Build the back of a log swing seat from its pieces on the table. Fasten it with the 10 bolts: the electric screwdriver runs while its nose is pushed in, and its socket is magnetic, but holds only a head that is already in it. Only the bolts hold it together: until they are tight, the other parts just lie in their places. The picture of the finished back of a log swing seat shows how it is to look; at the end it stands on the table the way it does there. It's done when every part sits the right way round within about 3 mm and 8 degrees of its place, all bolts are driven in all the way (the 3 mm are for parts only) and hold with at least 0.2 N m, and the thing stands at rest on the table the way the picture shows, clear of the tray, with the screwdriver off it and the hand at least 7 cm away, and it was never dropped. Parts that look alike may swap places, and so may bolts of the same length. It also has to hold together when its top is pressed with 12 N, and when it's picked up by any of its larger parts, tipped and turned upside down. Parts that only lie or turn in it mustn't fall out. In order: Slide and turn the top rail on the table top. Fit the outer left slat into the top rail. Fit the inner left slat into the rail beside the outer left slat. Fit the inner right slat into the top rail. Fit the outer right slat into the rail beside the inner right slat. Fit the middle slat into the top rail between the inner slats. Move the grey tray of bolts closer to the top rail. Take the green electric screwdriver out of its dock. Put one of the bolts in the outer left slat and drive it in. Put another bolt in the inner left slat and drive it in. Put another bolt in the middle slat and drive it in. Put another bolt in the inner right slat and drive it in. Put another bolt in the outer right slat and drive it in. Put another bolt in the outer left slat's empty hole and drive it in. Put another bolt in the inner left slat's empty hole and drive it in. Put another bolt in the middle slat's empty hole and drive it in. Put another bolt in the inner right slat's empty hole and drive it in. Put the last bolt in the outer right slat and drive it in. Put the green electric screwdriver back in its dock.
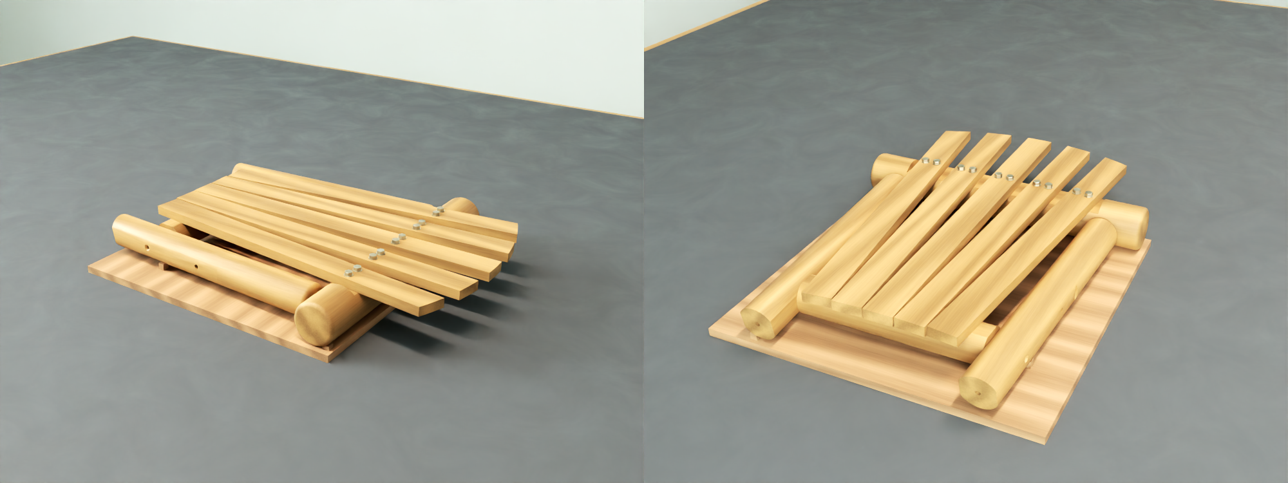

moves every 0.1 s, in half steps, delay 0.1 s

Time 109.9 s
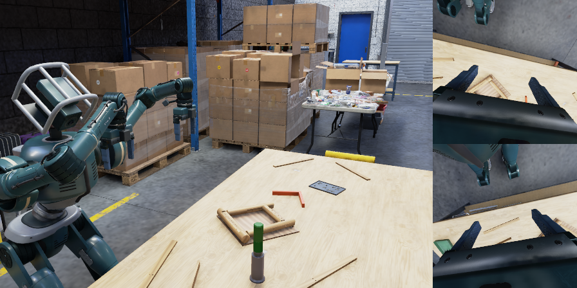C517 R417607549500600502547498588110e396582484 L467601622501600503548497588110e418569674

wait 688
R500490500 L500490500
R500474500e500474500 L500474500e500474500
R500460500e501456498 L500460500e500456503
R500452500e502448497 L500452500e502448504
R500448500e502446497 L500448500e502444504
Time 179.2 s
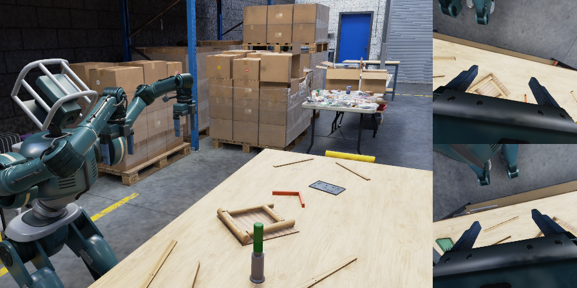C517 R417601549500600502547498588110e396577484 L467596622501600503548497588110e417563674

R500448500e504446498 L500448500e502444504
R500454500e505452497 L500454500e503450505
R500468500e505464497 L500468500e505460507
R500484500 L500484500
hold
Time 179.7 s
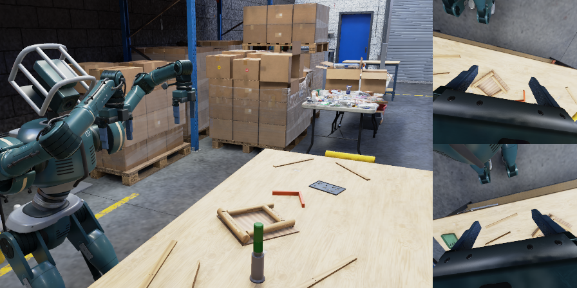C517 R417588549500600502547498588110e396564484 L467583622501600503548497588110e417551674

R500500500 L500500500
hold
hold
hold
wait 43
R499502494500496500500e495496493
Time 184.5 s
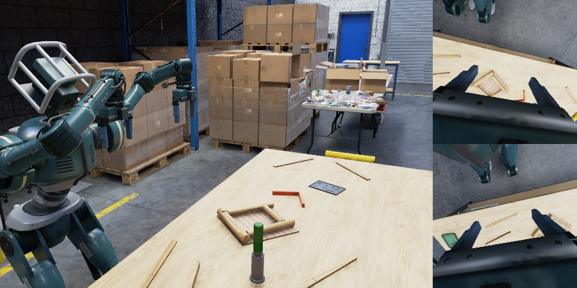C517 R417588549500600502547498588110e396564484 L467583622501600503548497588110e417550674

R497506482500490500500e485492480
R490514461500476500500e472494458
R486522440500462500500e459496439
R484528424500452500500e444498425
R480530413500444500500e433500421
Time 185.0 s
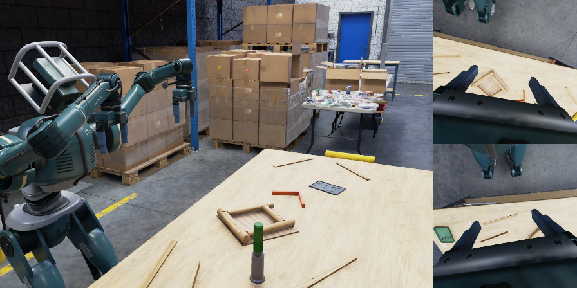C517 R416591541499600502530498595110e390562475 L467583622501600503548497588110e417550674

R481532408500442500500e424500425
R481532408499442502500e419502431
R481532411499442502500e422510441
R483534412500442500500e423516446
R482534414500444500500e429526451
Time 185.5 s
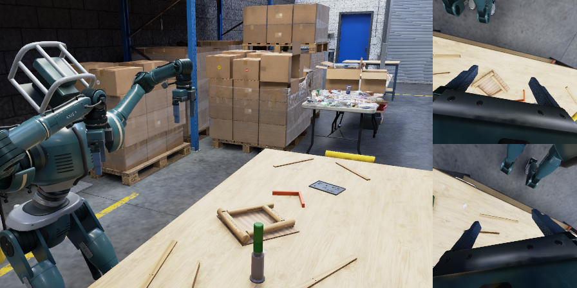C517 R410600517498600502476498597110e369564455 L467583622501600503548497588110e417550674

R480532415500444500500
R479532414498444499500
R477532413497444500500
R474534413499442502500
R474536413500442500500
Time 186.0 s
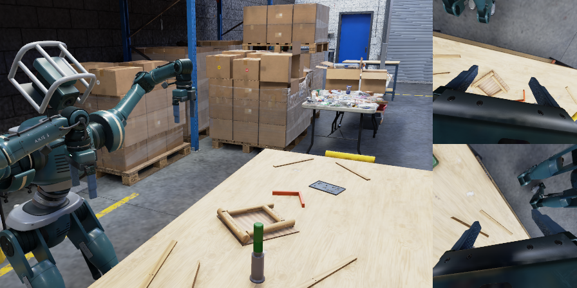C517 R403609494498600501430498571110e350575443 L467583622501600503548497588110e417550674

R474536413498442499500
R478532416497444500500e431528491
R481528424499450502500
R486522440500460500500
R490514464498476499500
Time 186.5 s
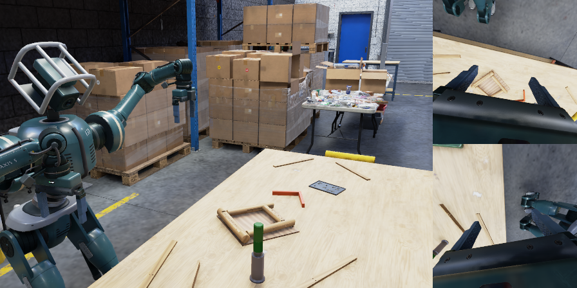C517 R396619471497600500403497526110e331586439 L467583622501600503548497588110e417550674

R497504485498490499500
hold
hold
R500500500
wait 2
B501501500
B505507500
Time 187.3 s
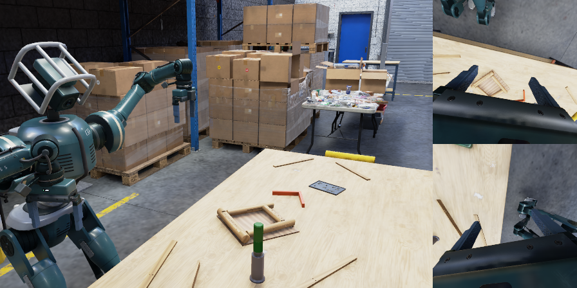C517 R394620466498600500401498514110e328587439 L467583622501600503548497588110e417550674

B511515500
B516521500
B517524500
B516522500
B511515500
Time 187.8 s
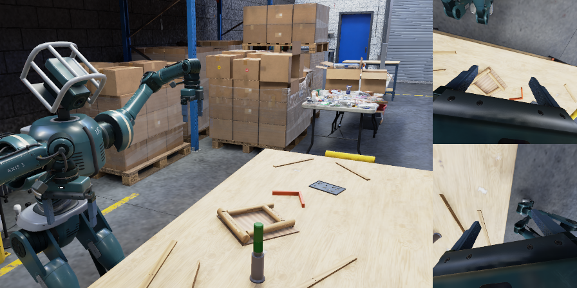C517 R404620470498600500401498514110e337587444 L477583627501600503548497588110e427550678

B505506500
hold
hold
hold
hold
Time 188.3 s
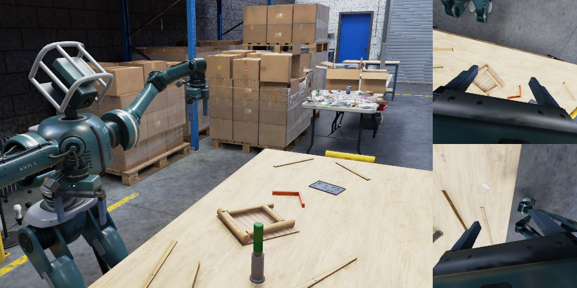C517 R408620472498600500401498514110e342587446 L481583629501600503548497588110e431550680

hold
hold
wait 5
L500500503500498500500
L504502508497496500500
L509506515494492501500
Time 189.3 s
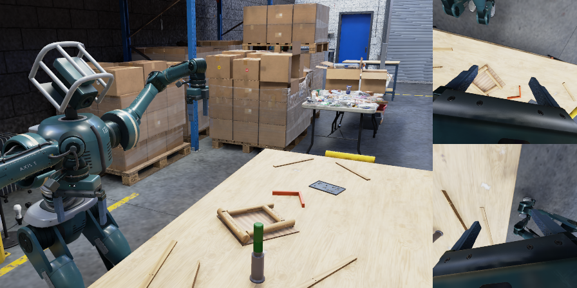C517 R408620472498600500401498514110e342587446 L481583629501600503547497588110e431550680

L514512524492486501500
L518516532490480500500e493524522
L519520538487478500500
L522526540485474503500e494540526
L526536544483472505500
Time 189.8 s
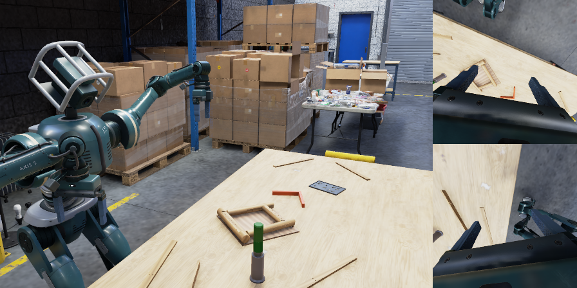C517 R408620472498600500401498514110e341587446 L485586636501600494534506594110e430557686

L528546542482470506500e497554526
L527556540481470508500
L532564533481470511500
L534574522482470513500e517566514
L534582509482472516500e522572507
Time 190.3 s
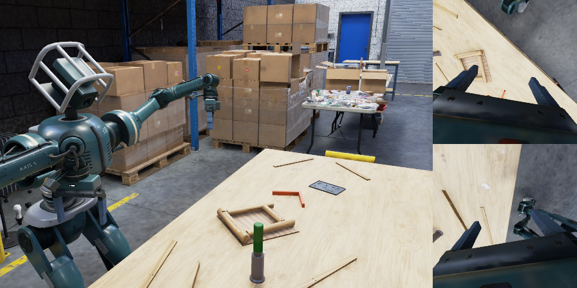C517 R408620472498600500401498514110e342587446 L493600647497597475505525597110e431573692

L535588495484476518500e530574498
L536592477488478518500
L535590462491482518500e545570479
L535586446494486518500e549562470
Re500500500 L535578433498490516500e555550460
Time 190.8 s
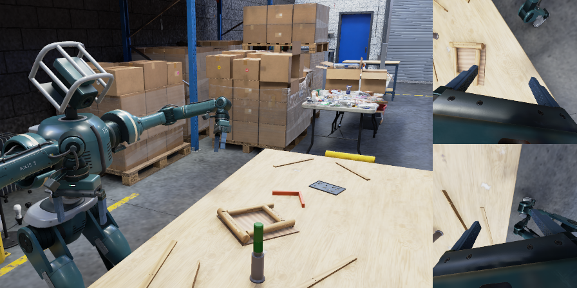C517 R408620472498600500401498514110e342587446 L504626642487590459476537590110e440594691

L534570422503494515500e559538452
L533560414508496512500e562530445
L531548412512498507500e559516442
Re499494502 L527540414515498504500e556504440
L528528417517500501500e551496436
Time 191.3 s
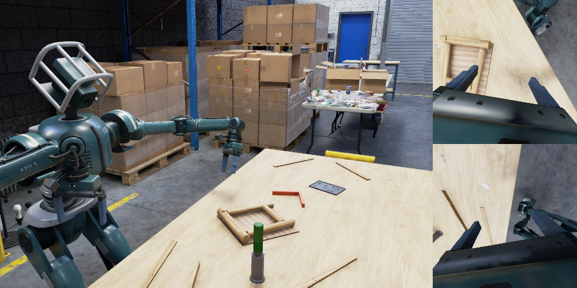C517 R408621472498600500401498514110e342588446 L513644619478591465468528591110e457604676

L525518423518502497500e547486435
Re500502500 L525510430521500493500e541478438
L527502440522500492500e536472442
Re502504501 L527492450522500489500e529470444
L526484457521500486500e523466449
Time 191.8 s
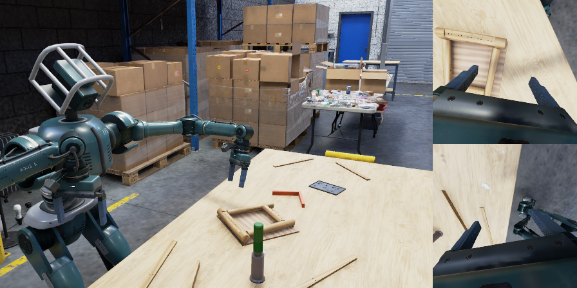C517 R408621472498600500401498514110e342588446 L520647600482597483469511594110e469599658

L525484466518500487500e518464455
Re501506498 L523488475516498487500
L522484479514498486500e508474471
L517484485512498489500
L513484490507498491500e504478482
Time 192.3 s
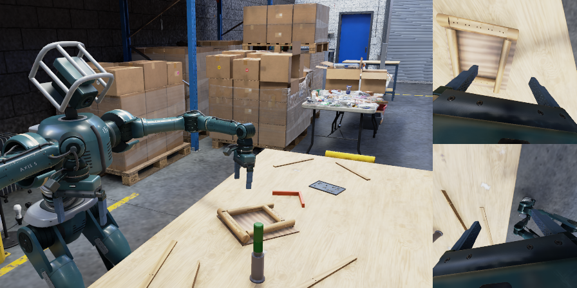C517 R408621472498600500401498514110e342588446 L527642591495600499469499595110e474591646

L509492495505500494500
hold
L501498498
hold
hold
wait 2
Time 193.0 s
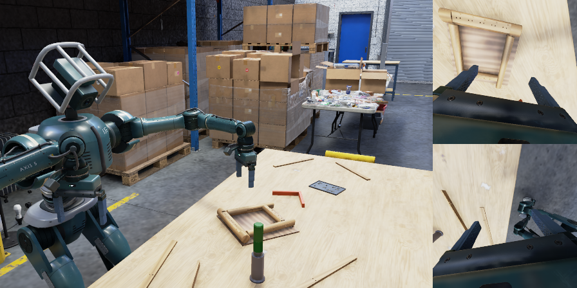C517 R408620472498600500401498514110e342588446 L528641590498600502468498595110e475588643

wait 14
L500504500
L500512500502500501460
L500532500502500501460
L498552499500500500460
L500566500500500500460
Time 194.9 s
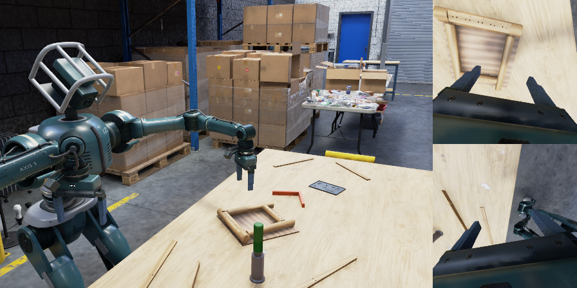C517 R408620472498600500401498514110e342588446 L528646590498600502468497595095e475590643

L500570500
L500558500
L500540500e500510497
L500522500
L500510500
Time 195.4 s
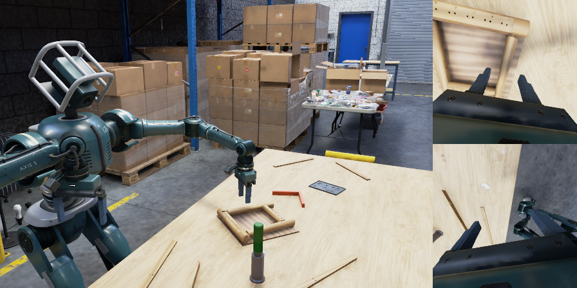C517 R408620472498600500401498514110e342587446 L528661590498600503468497595059e475596642

hold
hold
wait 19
L500502500500500500489
L500508500
L500518500501498498485
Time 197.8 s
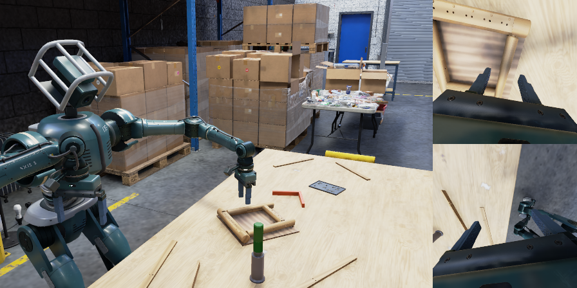C517 R408620472498600500401498514110e341587446 L528662590498600503468497595059e475596642

L502534501
L502546501
L502546501
L500538500
L500526500
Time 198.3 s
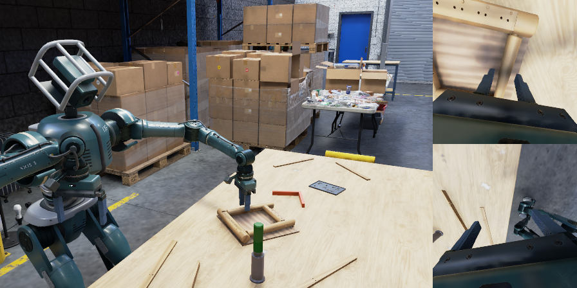C517 R408620472498600500401498514110e341587446 L528670590498600503467496594044e475601641

L501514498
L500506500
hold
hold
L500500500
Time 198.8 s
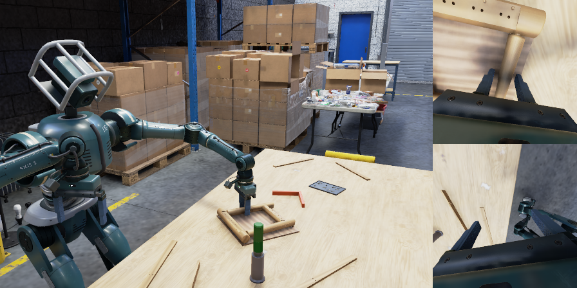C517 R408620472498600500401498514110e341587446 L528675590498600503467497594044e475603640

hold
L500500500500500500460
L500500500500500500460
L500500500500500500460
L500500500500500500466
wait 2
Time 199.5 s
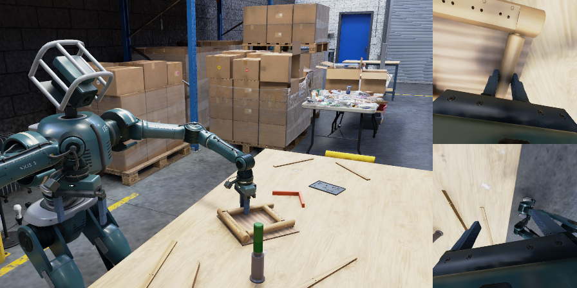C517 R408620472498600500401498514110e341587446 L528675590498600503468497595026e475603640

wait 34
L500498497500506500500
L502496494500514500500
L504496488499526502500
L506496487499536502500
L505496481498540499500
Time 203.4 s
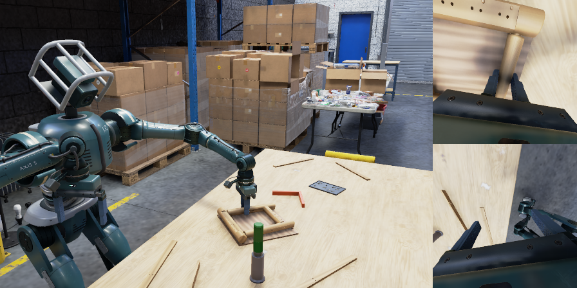C517 R408620472498600500401498514110e341587446 L529675590499600503474496597026e475603639

L506496479498542499500
L507496478498542499500e504494475
L509496476498542499500
L508496473500542500500
L508498471499542502500
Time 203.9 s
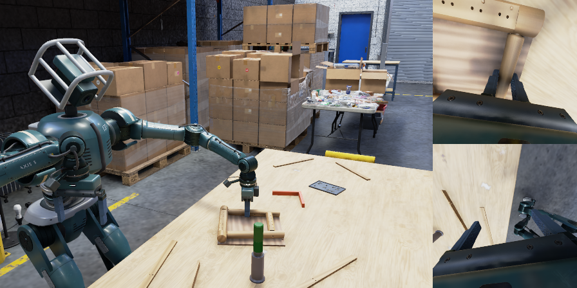C517 R408620472498600499401498514110e341586446 L530675585500600504513496599026e476603632

L506498469497540500500
L504498472498534499500
L503500480500526500500
L504502488500516500500
hold
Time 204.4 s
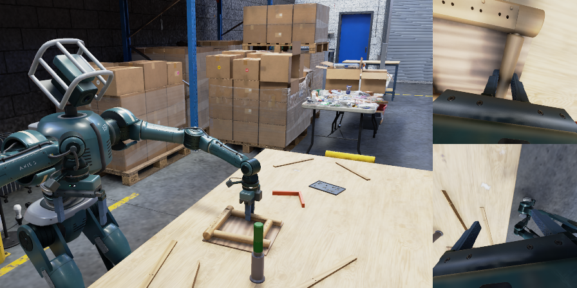C517 R408620472498600500401498514110e341586446 L532675577500600503549497587026e476604623

hold
L498502499
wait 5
L498502499500502500519
hold
hold
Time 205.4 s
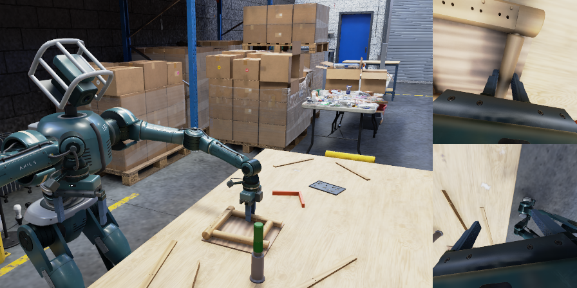C517 R408620472498600500401498514110e341586446 L532675576500600503551498586032e476605622

hold
hold
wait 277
R500498500 L500498500
R500496500 L500496500
R500484500 L502482501
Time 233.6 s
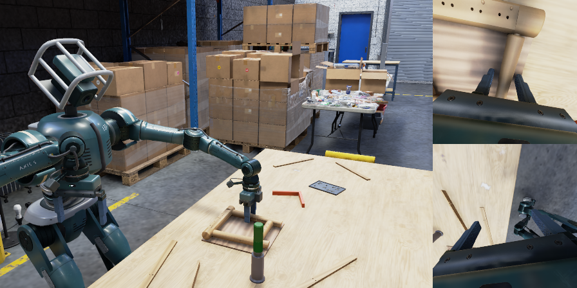C517 R408620472498600500401498514110e341586446 L532675576501600503551497586045e476605622

R502468501500500500460 L502466501500502500500
R512468504500500500460 L495456503500510500500
R523478510500500500460 L487452507500520500500
R542502518500500500460 L476452511500536500500
R561528526500500500462 L466456517500554500500
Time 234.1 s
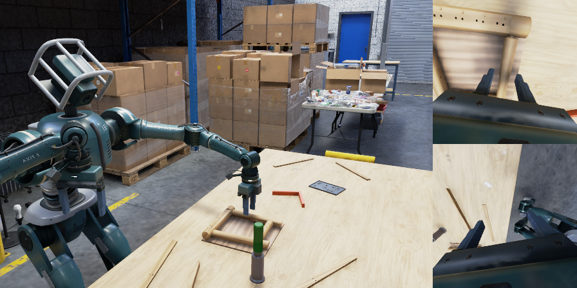C517 R411614473498600500401498514088e346584446 L531666577501600503558497582045e477600627

R573546530 L461462520500564500500
R578554531 L458464520500568500500e493476553
R579556529 L455464521502568501500
R579556529 L453462521502568501500
R578556531e572512522 L455462521499568502500
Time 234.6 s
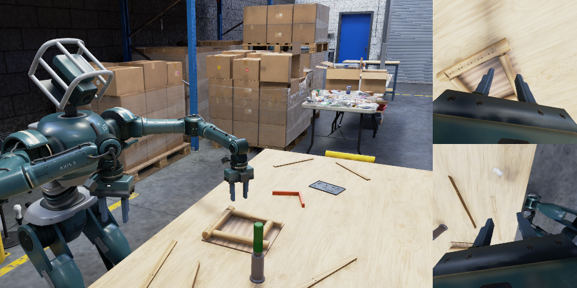C517 R430626481497600500401497514050e365586448 L520655583503600501594497535045e475594642

R579556532 L455462521499568502500
R578554531 L455462521502568501500
R578556531 L455464521502568501500
R576554530 L458462520500568500500
R578552531 L457462522502568501500
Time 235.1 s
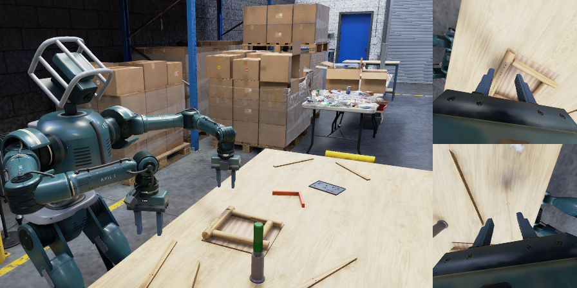C517 R452641490497600500401497514050e385591456 L508644589503600499595497470045e471590654

R579554532 L455462521502568501500
R580554531498500499500 L457464519499568502500
R579554529 L457464522499568502500
R576554530 L457462522502570501500
R561552526 L455462521502570501500
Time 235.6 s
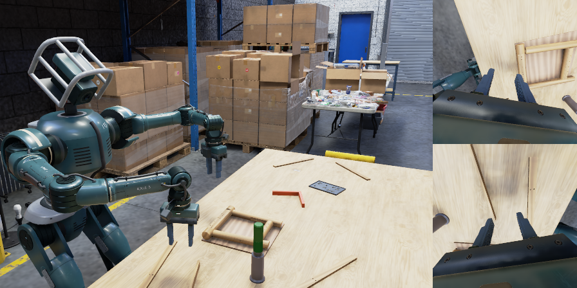C517 R474656498497600500401497515050e404598472 L497634595502600497557496418045e467588663

R543550516 L455464521500568500500e482486526
R525544507 L455464521500568500500
R510536503 L457464519502568501500
R503524500 L459468519502562501500
R501512498 L465470518499554502500
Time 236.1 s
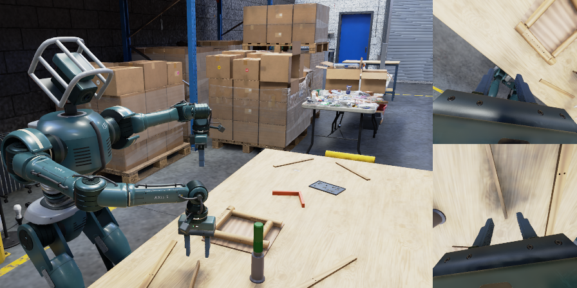C517 R484669503497600499401497515050e412604484 L485623601501600497494497400045e462585670

L474478513499538502500
R500502500 L488490506502520501500
L496496502
L498498499500502500500
L500500500
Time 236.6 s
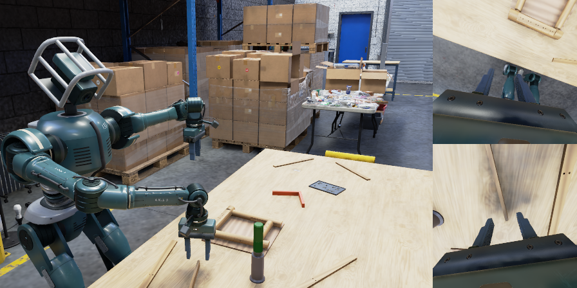C517 R484670503498600499401498514050e412605484 L479619603499600497464497407045e460584673

hold
hold
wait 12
R500500500500500500476
R498504499
R498510499500500500476
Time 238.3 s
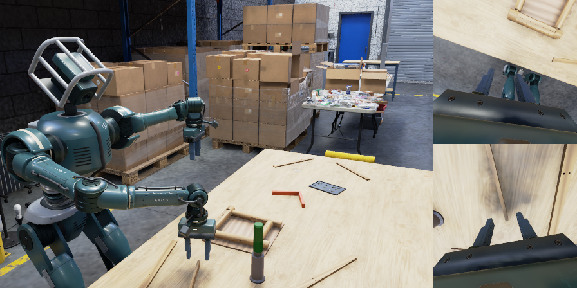C517 R484670503498600499401498515046e412605484 L479618603499600497464497407045e460584673

R498522499
R499532502
R500534500
R498528499
R498518499
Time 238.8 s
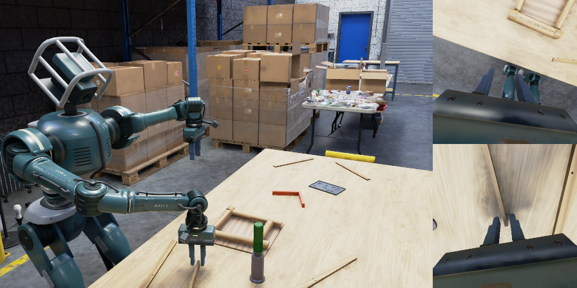C517 R484677502498600499401498515022e412608485 L479618603499600497464497407045e460584673

R500512500
hold
hold
hold
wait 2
R500500500500500500479
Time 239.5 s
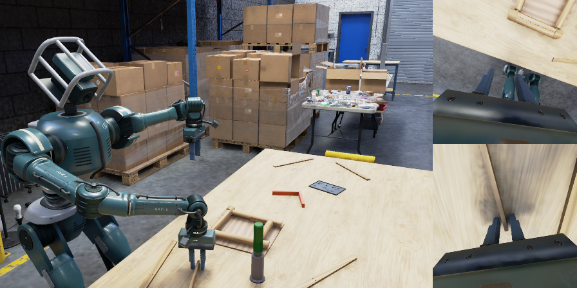C517 R484680502498600499401498515022e412610486 L479618603499600497464497407045e460584673

hold
hold
hold
hold
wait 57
R500498500 L500500497500498500500
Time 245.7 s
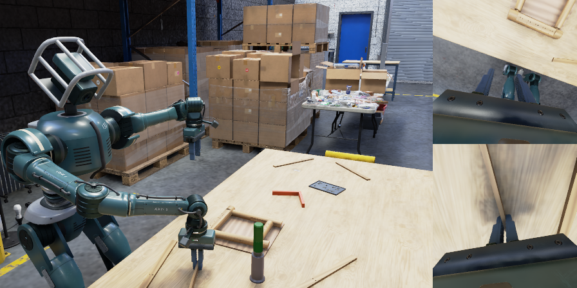C517 R484680502498600499401498515007e412610486 L479618603499600497464497407045e460584673

R500496500 L501498493500494500500
R500484500 L502492478502484501509
R500468500 L505486455502466501500
R499456502500498500500 L506482438503452505500
R496446505496496499500 L505478430507446513500
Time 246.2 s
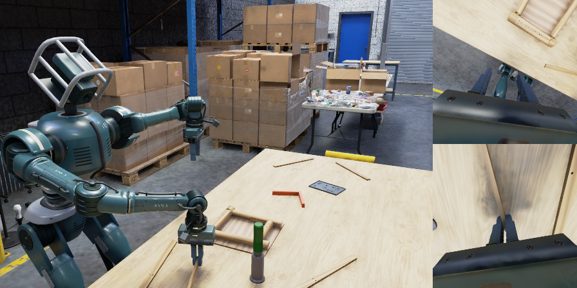C517 R484675503498600499401498514007e412608485 L480616596499600498483498402054e464583668

R491446518488490496500 L503476426511444522500e537466415
R481454536477480490500e493466479 L500476426514444531500e526450416
R472464552468472482500 L499476428511444537500e519456421
R465470564463466479500 L497476426510444539500
R463474573461462475500 L498476425505444539500
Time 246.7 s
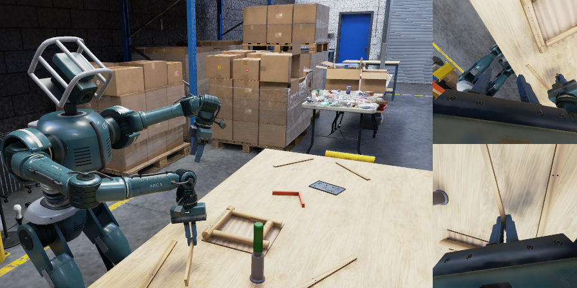C517 R480663510508598483400508499007e410600480 L480610578475597502530510405054e473573645

R465476577461460472500 L498476425500446538500
R464476581464460469500 L498472422495446539500e506506457
R465472582467460464500 L501472419490446538500
R464468584470462464500 L505470417486444537500
R464468584474462462500 L506470415483446538500
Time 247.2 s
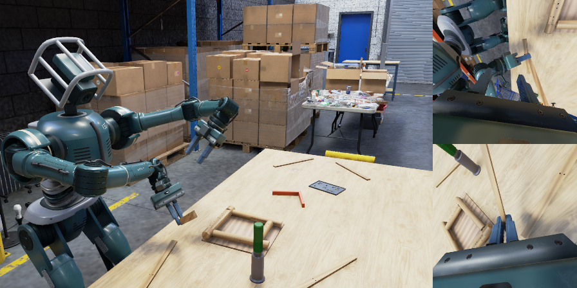C517 R469655532551576460417530453007e413593484 L480602554442578476569531435054e475575630

R468472579477464461500 L507472414479446537500
R472476567482470468500 L509474415475446531500e506544512
R480482548487478477500 L508476422474450526500e505550517
R489490524493488487500 L505480430477456523500
R495496509 L499490443483468515500
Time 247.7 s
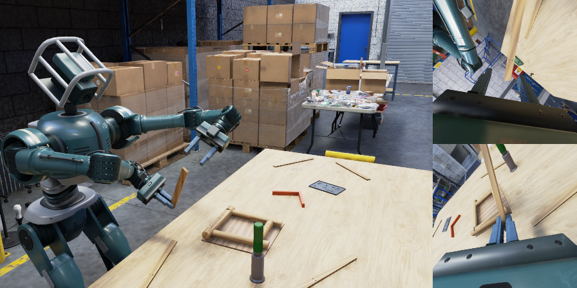C517 R462649550580550467445540427007e419590497 L481595531444550434582545465054e477584630

L493500461491484505500
R500500500500500500500 L492504478496494502500
L495504491
L497502498498500499500
hold
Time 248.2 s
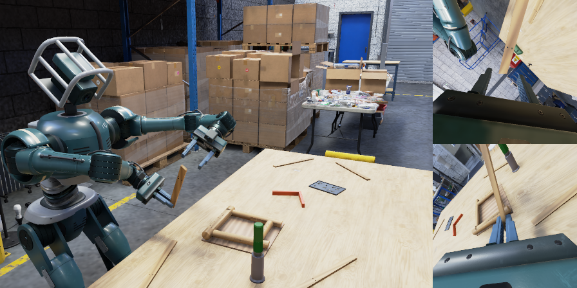C517 R462648550581549467446540427007e420590498 L479595524450543425583548472054e477588630

hold
L500502500
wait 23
L498500499500500500483
L495502493
L488508483500502500478
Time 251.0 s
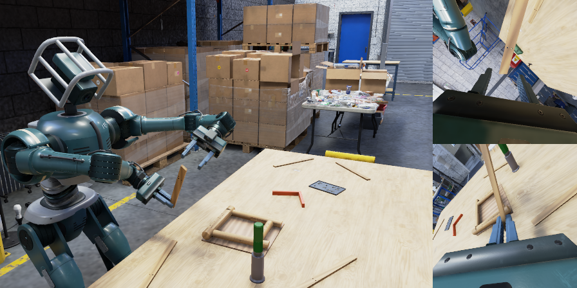C517 R462648550581549467445540427007e420590498 L479595523450543425583547472054e477589630

L481514472503502500500
L479514468503502500500
L481512472
L486510479
L490508487
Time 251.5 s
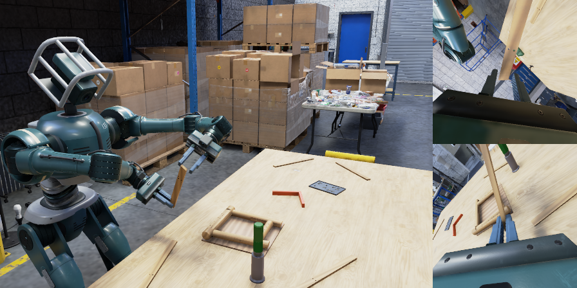C517 R462648550581549467445540427007e420590498 L475598517449544426583548471032e477590625

L493504492
hold
hold
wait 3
L500500500500500500468
hold
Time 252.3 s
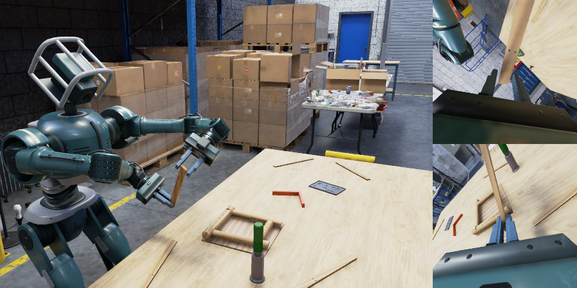C517 R462648550581549467445540427007e420590498 L473599515449544426583548471032e477590623

hold
hold
hold
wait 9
R500500500500500500538
hold
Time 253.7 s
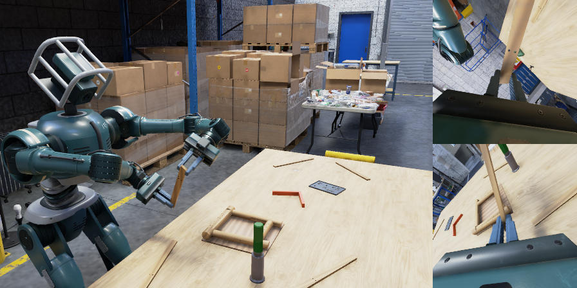C517 R462648550581549467445540427007e420590498 L473599515449544426583548471021e477590623

hold
hold
hold
hold
hold
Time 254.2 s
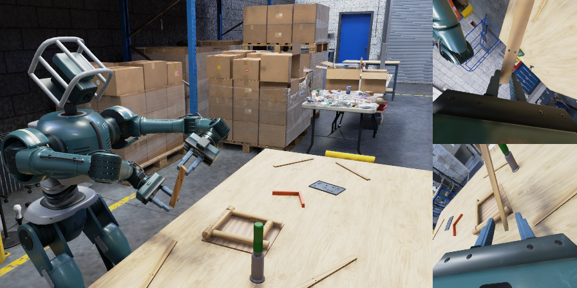C517 R462648550581549467445540427045e420590498 L473599515449544426583548471021e477590623

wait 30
R499500502
R496498502
R485490506
R471482510
R462478513502502501500
R456474511503506502500e505484517
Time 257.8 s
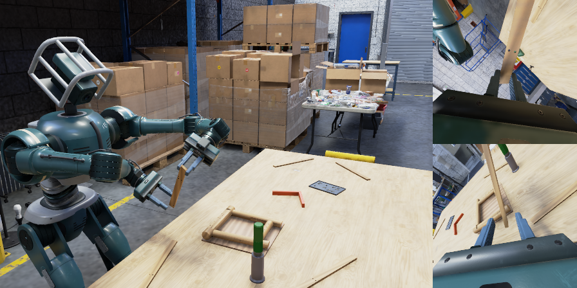C517 R458646551581549467446540427045e420589499 L473599515449544426583548471021e477590623

R457478496505518509500e503470518 L501508506504506495500
R465486480511532519500e500464510 L500516513506514492500e499490489
R471492466517544526500e497460498 L500532526514528486500
R472494458519552531500e492454488 L500548538520542478500e497482462
R472498458522554530500e485450480 L500562546524550473500
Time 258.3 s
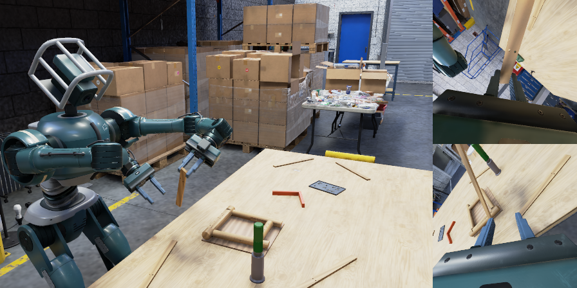C517 R447641549564562456426538445045e420581501 L473603518444551435582544464021e477588621

R474496459526554526500e478448473 L503566551525552469500
R473494460528556522500e475446464 L505562552522552466500
R473494463532556521500e473470450 L506562551517552465500
R475494467536554516500 L510560549511552463500
R475494467537554511500 L512558546510552462500
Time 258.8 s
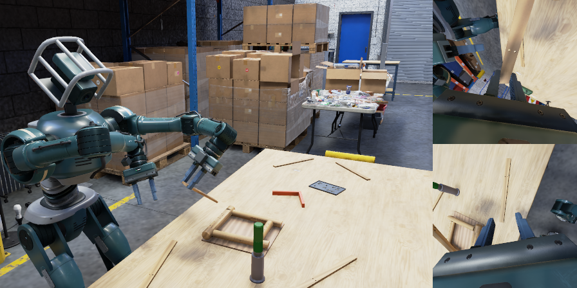C517 R439640538521585452403524500045e414569492 L475620532442578477568531433021e476585610

R475494467537554509500 L511558544507552462500
R476494469536556506500 L512556543501552463500
R479492468534558502500 L515556542497552462500
R481490467532560498500e437512432 L516556541493552461500e505498539
R481488462527562496500 L516556538489552466500
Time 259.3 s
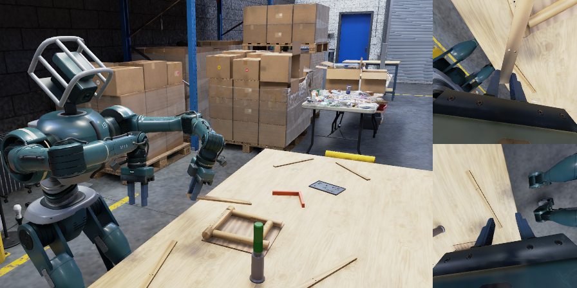C517 R433637530497598482418508556045e402575471 L479636544470595502535513407021e476585613

R483486461522562495500 L514556537488552470500
R484488459514564496500 L513560538487556477500
R481488457505564497500 L510562542490558484500e502520552
R480488454501566498500 L509560537493550489500
R480488454500566500500 L504554527495538493500
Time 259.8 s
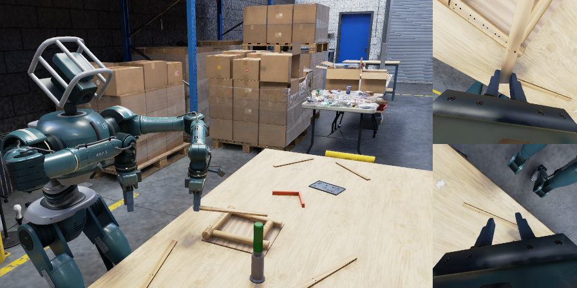C517 R430634520497600501460498592045e384576457 L483651553495600500489499401021e477589627

R480488451500568500500 L503548515497524498500
R482486452500566500500 L502536507498510499500
R480486451500566500500 L500530503
R482486452500566500500 L500526500
R482488452500566500500 L501518498
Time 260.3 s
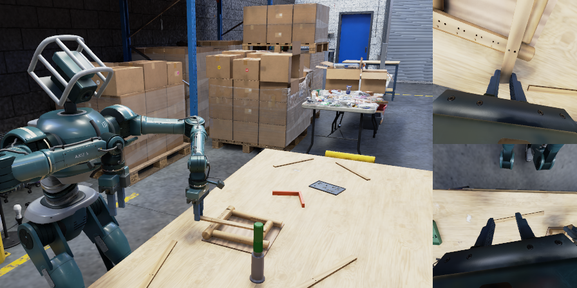C517 R424630504500600502529498596045e370576450 L484665558499600497464497407021e477594631

R482488452499568502500e451494491
R480488454499566502500 Le501496498
R482486455500566500500 L500500500
R482486455500566500500
R482488452500566500500
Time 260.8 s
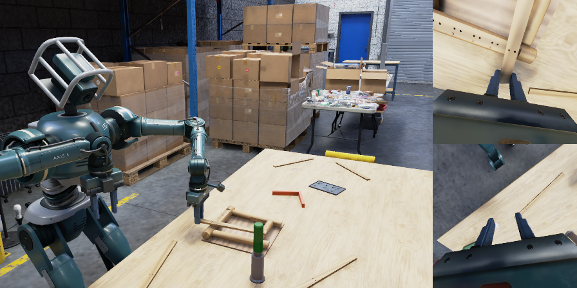C517 R419626490501600502581498559045e356575448 L484667558499600497465497407021e477595630

R482488452500564500500
R480488454500564500500
R482488455500564500500
R482488455499564502500e466500501
R484488459499558502500
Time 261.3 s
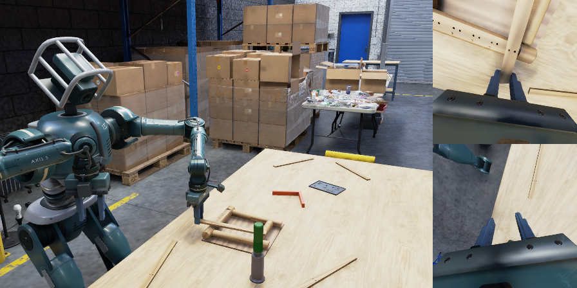C517 R412623477502600502600498500045e344577447 L484667558499600497465497407021e477595630

R486490466500548500500 L500498500
R490494477500532500500
R496496489500516500500
hold
hold
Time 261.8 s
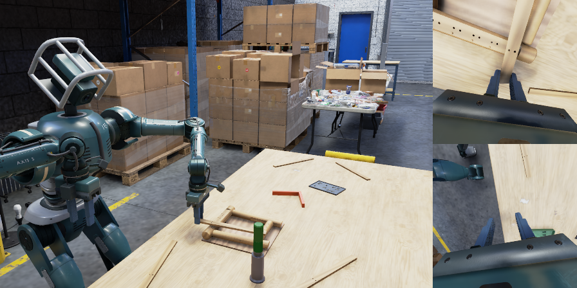C517 R409621469502600501592498462045e339578447 L484667558499600497465497407021e477595630

hold
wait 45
L500502500500500497500
L500502500498500496500
L500504500498500496500
L501508498
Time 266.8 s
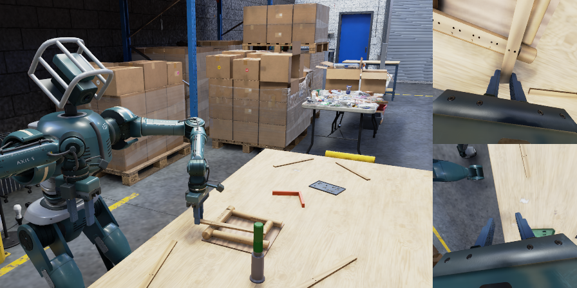C517 R409621469502600501592498462045e339578447 L484667558500600497464497407021e477595631

L500508500
L500506500
L500506500
L500506500
L500504500502500501500
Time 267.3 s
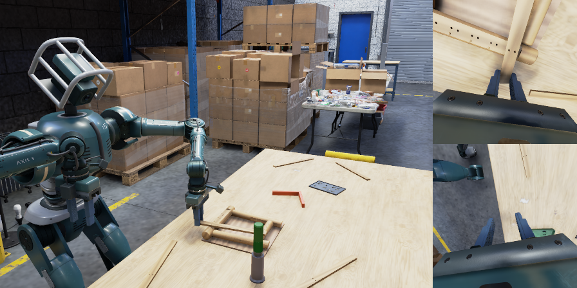C517 R409621469502600501592498462045e339578447 L484669558501600496464497407021e477596630

L500502500
L499502502500502503500
hold
hold
L500502500502502501500
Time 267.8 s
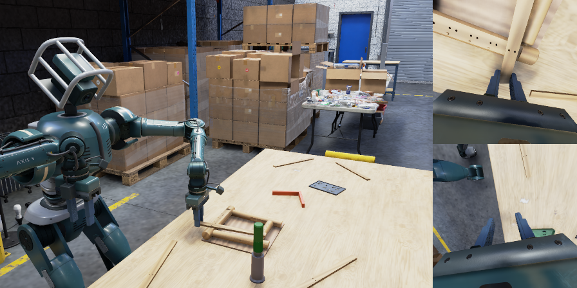C517 R409621469502600501592498462045e339578447 L484670558500600497464497407021e477596630

L500502500502500501500
L500500500500496503500
hold
hold
L499502502500498500500
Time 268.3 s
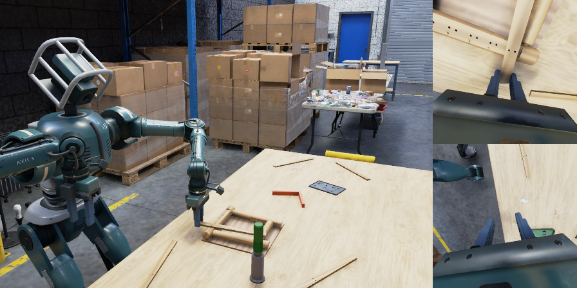C517 R409621469502600501592498462045e339578447 L484670558500600497464497407021e477596630

hold
L499500502500500500500
hold
L500500500
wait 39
L500500500500500500514
L500500500500500500505
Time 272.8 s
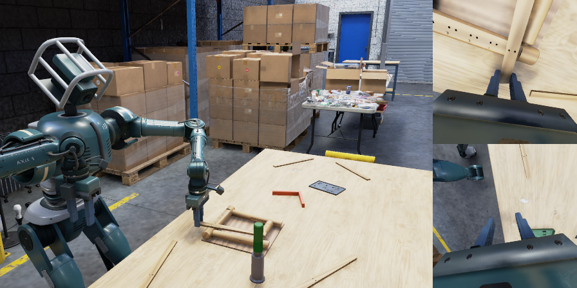C517 R409621469502600501592498462045e339578447 L484670558500600497464497407021e477596630

hold
hold
hold
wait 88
L500496500
L500486500
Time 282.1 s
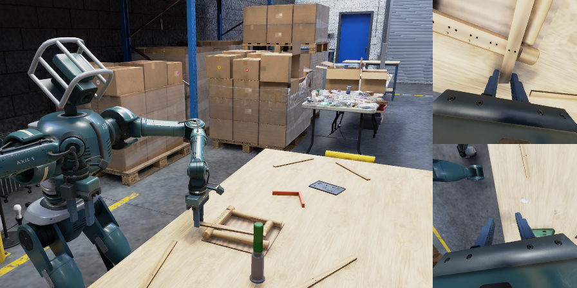C517 R409621469502600501592498462045e339578447 L484670558500600497464497407026e477596630

L500472500500498500500
L499460502500492500500
L499454507502482501500e501472508
L500456513502468501500
L499466520500452500500
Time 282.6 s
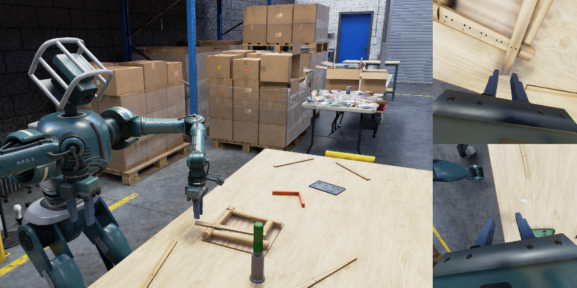C517 R409621469502600501592498462045e339578447 L484661559500600497474497403026e477592632

L499472524500440500500
R500500500 L497476526500434500500
L496476528500432500500
L497476526500432500500e494484526
L497476526500434500500
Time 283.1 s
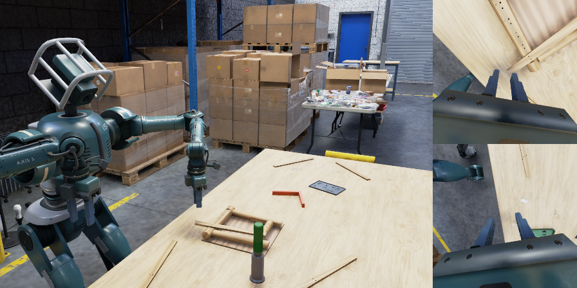C517 R409621469502600501592498462045e339578447 L483653567502600497533497406026e476589639

L497476526500434503500
L497476526500432503500
L498476529500432500500
L498476529500432500500e490486528
L497474526500432500500
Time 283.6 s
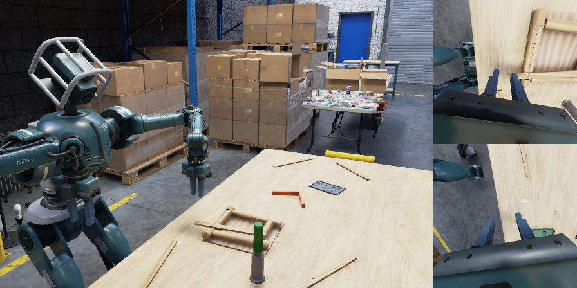C517 R409621469502600501592498462045e339578447 L481646574503600499584497445026e474586647

L497474526500434500500
L496476528500434500500
L497476526500432500500
L497476526502432501500e490486523
L497476526502434501500
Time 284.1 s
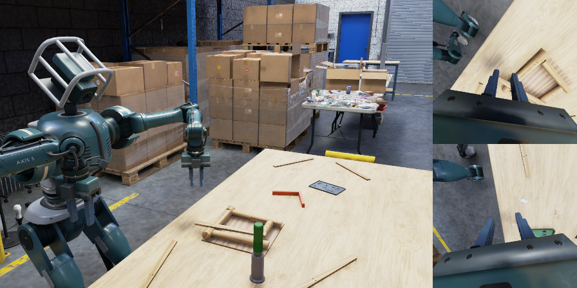C517 R409621469502600501592498462045e339577447 L480639582503600501600497507026e471583655

L497478526500432500500
L499478527500432500500
L498476529500432500500
L496474528500432500500
L497474526500434500500e484488523
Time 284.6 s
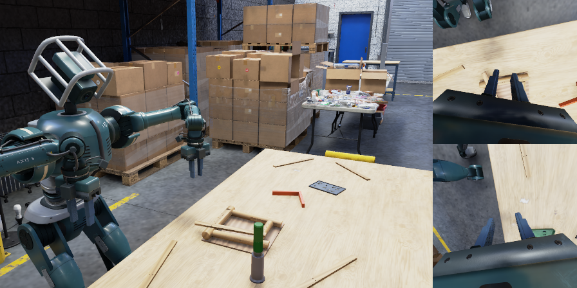C517 R409621469502600501592498462045e339577447 L479632589502600502574497567026e467581662

L497476526500434500500
L497476526500432500500
L496476528499432502500
L496476528499432502500
L497474526502432501500
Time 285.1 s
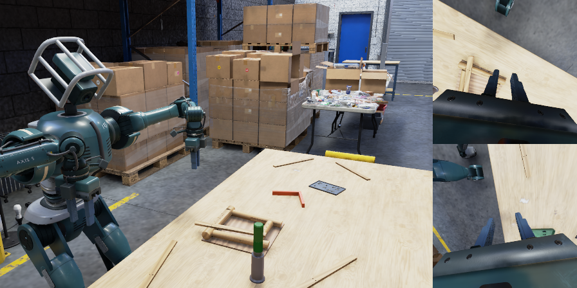C517 R409621469502600501592498462045e339577447 L478625596500600502519498598026e463579668

L497474526502432501500e485490519
L499478524500436500500
L498482522500446500500
L499486517500460500500
L500490510500478500500
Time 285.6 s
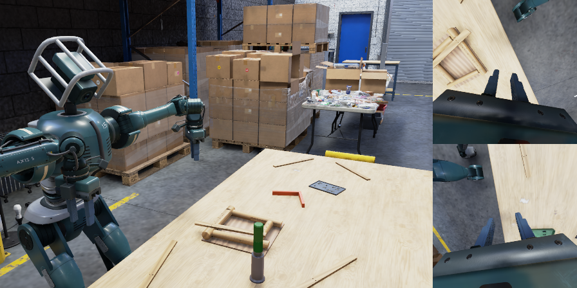C517 R409621469502600501592498462045e339577447 L478619602498600502462497592026e459578673

L500496503500492500500
L500500500
hold
L500500500502500501500
hold
L500500500500500500500
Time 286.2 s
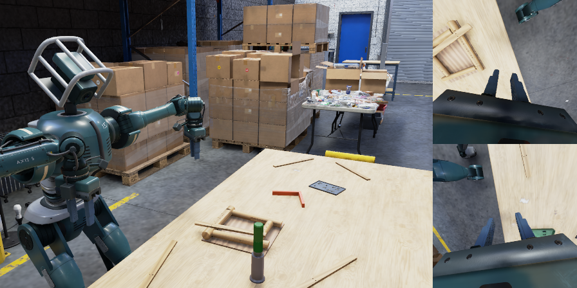C517 R409621469502600501592498462045e339577447 L478618603498600502455497589026e458578674

hold
B500500501
B500500506
B501499515
B502499524
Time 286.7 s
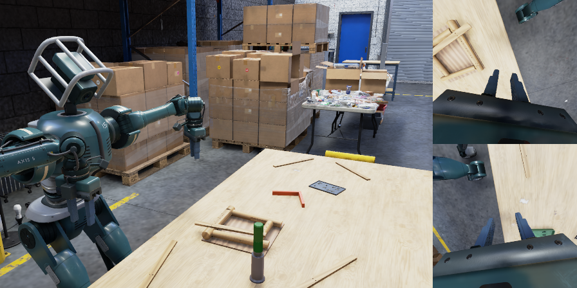C517 R409621469502600501593498463045e340577447 L478618603498600502455497589026e458578675

B503498533
B504498542
B505498549
B505498556
B506497562
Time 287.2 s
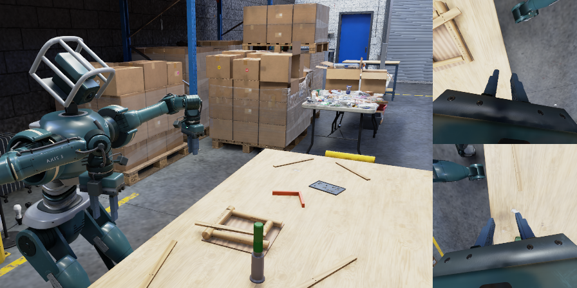C517 R426621475502600501597498476045e359577443 L475618618498600502443497582026e445578686

B506497568
B506497573
B507497575
B507496578
B507496579
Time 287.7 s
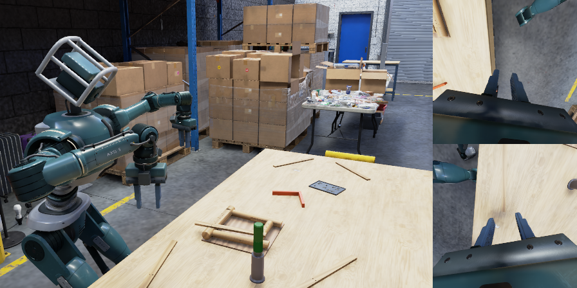C517 R454621493501600501600499502045e398577445 L463618643497600501423497564026e416578701

B507497579
B507497579
B507497576
B507497572
B506497568
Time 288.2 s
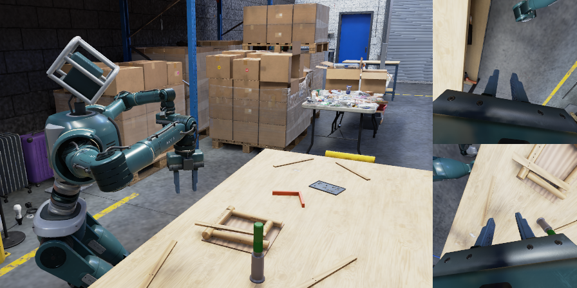C517 R478621521501600502595499532045e440577459 L442618668497600500407497538026e380578708

B505497563
B505497557
B505497551
B504498543
B503499534
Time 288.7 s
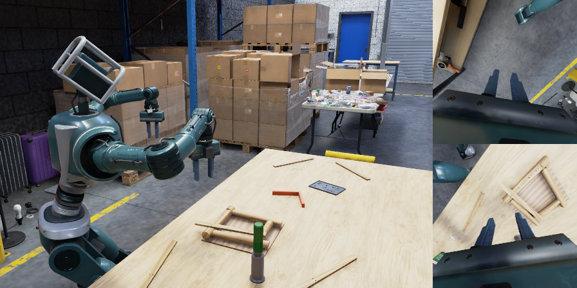C517 R491621548500600502584499554045e469577478 L422618681497600500401497515026e352578706

B502499526
B501499517
B501499507
hold
hold
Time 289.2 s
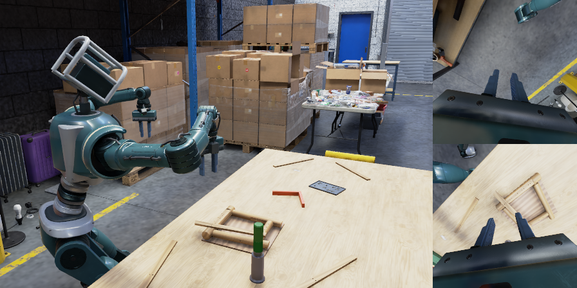C517 R494621558500600502579498561045e478577486 L413618685497600499400497506026e341578704

hold
hold
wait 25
R500498500
R500492500
R500478500
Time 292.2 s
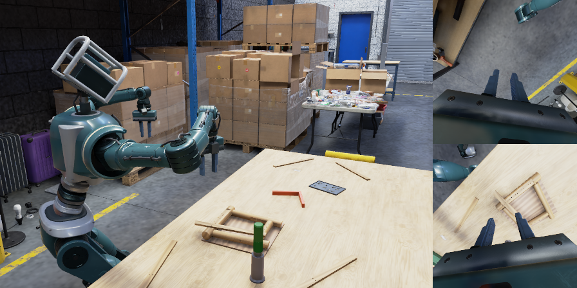C517 R494620558500600502579498561045e478577486 L413618685497600499400497506026e342578704

R502466497500502500505
R511464486502510501500
R521472473503518502500
R537490453506532502500
R550506437508542503500
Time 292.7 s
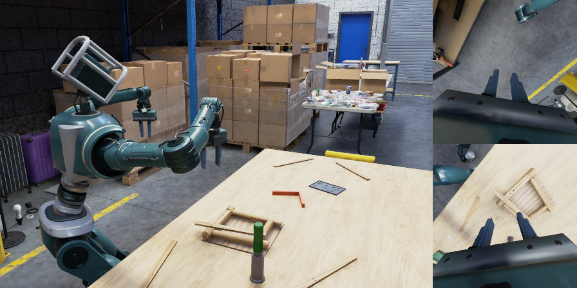C517 R498613553500600504585498552050e477576485 L413618685497600499400497506026e342578704

R556516430509548505500
R560520428510550503500
R561520426510550500500
R561520426510550500500
R563520427510550500500
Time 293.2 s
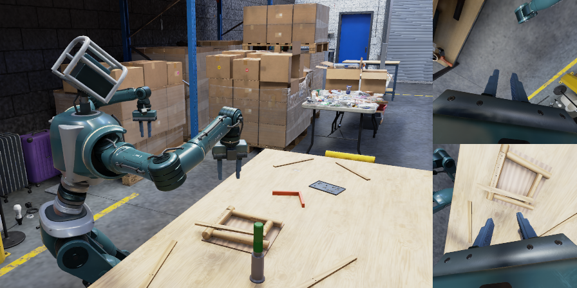C517 R513617533501599514600498507050e468584474 L413618685497600499400497506026e342578704

R562518429510550500500
R562516429510550497500
R566512427509550495500
R567506425509550495500
R567502423509552495500
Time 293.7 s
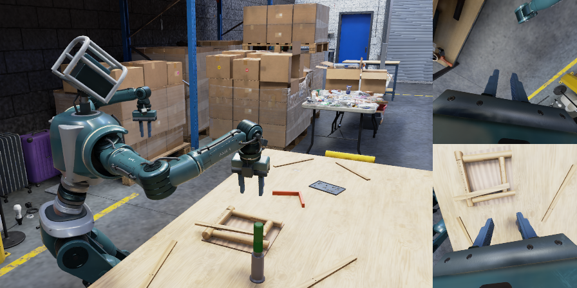C517 R530622513511597521591499459050e462588469 L413618685497600499400497506026e342578704

R564500423509550492500
R565498421507550491500
R565498424506544492500
R566498427505536494500
R564500426504524495500
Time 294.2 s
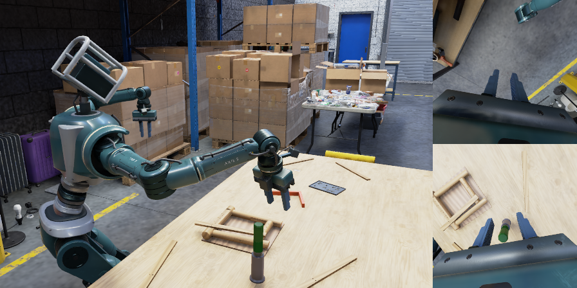C517 R548622491526594521564499423050e462588469 L413618685497600499400497506026e342578704

R559504429501510496500e538476535
R548520443
R536538457498500499500
R521568476
R511588493498500499500
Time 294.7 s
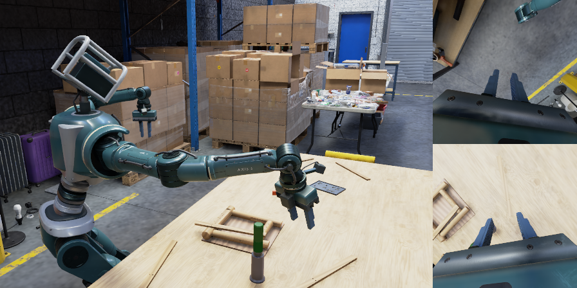C517 R560628475529594520557499418050e472584478 L413618685497600499400497506026e342578704

R502596497
R500596497
R500596500
R502592501
R500580500
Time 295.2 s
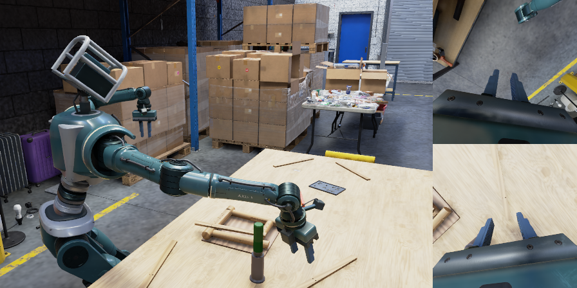C517 R561653474530594519557499418050e473591479 L413618685497600499400497506026e342578704

R500564500
R501546498e512512514
R502532501
R500516500
R498508499
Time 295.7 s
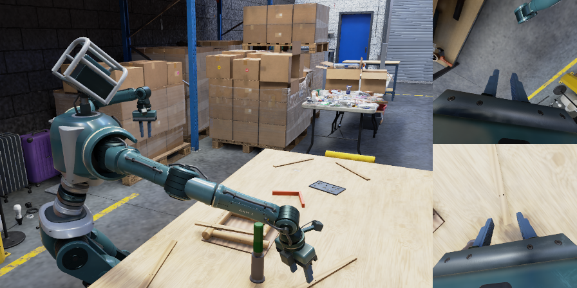C517 R561670474530594519557499418050e476596483 L413618685497600499400497506026e342579704

hold
hold
hold
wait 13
R500504500500500500486
R500510500
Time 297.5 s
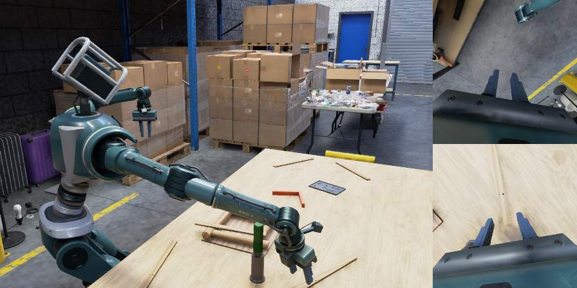C517 R561670474530594519557499418049e476597483 L413618685497600499400497506026e342579704

R501518498500500500488
R501530498
R501536498
R501532498
R501522498
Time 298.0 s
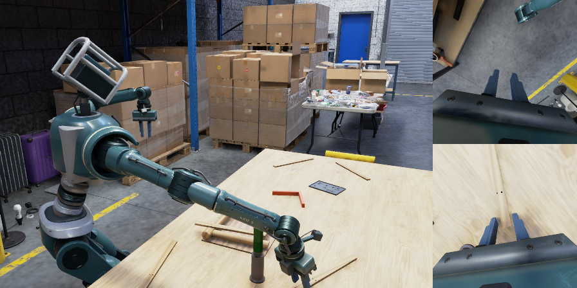C517 R561677474530594519557499418033e478601486 L413618685497600499400497506026e342579704

R500514500
hold
R500502500
hold
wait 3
R500500500500500500468
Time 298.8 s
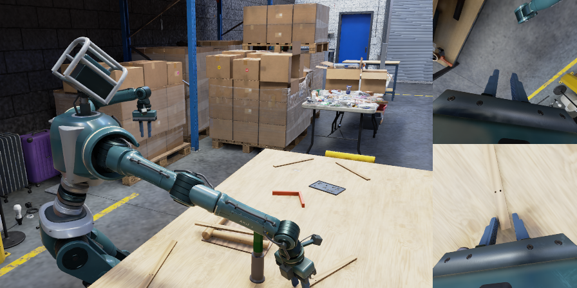C517 R561680474530594519557499418033e479603488 L413618685497600499400497506026e342579704

hold
hold
hold
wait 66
R500498500
R500492500
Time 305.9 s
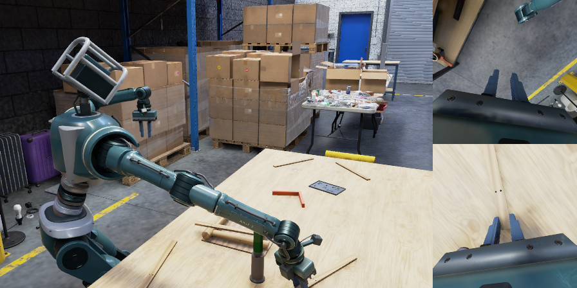C517 R561680474530594519557499418021e479603488 L413618685497600499400497506026e342579704

R500478500
R499462502
R498448499
R500436500
R500422500
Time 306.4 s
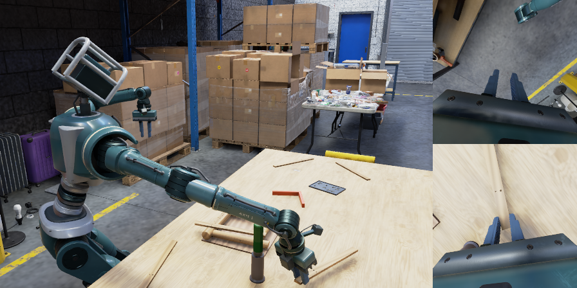C517 R561670474530594519557498418021e477598484 L413618685497600499400497506026e342579704

R500412500
R500406500
R502404501e492468491
R502404501
R499406502
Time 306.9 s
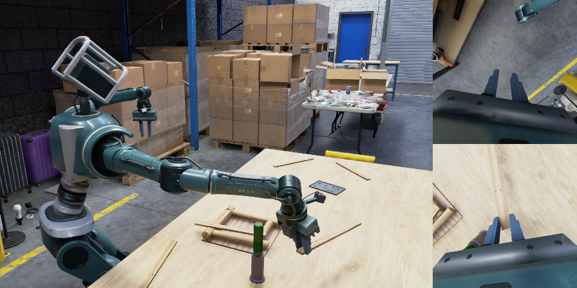C517 R561645474530594519557498418021e473589479 L414618685497600499400497506026e342578704

R496408505
R493414512
R484440533
R473464553500498500500
R466484562500488500500
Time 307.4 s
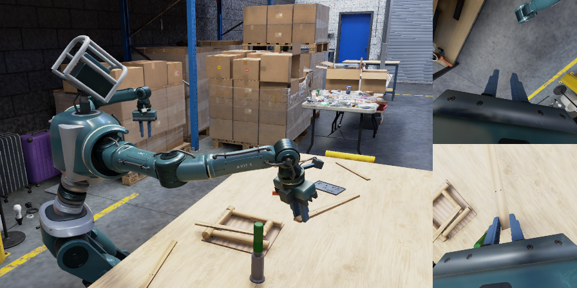C517 R559624477530594519557498418021e471584477 L413618685497600499400497506026e342578704

R462494567502474501500
R468500559502458501500
R473502547502444501500
R475502541502434501500
R475500539501432498500
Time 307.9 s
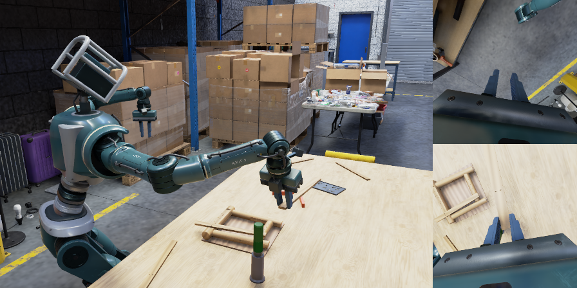C517 R550622494521594528583498444021e467586473 L413618685497600499400497506026e342578704

R476500537501432498500e514488514
R475500534500432500500
R477498533500432500500
R475502534499432502500
R477500533500432500500
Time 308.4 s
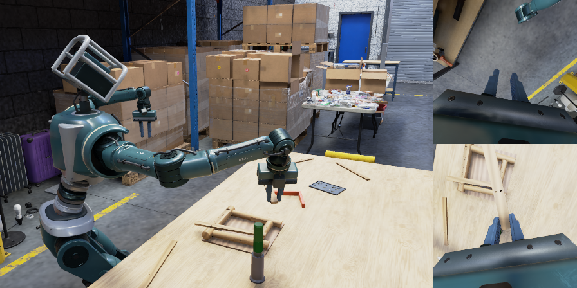C517 R544622504499594535600498508021e471583477 L413618685497600499400497506026e341578704

R476498530500432500500
R475500531502432501500e519486525
R475500531502432501500
R476498530500434500500
R478500531500432500500
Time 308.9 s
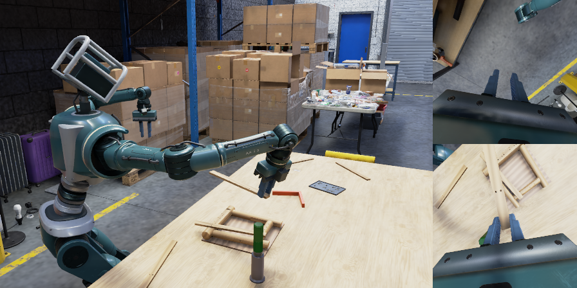C517 R538622514478593528574498567021e476581483 L413618685497600499400497506026e342578704

R479500529500432500500
R479500529500432500500
R479500529500432500500
R480500528500432500500e511488519
R482498526500434500500
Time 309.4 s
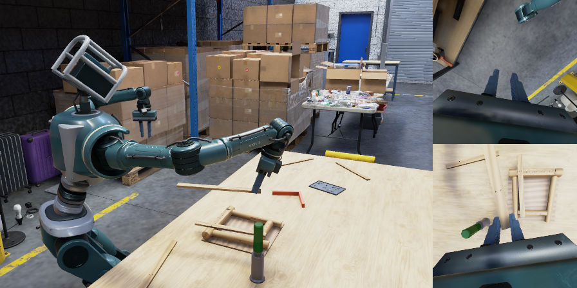C517 R532622523466594508517498599021e480580489 L413618685497600499400497506026e342578704

R480496528500434500500
R482498529499434502500e506486518
R485500529500432503500
R485498529502432501500e503482512
R485500529500434500500e500476510
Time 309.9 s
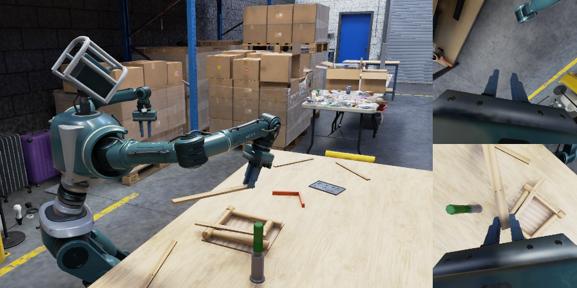C517 R526622531467593485453498588021e483577494 L413618685497600499400497506026e342578704

R485498529500432500500
R486498530500432500500e501484508
R488498531500434500500e498478509
R486498530500432500500
R486498530500432500500
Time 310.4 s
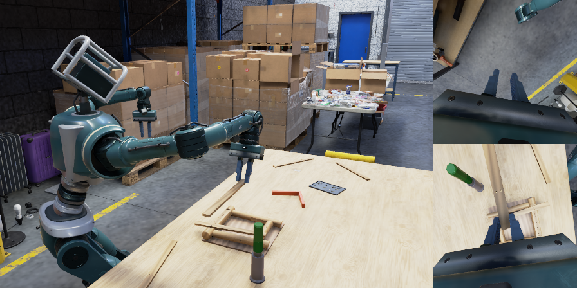C517 R522621540484593468409498541021e483571497 L413618685497600499400497506026e342578704

R487498533502434501500
R487500533502434501500e499490504
R487500533500432500500
R488498534500434500500
R487500536500432500500
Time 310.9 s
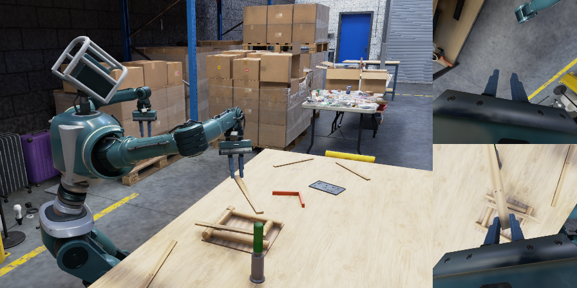C517 R517621548506594465403498476021e482569497 L413618685497600499400497506026e342578704

R487500536500432500500
R486498537500432500500e497494498
R486500537500434500500
R485500539498434499500
R485498539500432500500
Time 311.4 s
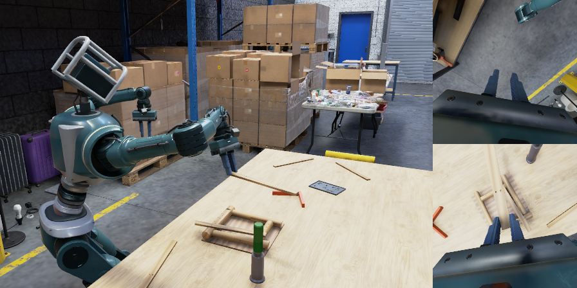C517 R513621558526594476437498422021e482569497 L413618685497600499400497506026e342578704

R485498539500432500500
R485500534500442500500
R488500528500452500500
R492500519500468500500
R497500508500486500500
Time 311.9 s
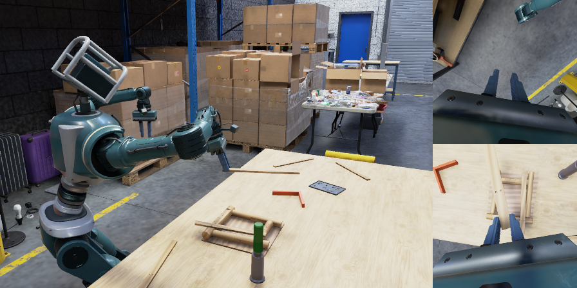C517 R509621567535593493488498401021e482570495 L413618685497600499400497506026e342578704

hold
R500500500501498498500
hold
R500500500500500500500
hold
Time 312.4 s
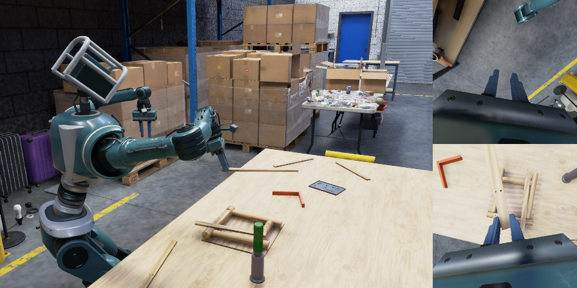C517 R509621567536593495492498400021e481571495 L413618685497600499400497506026e342578704

hold
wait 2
B501502496
B502506489
B503510480
B505514473
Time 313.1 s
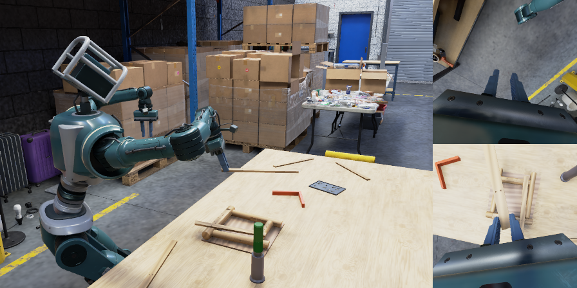C517 R509621566535593494490498401021e480571494 L416618686497600499400497509026e343578706

B507517466
B508521459
B509524452
B510527446
B512529441
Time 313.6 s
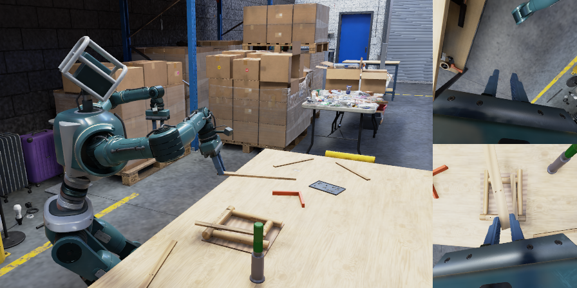C517 R504621557534593489474498403021e466571491 L431618690497600500403497524026e361578719

B513531436
B514533434
B514535431
B514535429
B515536427
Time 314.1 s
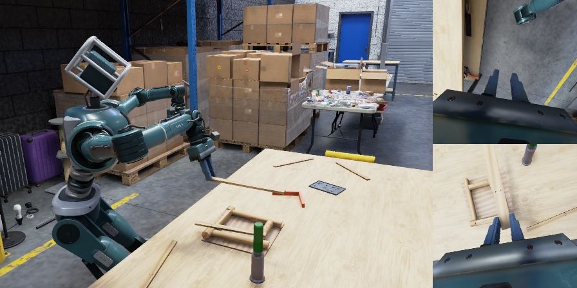C517 R495621545531593482453498412021e441571490 L454618692497600501411497546026e395578738

B516537426
B515536427
B514535429
B514534431
B514532434
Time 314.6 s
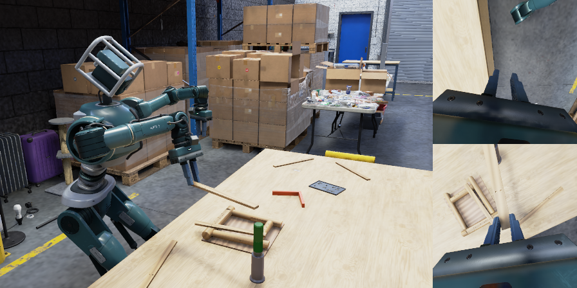C517 R478621534524593473428498430021e413571496 L484618685497600502429497571026e439578747

B512530439
B511529443
B510526448
B509523453
B508519461
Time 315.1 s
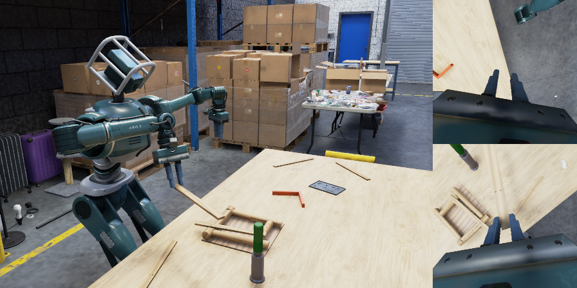C517 R465621529517593468415498448021e392571508 L505618675497600502447497585026e475578745

B506516468
B504513475
B503509483
B502505491
hold
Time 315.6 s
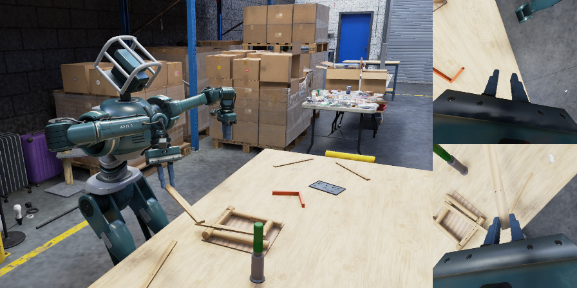C517 R459621528514593467410498457021e383571515 L513618669498600502456497590026e493578741

hold
hold
hold
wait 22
R502500501
R502504504500498500500
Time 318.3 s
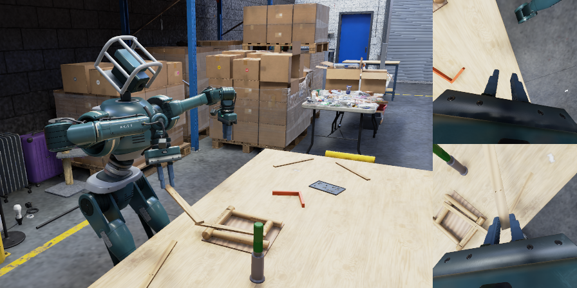C517 R459621527514593467410498457021e382571515 L513618669498600502456497590026e493578741

R507512513500494500500
R518528529500486500500
R529544544500478500500
R538556555500470500500
R541562561500466500500
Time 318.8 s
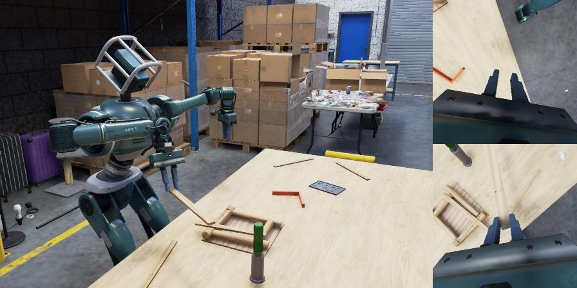C517 R463627533517593468415498448021e387572515 L513618669498600502456497590026e493578741

R542564566500466500500e558508508
R542564566501466498500
R542564566501466498500
R542566566500466500500
R542562566500468500500
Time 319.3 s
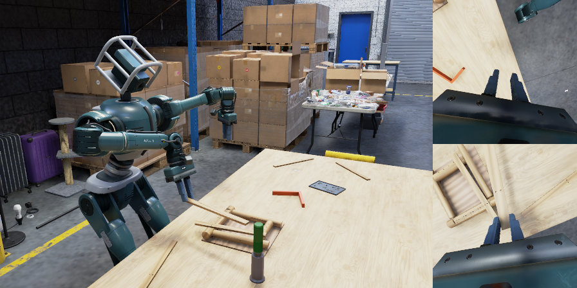C517 R474645551526593476436498423021e403576517 L513618669498600502456497590026e493578741

R538558561501470498500
R531554548501476498500e546522519
R521548532501482498500
R512542517
R505536507498498499500
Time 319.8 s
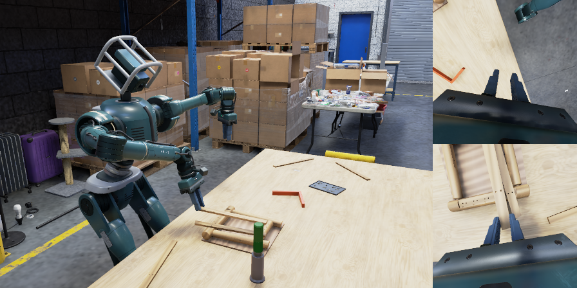C517 R484661565531594483457498410021e418582523 L513618669498600502456497590026e493578741

R502530501
R500522500500500500500
R500512500
R500504500
hold
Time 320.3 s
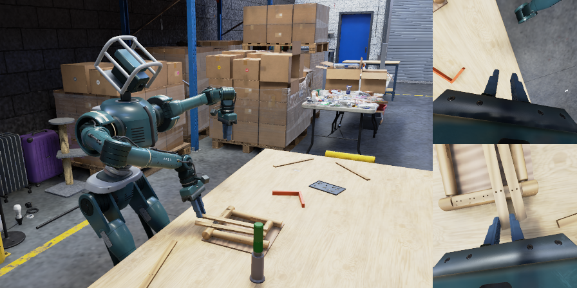C517 R484668566532593483458498409021e420587524 L513618669498600502456497590026e493578741

hold
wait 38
R500502500501498498500
R500506500
R500508500
R501508498
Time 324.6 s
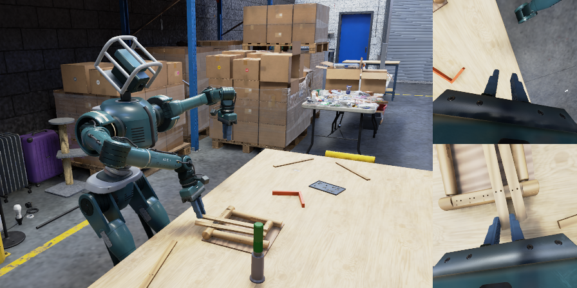C517 R484669566532593484459499409021e420587523 L513618669498600502456497590026e493578741

R500508500
R500506500
R500506500
R500504500500500503500
R500502500
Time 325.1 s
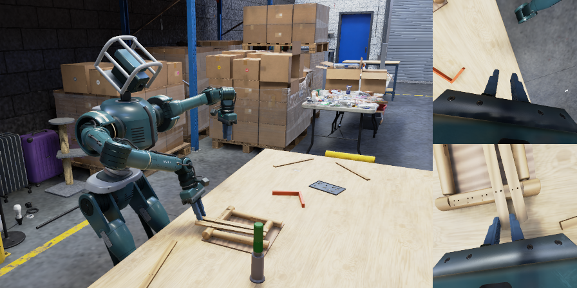C517 R485671566532593484459498409021e420588523 L513618669498600502456497590026e493578741

hold
R497502500502502501500
hold
R500500500500502503500
R501500498500500503500
R501502498500498503500
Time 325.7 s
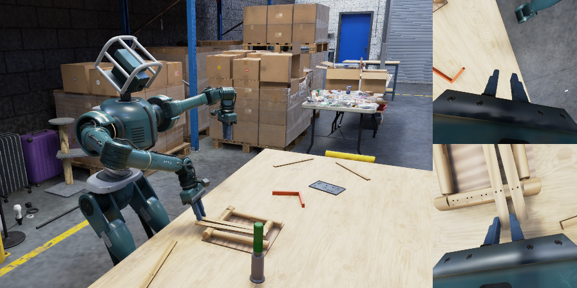C517 R484671566531594484459498409021e421588524 L513618669498600502456497590026e493578741

R500502500502496501500
hold
hold
R500502500499500502500
hold
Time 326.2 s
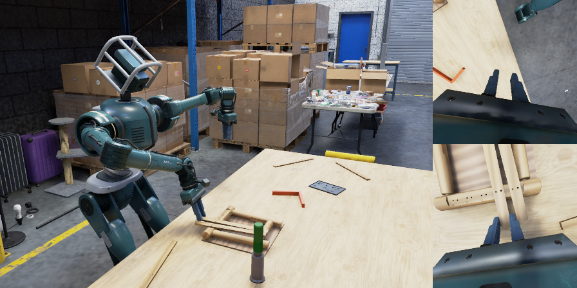C517 R484671566531594485460499409021e420588523 L513618669498600502456497590026e493578741

hold
hold
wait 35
R500500500500500500515
R500500500500500500505
hold
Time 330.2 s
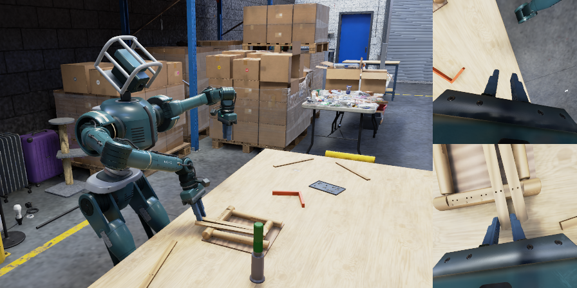C517 R484671566531594484459498409026e421588524 L513618669498600502456497590026e493578741

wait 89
R500498500
R498492499
R498476499500502500500
R497464498502504501525
R495462491503512502500
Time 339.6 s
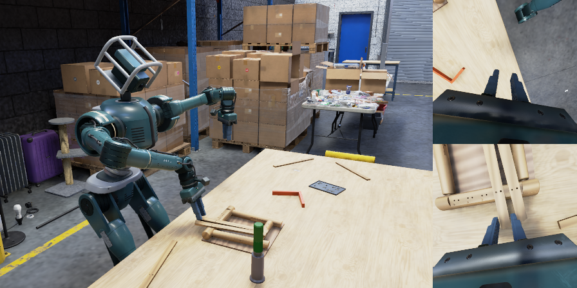C517 R484669566531594484459498409026e420587523 L513618669498600502456497590026e493578741

R491468483503524505500
R485480470504542508500e492484497
R481492459507556511500
R476500456510562510500
R475502454511564509500
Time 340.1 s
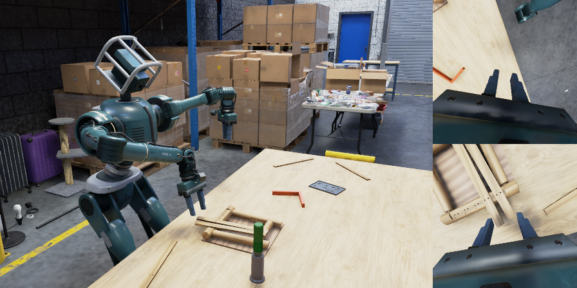C517 R481661560520596480433499425051e417583522 L513618669498600502456497590026e493578741

R475502454511566509500
R475502457512566507500e477500490
R477502459513564506500
R480500458513564503500
R480500458513564500500
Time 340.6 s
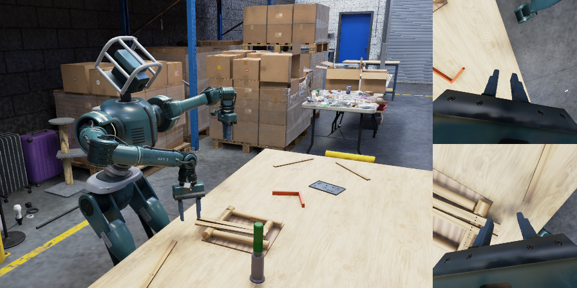C517 R474662549501599486402498479051e411584519 L513618669498600502456497590026e493579741

R480502458513564500500
R481500457511564499500
R481500457510564497500e463500489
R481502457507566498500
R480502454504568498500
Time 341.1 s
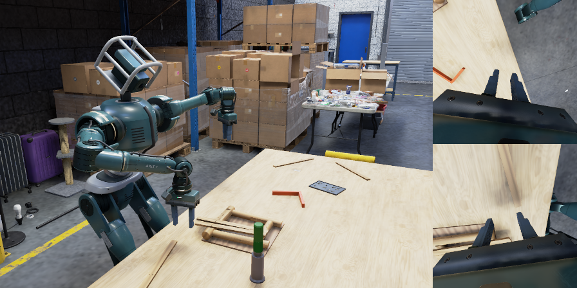C517 R470662538497600498409498540051e400587515 L513618669498600502456497590026e493578741

R480502454503566500500
R480500454500566500500
R479500453500566500500
R479500453500566500500e474496497
R480500454500566500500
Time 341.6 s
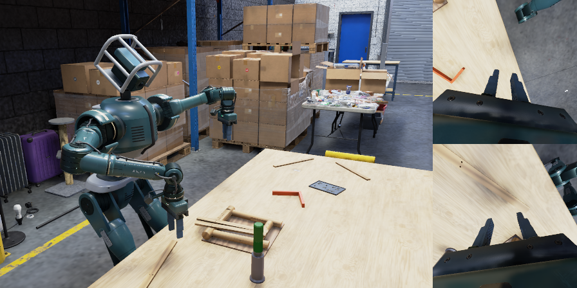C517 R465662524498600502452497588051e391588513 L513618669498600502456497590026e493577741

R480500454500568500500
R480500454499568502500
R480500451499568502500
R480500451500568500500
R479500453500570500500e483496499
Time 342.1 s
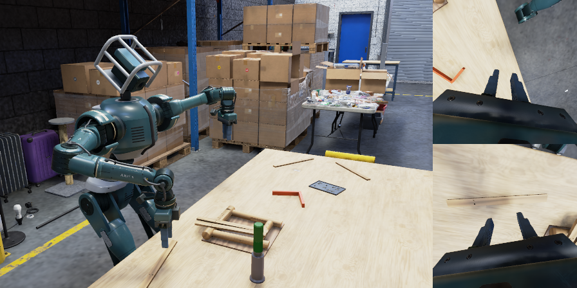C517 R460662510499600503515498599051e386588513 L513618669498600502456497590026e493578741

R479500453500570500500 Le500504500
R480502454500568500500e487498500
R479500453500568500500 Le501506498
R480498451498568499500
R480502454500566500500e493498499
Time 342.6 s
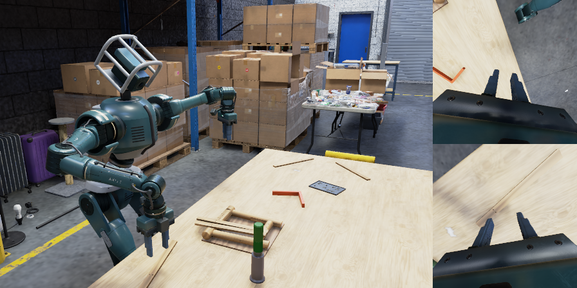C517 R454662496501600503574497568051e381588513 L513618669498600502456497590026e494578741

R480500454500566500500
R480504454499566502500
R482506455499566502500
R484506456500564500500
R481510459500558500500
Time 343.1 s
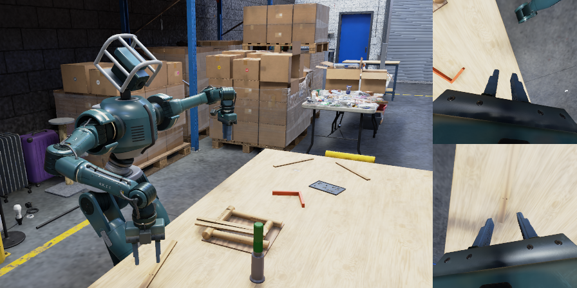C517 R448663482502600502600498509051e381588513 L513618669498600502456497590026e493577741

R486518469498542499500
R494526482498526499500
R498530493500512500500
R500526497
R498516499
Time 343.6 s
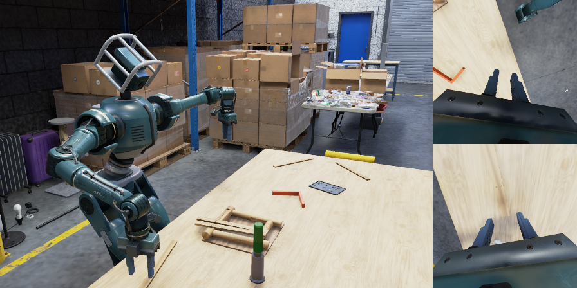C517 R445668475502600501597498474051e382591513 L513618669498600502456497590026e493577741

R500508500
hold
hold
hold
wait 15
R500502500500500500485
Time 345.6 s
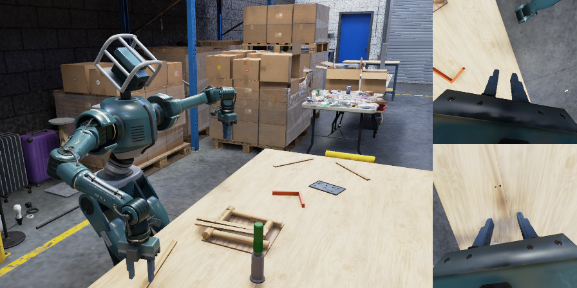C517 R444671475502600501597498475051e382592513 L513618669498600502456497590026e493577741

R500508500
R500516500500500500486
R500526497
R500532497500502500500
R500530500
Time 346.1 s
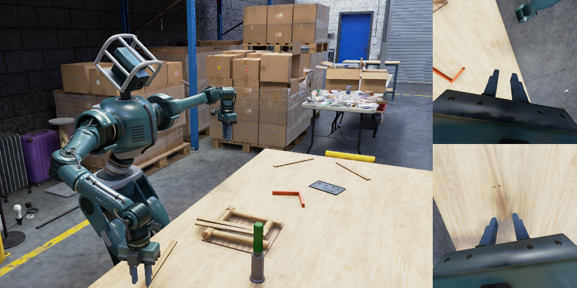C517 R444674474502600501597498475033e384593513 L513618669498600502456497590026e493577741

R500524500
R500516500
R500508500
hold
hold
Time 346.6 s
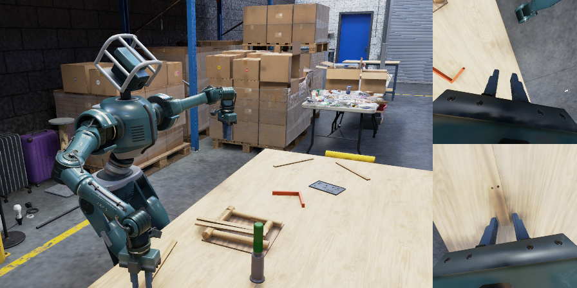C517 R444680474502600501596498474033e385596513 L513618669498600502456497590026e493577741

hold
hold
hold
R500500500500500500468
hold
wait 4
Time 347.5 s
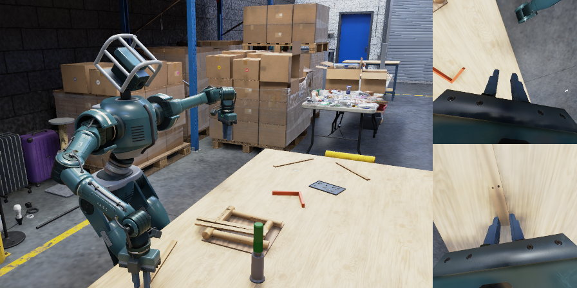C517 R444680474502600501596498474021e385596513 L513618669498600502456497590026e493577741

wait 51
R500498500
R500494500
R500480500
R500464500
R503452502500496500500
R502446507500490500500
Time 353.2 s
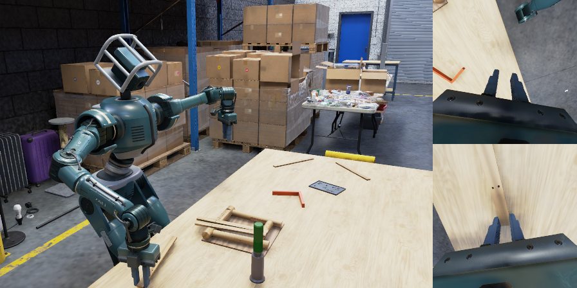C517 R444674474502600501597498474021e384594513 L513618669498600502456497590026e493577741

R508450519500476500500
R514460534502458501500
R520472546502444501500e496484499
R525480553500438500500
R525488556500434500500
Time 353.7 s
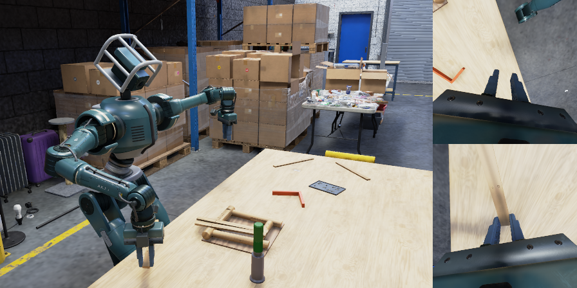C517 R448664481502600501600498505021e380590513 L513618669498600502456497590026e493577741

R523494554502432501500
R523496554502434501500
R525498558501434498500
R527500560501432498500e514494501
R527500560500430500500 Le500500500
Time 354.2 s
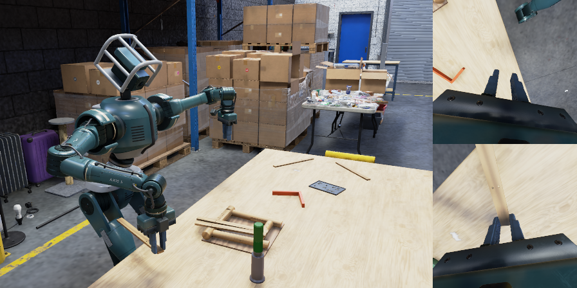C517 R456662500501600502572498569021e382589513 L513618669498600502456497590026e493577741

R527500560500430500500e523496500
R526502561502430501500
R528498561500430500500
R524502560500432500500
R525500558502432501500
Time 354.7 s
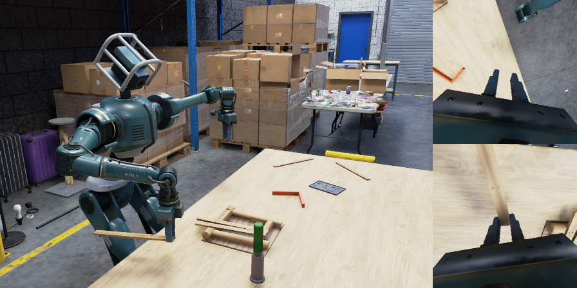C517 R464662517499600502512498599021e388589513 L513618669498600502456497590026e493577741

R527500560502430501500e535494505
R527498560500430500500
R527496560500430500500
R525498558500432500500
R527498560501432498500
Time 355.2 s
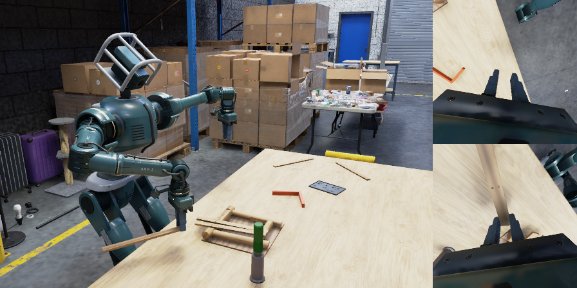C517 R470661535497600501447497585021e398588515 L513618669498600502456497590026e493577741

R527498560500430500500e541494512
R527496560500430500500 Le500506500
R525498558500430500500e543496516
R525498558500430500500 Le501508498
R528494558498430499500e545494520
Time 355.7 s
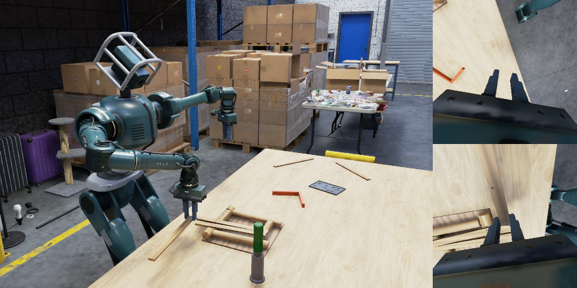C517 R477660552497600500406497533021e409588518 L513618669498600502456497590026e493576741

R526498561500430500500 Le498508499
R527494560500432500500e547492525
R525498558500432500500
R528492555498432499500
R525500556500434500500
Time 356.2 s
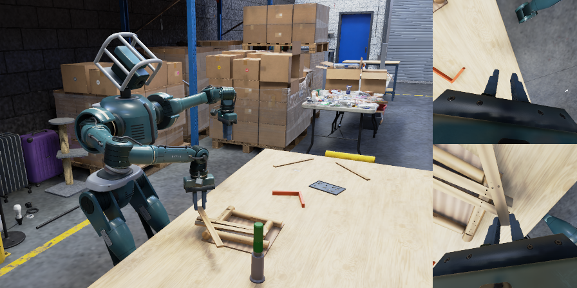C517 R483660568498600498406498467021e422587525 L513618669498600502456497590026e494577741

R525498556500434500500
R524498557500434500500
R523502549500442497500e535498530
R520508539500452497500
R513518526500470500500
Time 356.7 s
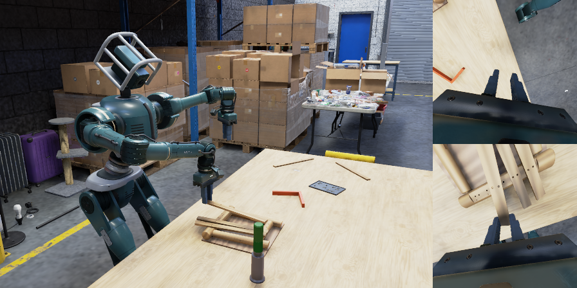C517 R489660581500600497441498419021e434588533 L513618669498600502456497590026e494577741

R506528512500486500500
R502530501
R500528500
R500520500
R500510500
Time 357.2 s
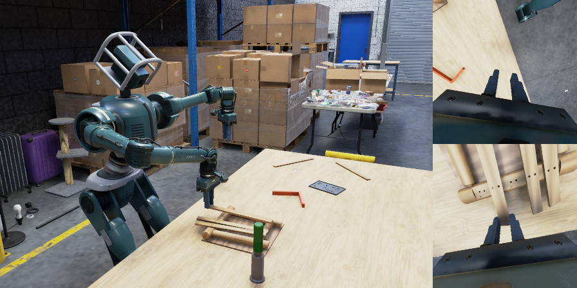C517 R490667584500600497450498413021e436592536 L513618669498600502456497590026e494576741

hold
hold
R500500500
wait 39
R500504500
R500508500
R500510500
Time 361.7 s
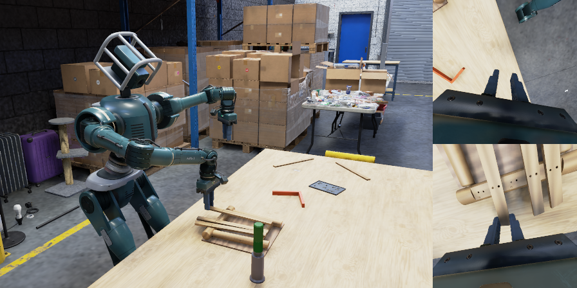C517 R490668584501600497450498414021e436593536 L513618669498600502456497590026e494576741

R500508500
R500508500
R500506500
R499506502
hold
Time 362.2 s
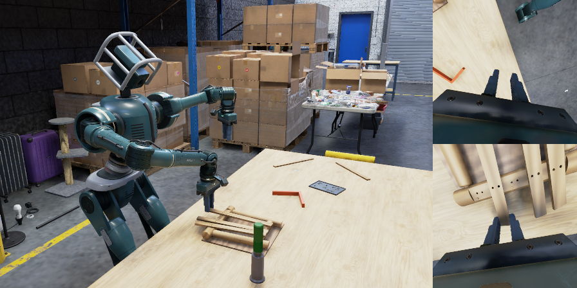C517 R491670584501600497450498414021e437594537 L513618669498600502456497590026e494576741

R500502500502500501500
R500502500
hold
R497502500500502503500
hold
R498500499
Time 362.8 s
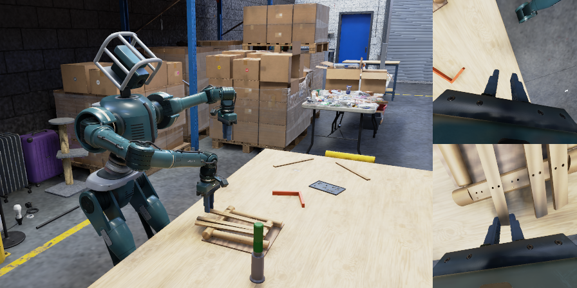C517 R490671584500600498450498413021e437595537 L513618669498600502456497590026e494576741

R498500499502500501500
R501500498502498501500
R500502500
hold
hold
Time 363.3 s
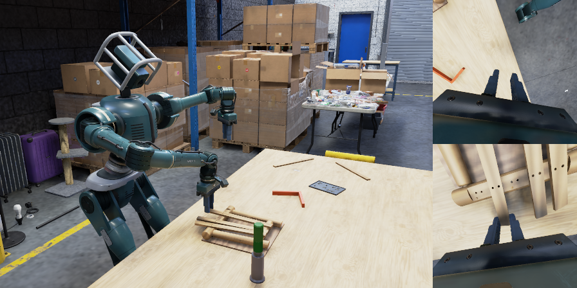C517 R490671584500600498450498413021e436595537 L513618669498600502456497590026e494576741

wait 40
R500500500500502500514
R500500500500502500505
hold
hold
hold
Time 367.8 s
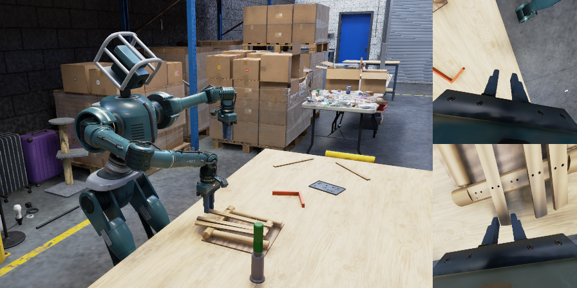C517 R490671584500600498450498414026e436595537 L513618669498600502456497590026e494576741

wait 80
R500498500
R500492500
R500478500
R498464499500502500525
R491452493500512500500
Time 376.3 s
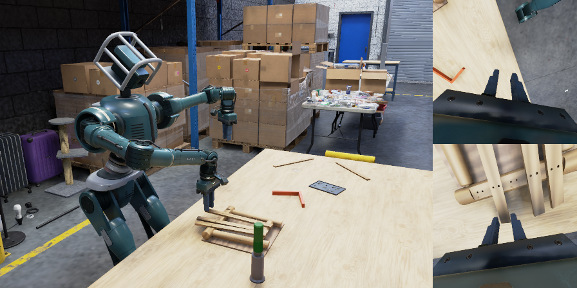C517 R490668584500600498450498414026e436594536 L513618669498600502456497590026e494576741

R481446482500524500500
R466450468502540501500
R455452457502554501500e451468459
R449454452499562502500 Le500500500
R447456451499564502500e440472460
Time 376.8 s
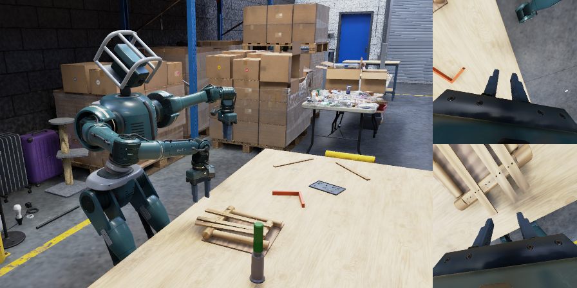C517 R482653576499600499422499437051e428587529 L513618669498600502456497590026e493575741

R446458449502566501500
R447452448500568500500
R446456449499566502500
R446456449500566503500
R447456448500566503500
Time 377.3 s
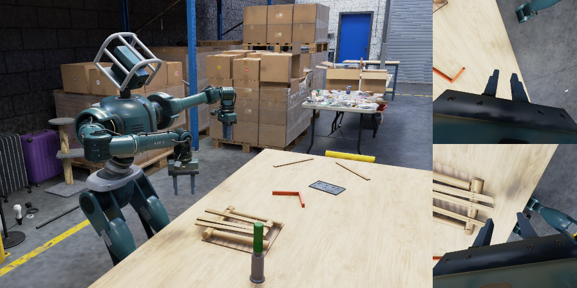C517 R468641563498600499400498496051e409580518 L513618669498600502456497590026e494577741

R447458448499566502500e427480483
R446456449500566500500
R446454449500566500500
R447456448500566503500
R450458450500564503500
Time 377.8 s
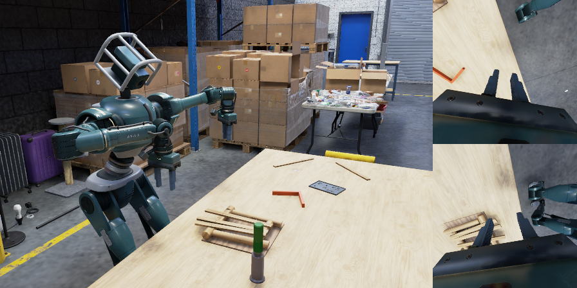C517 R454629549498600501418498557051e388577514 L513618669498600502456497590026e494577741

R455464457499556502500
R462470465500546500500
R477480477500528500500
R490492490499514502500
R497498498
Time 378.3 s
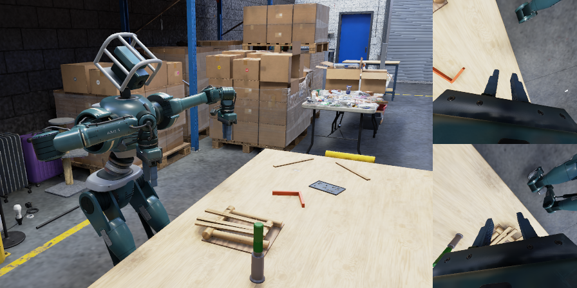C517 R445621539498600502448498585051e373577514 L513618669498600502456497590026e494577741

hold
hold
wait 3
B500502503
B499507507
B498512513
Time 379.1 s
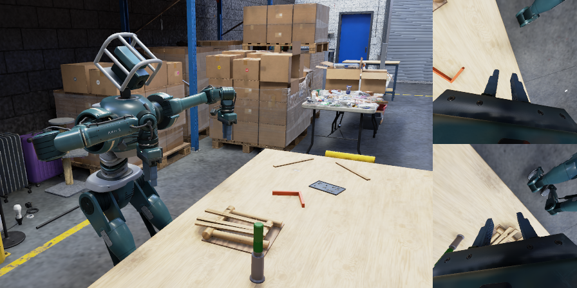C517 R445621539498600501449498586051e374577514 L513618670498600502455497589026e493577742

R502498501 B498517518
Re497492500 B497521523
B496525527
B495528532
B495531535
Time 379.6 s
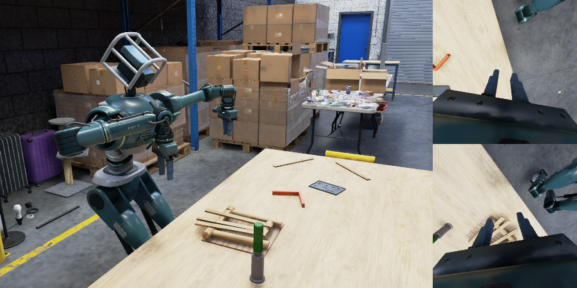C517 R458621555498600501441498581051e387576522 L514618691498600502448497585026e489577758

B495533537
B495535538
B494536540
B494536540
B494534538
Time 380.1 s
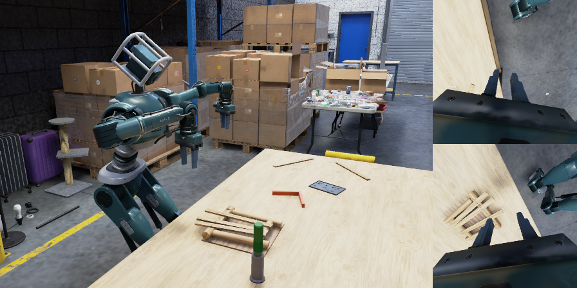C517 R476621584497600501430498571051e411576540 L512618727497600502436497576026e477577789

B495533537
B495532535
B495530533
B496526529
R498500499 B497522525
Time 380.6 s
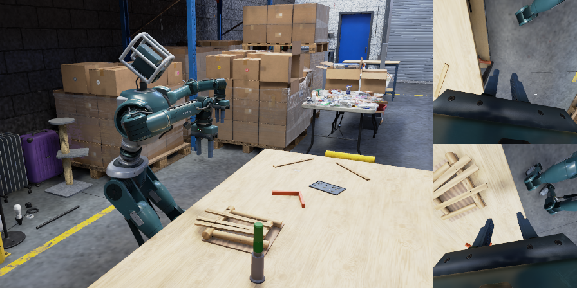C517 R489620613497600500421498561051e431576561 L505618759497600501426497567026e462577817

B497517520
B498513515
B499508509
B500504504
B503504505
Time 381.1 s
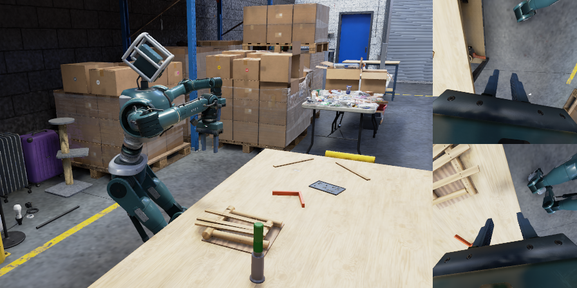C517 R494620625497600500417498556051e440576572 L501618773497600501422497562026e453577829

B507508512
B513514522
B518521531
B523527539
B526531545
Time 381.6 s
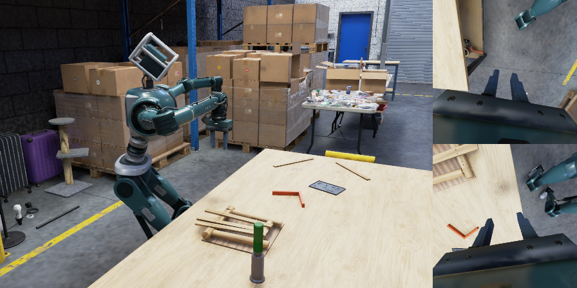C517 R506621639498600500413498550051e453576580 L502618787497600501417497556026e450577838

B528533550
B529535552
B529536553
B528535552
B527533549
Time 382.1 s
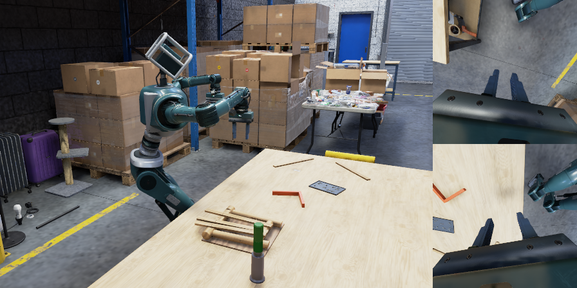C517 R533621680497600499405498532051e491576611 L499618823497600500408497539026e439577863

B524529543
B521525537
B517519530
B512513521
B507507511
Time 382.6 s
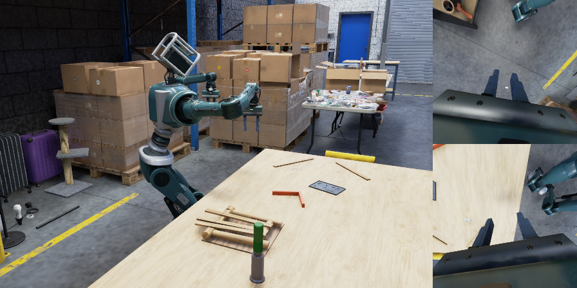C517 R547621713498600499402498517051e518576641 L493619850497600500403497525026e426577881

B504502506
B511500511
B523500523
B537501536
B548502547
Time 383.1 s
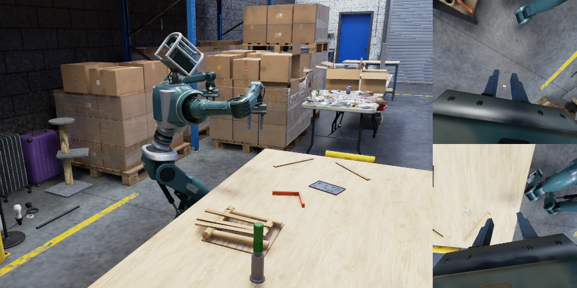C517 R555620723498600499401498511051e529576650 L493618857497600500402497519026e424577885

B555503555
B559503560
B561503562
B560503561
B556502557
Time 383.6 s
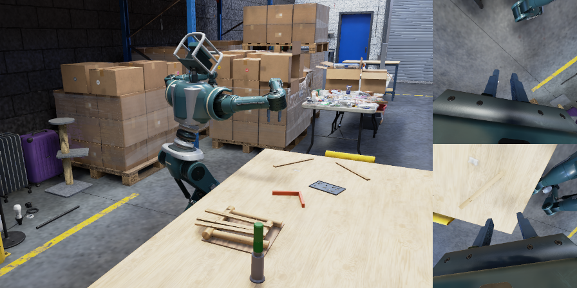C517 R583621761498600498400498492051e575576686 L496618879497600499400497499026e422577893

B549502549
B539502540
B528501529
B515500516
hold
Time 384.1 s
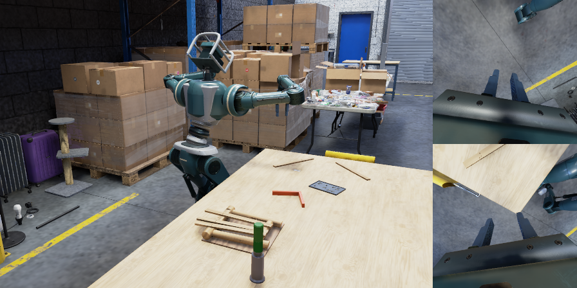C517 R601621799498600498403498474051e606576723 L494619900497600498402497482026e419577900

hold
hold
hold
hold
hold
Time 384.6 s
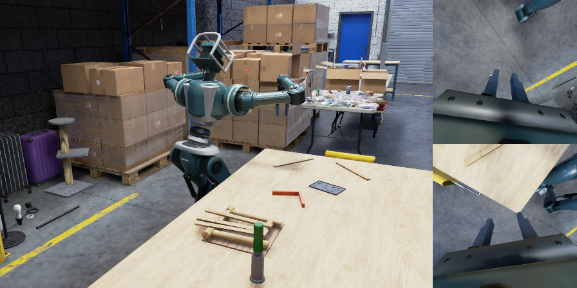C517 R601621800498600498404498473051e607576724 L494618900497600499402497481026e419577901

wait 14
R500498500
R500490500
R500476500
R502466497
R514470488
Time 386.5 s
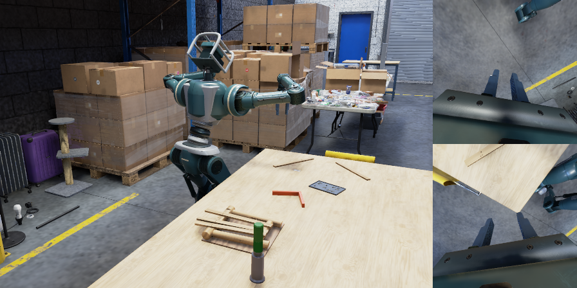C517 R601618800498600498404498473051e607575725 L494618900497600499402497481026e419577901

R529486480
R547512466
R560534456
R565544450
R569546448
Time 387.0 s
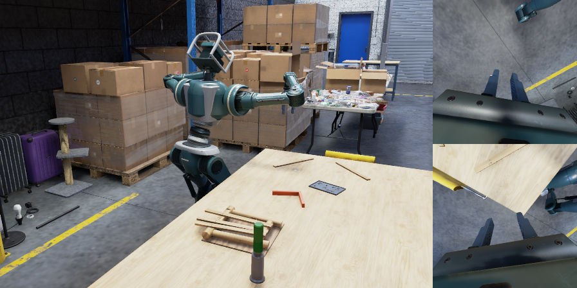C517 R611618792498600498404498473051e604578718 L494618900497600499402497481026e419577901

R569548448
R570548451
R570548451
R568548449
R569550448
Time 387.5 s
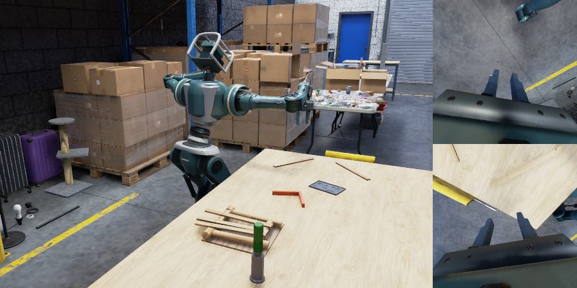C517 R629629780498600498404497473051e600584710 L494618900497600499402497481026e419577901

R569550448
R568548449
R568548449
R568548449
R568548449500498500500
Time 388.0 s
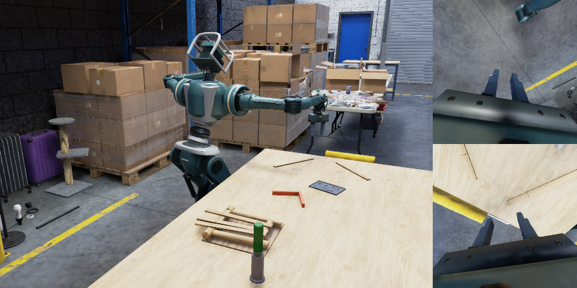C517 R650645764498600499404497473051e599586708 L494618900497600499402497481026e419577901

R570548451e516498525
R570548451
R567548451
R560548456
R545546469
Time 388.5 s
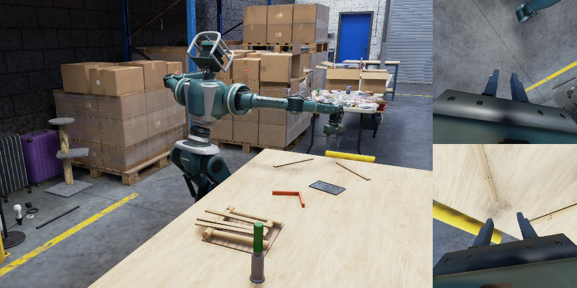C517 R669658749497600499404497473051e604587716 L494618900497600499402497481026e419576901

R529542482e514512534
R515536494
R506528499
R500520503
R500508503
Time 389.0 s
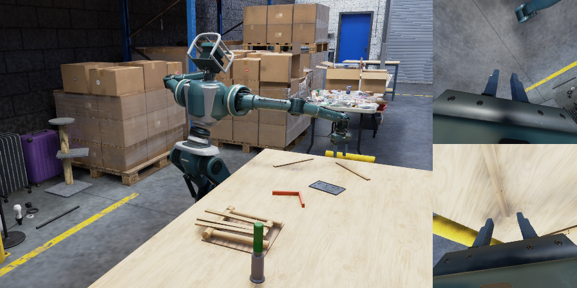C517 R676669744498600499404497472051e608591725 L494618900497600499402497481026e419577901

hold
R500500500
hold
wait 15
R500504500500500500485
R500510500
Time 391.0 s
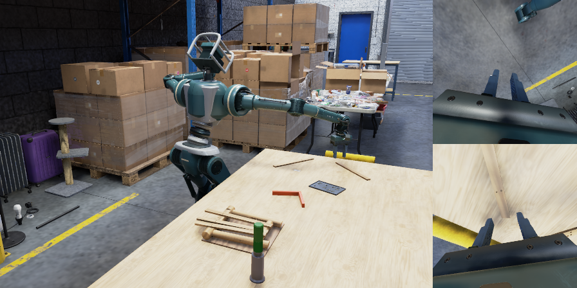C517 R676671744498600499404498473051e608592725 L494618900497600499402497481026e419577901

R500518500500500500484
R500530500
R502534501
R502530501
R500524500
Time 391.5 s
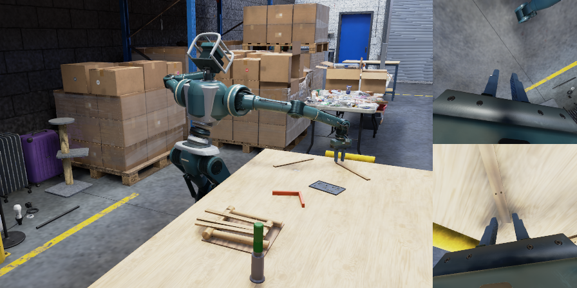C517 R676677744498600499404497473032e608595728 L494618900497600499402497481026e419577901

R500516500
R501508498
hold
hold
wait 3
R500500500500500500468
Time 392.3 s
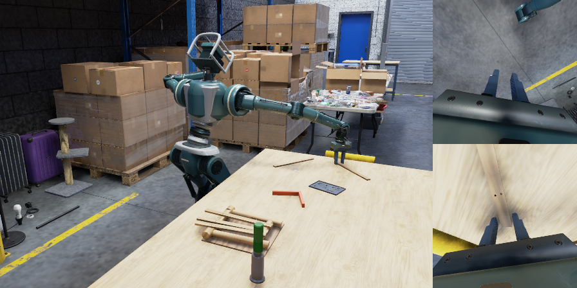C517 R676680744498600499404498473032e609597730 L494618900497600499402497481026e419577901

hold
hold
hold
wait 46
R500498500
R500494500
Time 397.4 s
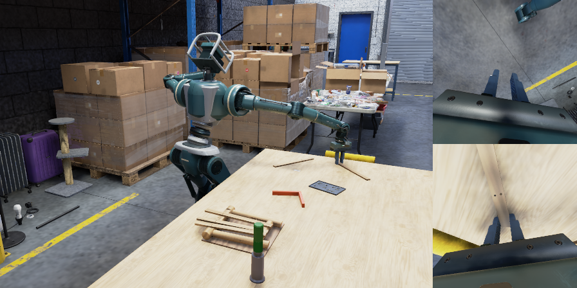C517 R676680744498600499404498473021e609597730 L494618900497600499402497481026e419577901

R500484500
R500468500
R499454502
R493444505500496500500
R484444518500484500500
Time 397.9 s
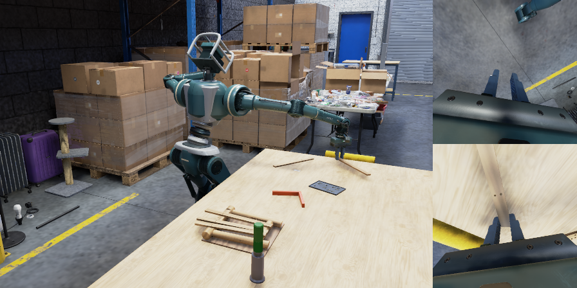C517 R676672744498600499404498472021e608594726 L494618900497600499402497481026e419577901

R468448534500472500500e486468463
R456452549500460500500
R446456559500450500500
R441458561499446502500
R442456564500446503500
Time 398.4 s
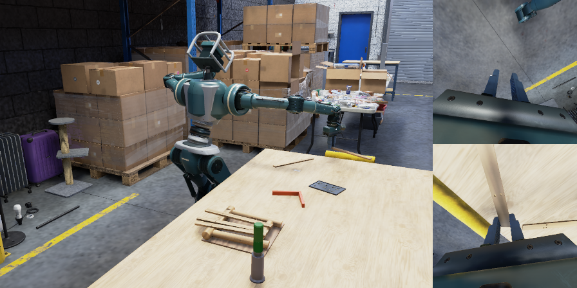C517 R664658756499600498420498440021e604587716 L494618900497600499402497481026e419576901

R442456564502446501500
R442456564500446500500
R441458561500448500500
R443458562500448500500
R443460562499448502500
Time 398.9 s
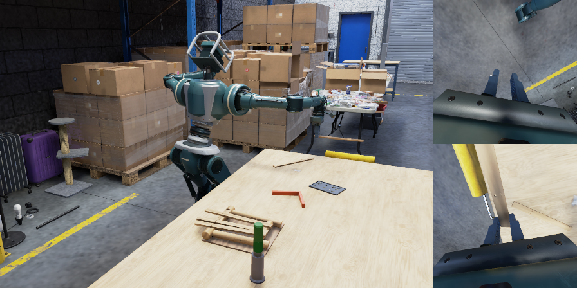C517 R648646773501600498460498408021e602585714 L494618900497600499402497481026e419576901

R443462562499448502500
R443460565502446501500e511482524
R445460563502448501500 Le500504500
R442460564500448500500e514482534
R442460564500446500500
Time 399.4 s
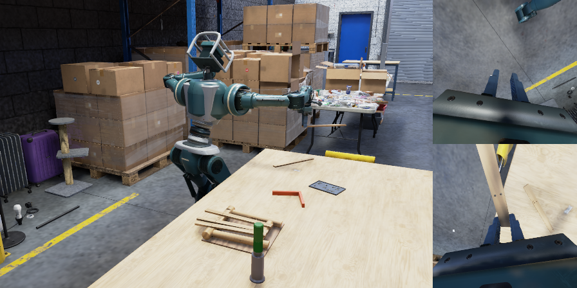C517 R632635789502600498511498401021e605582719 L494619900497600499402497481026e419576901

R442456564500446500500
R440460562500446500500
R444462560502450501500
R453466552500456500500e508476545
R469474536500470500500
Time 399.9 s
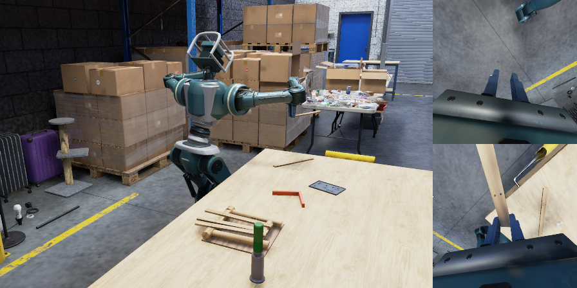C517 R617624806502600499558498418021e609577731 L494618900497600499402497481026e419576901

R482484519502484501500
R494494508502494501500
hold
hold
R500500500
hold
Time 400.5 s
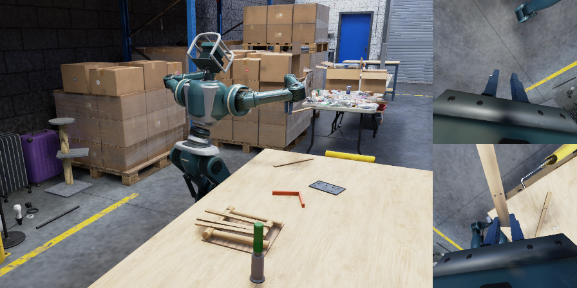C517 R614621810502600500567499425021e610574736 L494618900497600499402497481026e419577901

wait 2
B499500499
B495500492
B488500478
B480500461
B473500448
B468500439
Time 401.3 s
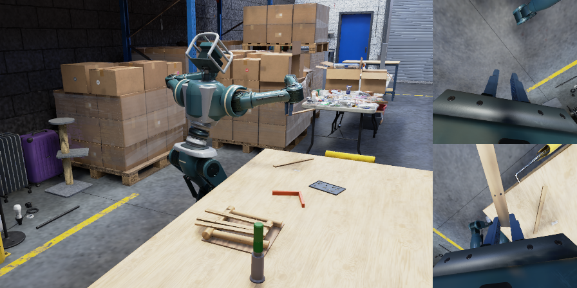C517 R612621798502600500562498421021e603574725 L498619896497600499401497487026e424577901

B465501433
B464501432
B466501435
B470501440
B475501451
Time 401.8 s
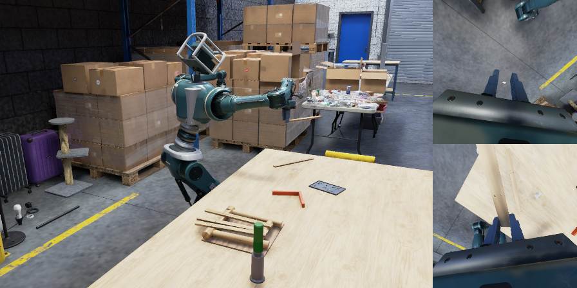C517 R598621753502600499540499408021e571574684 L512618876497600500401497512026e441577900

B482500465
B490500480
B496499491
B497495488
B493490474
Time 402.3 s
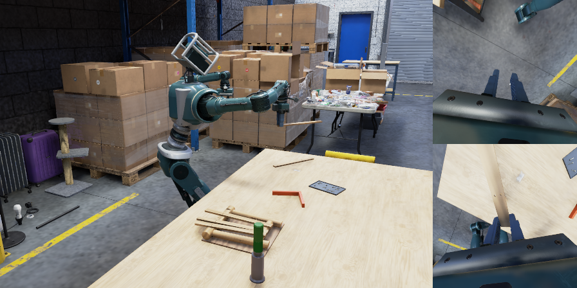C517 R587621733502600499529499404021e552574668 L517618866497600500403497524026e450577898

B488485458
B483480445
B480477437
B479476432
B479476432
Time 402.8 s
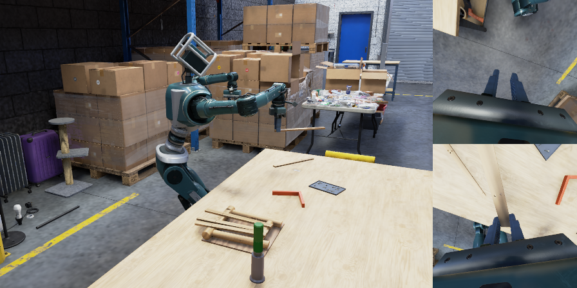C517 R577621701502600499512499401021e532574643 L530618844497600500408497540026e469577887

B480477435
B483480443
B487484454
B491489467
B495494482
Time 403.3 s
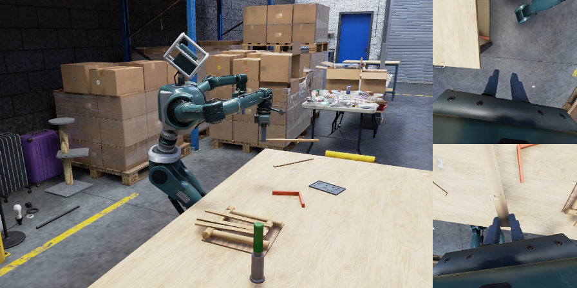C517 R553621661502600499489499401021e496574615 L541618811497600501420497560026e491577867

B499497492
B502494488
B503487474
R501502496500500500500 B504479460
B505473448
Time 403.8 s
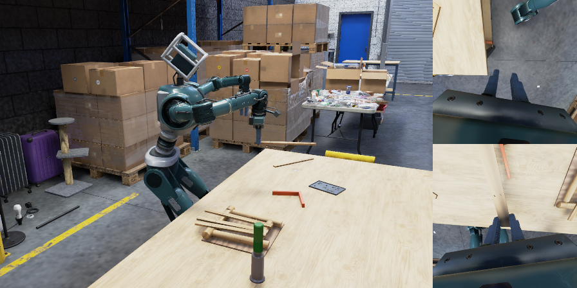C517 R547621650501600498482498402021e486574608 L545619801497600501425497566026e499577859

B505469441
B505467437
B506467436
B506469438
B505472445
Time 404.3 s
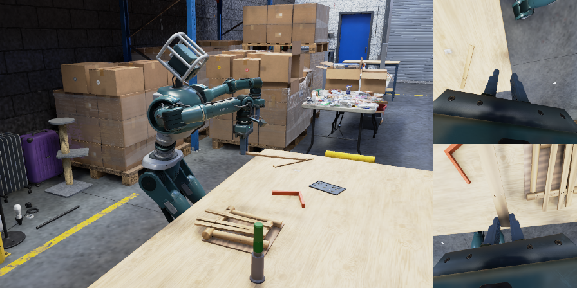C517 R525621612501600498460498408021e457574585 L557618759497600502442497581026e526577827

B504476453
R499498502 B503482464
B502489477
B501495491
hold
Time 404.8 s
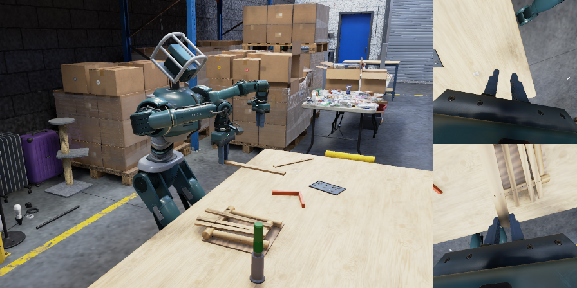C517 R505621588501600498446499416021e433574573 L560618728498600503455497589026e541577800

hold
hold
hold
hold
hold
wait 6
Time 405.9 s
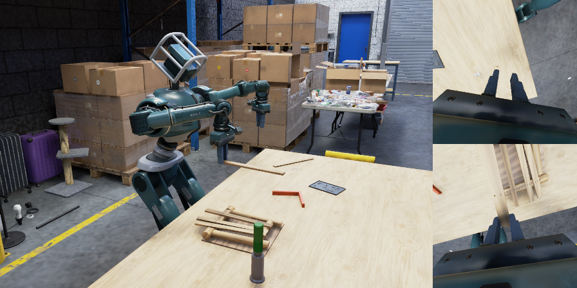C517 R505621588500600498446498416021e433574573 L560618728498600502456497590026e541577800

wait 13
R500502500
R499506502
R496522502
R492548501
R486570502
R482586503
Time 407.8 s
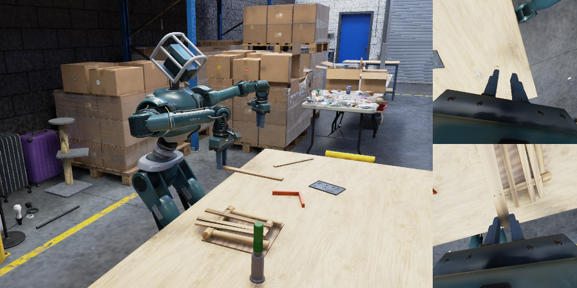C517 R503629589500600498446498416021e432576572 L560618728498600502456497590026e541577800

R483594505
R481598505e487524497
R481592505 Le500500500
R485584503e496522499
R490570503
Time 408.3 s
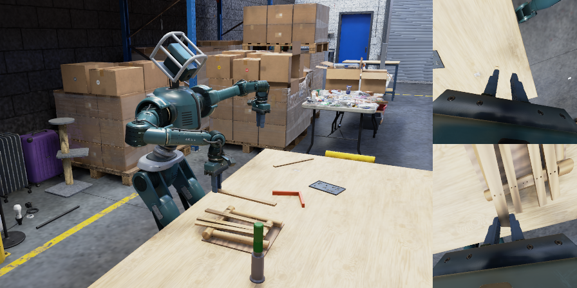C517 R498655590500600498446498416021e428584572 L560619728498600502456497590026e541576800

R498552503
R499542502
R500532500
R500522500
R500512500
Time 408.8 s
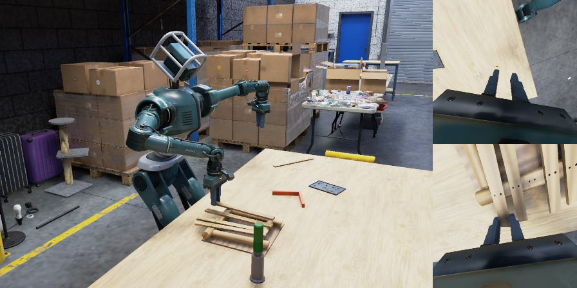C517 R497667591500600498446498416021e429588572 L560618728498600502456497590026e541576800

hold
hold
R500500500
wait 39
R500504500
R500508500500498500500
R500510500
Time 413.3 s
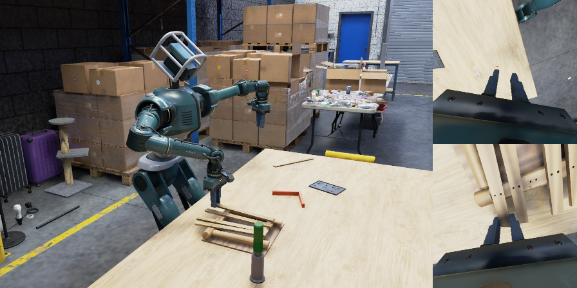C517 R497669590500600498446498416021e430589572 L560618728498600502456497590026e541576800

R500508500
R498506499
R498506499
R500506500
R501506498500500503500
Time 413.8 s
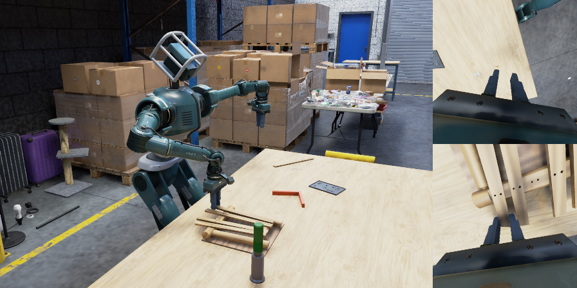C517 R497671590500600498446498416021e430590572 L560618728498600502456497590026e541576800

hold
R500502500
R499502502502502501500
hold
R500502500502502501500
hold
R500502500500498503500
R500502500500496503500
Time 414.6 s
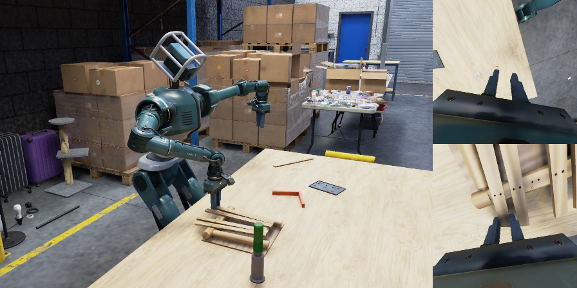C517 R497671590499600498446498416021e431590572 L560618728498600502456497590026e541576800

hold
R500502500
R500502500500500500500
hold
R500500500
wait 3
R500500500502500501500
hold
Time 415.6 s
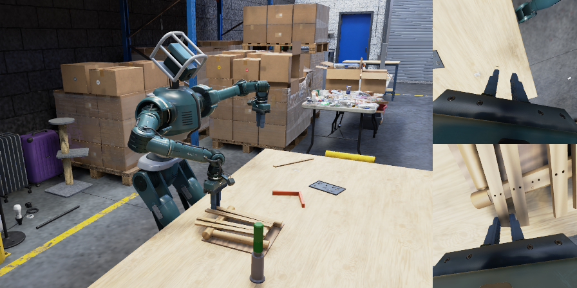C517 R497672590499600498446497416021e431590572 L560618728498600502456497590026e541576800

hold
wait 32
R500500500500500500514
R500500500500500500505
hold
hold
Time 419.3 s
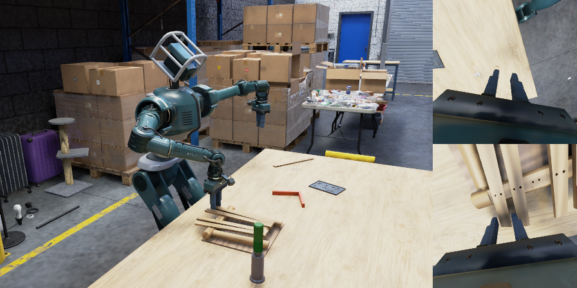C517 R497672590499600498446498416026e431590572 L560618728498600502456497590026e541576800

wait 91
R500498500 L500496500
R500492500 L500490500
R500476500 L502474501
R499460502 L504466501501500498524
R498444503 L515480504502500494500
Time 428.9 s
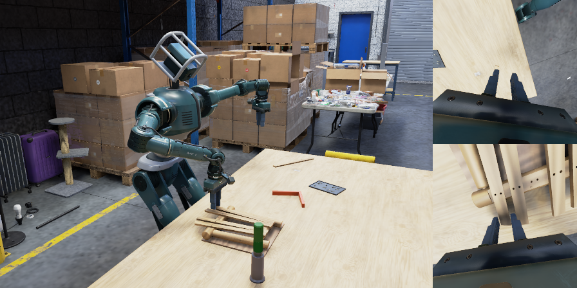C517 R497669590498600498446498416026e430589572 L560615728498600502455497589026e541576800

R495430506500498500500 L528504510505500491500
R488422508500496500500 L545538518508500486500
R484416510500494500500 L555564521509500482500
R482412513500494500500e479472501 L561578523511500480500
R483412515500494500500 L564580523512500479500
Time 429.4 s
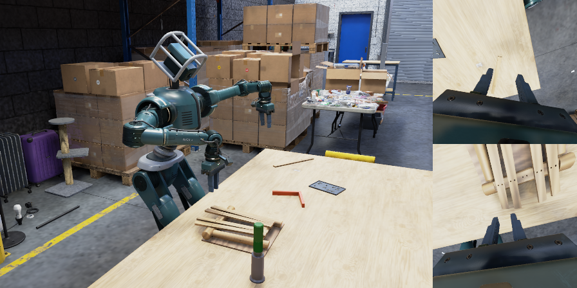C517 R495649592499600498449498414026e425584572 L570621732508599508455497589050e541577800

R482412513500494500500 L565580521510500477500
R483414512500494500500 L565582521510500477500
R486424512500494500500 L564580523510500477500
R490442510 L562578521510500477500
R493466505502498501500 L562578521509502479500
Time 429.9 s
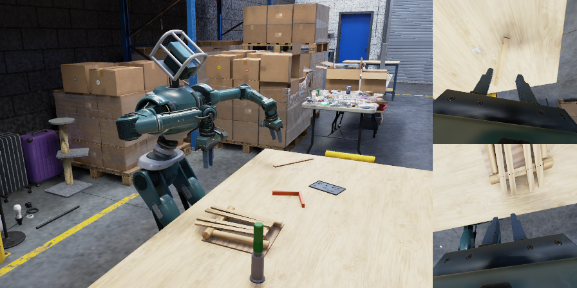C517 R490626596500600497454498411026e421578572 L588643738528594518454496589050e543582798

R499484502 L556576519508502481500
L543568514508500483500
R500500500 L529558508506500489500
L515546504502500494500
L504534501e506506492
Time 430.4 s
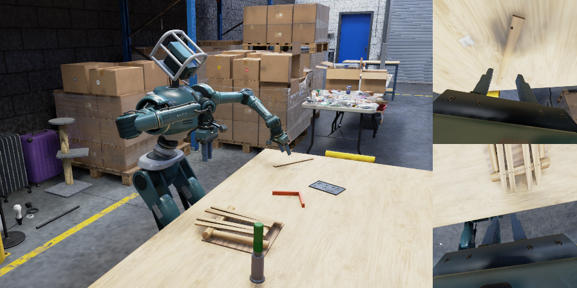C517 R489621596500600498455498411026e421577572 L601663742541587525454496589050e546589794

Re499494502 L502518501
L502506501
L500502500
hold
hold
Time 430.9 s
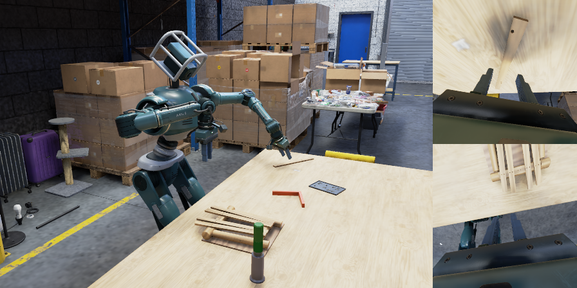C517 R489621596500600498455498411026e421576572 L601668743542587526454497589050e548589792

hold
hold
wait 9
L500502500500500500486
L500508500
L500514500500500500488
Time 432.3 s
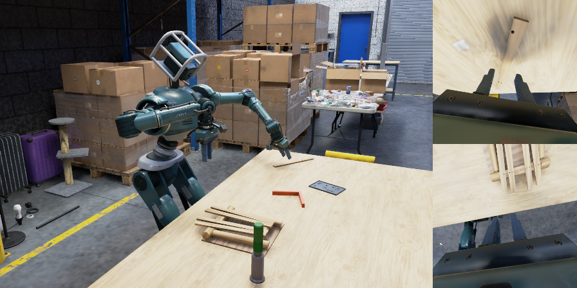C517 R489621596500600498455498411026e421576573 L602668742543587525454497589039e548589792

L500526500
L500534500
L502532501
L502524501
L499516502
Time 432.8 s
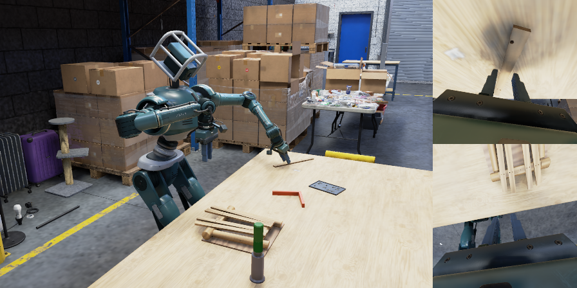C517 R489621596500600498455498411026e421576573 L602675743542587526454497589031e548592790

L500510500
hold
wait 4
L500500500500500500468
hold
hold
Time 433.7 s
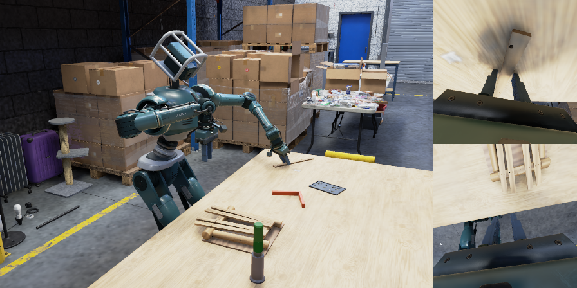C517 R489621596500600498455498411026e421576573 L602677743542587525454497589030e549593789

hold
hold
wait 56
L500496500
L500490500
L500474500
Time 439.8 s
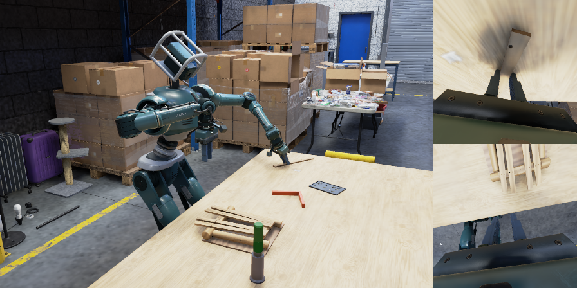C517 R489621596500600498455498411026e421576573 L602677743542587526454497589021e549593789

L500460497497502500500
R500500500500498500500 L498448493496504502500
R503500502497496500529 L493442487492506501500
R511504506496488499500 L481446462476516501500
R520508513491474498500 L468452441462528503500
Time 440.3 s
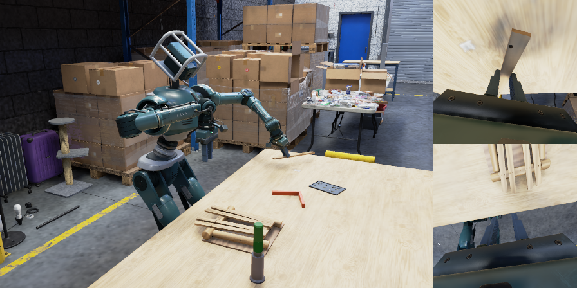C517 R490621596500600497457497410035e421576572 L600664740543589518458502591021e546589794

R532512521482458496500 L457456425453536508500
R543516524475446493500 L453454414446540513500
R547518525470444489500 L450454412445542518500
R548516523467444484500 L446452414445542520500
R550512524466446478500e530494504 L443452414449540523500
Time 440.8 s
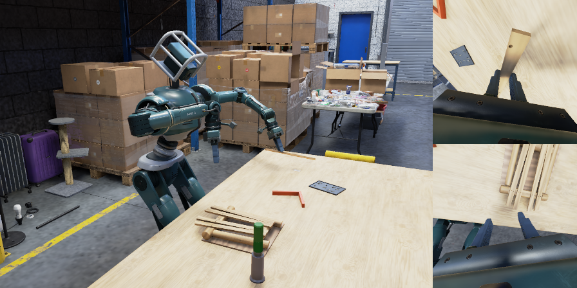C517 R500625601512597478500477403055e432575572 L587651718528588461488543589021e537587805

R551510525467448474500 L445452418450540527500e508500493
R551510525470448471500 L445452418452540531500
R549512526474448469500 L447450422457540535500
R550512527477448464500 L442450426460540540500
R552510531480448461500 L440448427462540541500
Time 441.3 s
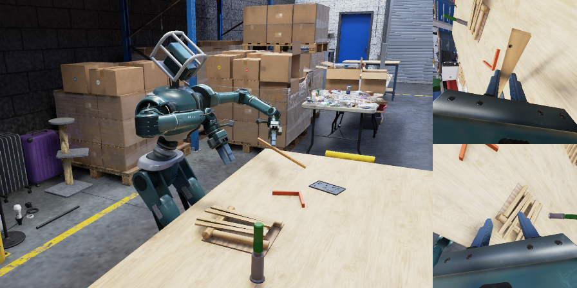C517 R516628607551579467535446424055e437576573 L572637697483563425500577564021e540589802

R551508535484448459500 L440446427464540545500
R550506537490448458500 L442444428467540548500e540554424
R547506537494446457500 L442442431473540550500e534570415
R545506536496448456500 L445446438477540551500e525576407
R545506533500454462500 L452452444481536546500e515570410
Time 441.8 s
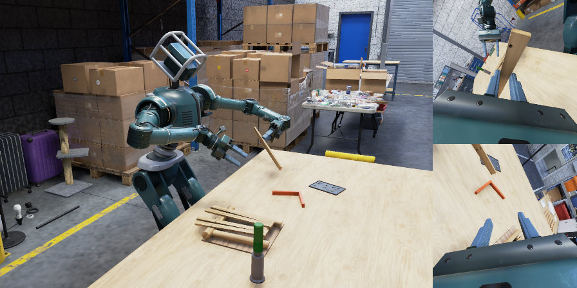C517 R531630618588547495539422452055e430586572 L556621678433520428481589542021e551602783

R540508530501462470500 L464462456487528536500e505556423
R533510519502476481500 L479476475493516522500
R528510510502488491500 L490488490497506510500e496520479
R519506505501496496500 L495498496499502504500
R510502500 L498500499
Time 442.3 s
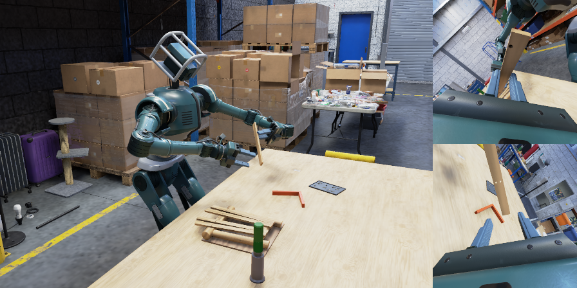C517 R542631624594529519534415461055e430594572 L549614670419496441467586539021e552615766

hold
hold
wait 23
R502502501500500500483
R509502502
R519504505499502502478
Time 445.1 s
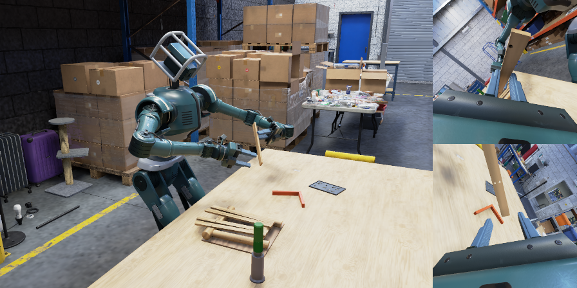C517 R543632624594528518534414460054e431595572 L549614670419496441467586539021e552615766

R529508508
R537510509
R533510506
R525508504
R515506504
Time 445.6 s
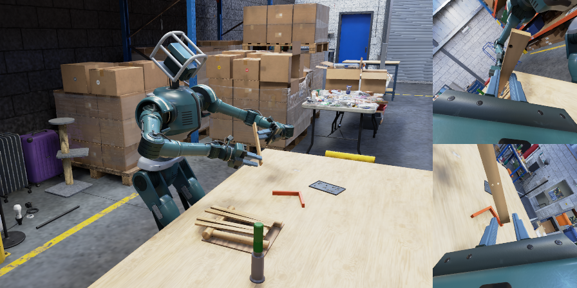C517 R550634626594529517534414461032e440596573 L549614670419496441467586539021e552615766

R508504503
hold
hold
R500500500
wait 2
R500500500500500500468
hold
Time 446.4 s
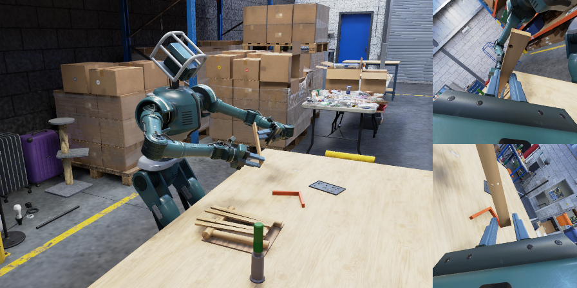C517 R553635627594529517534414461032e443597574 L549614670419496441467586539021e552615766

hold
hold
hold
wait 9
L500500500500500500524
hold
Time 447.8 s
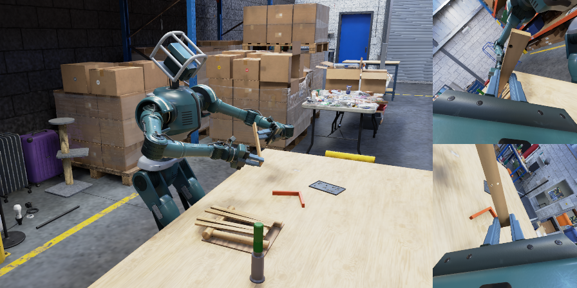C517 R553635627594529517534414461021e443597574 L549614670419496441467586539021e552615766

hold
hold
hold
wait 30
L502500501
L505500504
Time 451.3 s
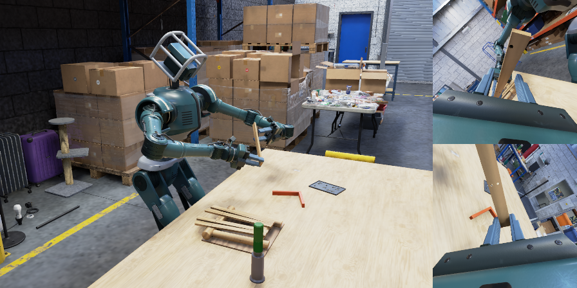C517 R553635627594529517534414461021e443597574 L549614670419496441467586539045e552615766

L517502511
L529502521
L538502533502500497500
L542504541506500492500
L531506550515500478500
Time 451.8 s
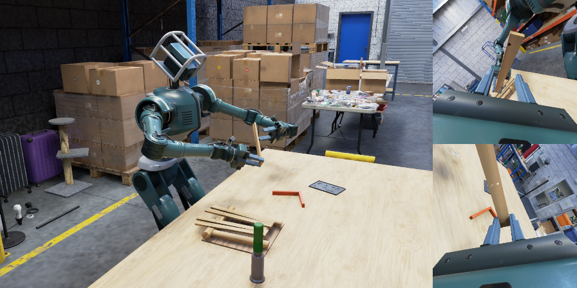C517 R553635627594529517534414461021e443597574 L556614676419498441469586540045e552614766

L517508562527500463500
Re506492499 L504510569539500451500
R500500500499502502500 L498512573544500445500
R493502492501508506500e506478499 L500512577543500442500
R482506481500516513500 L501510580543502442500
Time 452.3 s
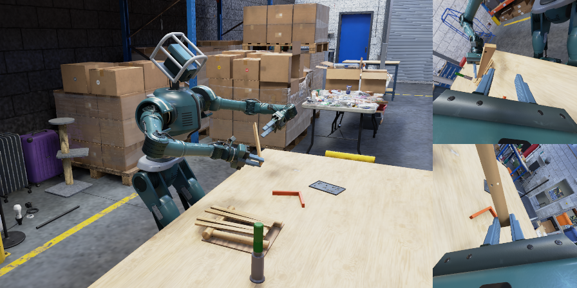C517 R552635626594530516534415461021e443596574 L559617694429548448503575566045e552602780

R466516463500528523500 L499508581545502444500
R451526446499540533500 L502506581545500444500
R440530437503550541500 L505502581543500442500
R431534435506554543500 L505500581544500445500
R426534436511556544500 L507498575541500448500
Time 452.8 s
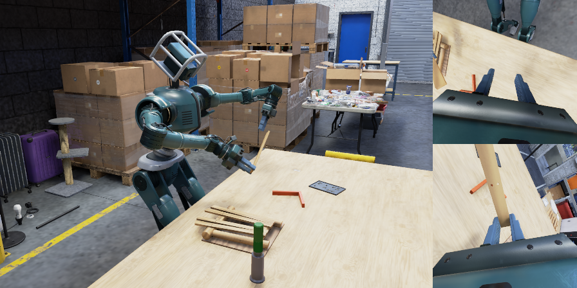C517 R539641613582556485540427445021e442587573 L559619716470593479533530589045e546588794

R424530435516556544500 L506498566535500456500
R426528436520556542500 L504498547524500470500
R425528437524558540500 L503498522512502484500
R425528440528558535500 L502498507507502495500
R424526442532558531500
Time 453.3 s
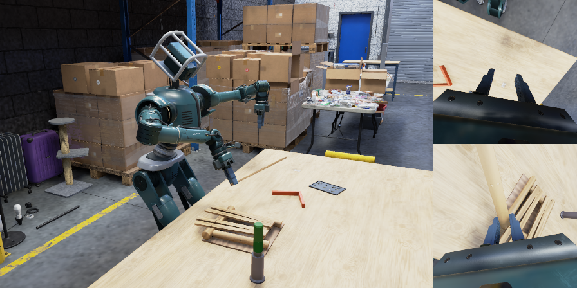C517 R516650596539586466527454415021e439583572 L560618729500600502538498593045e542585799

R425526446536556526500 L498500499500500500500
R425526450538556523500
R429524451535556517500
R431524448531558512500
R440526453525552507500
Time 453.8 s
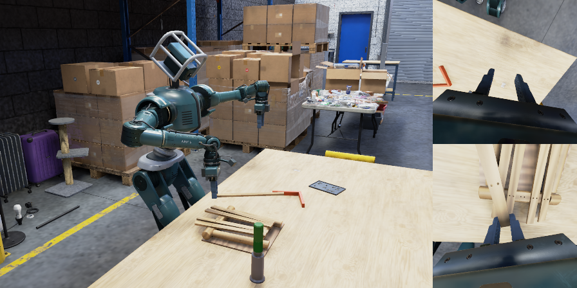C517 R497657584507599484487485402021e425585572 L560618729500600503538497592045e543584799

R453528463515540504500
R469532475506526502500
R487534487503512500500
R497532495
R498526499
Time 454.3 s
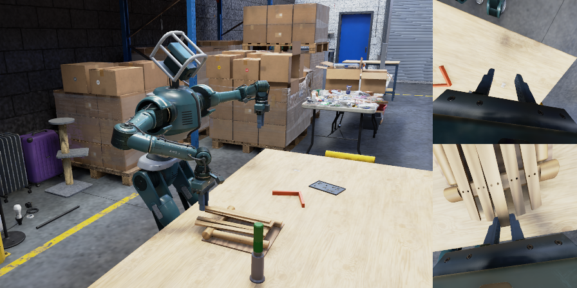C517 R485666576500600498455498411021e415587573 L560618729500600503538497592045e543585799

R499518502
R500508500
R500502500
hold
hold
R500500500
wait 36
R500502500
R500506500
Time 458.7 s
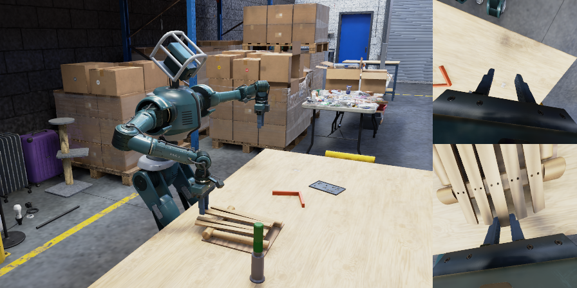C517 R485669576500600497455498410021e416588573 L560618729500600503538497592045e543585799

R500508500
R500508500
R500506500
R500506500
R500506500
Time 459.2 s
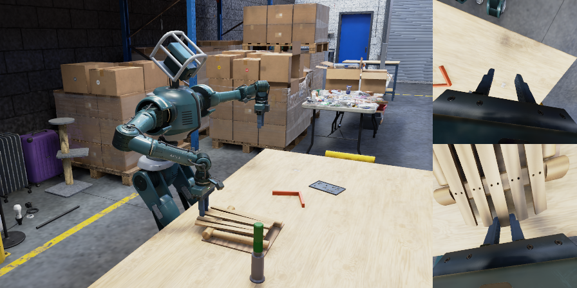C517 R485671576500600497455498410021e416588573 L560618729500600503538497592045e543585799

R500506500
R500504500502500504500
hold
R499502502502502504500
hold
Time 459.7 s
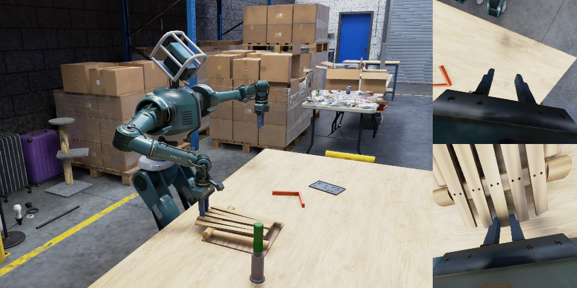C517 R485672576500600498455498410021e417589573 L560618729500600503538497592045e543585799

R497502500500502503500
R500500500500502500500
R501500498500500500500
R501500498500496500500
hold
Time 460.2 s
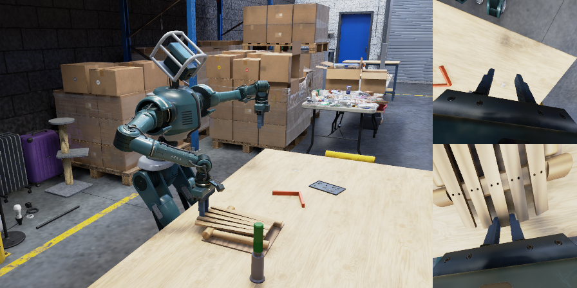C517 R485672576499600498455498411021e418589572 L560618729500600503538497592045e543585799

R500500500
hold
R500500500500500500500
R500500500500502500500
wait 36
R500496500
R500494500
hold
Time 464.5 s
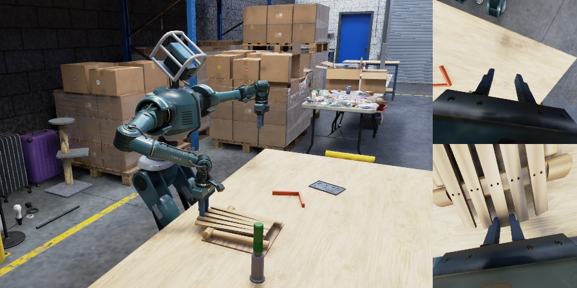C517 R485672576498600498455498411021e418589572 L560618729500600503538497592045e543585799

hold
R500502500
R500504500502500501500
R499504502
hold
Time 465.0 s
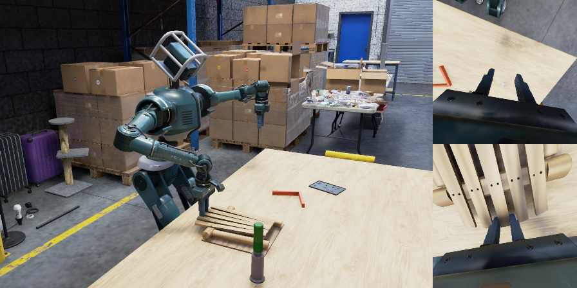C517 R485672576498600499455498411021e418589572 L560618729500600503538497592045e543585799

R500502500500498503500
hold
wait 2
R500500500502502501500
hold
hold
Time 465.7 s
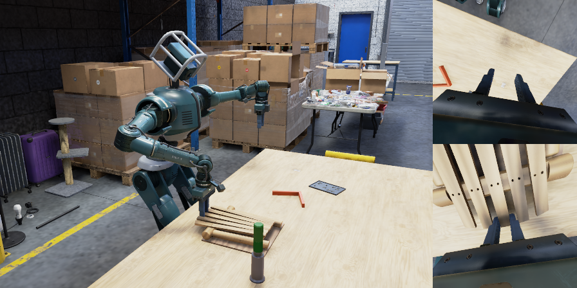C517 R485672576497600499455498411021e418589572 L560618729500600503538497592045e543585799

R497502500
hold
hold
R500502500
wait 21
R500500500500500500500
hold
hold
hold
hold
hold
hold
hold
hold
hold
hold
hold
hold
hold
hold
R500500500500500500514
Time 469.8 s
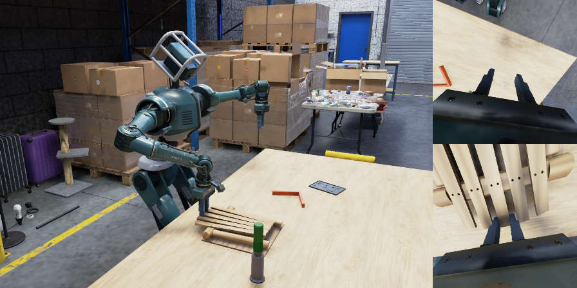C517 R485672576497600499455498411021e418589572 L560618729500600503538497592045e543585799

R500500500500500500505
hold
hold
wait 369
R500498500
R500496500
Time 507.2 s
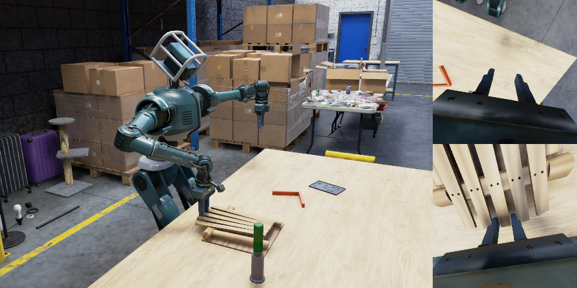C517 R485672576497600499455498411026e418589572 L560618729500600503538497592045e543585799

R500484500
R500466500
R501448506500504500500
R503432515500512500500
R506424525500522500500
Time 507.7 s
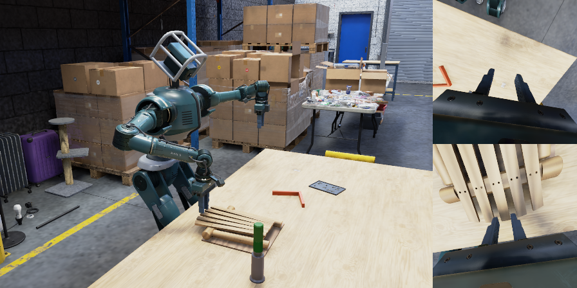C517 R485665576498600499454498411026e416588573 L560618729500600503538497592045e543585799

R507416533500530500500
R507414539500536500500
R508414542498538499500e507476501
R509416543498536499500
R509416543500538500500
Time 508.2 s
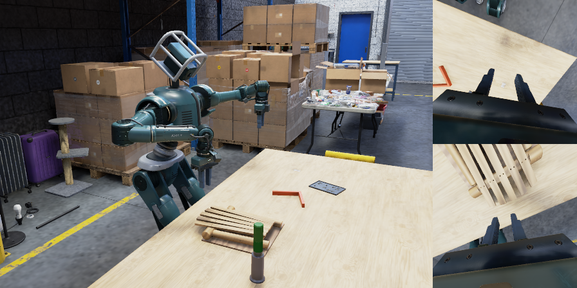C517 R487642586498600499430498428026e415583573 L560618729500600503538497592045e543584799

R507422539500536500500
R505428535500530500500
R504446527500524500500
R503472515500514500500
R501490506e503488502
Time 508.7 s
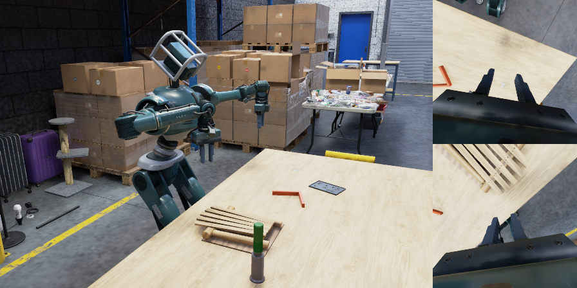C517 R489622597498600498412498453026e420577572 L560618729500600503538497592045e543584799

R500498500 L500500500
hold
hold
hold
hold
B500501498
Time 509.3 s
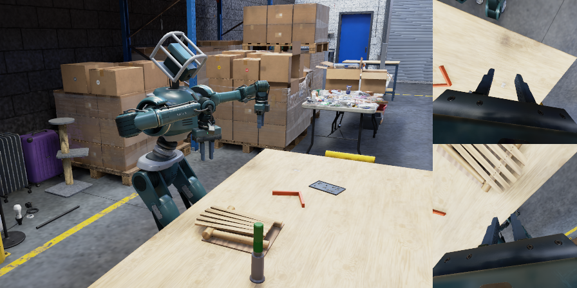C517 R489620597498600498411498455026e421576573 L560618729500600503538497592045e543585799

B499502492
B497505484
B495508474
B494511465
B493514457
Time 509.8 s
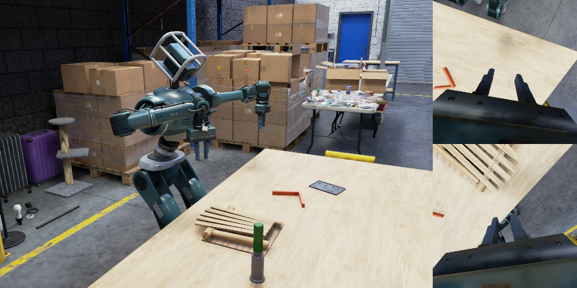C517 R484620598498600498409498459026e414576576 L561618726500600503542497591045e547585796

B492516450
B491518442
B490520436
B489522431
B489523427
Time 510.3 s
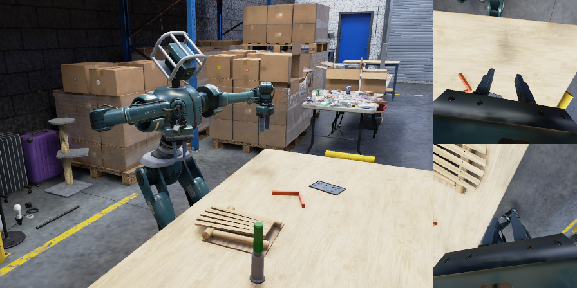C517 R459620603498600499402498481026e389576596 L563618710501600503562497578045e564585784

B488524424
B488525423
B488525421
B488525421
B488525422
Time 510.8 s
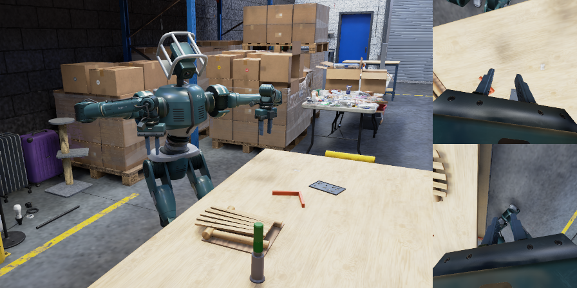C517 R430620618498600499401498511026e361576631 L561618690502600502583497556045e583585760

B489524425
B489523428
B489521433
B490519438
B492517444
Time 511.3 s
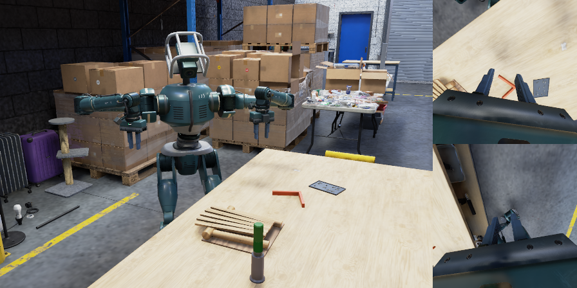C517 R408620640498600500408498538026e345576673 L553618672502600502595497531045e595585733

B493515452
B493513460
B494511467
B496508476
B498504486
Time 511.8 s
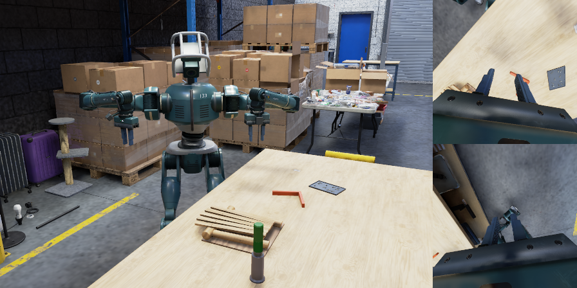C517 R398620655498600500415498553026e341576700 L547618663502600501599497515045e598585715

B499501494
hold
hold
hold
hold
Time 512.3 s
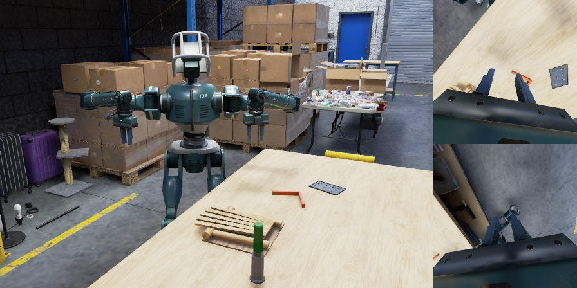C517 R397620657498600500416498554026e341576704 L546618662502600501599497514045e598585712

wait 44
L500498500
L500496500
L500486500
L500472500
L508468499500498500540
L521474499500496500540
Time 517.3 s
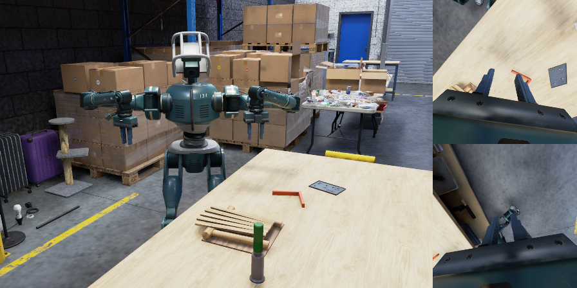C517 R397620657498600500416498554026e341576704 L546615662502600501599497514045e598584711

L540492498500492500540
L561520497500488500540
L575540498500486500540
L581546498500484500533
L584548498500484500500
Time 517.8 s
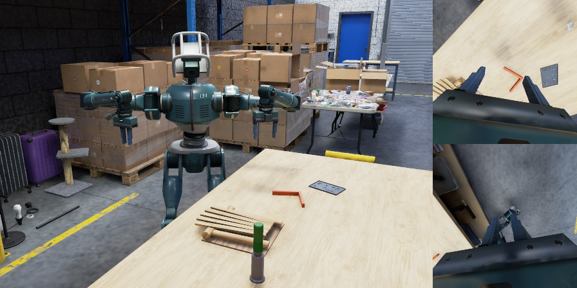C517 R397620657498600500416498554026e341576704 L559616661502600501597498523086e600585720

L583548495500484500500
L583548495498482499500
L582548496500482497500
L582548496501484498500
L582548496500484500500
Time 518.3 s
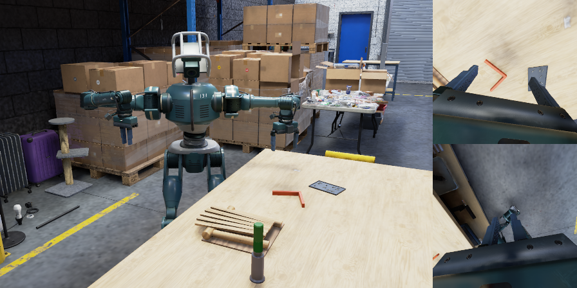C517 R397620657498600500416498554026e341576704 L582630660502600502592497538110e603586731

L584550498498484499500
L584550498498484499500
L582548496498482499500
L581548495500482500500
L582548496500484500500
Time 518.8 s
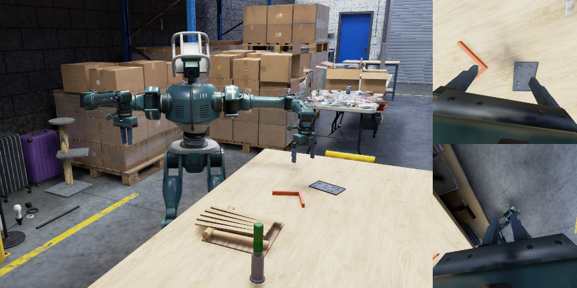C517 R397620657498600500416498554026e341576704 L605644659501600502585498553110e603587733

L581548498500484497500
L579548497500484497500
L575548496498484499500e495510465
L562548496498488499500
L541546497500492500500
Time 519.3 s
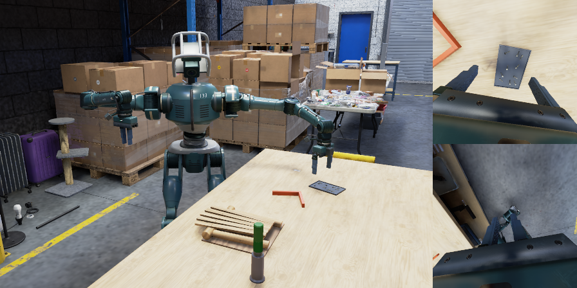C517 R397620657498600500416498554026e341575704 L628657658501600503576497565110e602591726

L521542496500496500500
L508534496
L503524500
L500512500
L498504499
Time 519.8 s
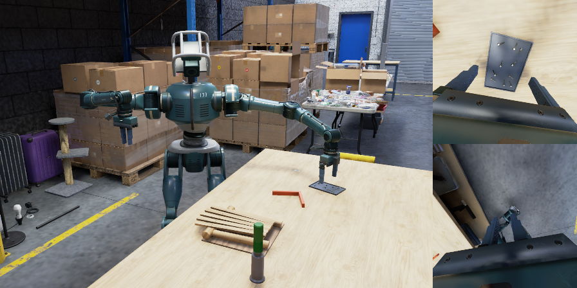C517 R397620657498600501416498554026e341575704 L634668657501600502573498568110e600595721

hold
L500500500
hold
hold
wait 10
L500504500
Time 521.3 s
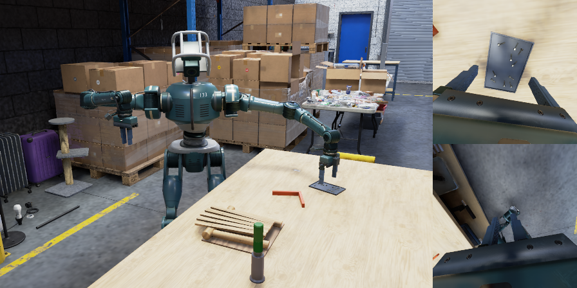C517 R397620657498600501416498554026e341575704 L634668657501600502573498568110e600595721

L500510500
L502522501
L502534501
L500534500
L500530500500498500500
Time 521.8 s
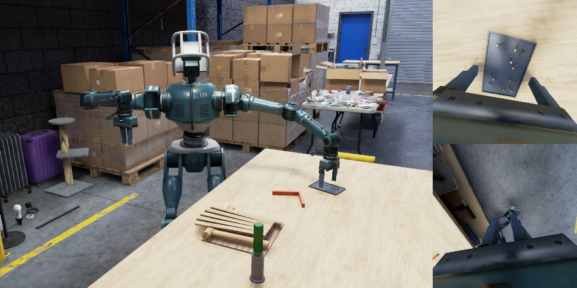C517 R397620657498600500416498554026e341575704 L634674657501600502573498568110e599597720

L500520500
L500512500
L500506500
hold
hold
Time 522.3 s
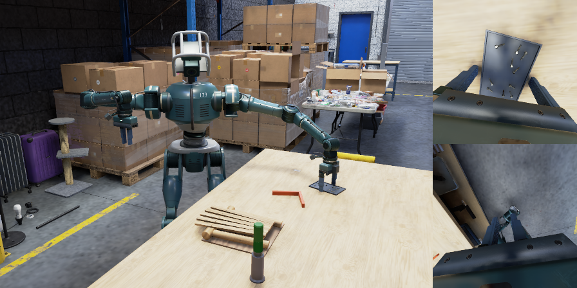C517 R397620657498600501416498554026e341575704 L634678657501600502573498569110e599599718

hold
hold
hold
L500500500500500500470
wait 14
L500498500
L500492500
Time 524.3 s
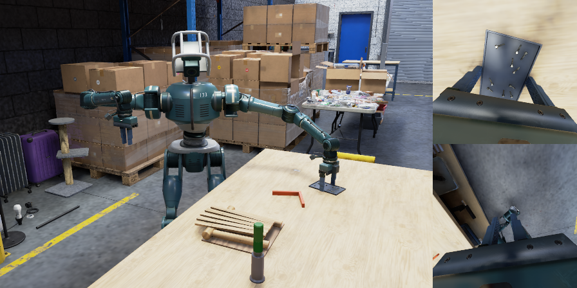C517 R397620657498600501416498554026e341575704 L634678657501600502573498569096e599599718

L500480500
L498464499
L498446499
L497444500
L496444499498496499500
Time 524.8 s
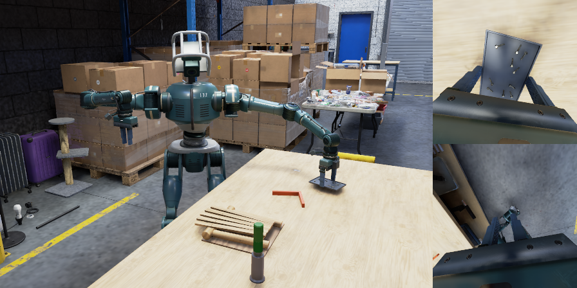C517 R397620656498600501416498554026e341575704 L634670657501600503573497569096e600596720

L490442497500490500500
L481432495500484500500
L475426493500478500500
L471424492500476500500
L471422492500476500500
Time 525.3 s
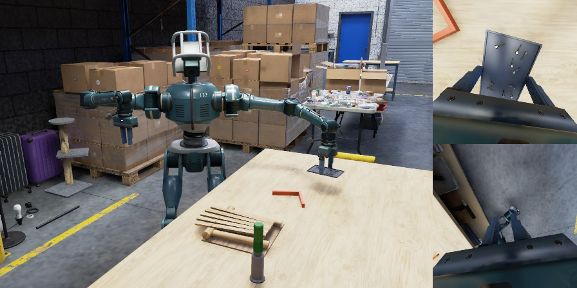C517 R397620656497600501416498554026e341575704 L629654656501600503562497579096e601591724

L471424492499476502500
L468430492499476502500
L461440492500476500500
L450454489500476500500
L437472483500476500500
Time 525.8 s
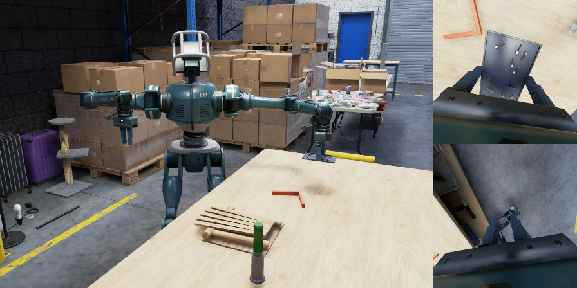C517 R397620656497600501416498554026e341575704 L620637654500600503541497591096e602588726

L430488482500476500500
L425492482500476500500
L425492482500476500500e497496488
L424494480499476502500
L424494480499476502500
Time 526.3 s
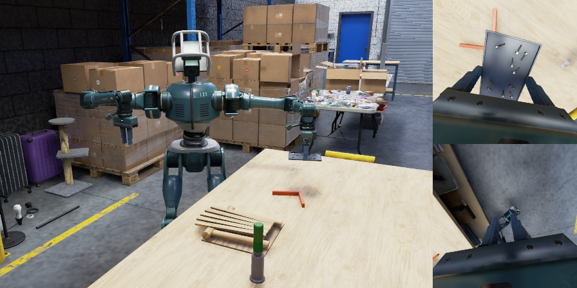C517 R397620656497600501416498554026e341575704 L600634648500600503518497598096e601588724

L424492480500476500500
L422488479500476500500
L424486480500476500500
L425486482500476500500e491498467
L427486483500476500500
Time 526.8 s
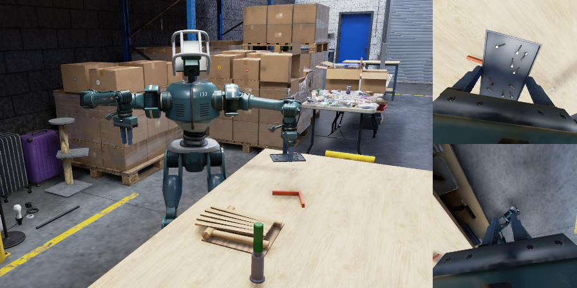C517 R397620656497600501416498554026e341574704 L579633643499600503495497600096e599590716

L425484482499476502500
L424484480499476502500
L427484480500476500500
L429482480500476500500
L430480482500476500500
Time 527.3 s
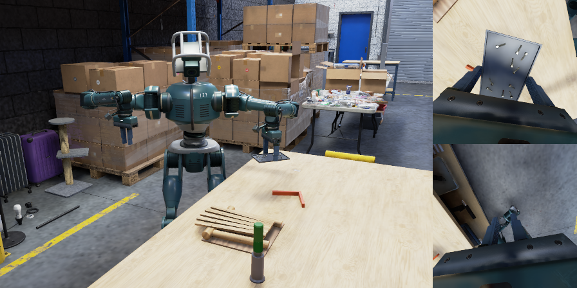C517 R397620656498600501416498554026e341575704 L559631637499600503471496596096e594590705

L430476482500476500500
L436472485500478500500
L446472488499482502500
L461476492499486502500
L477484494500492500500e488490486
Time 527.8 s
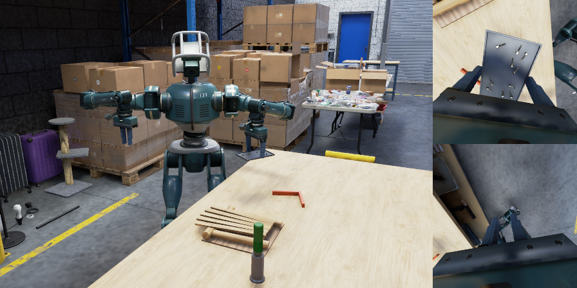C517 R397620656498600501416498554026e341575704 L542626633498600503452496588096e587590693

L490490497498496499500
L497494500
hold
hold
hold
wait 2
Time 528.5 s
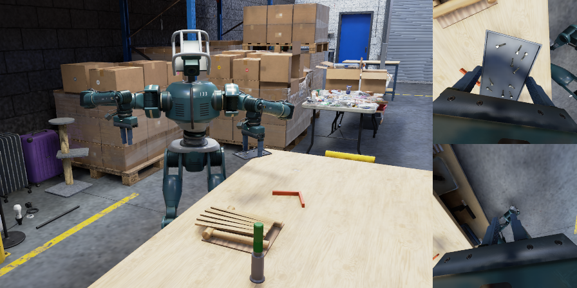C517 R397620656498600501416498554026e341574704 L540625632498600502449497586096e585589691

B500498503
B501496507
B502493511
B503491515
B503488520
B504486524
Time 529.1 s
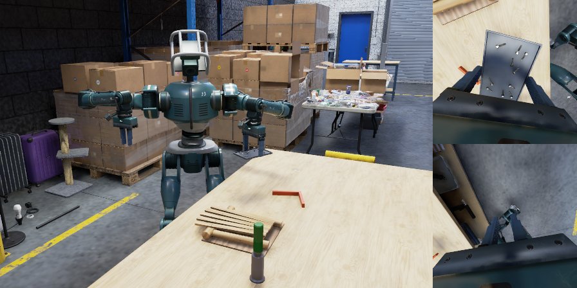C517 R397620653498600500414498551026e340574699 L541625634498600502446497584096e584589694

B505484528
B506481531
B506479535
B507477538
B508476542
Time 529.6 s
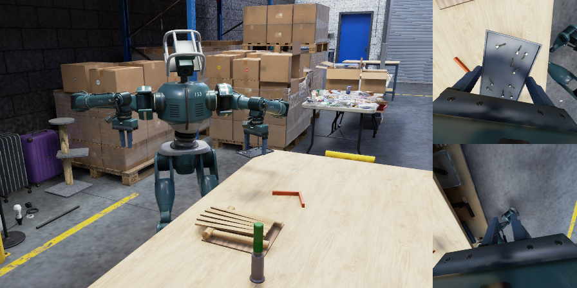C517 R399620642497600500409498541026e337574681 L544625639498600502437497578096e580589704

B508474545
B509472548
B509470551
B510468553
B511467556
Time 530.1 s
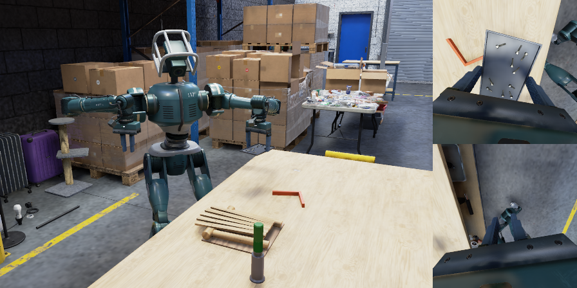C517 R405620626497600500403498524026e337574653 L548625649497600501424497565096e572589719

B511466558
B511465560
B512464561
B512463562
B512463563
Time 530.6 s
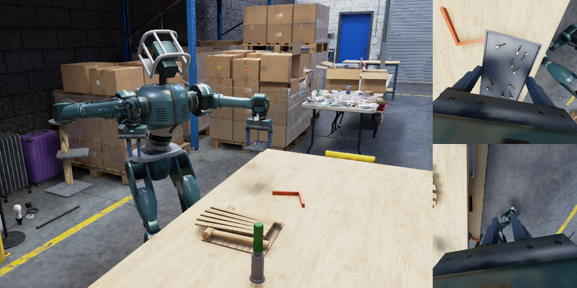C517 R416620607498600499400498502026e344574617 L551625662497600501411497546096e558589735

B513462565
B513462566
B512462565
B512461566
B513462565
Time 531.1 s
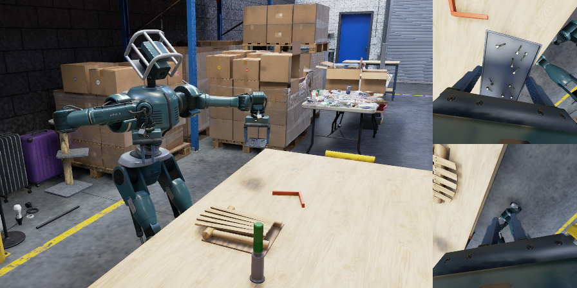C517 R434620589498600499403498477026e361574581 L550625676497600500403497523096e539589749

B513463564
B512463563
B512463562
B512463562
B511465560
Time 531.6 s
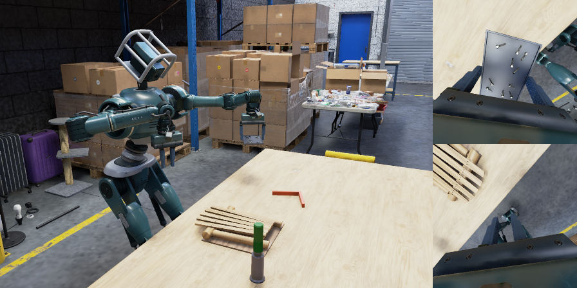C517 R454620577498600498412498453026e386574551 L546625690497600499400497498096e517589757

B511467557
B511468555
B510469553
B509470551
B508472548
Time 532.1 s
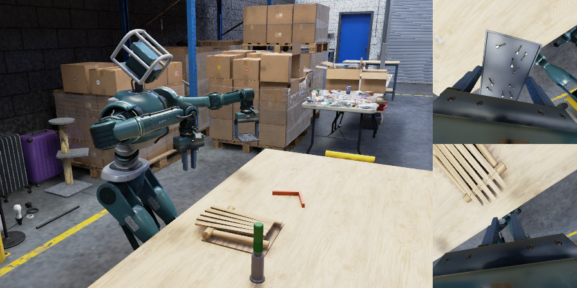C517 R475620570499600498424498435026e414574530 L539625700497600499403497476096e496589760

B508474544
B508475541
B507478538
B506480534
B505482531
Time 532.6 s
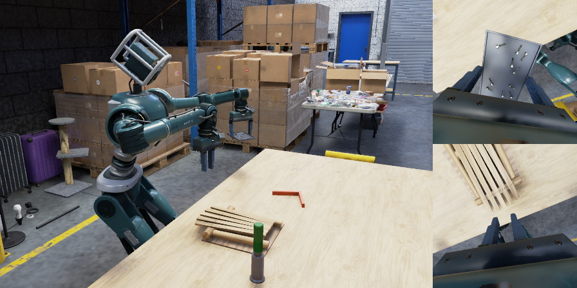C517 R490620568499600498435498424026e438574518 L533625707498600498408497461096e480589759

B504484527
B504486523
B503489518
B503492514
B502494511
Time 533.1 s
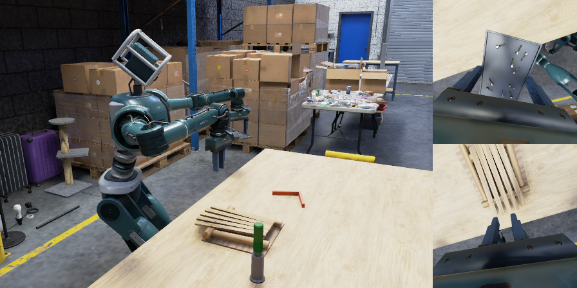C517 R501620568499600498444498417026e453574513 L528625711498600498413497451096e471589757

B501496507
hold
hold
hold
hold
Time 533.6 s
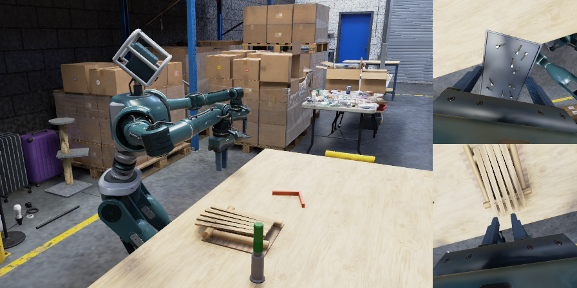C517 R503620569499600498446498416026e456574512 L527625712498600498414497449096e469589757

hold
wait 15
R500500497
R502500491500502500534
R508502471500504500500
R515502448500506500500
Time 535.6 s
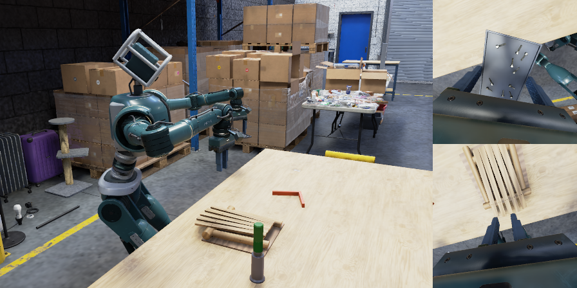C517 R504620567499600497445498416026e456574512 L527625712498600498414497449096e469589757

R520502429500510500500
R526504413500512500500
R527504404500512500500
R529504406500512500500
R529504406498512499500
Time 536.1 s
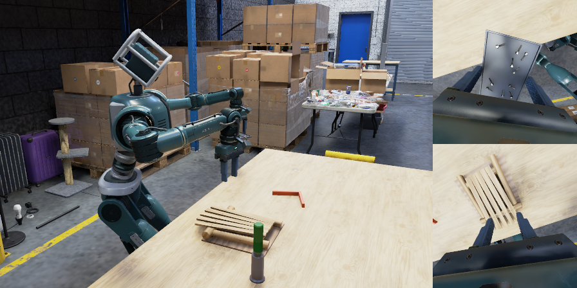C517 R511621545499600498437498422054e448578509 L527625712498600498414497449096e469589757

R530506404498512499500
R529506406498512499500
R529504408498512499500
R529504408500512500500e512492504
R531504407500512500500
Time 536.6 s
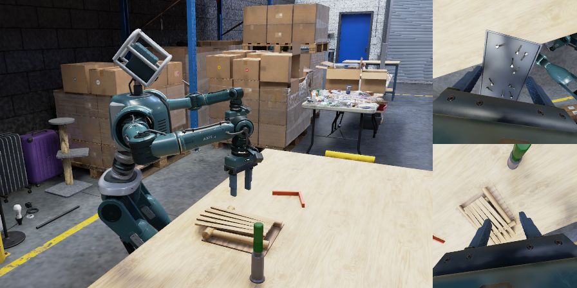C517 R519623519499600498428498430060e447579509 L527625712498600498414497449096e469589757

R532502405498512499500
R532504405498512499500
R527508414498512499500
R524512425498510499500
R518516448498506499500
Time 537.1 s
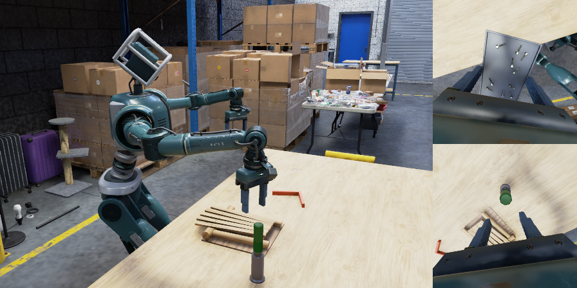C517 R526624496498600499421498438060e455577512 L527625712498600498414497449096e469588757

R512518472498504499500
R506514489
hold
R500502500
hold
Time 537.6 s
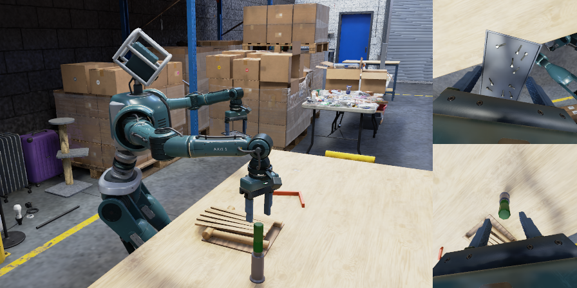C517 R529628489499600499419498441060e461578514 L527625712498600498414497449096e469588757

R500500500
hold
hold
R500500500
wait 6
R498502499500500500488
R500508500
R500520500e498498499
R501538498 Le500504500
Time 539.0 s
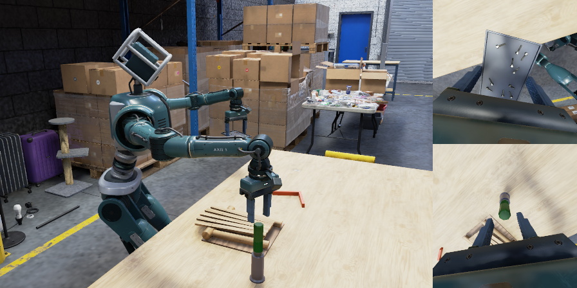C517 R529629489499600498419498441048e461578514 L527625712498600498414497449096e469588757

R500552497500500497492e497514498
R501552498
R500544500
R498546499
R500546500
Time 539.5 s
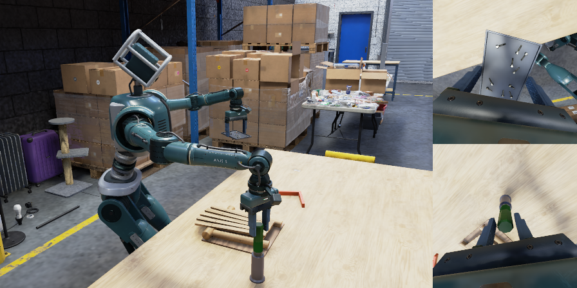C517 R529642489499600498419498441040e460581514 L527625712498600498414497449096e469589757

R500546500
R498540499
R498526499500500500500
R500514500
R500506500
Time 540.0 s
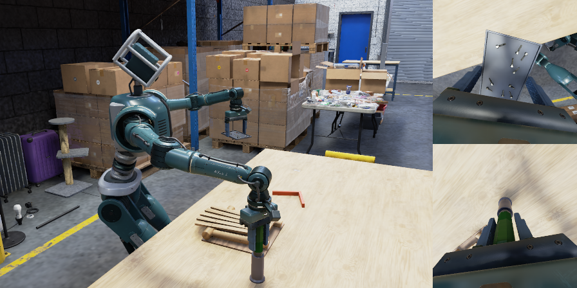C517 R529653489499600498419498441040e461585514 L527625712498600498414497449096e469589757

hold
hold
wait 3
R498504499
R498508499
R500508500
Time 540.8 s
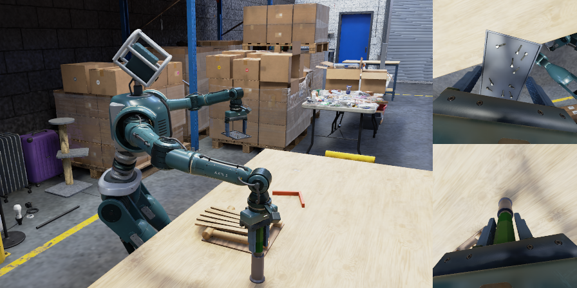C517 R529654489499600498419498441040e461586514 L527625712498600498414497449096e469589757

R500506500
hold
R500500500
hold
hold
hold
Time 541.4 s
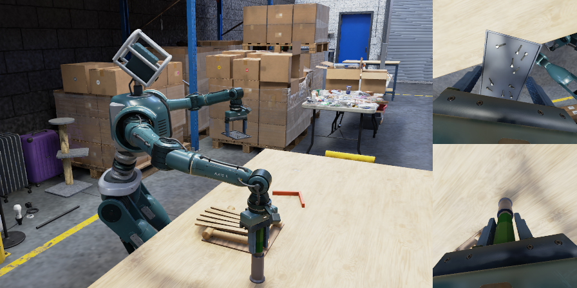C517 R529654489499600498419498441040e461586515 L527625712498600498414497449096e469589757

hold
hold
hold
R498500499500500500460
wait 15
R500500500
R500498500
R500488500
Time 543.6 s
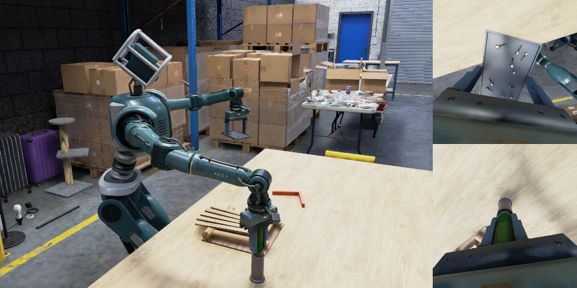C517 R529654489499600498419498441029e461586515 L527625712498600498414497449096e469589757

R500470500
R499452502
R499440502
R497434500
R498434499
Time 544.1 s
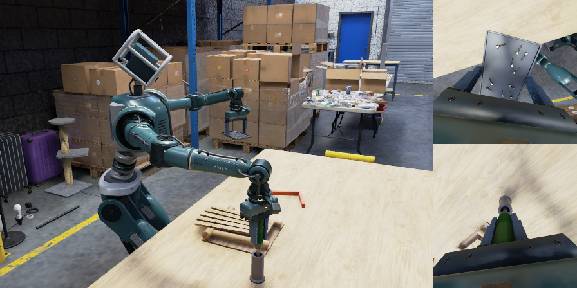C517 R529647489499600498419498441029e460583514 L528625712498600498414497449096e469589757

R500434500
R500434500
R499438507500502500500
R500450526500508500500
R501462547500518500500
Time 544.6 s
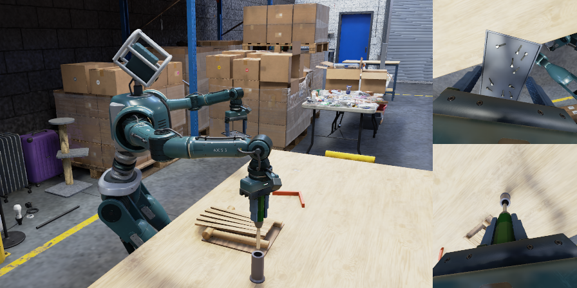C517 R529628489499600498419498441029e460578514 L528625712498600498414497449096e469589757

R501478570502526501500e485490493
R500490587502530501500 Le500500500
R498496593500534500500e488498496
R498496596500536500500
R501492598503534500500
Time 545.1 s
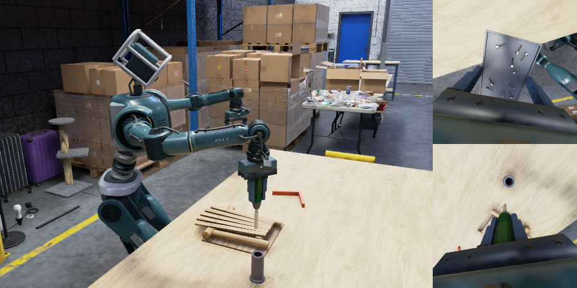C517 R530622510499600498407498463029e457577512 L527625712498600498414497449096e469590757

R501496598503534500500
R500496600502536501500
R499494601502536501500e523488513
R500492600500536500500
R501492598500536500500
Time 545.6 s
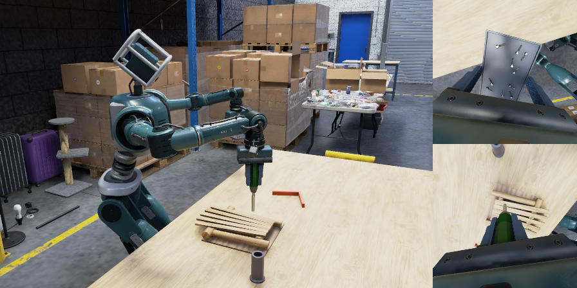C517 R531621538498600499400498497029e460576514 L528625712498600498414497449096e469590757

R503494597502536501500
R501496595501536498500
R500496597501536498500e538486530
R501494592500534500500
R499494578500528500500
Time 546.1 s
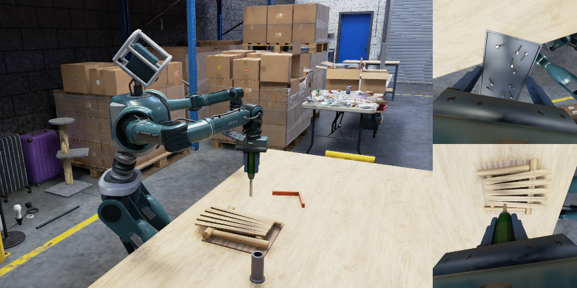C517 R532620565498600500405498531029e470573521 L528625712498600498414497449096e469590757

R498496560503522500500
R498498534503514500500
R499498514500506500500
hold
R500496500
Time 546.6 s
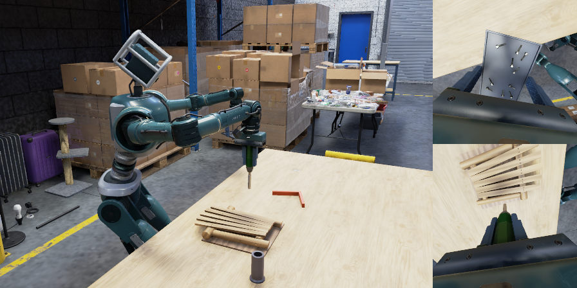C517 R532620579497600500412498547029e477571527 L528625712498600498414497449096e469590757

hold
hold
hold
B500500499
B496498489
B490496472
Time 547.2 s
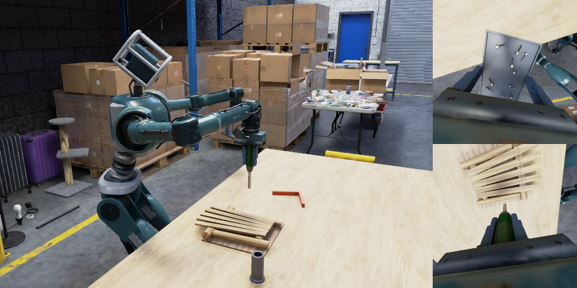C517 R532619579497600500412498547029e477571527 L528625712498600498414497449096e469590757

B484494457
B482493452
R498498499 B483494456
B489496471
B496498487
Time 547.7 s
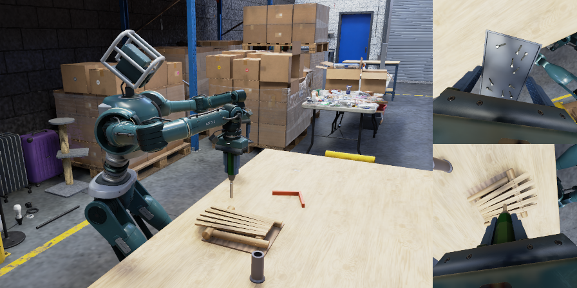C517 R513620557498600501420498560029e452571515 L529625688498600499407497464096e478590743

B498497486
B495493470
B492489455
B490488451
B491490458
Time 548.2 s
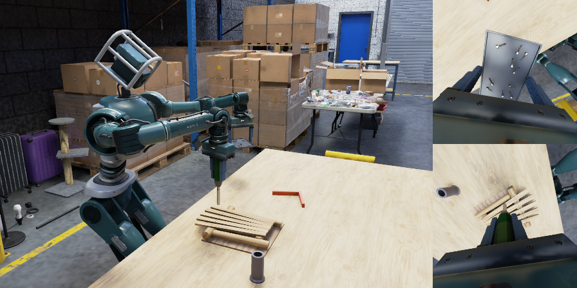C517 R502620544497600500426498568029e435571508 L531625674497600498404497472096e485590732

B495494474
B499497488
B501495483
B501490467
B500486454
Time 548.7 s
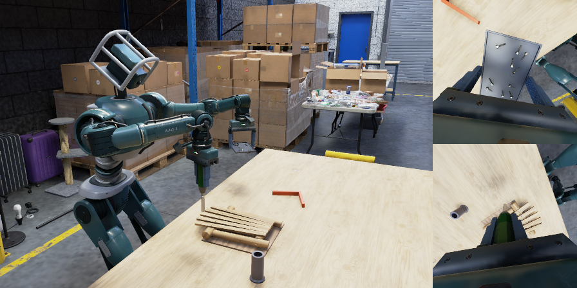C517 R488619529497600500435498576029e419571502 L531625655497600499401497484096e492590719

B500486452
B500489460
B500494478
hold
hold
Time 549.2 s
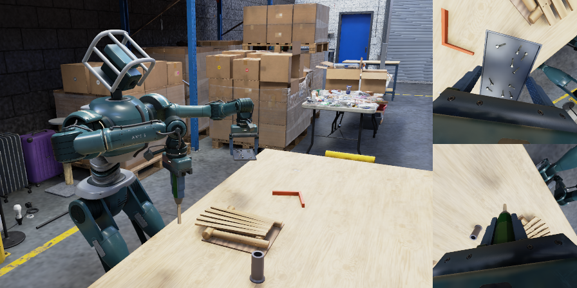C517 R471620511498600501446498584029e397571494 L531625630497600500400497498096e502590698

hold
hold
hold
hold
hold
hold
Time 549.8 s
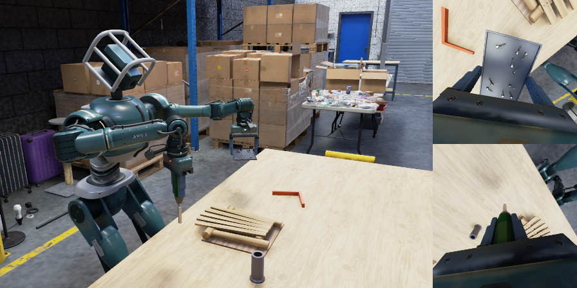C517 R471620512498600501445498584029e398571494 L531625631497600499400497497096e502590698

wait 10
R500500503500502500500 L499498502
R504504511500508500500 L497506500
R514512527500522500500 L498526499
R525520543500538500500 L498544496
R532528556500548500500 L497560498
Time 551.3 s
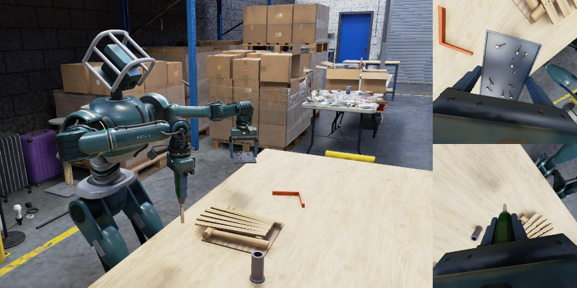C517 R474622516498600501456498590029e400571494 L531630631497600499400497497096e502591699

R536532564500556500500 L497568498
R538534568501558498500 L497572498
R539534567501558498500e554500525 L498570496
R537532565500560500500 L495568496
R537530563500558500500 L494568498
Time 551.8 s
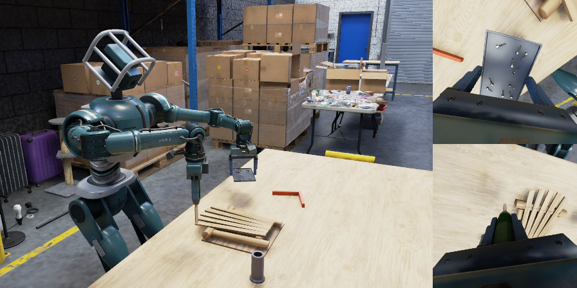C517 R485631533498600502509498600029e414573500 L531651630497600499400497497096e500599699

R532528556500550497500 L497566498
R525522546500540497500 L498558496
R513512526500524500500 L497546498
R505502509500510500500 L497538500e500510497
R500498503501504498500e500496503 L500530500
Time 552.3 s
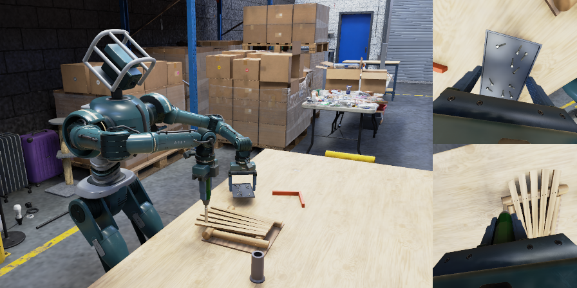C517 R492638544499600502544499590029e426575507 L530669629497600499400497497096e499607698

L500524500
L499518502
L499516502
L498508499
R500498500 L498500499
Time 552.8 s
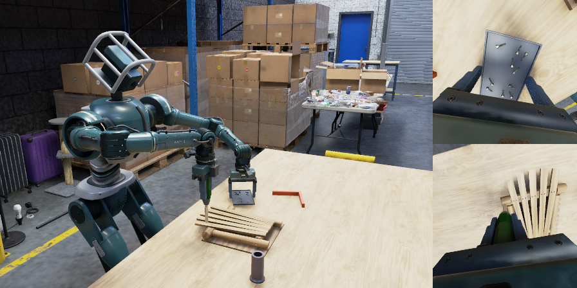C517 R492638545500600503545498589029e426574507 L530677629497600499400497497096e498610698

L500494500
hold
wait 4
L500496500
L498498499
L498500499
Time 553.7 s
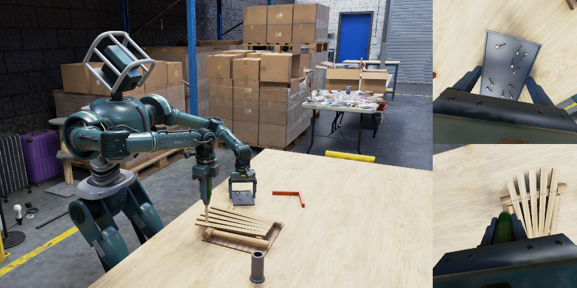C517 R492638545500600503545498589029e426574507 L530677629497600499400497497096e498610697

L500500500
L500500500
L499502502
L500494500
hold
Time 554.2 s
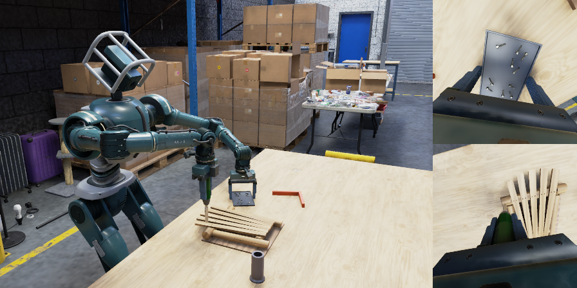C517 R492638545500600503545498589029e426574507 L530678629498600499400498497096e498611697

hold
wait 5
L499500502500500500514
hold
hold
hold
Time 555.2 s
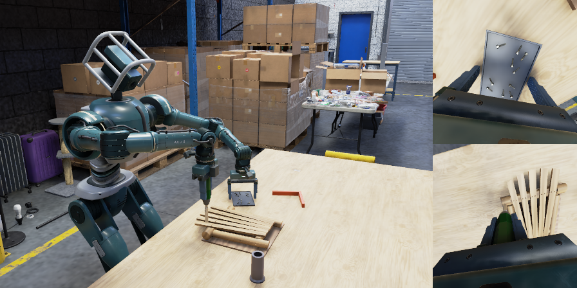C517 R492638544500600503545498589029e426574507 L530677629498600499400498497108e498611697

hold
hold
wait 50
L500498500
L500494500500502500500
L500482500500506500500
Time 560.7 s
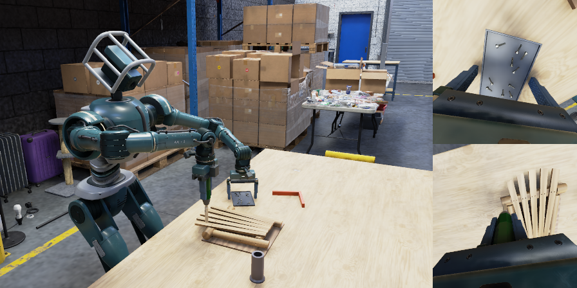C517 R492638545500600503545498589029e426574507 L530677629497600499400497497110e498611697

L500474500500512500460
L500476500500530500460
L498484499500550500460
L499490502500562500460
L499496502500568500460
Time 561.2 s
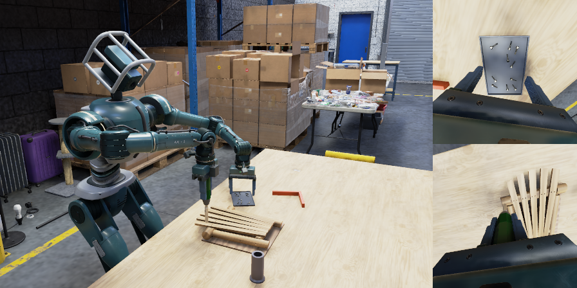C517 R492638544500600503545498589029e426574507 L530672629497600500404497527086e499608698

L499498502502570501460
L498498503502570501460e504488501
L498498503500570500464
L499498502500570500500
L499498502500570500500
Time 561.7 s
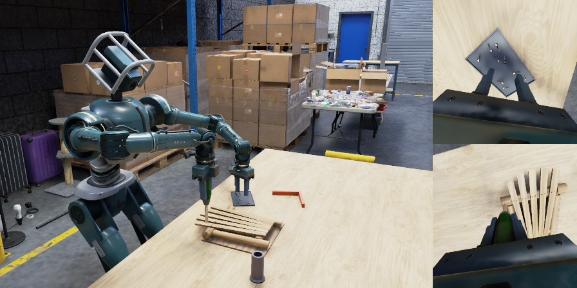C517 R492638545500600503545498589029e426575507 L528672630498600502442497581041e499606699

L499498502500570500500
L500498503500570500500
L499500502500570500500e502490501
L499500502500570500500
L499498502500568500500
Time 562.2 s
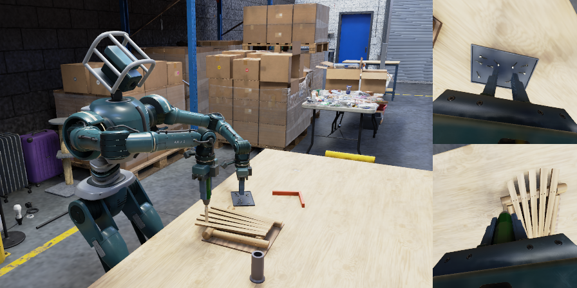C517 R492638545500600503545498589029e426575507 L528671631500600503506497600028e499605699

L499500502502568501500
L500500503500568500500
L499500502500568500500
L498498503500570500500
L498498503500570500500e502488501
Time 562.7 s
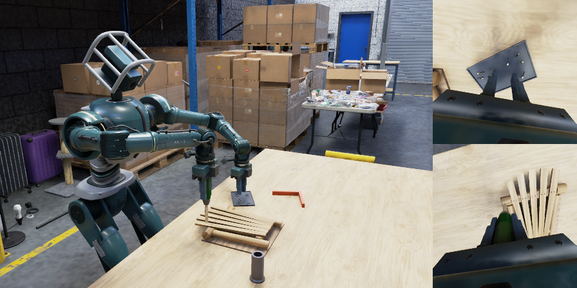C517 R492638545500600503545498589029e426575507 L527671632501600503566497575028e499604700

L499500502500570500500
L500500503500570500500
L499500504500570500500
L498500503500572500500
L499500502500572500500
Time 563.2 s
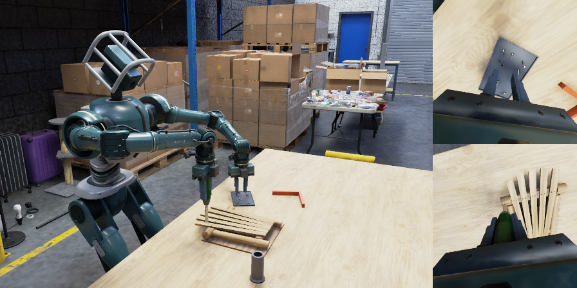C517 R492638545500600503545498589029e426574507 L527671633503600501598497517028e499602700

L499500502500570500500
L499500502500570500500
L499500502500570500500e502490501
L498500503500570500500
L498498503500570500500
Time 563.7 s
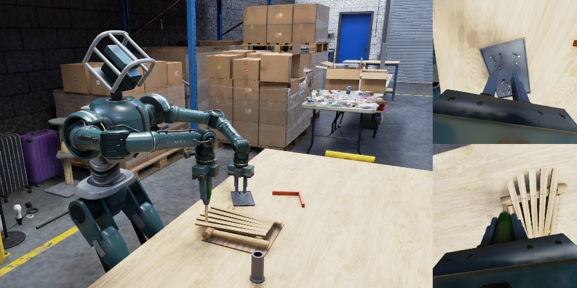C517 R492638545500600503545498589029e426574507 L528671634503600499587497451028e499601701

L499500502500570500500
L499500502500570500500
L499500502500570500500
L499500502500570500500
L499500502500572500500e502490501
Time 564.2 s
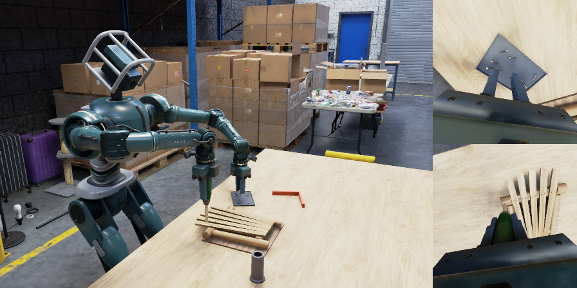C517 R492638545500600503545498589029e426574507 L528671634501600497537497407028e499600701

L498498503500572500500
L499498504498570499500
L499502504500566500500
L499506502500560500500
L497510500500544500500
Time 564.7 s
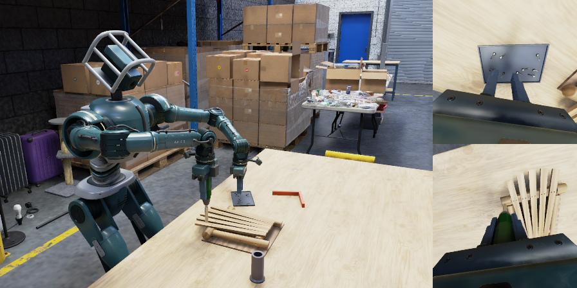C517 R492638545500600503545498589029e426574507 L528671634499600497472497404028e499599702

L499514502500526500500
L500512500500512500500
L500508500500504500500
hold
hold
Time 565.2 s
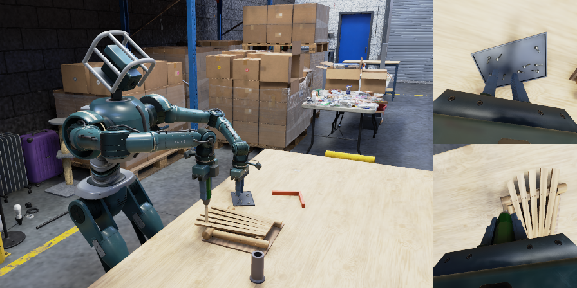C517 R492638544500600503545498589029e426574507 L528674634499600497455497411028e499600701

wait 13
L500500500500500500484
L500502500
L501504498
L501506498500502500500
L501508498
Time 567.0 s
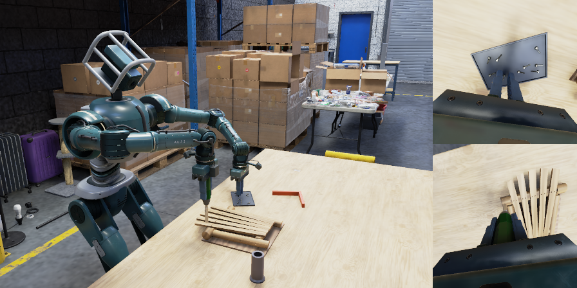C517 R492638545500600503545498589029e426574507 L528674634499600497455497411012e499600701

L500510500
L500510500
L500510500
L498510499
L498508499
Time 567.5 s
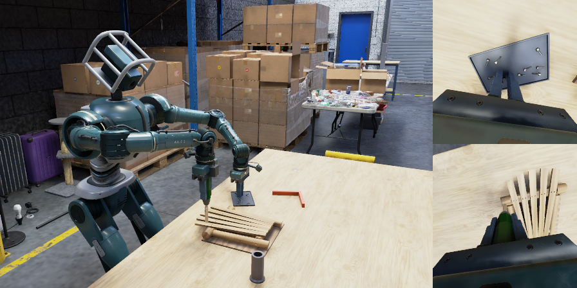C517 R492638545500600503545498589029e426574507 L528677634499600497454497411012e500601700

L500504500
L500504500
L500504500500502500500
hold
L500504500500500500500
hold
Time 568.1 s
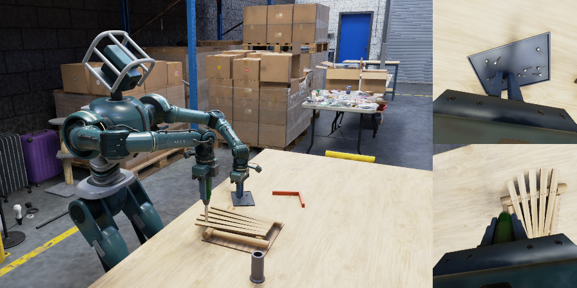C517 R492638545500600503545498589029e426574507 L528678634499600497454497411012e500601700

hold
hold
hold
hold
L500502500
hold
L500500500
L500500500500500500488
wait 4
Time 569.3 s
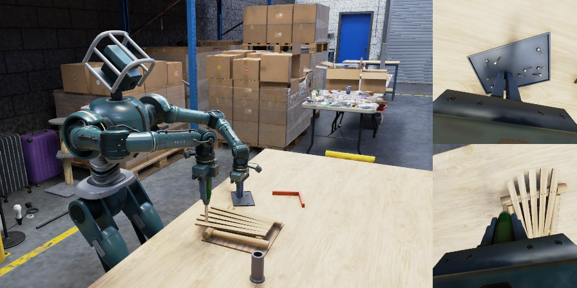C517 R492638545500600503545498589029e426574507 L528678634499600497454497411006e500601700

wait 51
L500498500
L500494500
L501484498498500499500
L499472494
L491462480495500491500e502480504
L482456458491500480500
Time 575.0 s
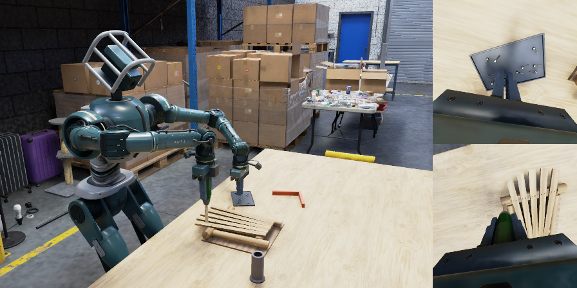C517 R492638545500600503545498589029e426574507 L528673633500600496454497411006e500600701

L476458437485498470500
L470464422482498465500
L465472416479500463500
L465482416480500461500
L464488413480498461500
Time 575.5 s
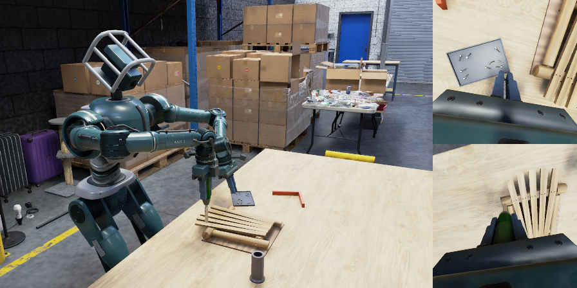C517 R492638545500600503545498589029e426574507 L519663613531593480454497411006e501599698

L464492410480498461500
L463492409480500458500
L463492409480500458500
L460492409478500460500e494544398
L460490412478500460500
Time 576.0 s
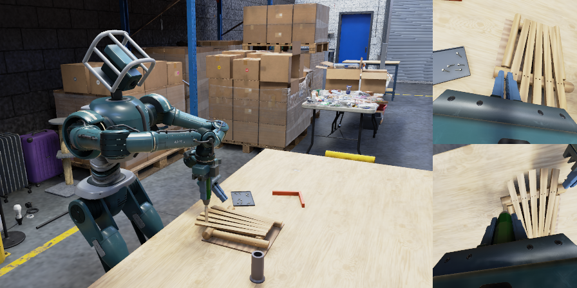C517 R492638545500600502545498589029e426574507 L508661589563569465454498411006e503610676

L460488412480500458500
L457488412480500458500
L458488415480500461500
L458488418480500461500
L468492428483500466500
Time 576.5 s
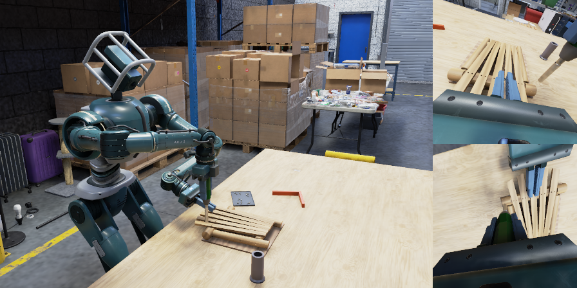C517 R492638544500600502545498589029e426574507 L496657564583532455453498412006e495621648

L481498447487502477500
L495506465493502487500
L506512482
L512514492
L512512494500500500500e499496494
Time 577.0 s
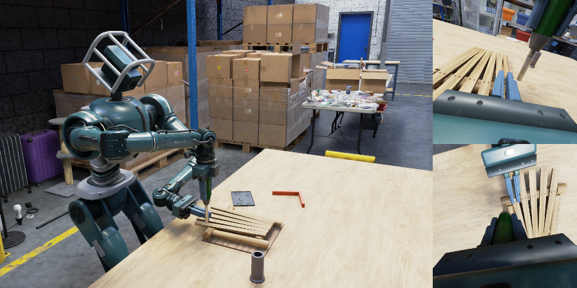C517 R492638545500600503545498589029e426574507 L494659553587514453453498412006e486625634

L509510495
L505504497
hold
hold
hold
hold
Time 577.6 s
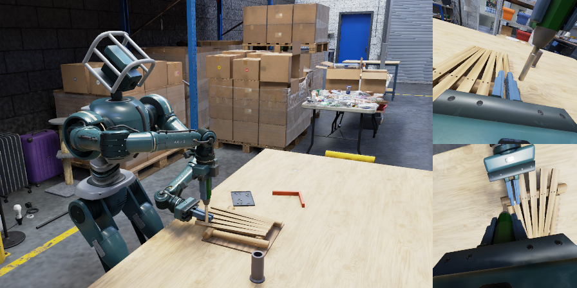C517 R492638545500600503545498589029e426574507 L495660553587514453453498412006e486625634

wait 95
L498502499
L498504496
L498504496
L498504499
L500504500
L501504498
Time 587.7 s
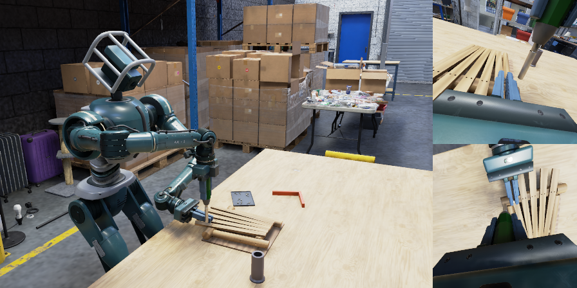C517 R492638545500600503545498589029e426574507 L495661552587515453453498412006e485625633

hold
L500502500
L499502502
L499502502
L500502500
L502504501
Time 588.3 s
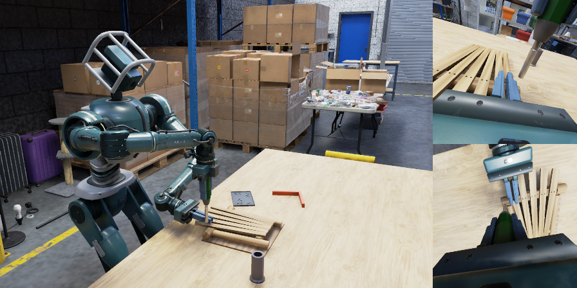C517 R492638545500600503545498589029e426574507 L495662552587514453453498412006e485625633

L502506501
L502508501
L500500500500500500500
hold
hold
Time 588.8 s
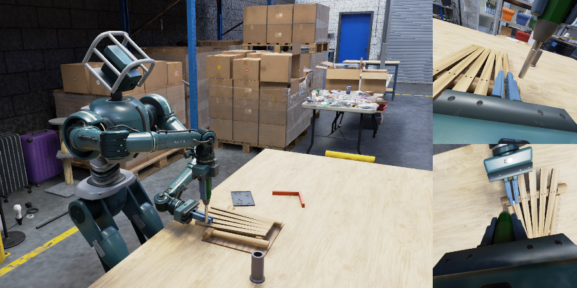C517 R492638545500600503545498589029e426574507 L495662552587514453453498412006e485626633

hold
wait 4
L502500501502500501500
hold
L501498498
hold
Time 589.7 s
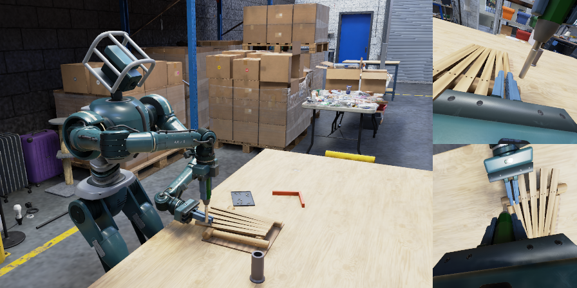C517 R492638545500600503545498589029e426574507 L495662552587515453453499412006e485625633

L499500502
L499500502
hold
L500500500
L500502500
L500504500
hold
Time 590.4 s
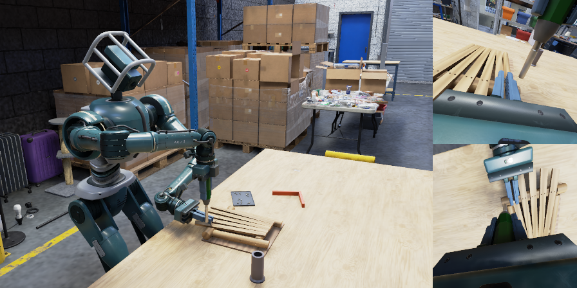C517 R492638545500600503545498589029e426574507 L495662552587514453453499412006e485625633

L500504500
L500506500
L500508500
L500510500
L500500500500500500500
L500500500502500501500
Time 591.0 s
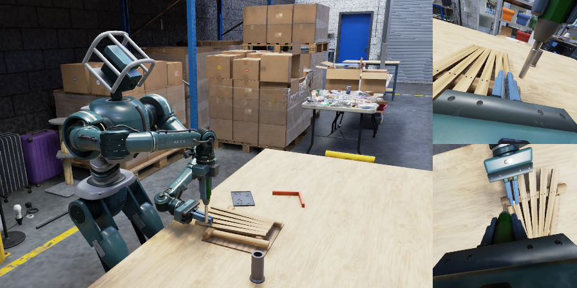C517 R492638545500600502545498589029e426574507 L495662552587513453453498412006e485626633

hold
hold
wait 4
L499498502
L500494503
L500492503
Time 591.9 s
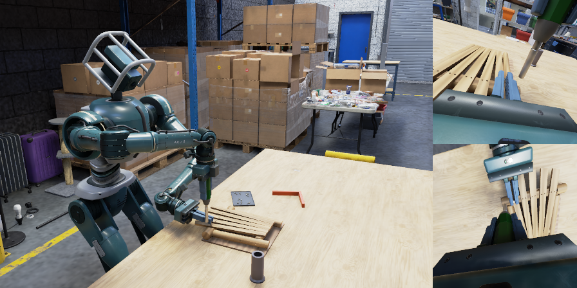C517 R492638544500600503545498589029e426574507 L495662552587514453453499412006e485626633

L500492503
L502494501
hold
L500500500
hold
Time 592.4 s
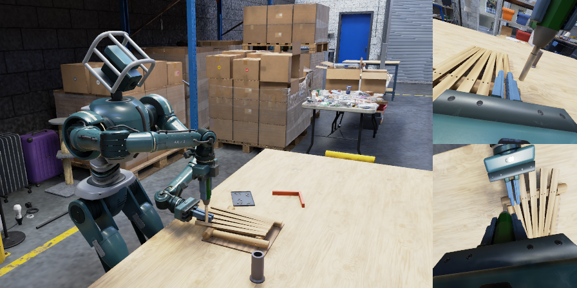C517 R492638545500600503545498589029e426574507 L496660553587514453453499412006e486625634

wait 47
L498502499
L497502498499500502500
L498504499
L501504498
L501504498
L500504500
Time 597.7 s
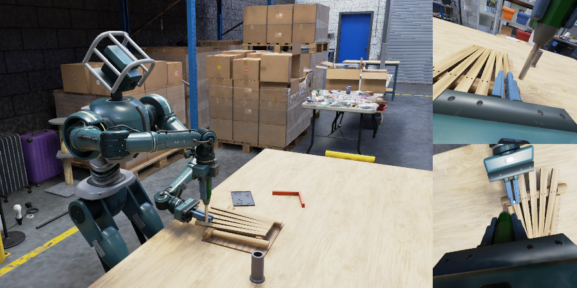C517 R492638545500600503545498589029e426574507 L495661552587514453453498412006e485625634

L500504500
L500504500
hold
L500502500
L500504500
hold
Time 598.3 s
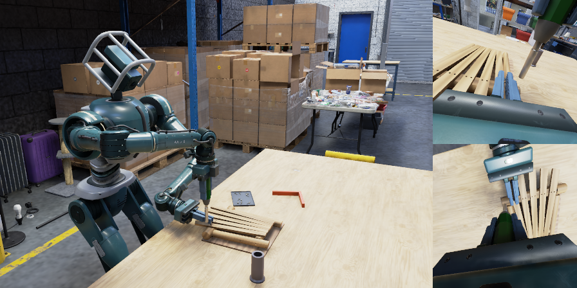C517 R492638545500600503545498589029e426574507 L495662552587514453453498412006e485626633

L499508502
L499510502
L500500500500500500500
L500500500502500501500
hold
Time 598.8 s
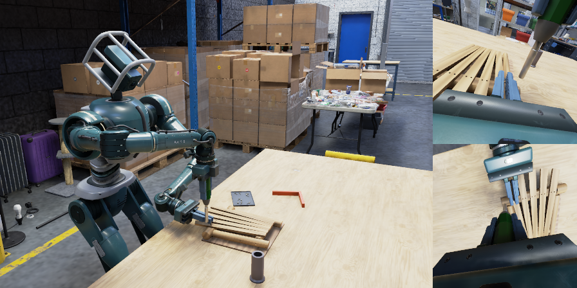C517 R492638545500600503545498589029e426574507 L495662552587513453453498412006e485626633

hold
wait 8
L500500500502500501500
L500498500
hold
L502498501
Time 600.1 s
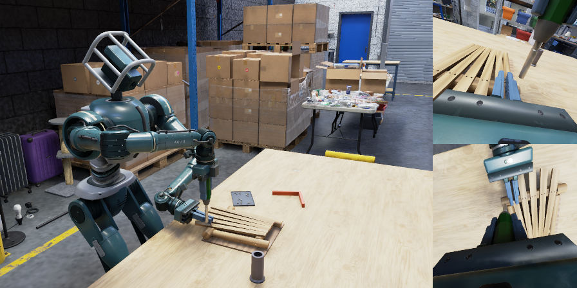C517 R492638545500600503545498589029e426574507 L495662552587515453453498412006e485626633

L503498502
hold
hold
L500502500
hold
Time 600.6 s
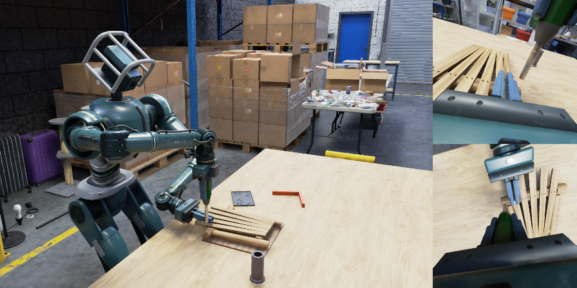C517 R492638545500600503545498589029e426574507 L496662552587515453453498412006e485625634

L500502500
L500502500
L500502500
L500504500
L498506499
L498508499
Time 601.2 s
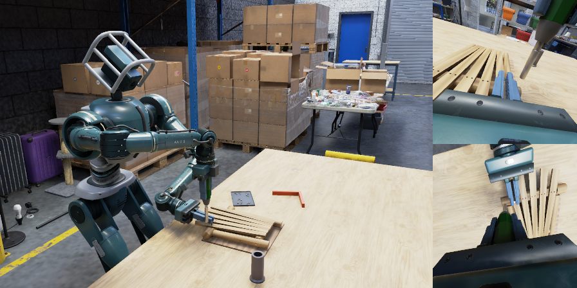C517 R492638545500600503545498589029e426574507 L496662552587514453453498412006e485626634

L500510500
L500500500500500500500
L500500500502500501500
hold
L500500500
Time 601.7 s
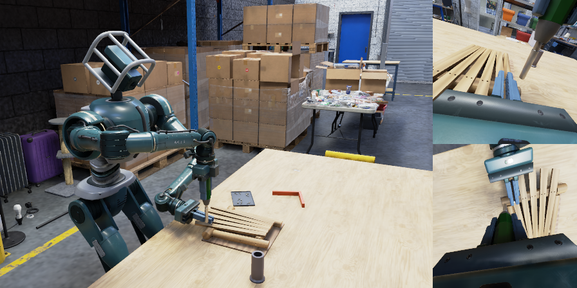C517 R492638545500600503545498589029e426575507 L496662552587513453453498412006e485626634

hold
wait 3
L500498500
L500494500
L499492502
L498490503499500502500
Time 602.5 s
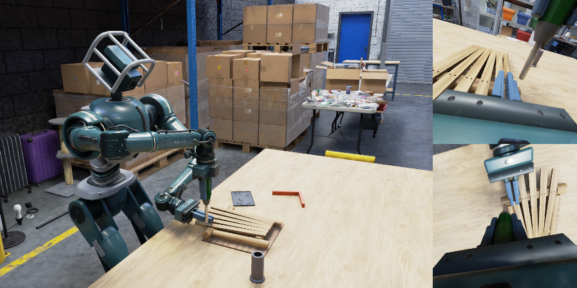C517 R492638544500600503545498589029e426574507 L496661552587514453453499412006e485626634

hold
hold
L500498500
hold
hold
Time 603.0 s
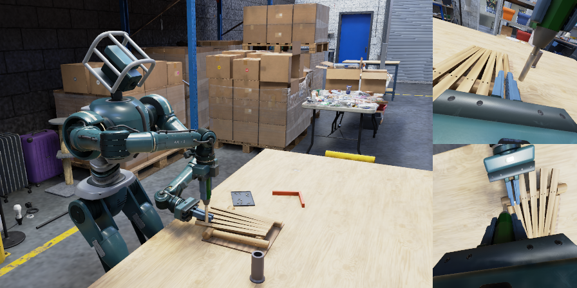C517 R492638544500600503545498589029e426574507 L495660552587514453453498412006e486625634

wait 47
L500502500
L501504498
L501504498
L501504498
L501504498
L500504500
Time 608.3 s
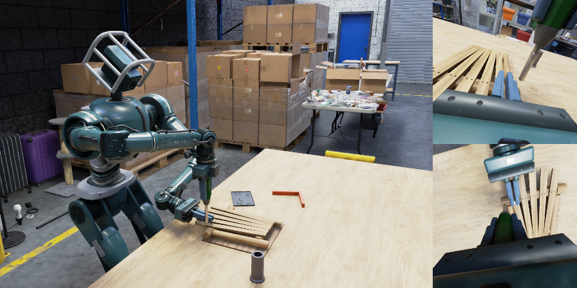C517 R492638545500600503545498589029e426574507 L496661552587514453453498412006e485625634

hold
L500504500
hold
L500502500
L499502502
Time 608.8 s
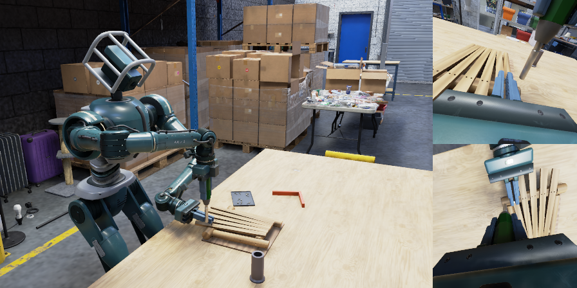C517 R492638545500600503545498589029e426574507 L496662552587514453453498412006e485626634

hold
L500504500
L500504500
L500504500
L500506500
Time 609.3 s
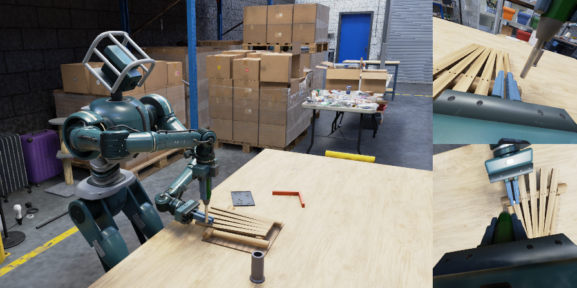C517 R492638545500600503545498589029e426574507 L496663552587514453453498412006e485626634

L500506500
L500504500
L500504500
L500504500
hold
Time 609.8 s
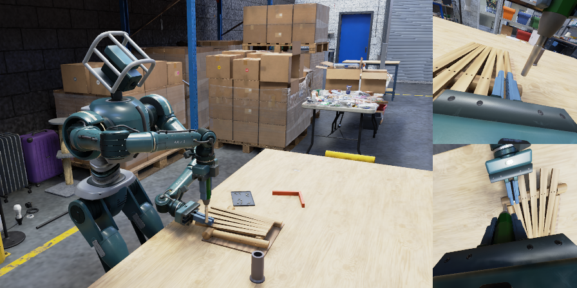C517 R492638545500600503545498589029e426574507 L496664552587514453453498412006e484627634

L500504500
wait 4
L500504500502500501514
L500504500502500501505
hold
hold
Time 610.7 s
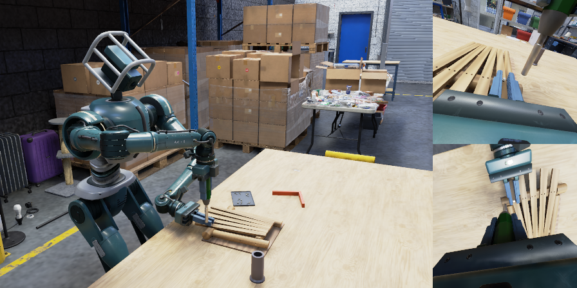C517 R492638544500600503545498589029e426575507 L496665552587514453453498412013e484627634

hold
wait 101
L499498502
L496496502
L491488505
R502498504 L486482512502500501500
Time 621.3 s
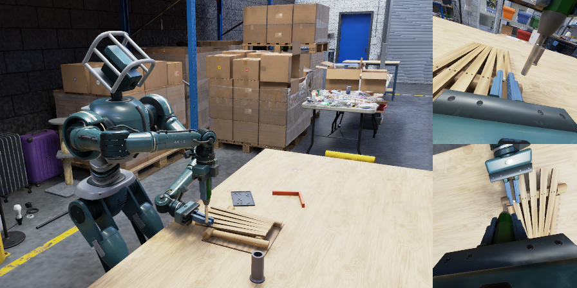C517 R492638545500600503545498589029e426574507 L495664552587515453453498412011e484627634

R506498512 L490480523505500509500
R509502520 L500484536509500520500
R515506530 L516492556517500534500
R516510531 L533496575522498546500
R511514522 L541500584523490554500
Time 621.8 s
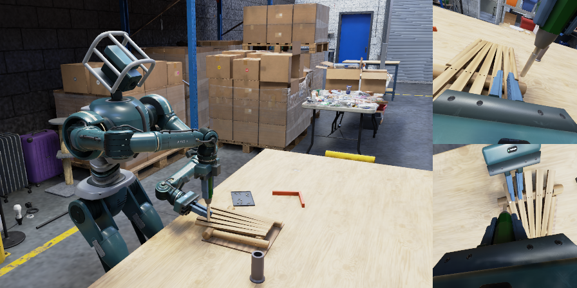C517 R494639549500600503545498589029e429575510 L495660561583532455453498412011e491624642

R504518511 L541504586521478557500e534472576
R500516503 L540508588518464558500
R500512500 L540508591514450560500
R500510500 L537508588508442560500
R500508500 L532508585502440558517
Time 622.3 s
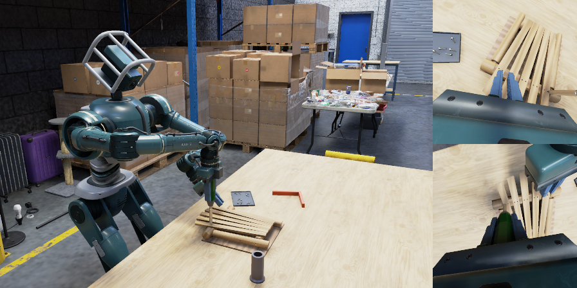C517 R496643552500600503545498589029e431577512 L507661585560578483480494402011e500618662

R498510499 L529508582498440557500
R500508500 L531508580492438555500
L531508576487438548500
L534512576486438540500
R497506500 L538520574489436524500
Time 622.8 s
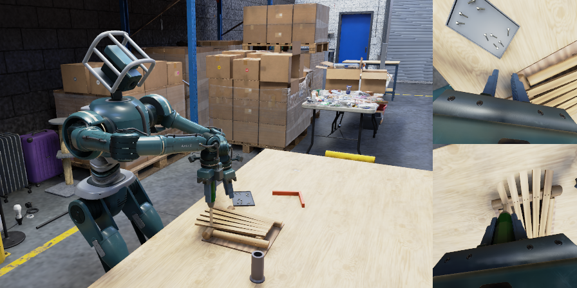C517 R496644552501600502545498589029e432578512 L516663608514599501541495409028e499620679

L541526574494434511500
L539530570498440503500
L532532556500452500500
L521530535500470500500
L510524516500486500500
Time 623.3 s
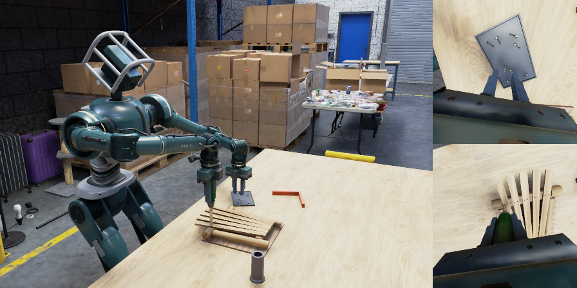C517 R496644552501600502545498589029e432578512 L525669626502600498582497443028e494622694

L503514505
hold
L500502500
L500502500500500500500
hold
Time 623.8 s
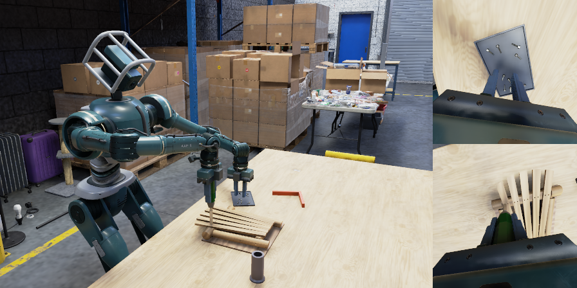C517 R496644552501600502545498589029e432578512 L527674629503600499587497452028e493622695

hold
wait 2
R499510502
R499512502
hold
hold
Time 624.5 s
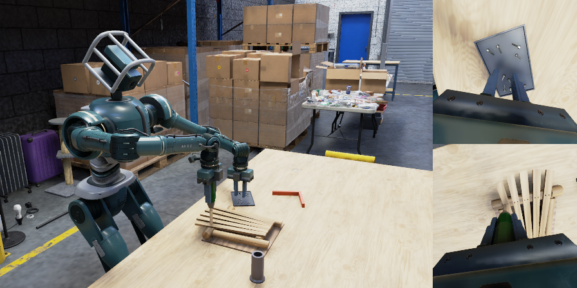C517 R496645552501600502545498589029e432578512 L527674629503600499588497452028e493622695

hold
hold
R497510500e500514497
R497512500
R498514499
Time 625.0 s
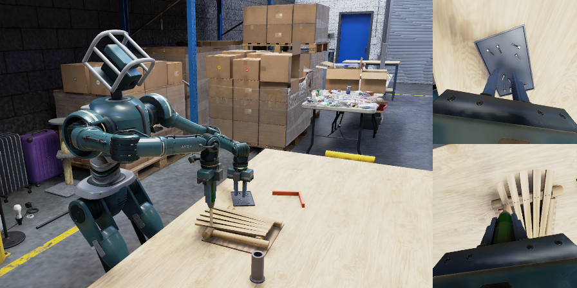C517 R496645552501600502545498589029e432579512 L527674629503600498588497452028e493622695

R498514499
R497514500 L501500498
hold
R497514500
R498516499 L500500500
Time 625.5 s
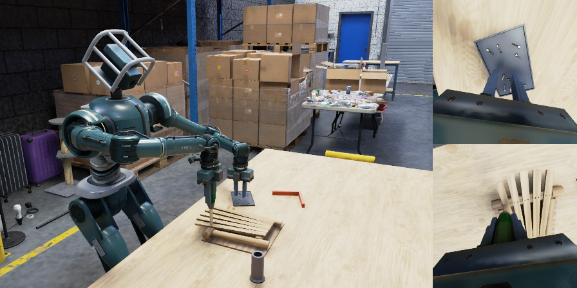C517 R496645552501600502545498589029e432580511 L527674629503600498588497452028e493622695

hold
L500500500500500500481
L501504498
L501506498
R497516500 L500508500502504501500
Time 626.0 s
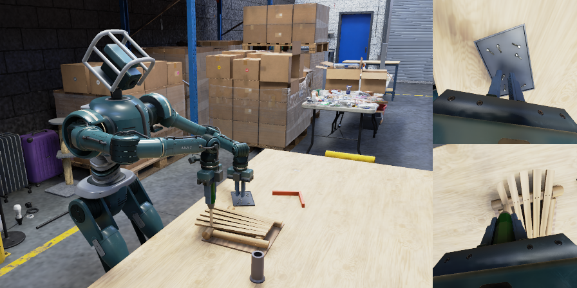C517 R496645552501600502545498589029e432580511 L527674629503600498588497452011e493622695

L500510500
L501512498500504500500
L501512498
R497516500 L500510500
L500508500
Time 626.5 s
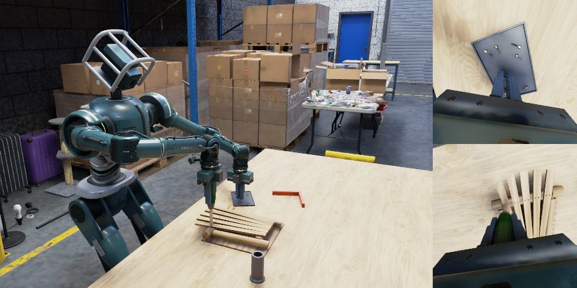C517 R496646552501600502545498589029e432580511 L527677629502600499586497449008e493622695

hold
hold
R497516500 L501500498500500500492
hold
hold
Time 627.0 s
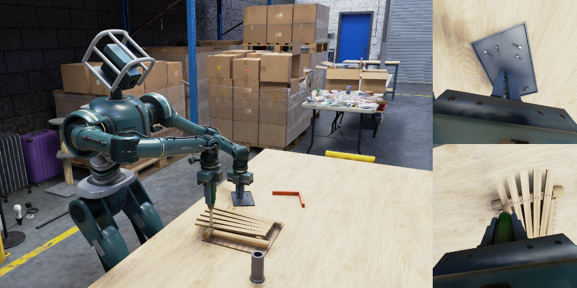C517 R496646552501600502545498589029e432580511 L526677629502600499586497449006e492623695

hold
R497516500
hold
hold
R498516499
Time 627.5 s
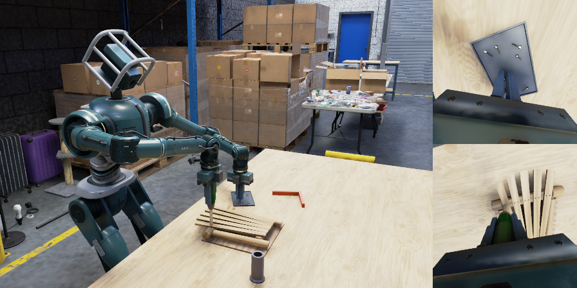C517 R496646552501600502545498589029e432580511 L527677629502600499586497449006e492623695

hold
hold
R497516500
hold
hold
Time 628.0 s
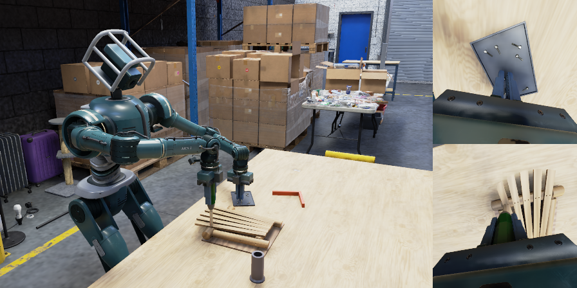C517 R496646552501600502545498589029e432580511 L527677629502600499586497449006e492623695

hold
R497516500
hold
hold
hold
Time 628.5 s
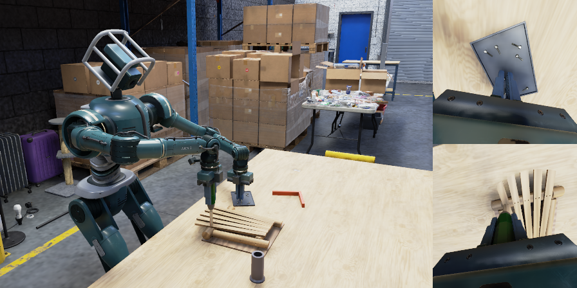C517 R496646552501600502545498589029e432580511 L527677629502600499586497449006e492623695

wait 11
L501498498
L501492498
L500478497500504500500
L496466492500510500500
L484460475500526500500
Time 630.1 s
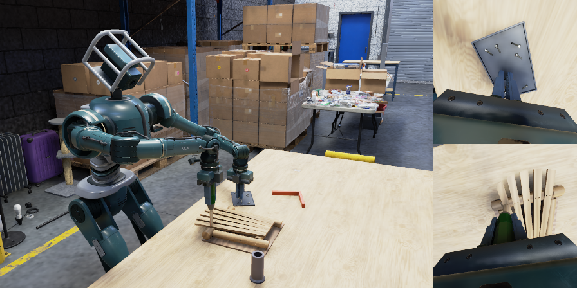C517 R496646552501600502545498589029e432580511 L526675629503600498585497448006e493622695

L475458454501542498500
L466462443505558497500
L463470435506568492500
L465482431511566480500
L469488432515564466500
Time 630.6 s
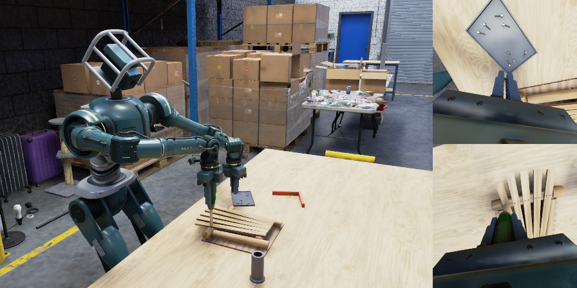C517 R496646552501600502545498589029e432580511 L519664616506600500554496416006e497619686

L471494431516564454500
L474496430511562447500
L473496428505560445500
L473494425500560446500
L471492424495556445500
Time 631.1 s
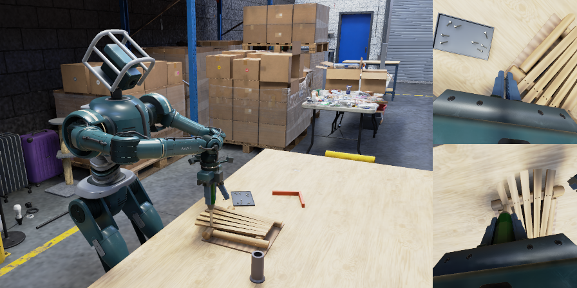C517 R496646552501600502545498589029e432580511 L511662596548588495495497400006e500618670

L468490421488550444500
L465488419482540442500
L463486417479526443500
L465484419476512443500
L467486425475506447500
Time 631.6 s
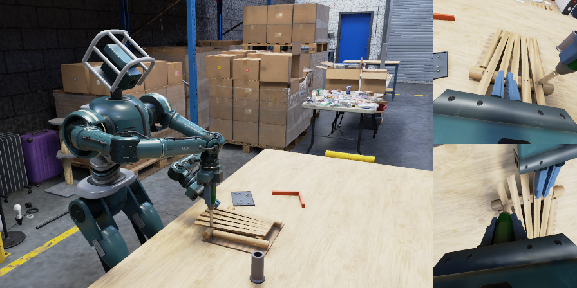C517 R496646552501600502545498589029e432580511 L501659574578549461454502411006e497621657

L475492444480502461500
L490500464487500474500
L506510479
L514514488
L515514494500502500500
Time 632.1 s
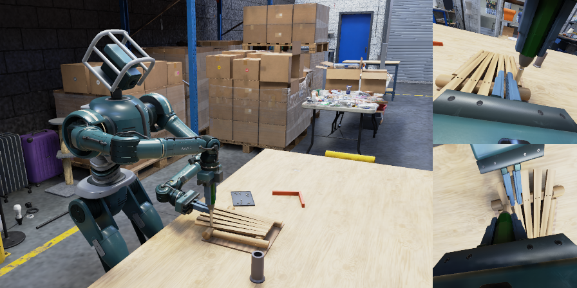C517 R496646552501600502545498589029e432580511 L496657561588515454453504412006e489626642

L511512496
L507508498
hold
L501504498
hold
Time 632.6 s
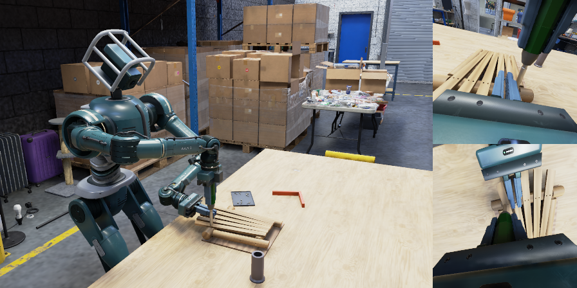C517 R496646552501600502545498589029e432580511 L498660560587514453453504412006e488626642

hold
L500500500
hold
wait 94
L504504498
L507506498
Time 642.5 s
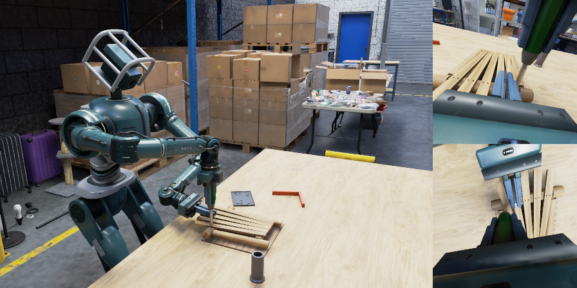C517 R496646552501600502545498589029e432580511 L498660560587515454453504412006e488626642

L505508497
hold
L501506498
hold
L501504498
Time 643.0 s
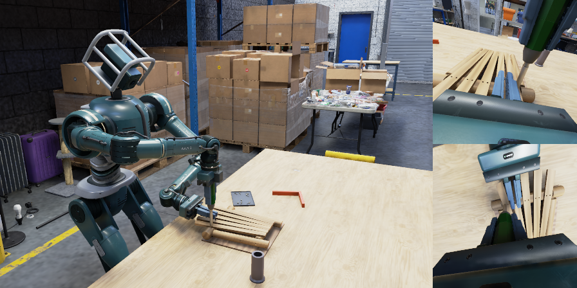C517 R496646552501600502545498589029e432580511 L499661559587515454453504412006e488627642

L500504500
L500504500
L503504500
L503504500
L500504500
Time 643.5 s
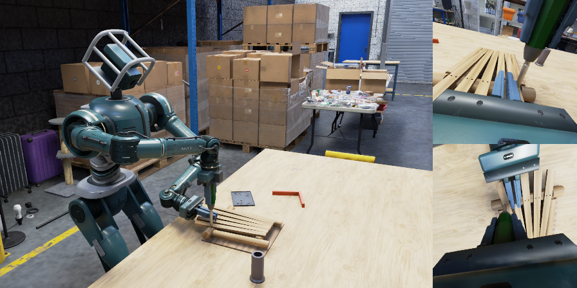C517 R496646552501600502545498589029e432580511 L499662559587515454453504412006e488627642

L500506500
L500508500
L501510498
R498518499 L501502498500500500500
L501502498502500501500
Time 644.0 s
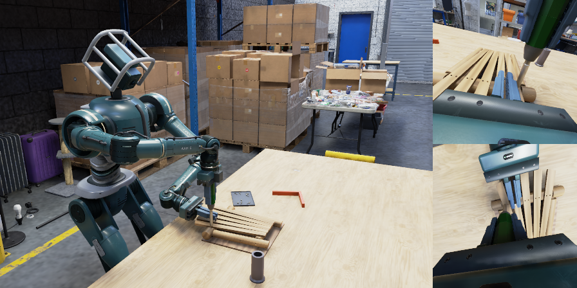C517 R496646552501600502545498589029e432580511 L499662559588513454453504412006e487628642

hold
hold
hold
hold
hold
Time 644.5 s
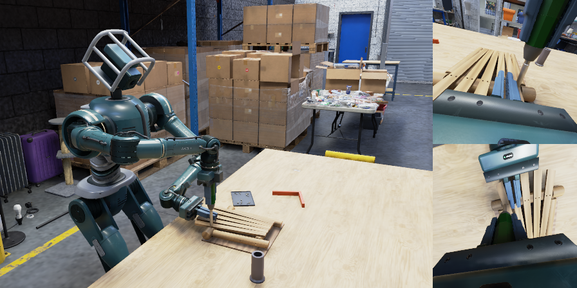C517 R496646552501600502545498589029e432580511 L499662559588514454453504412006e488627642

hold
hold
L500500500
L500498500
L503498500
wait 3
L501502498
L501504498
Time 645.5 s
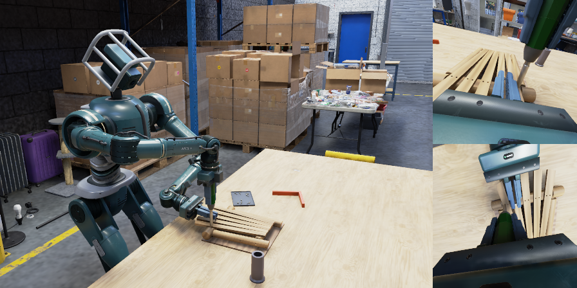C517 R496646552501600502545498589029e432580511 L499662560588514454453504412006e488627642

hold
L500504500
L500504500
L501506498
L501508498500500503500
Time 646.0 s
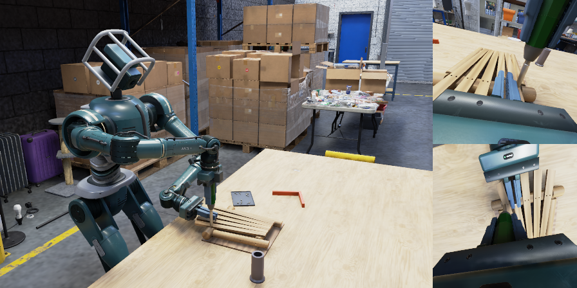C517 R496646552501600502545498589029e432580511 L499662560588514454453504412006e488627642

L500510500
L500512500
L501502498502500501500
hold
hold
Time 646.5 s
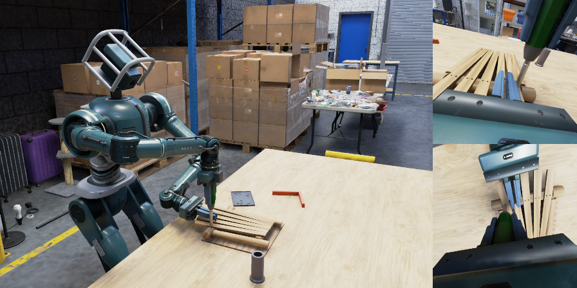C517 R496646552501600502545498589029e432580511 L499662559588514454453504412006e487628642

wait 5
L500498500
L499494502
L496490502
L496492502
L499496502
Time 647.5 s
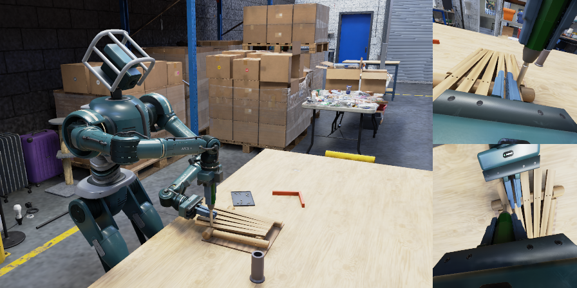C517 R496646552501600502545498589029e432580511 L499661560587514454453504412006e488627642

hold
hold
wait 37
L503502500
L504504498
L505506497
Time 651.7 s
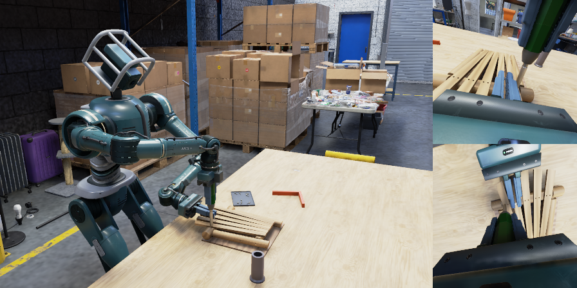C517 R496646552501600502545498589029e432580511 L498660560588514454453504412006e488627642

L505506497
L504506498
L501506498
L501506498
L501504498
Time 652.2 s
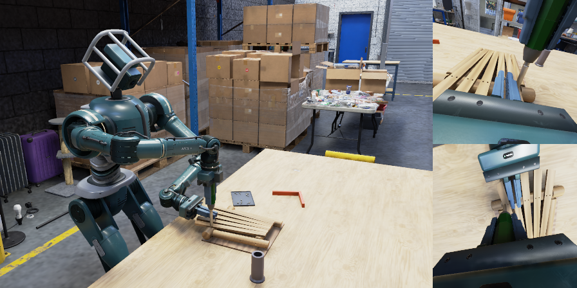C517 R496646552501600502545498589029e432580511 L499662560588514454453504412006e488627642

L501504498
L501504498
L501504498
L500504500
L500504500
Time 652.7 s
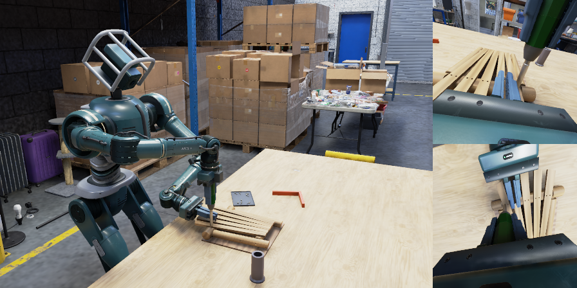C517 R496646552501600502545498589029e432580511 L499662559588514454453504412006e487628642

L503506500
L503506500
L501506498
L501508498
hold
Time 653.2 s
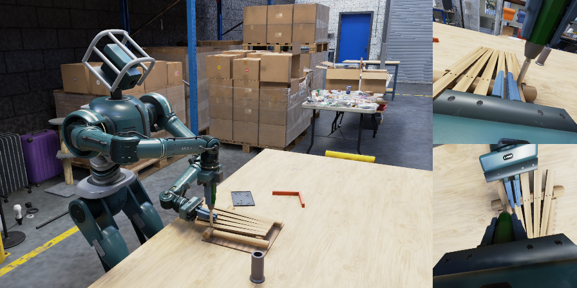C517 R496646552501600502545498589029e432580511 L499664559588514454453504412006e487628642

L500506500
L500506500
L501506498
hold
hold
hold
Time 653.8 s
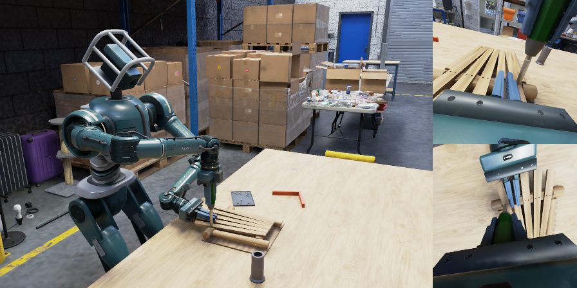C517 R496646552501600502545498589029e432580511 L499664559588514454453504412006e487629642

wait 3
R497514500
R497510500
R498500499
R498490499
R498478499
R497466500
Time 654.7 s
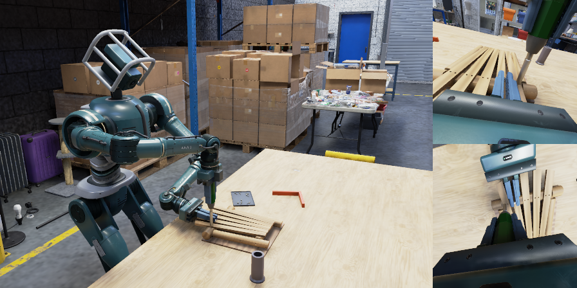C517 R496645552501600502545498589029e432580511 L499664559588514454453504412006e487629642

R499466502
R502478501
R502488501
hold
hold
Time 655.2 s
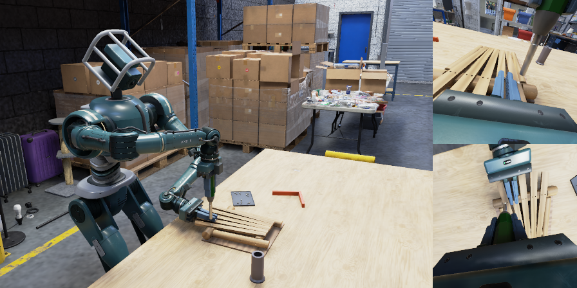C517 R496639552500600502545498589029e431577511 L499664559588514454453504412006e487629642

hold
hold
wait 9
L503504500500500503515
L503504500500500503505
hold
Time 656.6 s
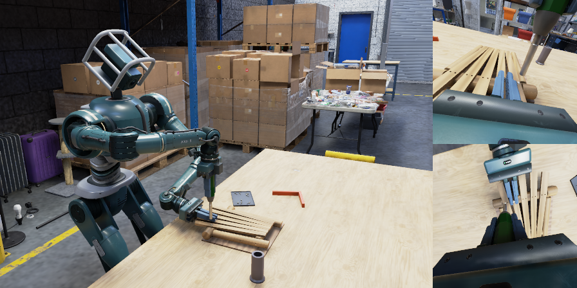C517 R496639552500600502545498589029e431577511 L499664559588514454453504412006e487629642

hold
hold
hold
L500500500
hold
hold
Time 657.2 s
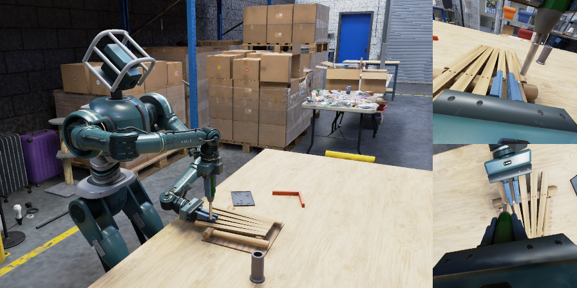C517 R496639552500600503545498589029e431577511 L499665559587515454453504412011e487629642

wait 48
L499498502
L496496502
L492490504
L487484507
L489482517504500508500
L495484529511500519500
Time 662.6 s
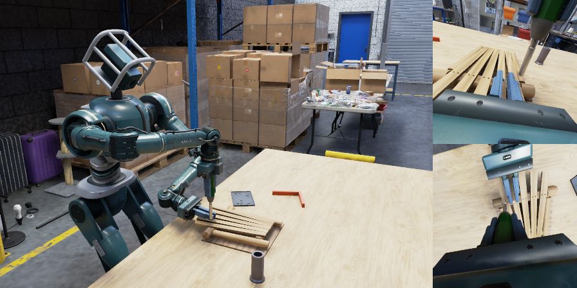C517 R496639552500600503545498589029e431577511 L497663560587515454453504412011e487628643

R500498500 L510490546519496538500
L526498561525492558500
L531502568526482567500
L529502569523468567500e522478540
L526506567516456564500
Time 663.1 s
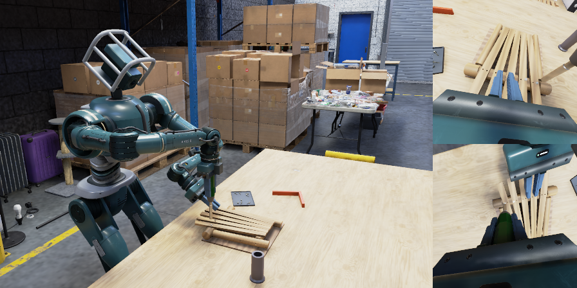C517 R496639552500600502545498589029e431577511 L502661576572562470461500408011e495623656

L524508563510446561500
L520510559503440561500
L518508558497436559500
R504498508 L518506555491434557500e505498535
R508498516 L520502552486432553517
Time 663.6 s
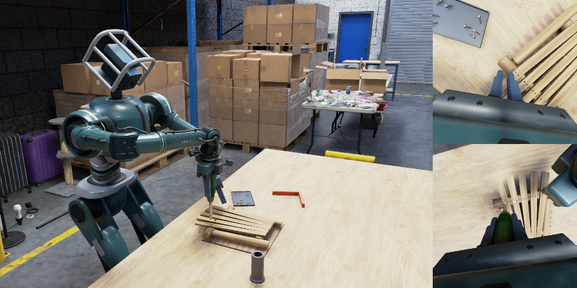C517 R496639552500600503545498589029e431577511 L509663593530595501516496401011e496624663

R513502526 L526500554483428540500e505494552
R517506534 L531502558486422527500e503490561
R514512527 L537504560492420514500
R509516515 L540510562496416505500
R503516505 L539518564500414500500
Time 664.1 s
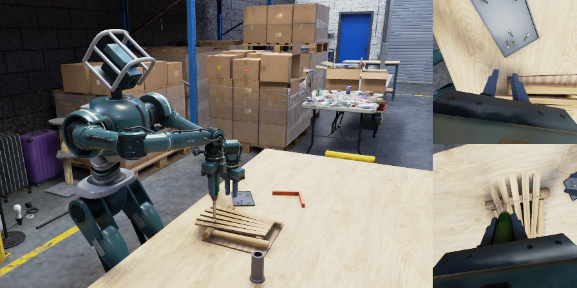C517 R500641559500600502545498589029e436578516 L517664609502600498579497439028e497622678

R502514501 L539524564500414500500
R500512500 L536528557500420500500
R500508500 L531528550503430500500
R498510499 L521528535503452500500
R498508499 L512526520500474500500
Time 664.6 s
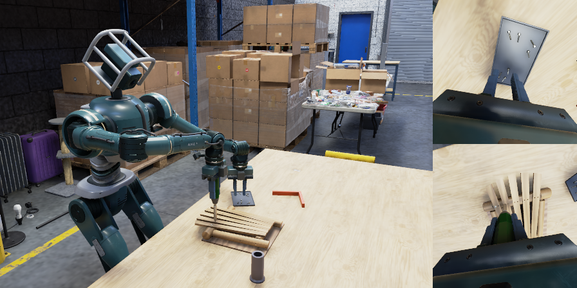C517 R500644559500600502545498589029e437580517 L526671624502600501600498509028e493626689

R500510500 L507520508500490500500
hold
L498504499
L498502499
hold
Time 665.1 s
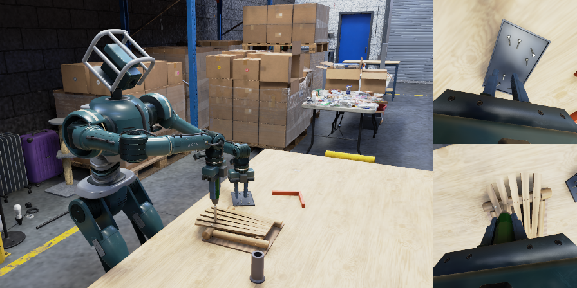C517 R500644559500600502545498589029e437580517 L527674626502600501599498516028e491627690

hold
hold
hold
R498508499
R498512499
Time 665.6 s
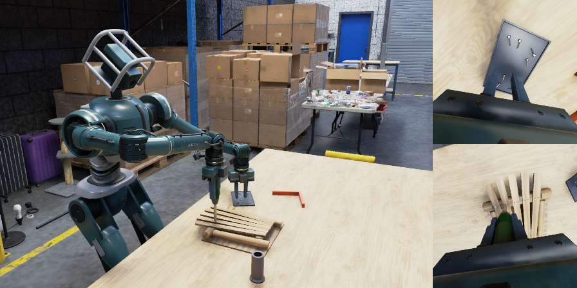C517 R500645559500600502545498589029e437580517 L527674626502600501599497516028e491627690

hold
R500510500
hold
hold
hold
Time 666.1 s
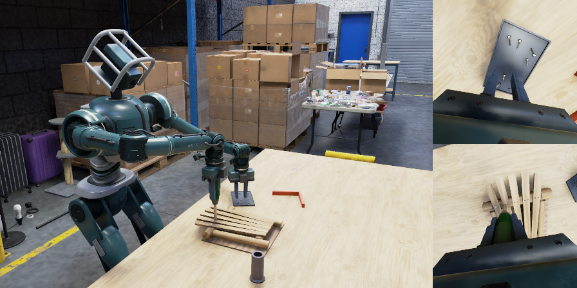C517 R500645559500600502545498589029e437581517 L527674626502600501599497516028e491627690

R498512499
hold
R500514500
hold
R500514500
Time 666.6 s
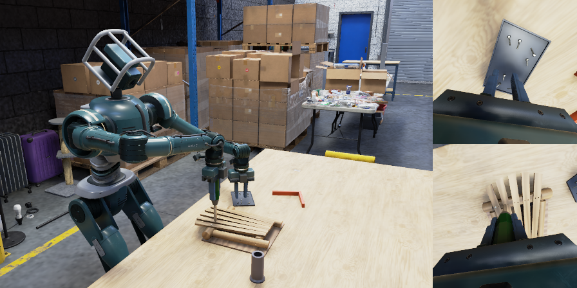C517 R500645559500600502545498589029e437581517 L527674626502600501599497516028e491627690

hold
R498516499
hold
L503500500500500500484
L503502500
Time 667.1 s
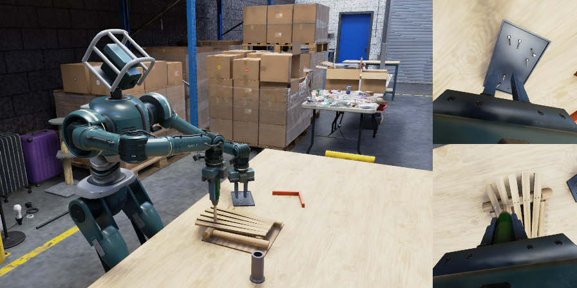C517 R500646559500600502545498589029e437581517 L527674626502600501599497516028e491627690

L503506500
L500510500500498500500
L500510500
L500510500
R500516500 L500512500
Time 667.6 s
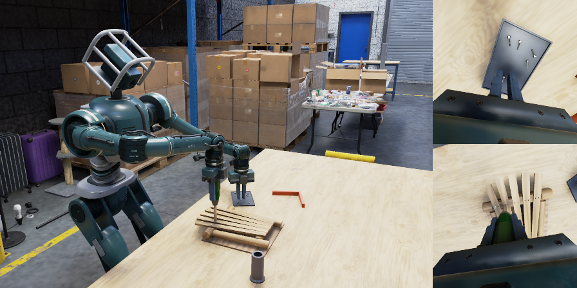C517 R500646559500600502545498589029e437581517 L527676626503600501598497517012e491628690

L500510500500498500500
L503508500
hold
hold
L500500500500500500488
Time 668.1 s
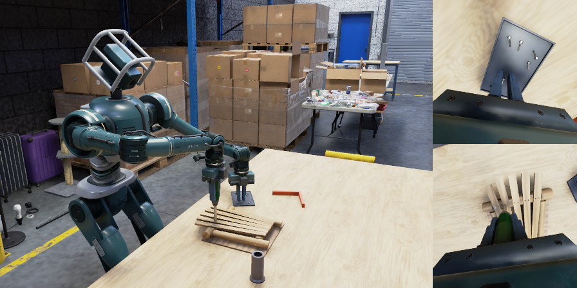C517 R500646559500600502545498589029e437581517 L527678626503600501598497518012e490628690

hold
hold
R498516499 L501502498
hold
hold
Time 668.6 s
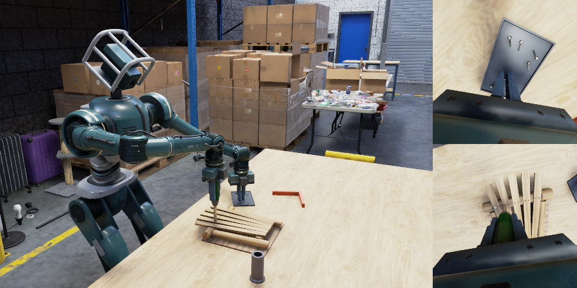C517 R500646559500600502545498589029e437581517 L527678626503600501598497518006e490628690

hold
hold
R500516500
hold
hold
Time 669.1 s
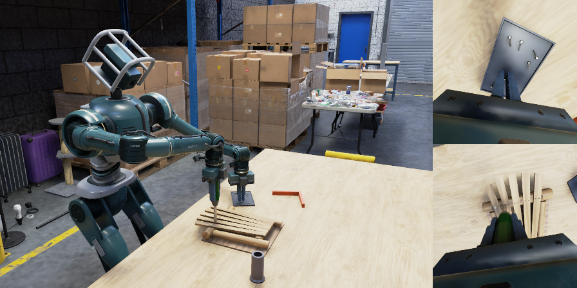C517 R500646559500600502545498589029e437581517 L527678626503600501598497518006e490628690

hold
hold
hold
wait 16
L502500501
L500498500
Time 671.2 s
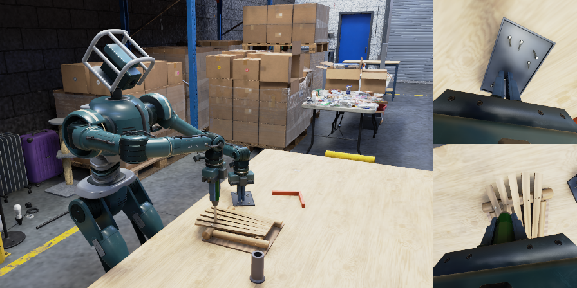C517 R500646559500600502545498589029e437581517 L527678626503600501598497518006e490628690

L500486497500502500500
L500472497500506500500
L494462488500522500500
L484460475500542500500
L476462460502560501500
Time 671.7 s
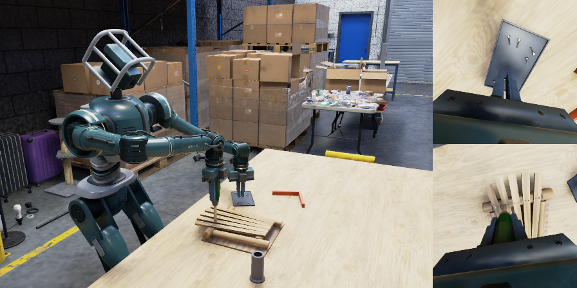C517 R500646559500600502545498589029e437581517 L526672625503600500599497510006e492626690

L469468452502576501500
L465476447499584502500
L465484444499584502500
L467492445502582497500
L468498447506580489500
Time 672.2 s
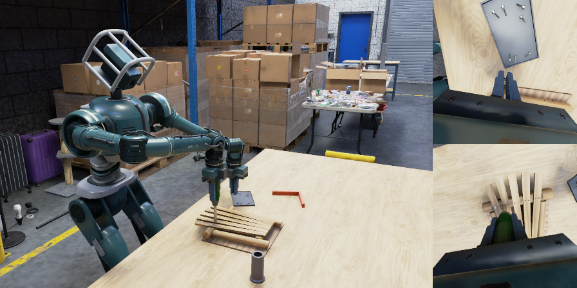C517 R500646559500600502545498589029e437581517 L518663612502600498581497442006e496623682

L473500448511574480500
L479500453515568466500
L483498454515566453500
L485496452512564446500
L484494449506562444500
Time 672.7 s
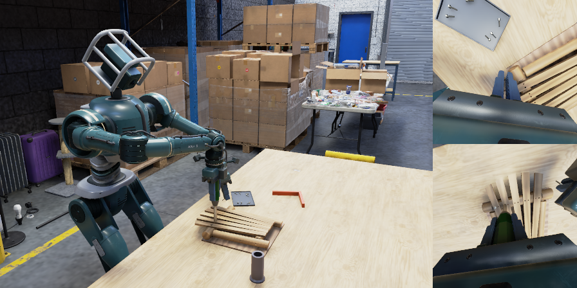C517 R500646559500600502545498589029e437581517 L511663598529596501523494403006e499620670

L484494446499560440500
L482490442491554437500
L477488439484548436500
L474484436480538435500
L471482436475524432500e485516445
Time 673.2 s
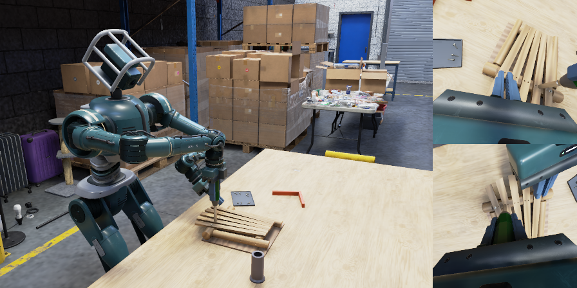C517 R500646559500600502545498589029e437581517 L505660583572564472466496406006e499618663

L476484443474514439500
L486490456478506454500
L497502472485502470500
L506512482
L514514488
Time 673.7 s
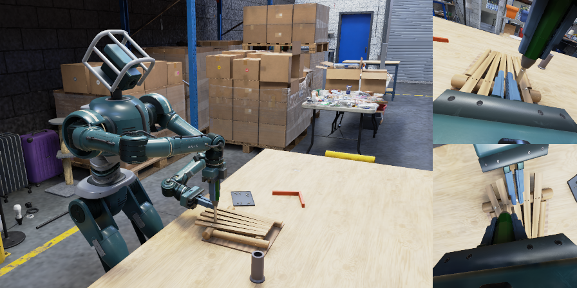C517 R500646559500600502545498589029e437581517 L500657569587516453453499412006e493624650

L516514492500500500500
L511512496
L505508497
hold
hold
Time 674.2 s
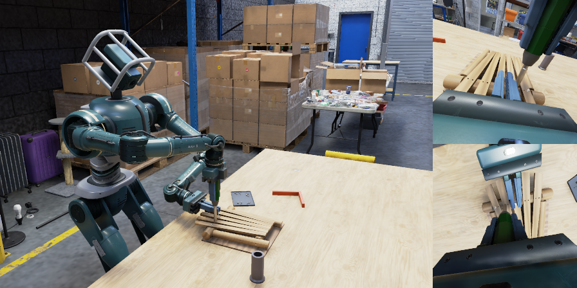C517 R500646559500600502545498589029e437581517 L502660567587514453453499412006e493625649

hold
hold
hold
hold
hold
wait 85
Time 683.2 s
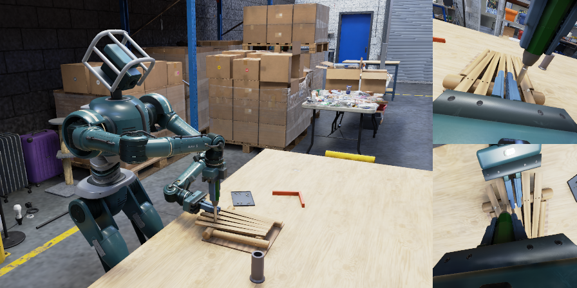C517 R500646559500600502545498589029e437581517 L502660567587514453453499412006e493625649

hold
hold
hold
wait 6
L503502500
L506506499
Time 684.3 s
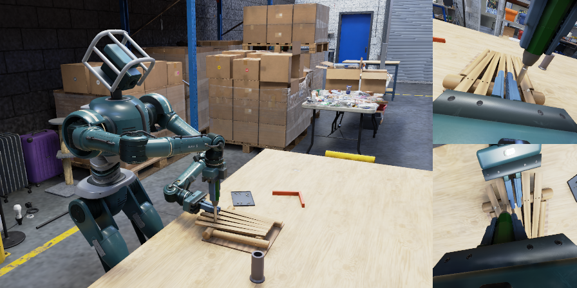C517 R500646559500600502545498589029e437581517 L502660567587514453453499412006e493625649

L506506499
L504506498
L502506497
L501506498
L500506500
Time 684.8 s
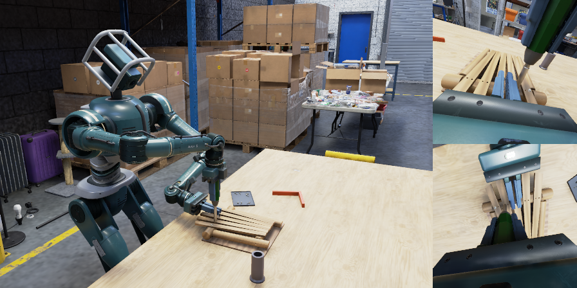C517 R500646559500600502545498589029e437581517 L503661567587514453453499412006e492625649

hold
L501504498
L503504500
hold
L501504498
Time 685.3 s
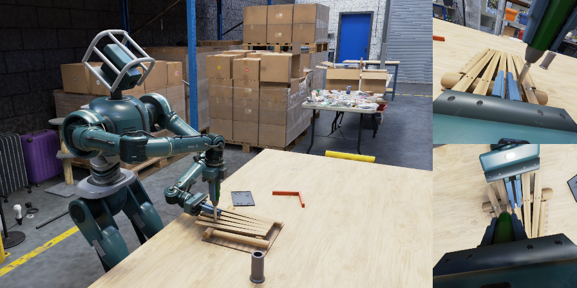C517 R500646559500600502545498589029e437581517 L503662567587514453453499412006e492625649

L501506498
L501506498
L501508498
L501506498
L500506500
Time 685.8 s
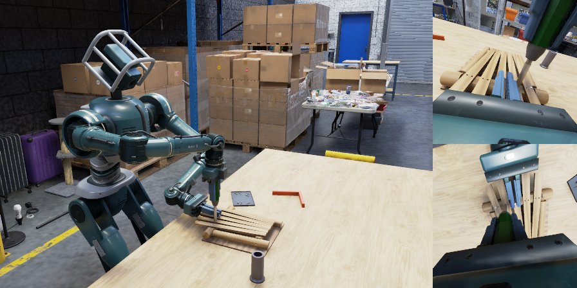C517 R500646559500600502545498589029e437581517 L503663567587514453453499412006e492626649

L500506500
L501506498
L501506498
hold
hold
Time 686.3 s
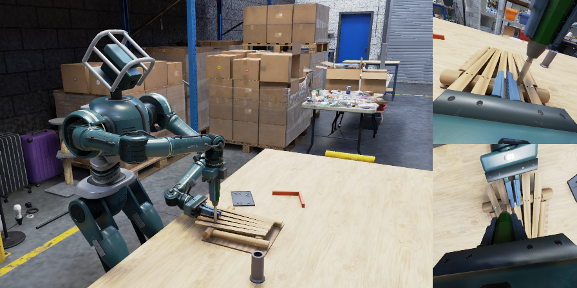C517 R500646559500600502545498589029e437581517 L503664567587514453453499412006e491626648

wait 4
R498514499
R498512499
R498504499
R498496499
R498484499
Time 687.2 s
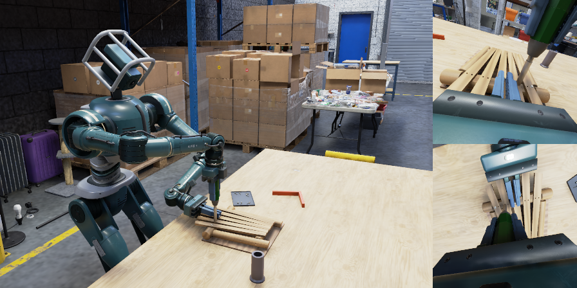C517 R500646559500600502545498589029e437581517 L503664567587514453453499412006e491626648

R498472499
R500462500
R502470501
R500482500
hold
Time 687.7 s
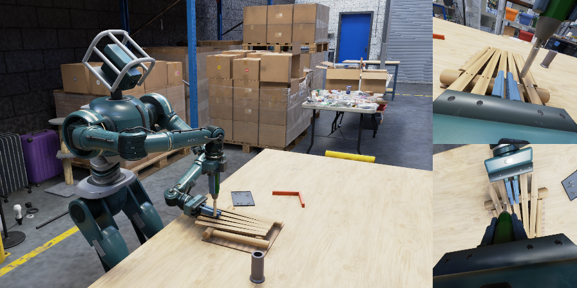C517 R500639559500600502545498589029e437578517 L503664567587514453453499412006e491626648

hold
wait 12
L501504498500500500514
L501504498500500500505
hold
hold
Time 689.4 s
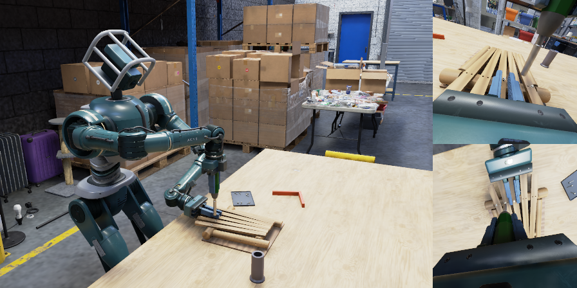C517 R500639559500600503545498589029e436578516 L503665567587514453453499412011e491627648

hold
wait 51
L499498502
L498494503
L493488505
R503498502 L487484510502500504500
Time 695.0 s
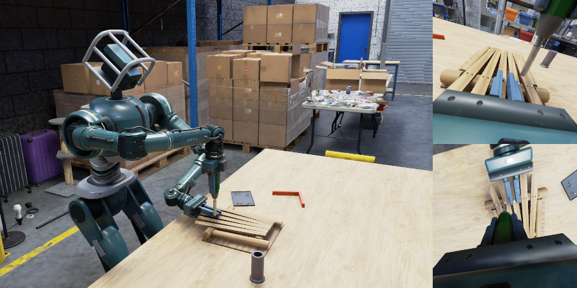C517 R500639559500600502545498589029e436578516 L503664567587514453453499412011e491626649

R505498509 L487482520504500511500
R509500520 L497484533509500520500
R515504530 L512492553520496539500
R517508534 L522500571526490557500e537458573
R511512524 L528502584526480567500
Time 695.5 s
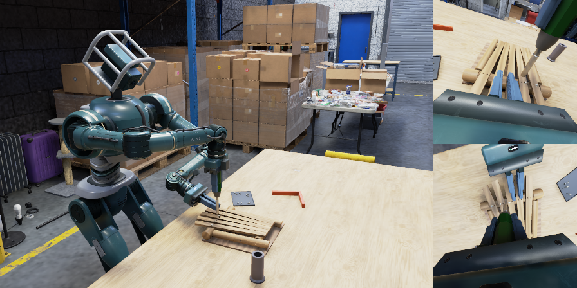C517 R503639564500600502545498589029e439579520 L503661577582540458455498411011e496622657

R506516512 L527504585524466570500
R502518501 L523506580515452568500
R500514500 L521508576509444563500
R500510500 L518508573503438561500
R499508502 L516506569498436560500
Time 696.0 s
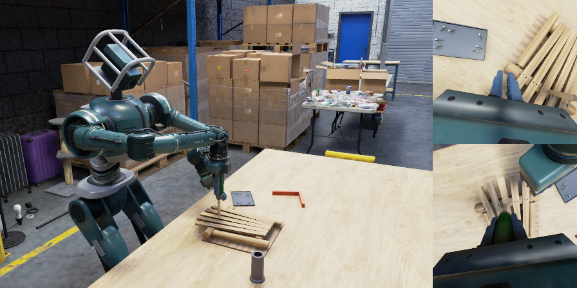C517 R504643567500600503545498589029e441581522 L510662599549587493496494400011e501616673

R500512500 L516506566491434557500
R500512500 L517504565486432550517
L522504569486430537500
R500510500 L530504572489426524500
L534506573493422512500
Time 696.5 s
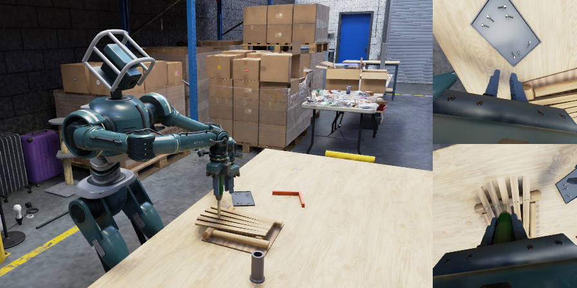C517 R504644567500600502545498589029e442581523 L515663619506600500561496421027e498617688

L537512573496420505500e480490561
R500510500 L536520574499420502500
R500506500 L535526571500422500500
L530530562500430500500
L526530551501442498500
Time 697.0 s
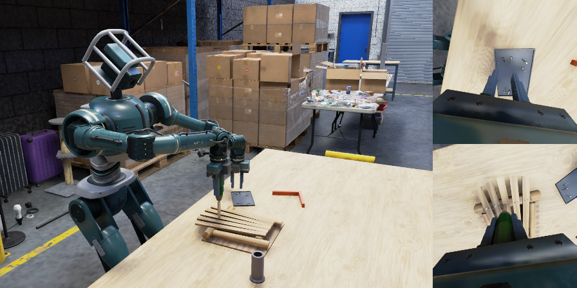C517 R504644567500600502545498589029e442581523 L524668639502600499599498484028e492616704

L518528532501462498500
L509524515500482500500
L502514504
L500506500
hold
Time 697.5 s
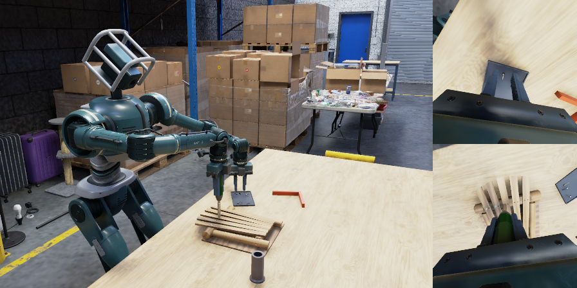C517 R504644567500600503545498589029e442581523 L527674645503600500600497509028e489617708

L500502500
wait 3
R500508500
R500510500
R500512500
hold
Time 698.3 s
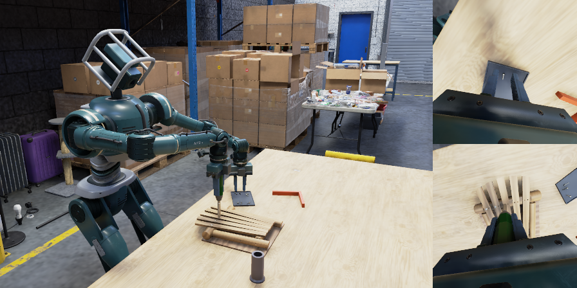C517 R504645567500600503545498589029e442582523 L527674645503600500600497509028e489617708

hold
hold
hold
R500510500e498516499
R500514500 Le503500500
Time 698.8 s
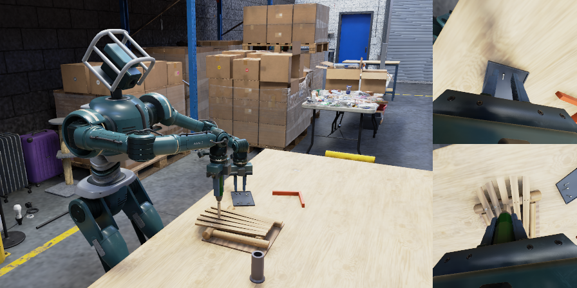C517 R504645567500600502545498589029e442582523 L527674645503600500600497509028e489617708

hold
hold
R500516500
hold
R500516500
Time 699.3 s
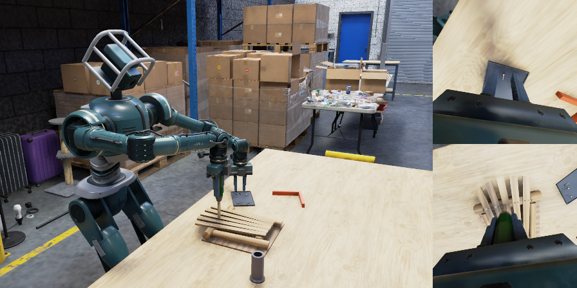C517 R504645567500600502545498589029e442582523 L527674645503600500600497509028e489617708

hold
hold
hold
L501500498500500500482
L500502500500496500500
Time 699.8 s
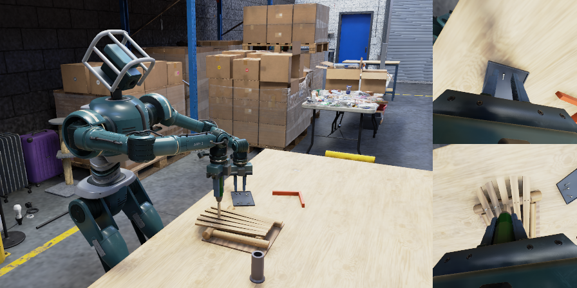C517 R504646567500600502545498589029e442583523 L527674645503600500600497509028e489617708

R500516500 L498504499500494500500
L498506499502492501500
L500510497502488501500
L500512500500490500500
R500516500 L500510500
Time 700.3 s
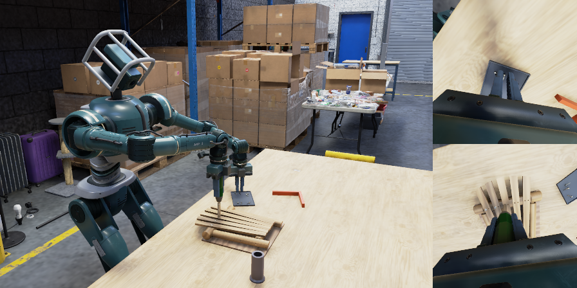C517 R504646567500600502545498589029e442583523 L526675644502600501599498516010e489618708

L502508501
L501508498
hold
R500516500
L502500501500500500490
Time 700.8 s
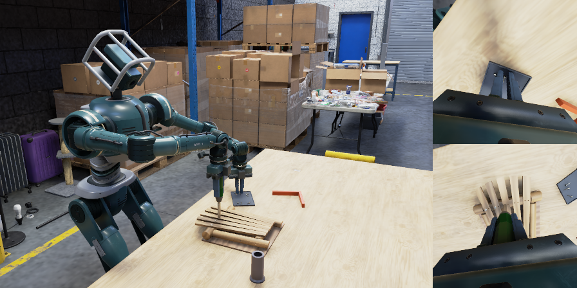C517 R504646567500600502545498589029e442583523 L526677644503600501598497517010e488618708

hold
hold
R500516500
hold
L501502498
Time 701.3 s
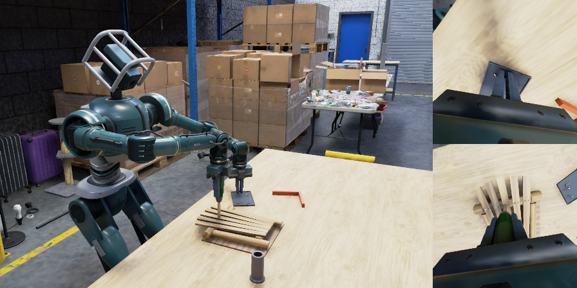C517 R504646567500600502545498589029e442583523 L526677645503600501598497517006e488618708

hold
R500516500
hold
hold
hold
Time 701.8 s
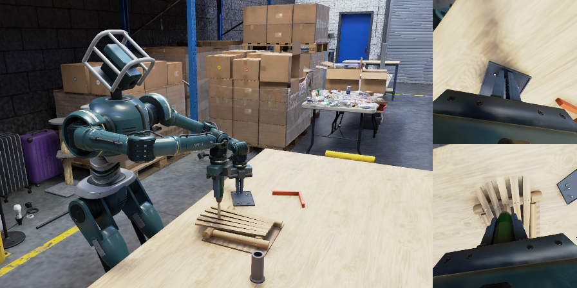C517 R504646567500600502545498589029e442583523 L526677644503600501598497517006e488618708

hold
hold
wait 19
L500500500
L502496501
L501486498500502500500
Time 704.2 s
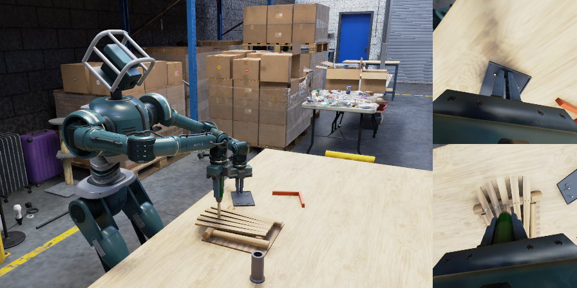C517 R504646567500600502545498589029e442583523 L526677644503600501598497517006e488618708

L498472493500508500500
L494464482502522501500
L486462466502544501500
L477464451500564500500
L472468445500576500500
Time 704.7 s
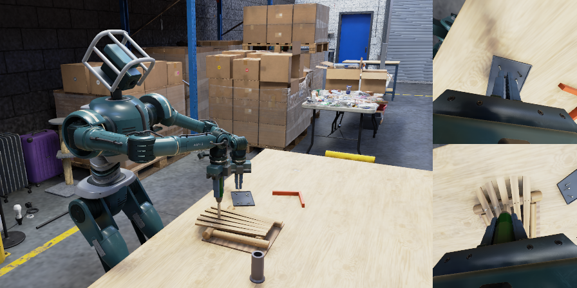C517 R504646567500600502545498589029e442583523 L525669640503600501600497499006e491617706

L469476437499582502500
L468486434500584500500
L469492432502584497500
L471496434507580491500
L476500437512576479500
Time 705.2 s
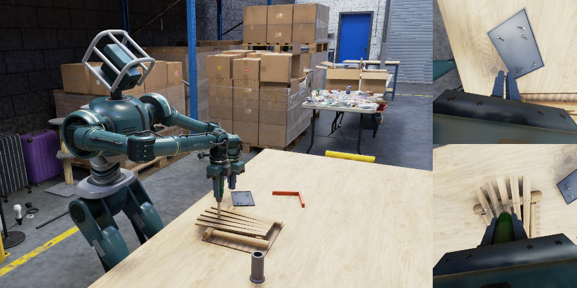C517 R504646567500600502545498589029e442583523 L517663624503600499570497429006e496617694

L482500442516572464500
L486500443516566451500
L488498442511564445500
L488494442503562441500
L487492439498560442500
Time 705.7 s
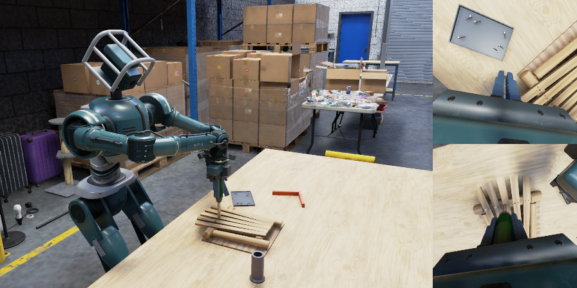C517 R504646567500600502545498589029e442583523 L512662608535594501514496401006e500616679

L487492433492554440500
L483490428484546436500
L479488427478536434500
L477486426475524432500e484528439
L480488435474512439500
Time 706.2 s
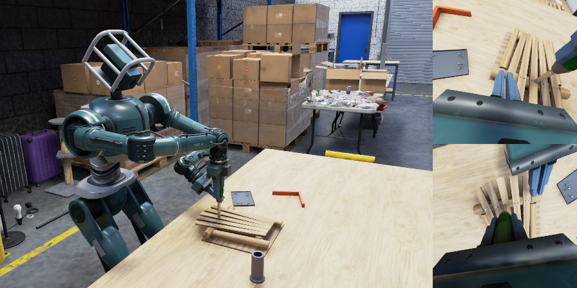C517 R504646567500600502545498589029e442583523 L506659588578552464459498409006e499619671

L487494449479506455500
L499502466486502473500
L509510482
L513514490498500499500
L513514493
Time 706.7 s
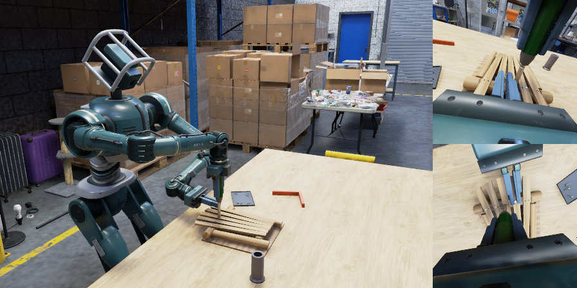C517 R504646567500600502545498589029e442583523 L503659576587515454453500412006e494626658

L511510496
L507506498
hold
hold
hold
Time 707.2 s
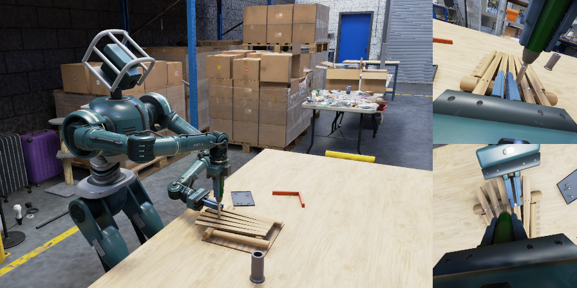C517 R504646567500600502545498589029e442583523 L505661575587515454453500412006e494626658

hold
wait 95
L503504500
L504506498
L506506499
L504506498
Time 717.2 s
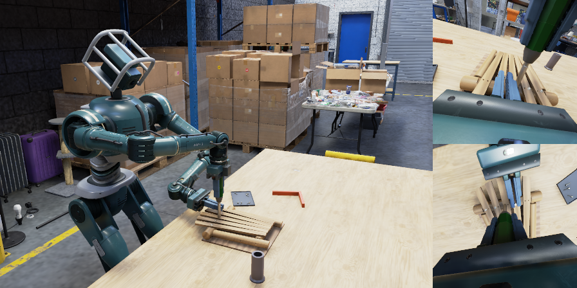C517 R504646567500600502545498589029e442583523 L506661575587515454453500412006e494626658

L503506500
L500506500
hold
L501504498
L501504498
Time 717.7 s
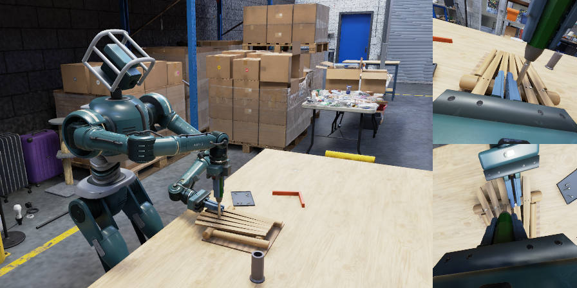C517 R504646567500600502545498589029e442583523 L506662575587515454453500412006e494627658

hold
L502504501
hold
L503506500
L501506498
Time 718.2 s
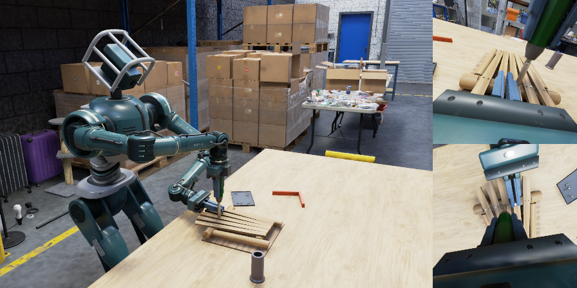C517 R504646567500600502545498589029e442583523 L506663575587515453453500412006e493627658

L501506498
L501508498
L500508500
L500506500
hold
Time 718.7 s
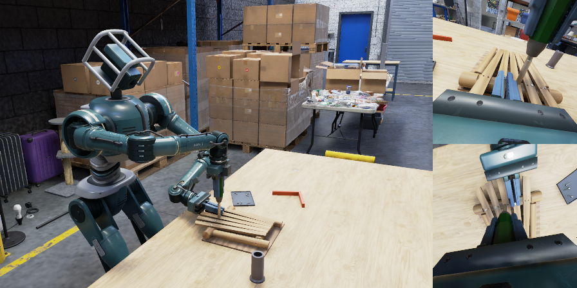C517 R504646567500600502545498589029e442583523 L506665575587515454453500412006e493627658

L501504498
hold
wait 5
R500514500
R500510500
R501502498
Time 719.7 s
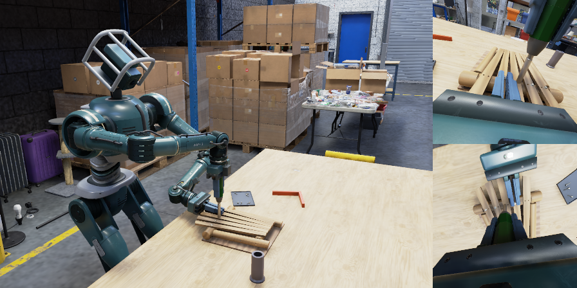C517 R504646567500600502545498589029e442583523 L506665575587514454453500412006e493628657

R500492497
R498482499
R500468500
R500462500
R500474500
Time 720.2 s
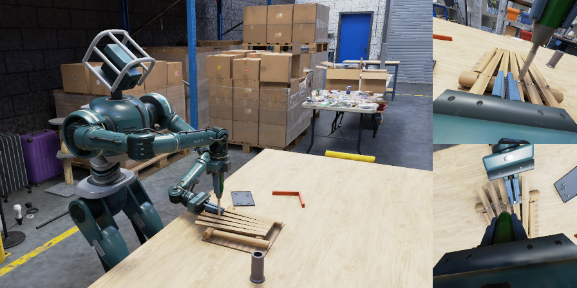C517 R504641567500600502545498589029e442581522 L506665575587515454453500412006e493628658

R500486500
hold
hold
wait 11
L501502498500502500514
L501502498500502500505
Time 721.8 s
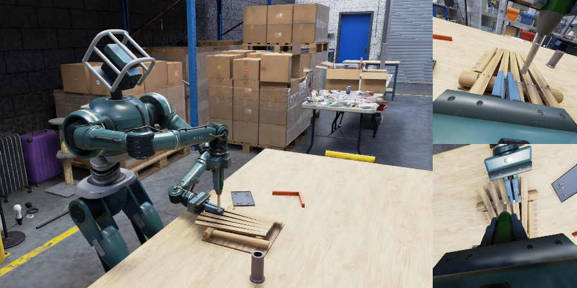C517 R504639567500600502545498589029e441579523 L506665575587515454453500412006e493628658

hold
L502502501
hold
hold
hold
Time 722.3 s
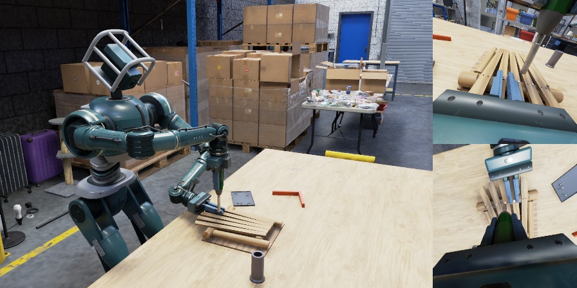C517 R504639567500600502545498589029e441579523 L506665575587514453452500412011e493628658

hold
hold
hold
hold
hold
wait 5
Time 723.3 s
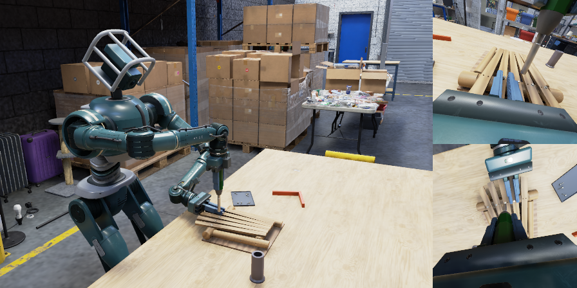C517 R504639567500600502545498589029e441579523 L506665575587514453452500412011e493628658

hold
hold
hold
hold
hold
L499500502
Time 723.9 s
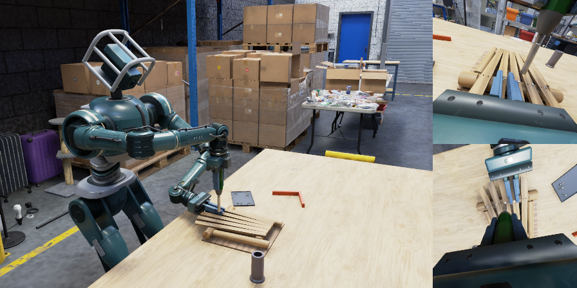C517 R504639567500600502545498589029e441579523 L506665575587514453452500412011e493628658

L496498502
L491490505
L488482508502500501500
L492478514503500505500
L501480524506498515500
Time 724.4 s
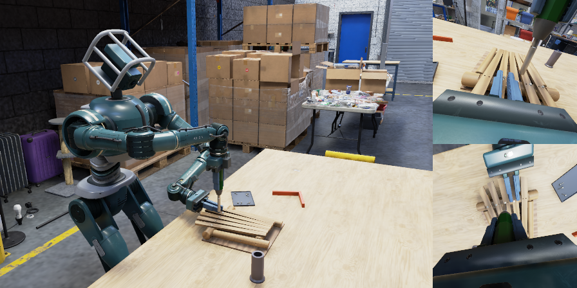C517 R504639567500600503545498589029e441579523 L504663576587516453452500412011e493627659

L524484540512498530500e530460549
L546488552516494544500
L555494562516484554500
L557502566515474558517
L558508569514464560500
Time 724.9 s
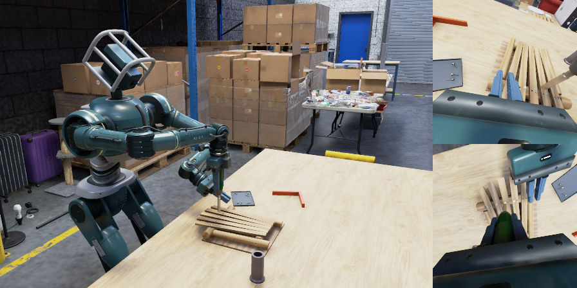C517 R504639567500600503545498589029e441580522 L515659590577553465461495408011e500617673

L558510572510452561500
L555512569503444561500
R502498501 L550516565497440559500
R505498509 L547524560491436557500
R509500520 L542530556486438553500
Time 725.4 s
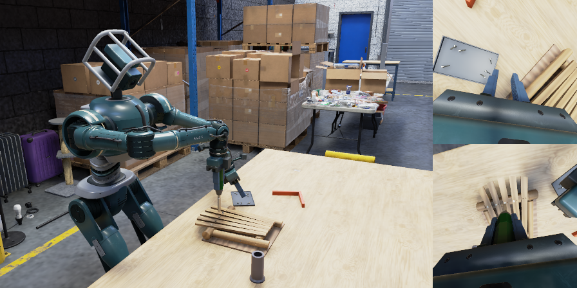C517 R504639567500600502545498589029e442579523 L530663608544590497515489402028e502610682

R514504531 L537534547484446546500
R515508532 L528534535484456536500
R510514523 L517532521491472521500
R506516512 L508524509495486509500
R502516504 L502514504
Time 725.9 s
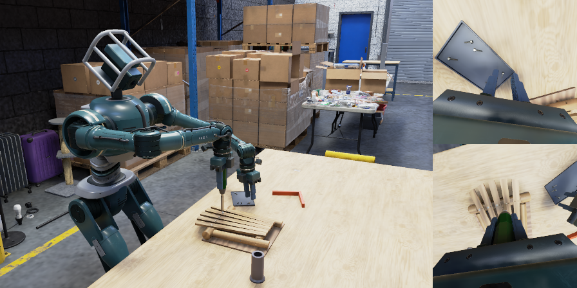C517 R507641574500600502545498589029e445581529 L538672618512599497556491418028e500613685

R502512501 L500506503
R500510500 L500502500
R500508500
R500510500
R500512500
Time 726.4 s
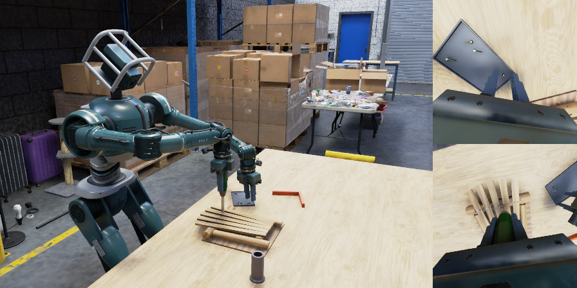C517 R508644574500600502545498589029e446583529 L538673618511599497557491418028e500614686

hold
R498508499
hold
hold
hold
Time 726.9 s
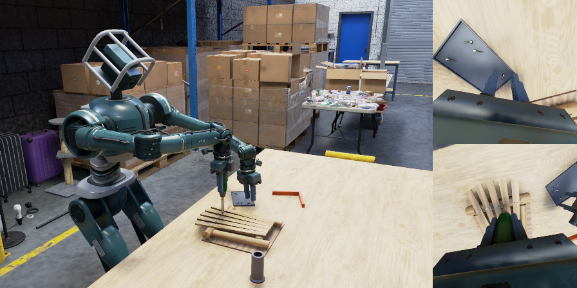C517 R507644574500600503545498589029e446583529 L538673618512599497557491418028e500614686

R500506500
hold
hold
R500510500
R500512500
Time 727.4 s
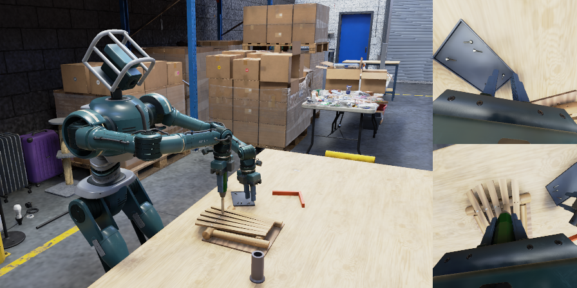C517 R508645574500600502545498589029e446583529 L538673618512599497557490418028e500614686

hold
hold
hold
hold
R498510499e500516497
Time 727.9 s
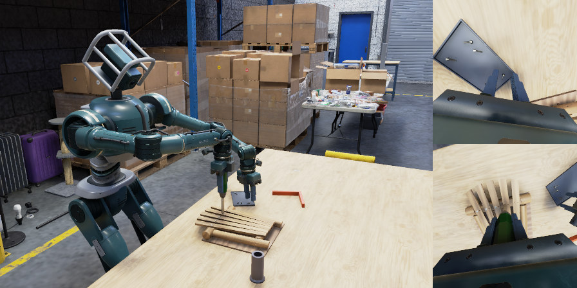C517 R508645574500600502545498589029e446584529 L538673618512599497557490418028e500614686

R498512499 Le502494501
R500512500
R500514500
hold
R498514499
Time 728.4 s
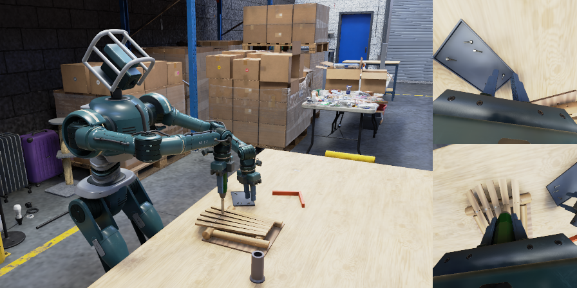C517 R508645574500600502545498589029e446584529 L538673618512599497557490418028e500613686

hold
R500514500
R500516500
hold
L501502498500502500484
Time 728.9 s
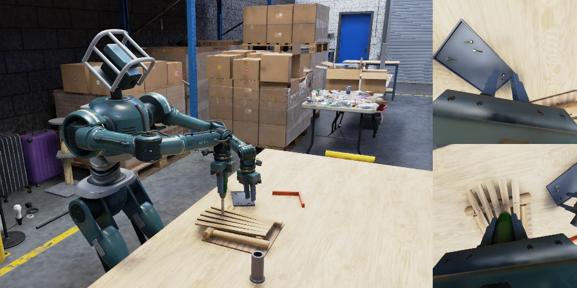C517 R508646574500600502545498589029e446585529 L538673618512599497557490418028e500613686

L501506498
L502508501500504500500
L502510501500506500500
L503512500500506500500
R498516499 L502514497
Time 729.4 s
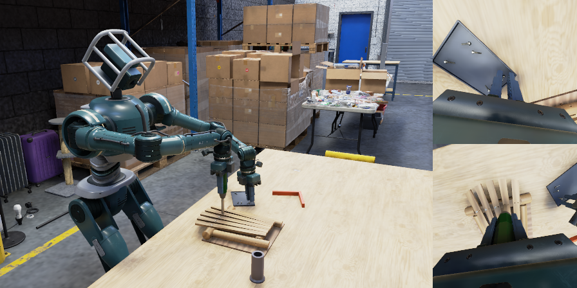C517 R508646574500600502545498589029e446585529 L538675618512599496554490416012e500614686

L503512500
L503510500
hold
L500504500
L500502500500500500488
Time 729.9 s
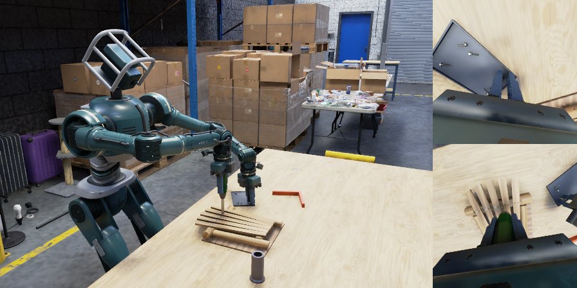C517 R507646574500600502545498589029e446585529 L539677618512599496553490416012e500615685

R500516500
hold
hold
hold
hold
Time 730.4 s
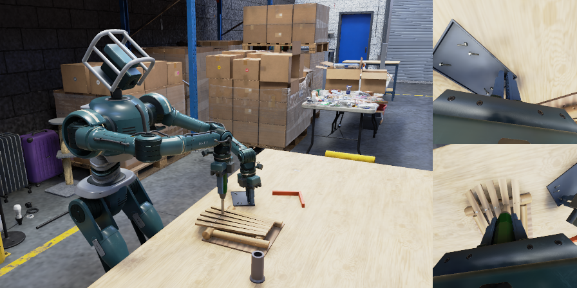C517 R508646574500600502545498589029e446585529 L539677618512599496553490416006e500615685

hold
R498516499
hold
hold
hold
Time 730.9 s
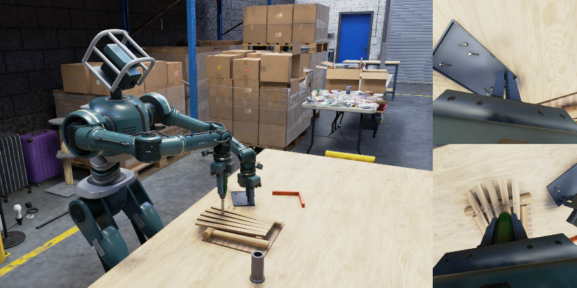C517 R507646574500600502544498590029e446585529 L539677618512599496553490416006e500615685

hold
hold
hold
hold
hold
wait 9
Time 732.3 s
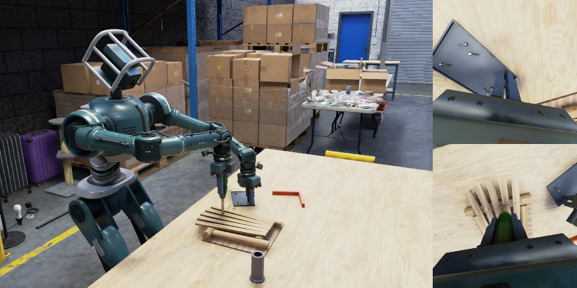C517 R507646574500600502545498589029e446585529 L539677618512599496553490416006e500615685

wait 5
L501498498
L500486497500502500500
L498470496502506497500
L493460492506516487500
L484456485511530473500
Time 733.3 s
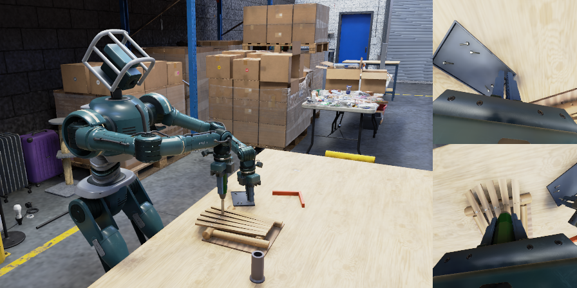C517 R507646574500600502545498589029e446585529 L538673618513599496551490415006e500613685

L474458474515544461500
L470462464515554453500
R500516500 L465472457511556447500
L460482453505556445500
L456488450500556442500
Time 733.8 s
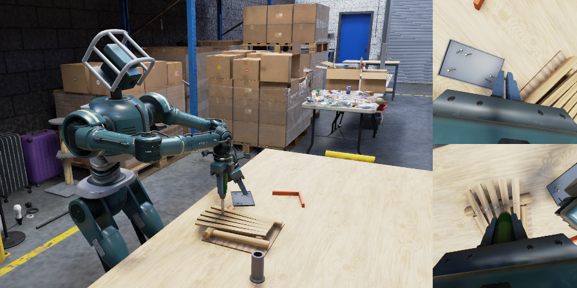C517 R508646574500600502545498589029e446585529 L531662610549587494507489401006e501610686

L452492444496552441500
L449490439490544439500
L445488438484534436500
L443484440479522437500
L445484444477510439500e479554433
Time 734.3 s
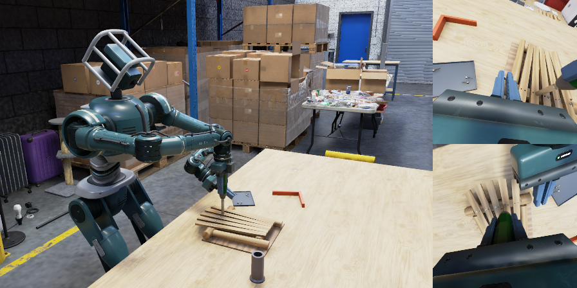C517 R508646574500600502545498589029e446585529 L516659594579547461458495409006e499618682

L460490458480504454500
L478498470486502469500
L498508480492500484500
L510514487
L513514493
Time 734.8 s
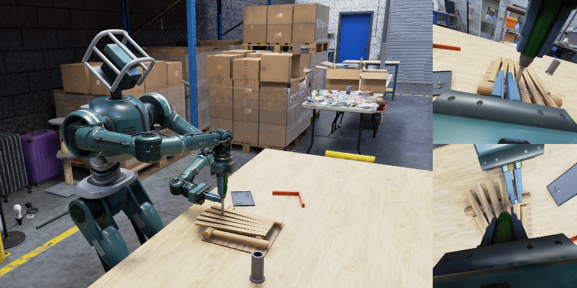C517 R508646574500600502545498589029e446585529 L507657584588507453453499412006e494628669

L514514496
L509510495
hold
L503502500
hold
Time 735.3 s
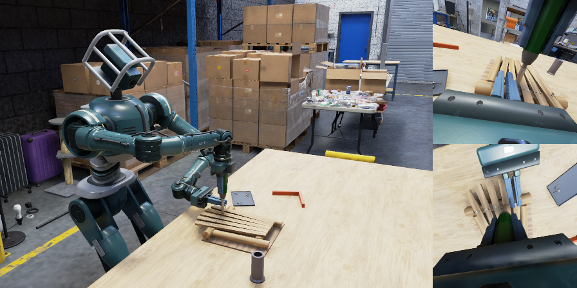C517 R508646574500600502545498589029e446585529 L509660583588508453453499412006e493628668

hold
hold
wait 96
L502504497
L504506498
L504506498
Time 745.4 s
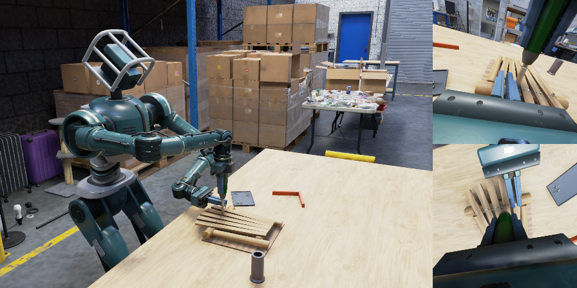C517 R508646574500600502545498589029e446585529 L509660583588508453453499412006e493628668

L504506498
L504506498
hold
L500504500
L500506500
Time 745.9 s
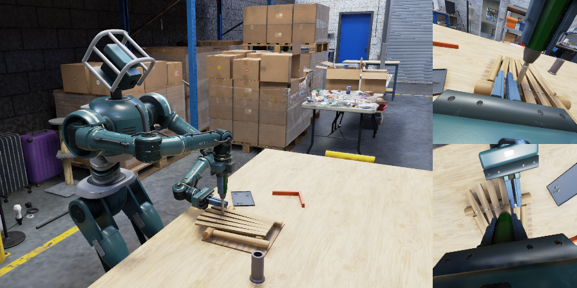C517 R508646574500600502545498589029e446585529 L510661582588508453453499412006e493629667

hold
L501504498
hold
L503504500
L503506500
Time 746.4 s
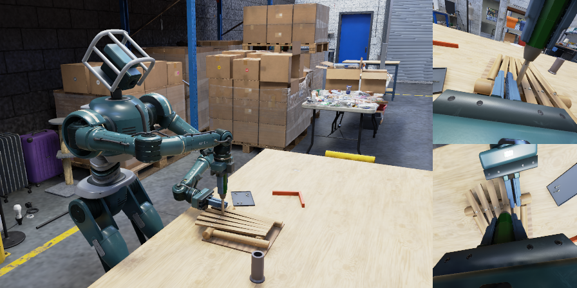C517 R508646574500600502545498589029e446585529 L510662582588508453453499412006e493629667

L502506501
L503508500
L503508500
hold
L500506500
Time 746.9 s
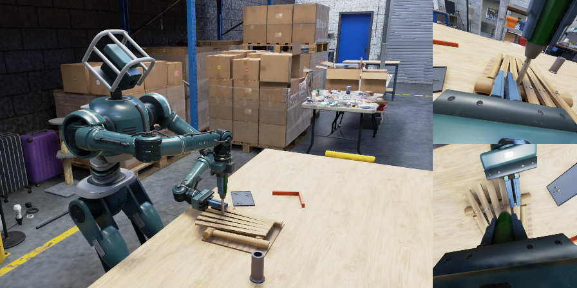C517 R508646574500600502545498589029e446585529 L510663582588508453453499412006e493630667

L501506498
L503506500
hold
hold
hold
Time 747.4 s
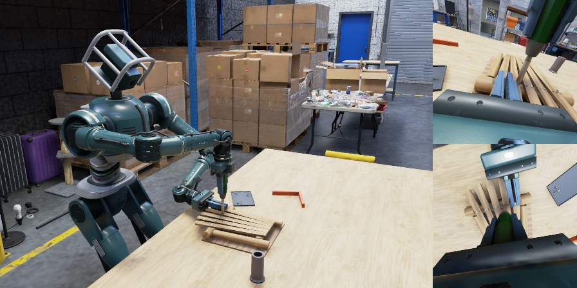C517 R508646574500600502545498589029e446585529 L510664582588507453453499412006e492630667

hold
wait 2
R498514499
R498510499
R498504499
R500494500
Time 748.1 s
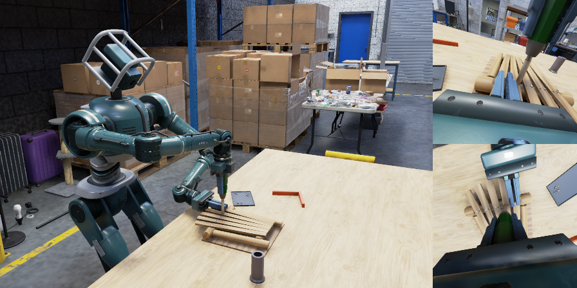C517 R507646574500600502545498589029e446585529 L510664582588507453453499412006e492630667

R500482500
R500470500
R500462500
R500472500
R500484500
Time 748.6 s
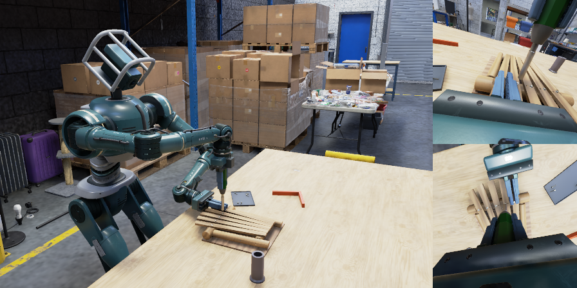C517 R507641574500600502545498589029e446582529 L510664582588507453453499412006e492630667

hold
hold
hold
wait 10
L503504500500500500515
L503504500500500500505
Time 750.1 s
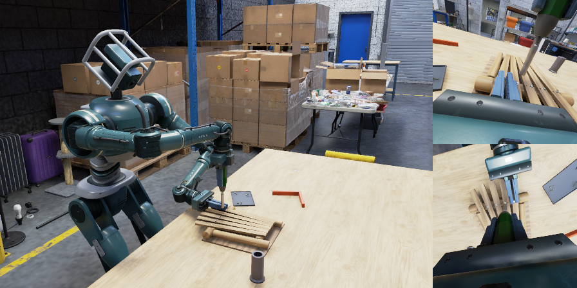C517 R507638574500600502545498589029e446582529 L510664582588507453453499412006e492630667

hold
hold
hold
hold
hold
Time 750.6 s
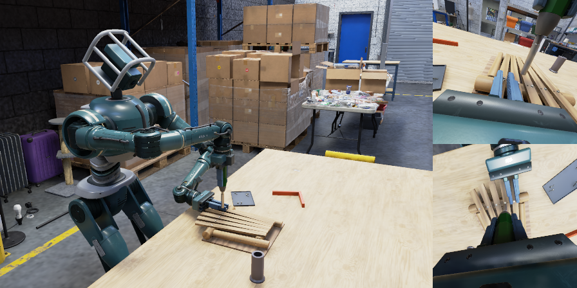C517 R507639574500600502545498589029e446582529 L510665582588507453453499412011e492630667

hold
hold
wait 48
L500498500
L497498500
L495494503
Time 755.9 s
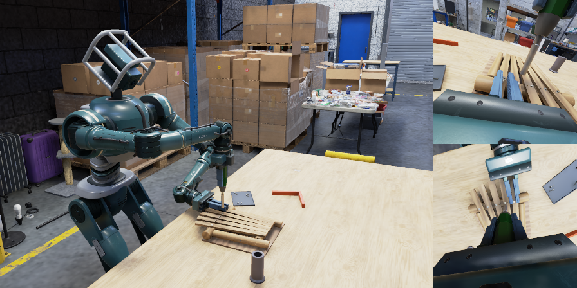C517 R507639574500600502545498589029e446582529 L510664582588507453453499412011e492630667

L488488506
L486484512503500502500
L486482517507500511500
L493486525511498524500e516476525
L503494538519494543500
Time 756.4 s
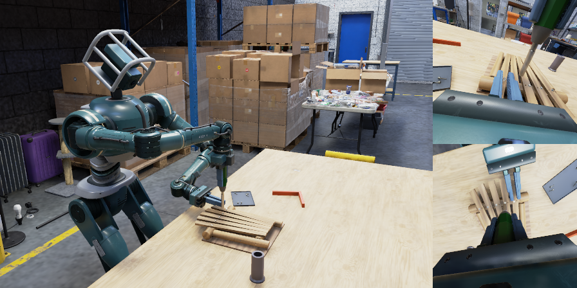C517 R507639574500600503545498589029e446582529 L507661586587515453453499412011e493629670

L510500549525488558500
L512500556525476566500
L511502557522466566500
L508506555516458564500e509480507
L505508552508450560500
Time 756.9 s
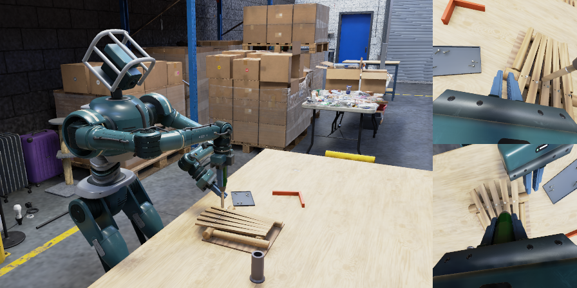C517 R507639574500600502545498589029e446581529 L510661599570568478474496403011e498620679

L504508549504444557500
R502500504 L503508548499442556500
R506498512 L501506544492440555500
R513500523 L500504541486438550517
R516504531 L505504542485436542500
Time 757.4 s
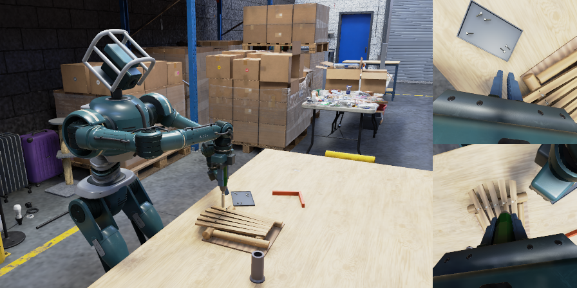C517 R508639576500600503545498589029e446582530 L511662613527596504531495405011e497620682

R515510532 L509504543488432528500
R509516520 L514502547493426515500e496488540
R504518508 L517500549498422506500
R500514503 L519500551499422502500
R500510500 L517504549500424500500
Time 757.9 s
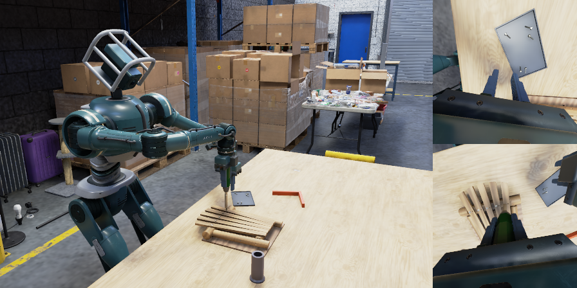C517 R511643582500600502545498589029e450584536 L514663626506600505586497449028e495620693

R500510500 L518510548500422500500
R501510498 L518516548500422500500
R501512498 L518520548500422500500
R500512500 L516522544500426500500
R498512499 L514524537500434500500
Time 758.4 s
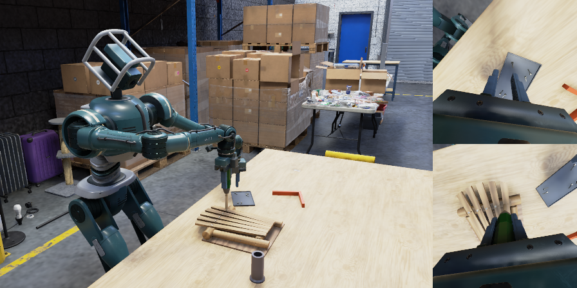C517 R511644582500600502545498589029e450585537 L519667639501600507598498521028e490621702

L510526529502448501500
L508524516500472500500
L505520507500488500500
L502510501
hold
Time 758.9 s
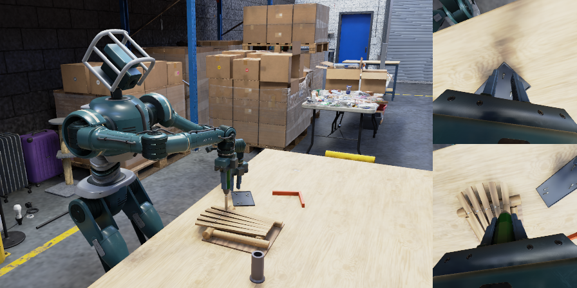C517 R511645582500600503545498589029e450585537 L521673644498600507585498552028e487623706

L500502500
hold
hold
hold
hold
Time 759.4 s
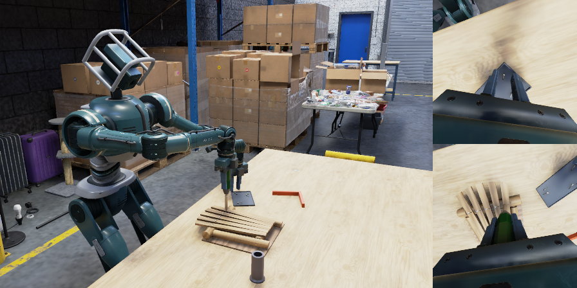C517 R511645582500600503545498589029e450585537 L521673644498600507586498552028e487623706

R500508500
R500510500
R500512500
hold
hold
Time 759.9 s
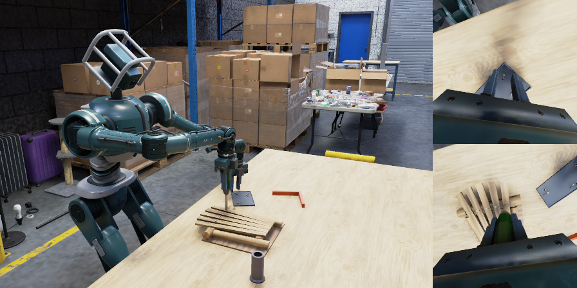C517 R511645582500600502545498589029e450586537 L521673644498600507586498552028e487623706

hold
hold
R498510499
R498512499
R501514498
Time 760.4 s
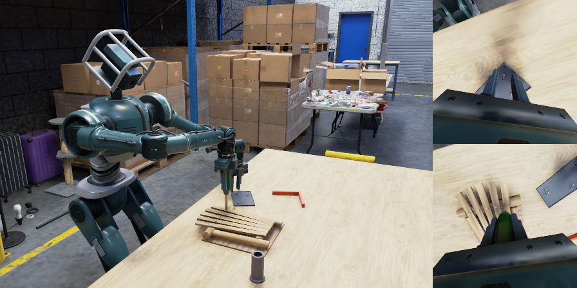C517 R511645582500600502545498589029e450586537 L521673644498600507586498552028e487623706

R501514498
hold
R498514499
R498516499
hold
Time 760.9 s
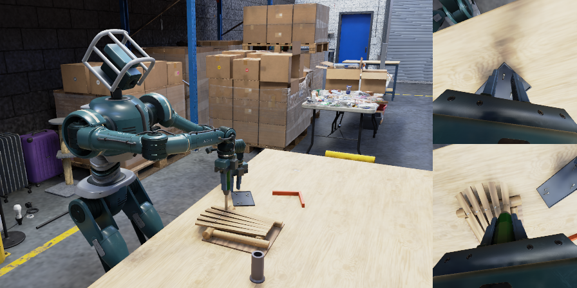C517 R511646582500600502545498589029e450586537 L521673644498600507586498552028e487623706

hold
L501500498500500500482
L501502498
L500506500500498500500
L499510502
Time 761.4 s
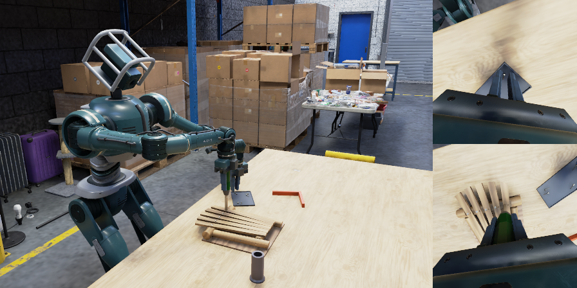C517 R511646582500600502545498589029e450586537 L521673644498600507586498552010e487623706

R501516498 L500510503500498500500
L500512503
L502512501500498500500
L501510498
L501508498
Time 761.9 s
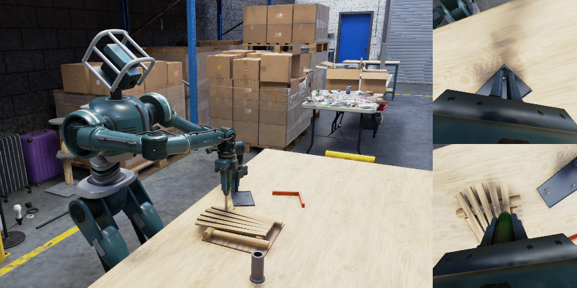C517 R511646582500600502545498589029e450586537 L520676644498600507585498553010e486624706

R498516499 L500506500
L500504500
Le504494501
L500502500502500501490
R501516498
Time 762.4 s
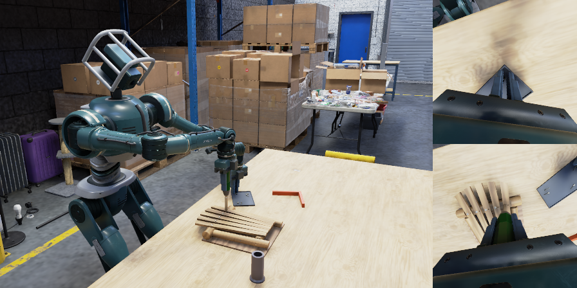C517 R511646582500600502545498589029e450586537 L520677644498600507585498553009e486624706

hold
hold
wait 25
L502500501
L503492500500502500500
L500478497500506500500
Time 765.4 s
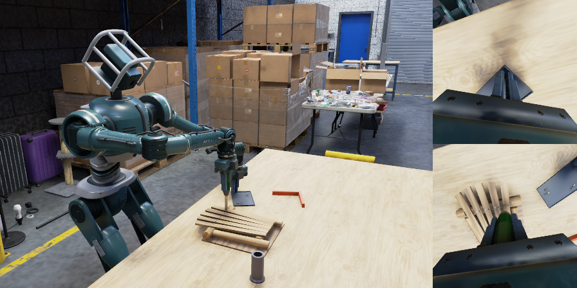C517 R511646582500600502545498589029e450586537 L520677644498600508585498553006e486624706

L498468493500516500500
L496466486500538500500
L492468481500558500500
L489474476500572500500
L487478472500580500500
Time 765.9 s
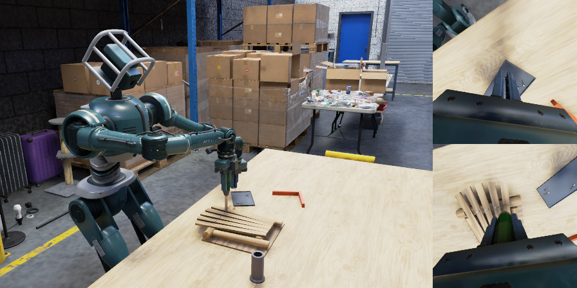C517 R511646582500600502545498589029e450586537 L519668642501600508596497528006e489621705

L485480470500582500500
L485484470502582501500
L485490470502582501500
L485494470500580500500
L486498469501582498500
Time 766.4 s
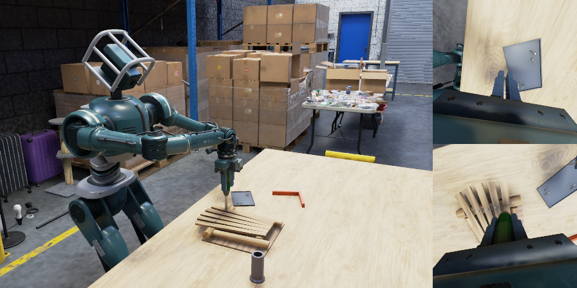C517 R511646582500600502545498589029e450586537 L515663634506600506587497452006e492618701

L488502467506580492500
L491500470513576477500
L497500472514572463500
L500498472515568453500
L499496469512564446500
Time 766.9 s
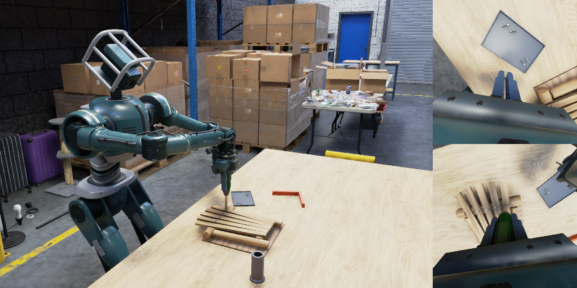C517 R511646582500600502545498589029e450586537 L513663626526596504530496405006e495617696

L500492464505562443500
L500492464499560440500
L497490462491556437500
L494488459485548435500
L492484458479536433500
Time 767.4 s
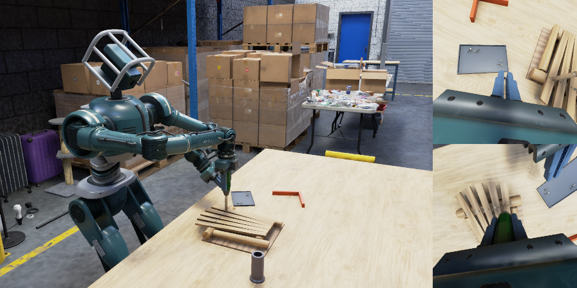C517 R511646582500600502545498589029e450586537 L512660616570567478470500405006e494618698

L488480457475524434500
L481480449475512442500
L473484440479504453500e490550436
Re498516499 L465488429487502472500
L459494419493500487500
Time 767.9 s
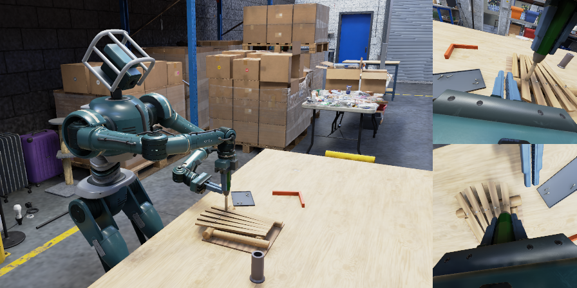C517 R511646582500600502545498589029e450586537 L506656603588514454453505412006e490629691

L462500413
L464502410
L470502410
L474502408e481516411
L481504405
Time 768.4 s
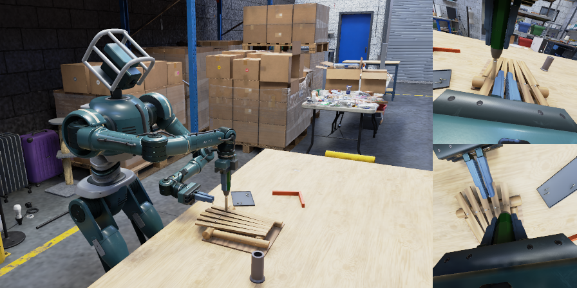C517 R511646582500600502545498589029e450587537 L495655579588507454454505412006e484639666

L487506410
L494508431
L503512451
L511516473
L514518486
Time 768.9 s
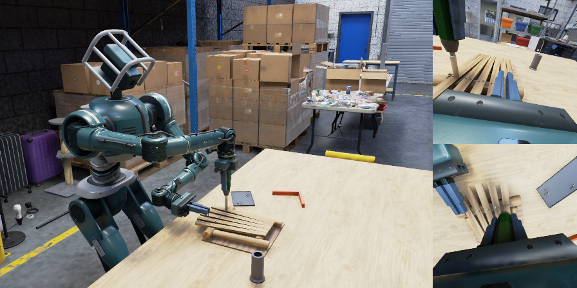C517 R511646582500600502545498589029e450588537 L492657558588507454454505412006e477641647

L513516493
L512512494
L508508496
L504504498
hold
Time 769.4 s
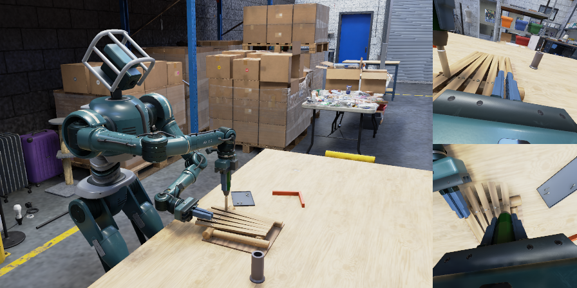C517 R511646582500600502545498589029e450588537 L495660555588507454453504412006e477641645

hold
hold
hold
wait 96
L503504500
L504506498500502500500
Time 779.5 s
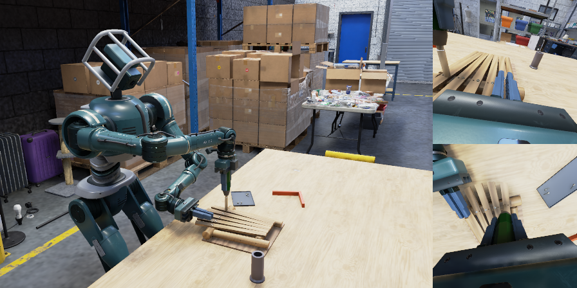C517 R511646582500600502545498589029e450588537 L495660555588507454453505412006e477641645

L504506498
L504506498
L503506500
hold
L502504501
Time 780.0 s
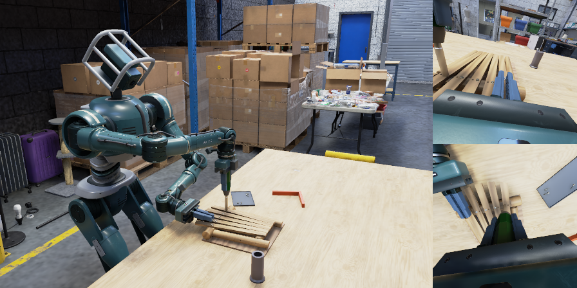C517 R511646582500600502545498589029e450588537 L496661555588507453452505412006e477641646

hold
L501504498
L501504498
L501504498
L501504498
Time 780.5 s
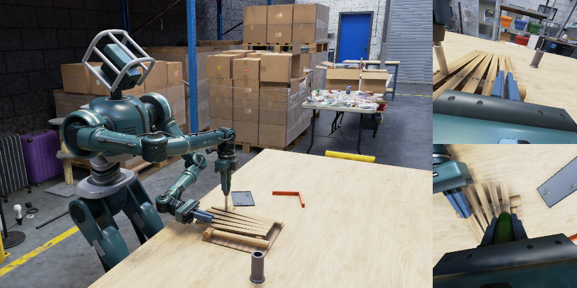C517 R511646582500600502545498589029e450588537 L496662555588507453452505412006e477641646

L500506500
L502508501
L503508500
L503506500
L503506500
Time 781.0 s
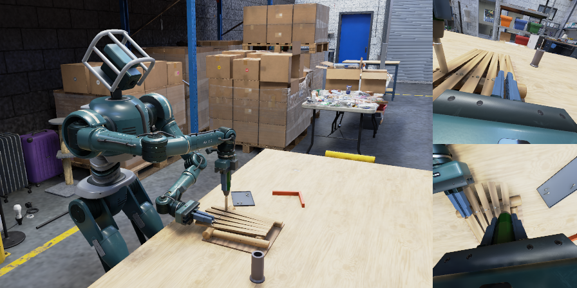C517 R511646582500600502545498589029e450588537 L496663555588507453452504412006e476641646

hold
L501504498
L501504498
hold
hold
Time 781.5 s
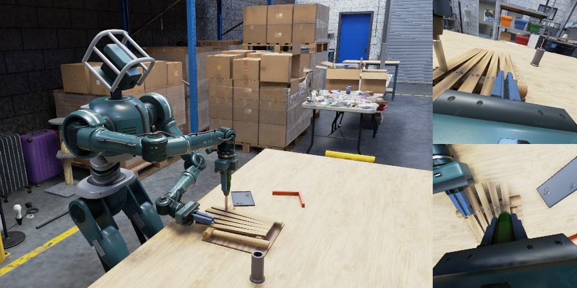C517 R511646582500600502545498589029e450588537 L496664555588507453452505412006e476642645

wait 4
R498514499
R500510500
R501502498
R500492500
R498482499
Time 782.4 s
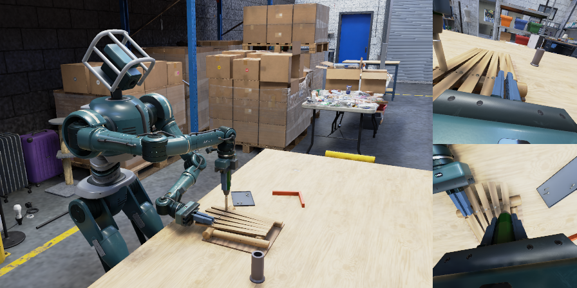C517 R511645582500600502545498589029e450587537 L496664555588507453452505412006e476642645

R498468499
R500462500
R500472500
R500486500
hold
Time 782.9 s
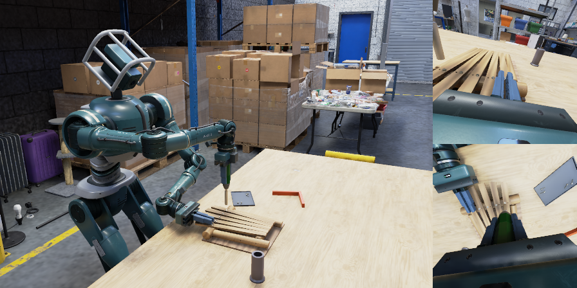C517 R511639582500600502545498589029e450584536 L496664555588507453452504412006e476642645

R500498500
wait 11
L503502500500500500514
L503502500500500500505
hold
hold
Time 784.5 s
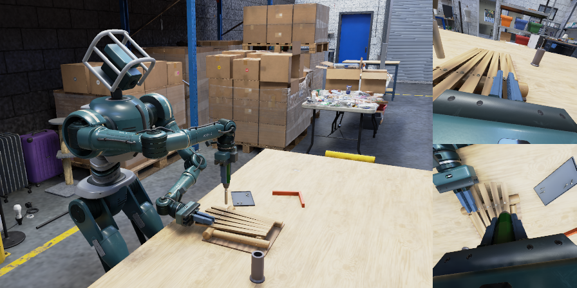C517 R511638582500600502545498589029e450584536 L496664555588507453453505412011e476642646

hold
hold
hold
hold
hold
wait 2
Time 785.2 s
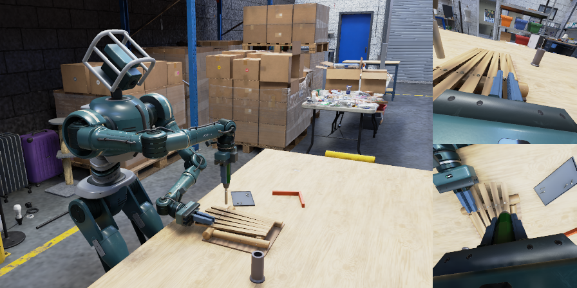C517 R511638582500600502545498589029e450584536 L496664555588507453453505412011e476642646

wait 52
L498500499
hold
L494496501
L489488504
R498498496 L486482512
R494498488e494492488 L486478524
R489500476 L490476541e520494529
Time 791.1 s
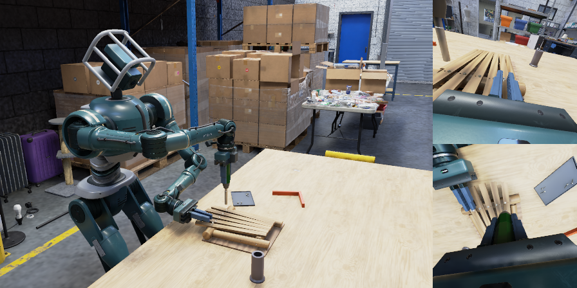C517 R511638581500600502545498589029e449584536 L494662557588507453452504412011e476642646

R480500461e480498461 L500478561
R474500446 L509482576502500501500e533498567
R472496442e468496447 L512482584502500507500
R469500440 L517492588509498517500e532490582
R470494438e463492450 L522498579517498534500
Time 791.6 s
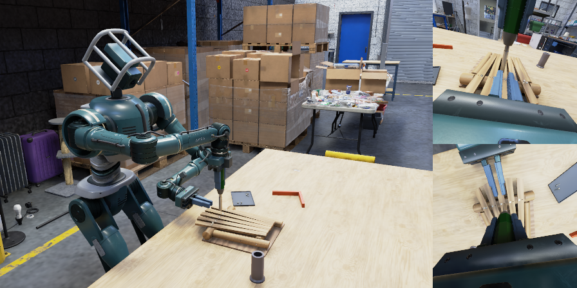C517 R505638568500600503545498589029e443584525 L495656576587513453452504412011e483639662

R469502442 L522510569526494551500e525478566
R476504450e469498462 L521512563529488564500
R481512462 L516518561528482571500
R491510480 L512512558524472570500
R495518493 L509514556521464567500
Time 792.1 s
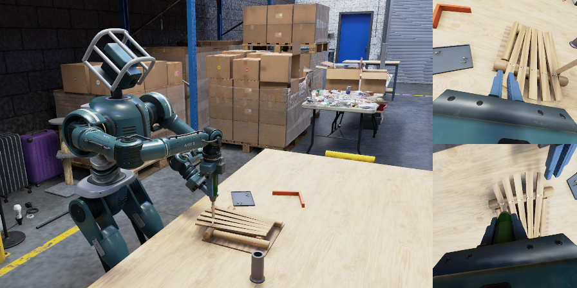C517 R498640555500600503545498589029e434584513 L501659595569566471460500408011e490632678

R500514497 L514512550513454564500
R500512500 L516512544506448563500e506502492
R500510500 L516512538501444562500e520478503
R500508500 L518508532497442559517e532454518
R499508502 L518504529489442555500e528446535
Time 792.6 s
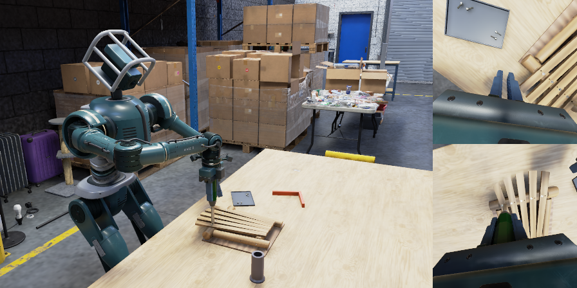C517 R498644554500600502545498589029e433587513 L505662607523597498508497400011e492630678

R499508502 L519502528486440550500e514466544
R499508502 L526500528485436539500
L534500532484430526500
L541500535490424513500
L547500537498420503500
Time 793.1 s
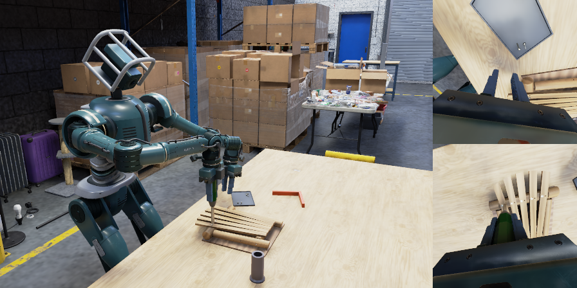C517 R498644554500600502545498589029e433587513 L513663616490599487567497426028e494623689

L549502539500420500500
L549502539500420500500
L549506539500418500500
L549512539500418500500
L546520539500420500500
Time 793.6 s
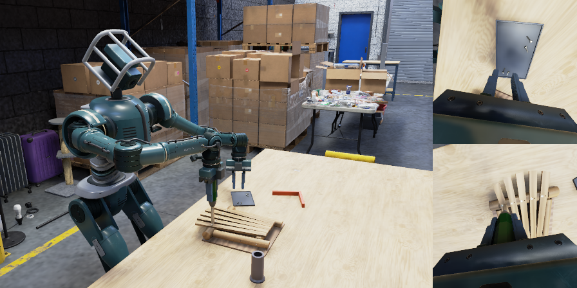C517 R498644554500600502545498589029e433587513 L525664627502598483600497495028e490624699

L543526536500422500500
L538530533501430498500
L529530525501446498500
L516528515500468500500
L508522506500486500500
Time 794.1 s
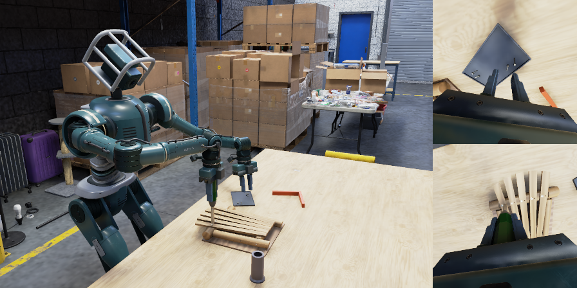C517 R498644554500600502545498589029e433587513 L535671635512598487584497555028e486627702

L502512501
L500504500
L500502500500500500500
hold
hold
hold
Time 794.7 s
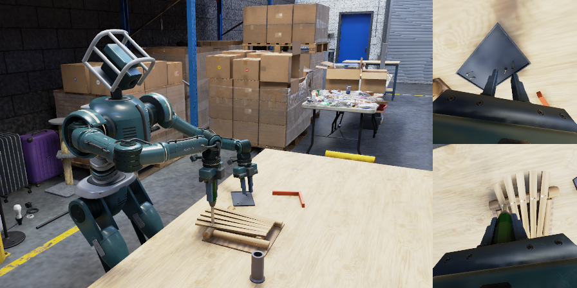C517 R498644554500600502545498589029e433587513 L535674635512598488581497558028e486628702

hold
hold
R500510500
R500512500
R499512502
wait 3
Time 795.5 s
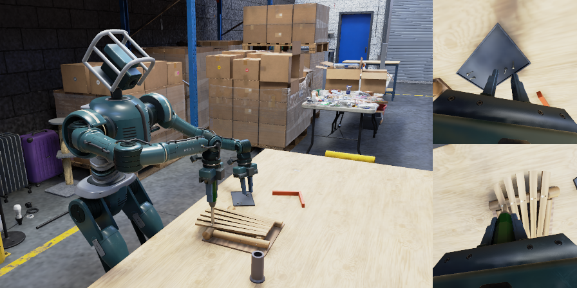C517 R498645554500600502545498589029e433587513 L535674635512598488581497558028e486628702

hold
R500512500
R500514500
hold
R499514502
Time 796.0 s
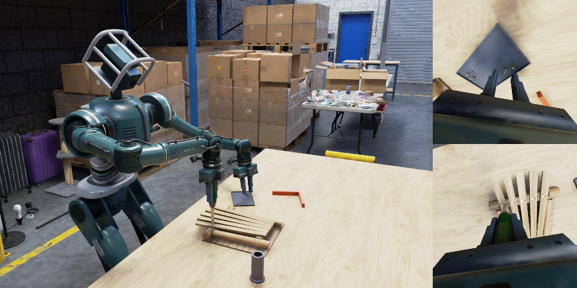C517 R498645554500600502545498589029e433587513 L535673635512598488581497558028e486628702

hold
R500516500
hold
hold
hold
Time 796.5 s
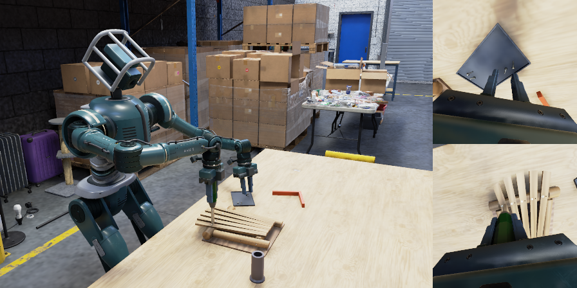C517 R498645554500600502545498589029e433587513 L535673635512598488581497558028e486628702

hold
R499516502 L503502500500500500481
L503504500
L501508498
L501510498
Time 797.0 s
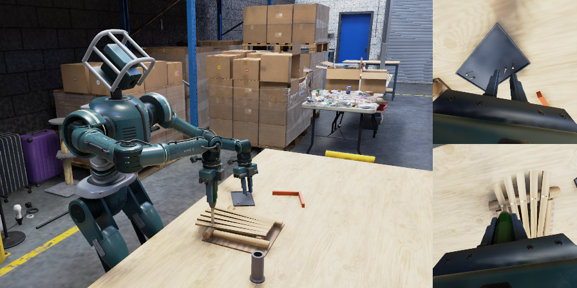C517 R498646554500600502545498589029e433587513 L535674635512598488581497558018e486628702

R500516500 L501512498
L501512498500498500500
L501510498
L501508498
R499516502 L501506498
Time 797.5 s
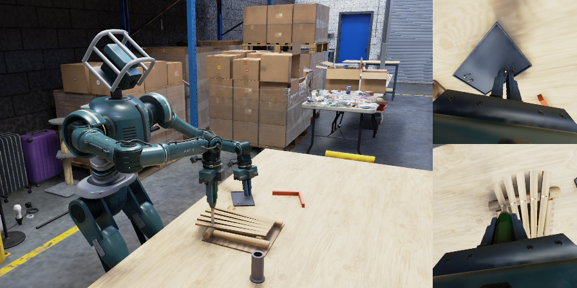C517 R498646554500600502545498589029e433587513 L536676635513598488581497559008e485629702

hold
hold
R500516500 L501502498502500501492
hold
hold
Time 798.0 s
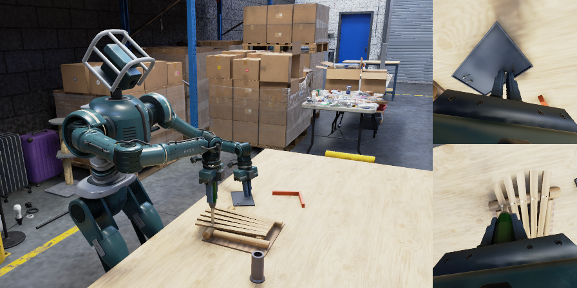C517 R498646554500600502545498589029e433588513 L536677635512599488581497559007e485629701

hold
hold
R499516502
hold
R500516500
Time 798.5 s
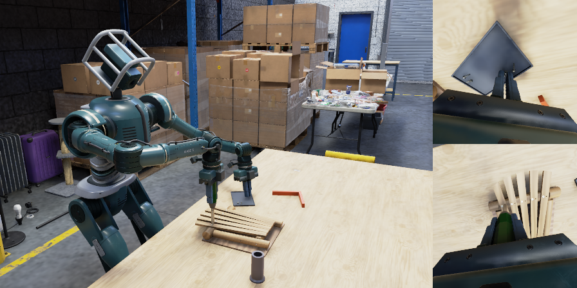C517 R498646554500600502545498589029e433588513 L536677635512599488581497559006e485629701

hold
hold
hold
R499516502
L502500501
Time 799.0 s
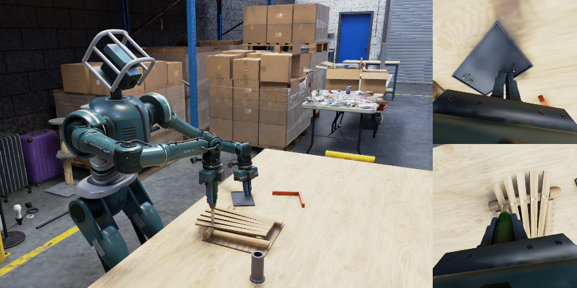C517 R498646554500600502545498589029e433588513 L536677635512599488581497559006e485629701

L502498501
L500494497
L497490490
L496492489
L496502492500502500500
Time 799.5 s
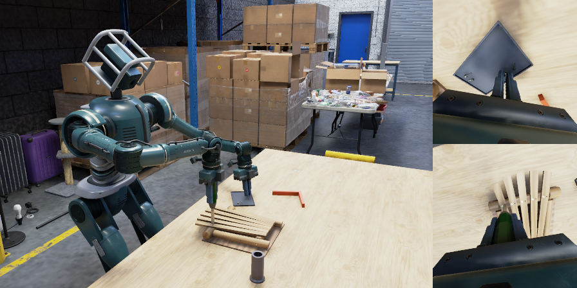C517 R498646554500600502545498589029e433588513 L535676634512599488581497559006e486629701

L497510495
L498510496
L501506498500500500514
L500504500500500500504
hold
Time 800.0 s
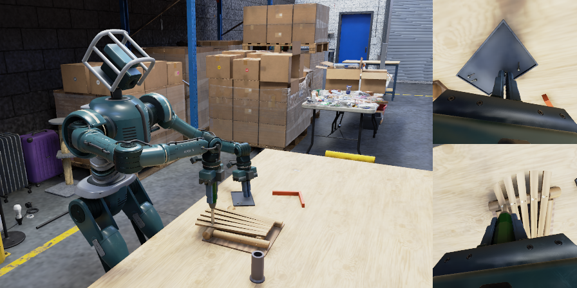C517 R498646554500600502545498589029e433588513 L534677633512599488581497558006e485629700

hold
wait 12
L502500501
L500494503502500501500
L496488505505500504500
L493486509511500509518
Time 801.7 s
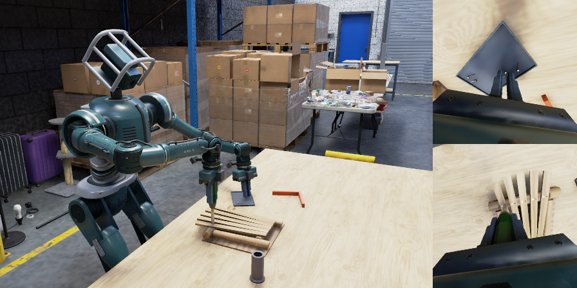C517 R498646554500600502545498589029e433588513 L534676633512599488581497558010e485629700

L490490513517500514500
L490496513517500514500
L494498508513500510500
hold
L502502501
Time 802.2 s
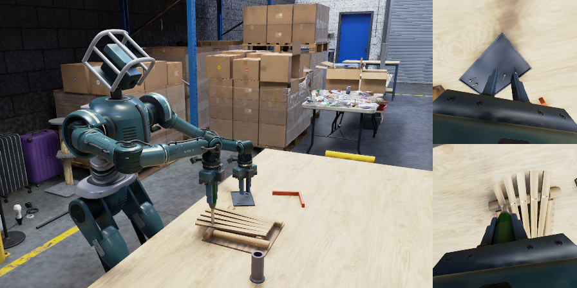C517 R498646554500600502545498589029e433588513 L532674636502600501582498558028e489627697

hold
hold
hold
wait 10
L500502500502500501484
L501504498
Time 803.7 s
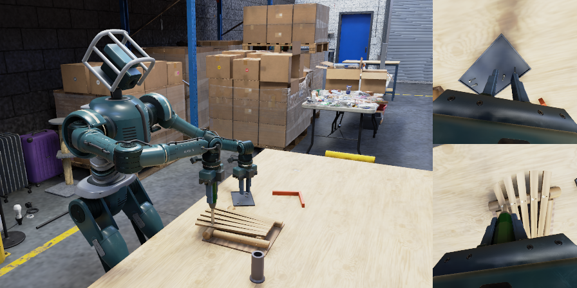C517 R498646554500600502545498589029e433588513 L532674636502600501582498558028e489627696

L501508498500502500500
L503510500500504500500
L503512500500504500500
L502512497
L501512498
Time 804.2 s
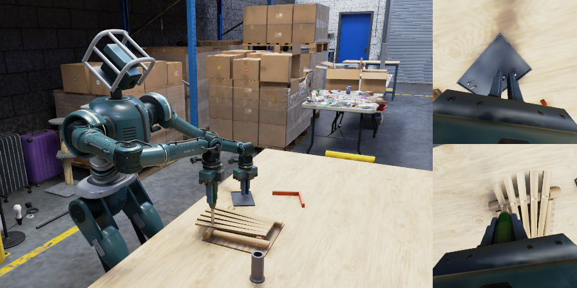C517 R498646554500600502545498589029e433588513 L532676636502600502583497556012e489628696

L500510500
L500506500
hold
L501502498500500500488
hold
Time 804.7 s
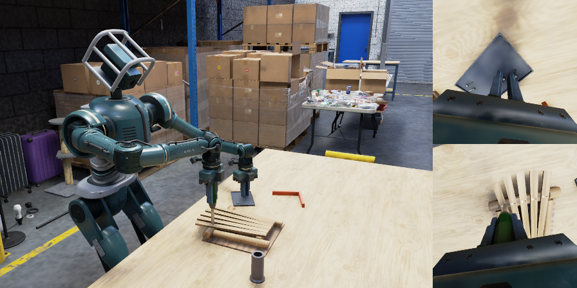C517 R498646554500600502545498589029e433588513 L532677636502600502583497556012e488628696

hold
hold
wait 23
L500500500
L500498500
L500490500500502500500
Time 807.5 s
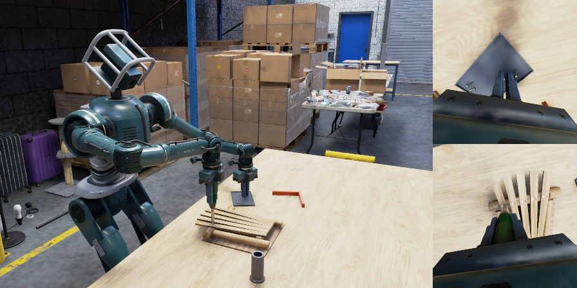C517 R498646554500600502545498589029e433588513 L532677636502600502583497556006e488628696

L500474497500506500500
L494462488500518500500
L484460472502540501500
R500518500 L474462456502560501500
L467468445500574500500
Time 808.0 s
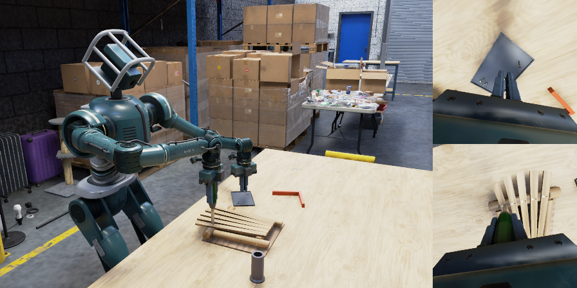C517 R498646554500600502545498589029e433588513 L529669632502600502594497535006e490626695

L465474441500580500500
L464482439500582500500
L463490435500584500500
L460496435499584502500
L461500436500584500500
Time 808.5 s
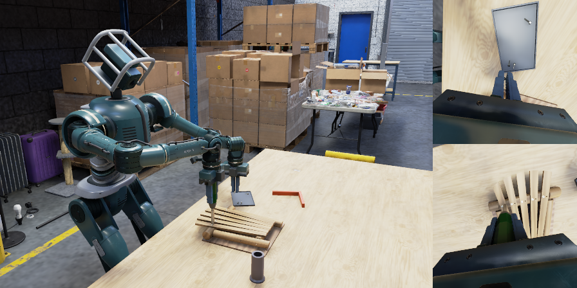C517 R498646554500600502545498589029e433588513 L519663615503600499591497459006e495624685

L463502437504586495500
L466502440508582486500
L472500442514576473500
L478498444517572460500
L482498445515570448500
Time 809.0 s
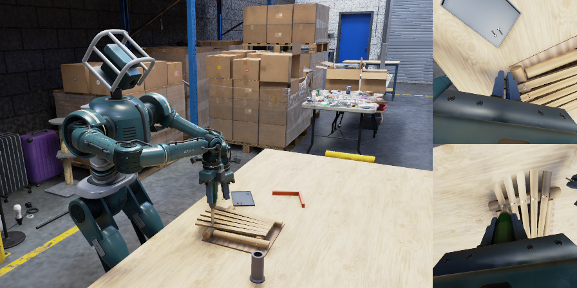C517 R498646554500600502545498589029e433588513 L510663599519598502535495406006e498621671

L482496445510566442500
L480494441503562441500
L481492437494558439500
L478490431487554436500
L475486429482544432500
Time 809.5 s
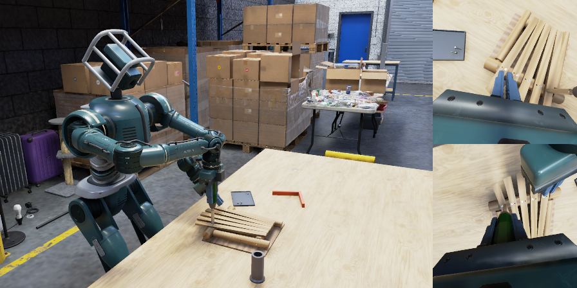C517 R498646554500600502545498589029e433588513 L505661582566572480473498404006e499618660

L470484428476530430500
L472484432473518435500
L480488445475508447500
L493498461483504464500
L505508478492502484500
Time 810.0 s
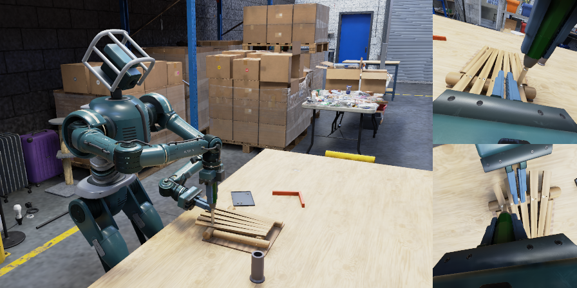C517 R498646554500600502545498589029e433588513 L497657566586523455453501412006e493622646

L512514489498500496500e496500489
L513514493
L512512494
L510510497
hold
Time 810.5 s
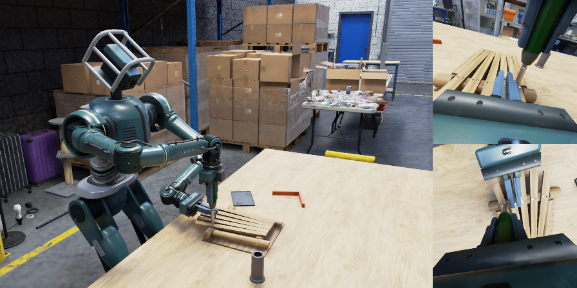C517 R498646554500600502545498589029e433588513 L500660562587514454453502412006e491623642

hold
hold
hold
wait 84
L504504498
L505506497
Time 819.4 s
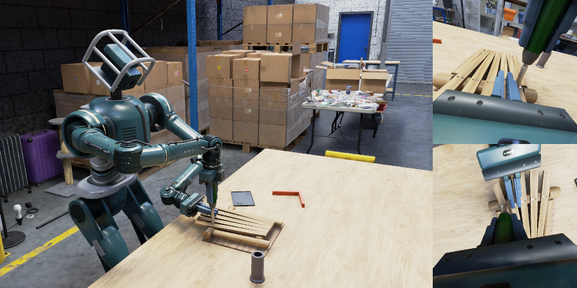C517 R498646554500600502545498589029e433588513 L500660562587514454453502412006e491623642

L505506497
L504506498
hold
L500504500
L501506498
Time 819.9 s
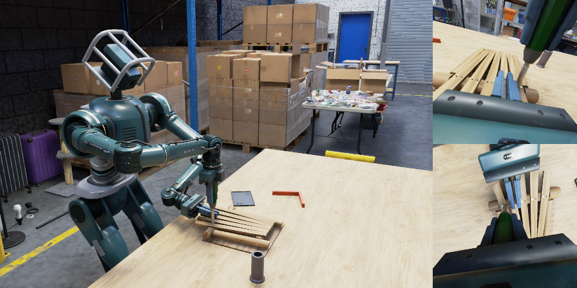C517 R498646554500600502545498589029e433588513 L501661562587514454453502412006e490624642

hold
L500504500
L500504500
hold
L503504500
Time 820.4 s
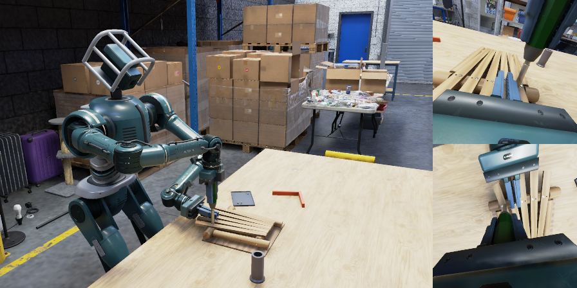C517 R498646554500600502545498589029e433588513 L501662562587514454453502412006e490624642

L502506501
L502508501
L503510500
L501508498
L501506498
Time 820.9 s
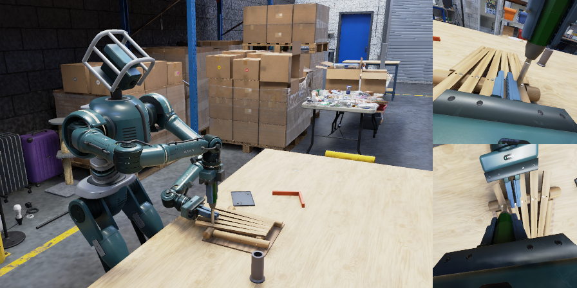C517 R498646554500600502545498589029e433588513 L501664562587514454453502412006e490625642

L501506498
L501506498
hold
hold
hold
hold
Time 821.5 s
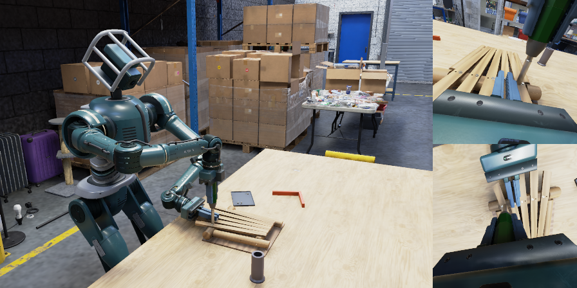C517 R498646554500600502545498589029e433588513 L501664562588514454453502412006e489625642

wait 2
R500516500
R500514500
R499508502
R499500502
R499490502
R498478499
R498464499
R500466500
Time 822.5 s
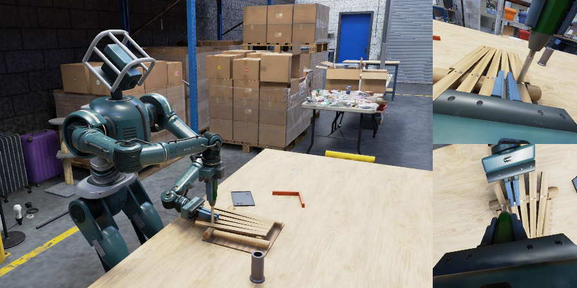C517 R498644554500600502545498589029e433587513 L501664562588514454453502412006e489625642

R500478500
hold
hold
hold
hold
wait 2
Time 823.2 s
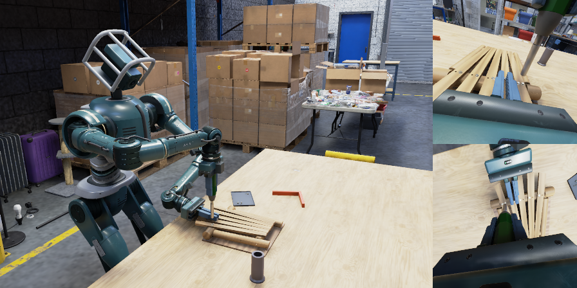C517 R497639554500600502545498589029e433585513 L501664562588514454453502412006e489625642

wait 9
L501504498500500500514
L501504498500500500505
hold
hold
hold
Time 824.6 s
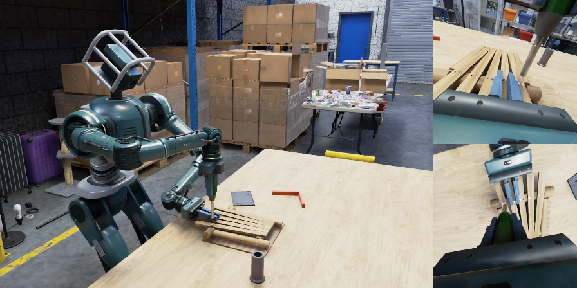C517 R497639554500600502545498589029e433585513 L501664562588514454453502412011e489625642

hold
hold
hold
hold
hold
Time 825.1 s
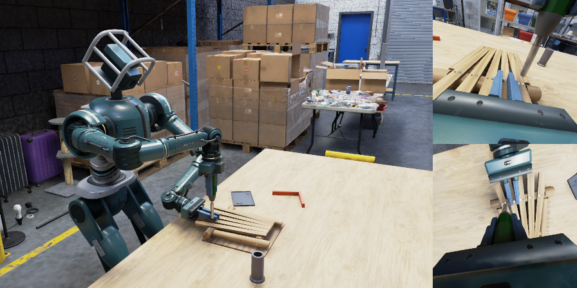C517 R497639554500600502545498589029e433585513 L501664562588514454453502412011e489625642

hold
hold
hold
hold
hold
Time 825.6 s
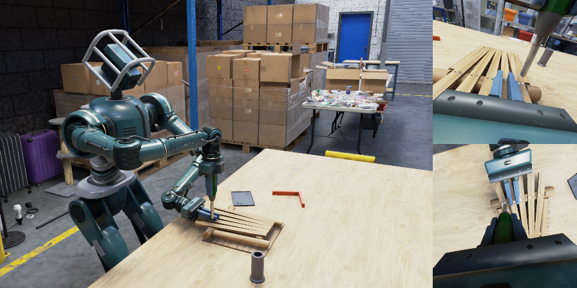C517 R497639554500600502545498589029e433585513 L501664562588514454453502412011e489625642

L499502502
L495500503
R502498501 L489492507
R503498502 L487484510500502503500
R505498509 L492478519502500507500
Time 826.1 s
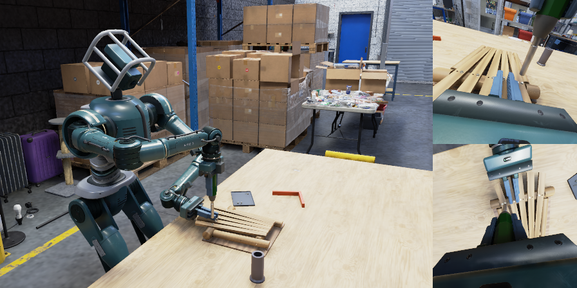C517 R498639554500600503545498589029e433585513 L499663563587514454453502412011e489625642

R509498520 L501480534508500512500
R515502530 L520484555514500521500
R518508532 L538490571518500529500
R513514523 L546494577521500535500e543450590
R506518512 L546498580521500537500
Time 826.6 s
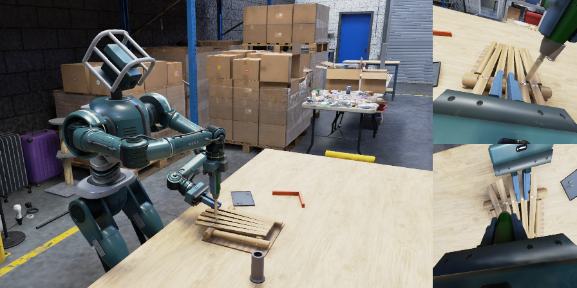C517 R501640560500600502545498589029e437585517 L503659574583533455452503412011e498619655

R502516504 L545504579520500536500
R500514500 L546508580523502536517
R500510500 L548510581523504536500
R500508500 L548508584521504537500
R500506500 L547508586524504537500
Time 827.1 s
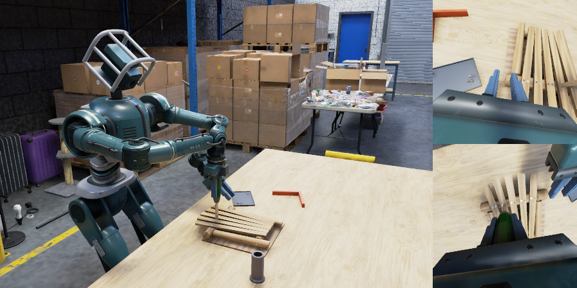C517 R502644562500600502545498589029e438587518 L518661599562571466449504414028e504604682

R500508500 L547510586524504537500
L545512584524506537500
L541514584524506537500
L541522584525506536500e493472525
L541528581524508534500
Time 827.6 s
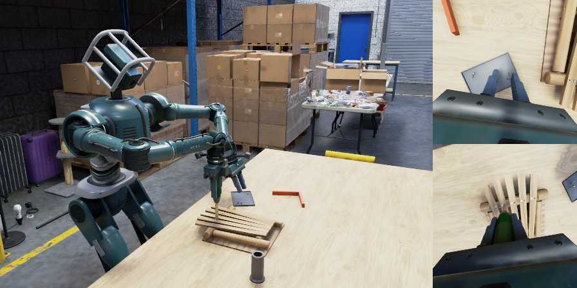C517 R502644562500600502545498589029e438588519 L531664622532593483443504418028e501592700

L537530573524506531500
L528532561520506526500
L517530539512504517500
L508524519507502508500
L505514507
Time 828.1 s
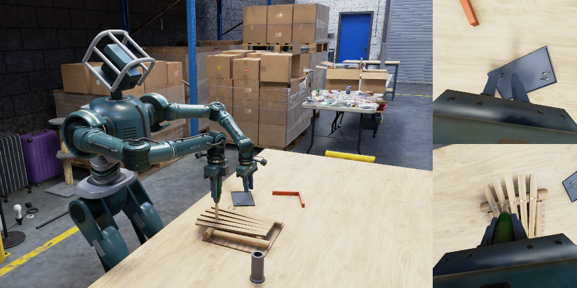C517 R502644562500600502545498589029e438588519 L539672638509600498438503422028e501591701

L502506501
hold
hold
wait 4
R500510500
R500512500
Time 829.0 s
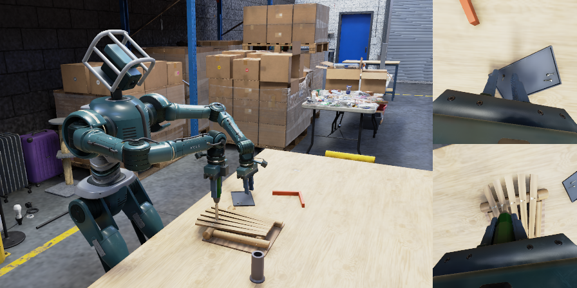C517 R502644562500600502545498589029e438588519 L539673638508600498438504422028e501592700

R500512500
hold
hold
hold
hold
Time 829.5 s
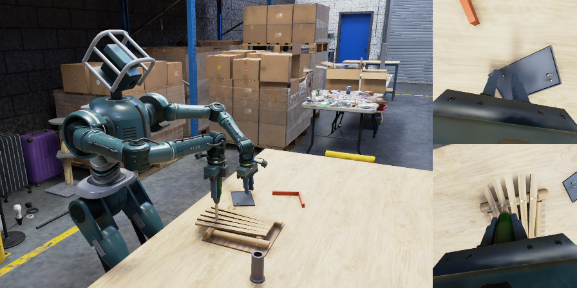C517 R502645562500600502545498589029e439588519 L539673638508600498438504422028e501592700

R500512500
R500514500
R500514500
R500514500
hold
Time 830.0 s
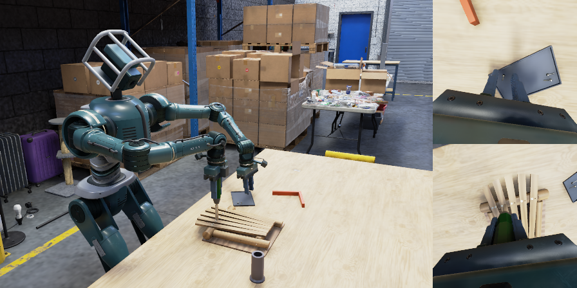C517 R502645562500600502545498589029e439588519 L539673638508600498438504422028e501592700

R500516500
hold
L501502498
hold
L500502500500500500484
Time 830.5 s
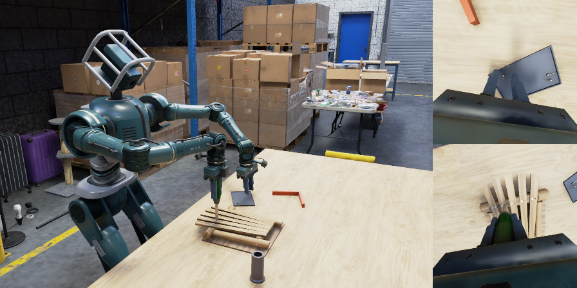C517 R502645562500600502545498589029e439588519 L539673638508600498438504422028e501592700

L502504501
R500516500 L502508501500498500500
L502510501
L502512501
L503512500
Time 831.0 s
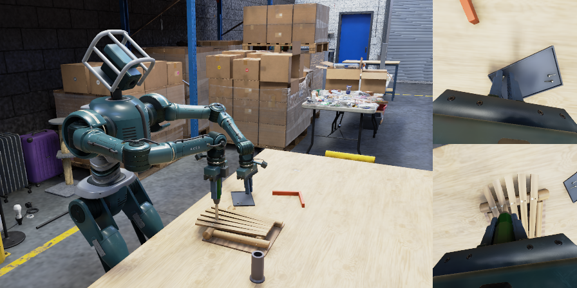C517 R502646562500600502545498589029e439589519 L539674639509600498438504421012e501593700

L503510500
R500516500 L501510498
L500508500
hold
R501516498
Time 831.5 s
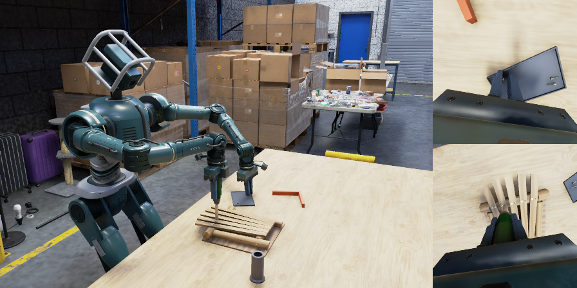C517 R502646562500600502545498589029e439589519 L539677638509600498438504421012e501594699

L502502501502500501488
R500516500
L500502497499500502500
hold
hold
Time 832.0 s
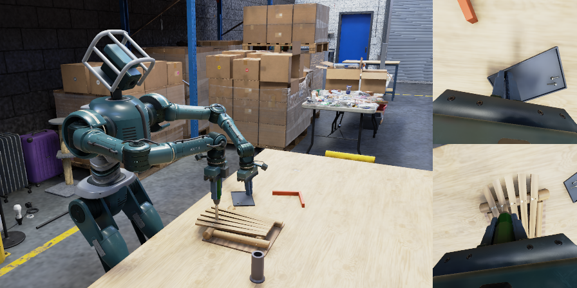C517 R502646562500600502545498589029e439589519 L539677639508600498438504421006e501594699

hold
R500516500
hold
hold
R500516500
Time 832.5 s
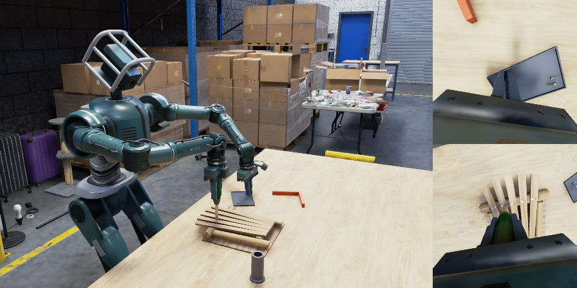C517 R502646562500600502545498589029e439589519 L539677638508600498438504421006e501594699

hold
hold
R501516498
hold
R500516500
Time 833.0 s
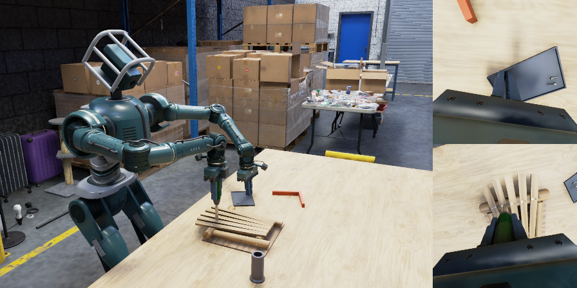C517 R502646562500600502545498589029e439589519 L539677638508600498438504421006e501594699

hold
hold
hold
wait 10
L502500501
L501492498
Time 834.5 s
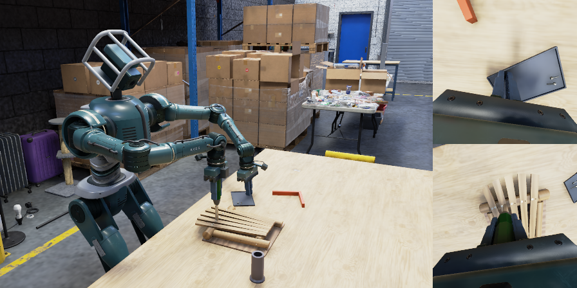C517 R502646562500600502545498589029e439589519 L539677638508600498438504421006e501594699

L498476493498498496500
L492462484495498491500
L483456464488496483500
L474458443480494474500e494484513
Re498514499 L465464429475494467500
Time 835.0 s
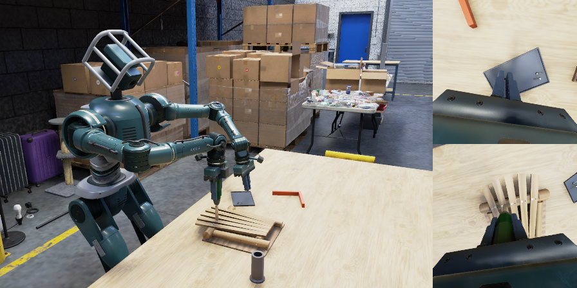C517 R502646562500600502545498589029e439589519 L536668633519598492441505419006e500591702

L460472425473494463500e501508498
L458482421473492460500
L458488415471492459500
L456494414471492459500
L456492411471494456500
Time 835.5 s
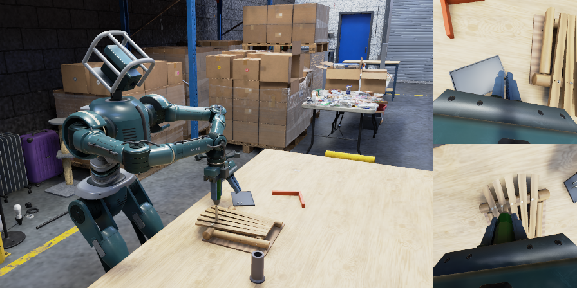C517 R502646562500600502545498589029e439590519 L524661612554579471448504415006e501595698

R501518498 L454490413471494456500
L453490414471496456500
L455488416474498456500
L453488417475498457500
L452488419475498457500
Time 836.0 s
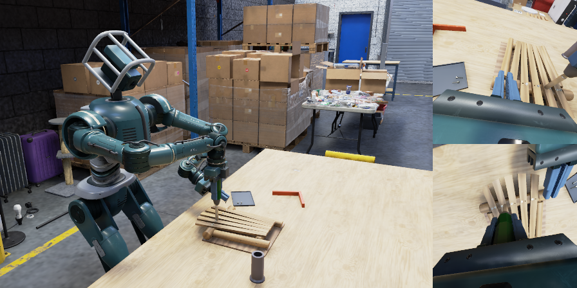C517 R502646562500600502545498589029e439590519 L510658588580541457453501412006e502613675

R500516500 L454488423476500460500
L466494437481502469500
L482502455489502478500e474516449
L498510473494500488500
L510514487
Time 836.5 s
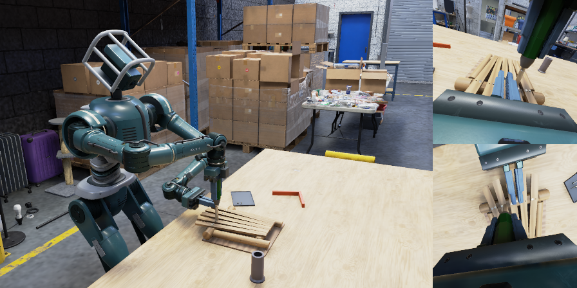C517 R502646562500600502545498589029e439590519 L501657571588508453453499412006e494625652

L513516493
L512512494
L508510496
L506506499
L503502500
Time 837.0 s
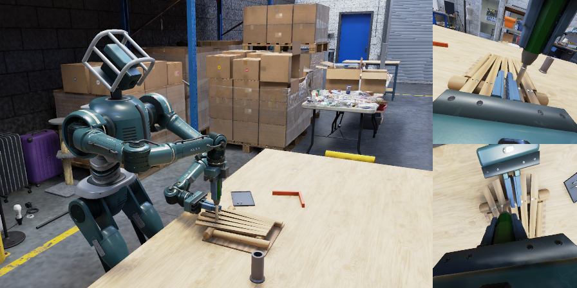C517 R502646562500600502545498589029e439589519 L503660570588507453453499412006e492626651

hold
hold
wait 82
L503502500501500498500
L504504498505500497500
L505506497507500498500
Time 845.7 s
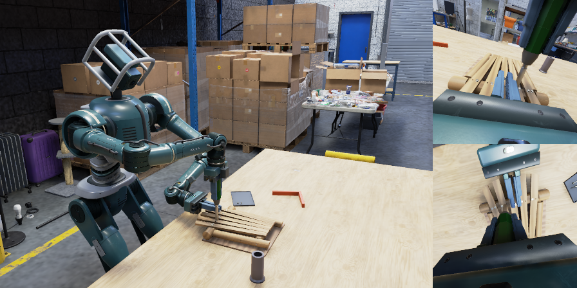C517 R502646562500600502545498589029e439589519 L503660570588507453453500412006e492626651

L504506498
L503506500
L501506498
L501506498
hold
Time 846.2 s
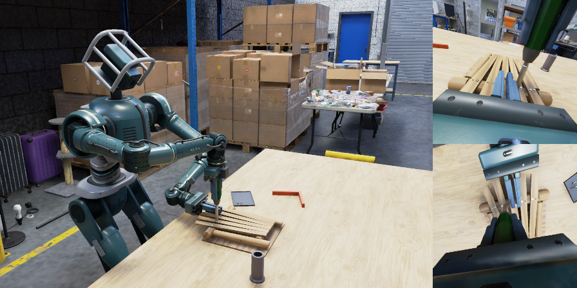C517 R502646562500600502545498589029e439589519 L504661570588508453453503412006e492626650

L500504500
L501506498
hold
hold
L502504501
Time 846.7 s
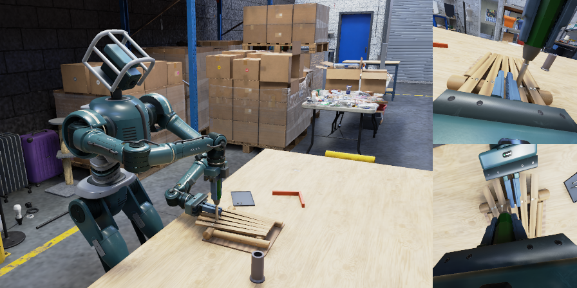C517 R502646562500600502545498589029e439589519 L504662569588508453453503412006e492626650

L502506501
L502508501
L503512500503500500500
L503514500
R501518498 L502502501500500503500
hold
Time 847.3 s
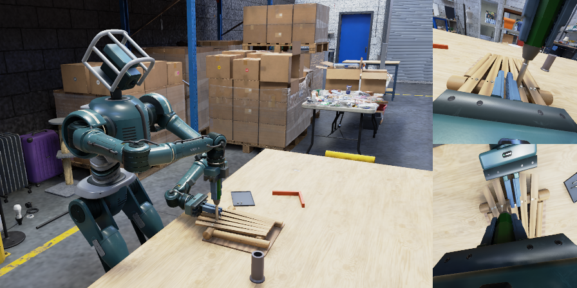C517 R502646562500600502545498589029e439589519 L504662569588506453453503412006e491627650

hold
hold
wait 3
L501502498
hold
hold
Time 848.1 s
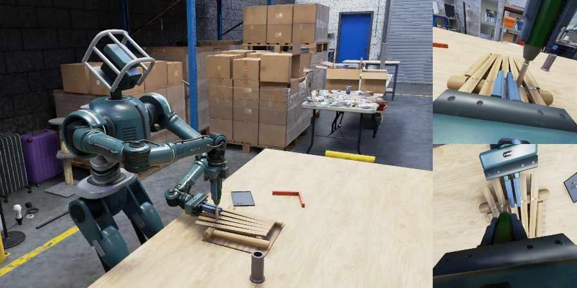C517 R502646562500600502545498589029e439589519 L504662570588507453453503412006e492626650

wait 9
L501500498502500501500
hold
L503498500
hold
hold
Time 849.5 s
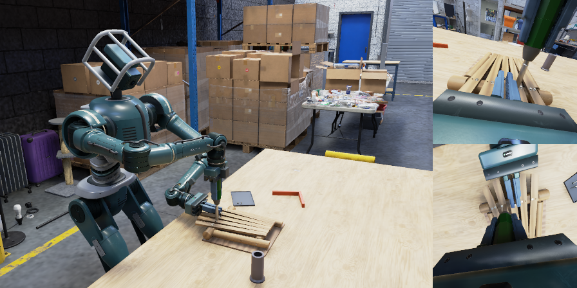C517 R502646562500600502545498589029e439589519 L504661570588508453453503412006e492626650

L501500498
L501502498
hold
L501504498
L500504500
L500504500
L503504500
L503506500
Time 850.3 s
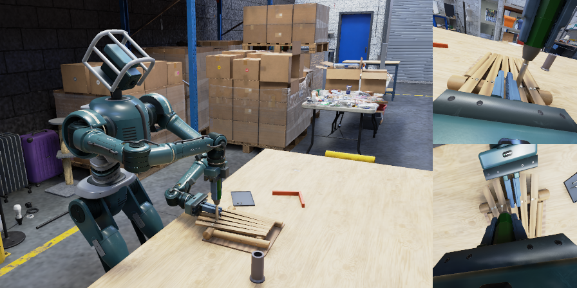C517 R502646562500600502545498589029e439589519 L504662569588508453453503412006e492626650

L501506498
L501508498
L501508498
L501508498
L501506498
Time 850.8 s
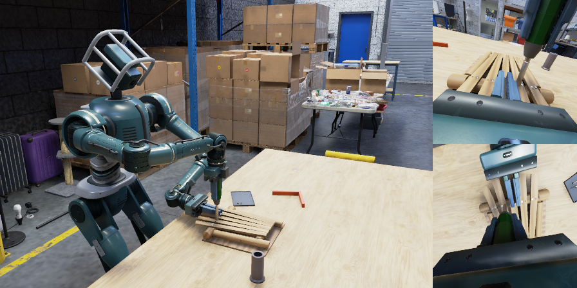C517 R502646562500600502545498589029e439589519 L504663570588508453453503412006e491627650

L501506498
L501506498
hold
hold
hold
hold
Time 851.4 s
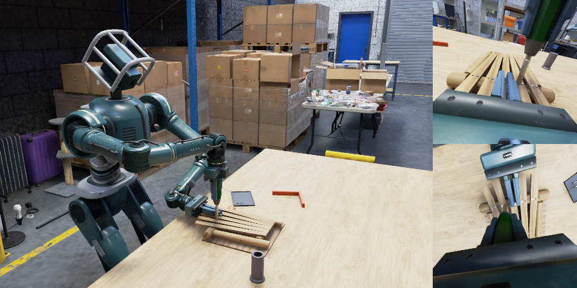C517 R502646562500600502545498589029e439589519 L504664570588507454453503412006e491627650

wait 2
R500516500
R498514499
R500508497
R501500498
R500488500
R500476500
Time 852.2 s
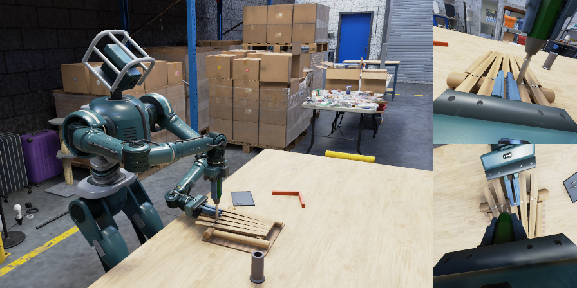C517 R502645562500600502545498589029e438589519 L504664570588507454453503412006e491627650

R500464500
R500468500
R501480498
R501490498
hold
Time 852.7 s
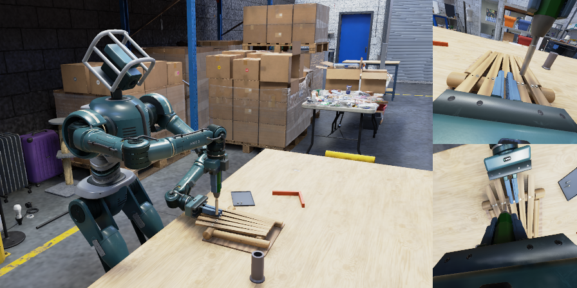C517 R502639562500600502545498589029e438586518 L504664570588508454453503412006e491627650

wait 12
L501504498500502500514
L501504498500502500505
L503502500
hold
hold
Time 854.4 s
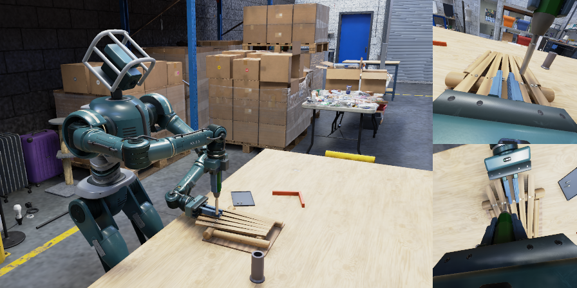C517 R502639561500600502545498589029e439586518 L504664569588507453452503412011e491627650

hold
hold
hold
hold
hold
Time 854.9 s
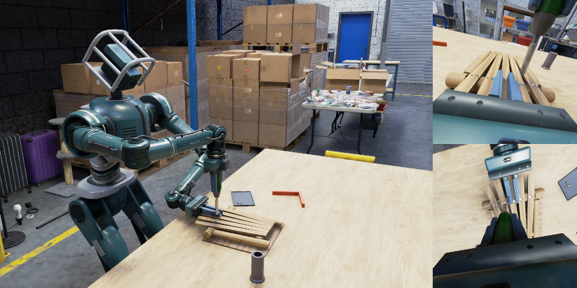C517 R502639562500600502545498589029e439586519 L504664569588507453452503412011e491627650

hold
hold
hold
hold
hold
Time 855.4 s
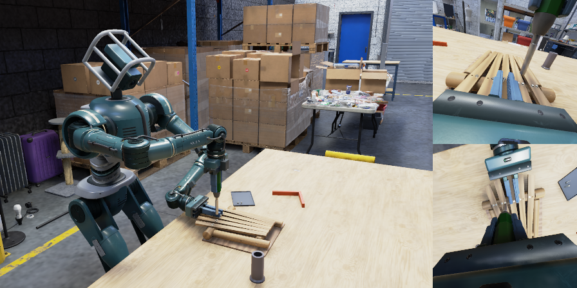C517 R502639562500600502545498589029e439586519 L504664569588507453453503412011e491627650

hold
hold
hold
hold
hold
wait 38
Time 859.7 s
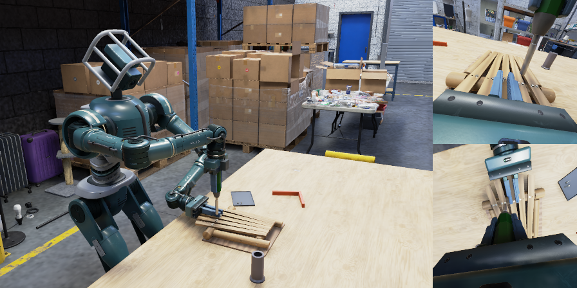C517 R502639562500600502545498589029e439586519 L504664569588507453453503412011e491627650

hold
hold
hold
hold
hold
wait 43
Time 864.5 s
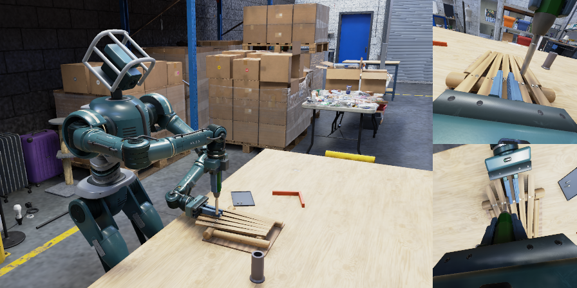C517 R502639562500600502545498589029e439586519 L504664569588507453453503412011e491627650

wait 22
L499500502
L492494504
L487486507
L489478514
L494474523
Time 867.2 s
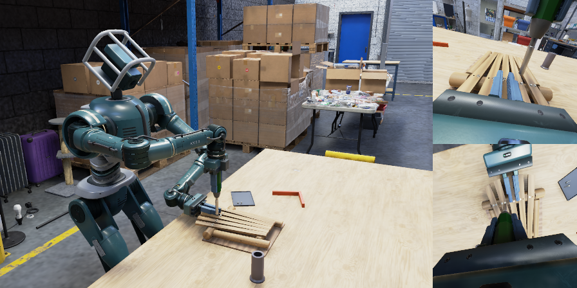C517 R502639562500600503545498589029e439586519 L502662571588508453452503412011e491627651

L510476539
L529478554
L540482562502500504500
L541492564507500511500e528462568
L538502555513498526500
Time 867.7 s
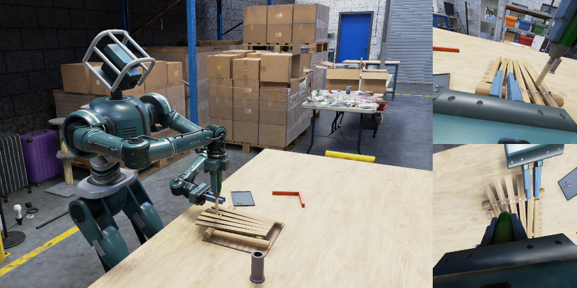C517 R502639562500600503545498589029e439586518 L508657584587511453452503412011e497622663

L526510544519496543500
L518514535522488556500
L509516527524478563500
L503514525521468567500e510470497
L499514524516460569500
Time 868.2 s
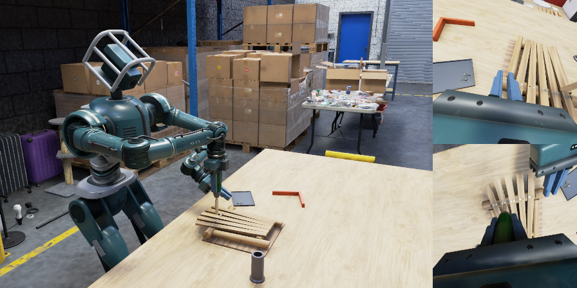C517 R502639562500600502545498589029e439586518 L514660595575558469463499407011e502611676

L495512522511452567500
L491510521506446563500
L492508519498442560500
R500498503 L492508517492440555500
R502498507 L495504516488436547500
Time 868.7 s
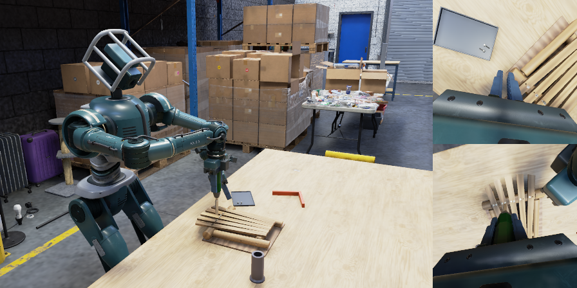C517 R502639562500600502545498589029e439586519 L514662600534594500514495401011e503610673

R507498513 L497502513486432540500
R511502522 L500502513486428530500
R512504527 L503502512489424520500
R511508524 L507500513493424509500
R511512519 L509500515496422505517
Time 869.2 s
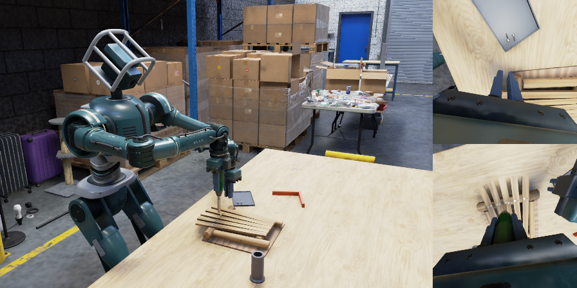C517 R504640567500600502545498589029e441586522 L513663604504600499575497434011e501614676

R506514512 L509500515499420502500e497506513
R501514506 L510500513500420500500
R500512503 L509500515500420500500
R500510500 L509500515500420500500
R500508500 L509500515500420500500
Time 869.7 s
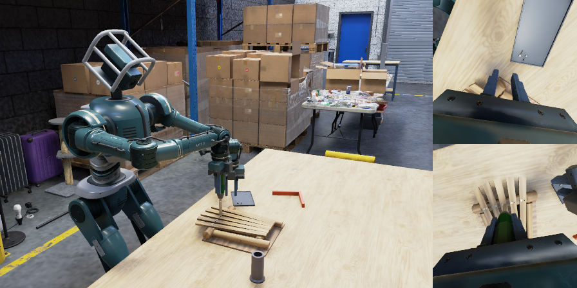C517 R505643569500600503545498589029e443589525 L515663608503600500600497505028e499617680

R498510499 L510504513500420500500
R500508500 L510506513500422500500
L508508512500422500500
R500508500 L508506512500422500500
L508508512500424500500
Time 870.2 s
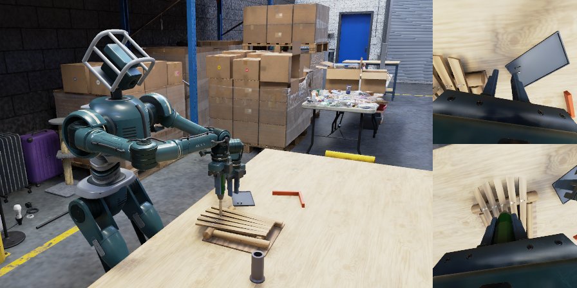C517 R505644569500600502545498589029e443589525 L517664611501600502568498573028e497621682

L508508512500426500500e493508505
L508508512502428501500
L508506512500430500500
L507508511500432500500
L507508511500434500500
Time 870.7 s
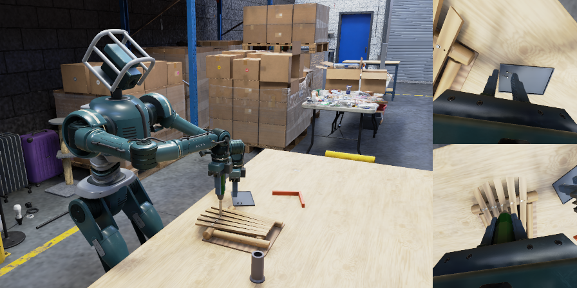C517 R505644569500600502545498589029e443589525 L520666614499600503505497600028e495625684

L508508509500436500500
L508506509500438500500
L505506509500440500500
L505506509500442500500
L507506508500444500500
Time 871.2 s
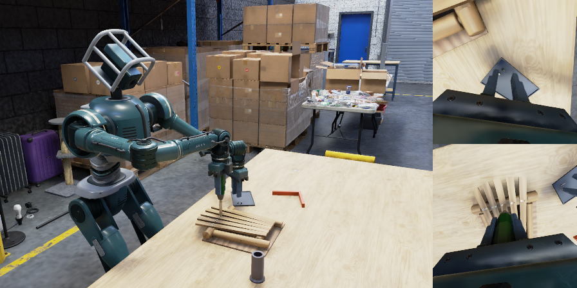C517 R505645569500600502545498589029e443589525 L522668616498600502447497585028e492629684

L508506509500446500500e496506502
L507506508500450500500
L507506508500452500500
L504506508500452500500
L504510508500456500500
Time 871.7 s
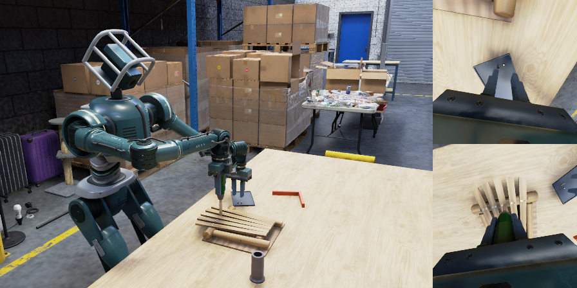C517 R505645569500600502545498589029e443589525 L524669619497600500413497549028e490631684

L505512507500460500500
L505514504500470500500
L500518503502482501500
L502514501
L503508500500498500500
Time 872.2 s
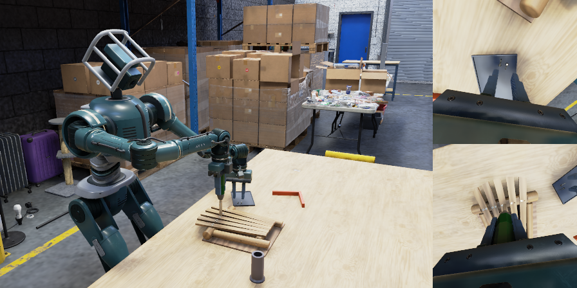C517 R505645569500600502545498589029e443589525 L525673620496600500403496522028e487635684

hold
hold
hold
hold
hold
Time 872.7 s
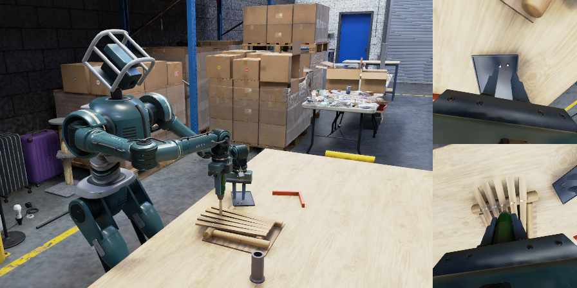C517 R505645569500600502545498589029e443589525 L525674620496600500402496522028e487635684

hold
R498508499
R498512499
hold
hold
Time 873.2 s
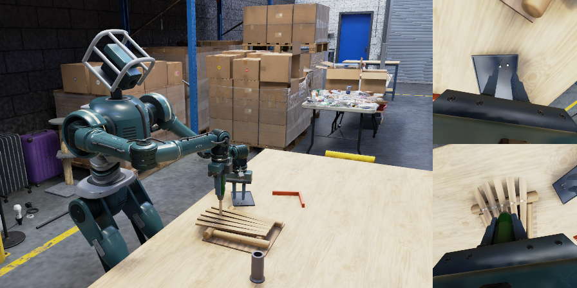C517 R505645569500600503545498589029e443589525 L525674620496600500402497522028e487635684

hold
hold
hold
R501512498
hold
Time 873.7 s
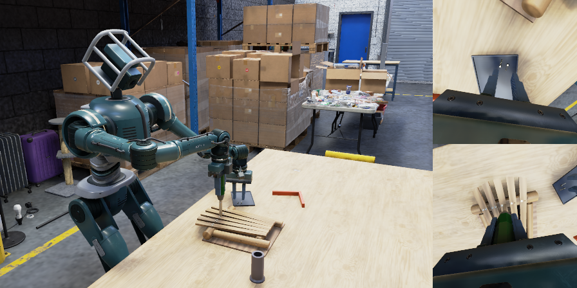C517 R505645569500600503545498589029e443590525 L525674620496600500402497522028e487635684

R500512500
R498514499
hold
hold
R501516498
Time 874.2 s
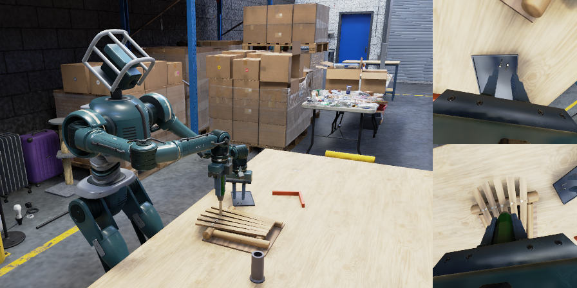C517 R505646569500600503545498589029e443590525 L525674620496600500402497522028e487635684

hold
hold
hold
L500502500500500500482
hold
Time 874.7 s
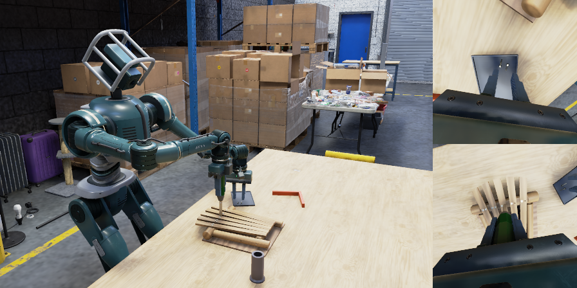C517 R505646569500600503545498589029e443590525 L525674620496600500402497522028e487635684

L502504501
L502508501500502500500
L500512500500504500500
R498516499 L500512500
L500512500
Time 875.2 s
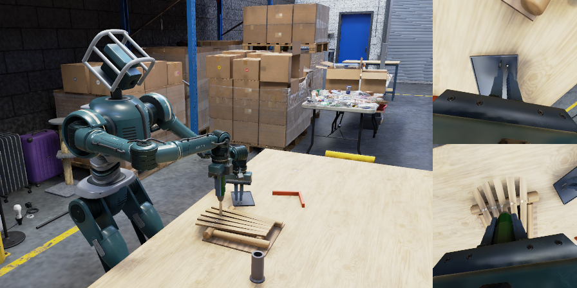C517 R505646569500600503545498589029e443590525 L525676620497600500403497524010e487635684

L501512498
L503510500
hold
L500502500
L500502500500500500490
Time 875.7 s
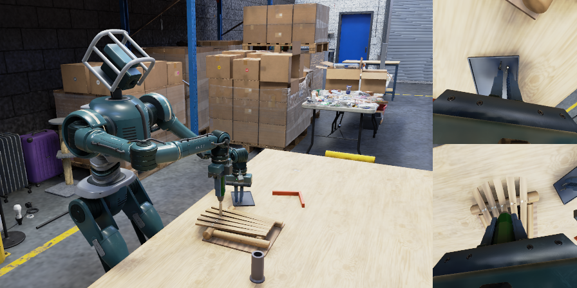C517 R505646569500600502545498589029e443590525 L525678620497600500403497524010e486636684

R501516498
hold
hold
hold
hold
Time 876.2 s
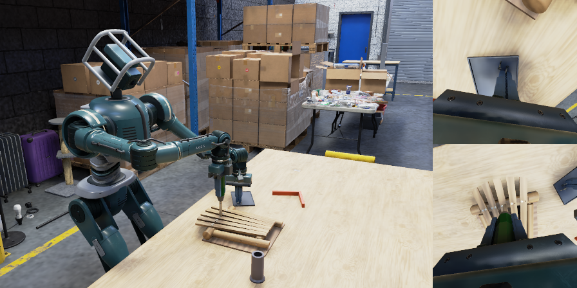C517 R505646569500600503545498589029e443590525 L525678620497600500403497524002e486636684

hold
hold
hold
hold
hold
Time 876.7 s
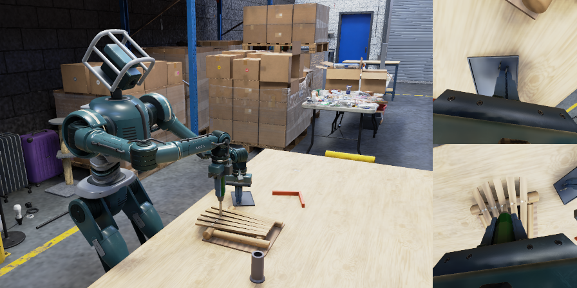C517 R505646569500600502545498589029e443590525 L525678620497600500403497524002e486636684

hold
hold
L501498498
L502494501
L505490509
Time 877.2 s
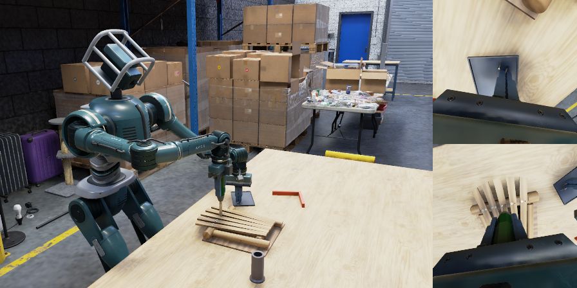C517 R505646569500600502545498589029e443590525 L525677620497600500403497524002e486636684

L508490519
L509496530500498500500
L509502533
L509508525500498500500
L506512512
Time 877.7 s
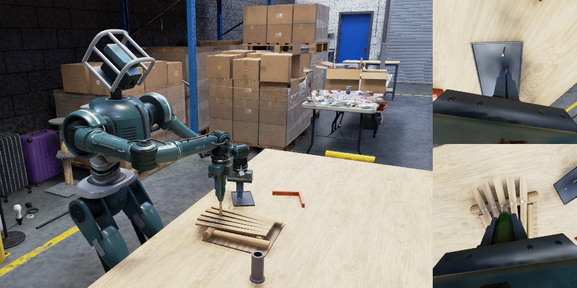C517 R505646569500600502545498589029e443590525 L527676627497600500403497523002e486635689

L503510505
L502506501502500501514
L501504498502500501508
L501502498
hold
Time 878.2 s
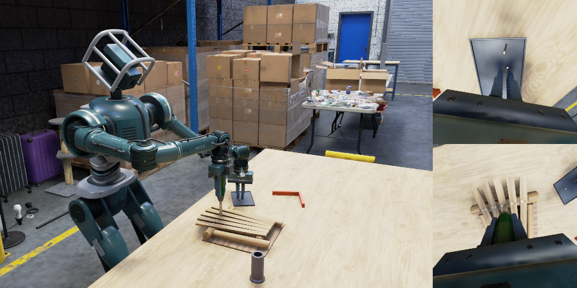C517 R505646569500600502545498589029e443590525 L527678628497600500403497522009e485635690

hold
hold
hold
hold
hold
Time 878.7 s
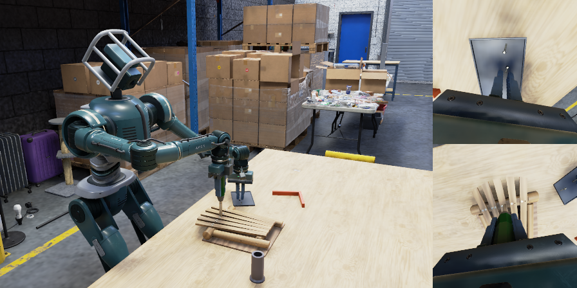C517 R505646569500600502545498589029e443590525 L527677628497600500403497522009e485635690

hold
hold
hold
hold
hold
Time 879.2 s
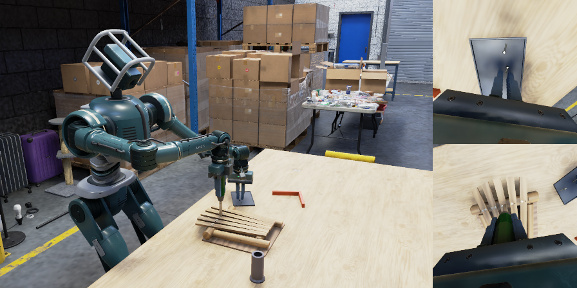C517 R505646569500600502545498589029e443590525 L527677628497600500403497522009e485635690

L501500498
L499494494
L499486489500500500519
L497484478e510494487
L496488466
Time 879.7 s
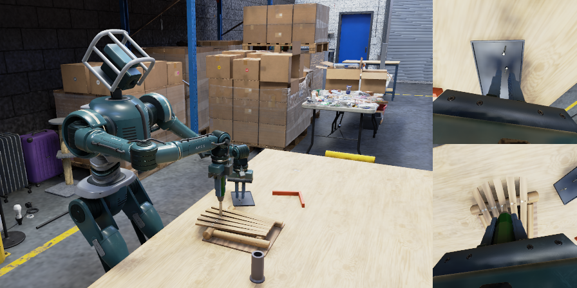C517 R505646569500600502545498589029e443590525 L527675626497600500402497522020e486635689

L495494471500500500500
L497498482
L499500492
hold
hold
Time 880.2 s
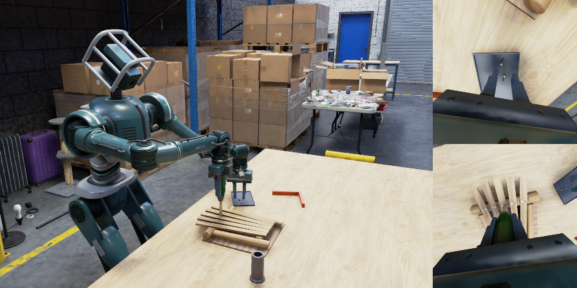C517 R505646569500600502545498589029e443590525 L526674621497600500402497522028e487634685

hold
hold
hold
hold
hold
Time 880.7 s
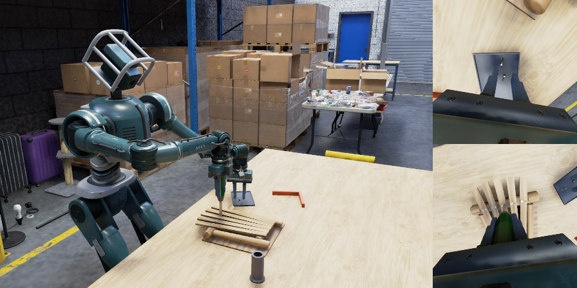C517 R505646569500600502545498589029e443590525 L526674621497600500402497522028e487634685

hold
hold
hold
hold
hold
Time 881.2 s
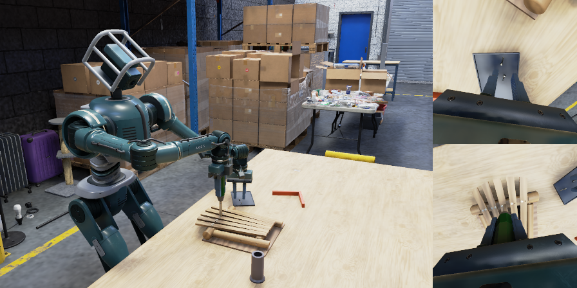C517 R505646569500600502545498589029e443590525 L526674621497600500402497522028e487634685

hold
hold
L501502498500500500484
L501504498
L500506500
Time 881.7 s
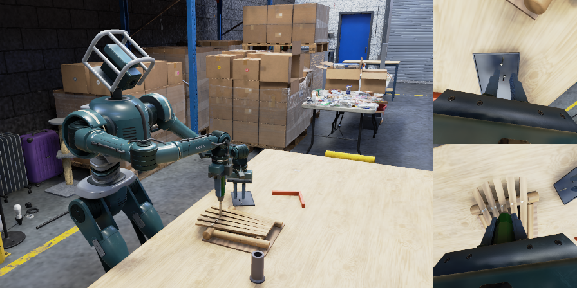C517 R505646569500600502545498589029e443590525 L526674621497600500402497522019e487634685

L500510500500502500500
L502512501
L500512503
L500512500
L501510498500502500500
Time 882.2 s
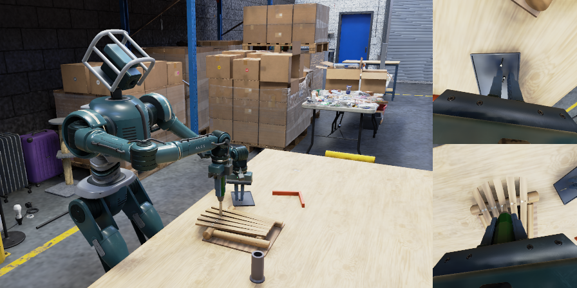C517 R505646569500600502545498589029e443590525 L526676621497600500403497523012e487635685

L501508498
hold
hold
L502502501500500500488
hold
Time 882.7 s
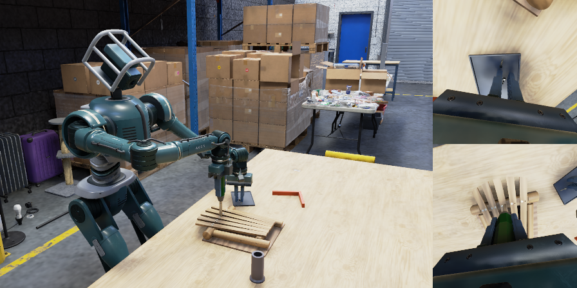C517 R505646569500600502545498589029e443590525 L526677621497600500403497524012e486635685

L501500498
L501500498
hold
hold
hold
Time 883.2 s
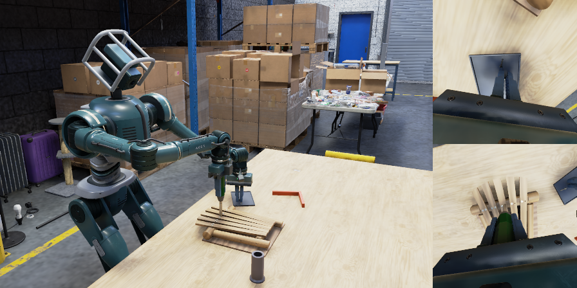C517 R505646569500600502545498589029e443590525 L526677621497600500403498524006e486635685

hold
hold
hold
hold
hold
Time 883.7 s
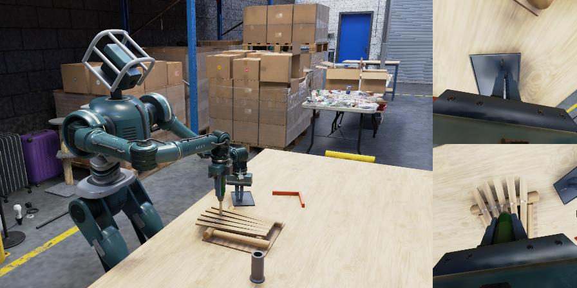C517 R505646569500600502545498589029e443590525 L526677621497600500403498524006e486635685

hold
hold
hold
hold
hold
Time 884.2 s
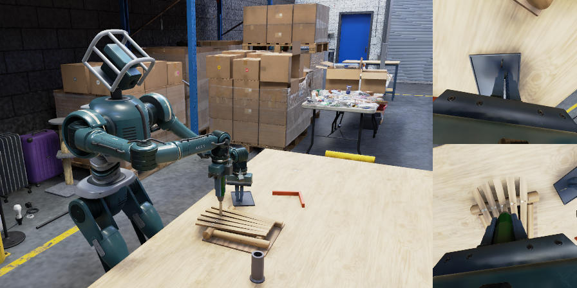C517 R505646569500600502545498589029e443590525 L526677621497600500403498524006e486635685

hold
hold
hold
hold
hold
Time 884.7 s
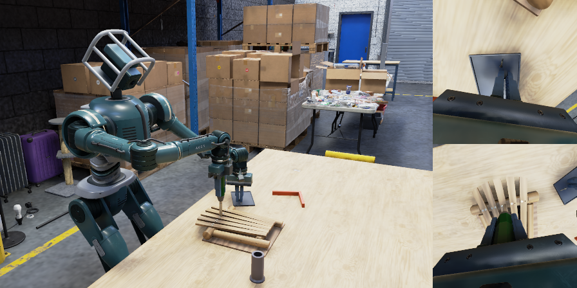C517 R505646569500600502545498589029e443590525 L526677621497600500403498524006e486635685

hold
hold
hold
hold
hold
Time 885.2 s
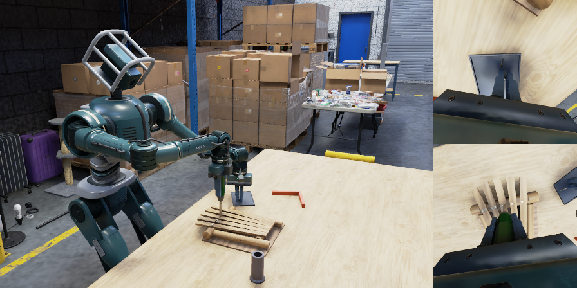C517 R505646569500600502545498589029e443590525 L526677621497600500403498524006e486635685

hold
hold
hold
hold
L501498498
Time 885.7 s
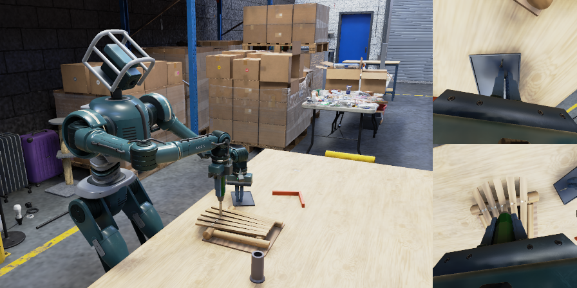C517 R505646569500600502545498589029e443590525 L526677621497600500403498524006e486635685

L501492498
L501478498500504500500
L498470499502514501500
L497470495502534501500
L496476492500554500500
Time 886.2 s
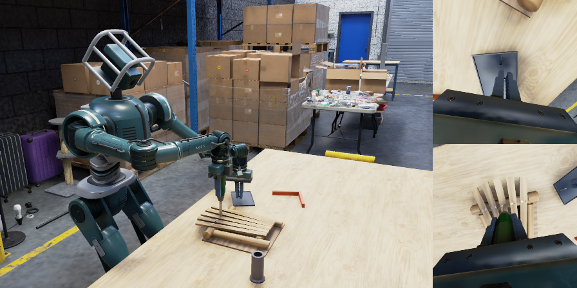C517 R505646569500600502545498589029e443590525 L525672621497600501405497532006e487634685

R498516499 L495484491499568502500
L496490489500576503500
L496492489500582500500
L493492489500584500500e516476505
L492492488500584500500
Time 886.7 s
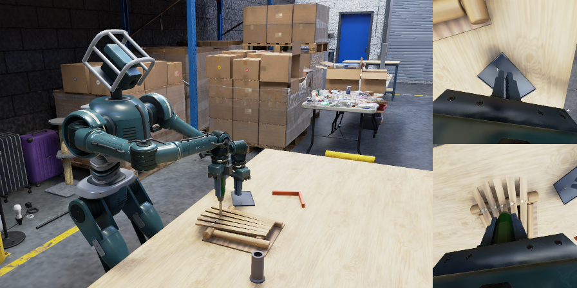C517 R505646569500600502545498589029e443590525 L523668619498600502442497581006e491629685

L494492488500582500500
L494492488499584502500
L493492489502582501500
L493492489500582500500
L493492487500584500500
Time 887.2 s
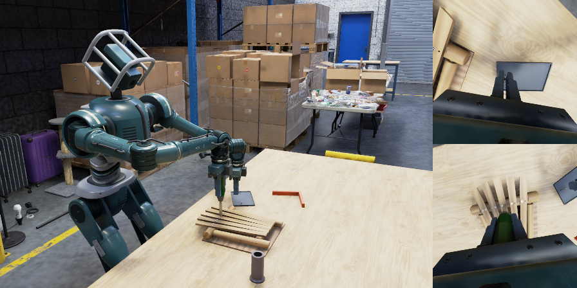C517 R505646569500600502545498589029e443590525 L520665616500600503526497597006e495624685

L494492488500584500500
L494492488500582500500
L492494488500584500500
L493496487500584500500
L493498487502584501500
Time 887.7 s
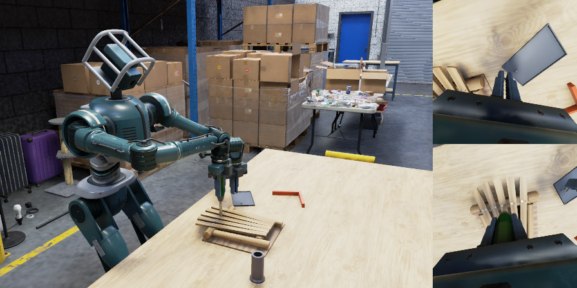C517 R505646569500600502545498589029e443590525 L518663613503600501588497548006e497620684

L493500487502584501500
L491502485500584500500e509482495
L491502485500582500500
L493502487500584500500
L493500487500584500500
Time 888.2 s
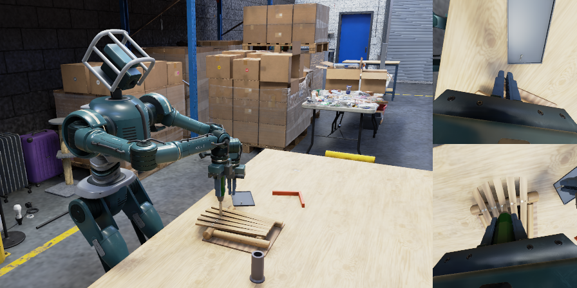C517 R505646569500600502545498589029e443590525 L516663610503600500595497470006e500616682

L493500487502582497500
L494500488506580492500
L497502490511574486500
L500500490513566477500
L502500491511556473500
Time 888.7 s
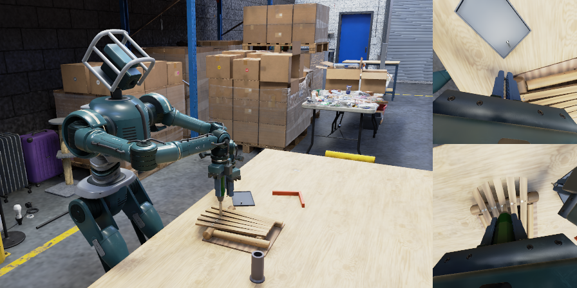C517 R505646569500600502545498589029e443590525 L515663607512599502548496413006e501613679

L503500492511550470500
L505498491509544469500
L505498491506538469500
L505498491504534472500
L503498492501530473500
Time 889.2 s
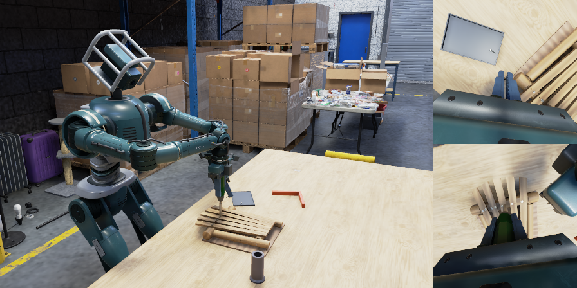C517 R505646569500600502545498589029e443590525 L516662604540591499505496400006e503610677

L505498491501528473500
L505498491500526474500
L505498491498526473500
L502498491496524473500
L502498491494520475500
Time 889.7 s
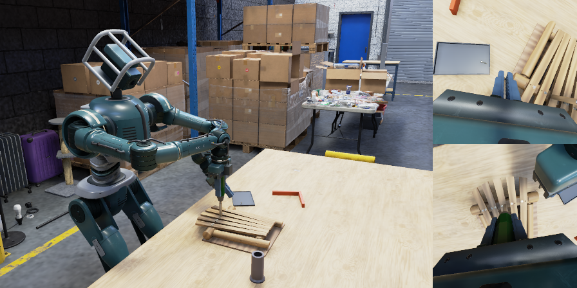C517 R505646569500600502545498589029e443590525 L517661602561578485478498402006e503609680

L502498491494518475500
L502496491494518475500
L502496491494518475500
L500496490493516474500
L500496490490512474500
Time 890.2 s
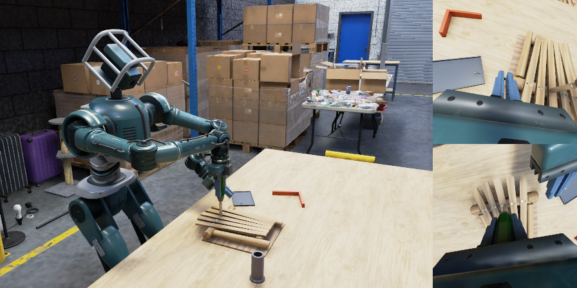C517 R505646569500600502545498589029e443590525 L517660600574560469461501408006e502611683

L500494490490510471500e497510498
L500494487488510470500
L497494485488508470500
L492494481488506470500
L484492469485504468500
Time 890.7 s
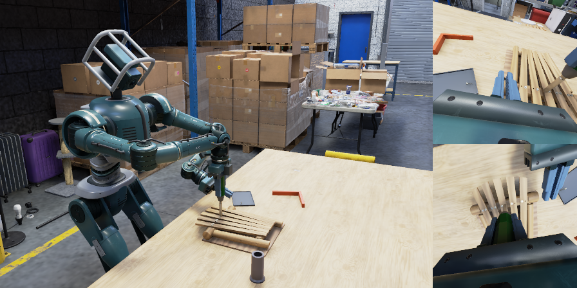C517 R505646569500600502545498589029e443590525 L516658596584533456453503412006e500614682

L473492453485500470500
L462494439492500484500
L459498436497500495500
L471504446e487516439
L485510460
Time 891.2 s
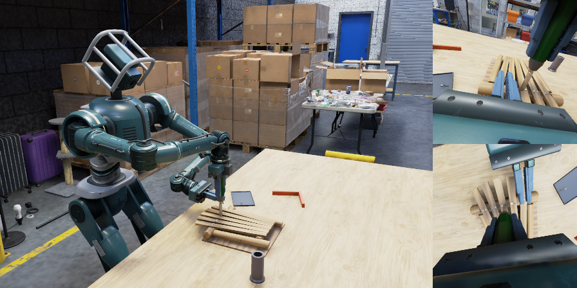C517 R505646569500600502545498589029e443590525 L506656582587514454453503412006e496624667

L501514476
L510516487
L513514493
L512512494
L507508498
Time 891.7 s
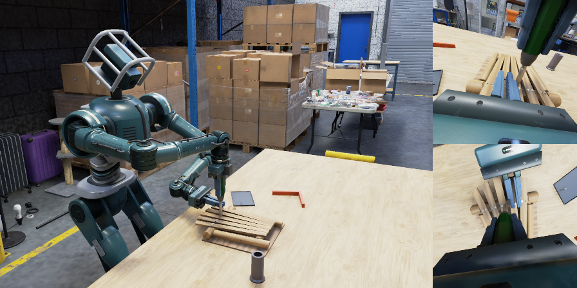C517 R505646569500600502545498589029e443590525 L507659577587514454453503412006e495626661

L503504500
L503502500
L503502500
hold
hold
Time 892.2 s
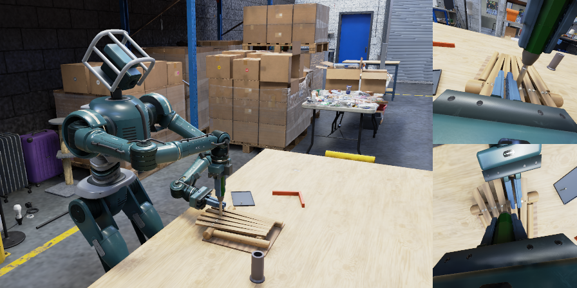C517 R505646569500600502545498589029e443590525 L508660577587515454453503412006e495626661

hold
hold
hold
hold
hold
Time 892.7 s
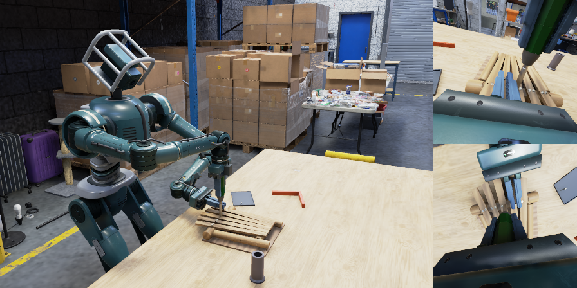C517 R505646569500600502545498589029e443590525 L508660577587515454453503412006e495626661

hold
hold
hold
hold
hold
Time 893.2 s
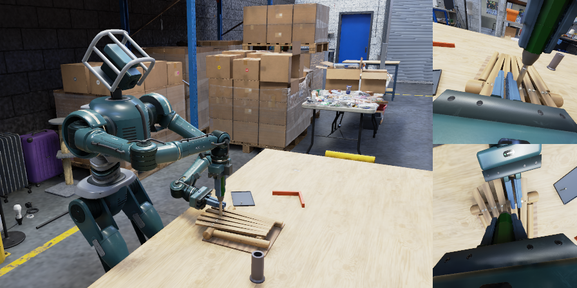C517 R505646569500600502545498589029e443590525 L508660577587515454453503412006e495626661

hold
hold
hold
hold
hold
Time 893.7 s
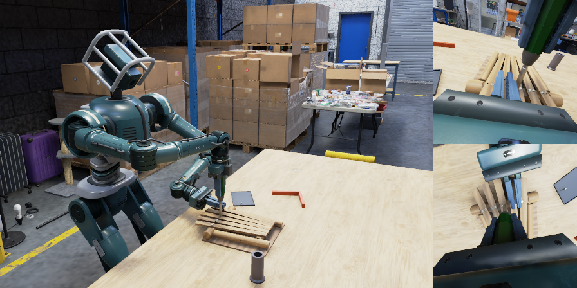C517 R505646569500600502545498589029e443590525 L508660577587515454453503412006e495626661

hold
hold
hold
hold
hold
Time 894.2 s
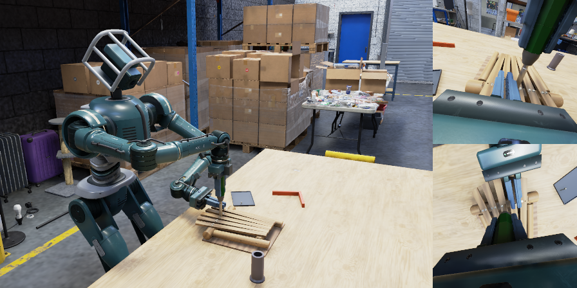C517 R505646569500600502545498589029e443590525 L508660577587515454453503412006e495626661

hold
hold
hold
hold
hold
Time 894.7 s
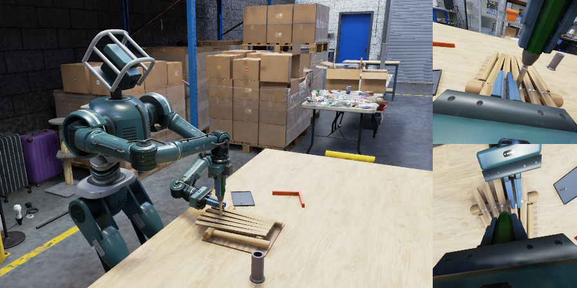C517 R505646569500600502545498589029e443590525 L508660577587515454453503412006e495626661

hold
hold
hold
hold
hold
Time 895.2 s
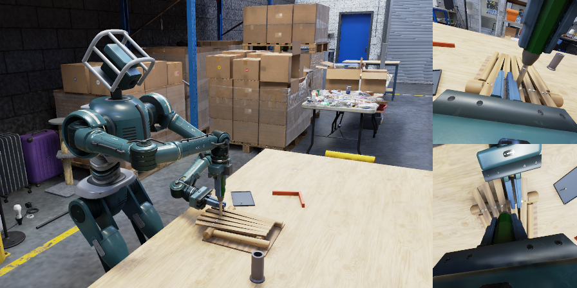C517 R505646569500600502545498589029e443590525 L508660577587515454453503412006e495626661

hold
hold
hold
hold
hold
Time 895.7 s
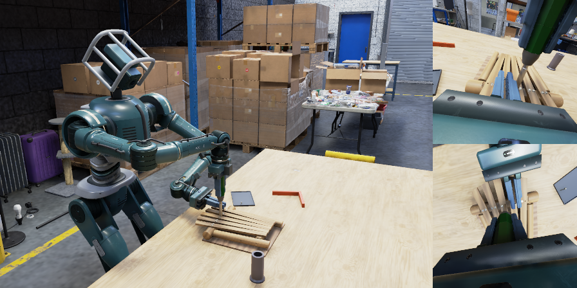C517 R505646569500600502545498589029e443590525 L508660577587515454453503412006e495626661

hold
hold
hold
hold
hold
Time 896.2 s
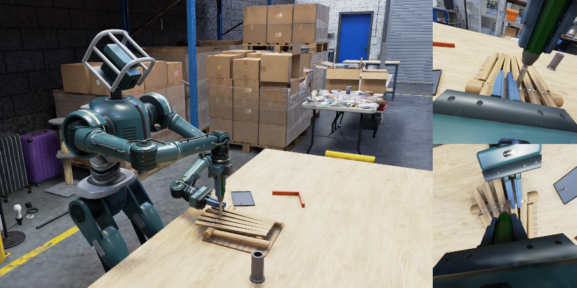C517 R505646569500600502545498589029e443590525 L508660577587515454453503412006e495626661

hold
hold
hold
hold
hold
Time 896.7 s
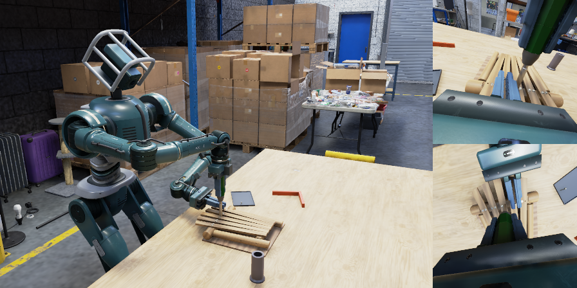C517 R505646569500600502545498589029e443590525 L508660577587515454453503412006e495626661

hold
hold
hold
hold
hold
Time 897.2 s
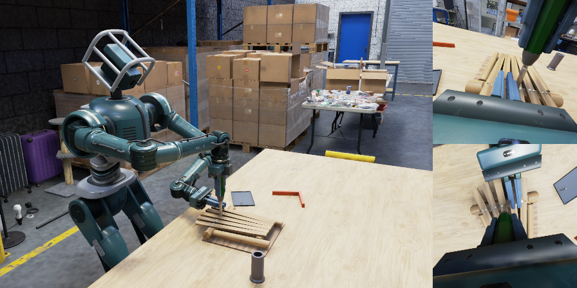C517 R505646569500600502545498589029e443590525 L508660577587515454453503412006e495626661

hold
hold
hold
hold
hold
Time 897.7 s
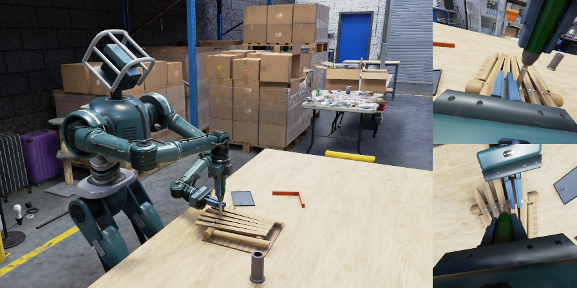C517 R505646569500600502545498589029e443590525 L508660577587515454453503412006e495626661

hold
hold
hold
hold
hold
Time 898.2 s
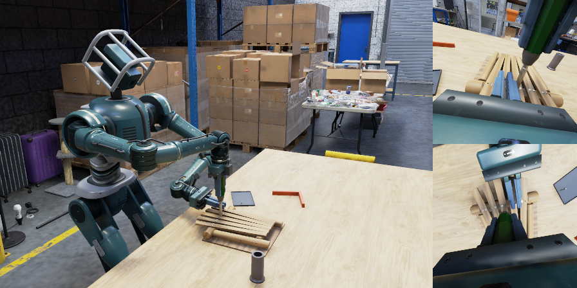C517 R505646569500600502545498589029e443590525 L508660577587515454453503412006e495626661

hold
hold
hold
hold
hold
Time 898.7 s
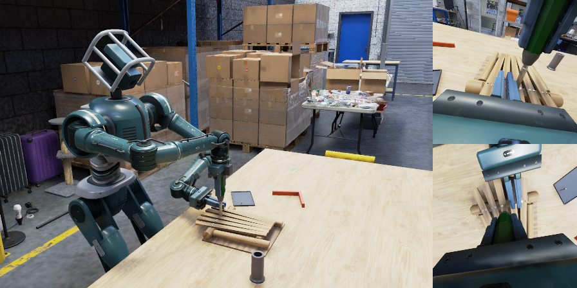C517 R505646569500600502545498589029e443590525 L508660577587515454453503412006e495626661

hold
hold
L503504500
L504506498
L504508498
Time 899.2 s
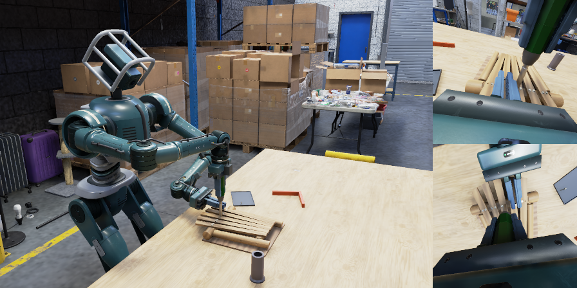C517 R505646569500600502545498589029e443590525 L508660577587514454453503412006e495626661

L504506498
L504506498
hold
L500504500
L500504500
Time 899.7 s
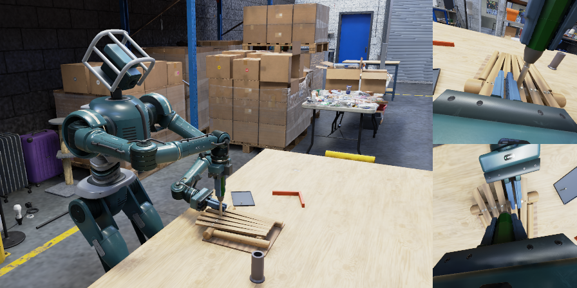C517 R505646569500600502545498589029e443590525 L509662577587515454453503412006e494626661

L501504498
L501504498
hold
L501504498
L501506498
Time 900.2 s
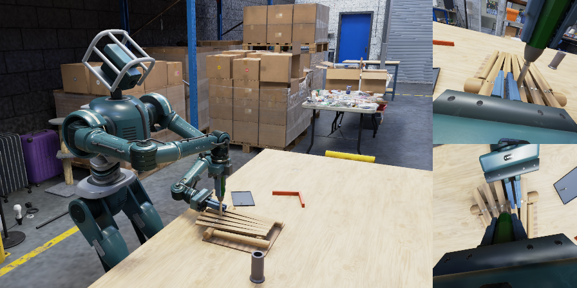C517 R505646569500600502545498589029e443590525 L509662577587514454453503412006e494627661

L500508500
L501508498
L503506500
L501506498
L501506498
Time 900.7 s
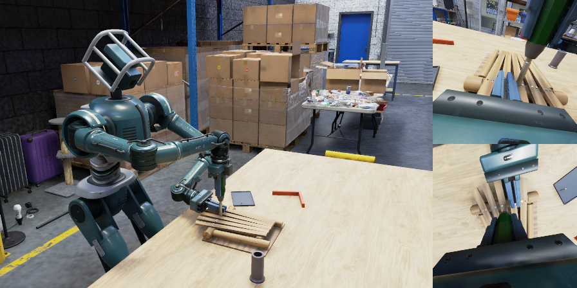C517 R505646569500600502545498589029e443590525 L508664577587515454453503412006e494627660

L501506498
hold
hold
hold
hold
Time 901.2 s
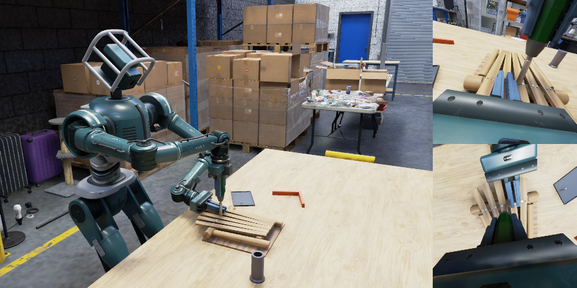C517 R505646569500600502545498589029e443590525 L508664577587514454453503412006e493628660

hold
hold
hold
R501514498
R501510498
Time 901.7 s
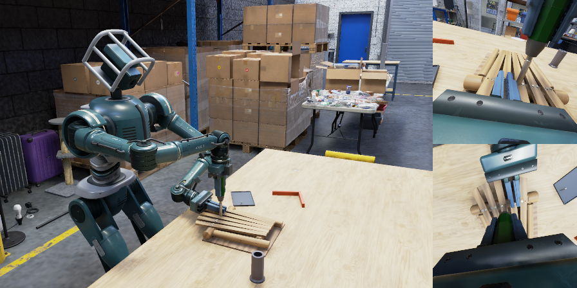C517 R505646569500600502545498589029e443590525 L508664577587514454453503412006e493628660

R498504499
R498494499
R498482499
R501470498
R501462498
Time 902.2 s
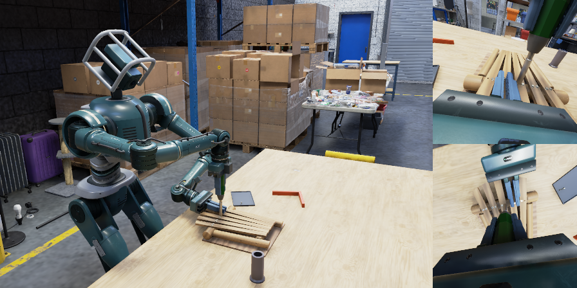C517 R505644569500600503545498589029e443590524 L508664577587515454453503412006e493628660

R500472500
R500482500
hold
hold
hold
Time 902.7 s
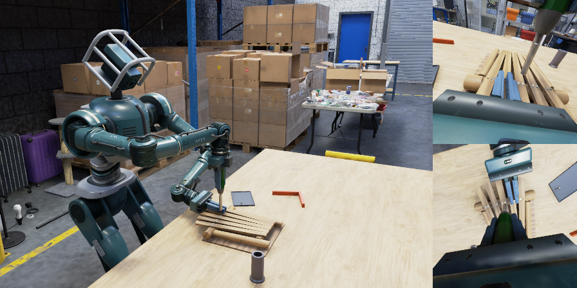C517 R505638569500600502545498589029e443587525 L508664577587515454453503412006e493628660

R500500500
hold
hold
hold
hold
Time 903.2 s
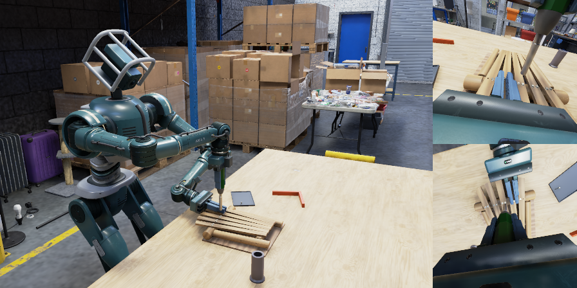C517 R505638569500600502545498589029e443587525 L508664577587515454453503412006e493628660

hold
hold
hold
hold
hold
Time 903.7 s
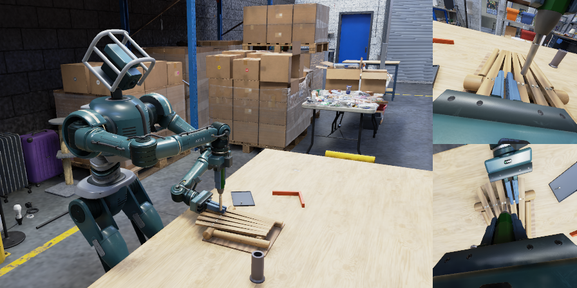C517 R505638569500600502545498589029e443587525 L508664577587515454453503412006e493628660

L503504500500500500515
L503504500500500500505
hold
hold
hold
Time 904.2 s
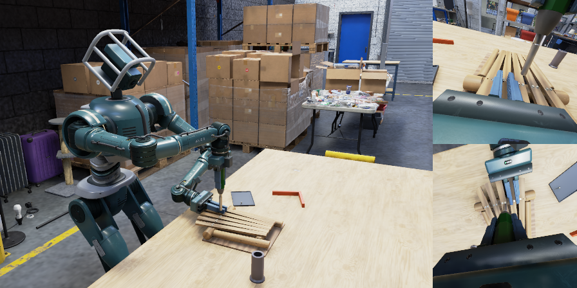C517 R505638569500600502545498589029e443587525 L509664576587514454453503412011e493628660

hold
hold
hold
hold
hold
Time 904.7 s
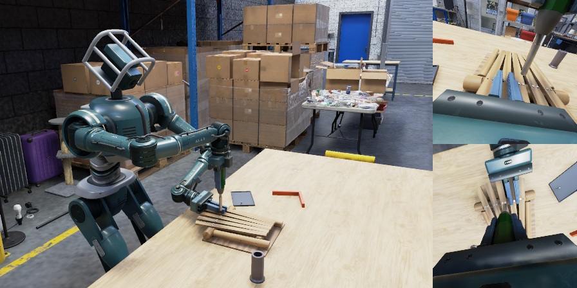C517 R505638569500600502545498589029e443587525 L509664576587514454453503412011e493628660

hold
hold
hold
hold
hold
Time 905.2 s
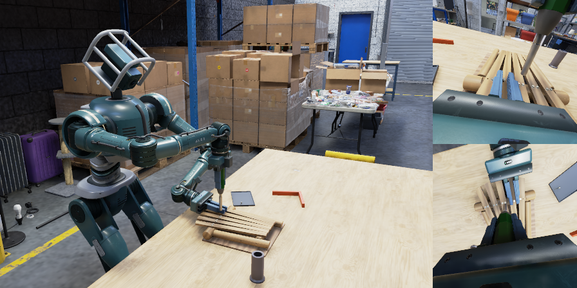C517 R505638569500600502545498589029e443587525 L509664576587514454453503412011e493628660

hold
hold
hold
hold
L499502502
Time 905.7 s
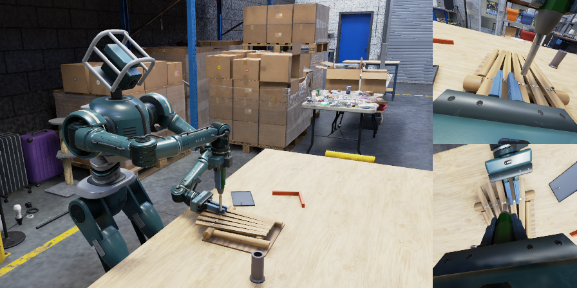C517 R505638569500600502545498589029e443587525 L509664576587514454453503412011e493628660

hold
hold
hold
hold
hold
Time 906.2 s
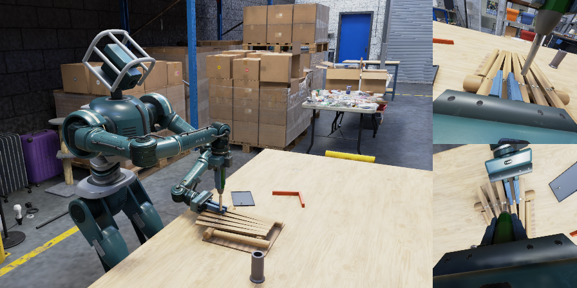C517 R505638569500600502545498589029e443587525 L509664576587514454453503412011e493628660

hold
hold
hold
hold
hold
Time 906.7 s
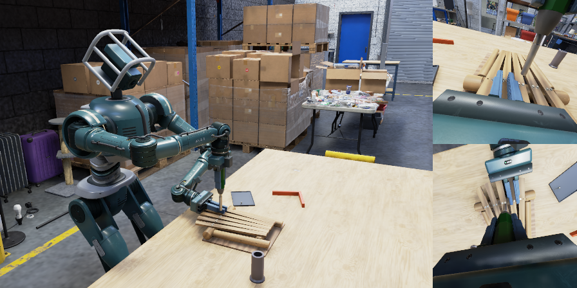C517 R505638569500600502545498589029e443587525 L509664576587514454453503412011e493628660

hold
hold
hold
hold
hold
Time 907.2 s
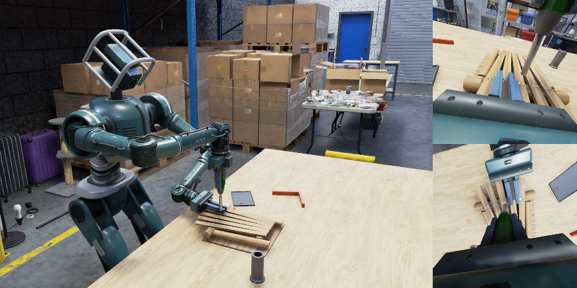C517 R505638569500600502545498589029e443587525 L509664576588514454453503412011e493628660

hold
hold
hold
hold
hold
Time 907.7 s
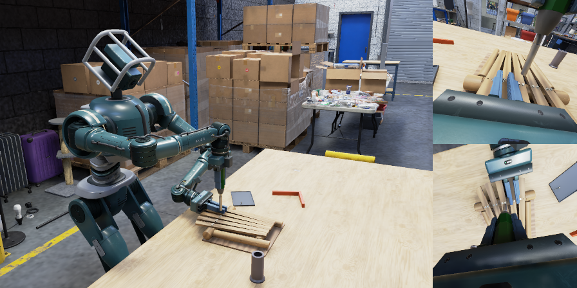C517 R505638569500600502545498589029e443587525 L509664576588514454453503412011e493628660

hold
hold
hold
hold
hold
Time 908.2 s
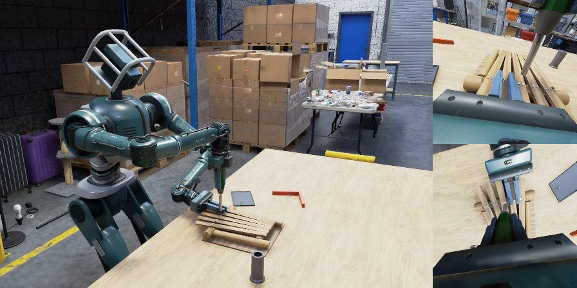C517 R505638569500600502545498589029e443587525 L509664576588514454453503412011e493628660

hold
hold
hold
hold
hold
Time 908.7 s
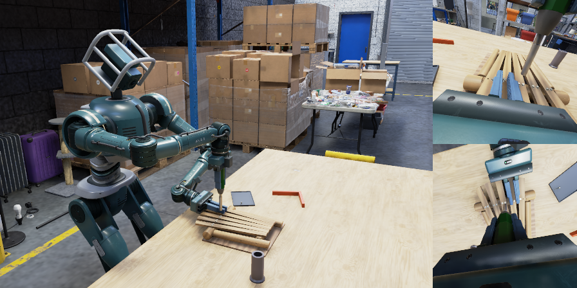C517 R505638569500600502545498589029e443587525 L509664576588514454453503412011e493628660

hold
hold
hold
hold
hold
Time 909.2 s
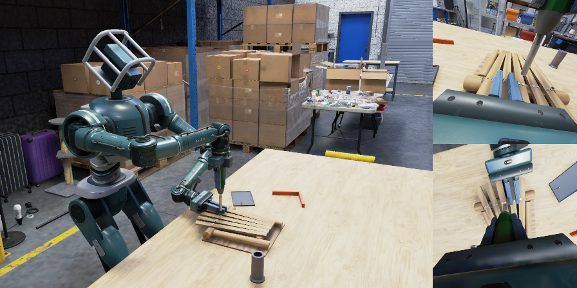C517 R505638569500600502545498589029e443587525 L509664577588514454453503412011e493628660

hold
hold
hold
hold
hold
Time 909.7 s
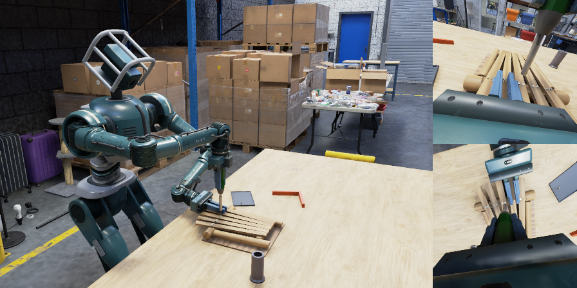C517 R505638569500600502545498589029e443587525 L509664577588514454453503412011e493628660

hold
hold
hold
hold
hold
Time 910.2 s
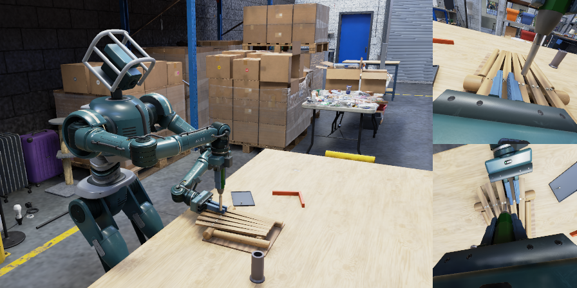C517 R505638569500600502545498589029e443587525 L509664577588514454453503412011e493628660

hold
hold
hold
hold
L496500502
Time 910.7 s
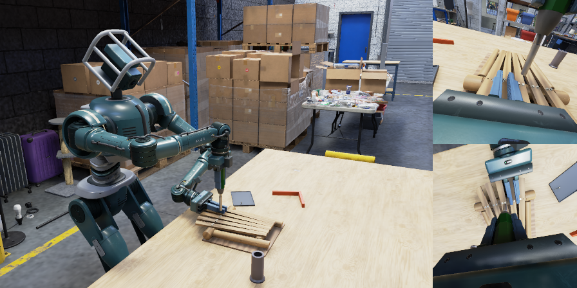C517 R505638569500600502545498589029e443587525 L509664577588514454453503412011e493628660

L491492505
L485484509
L490478515502500501500
L497476523503500505500
L511480534508500516500
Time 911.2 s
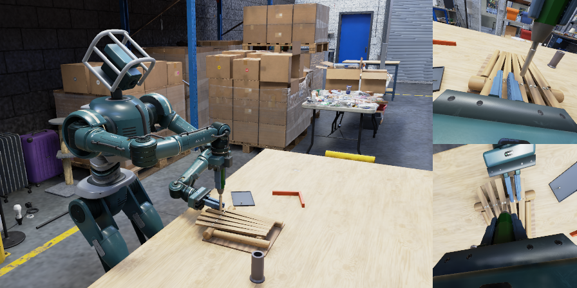C517 R505638569500600503545498589029e443587525 L506661579587516454453504412011e494627662

L525488543515498530500
L531500548523492549500e527452552
L530506549524484563500
L527508550522472566500
L521512550518460568500
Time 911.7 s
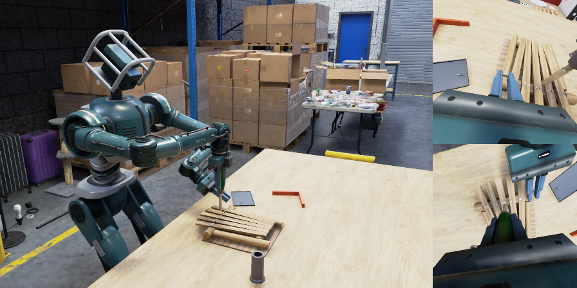C517 R505638569500600503545498589029e443587525 L514659592575557467460500408011e500617675

L517512546512450566500
L515510542507446562517
L512508540501442560500
L509508537495440555500
L509506533490442551500
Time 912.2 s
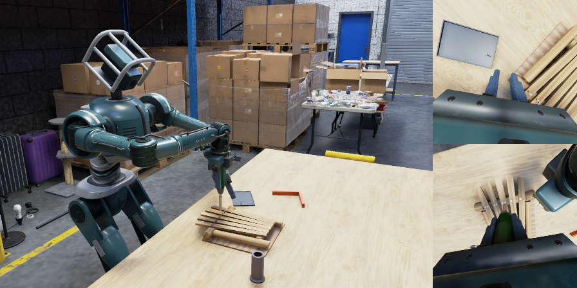C517 R505638569500600502545498589029e443587525 L519662604535594500510496401027e501614676

L512506530485440547500
L516508531485436534500
R502500504 L519514531489432520500
R506500512 L524520531495426509500
R511500522 L527526534498424503500
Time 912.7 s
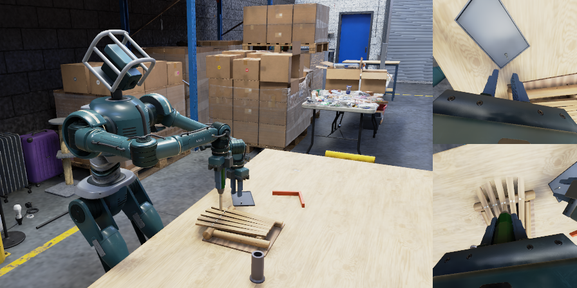C517 R506639569500600503545498589029e443587525 L523665612503600499568497426028e499617682

R515504530 L524528531500432500500e491508521
R517510534 L520528526500442500500
R511516522 L513526516500462500500
R505518509 L507524508501482498500
R500514503 L502514501
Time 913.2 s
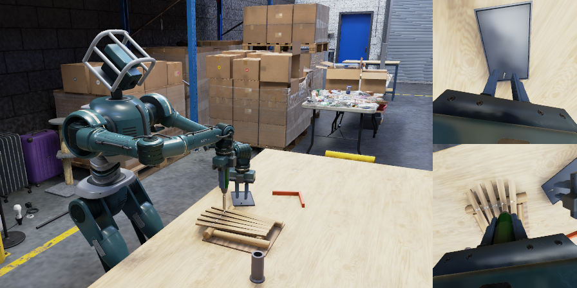C517 R509642576500600502545498589029e447588531 L528673619502600500595498470028e497620686

R500512500 L500506500
R500510500
R500508500
R500510500
R500510500
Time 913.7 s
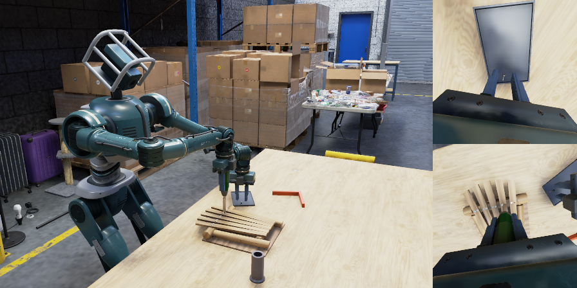C517 R509644576500600502545498589029e447590532 L528674619503600500596497471028e496621686

hold
R500508500
hold
hold
hold
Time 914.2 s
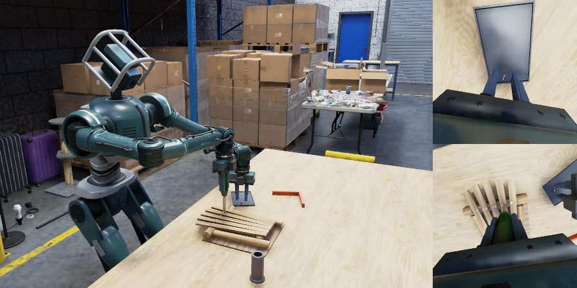C517 R509645576500600502545498589029e447590532 L528674619503600500596497471028e496621686

hold
hold
hold
R500510500
R500512500
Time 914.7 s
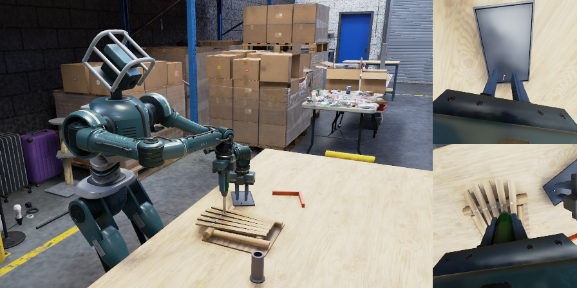C517 R509645577500600502545498589029e447590532 L528674619503600500596497471028e496621686

hold
R500510500
hold
hold
hold
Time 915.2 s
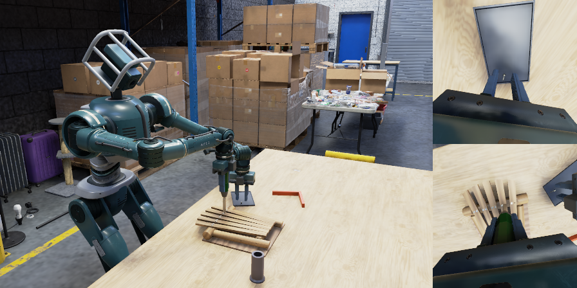C517 R509645577500600502545498589029e447590532 L528674619503600500596497471028e496621686

R500512500
R500514500
R500514500
hold
R500516500
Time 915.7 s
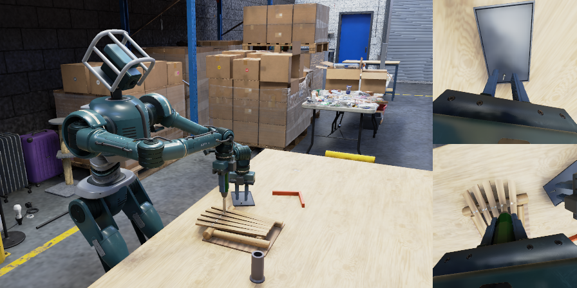C517 R509646577500600502545498589029e447591532 L528674619503600500596497471028e496621686

hold
hold
hold
hold
L503502500500500500484
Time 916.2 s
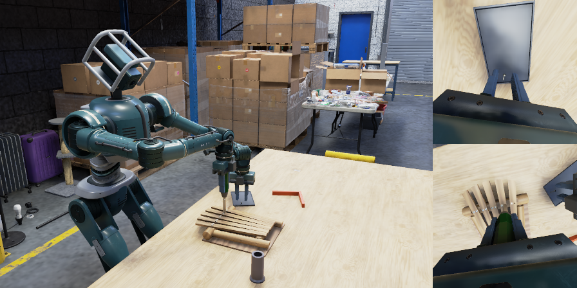C517 R509646577500600502545498589029e447591532 L528674619503600500596497471028e496621686

L503504500499498502500
R501516498 L500506500499496502500
L500508500500496500500
L502510501500494500500
L501512498
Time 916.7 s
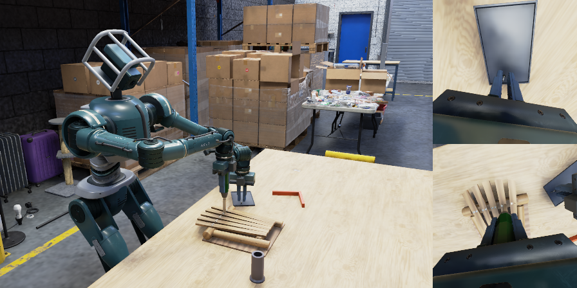C517 R509646577500600502545498589029e447591532 L528675619503600499596497473012e496621686

L501512498500498500500
L500510500
R500516500 L502508501
hold
hold
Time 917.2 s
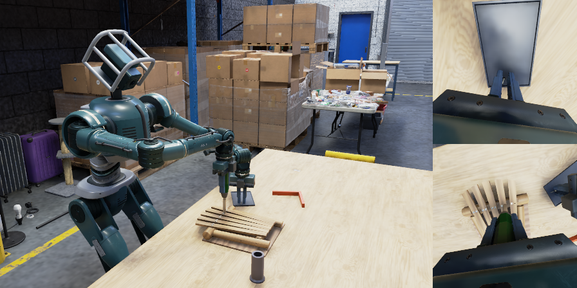C517 R509646577500600502545498589029e447591532 L528677619503600499597497475012e496622686

L501500498500500500488
hold
R500516500
hold
hold
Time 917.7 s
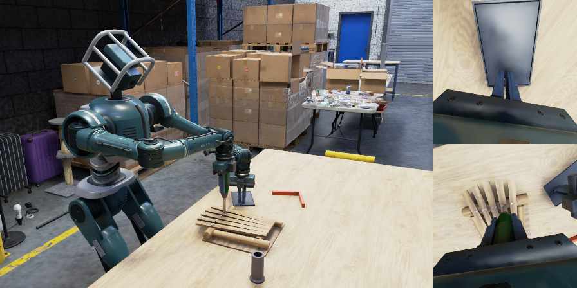C517 R509646577500600502545498589029e447591532 L528677619503600499597497475006e496622686

hold
hold
hold
R501516498
hold
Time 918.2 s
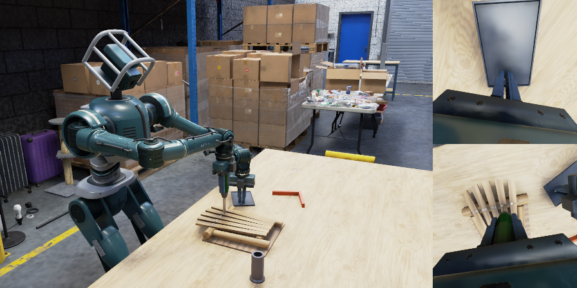C517 R509646577500600502545498589029e447591532 L528677619503600499597497475006e496622686

hold
hold
hold
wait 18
L502498501
L500490500
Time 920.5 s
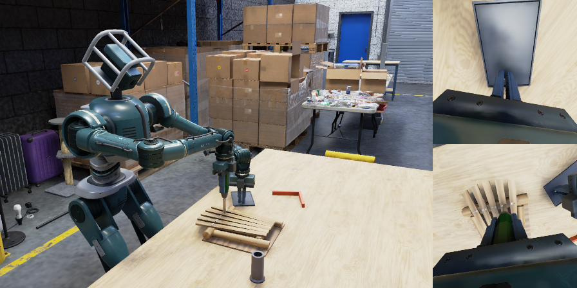C517 R509646577500600502545498589029e447591532 L528677619503600499597497475006e496622686

L501474498500506500500
L498466496500518500500
L495466491500538500500
L490470487502560501500
L485474483502574501500
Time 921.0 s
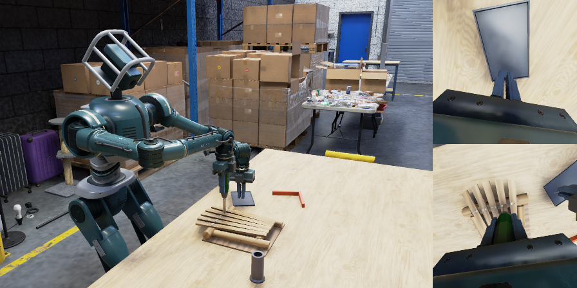C517 R509646577500600502545498589029e447591532 L527670618503600499592497461006e497619687

L485478483504580495500
L490482484510580485500
L494484485514576473500
L498488483517570460500
L501490483514564450500
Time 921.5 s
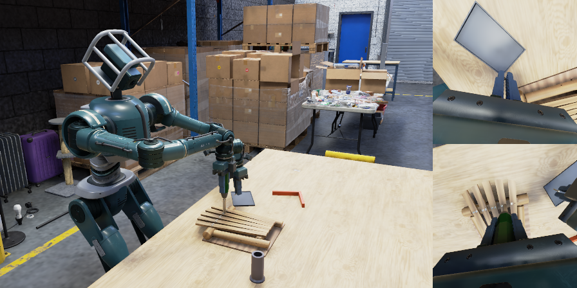C517 R509646577500600502545498589029e447591532 L524664614515599502541495409006e500615684

L501492480506562444500
L500494477500560442500
L497492472494558437500
L493490467488552434500
L492488465481542431500e487512523
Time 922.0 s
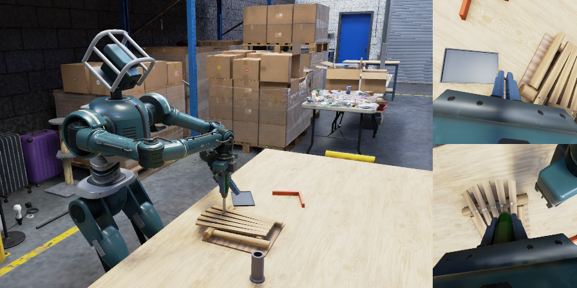C517 R509646577500600502545498589029e447591532 L524661608562577483479495402006e499614689

L489486466476532430500
L480484461475518434500
R500518500 L469484455477508446500
L457488448482504465500
L454494443491502483500e491538434
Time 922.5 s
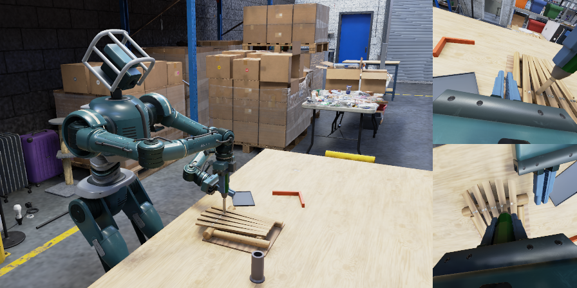C517 R509646577500600502545498589029e447591532 L517657598586523454453499412006e495623688

L463502450
L480506461498498499500
L499512476
L511516486
L513516493
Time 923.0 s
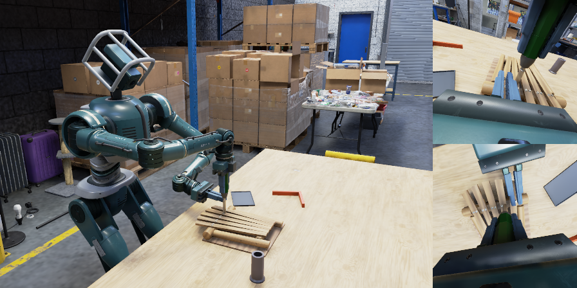C517 R509646577500600502545498589029e447591532 L509658586587514454453499412006e492630674

L512514494
hold
L504504498
hold
hold
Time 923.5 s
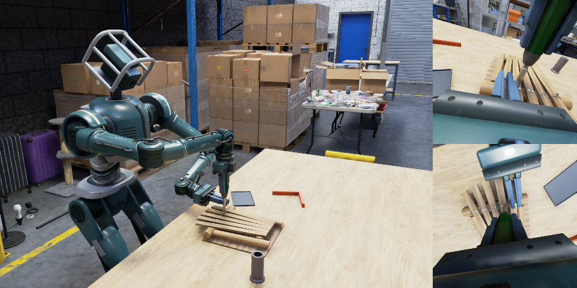C517 R509646577500600502545498589029e447591532 L512660585587514453453499412006e492631674

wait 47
L503502500
L504504498
L507506498500502500500
L504506498
L503506500
L503506500
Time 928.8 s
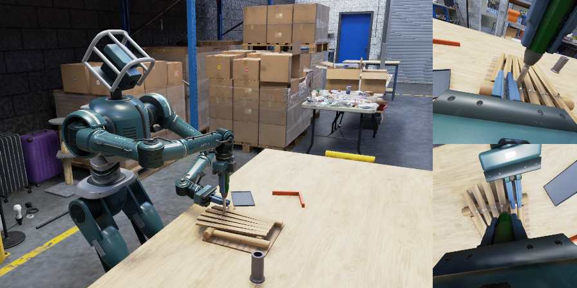C517 R509646577500600502545498589029e447591532 L512661584587514453452499412006e492631674

L501506498
hold
L501504498
L503504500
hold
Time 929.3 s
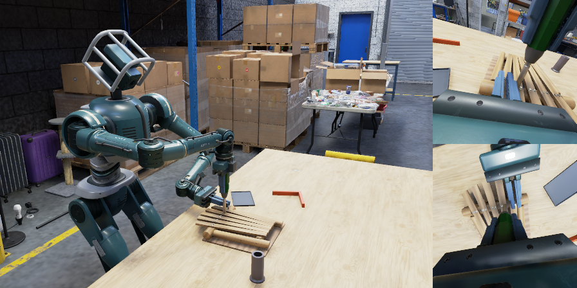C517 R509646577500600502545498589029e447591532 L512662584587514453452499412006e492631674

L502504501
L502506501
L501506498
L501508498
L501506498
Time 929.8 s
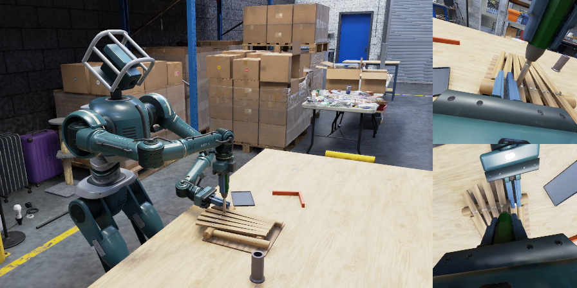C517 R509646577500600502545498589029e447591532 L512663584587514453452499412006e491631674

L501506498
L503506500
L503506500
L503506500
hold
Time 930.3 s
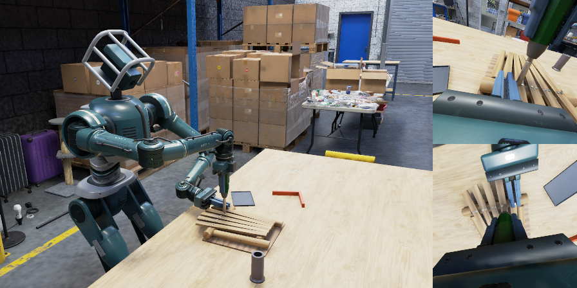C517 R509646577500600502545498589029e447591532 L512664584587514453452499412006e491632674

L503504500
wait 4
R501516498
R501512498
R500508500
R500498500
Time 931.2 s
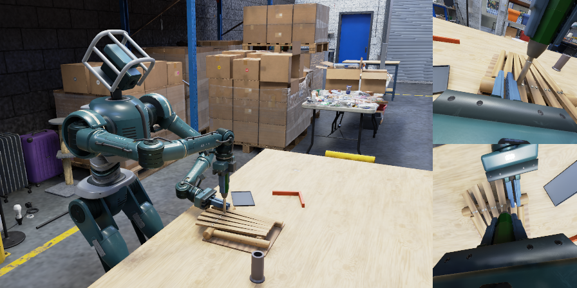C517 R509646577500600502545498589029e447591532 L512664584587514453452499412006e491632674

R500488500
R500476500
R500462500
R500466500
R500480500
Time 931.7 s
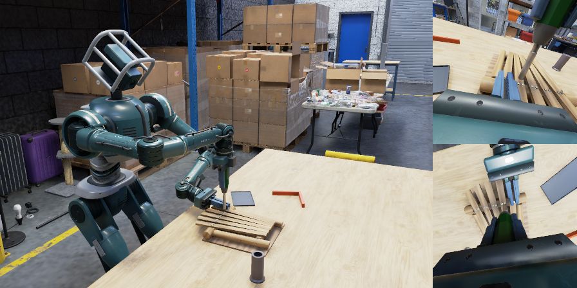C517 R509640577500600503545498589029e447589532 L512664584587514453452499412006e491632674

R500490500
hold
hold
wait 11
L501504498502500501514
L501504498502500501505
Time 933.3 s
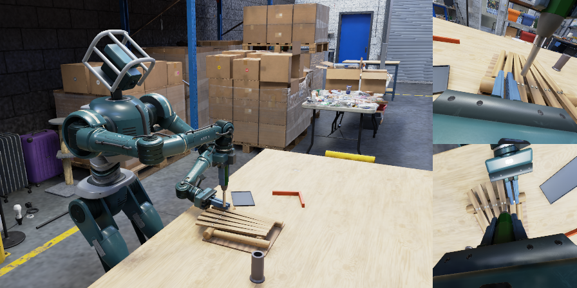C517 R509638577500600502545498589029e447587532 L512664584587514453452499412006e491632674

hold
hold
L502502501
hold
hold
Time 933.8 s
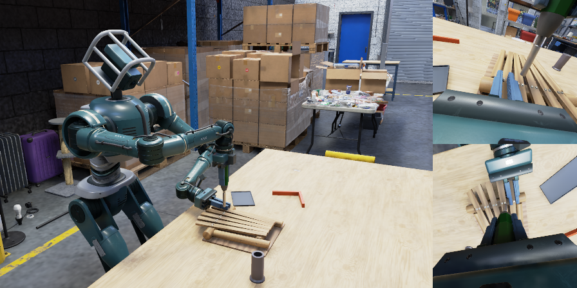C517 R509638577500600502545498589029e447587532 L512664584587514453452499412011e491632673

hold
hold
hold
hold
hold
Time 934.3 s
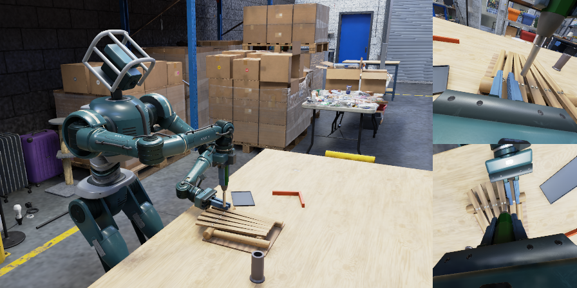C517 R509638577500600502545498589029e447587532 L513665584587515453452499412011e491632673

hold
hold
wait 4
L499502502
L495500503
L487496507
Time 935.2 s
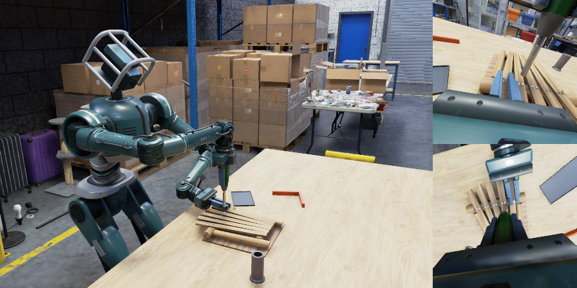C517 R509639577500600502545498589029e447587532 L513664584587514453452499412011e491632674

R502498501 L477492510
R505498509 L468492511e499502502
R509500517 L465496515
R514504527 L470500515
R518508532 L478504511
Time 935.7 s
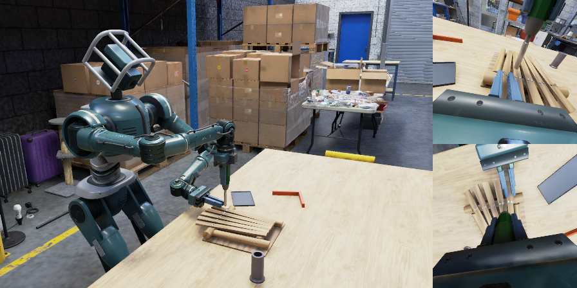C517 R511639579500600502545498589029e448587534 L505663588587515453452499412011e490633675

R511514524 L488506506
R506518512 L493508502
R502516504 L497508500
R502512501 L500506500
R500510500
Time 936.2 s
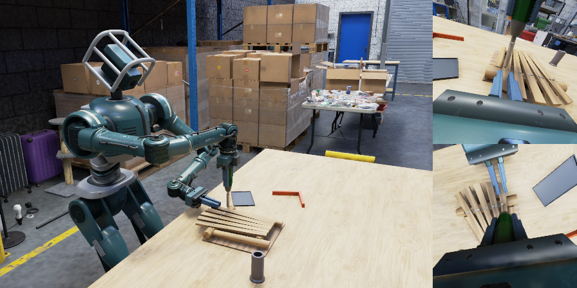C517 R513643584500600503545498589029e451590540 L503665589587515453452499412011e489634675

R500508500 L500504500
R500506500
R501510498
hold
hold
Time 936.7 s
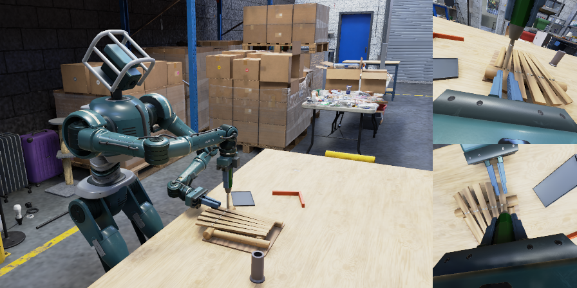C517 R513644584500600503545498589029e451591540 L503665589587514453452499412011e489634675

hold
hold
hold
hold
hold
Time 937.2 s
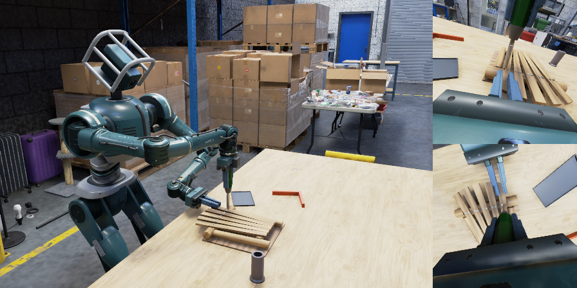C517 R513644584500600503545498589029e451591540 L503665589587514453452499412011e489635675

hold
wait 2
R501510498
R501512498
R501512498
hold
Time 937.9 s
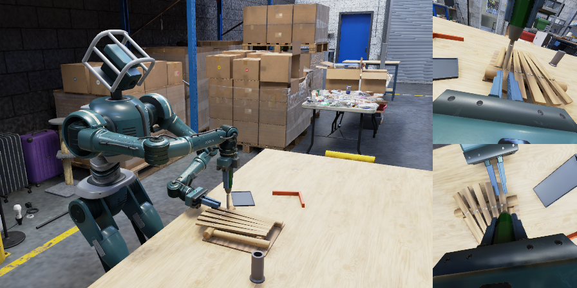C517 R513645584500600503545498589029e451591540 L503665589587514453452499412011e489635675

hold
hold
Re498514499
R501512498
R501514498
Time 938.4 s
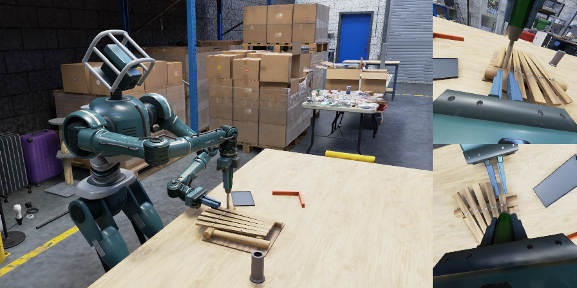C517 R513645584500600503545498589029e451592540 L502665589587514453452499412011e489635675

hold
R501514498
hold
R501516498
hold
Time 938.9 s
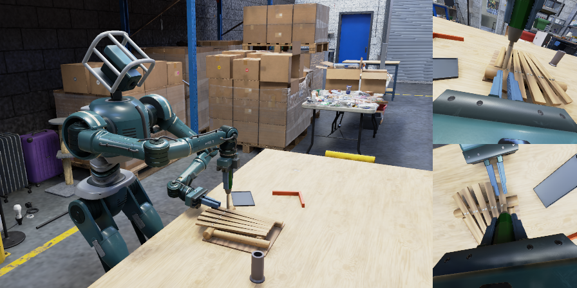C517 R513645584500600503545498589029e451592540 L502665589587514453452499412011e489635675

hold
hold
R501516498
hold
hold
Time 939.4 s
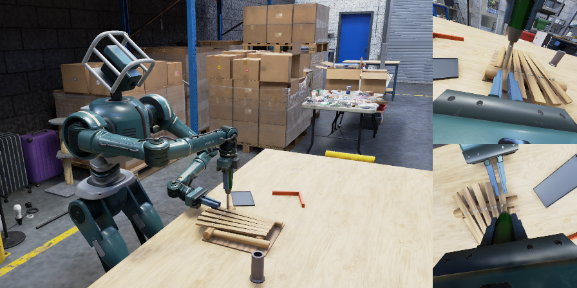C517 R513646584500600503545498589029e451593540 L502665589587514453452499412011e489635675

hold
hold
R501516498
hold
hold
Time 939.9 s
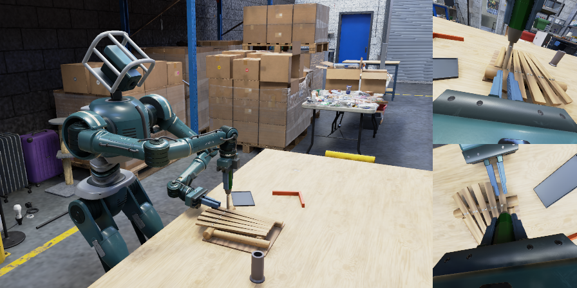C517 R513646584500600503545498589029e451593540 L502665589587514453452499412011e489635675

hold
hold
hold
R501516498
hold
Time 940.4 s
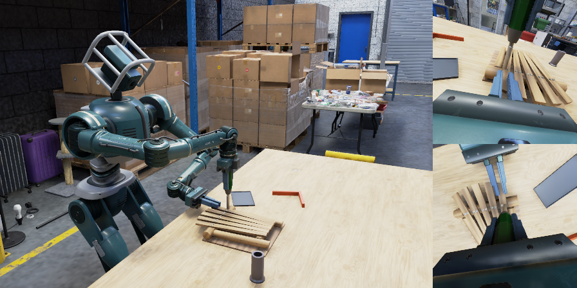C517 R513646584500600503545498589029e451593540 L502665589587514453452499412011e489635675

hold
hold
hold
R501516498
hold
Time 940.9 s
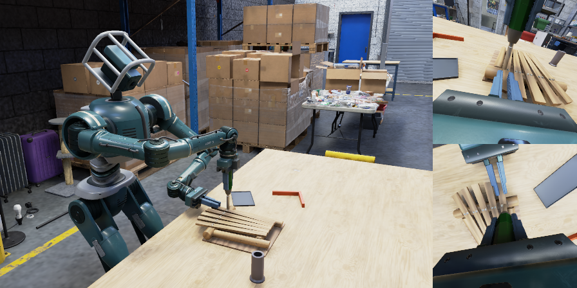C517 R513646584500600503545498589029e451593540 L502665589587514453452499412011e489635675

hold
hold
hold
hold
R501516498
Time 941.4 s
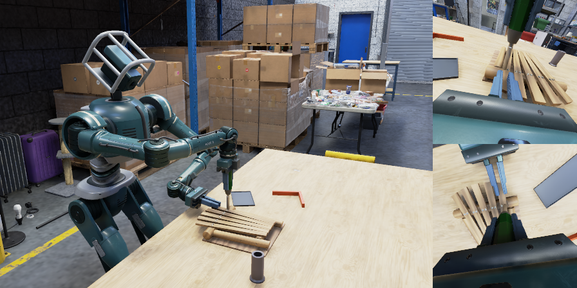C517 R513646584500600503545498589029e451593540 L502665589587514453452499412011e489635675

hold
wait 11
R501512498
R501508498
R501500498
R501488498
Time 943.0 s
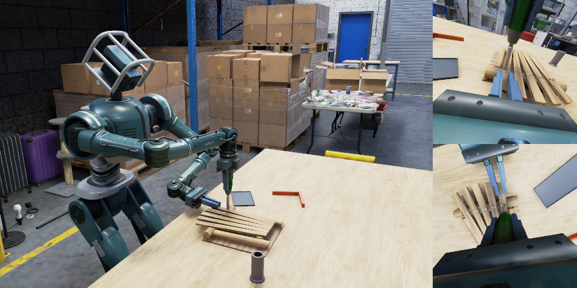C517 R513646584500600502545498589029e451593540 L503665589587514453452499412011e489635675

R501476498
R501464498
R500466500
R499478502
R500488500
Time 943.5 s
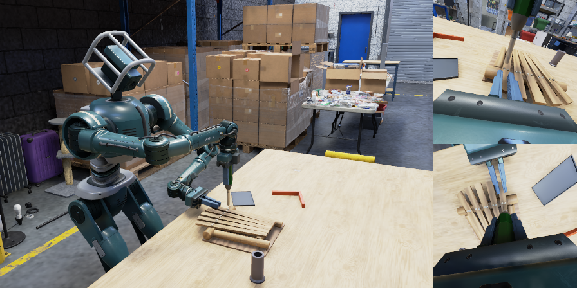C517 R513640584500600502545498589029e451590540 L503665589587514453452499412011e489635675

R500496500
hold
hold
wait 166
R500496500 L500502500
R500492500 L499498502
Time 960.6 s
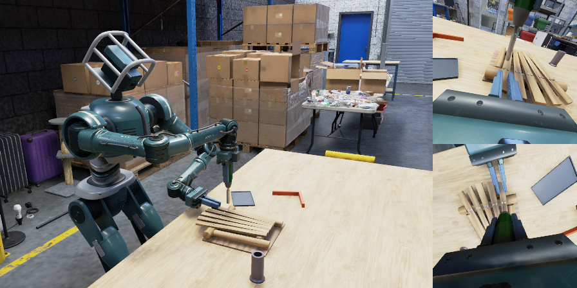C517 R513639584500600502545498589029e451589540 L503665589587514453452499412011e489635675

R500478500 L495488503
R500462500 L492472507
R498448499 L498462519
R497442495500498500500 L505460535
R488448480500492500500 L516460556502498501500
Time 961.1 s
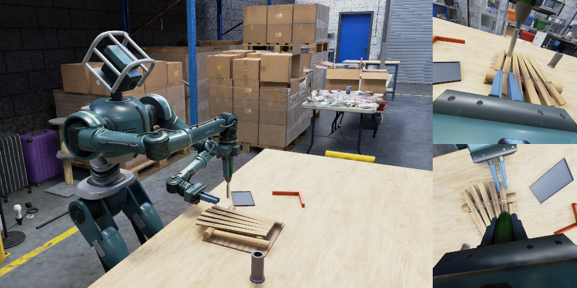C517 R513631583500600503545498589029e451586540 L502660591587515453452499412011e490633678

R477462459500482500500e482478458 L527462575502496504500
R466478437500474500500 L529462582506492518500e512446578
R455490421500468500500e459500424 L523460580514484534500
R453496414499466502500 L517458575518478545500e509452553
R455494418499466502500e451496430 L511456570517476552500
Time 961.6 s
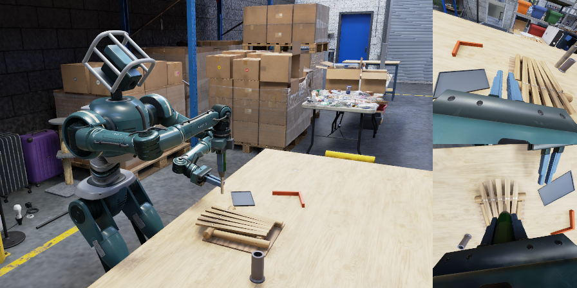C517 R506622571500600502527498596029e444582527 L508649611587530460458498409011e493620696

R456498424500468503500e446482436 L505460565518476555500e508456532
R457492425502470501500 L504456562515476555500
R459496424500470500500 L501460562512478556500
R459492424500468500500 L501452562509476556500
R457494422499468502500e441496456 L500452564508474560500
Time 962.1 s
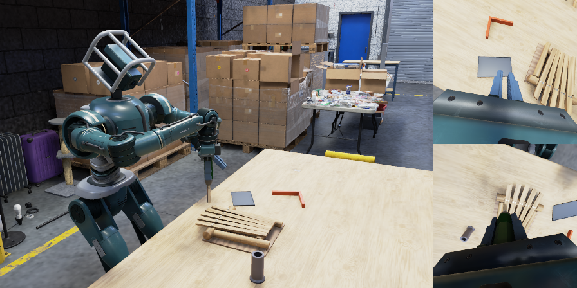C517 R493621549499600503496497600029e429581509 L510637629565574484480496402011e495606707

R453494417499466502500 L499448566504474562500e491454534
R452494416500466500500e433500459 L499444566501474562500
R449496413500464500500 L497446559500476558500
R450492415500464500500 L498452547497480549500
R457498422499468502500 L498470532498488532500e496482512
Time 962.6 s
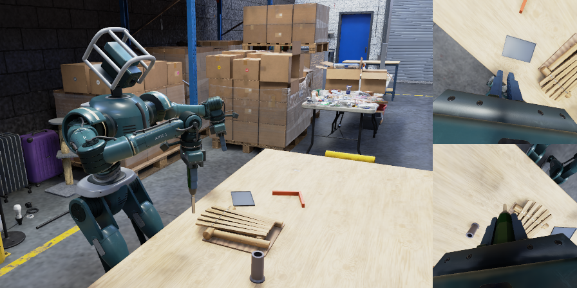C517 R480620527499600502464497593029e411581497 L510623647516599497507496400011e491592717

R467494435499474502500e456500485 L500484516499494514500
R477494459499484502500
R489494481498492499500
L500502500502500501500
R501498498500500500500
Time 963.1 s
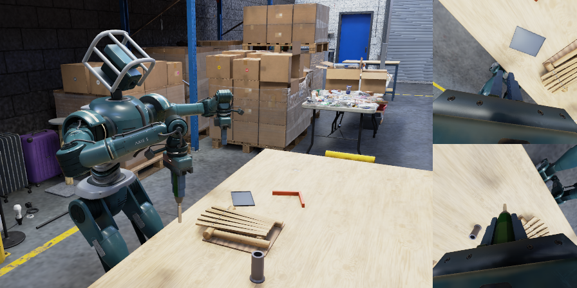C517 R471619512498600501445498584029e400582493 L510618651501600497513496401011e490590719

R500498500
hold
hold
hold
B501499507
B502498520
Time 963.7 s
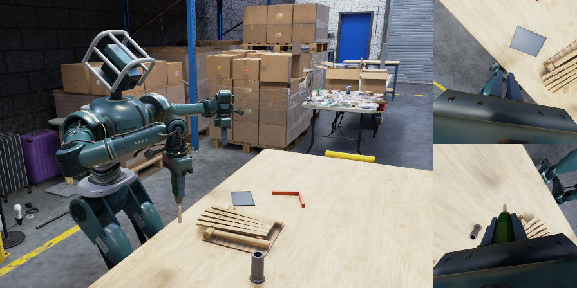C517 R471619512498600501445498584029e400582493 L510619651500600497513497401011e491590718

B503497534
B504497547
B505496557
B506495565
B507494570
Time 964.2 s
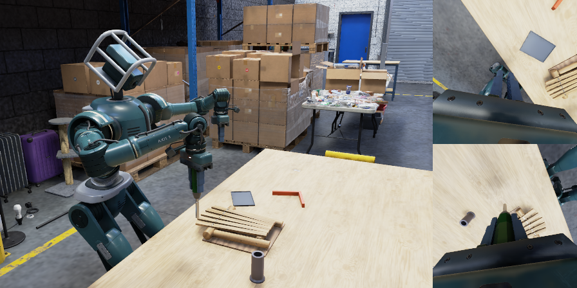C517 R487619522498600501434498575029e419582493 L506619665501600497527497404011e477590729

B507494571
B506495568
B505495563
B505496554
B504497543
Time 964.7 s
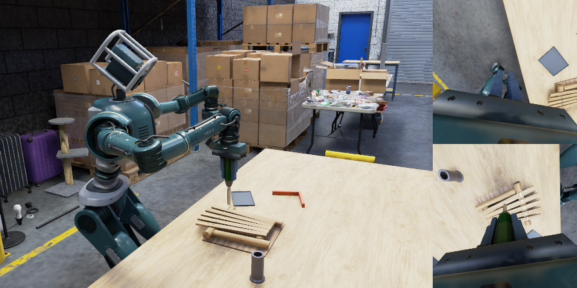C517 R513619547497600500416498555029e455582501 L494619689502600497551497414011e449590743

B503498529
B501499515
hold
hold
hold
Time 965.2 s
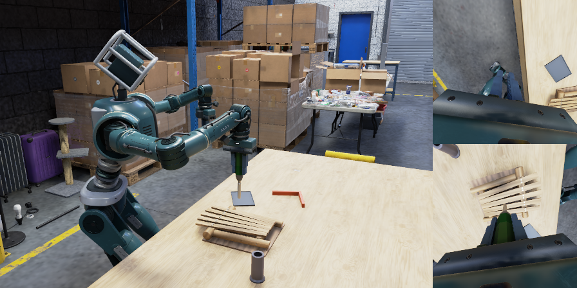C517 R521619557497600500411498546029e468582506 L487619697502600498560497420011e438590747

hold
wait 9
R500498497
R501498493
R503500477
R507502452
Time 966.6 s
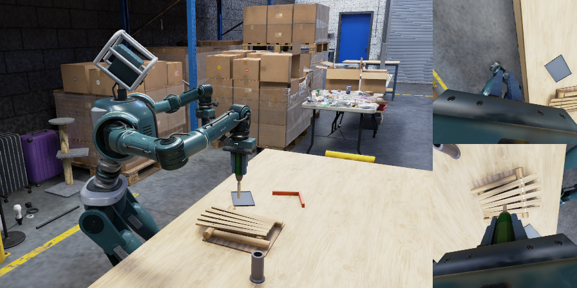C517 R521619556497600500412498547029e467582505 L487619697502600498559497420011e438590747

R512504430
R514506414
R515506407
R513506403
R513506403
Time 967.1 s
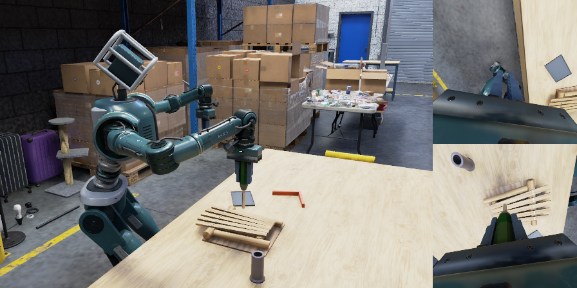C517 R524621537497600500412498547029e460583500 L487619697502600498559497420011e438590747

R515504404
R513502406e486492492
R513500406
R515502407
R517506408497500500500
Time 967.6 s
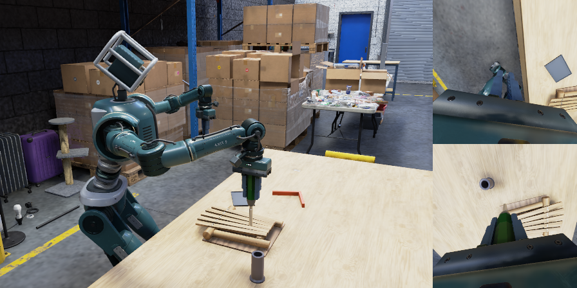C517 R528622510497600501412497547029e455583496 L487619697502600498559497420011e438591747

R514516422
R509526438
R505536461
R504542482
R501548496
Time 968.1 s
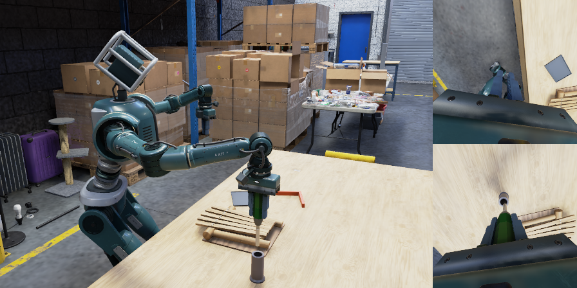C517 R531629490497600500412498547029e457584497 L487618697502600498559497420011e438591747

R498550499
R500552500e495512496
R500554500 Le499496502
R500546500
R497538500
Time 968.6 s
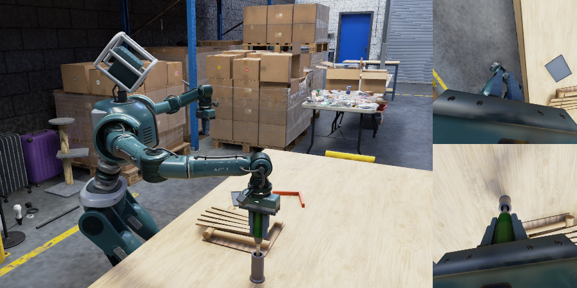C517 R531644489497600499411498546029e456589497 L487619697502600498559497420011e438591747

R500526500
R500512500
hold
hold
R500498500
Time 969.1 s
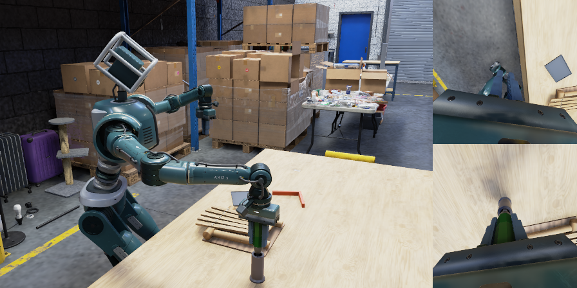C517 R531650489497600499412498547029e456591497 L487619697502600498559497420011e438590747

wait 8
R500502500
R500506500
R500508500
R500506500
R500506500
R500508500
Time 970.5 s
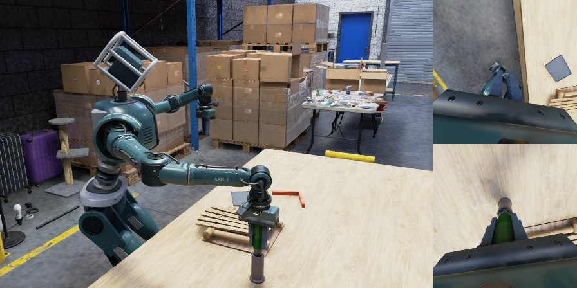C517 R531652489497600499412498547029e456591497 L487619697502600498559497420011e438590747

R500508500
R499508502
R499508502
R500506500
hold
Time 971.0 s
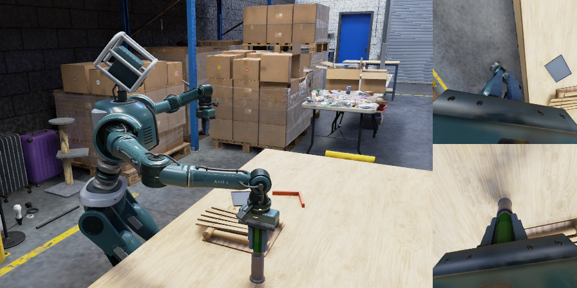C517 R531654490497600500412498547029e456592497 L487619697502600498559497420011e438590747

hold
R500500500
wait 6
R500500500500500500522
hold
hold
hold
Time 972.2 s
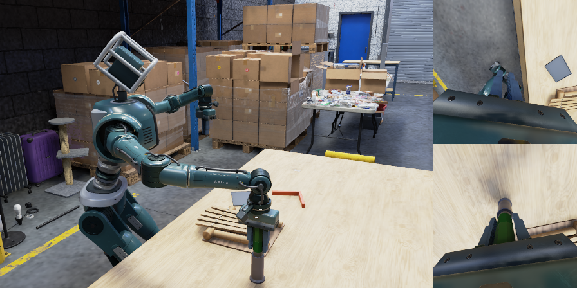C517 R531654490497600499412498547039e456592497 L487619697502600498559497420011e438590747

hold
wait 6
R500498500
R500494500
R500478500
R501452498
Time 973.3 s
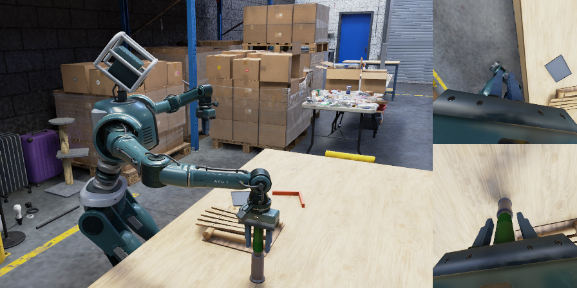C517 R531654490497600499412498547051e456592497 L487619697502600498559497420011e438590747

R501430498
R500418500
R498416499
R498422499
R500440500
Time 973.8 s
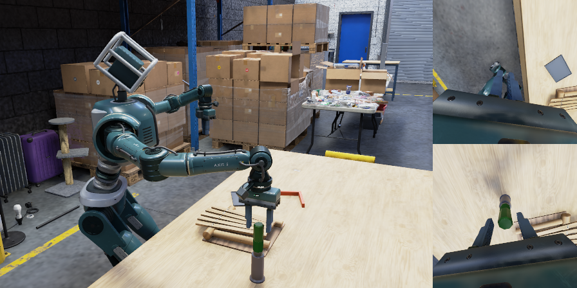C517 R531635489497600499412498547051e456586497 L487619697502600498559497420011e438590747

R500466500
R502486501
hold
R500500500
hold
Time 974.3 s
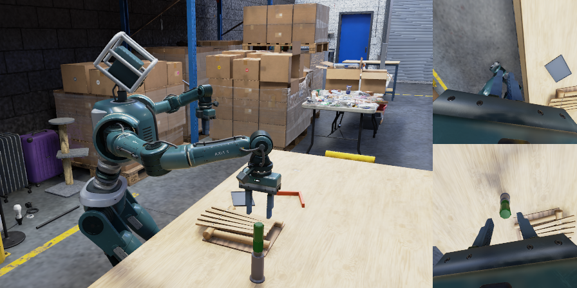C517 R531626489497600499412498547051e458583498 L487619697502600498559497420011e438590747

hold
hold
hold
hold
hold
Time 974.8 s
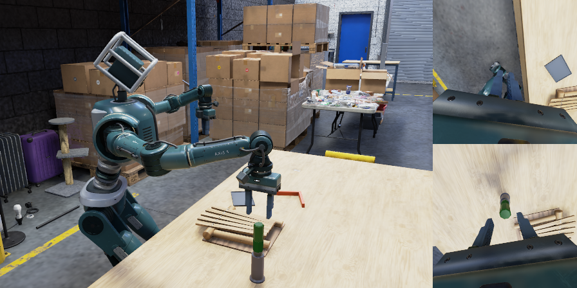C517 R531626489497600499412498547051e458584498 L487619697502600498559497420011e438590747

hold
hold
hold
hold
hold
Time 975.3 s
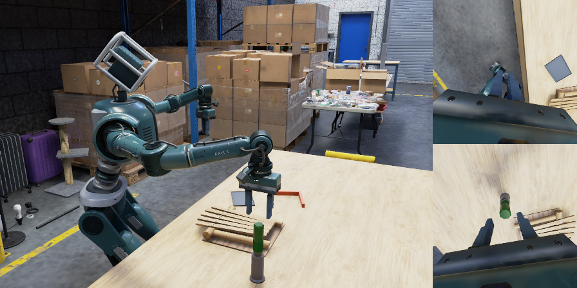C517 R531626489497600499412498547051e458584498 L487619697502600498559497420011e438590747

done
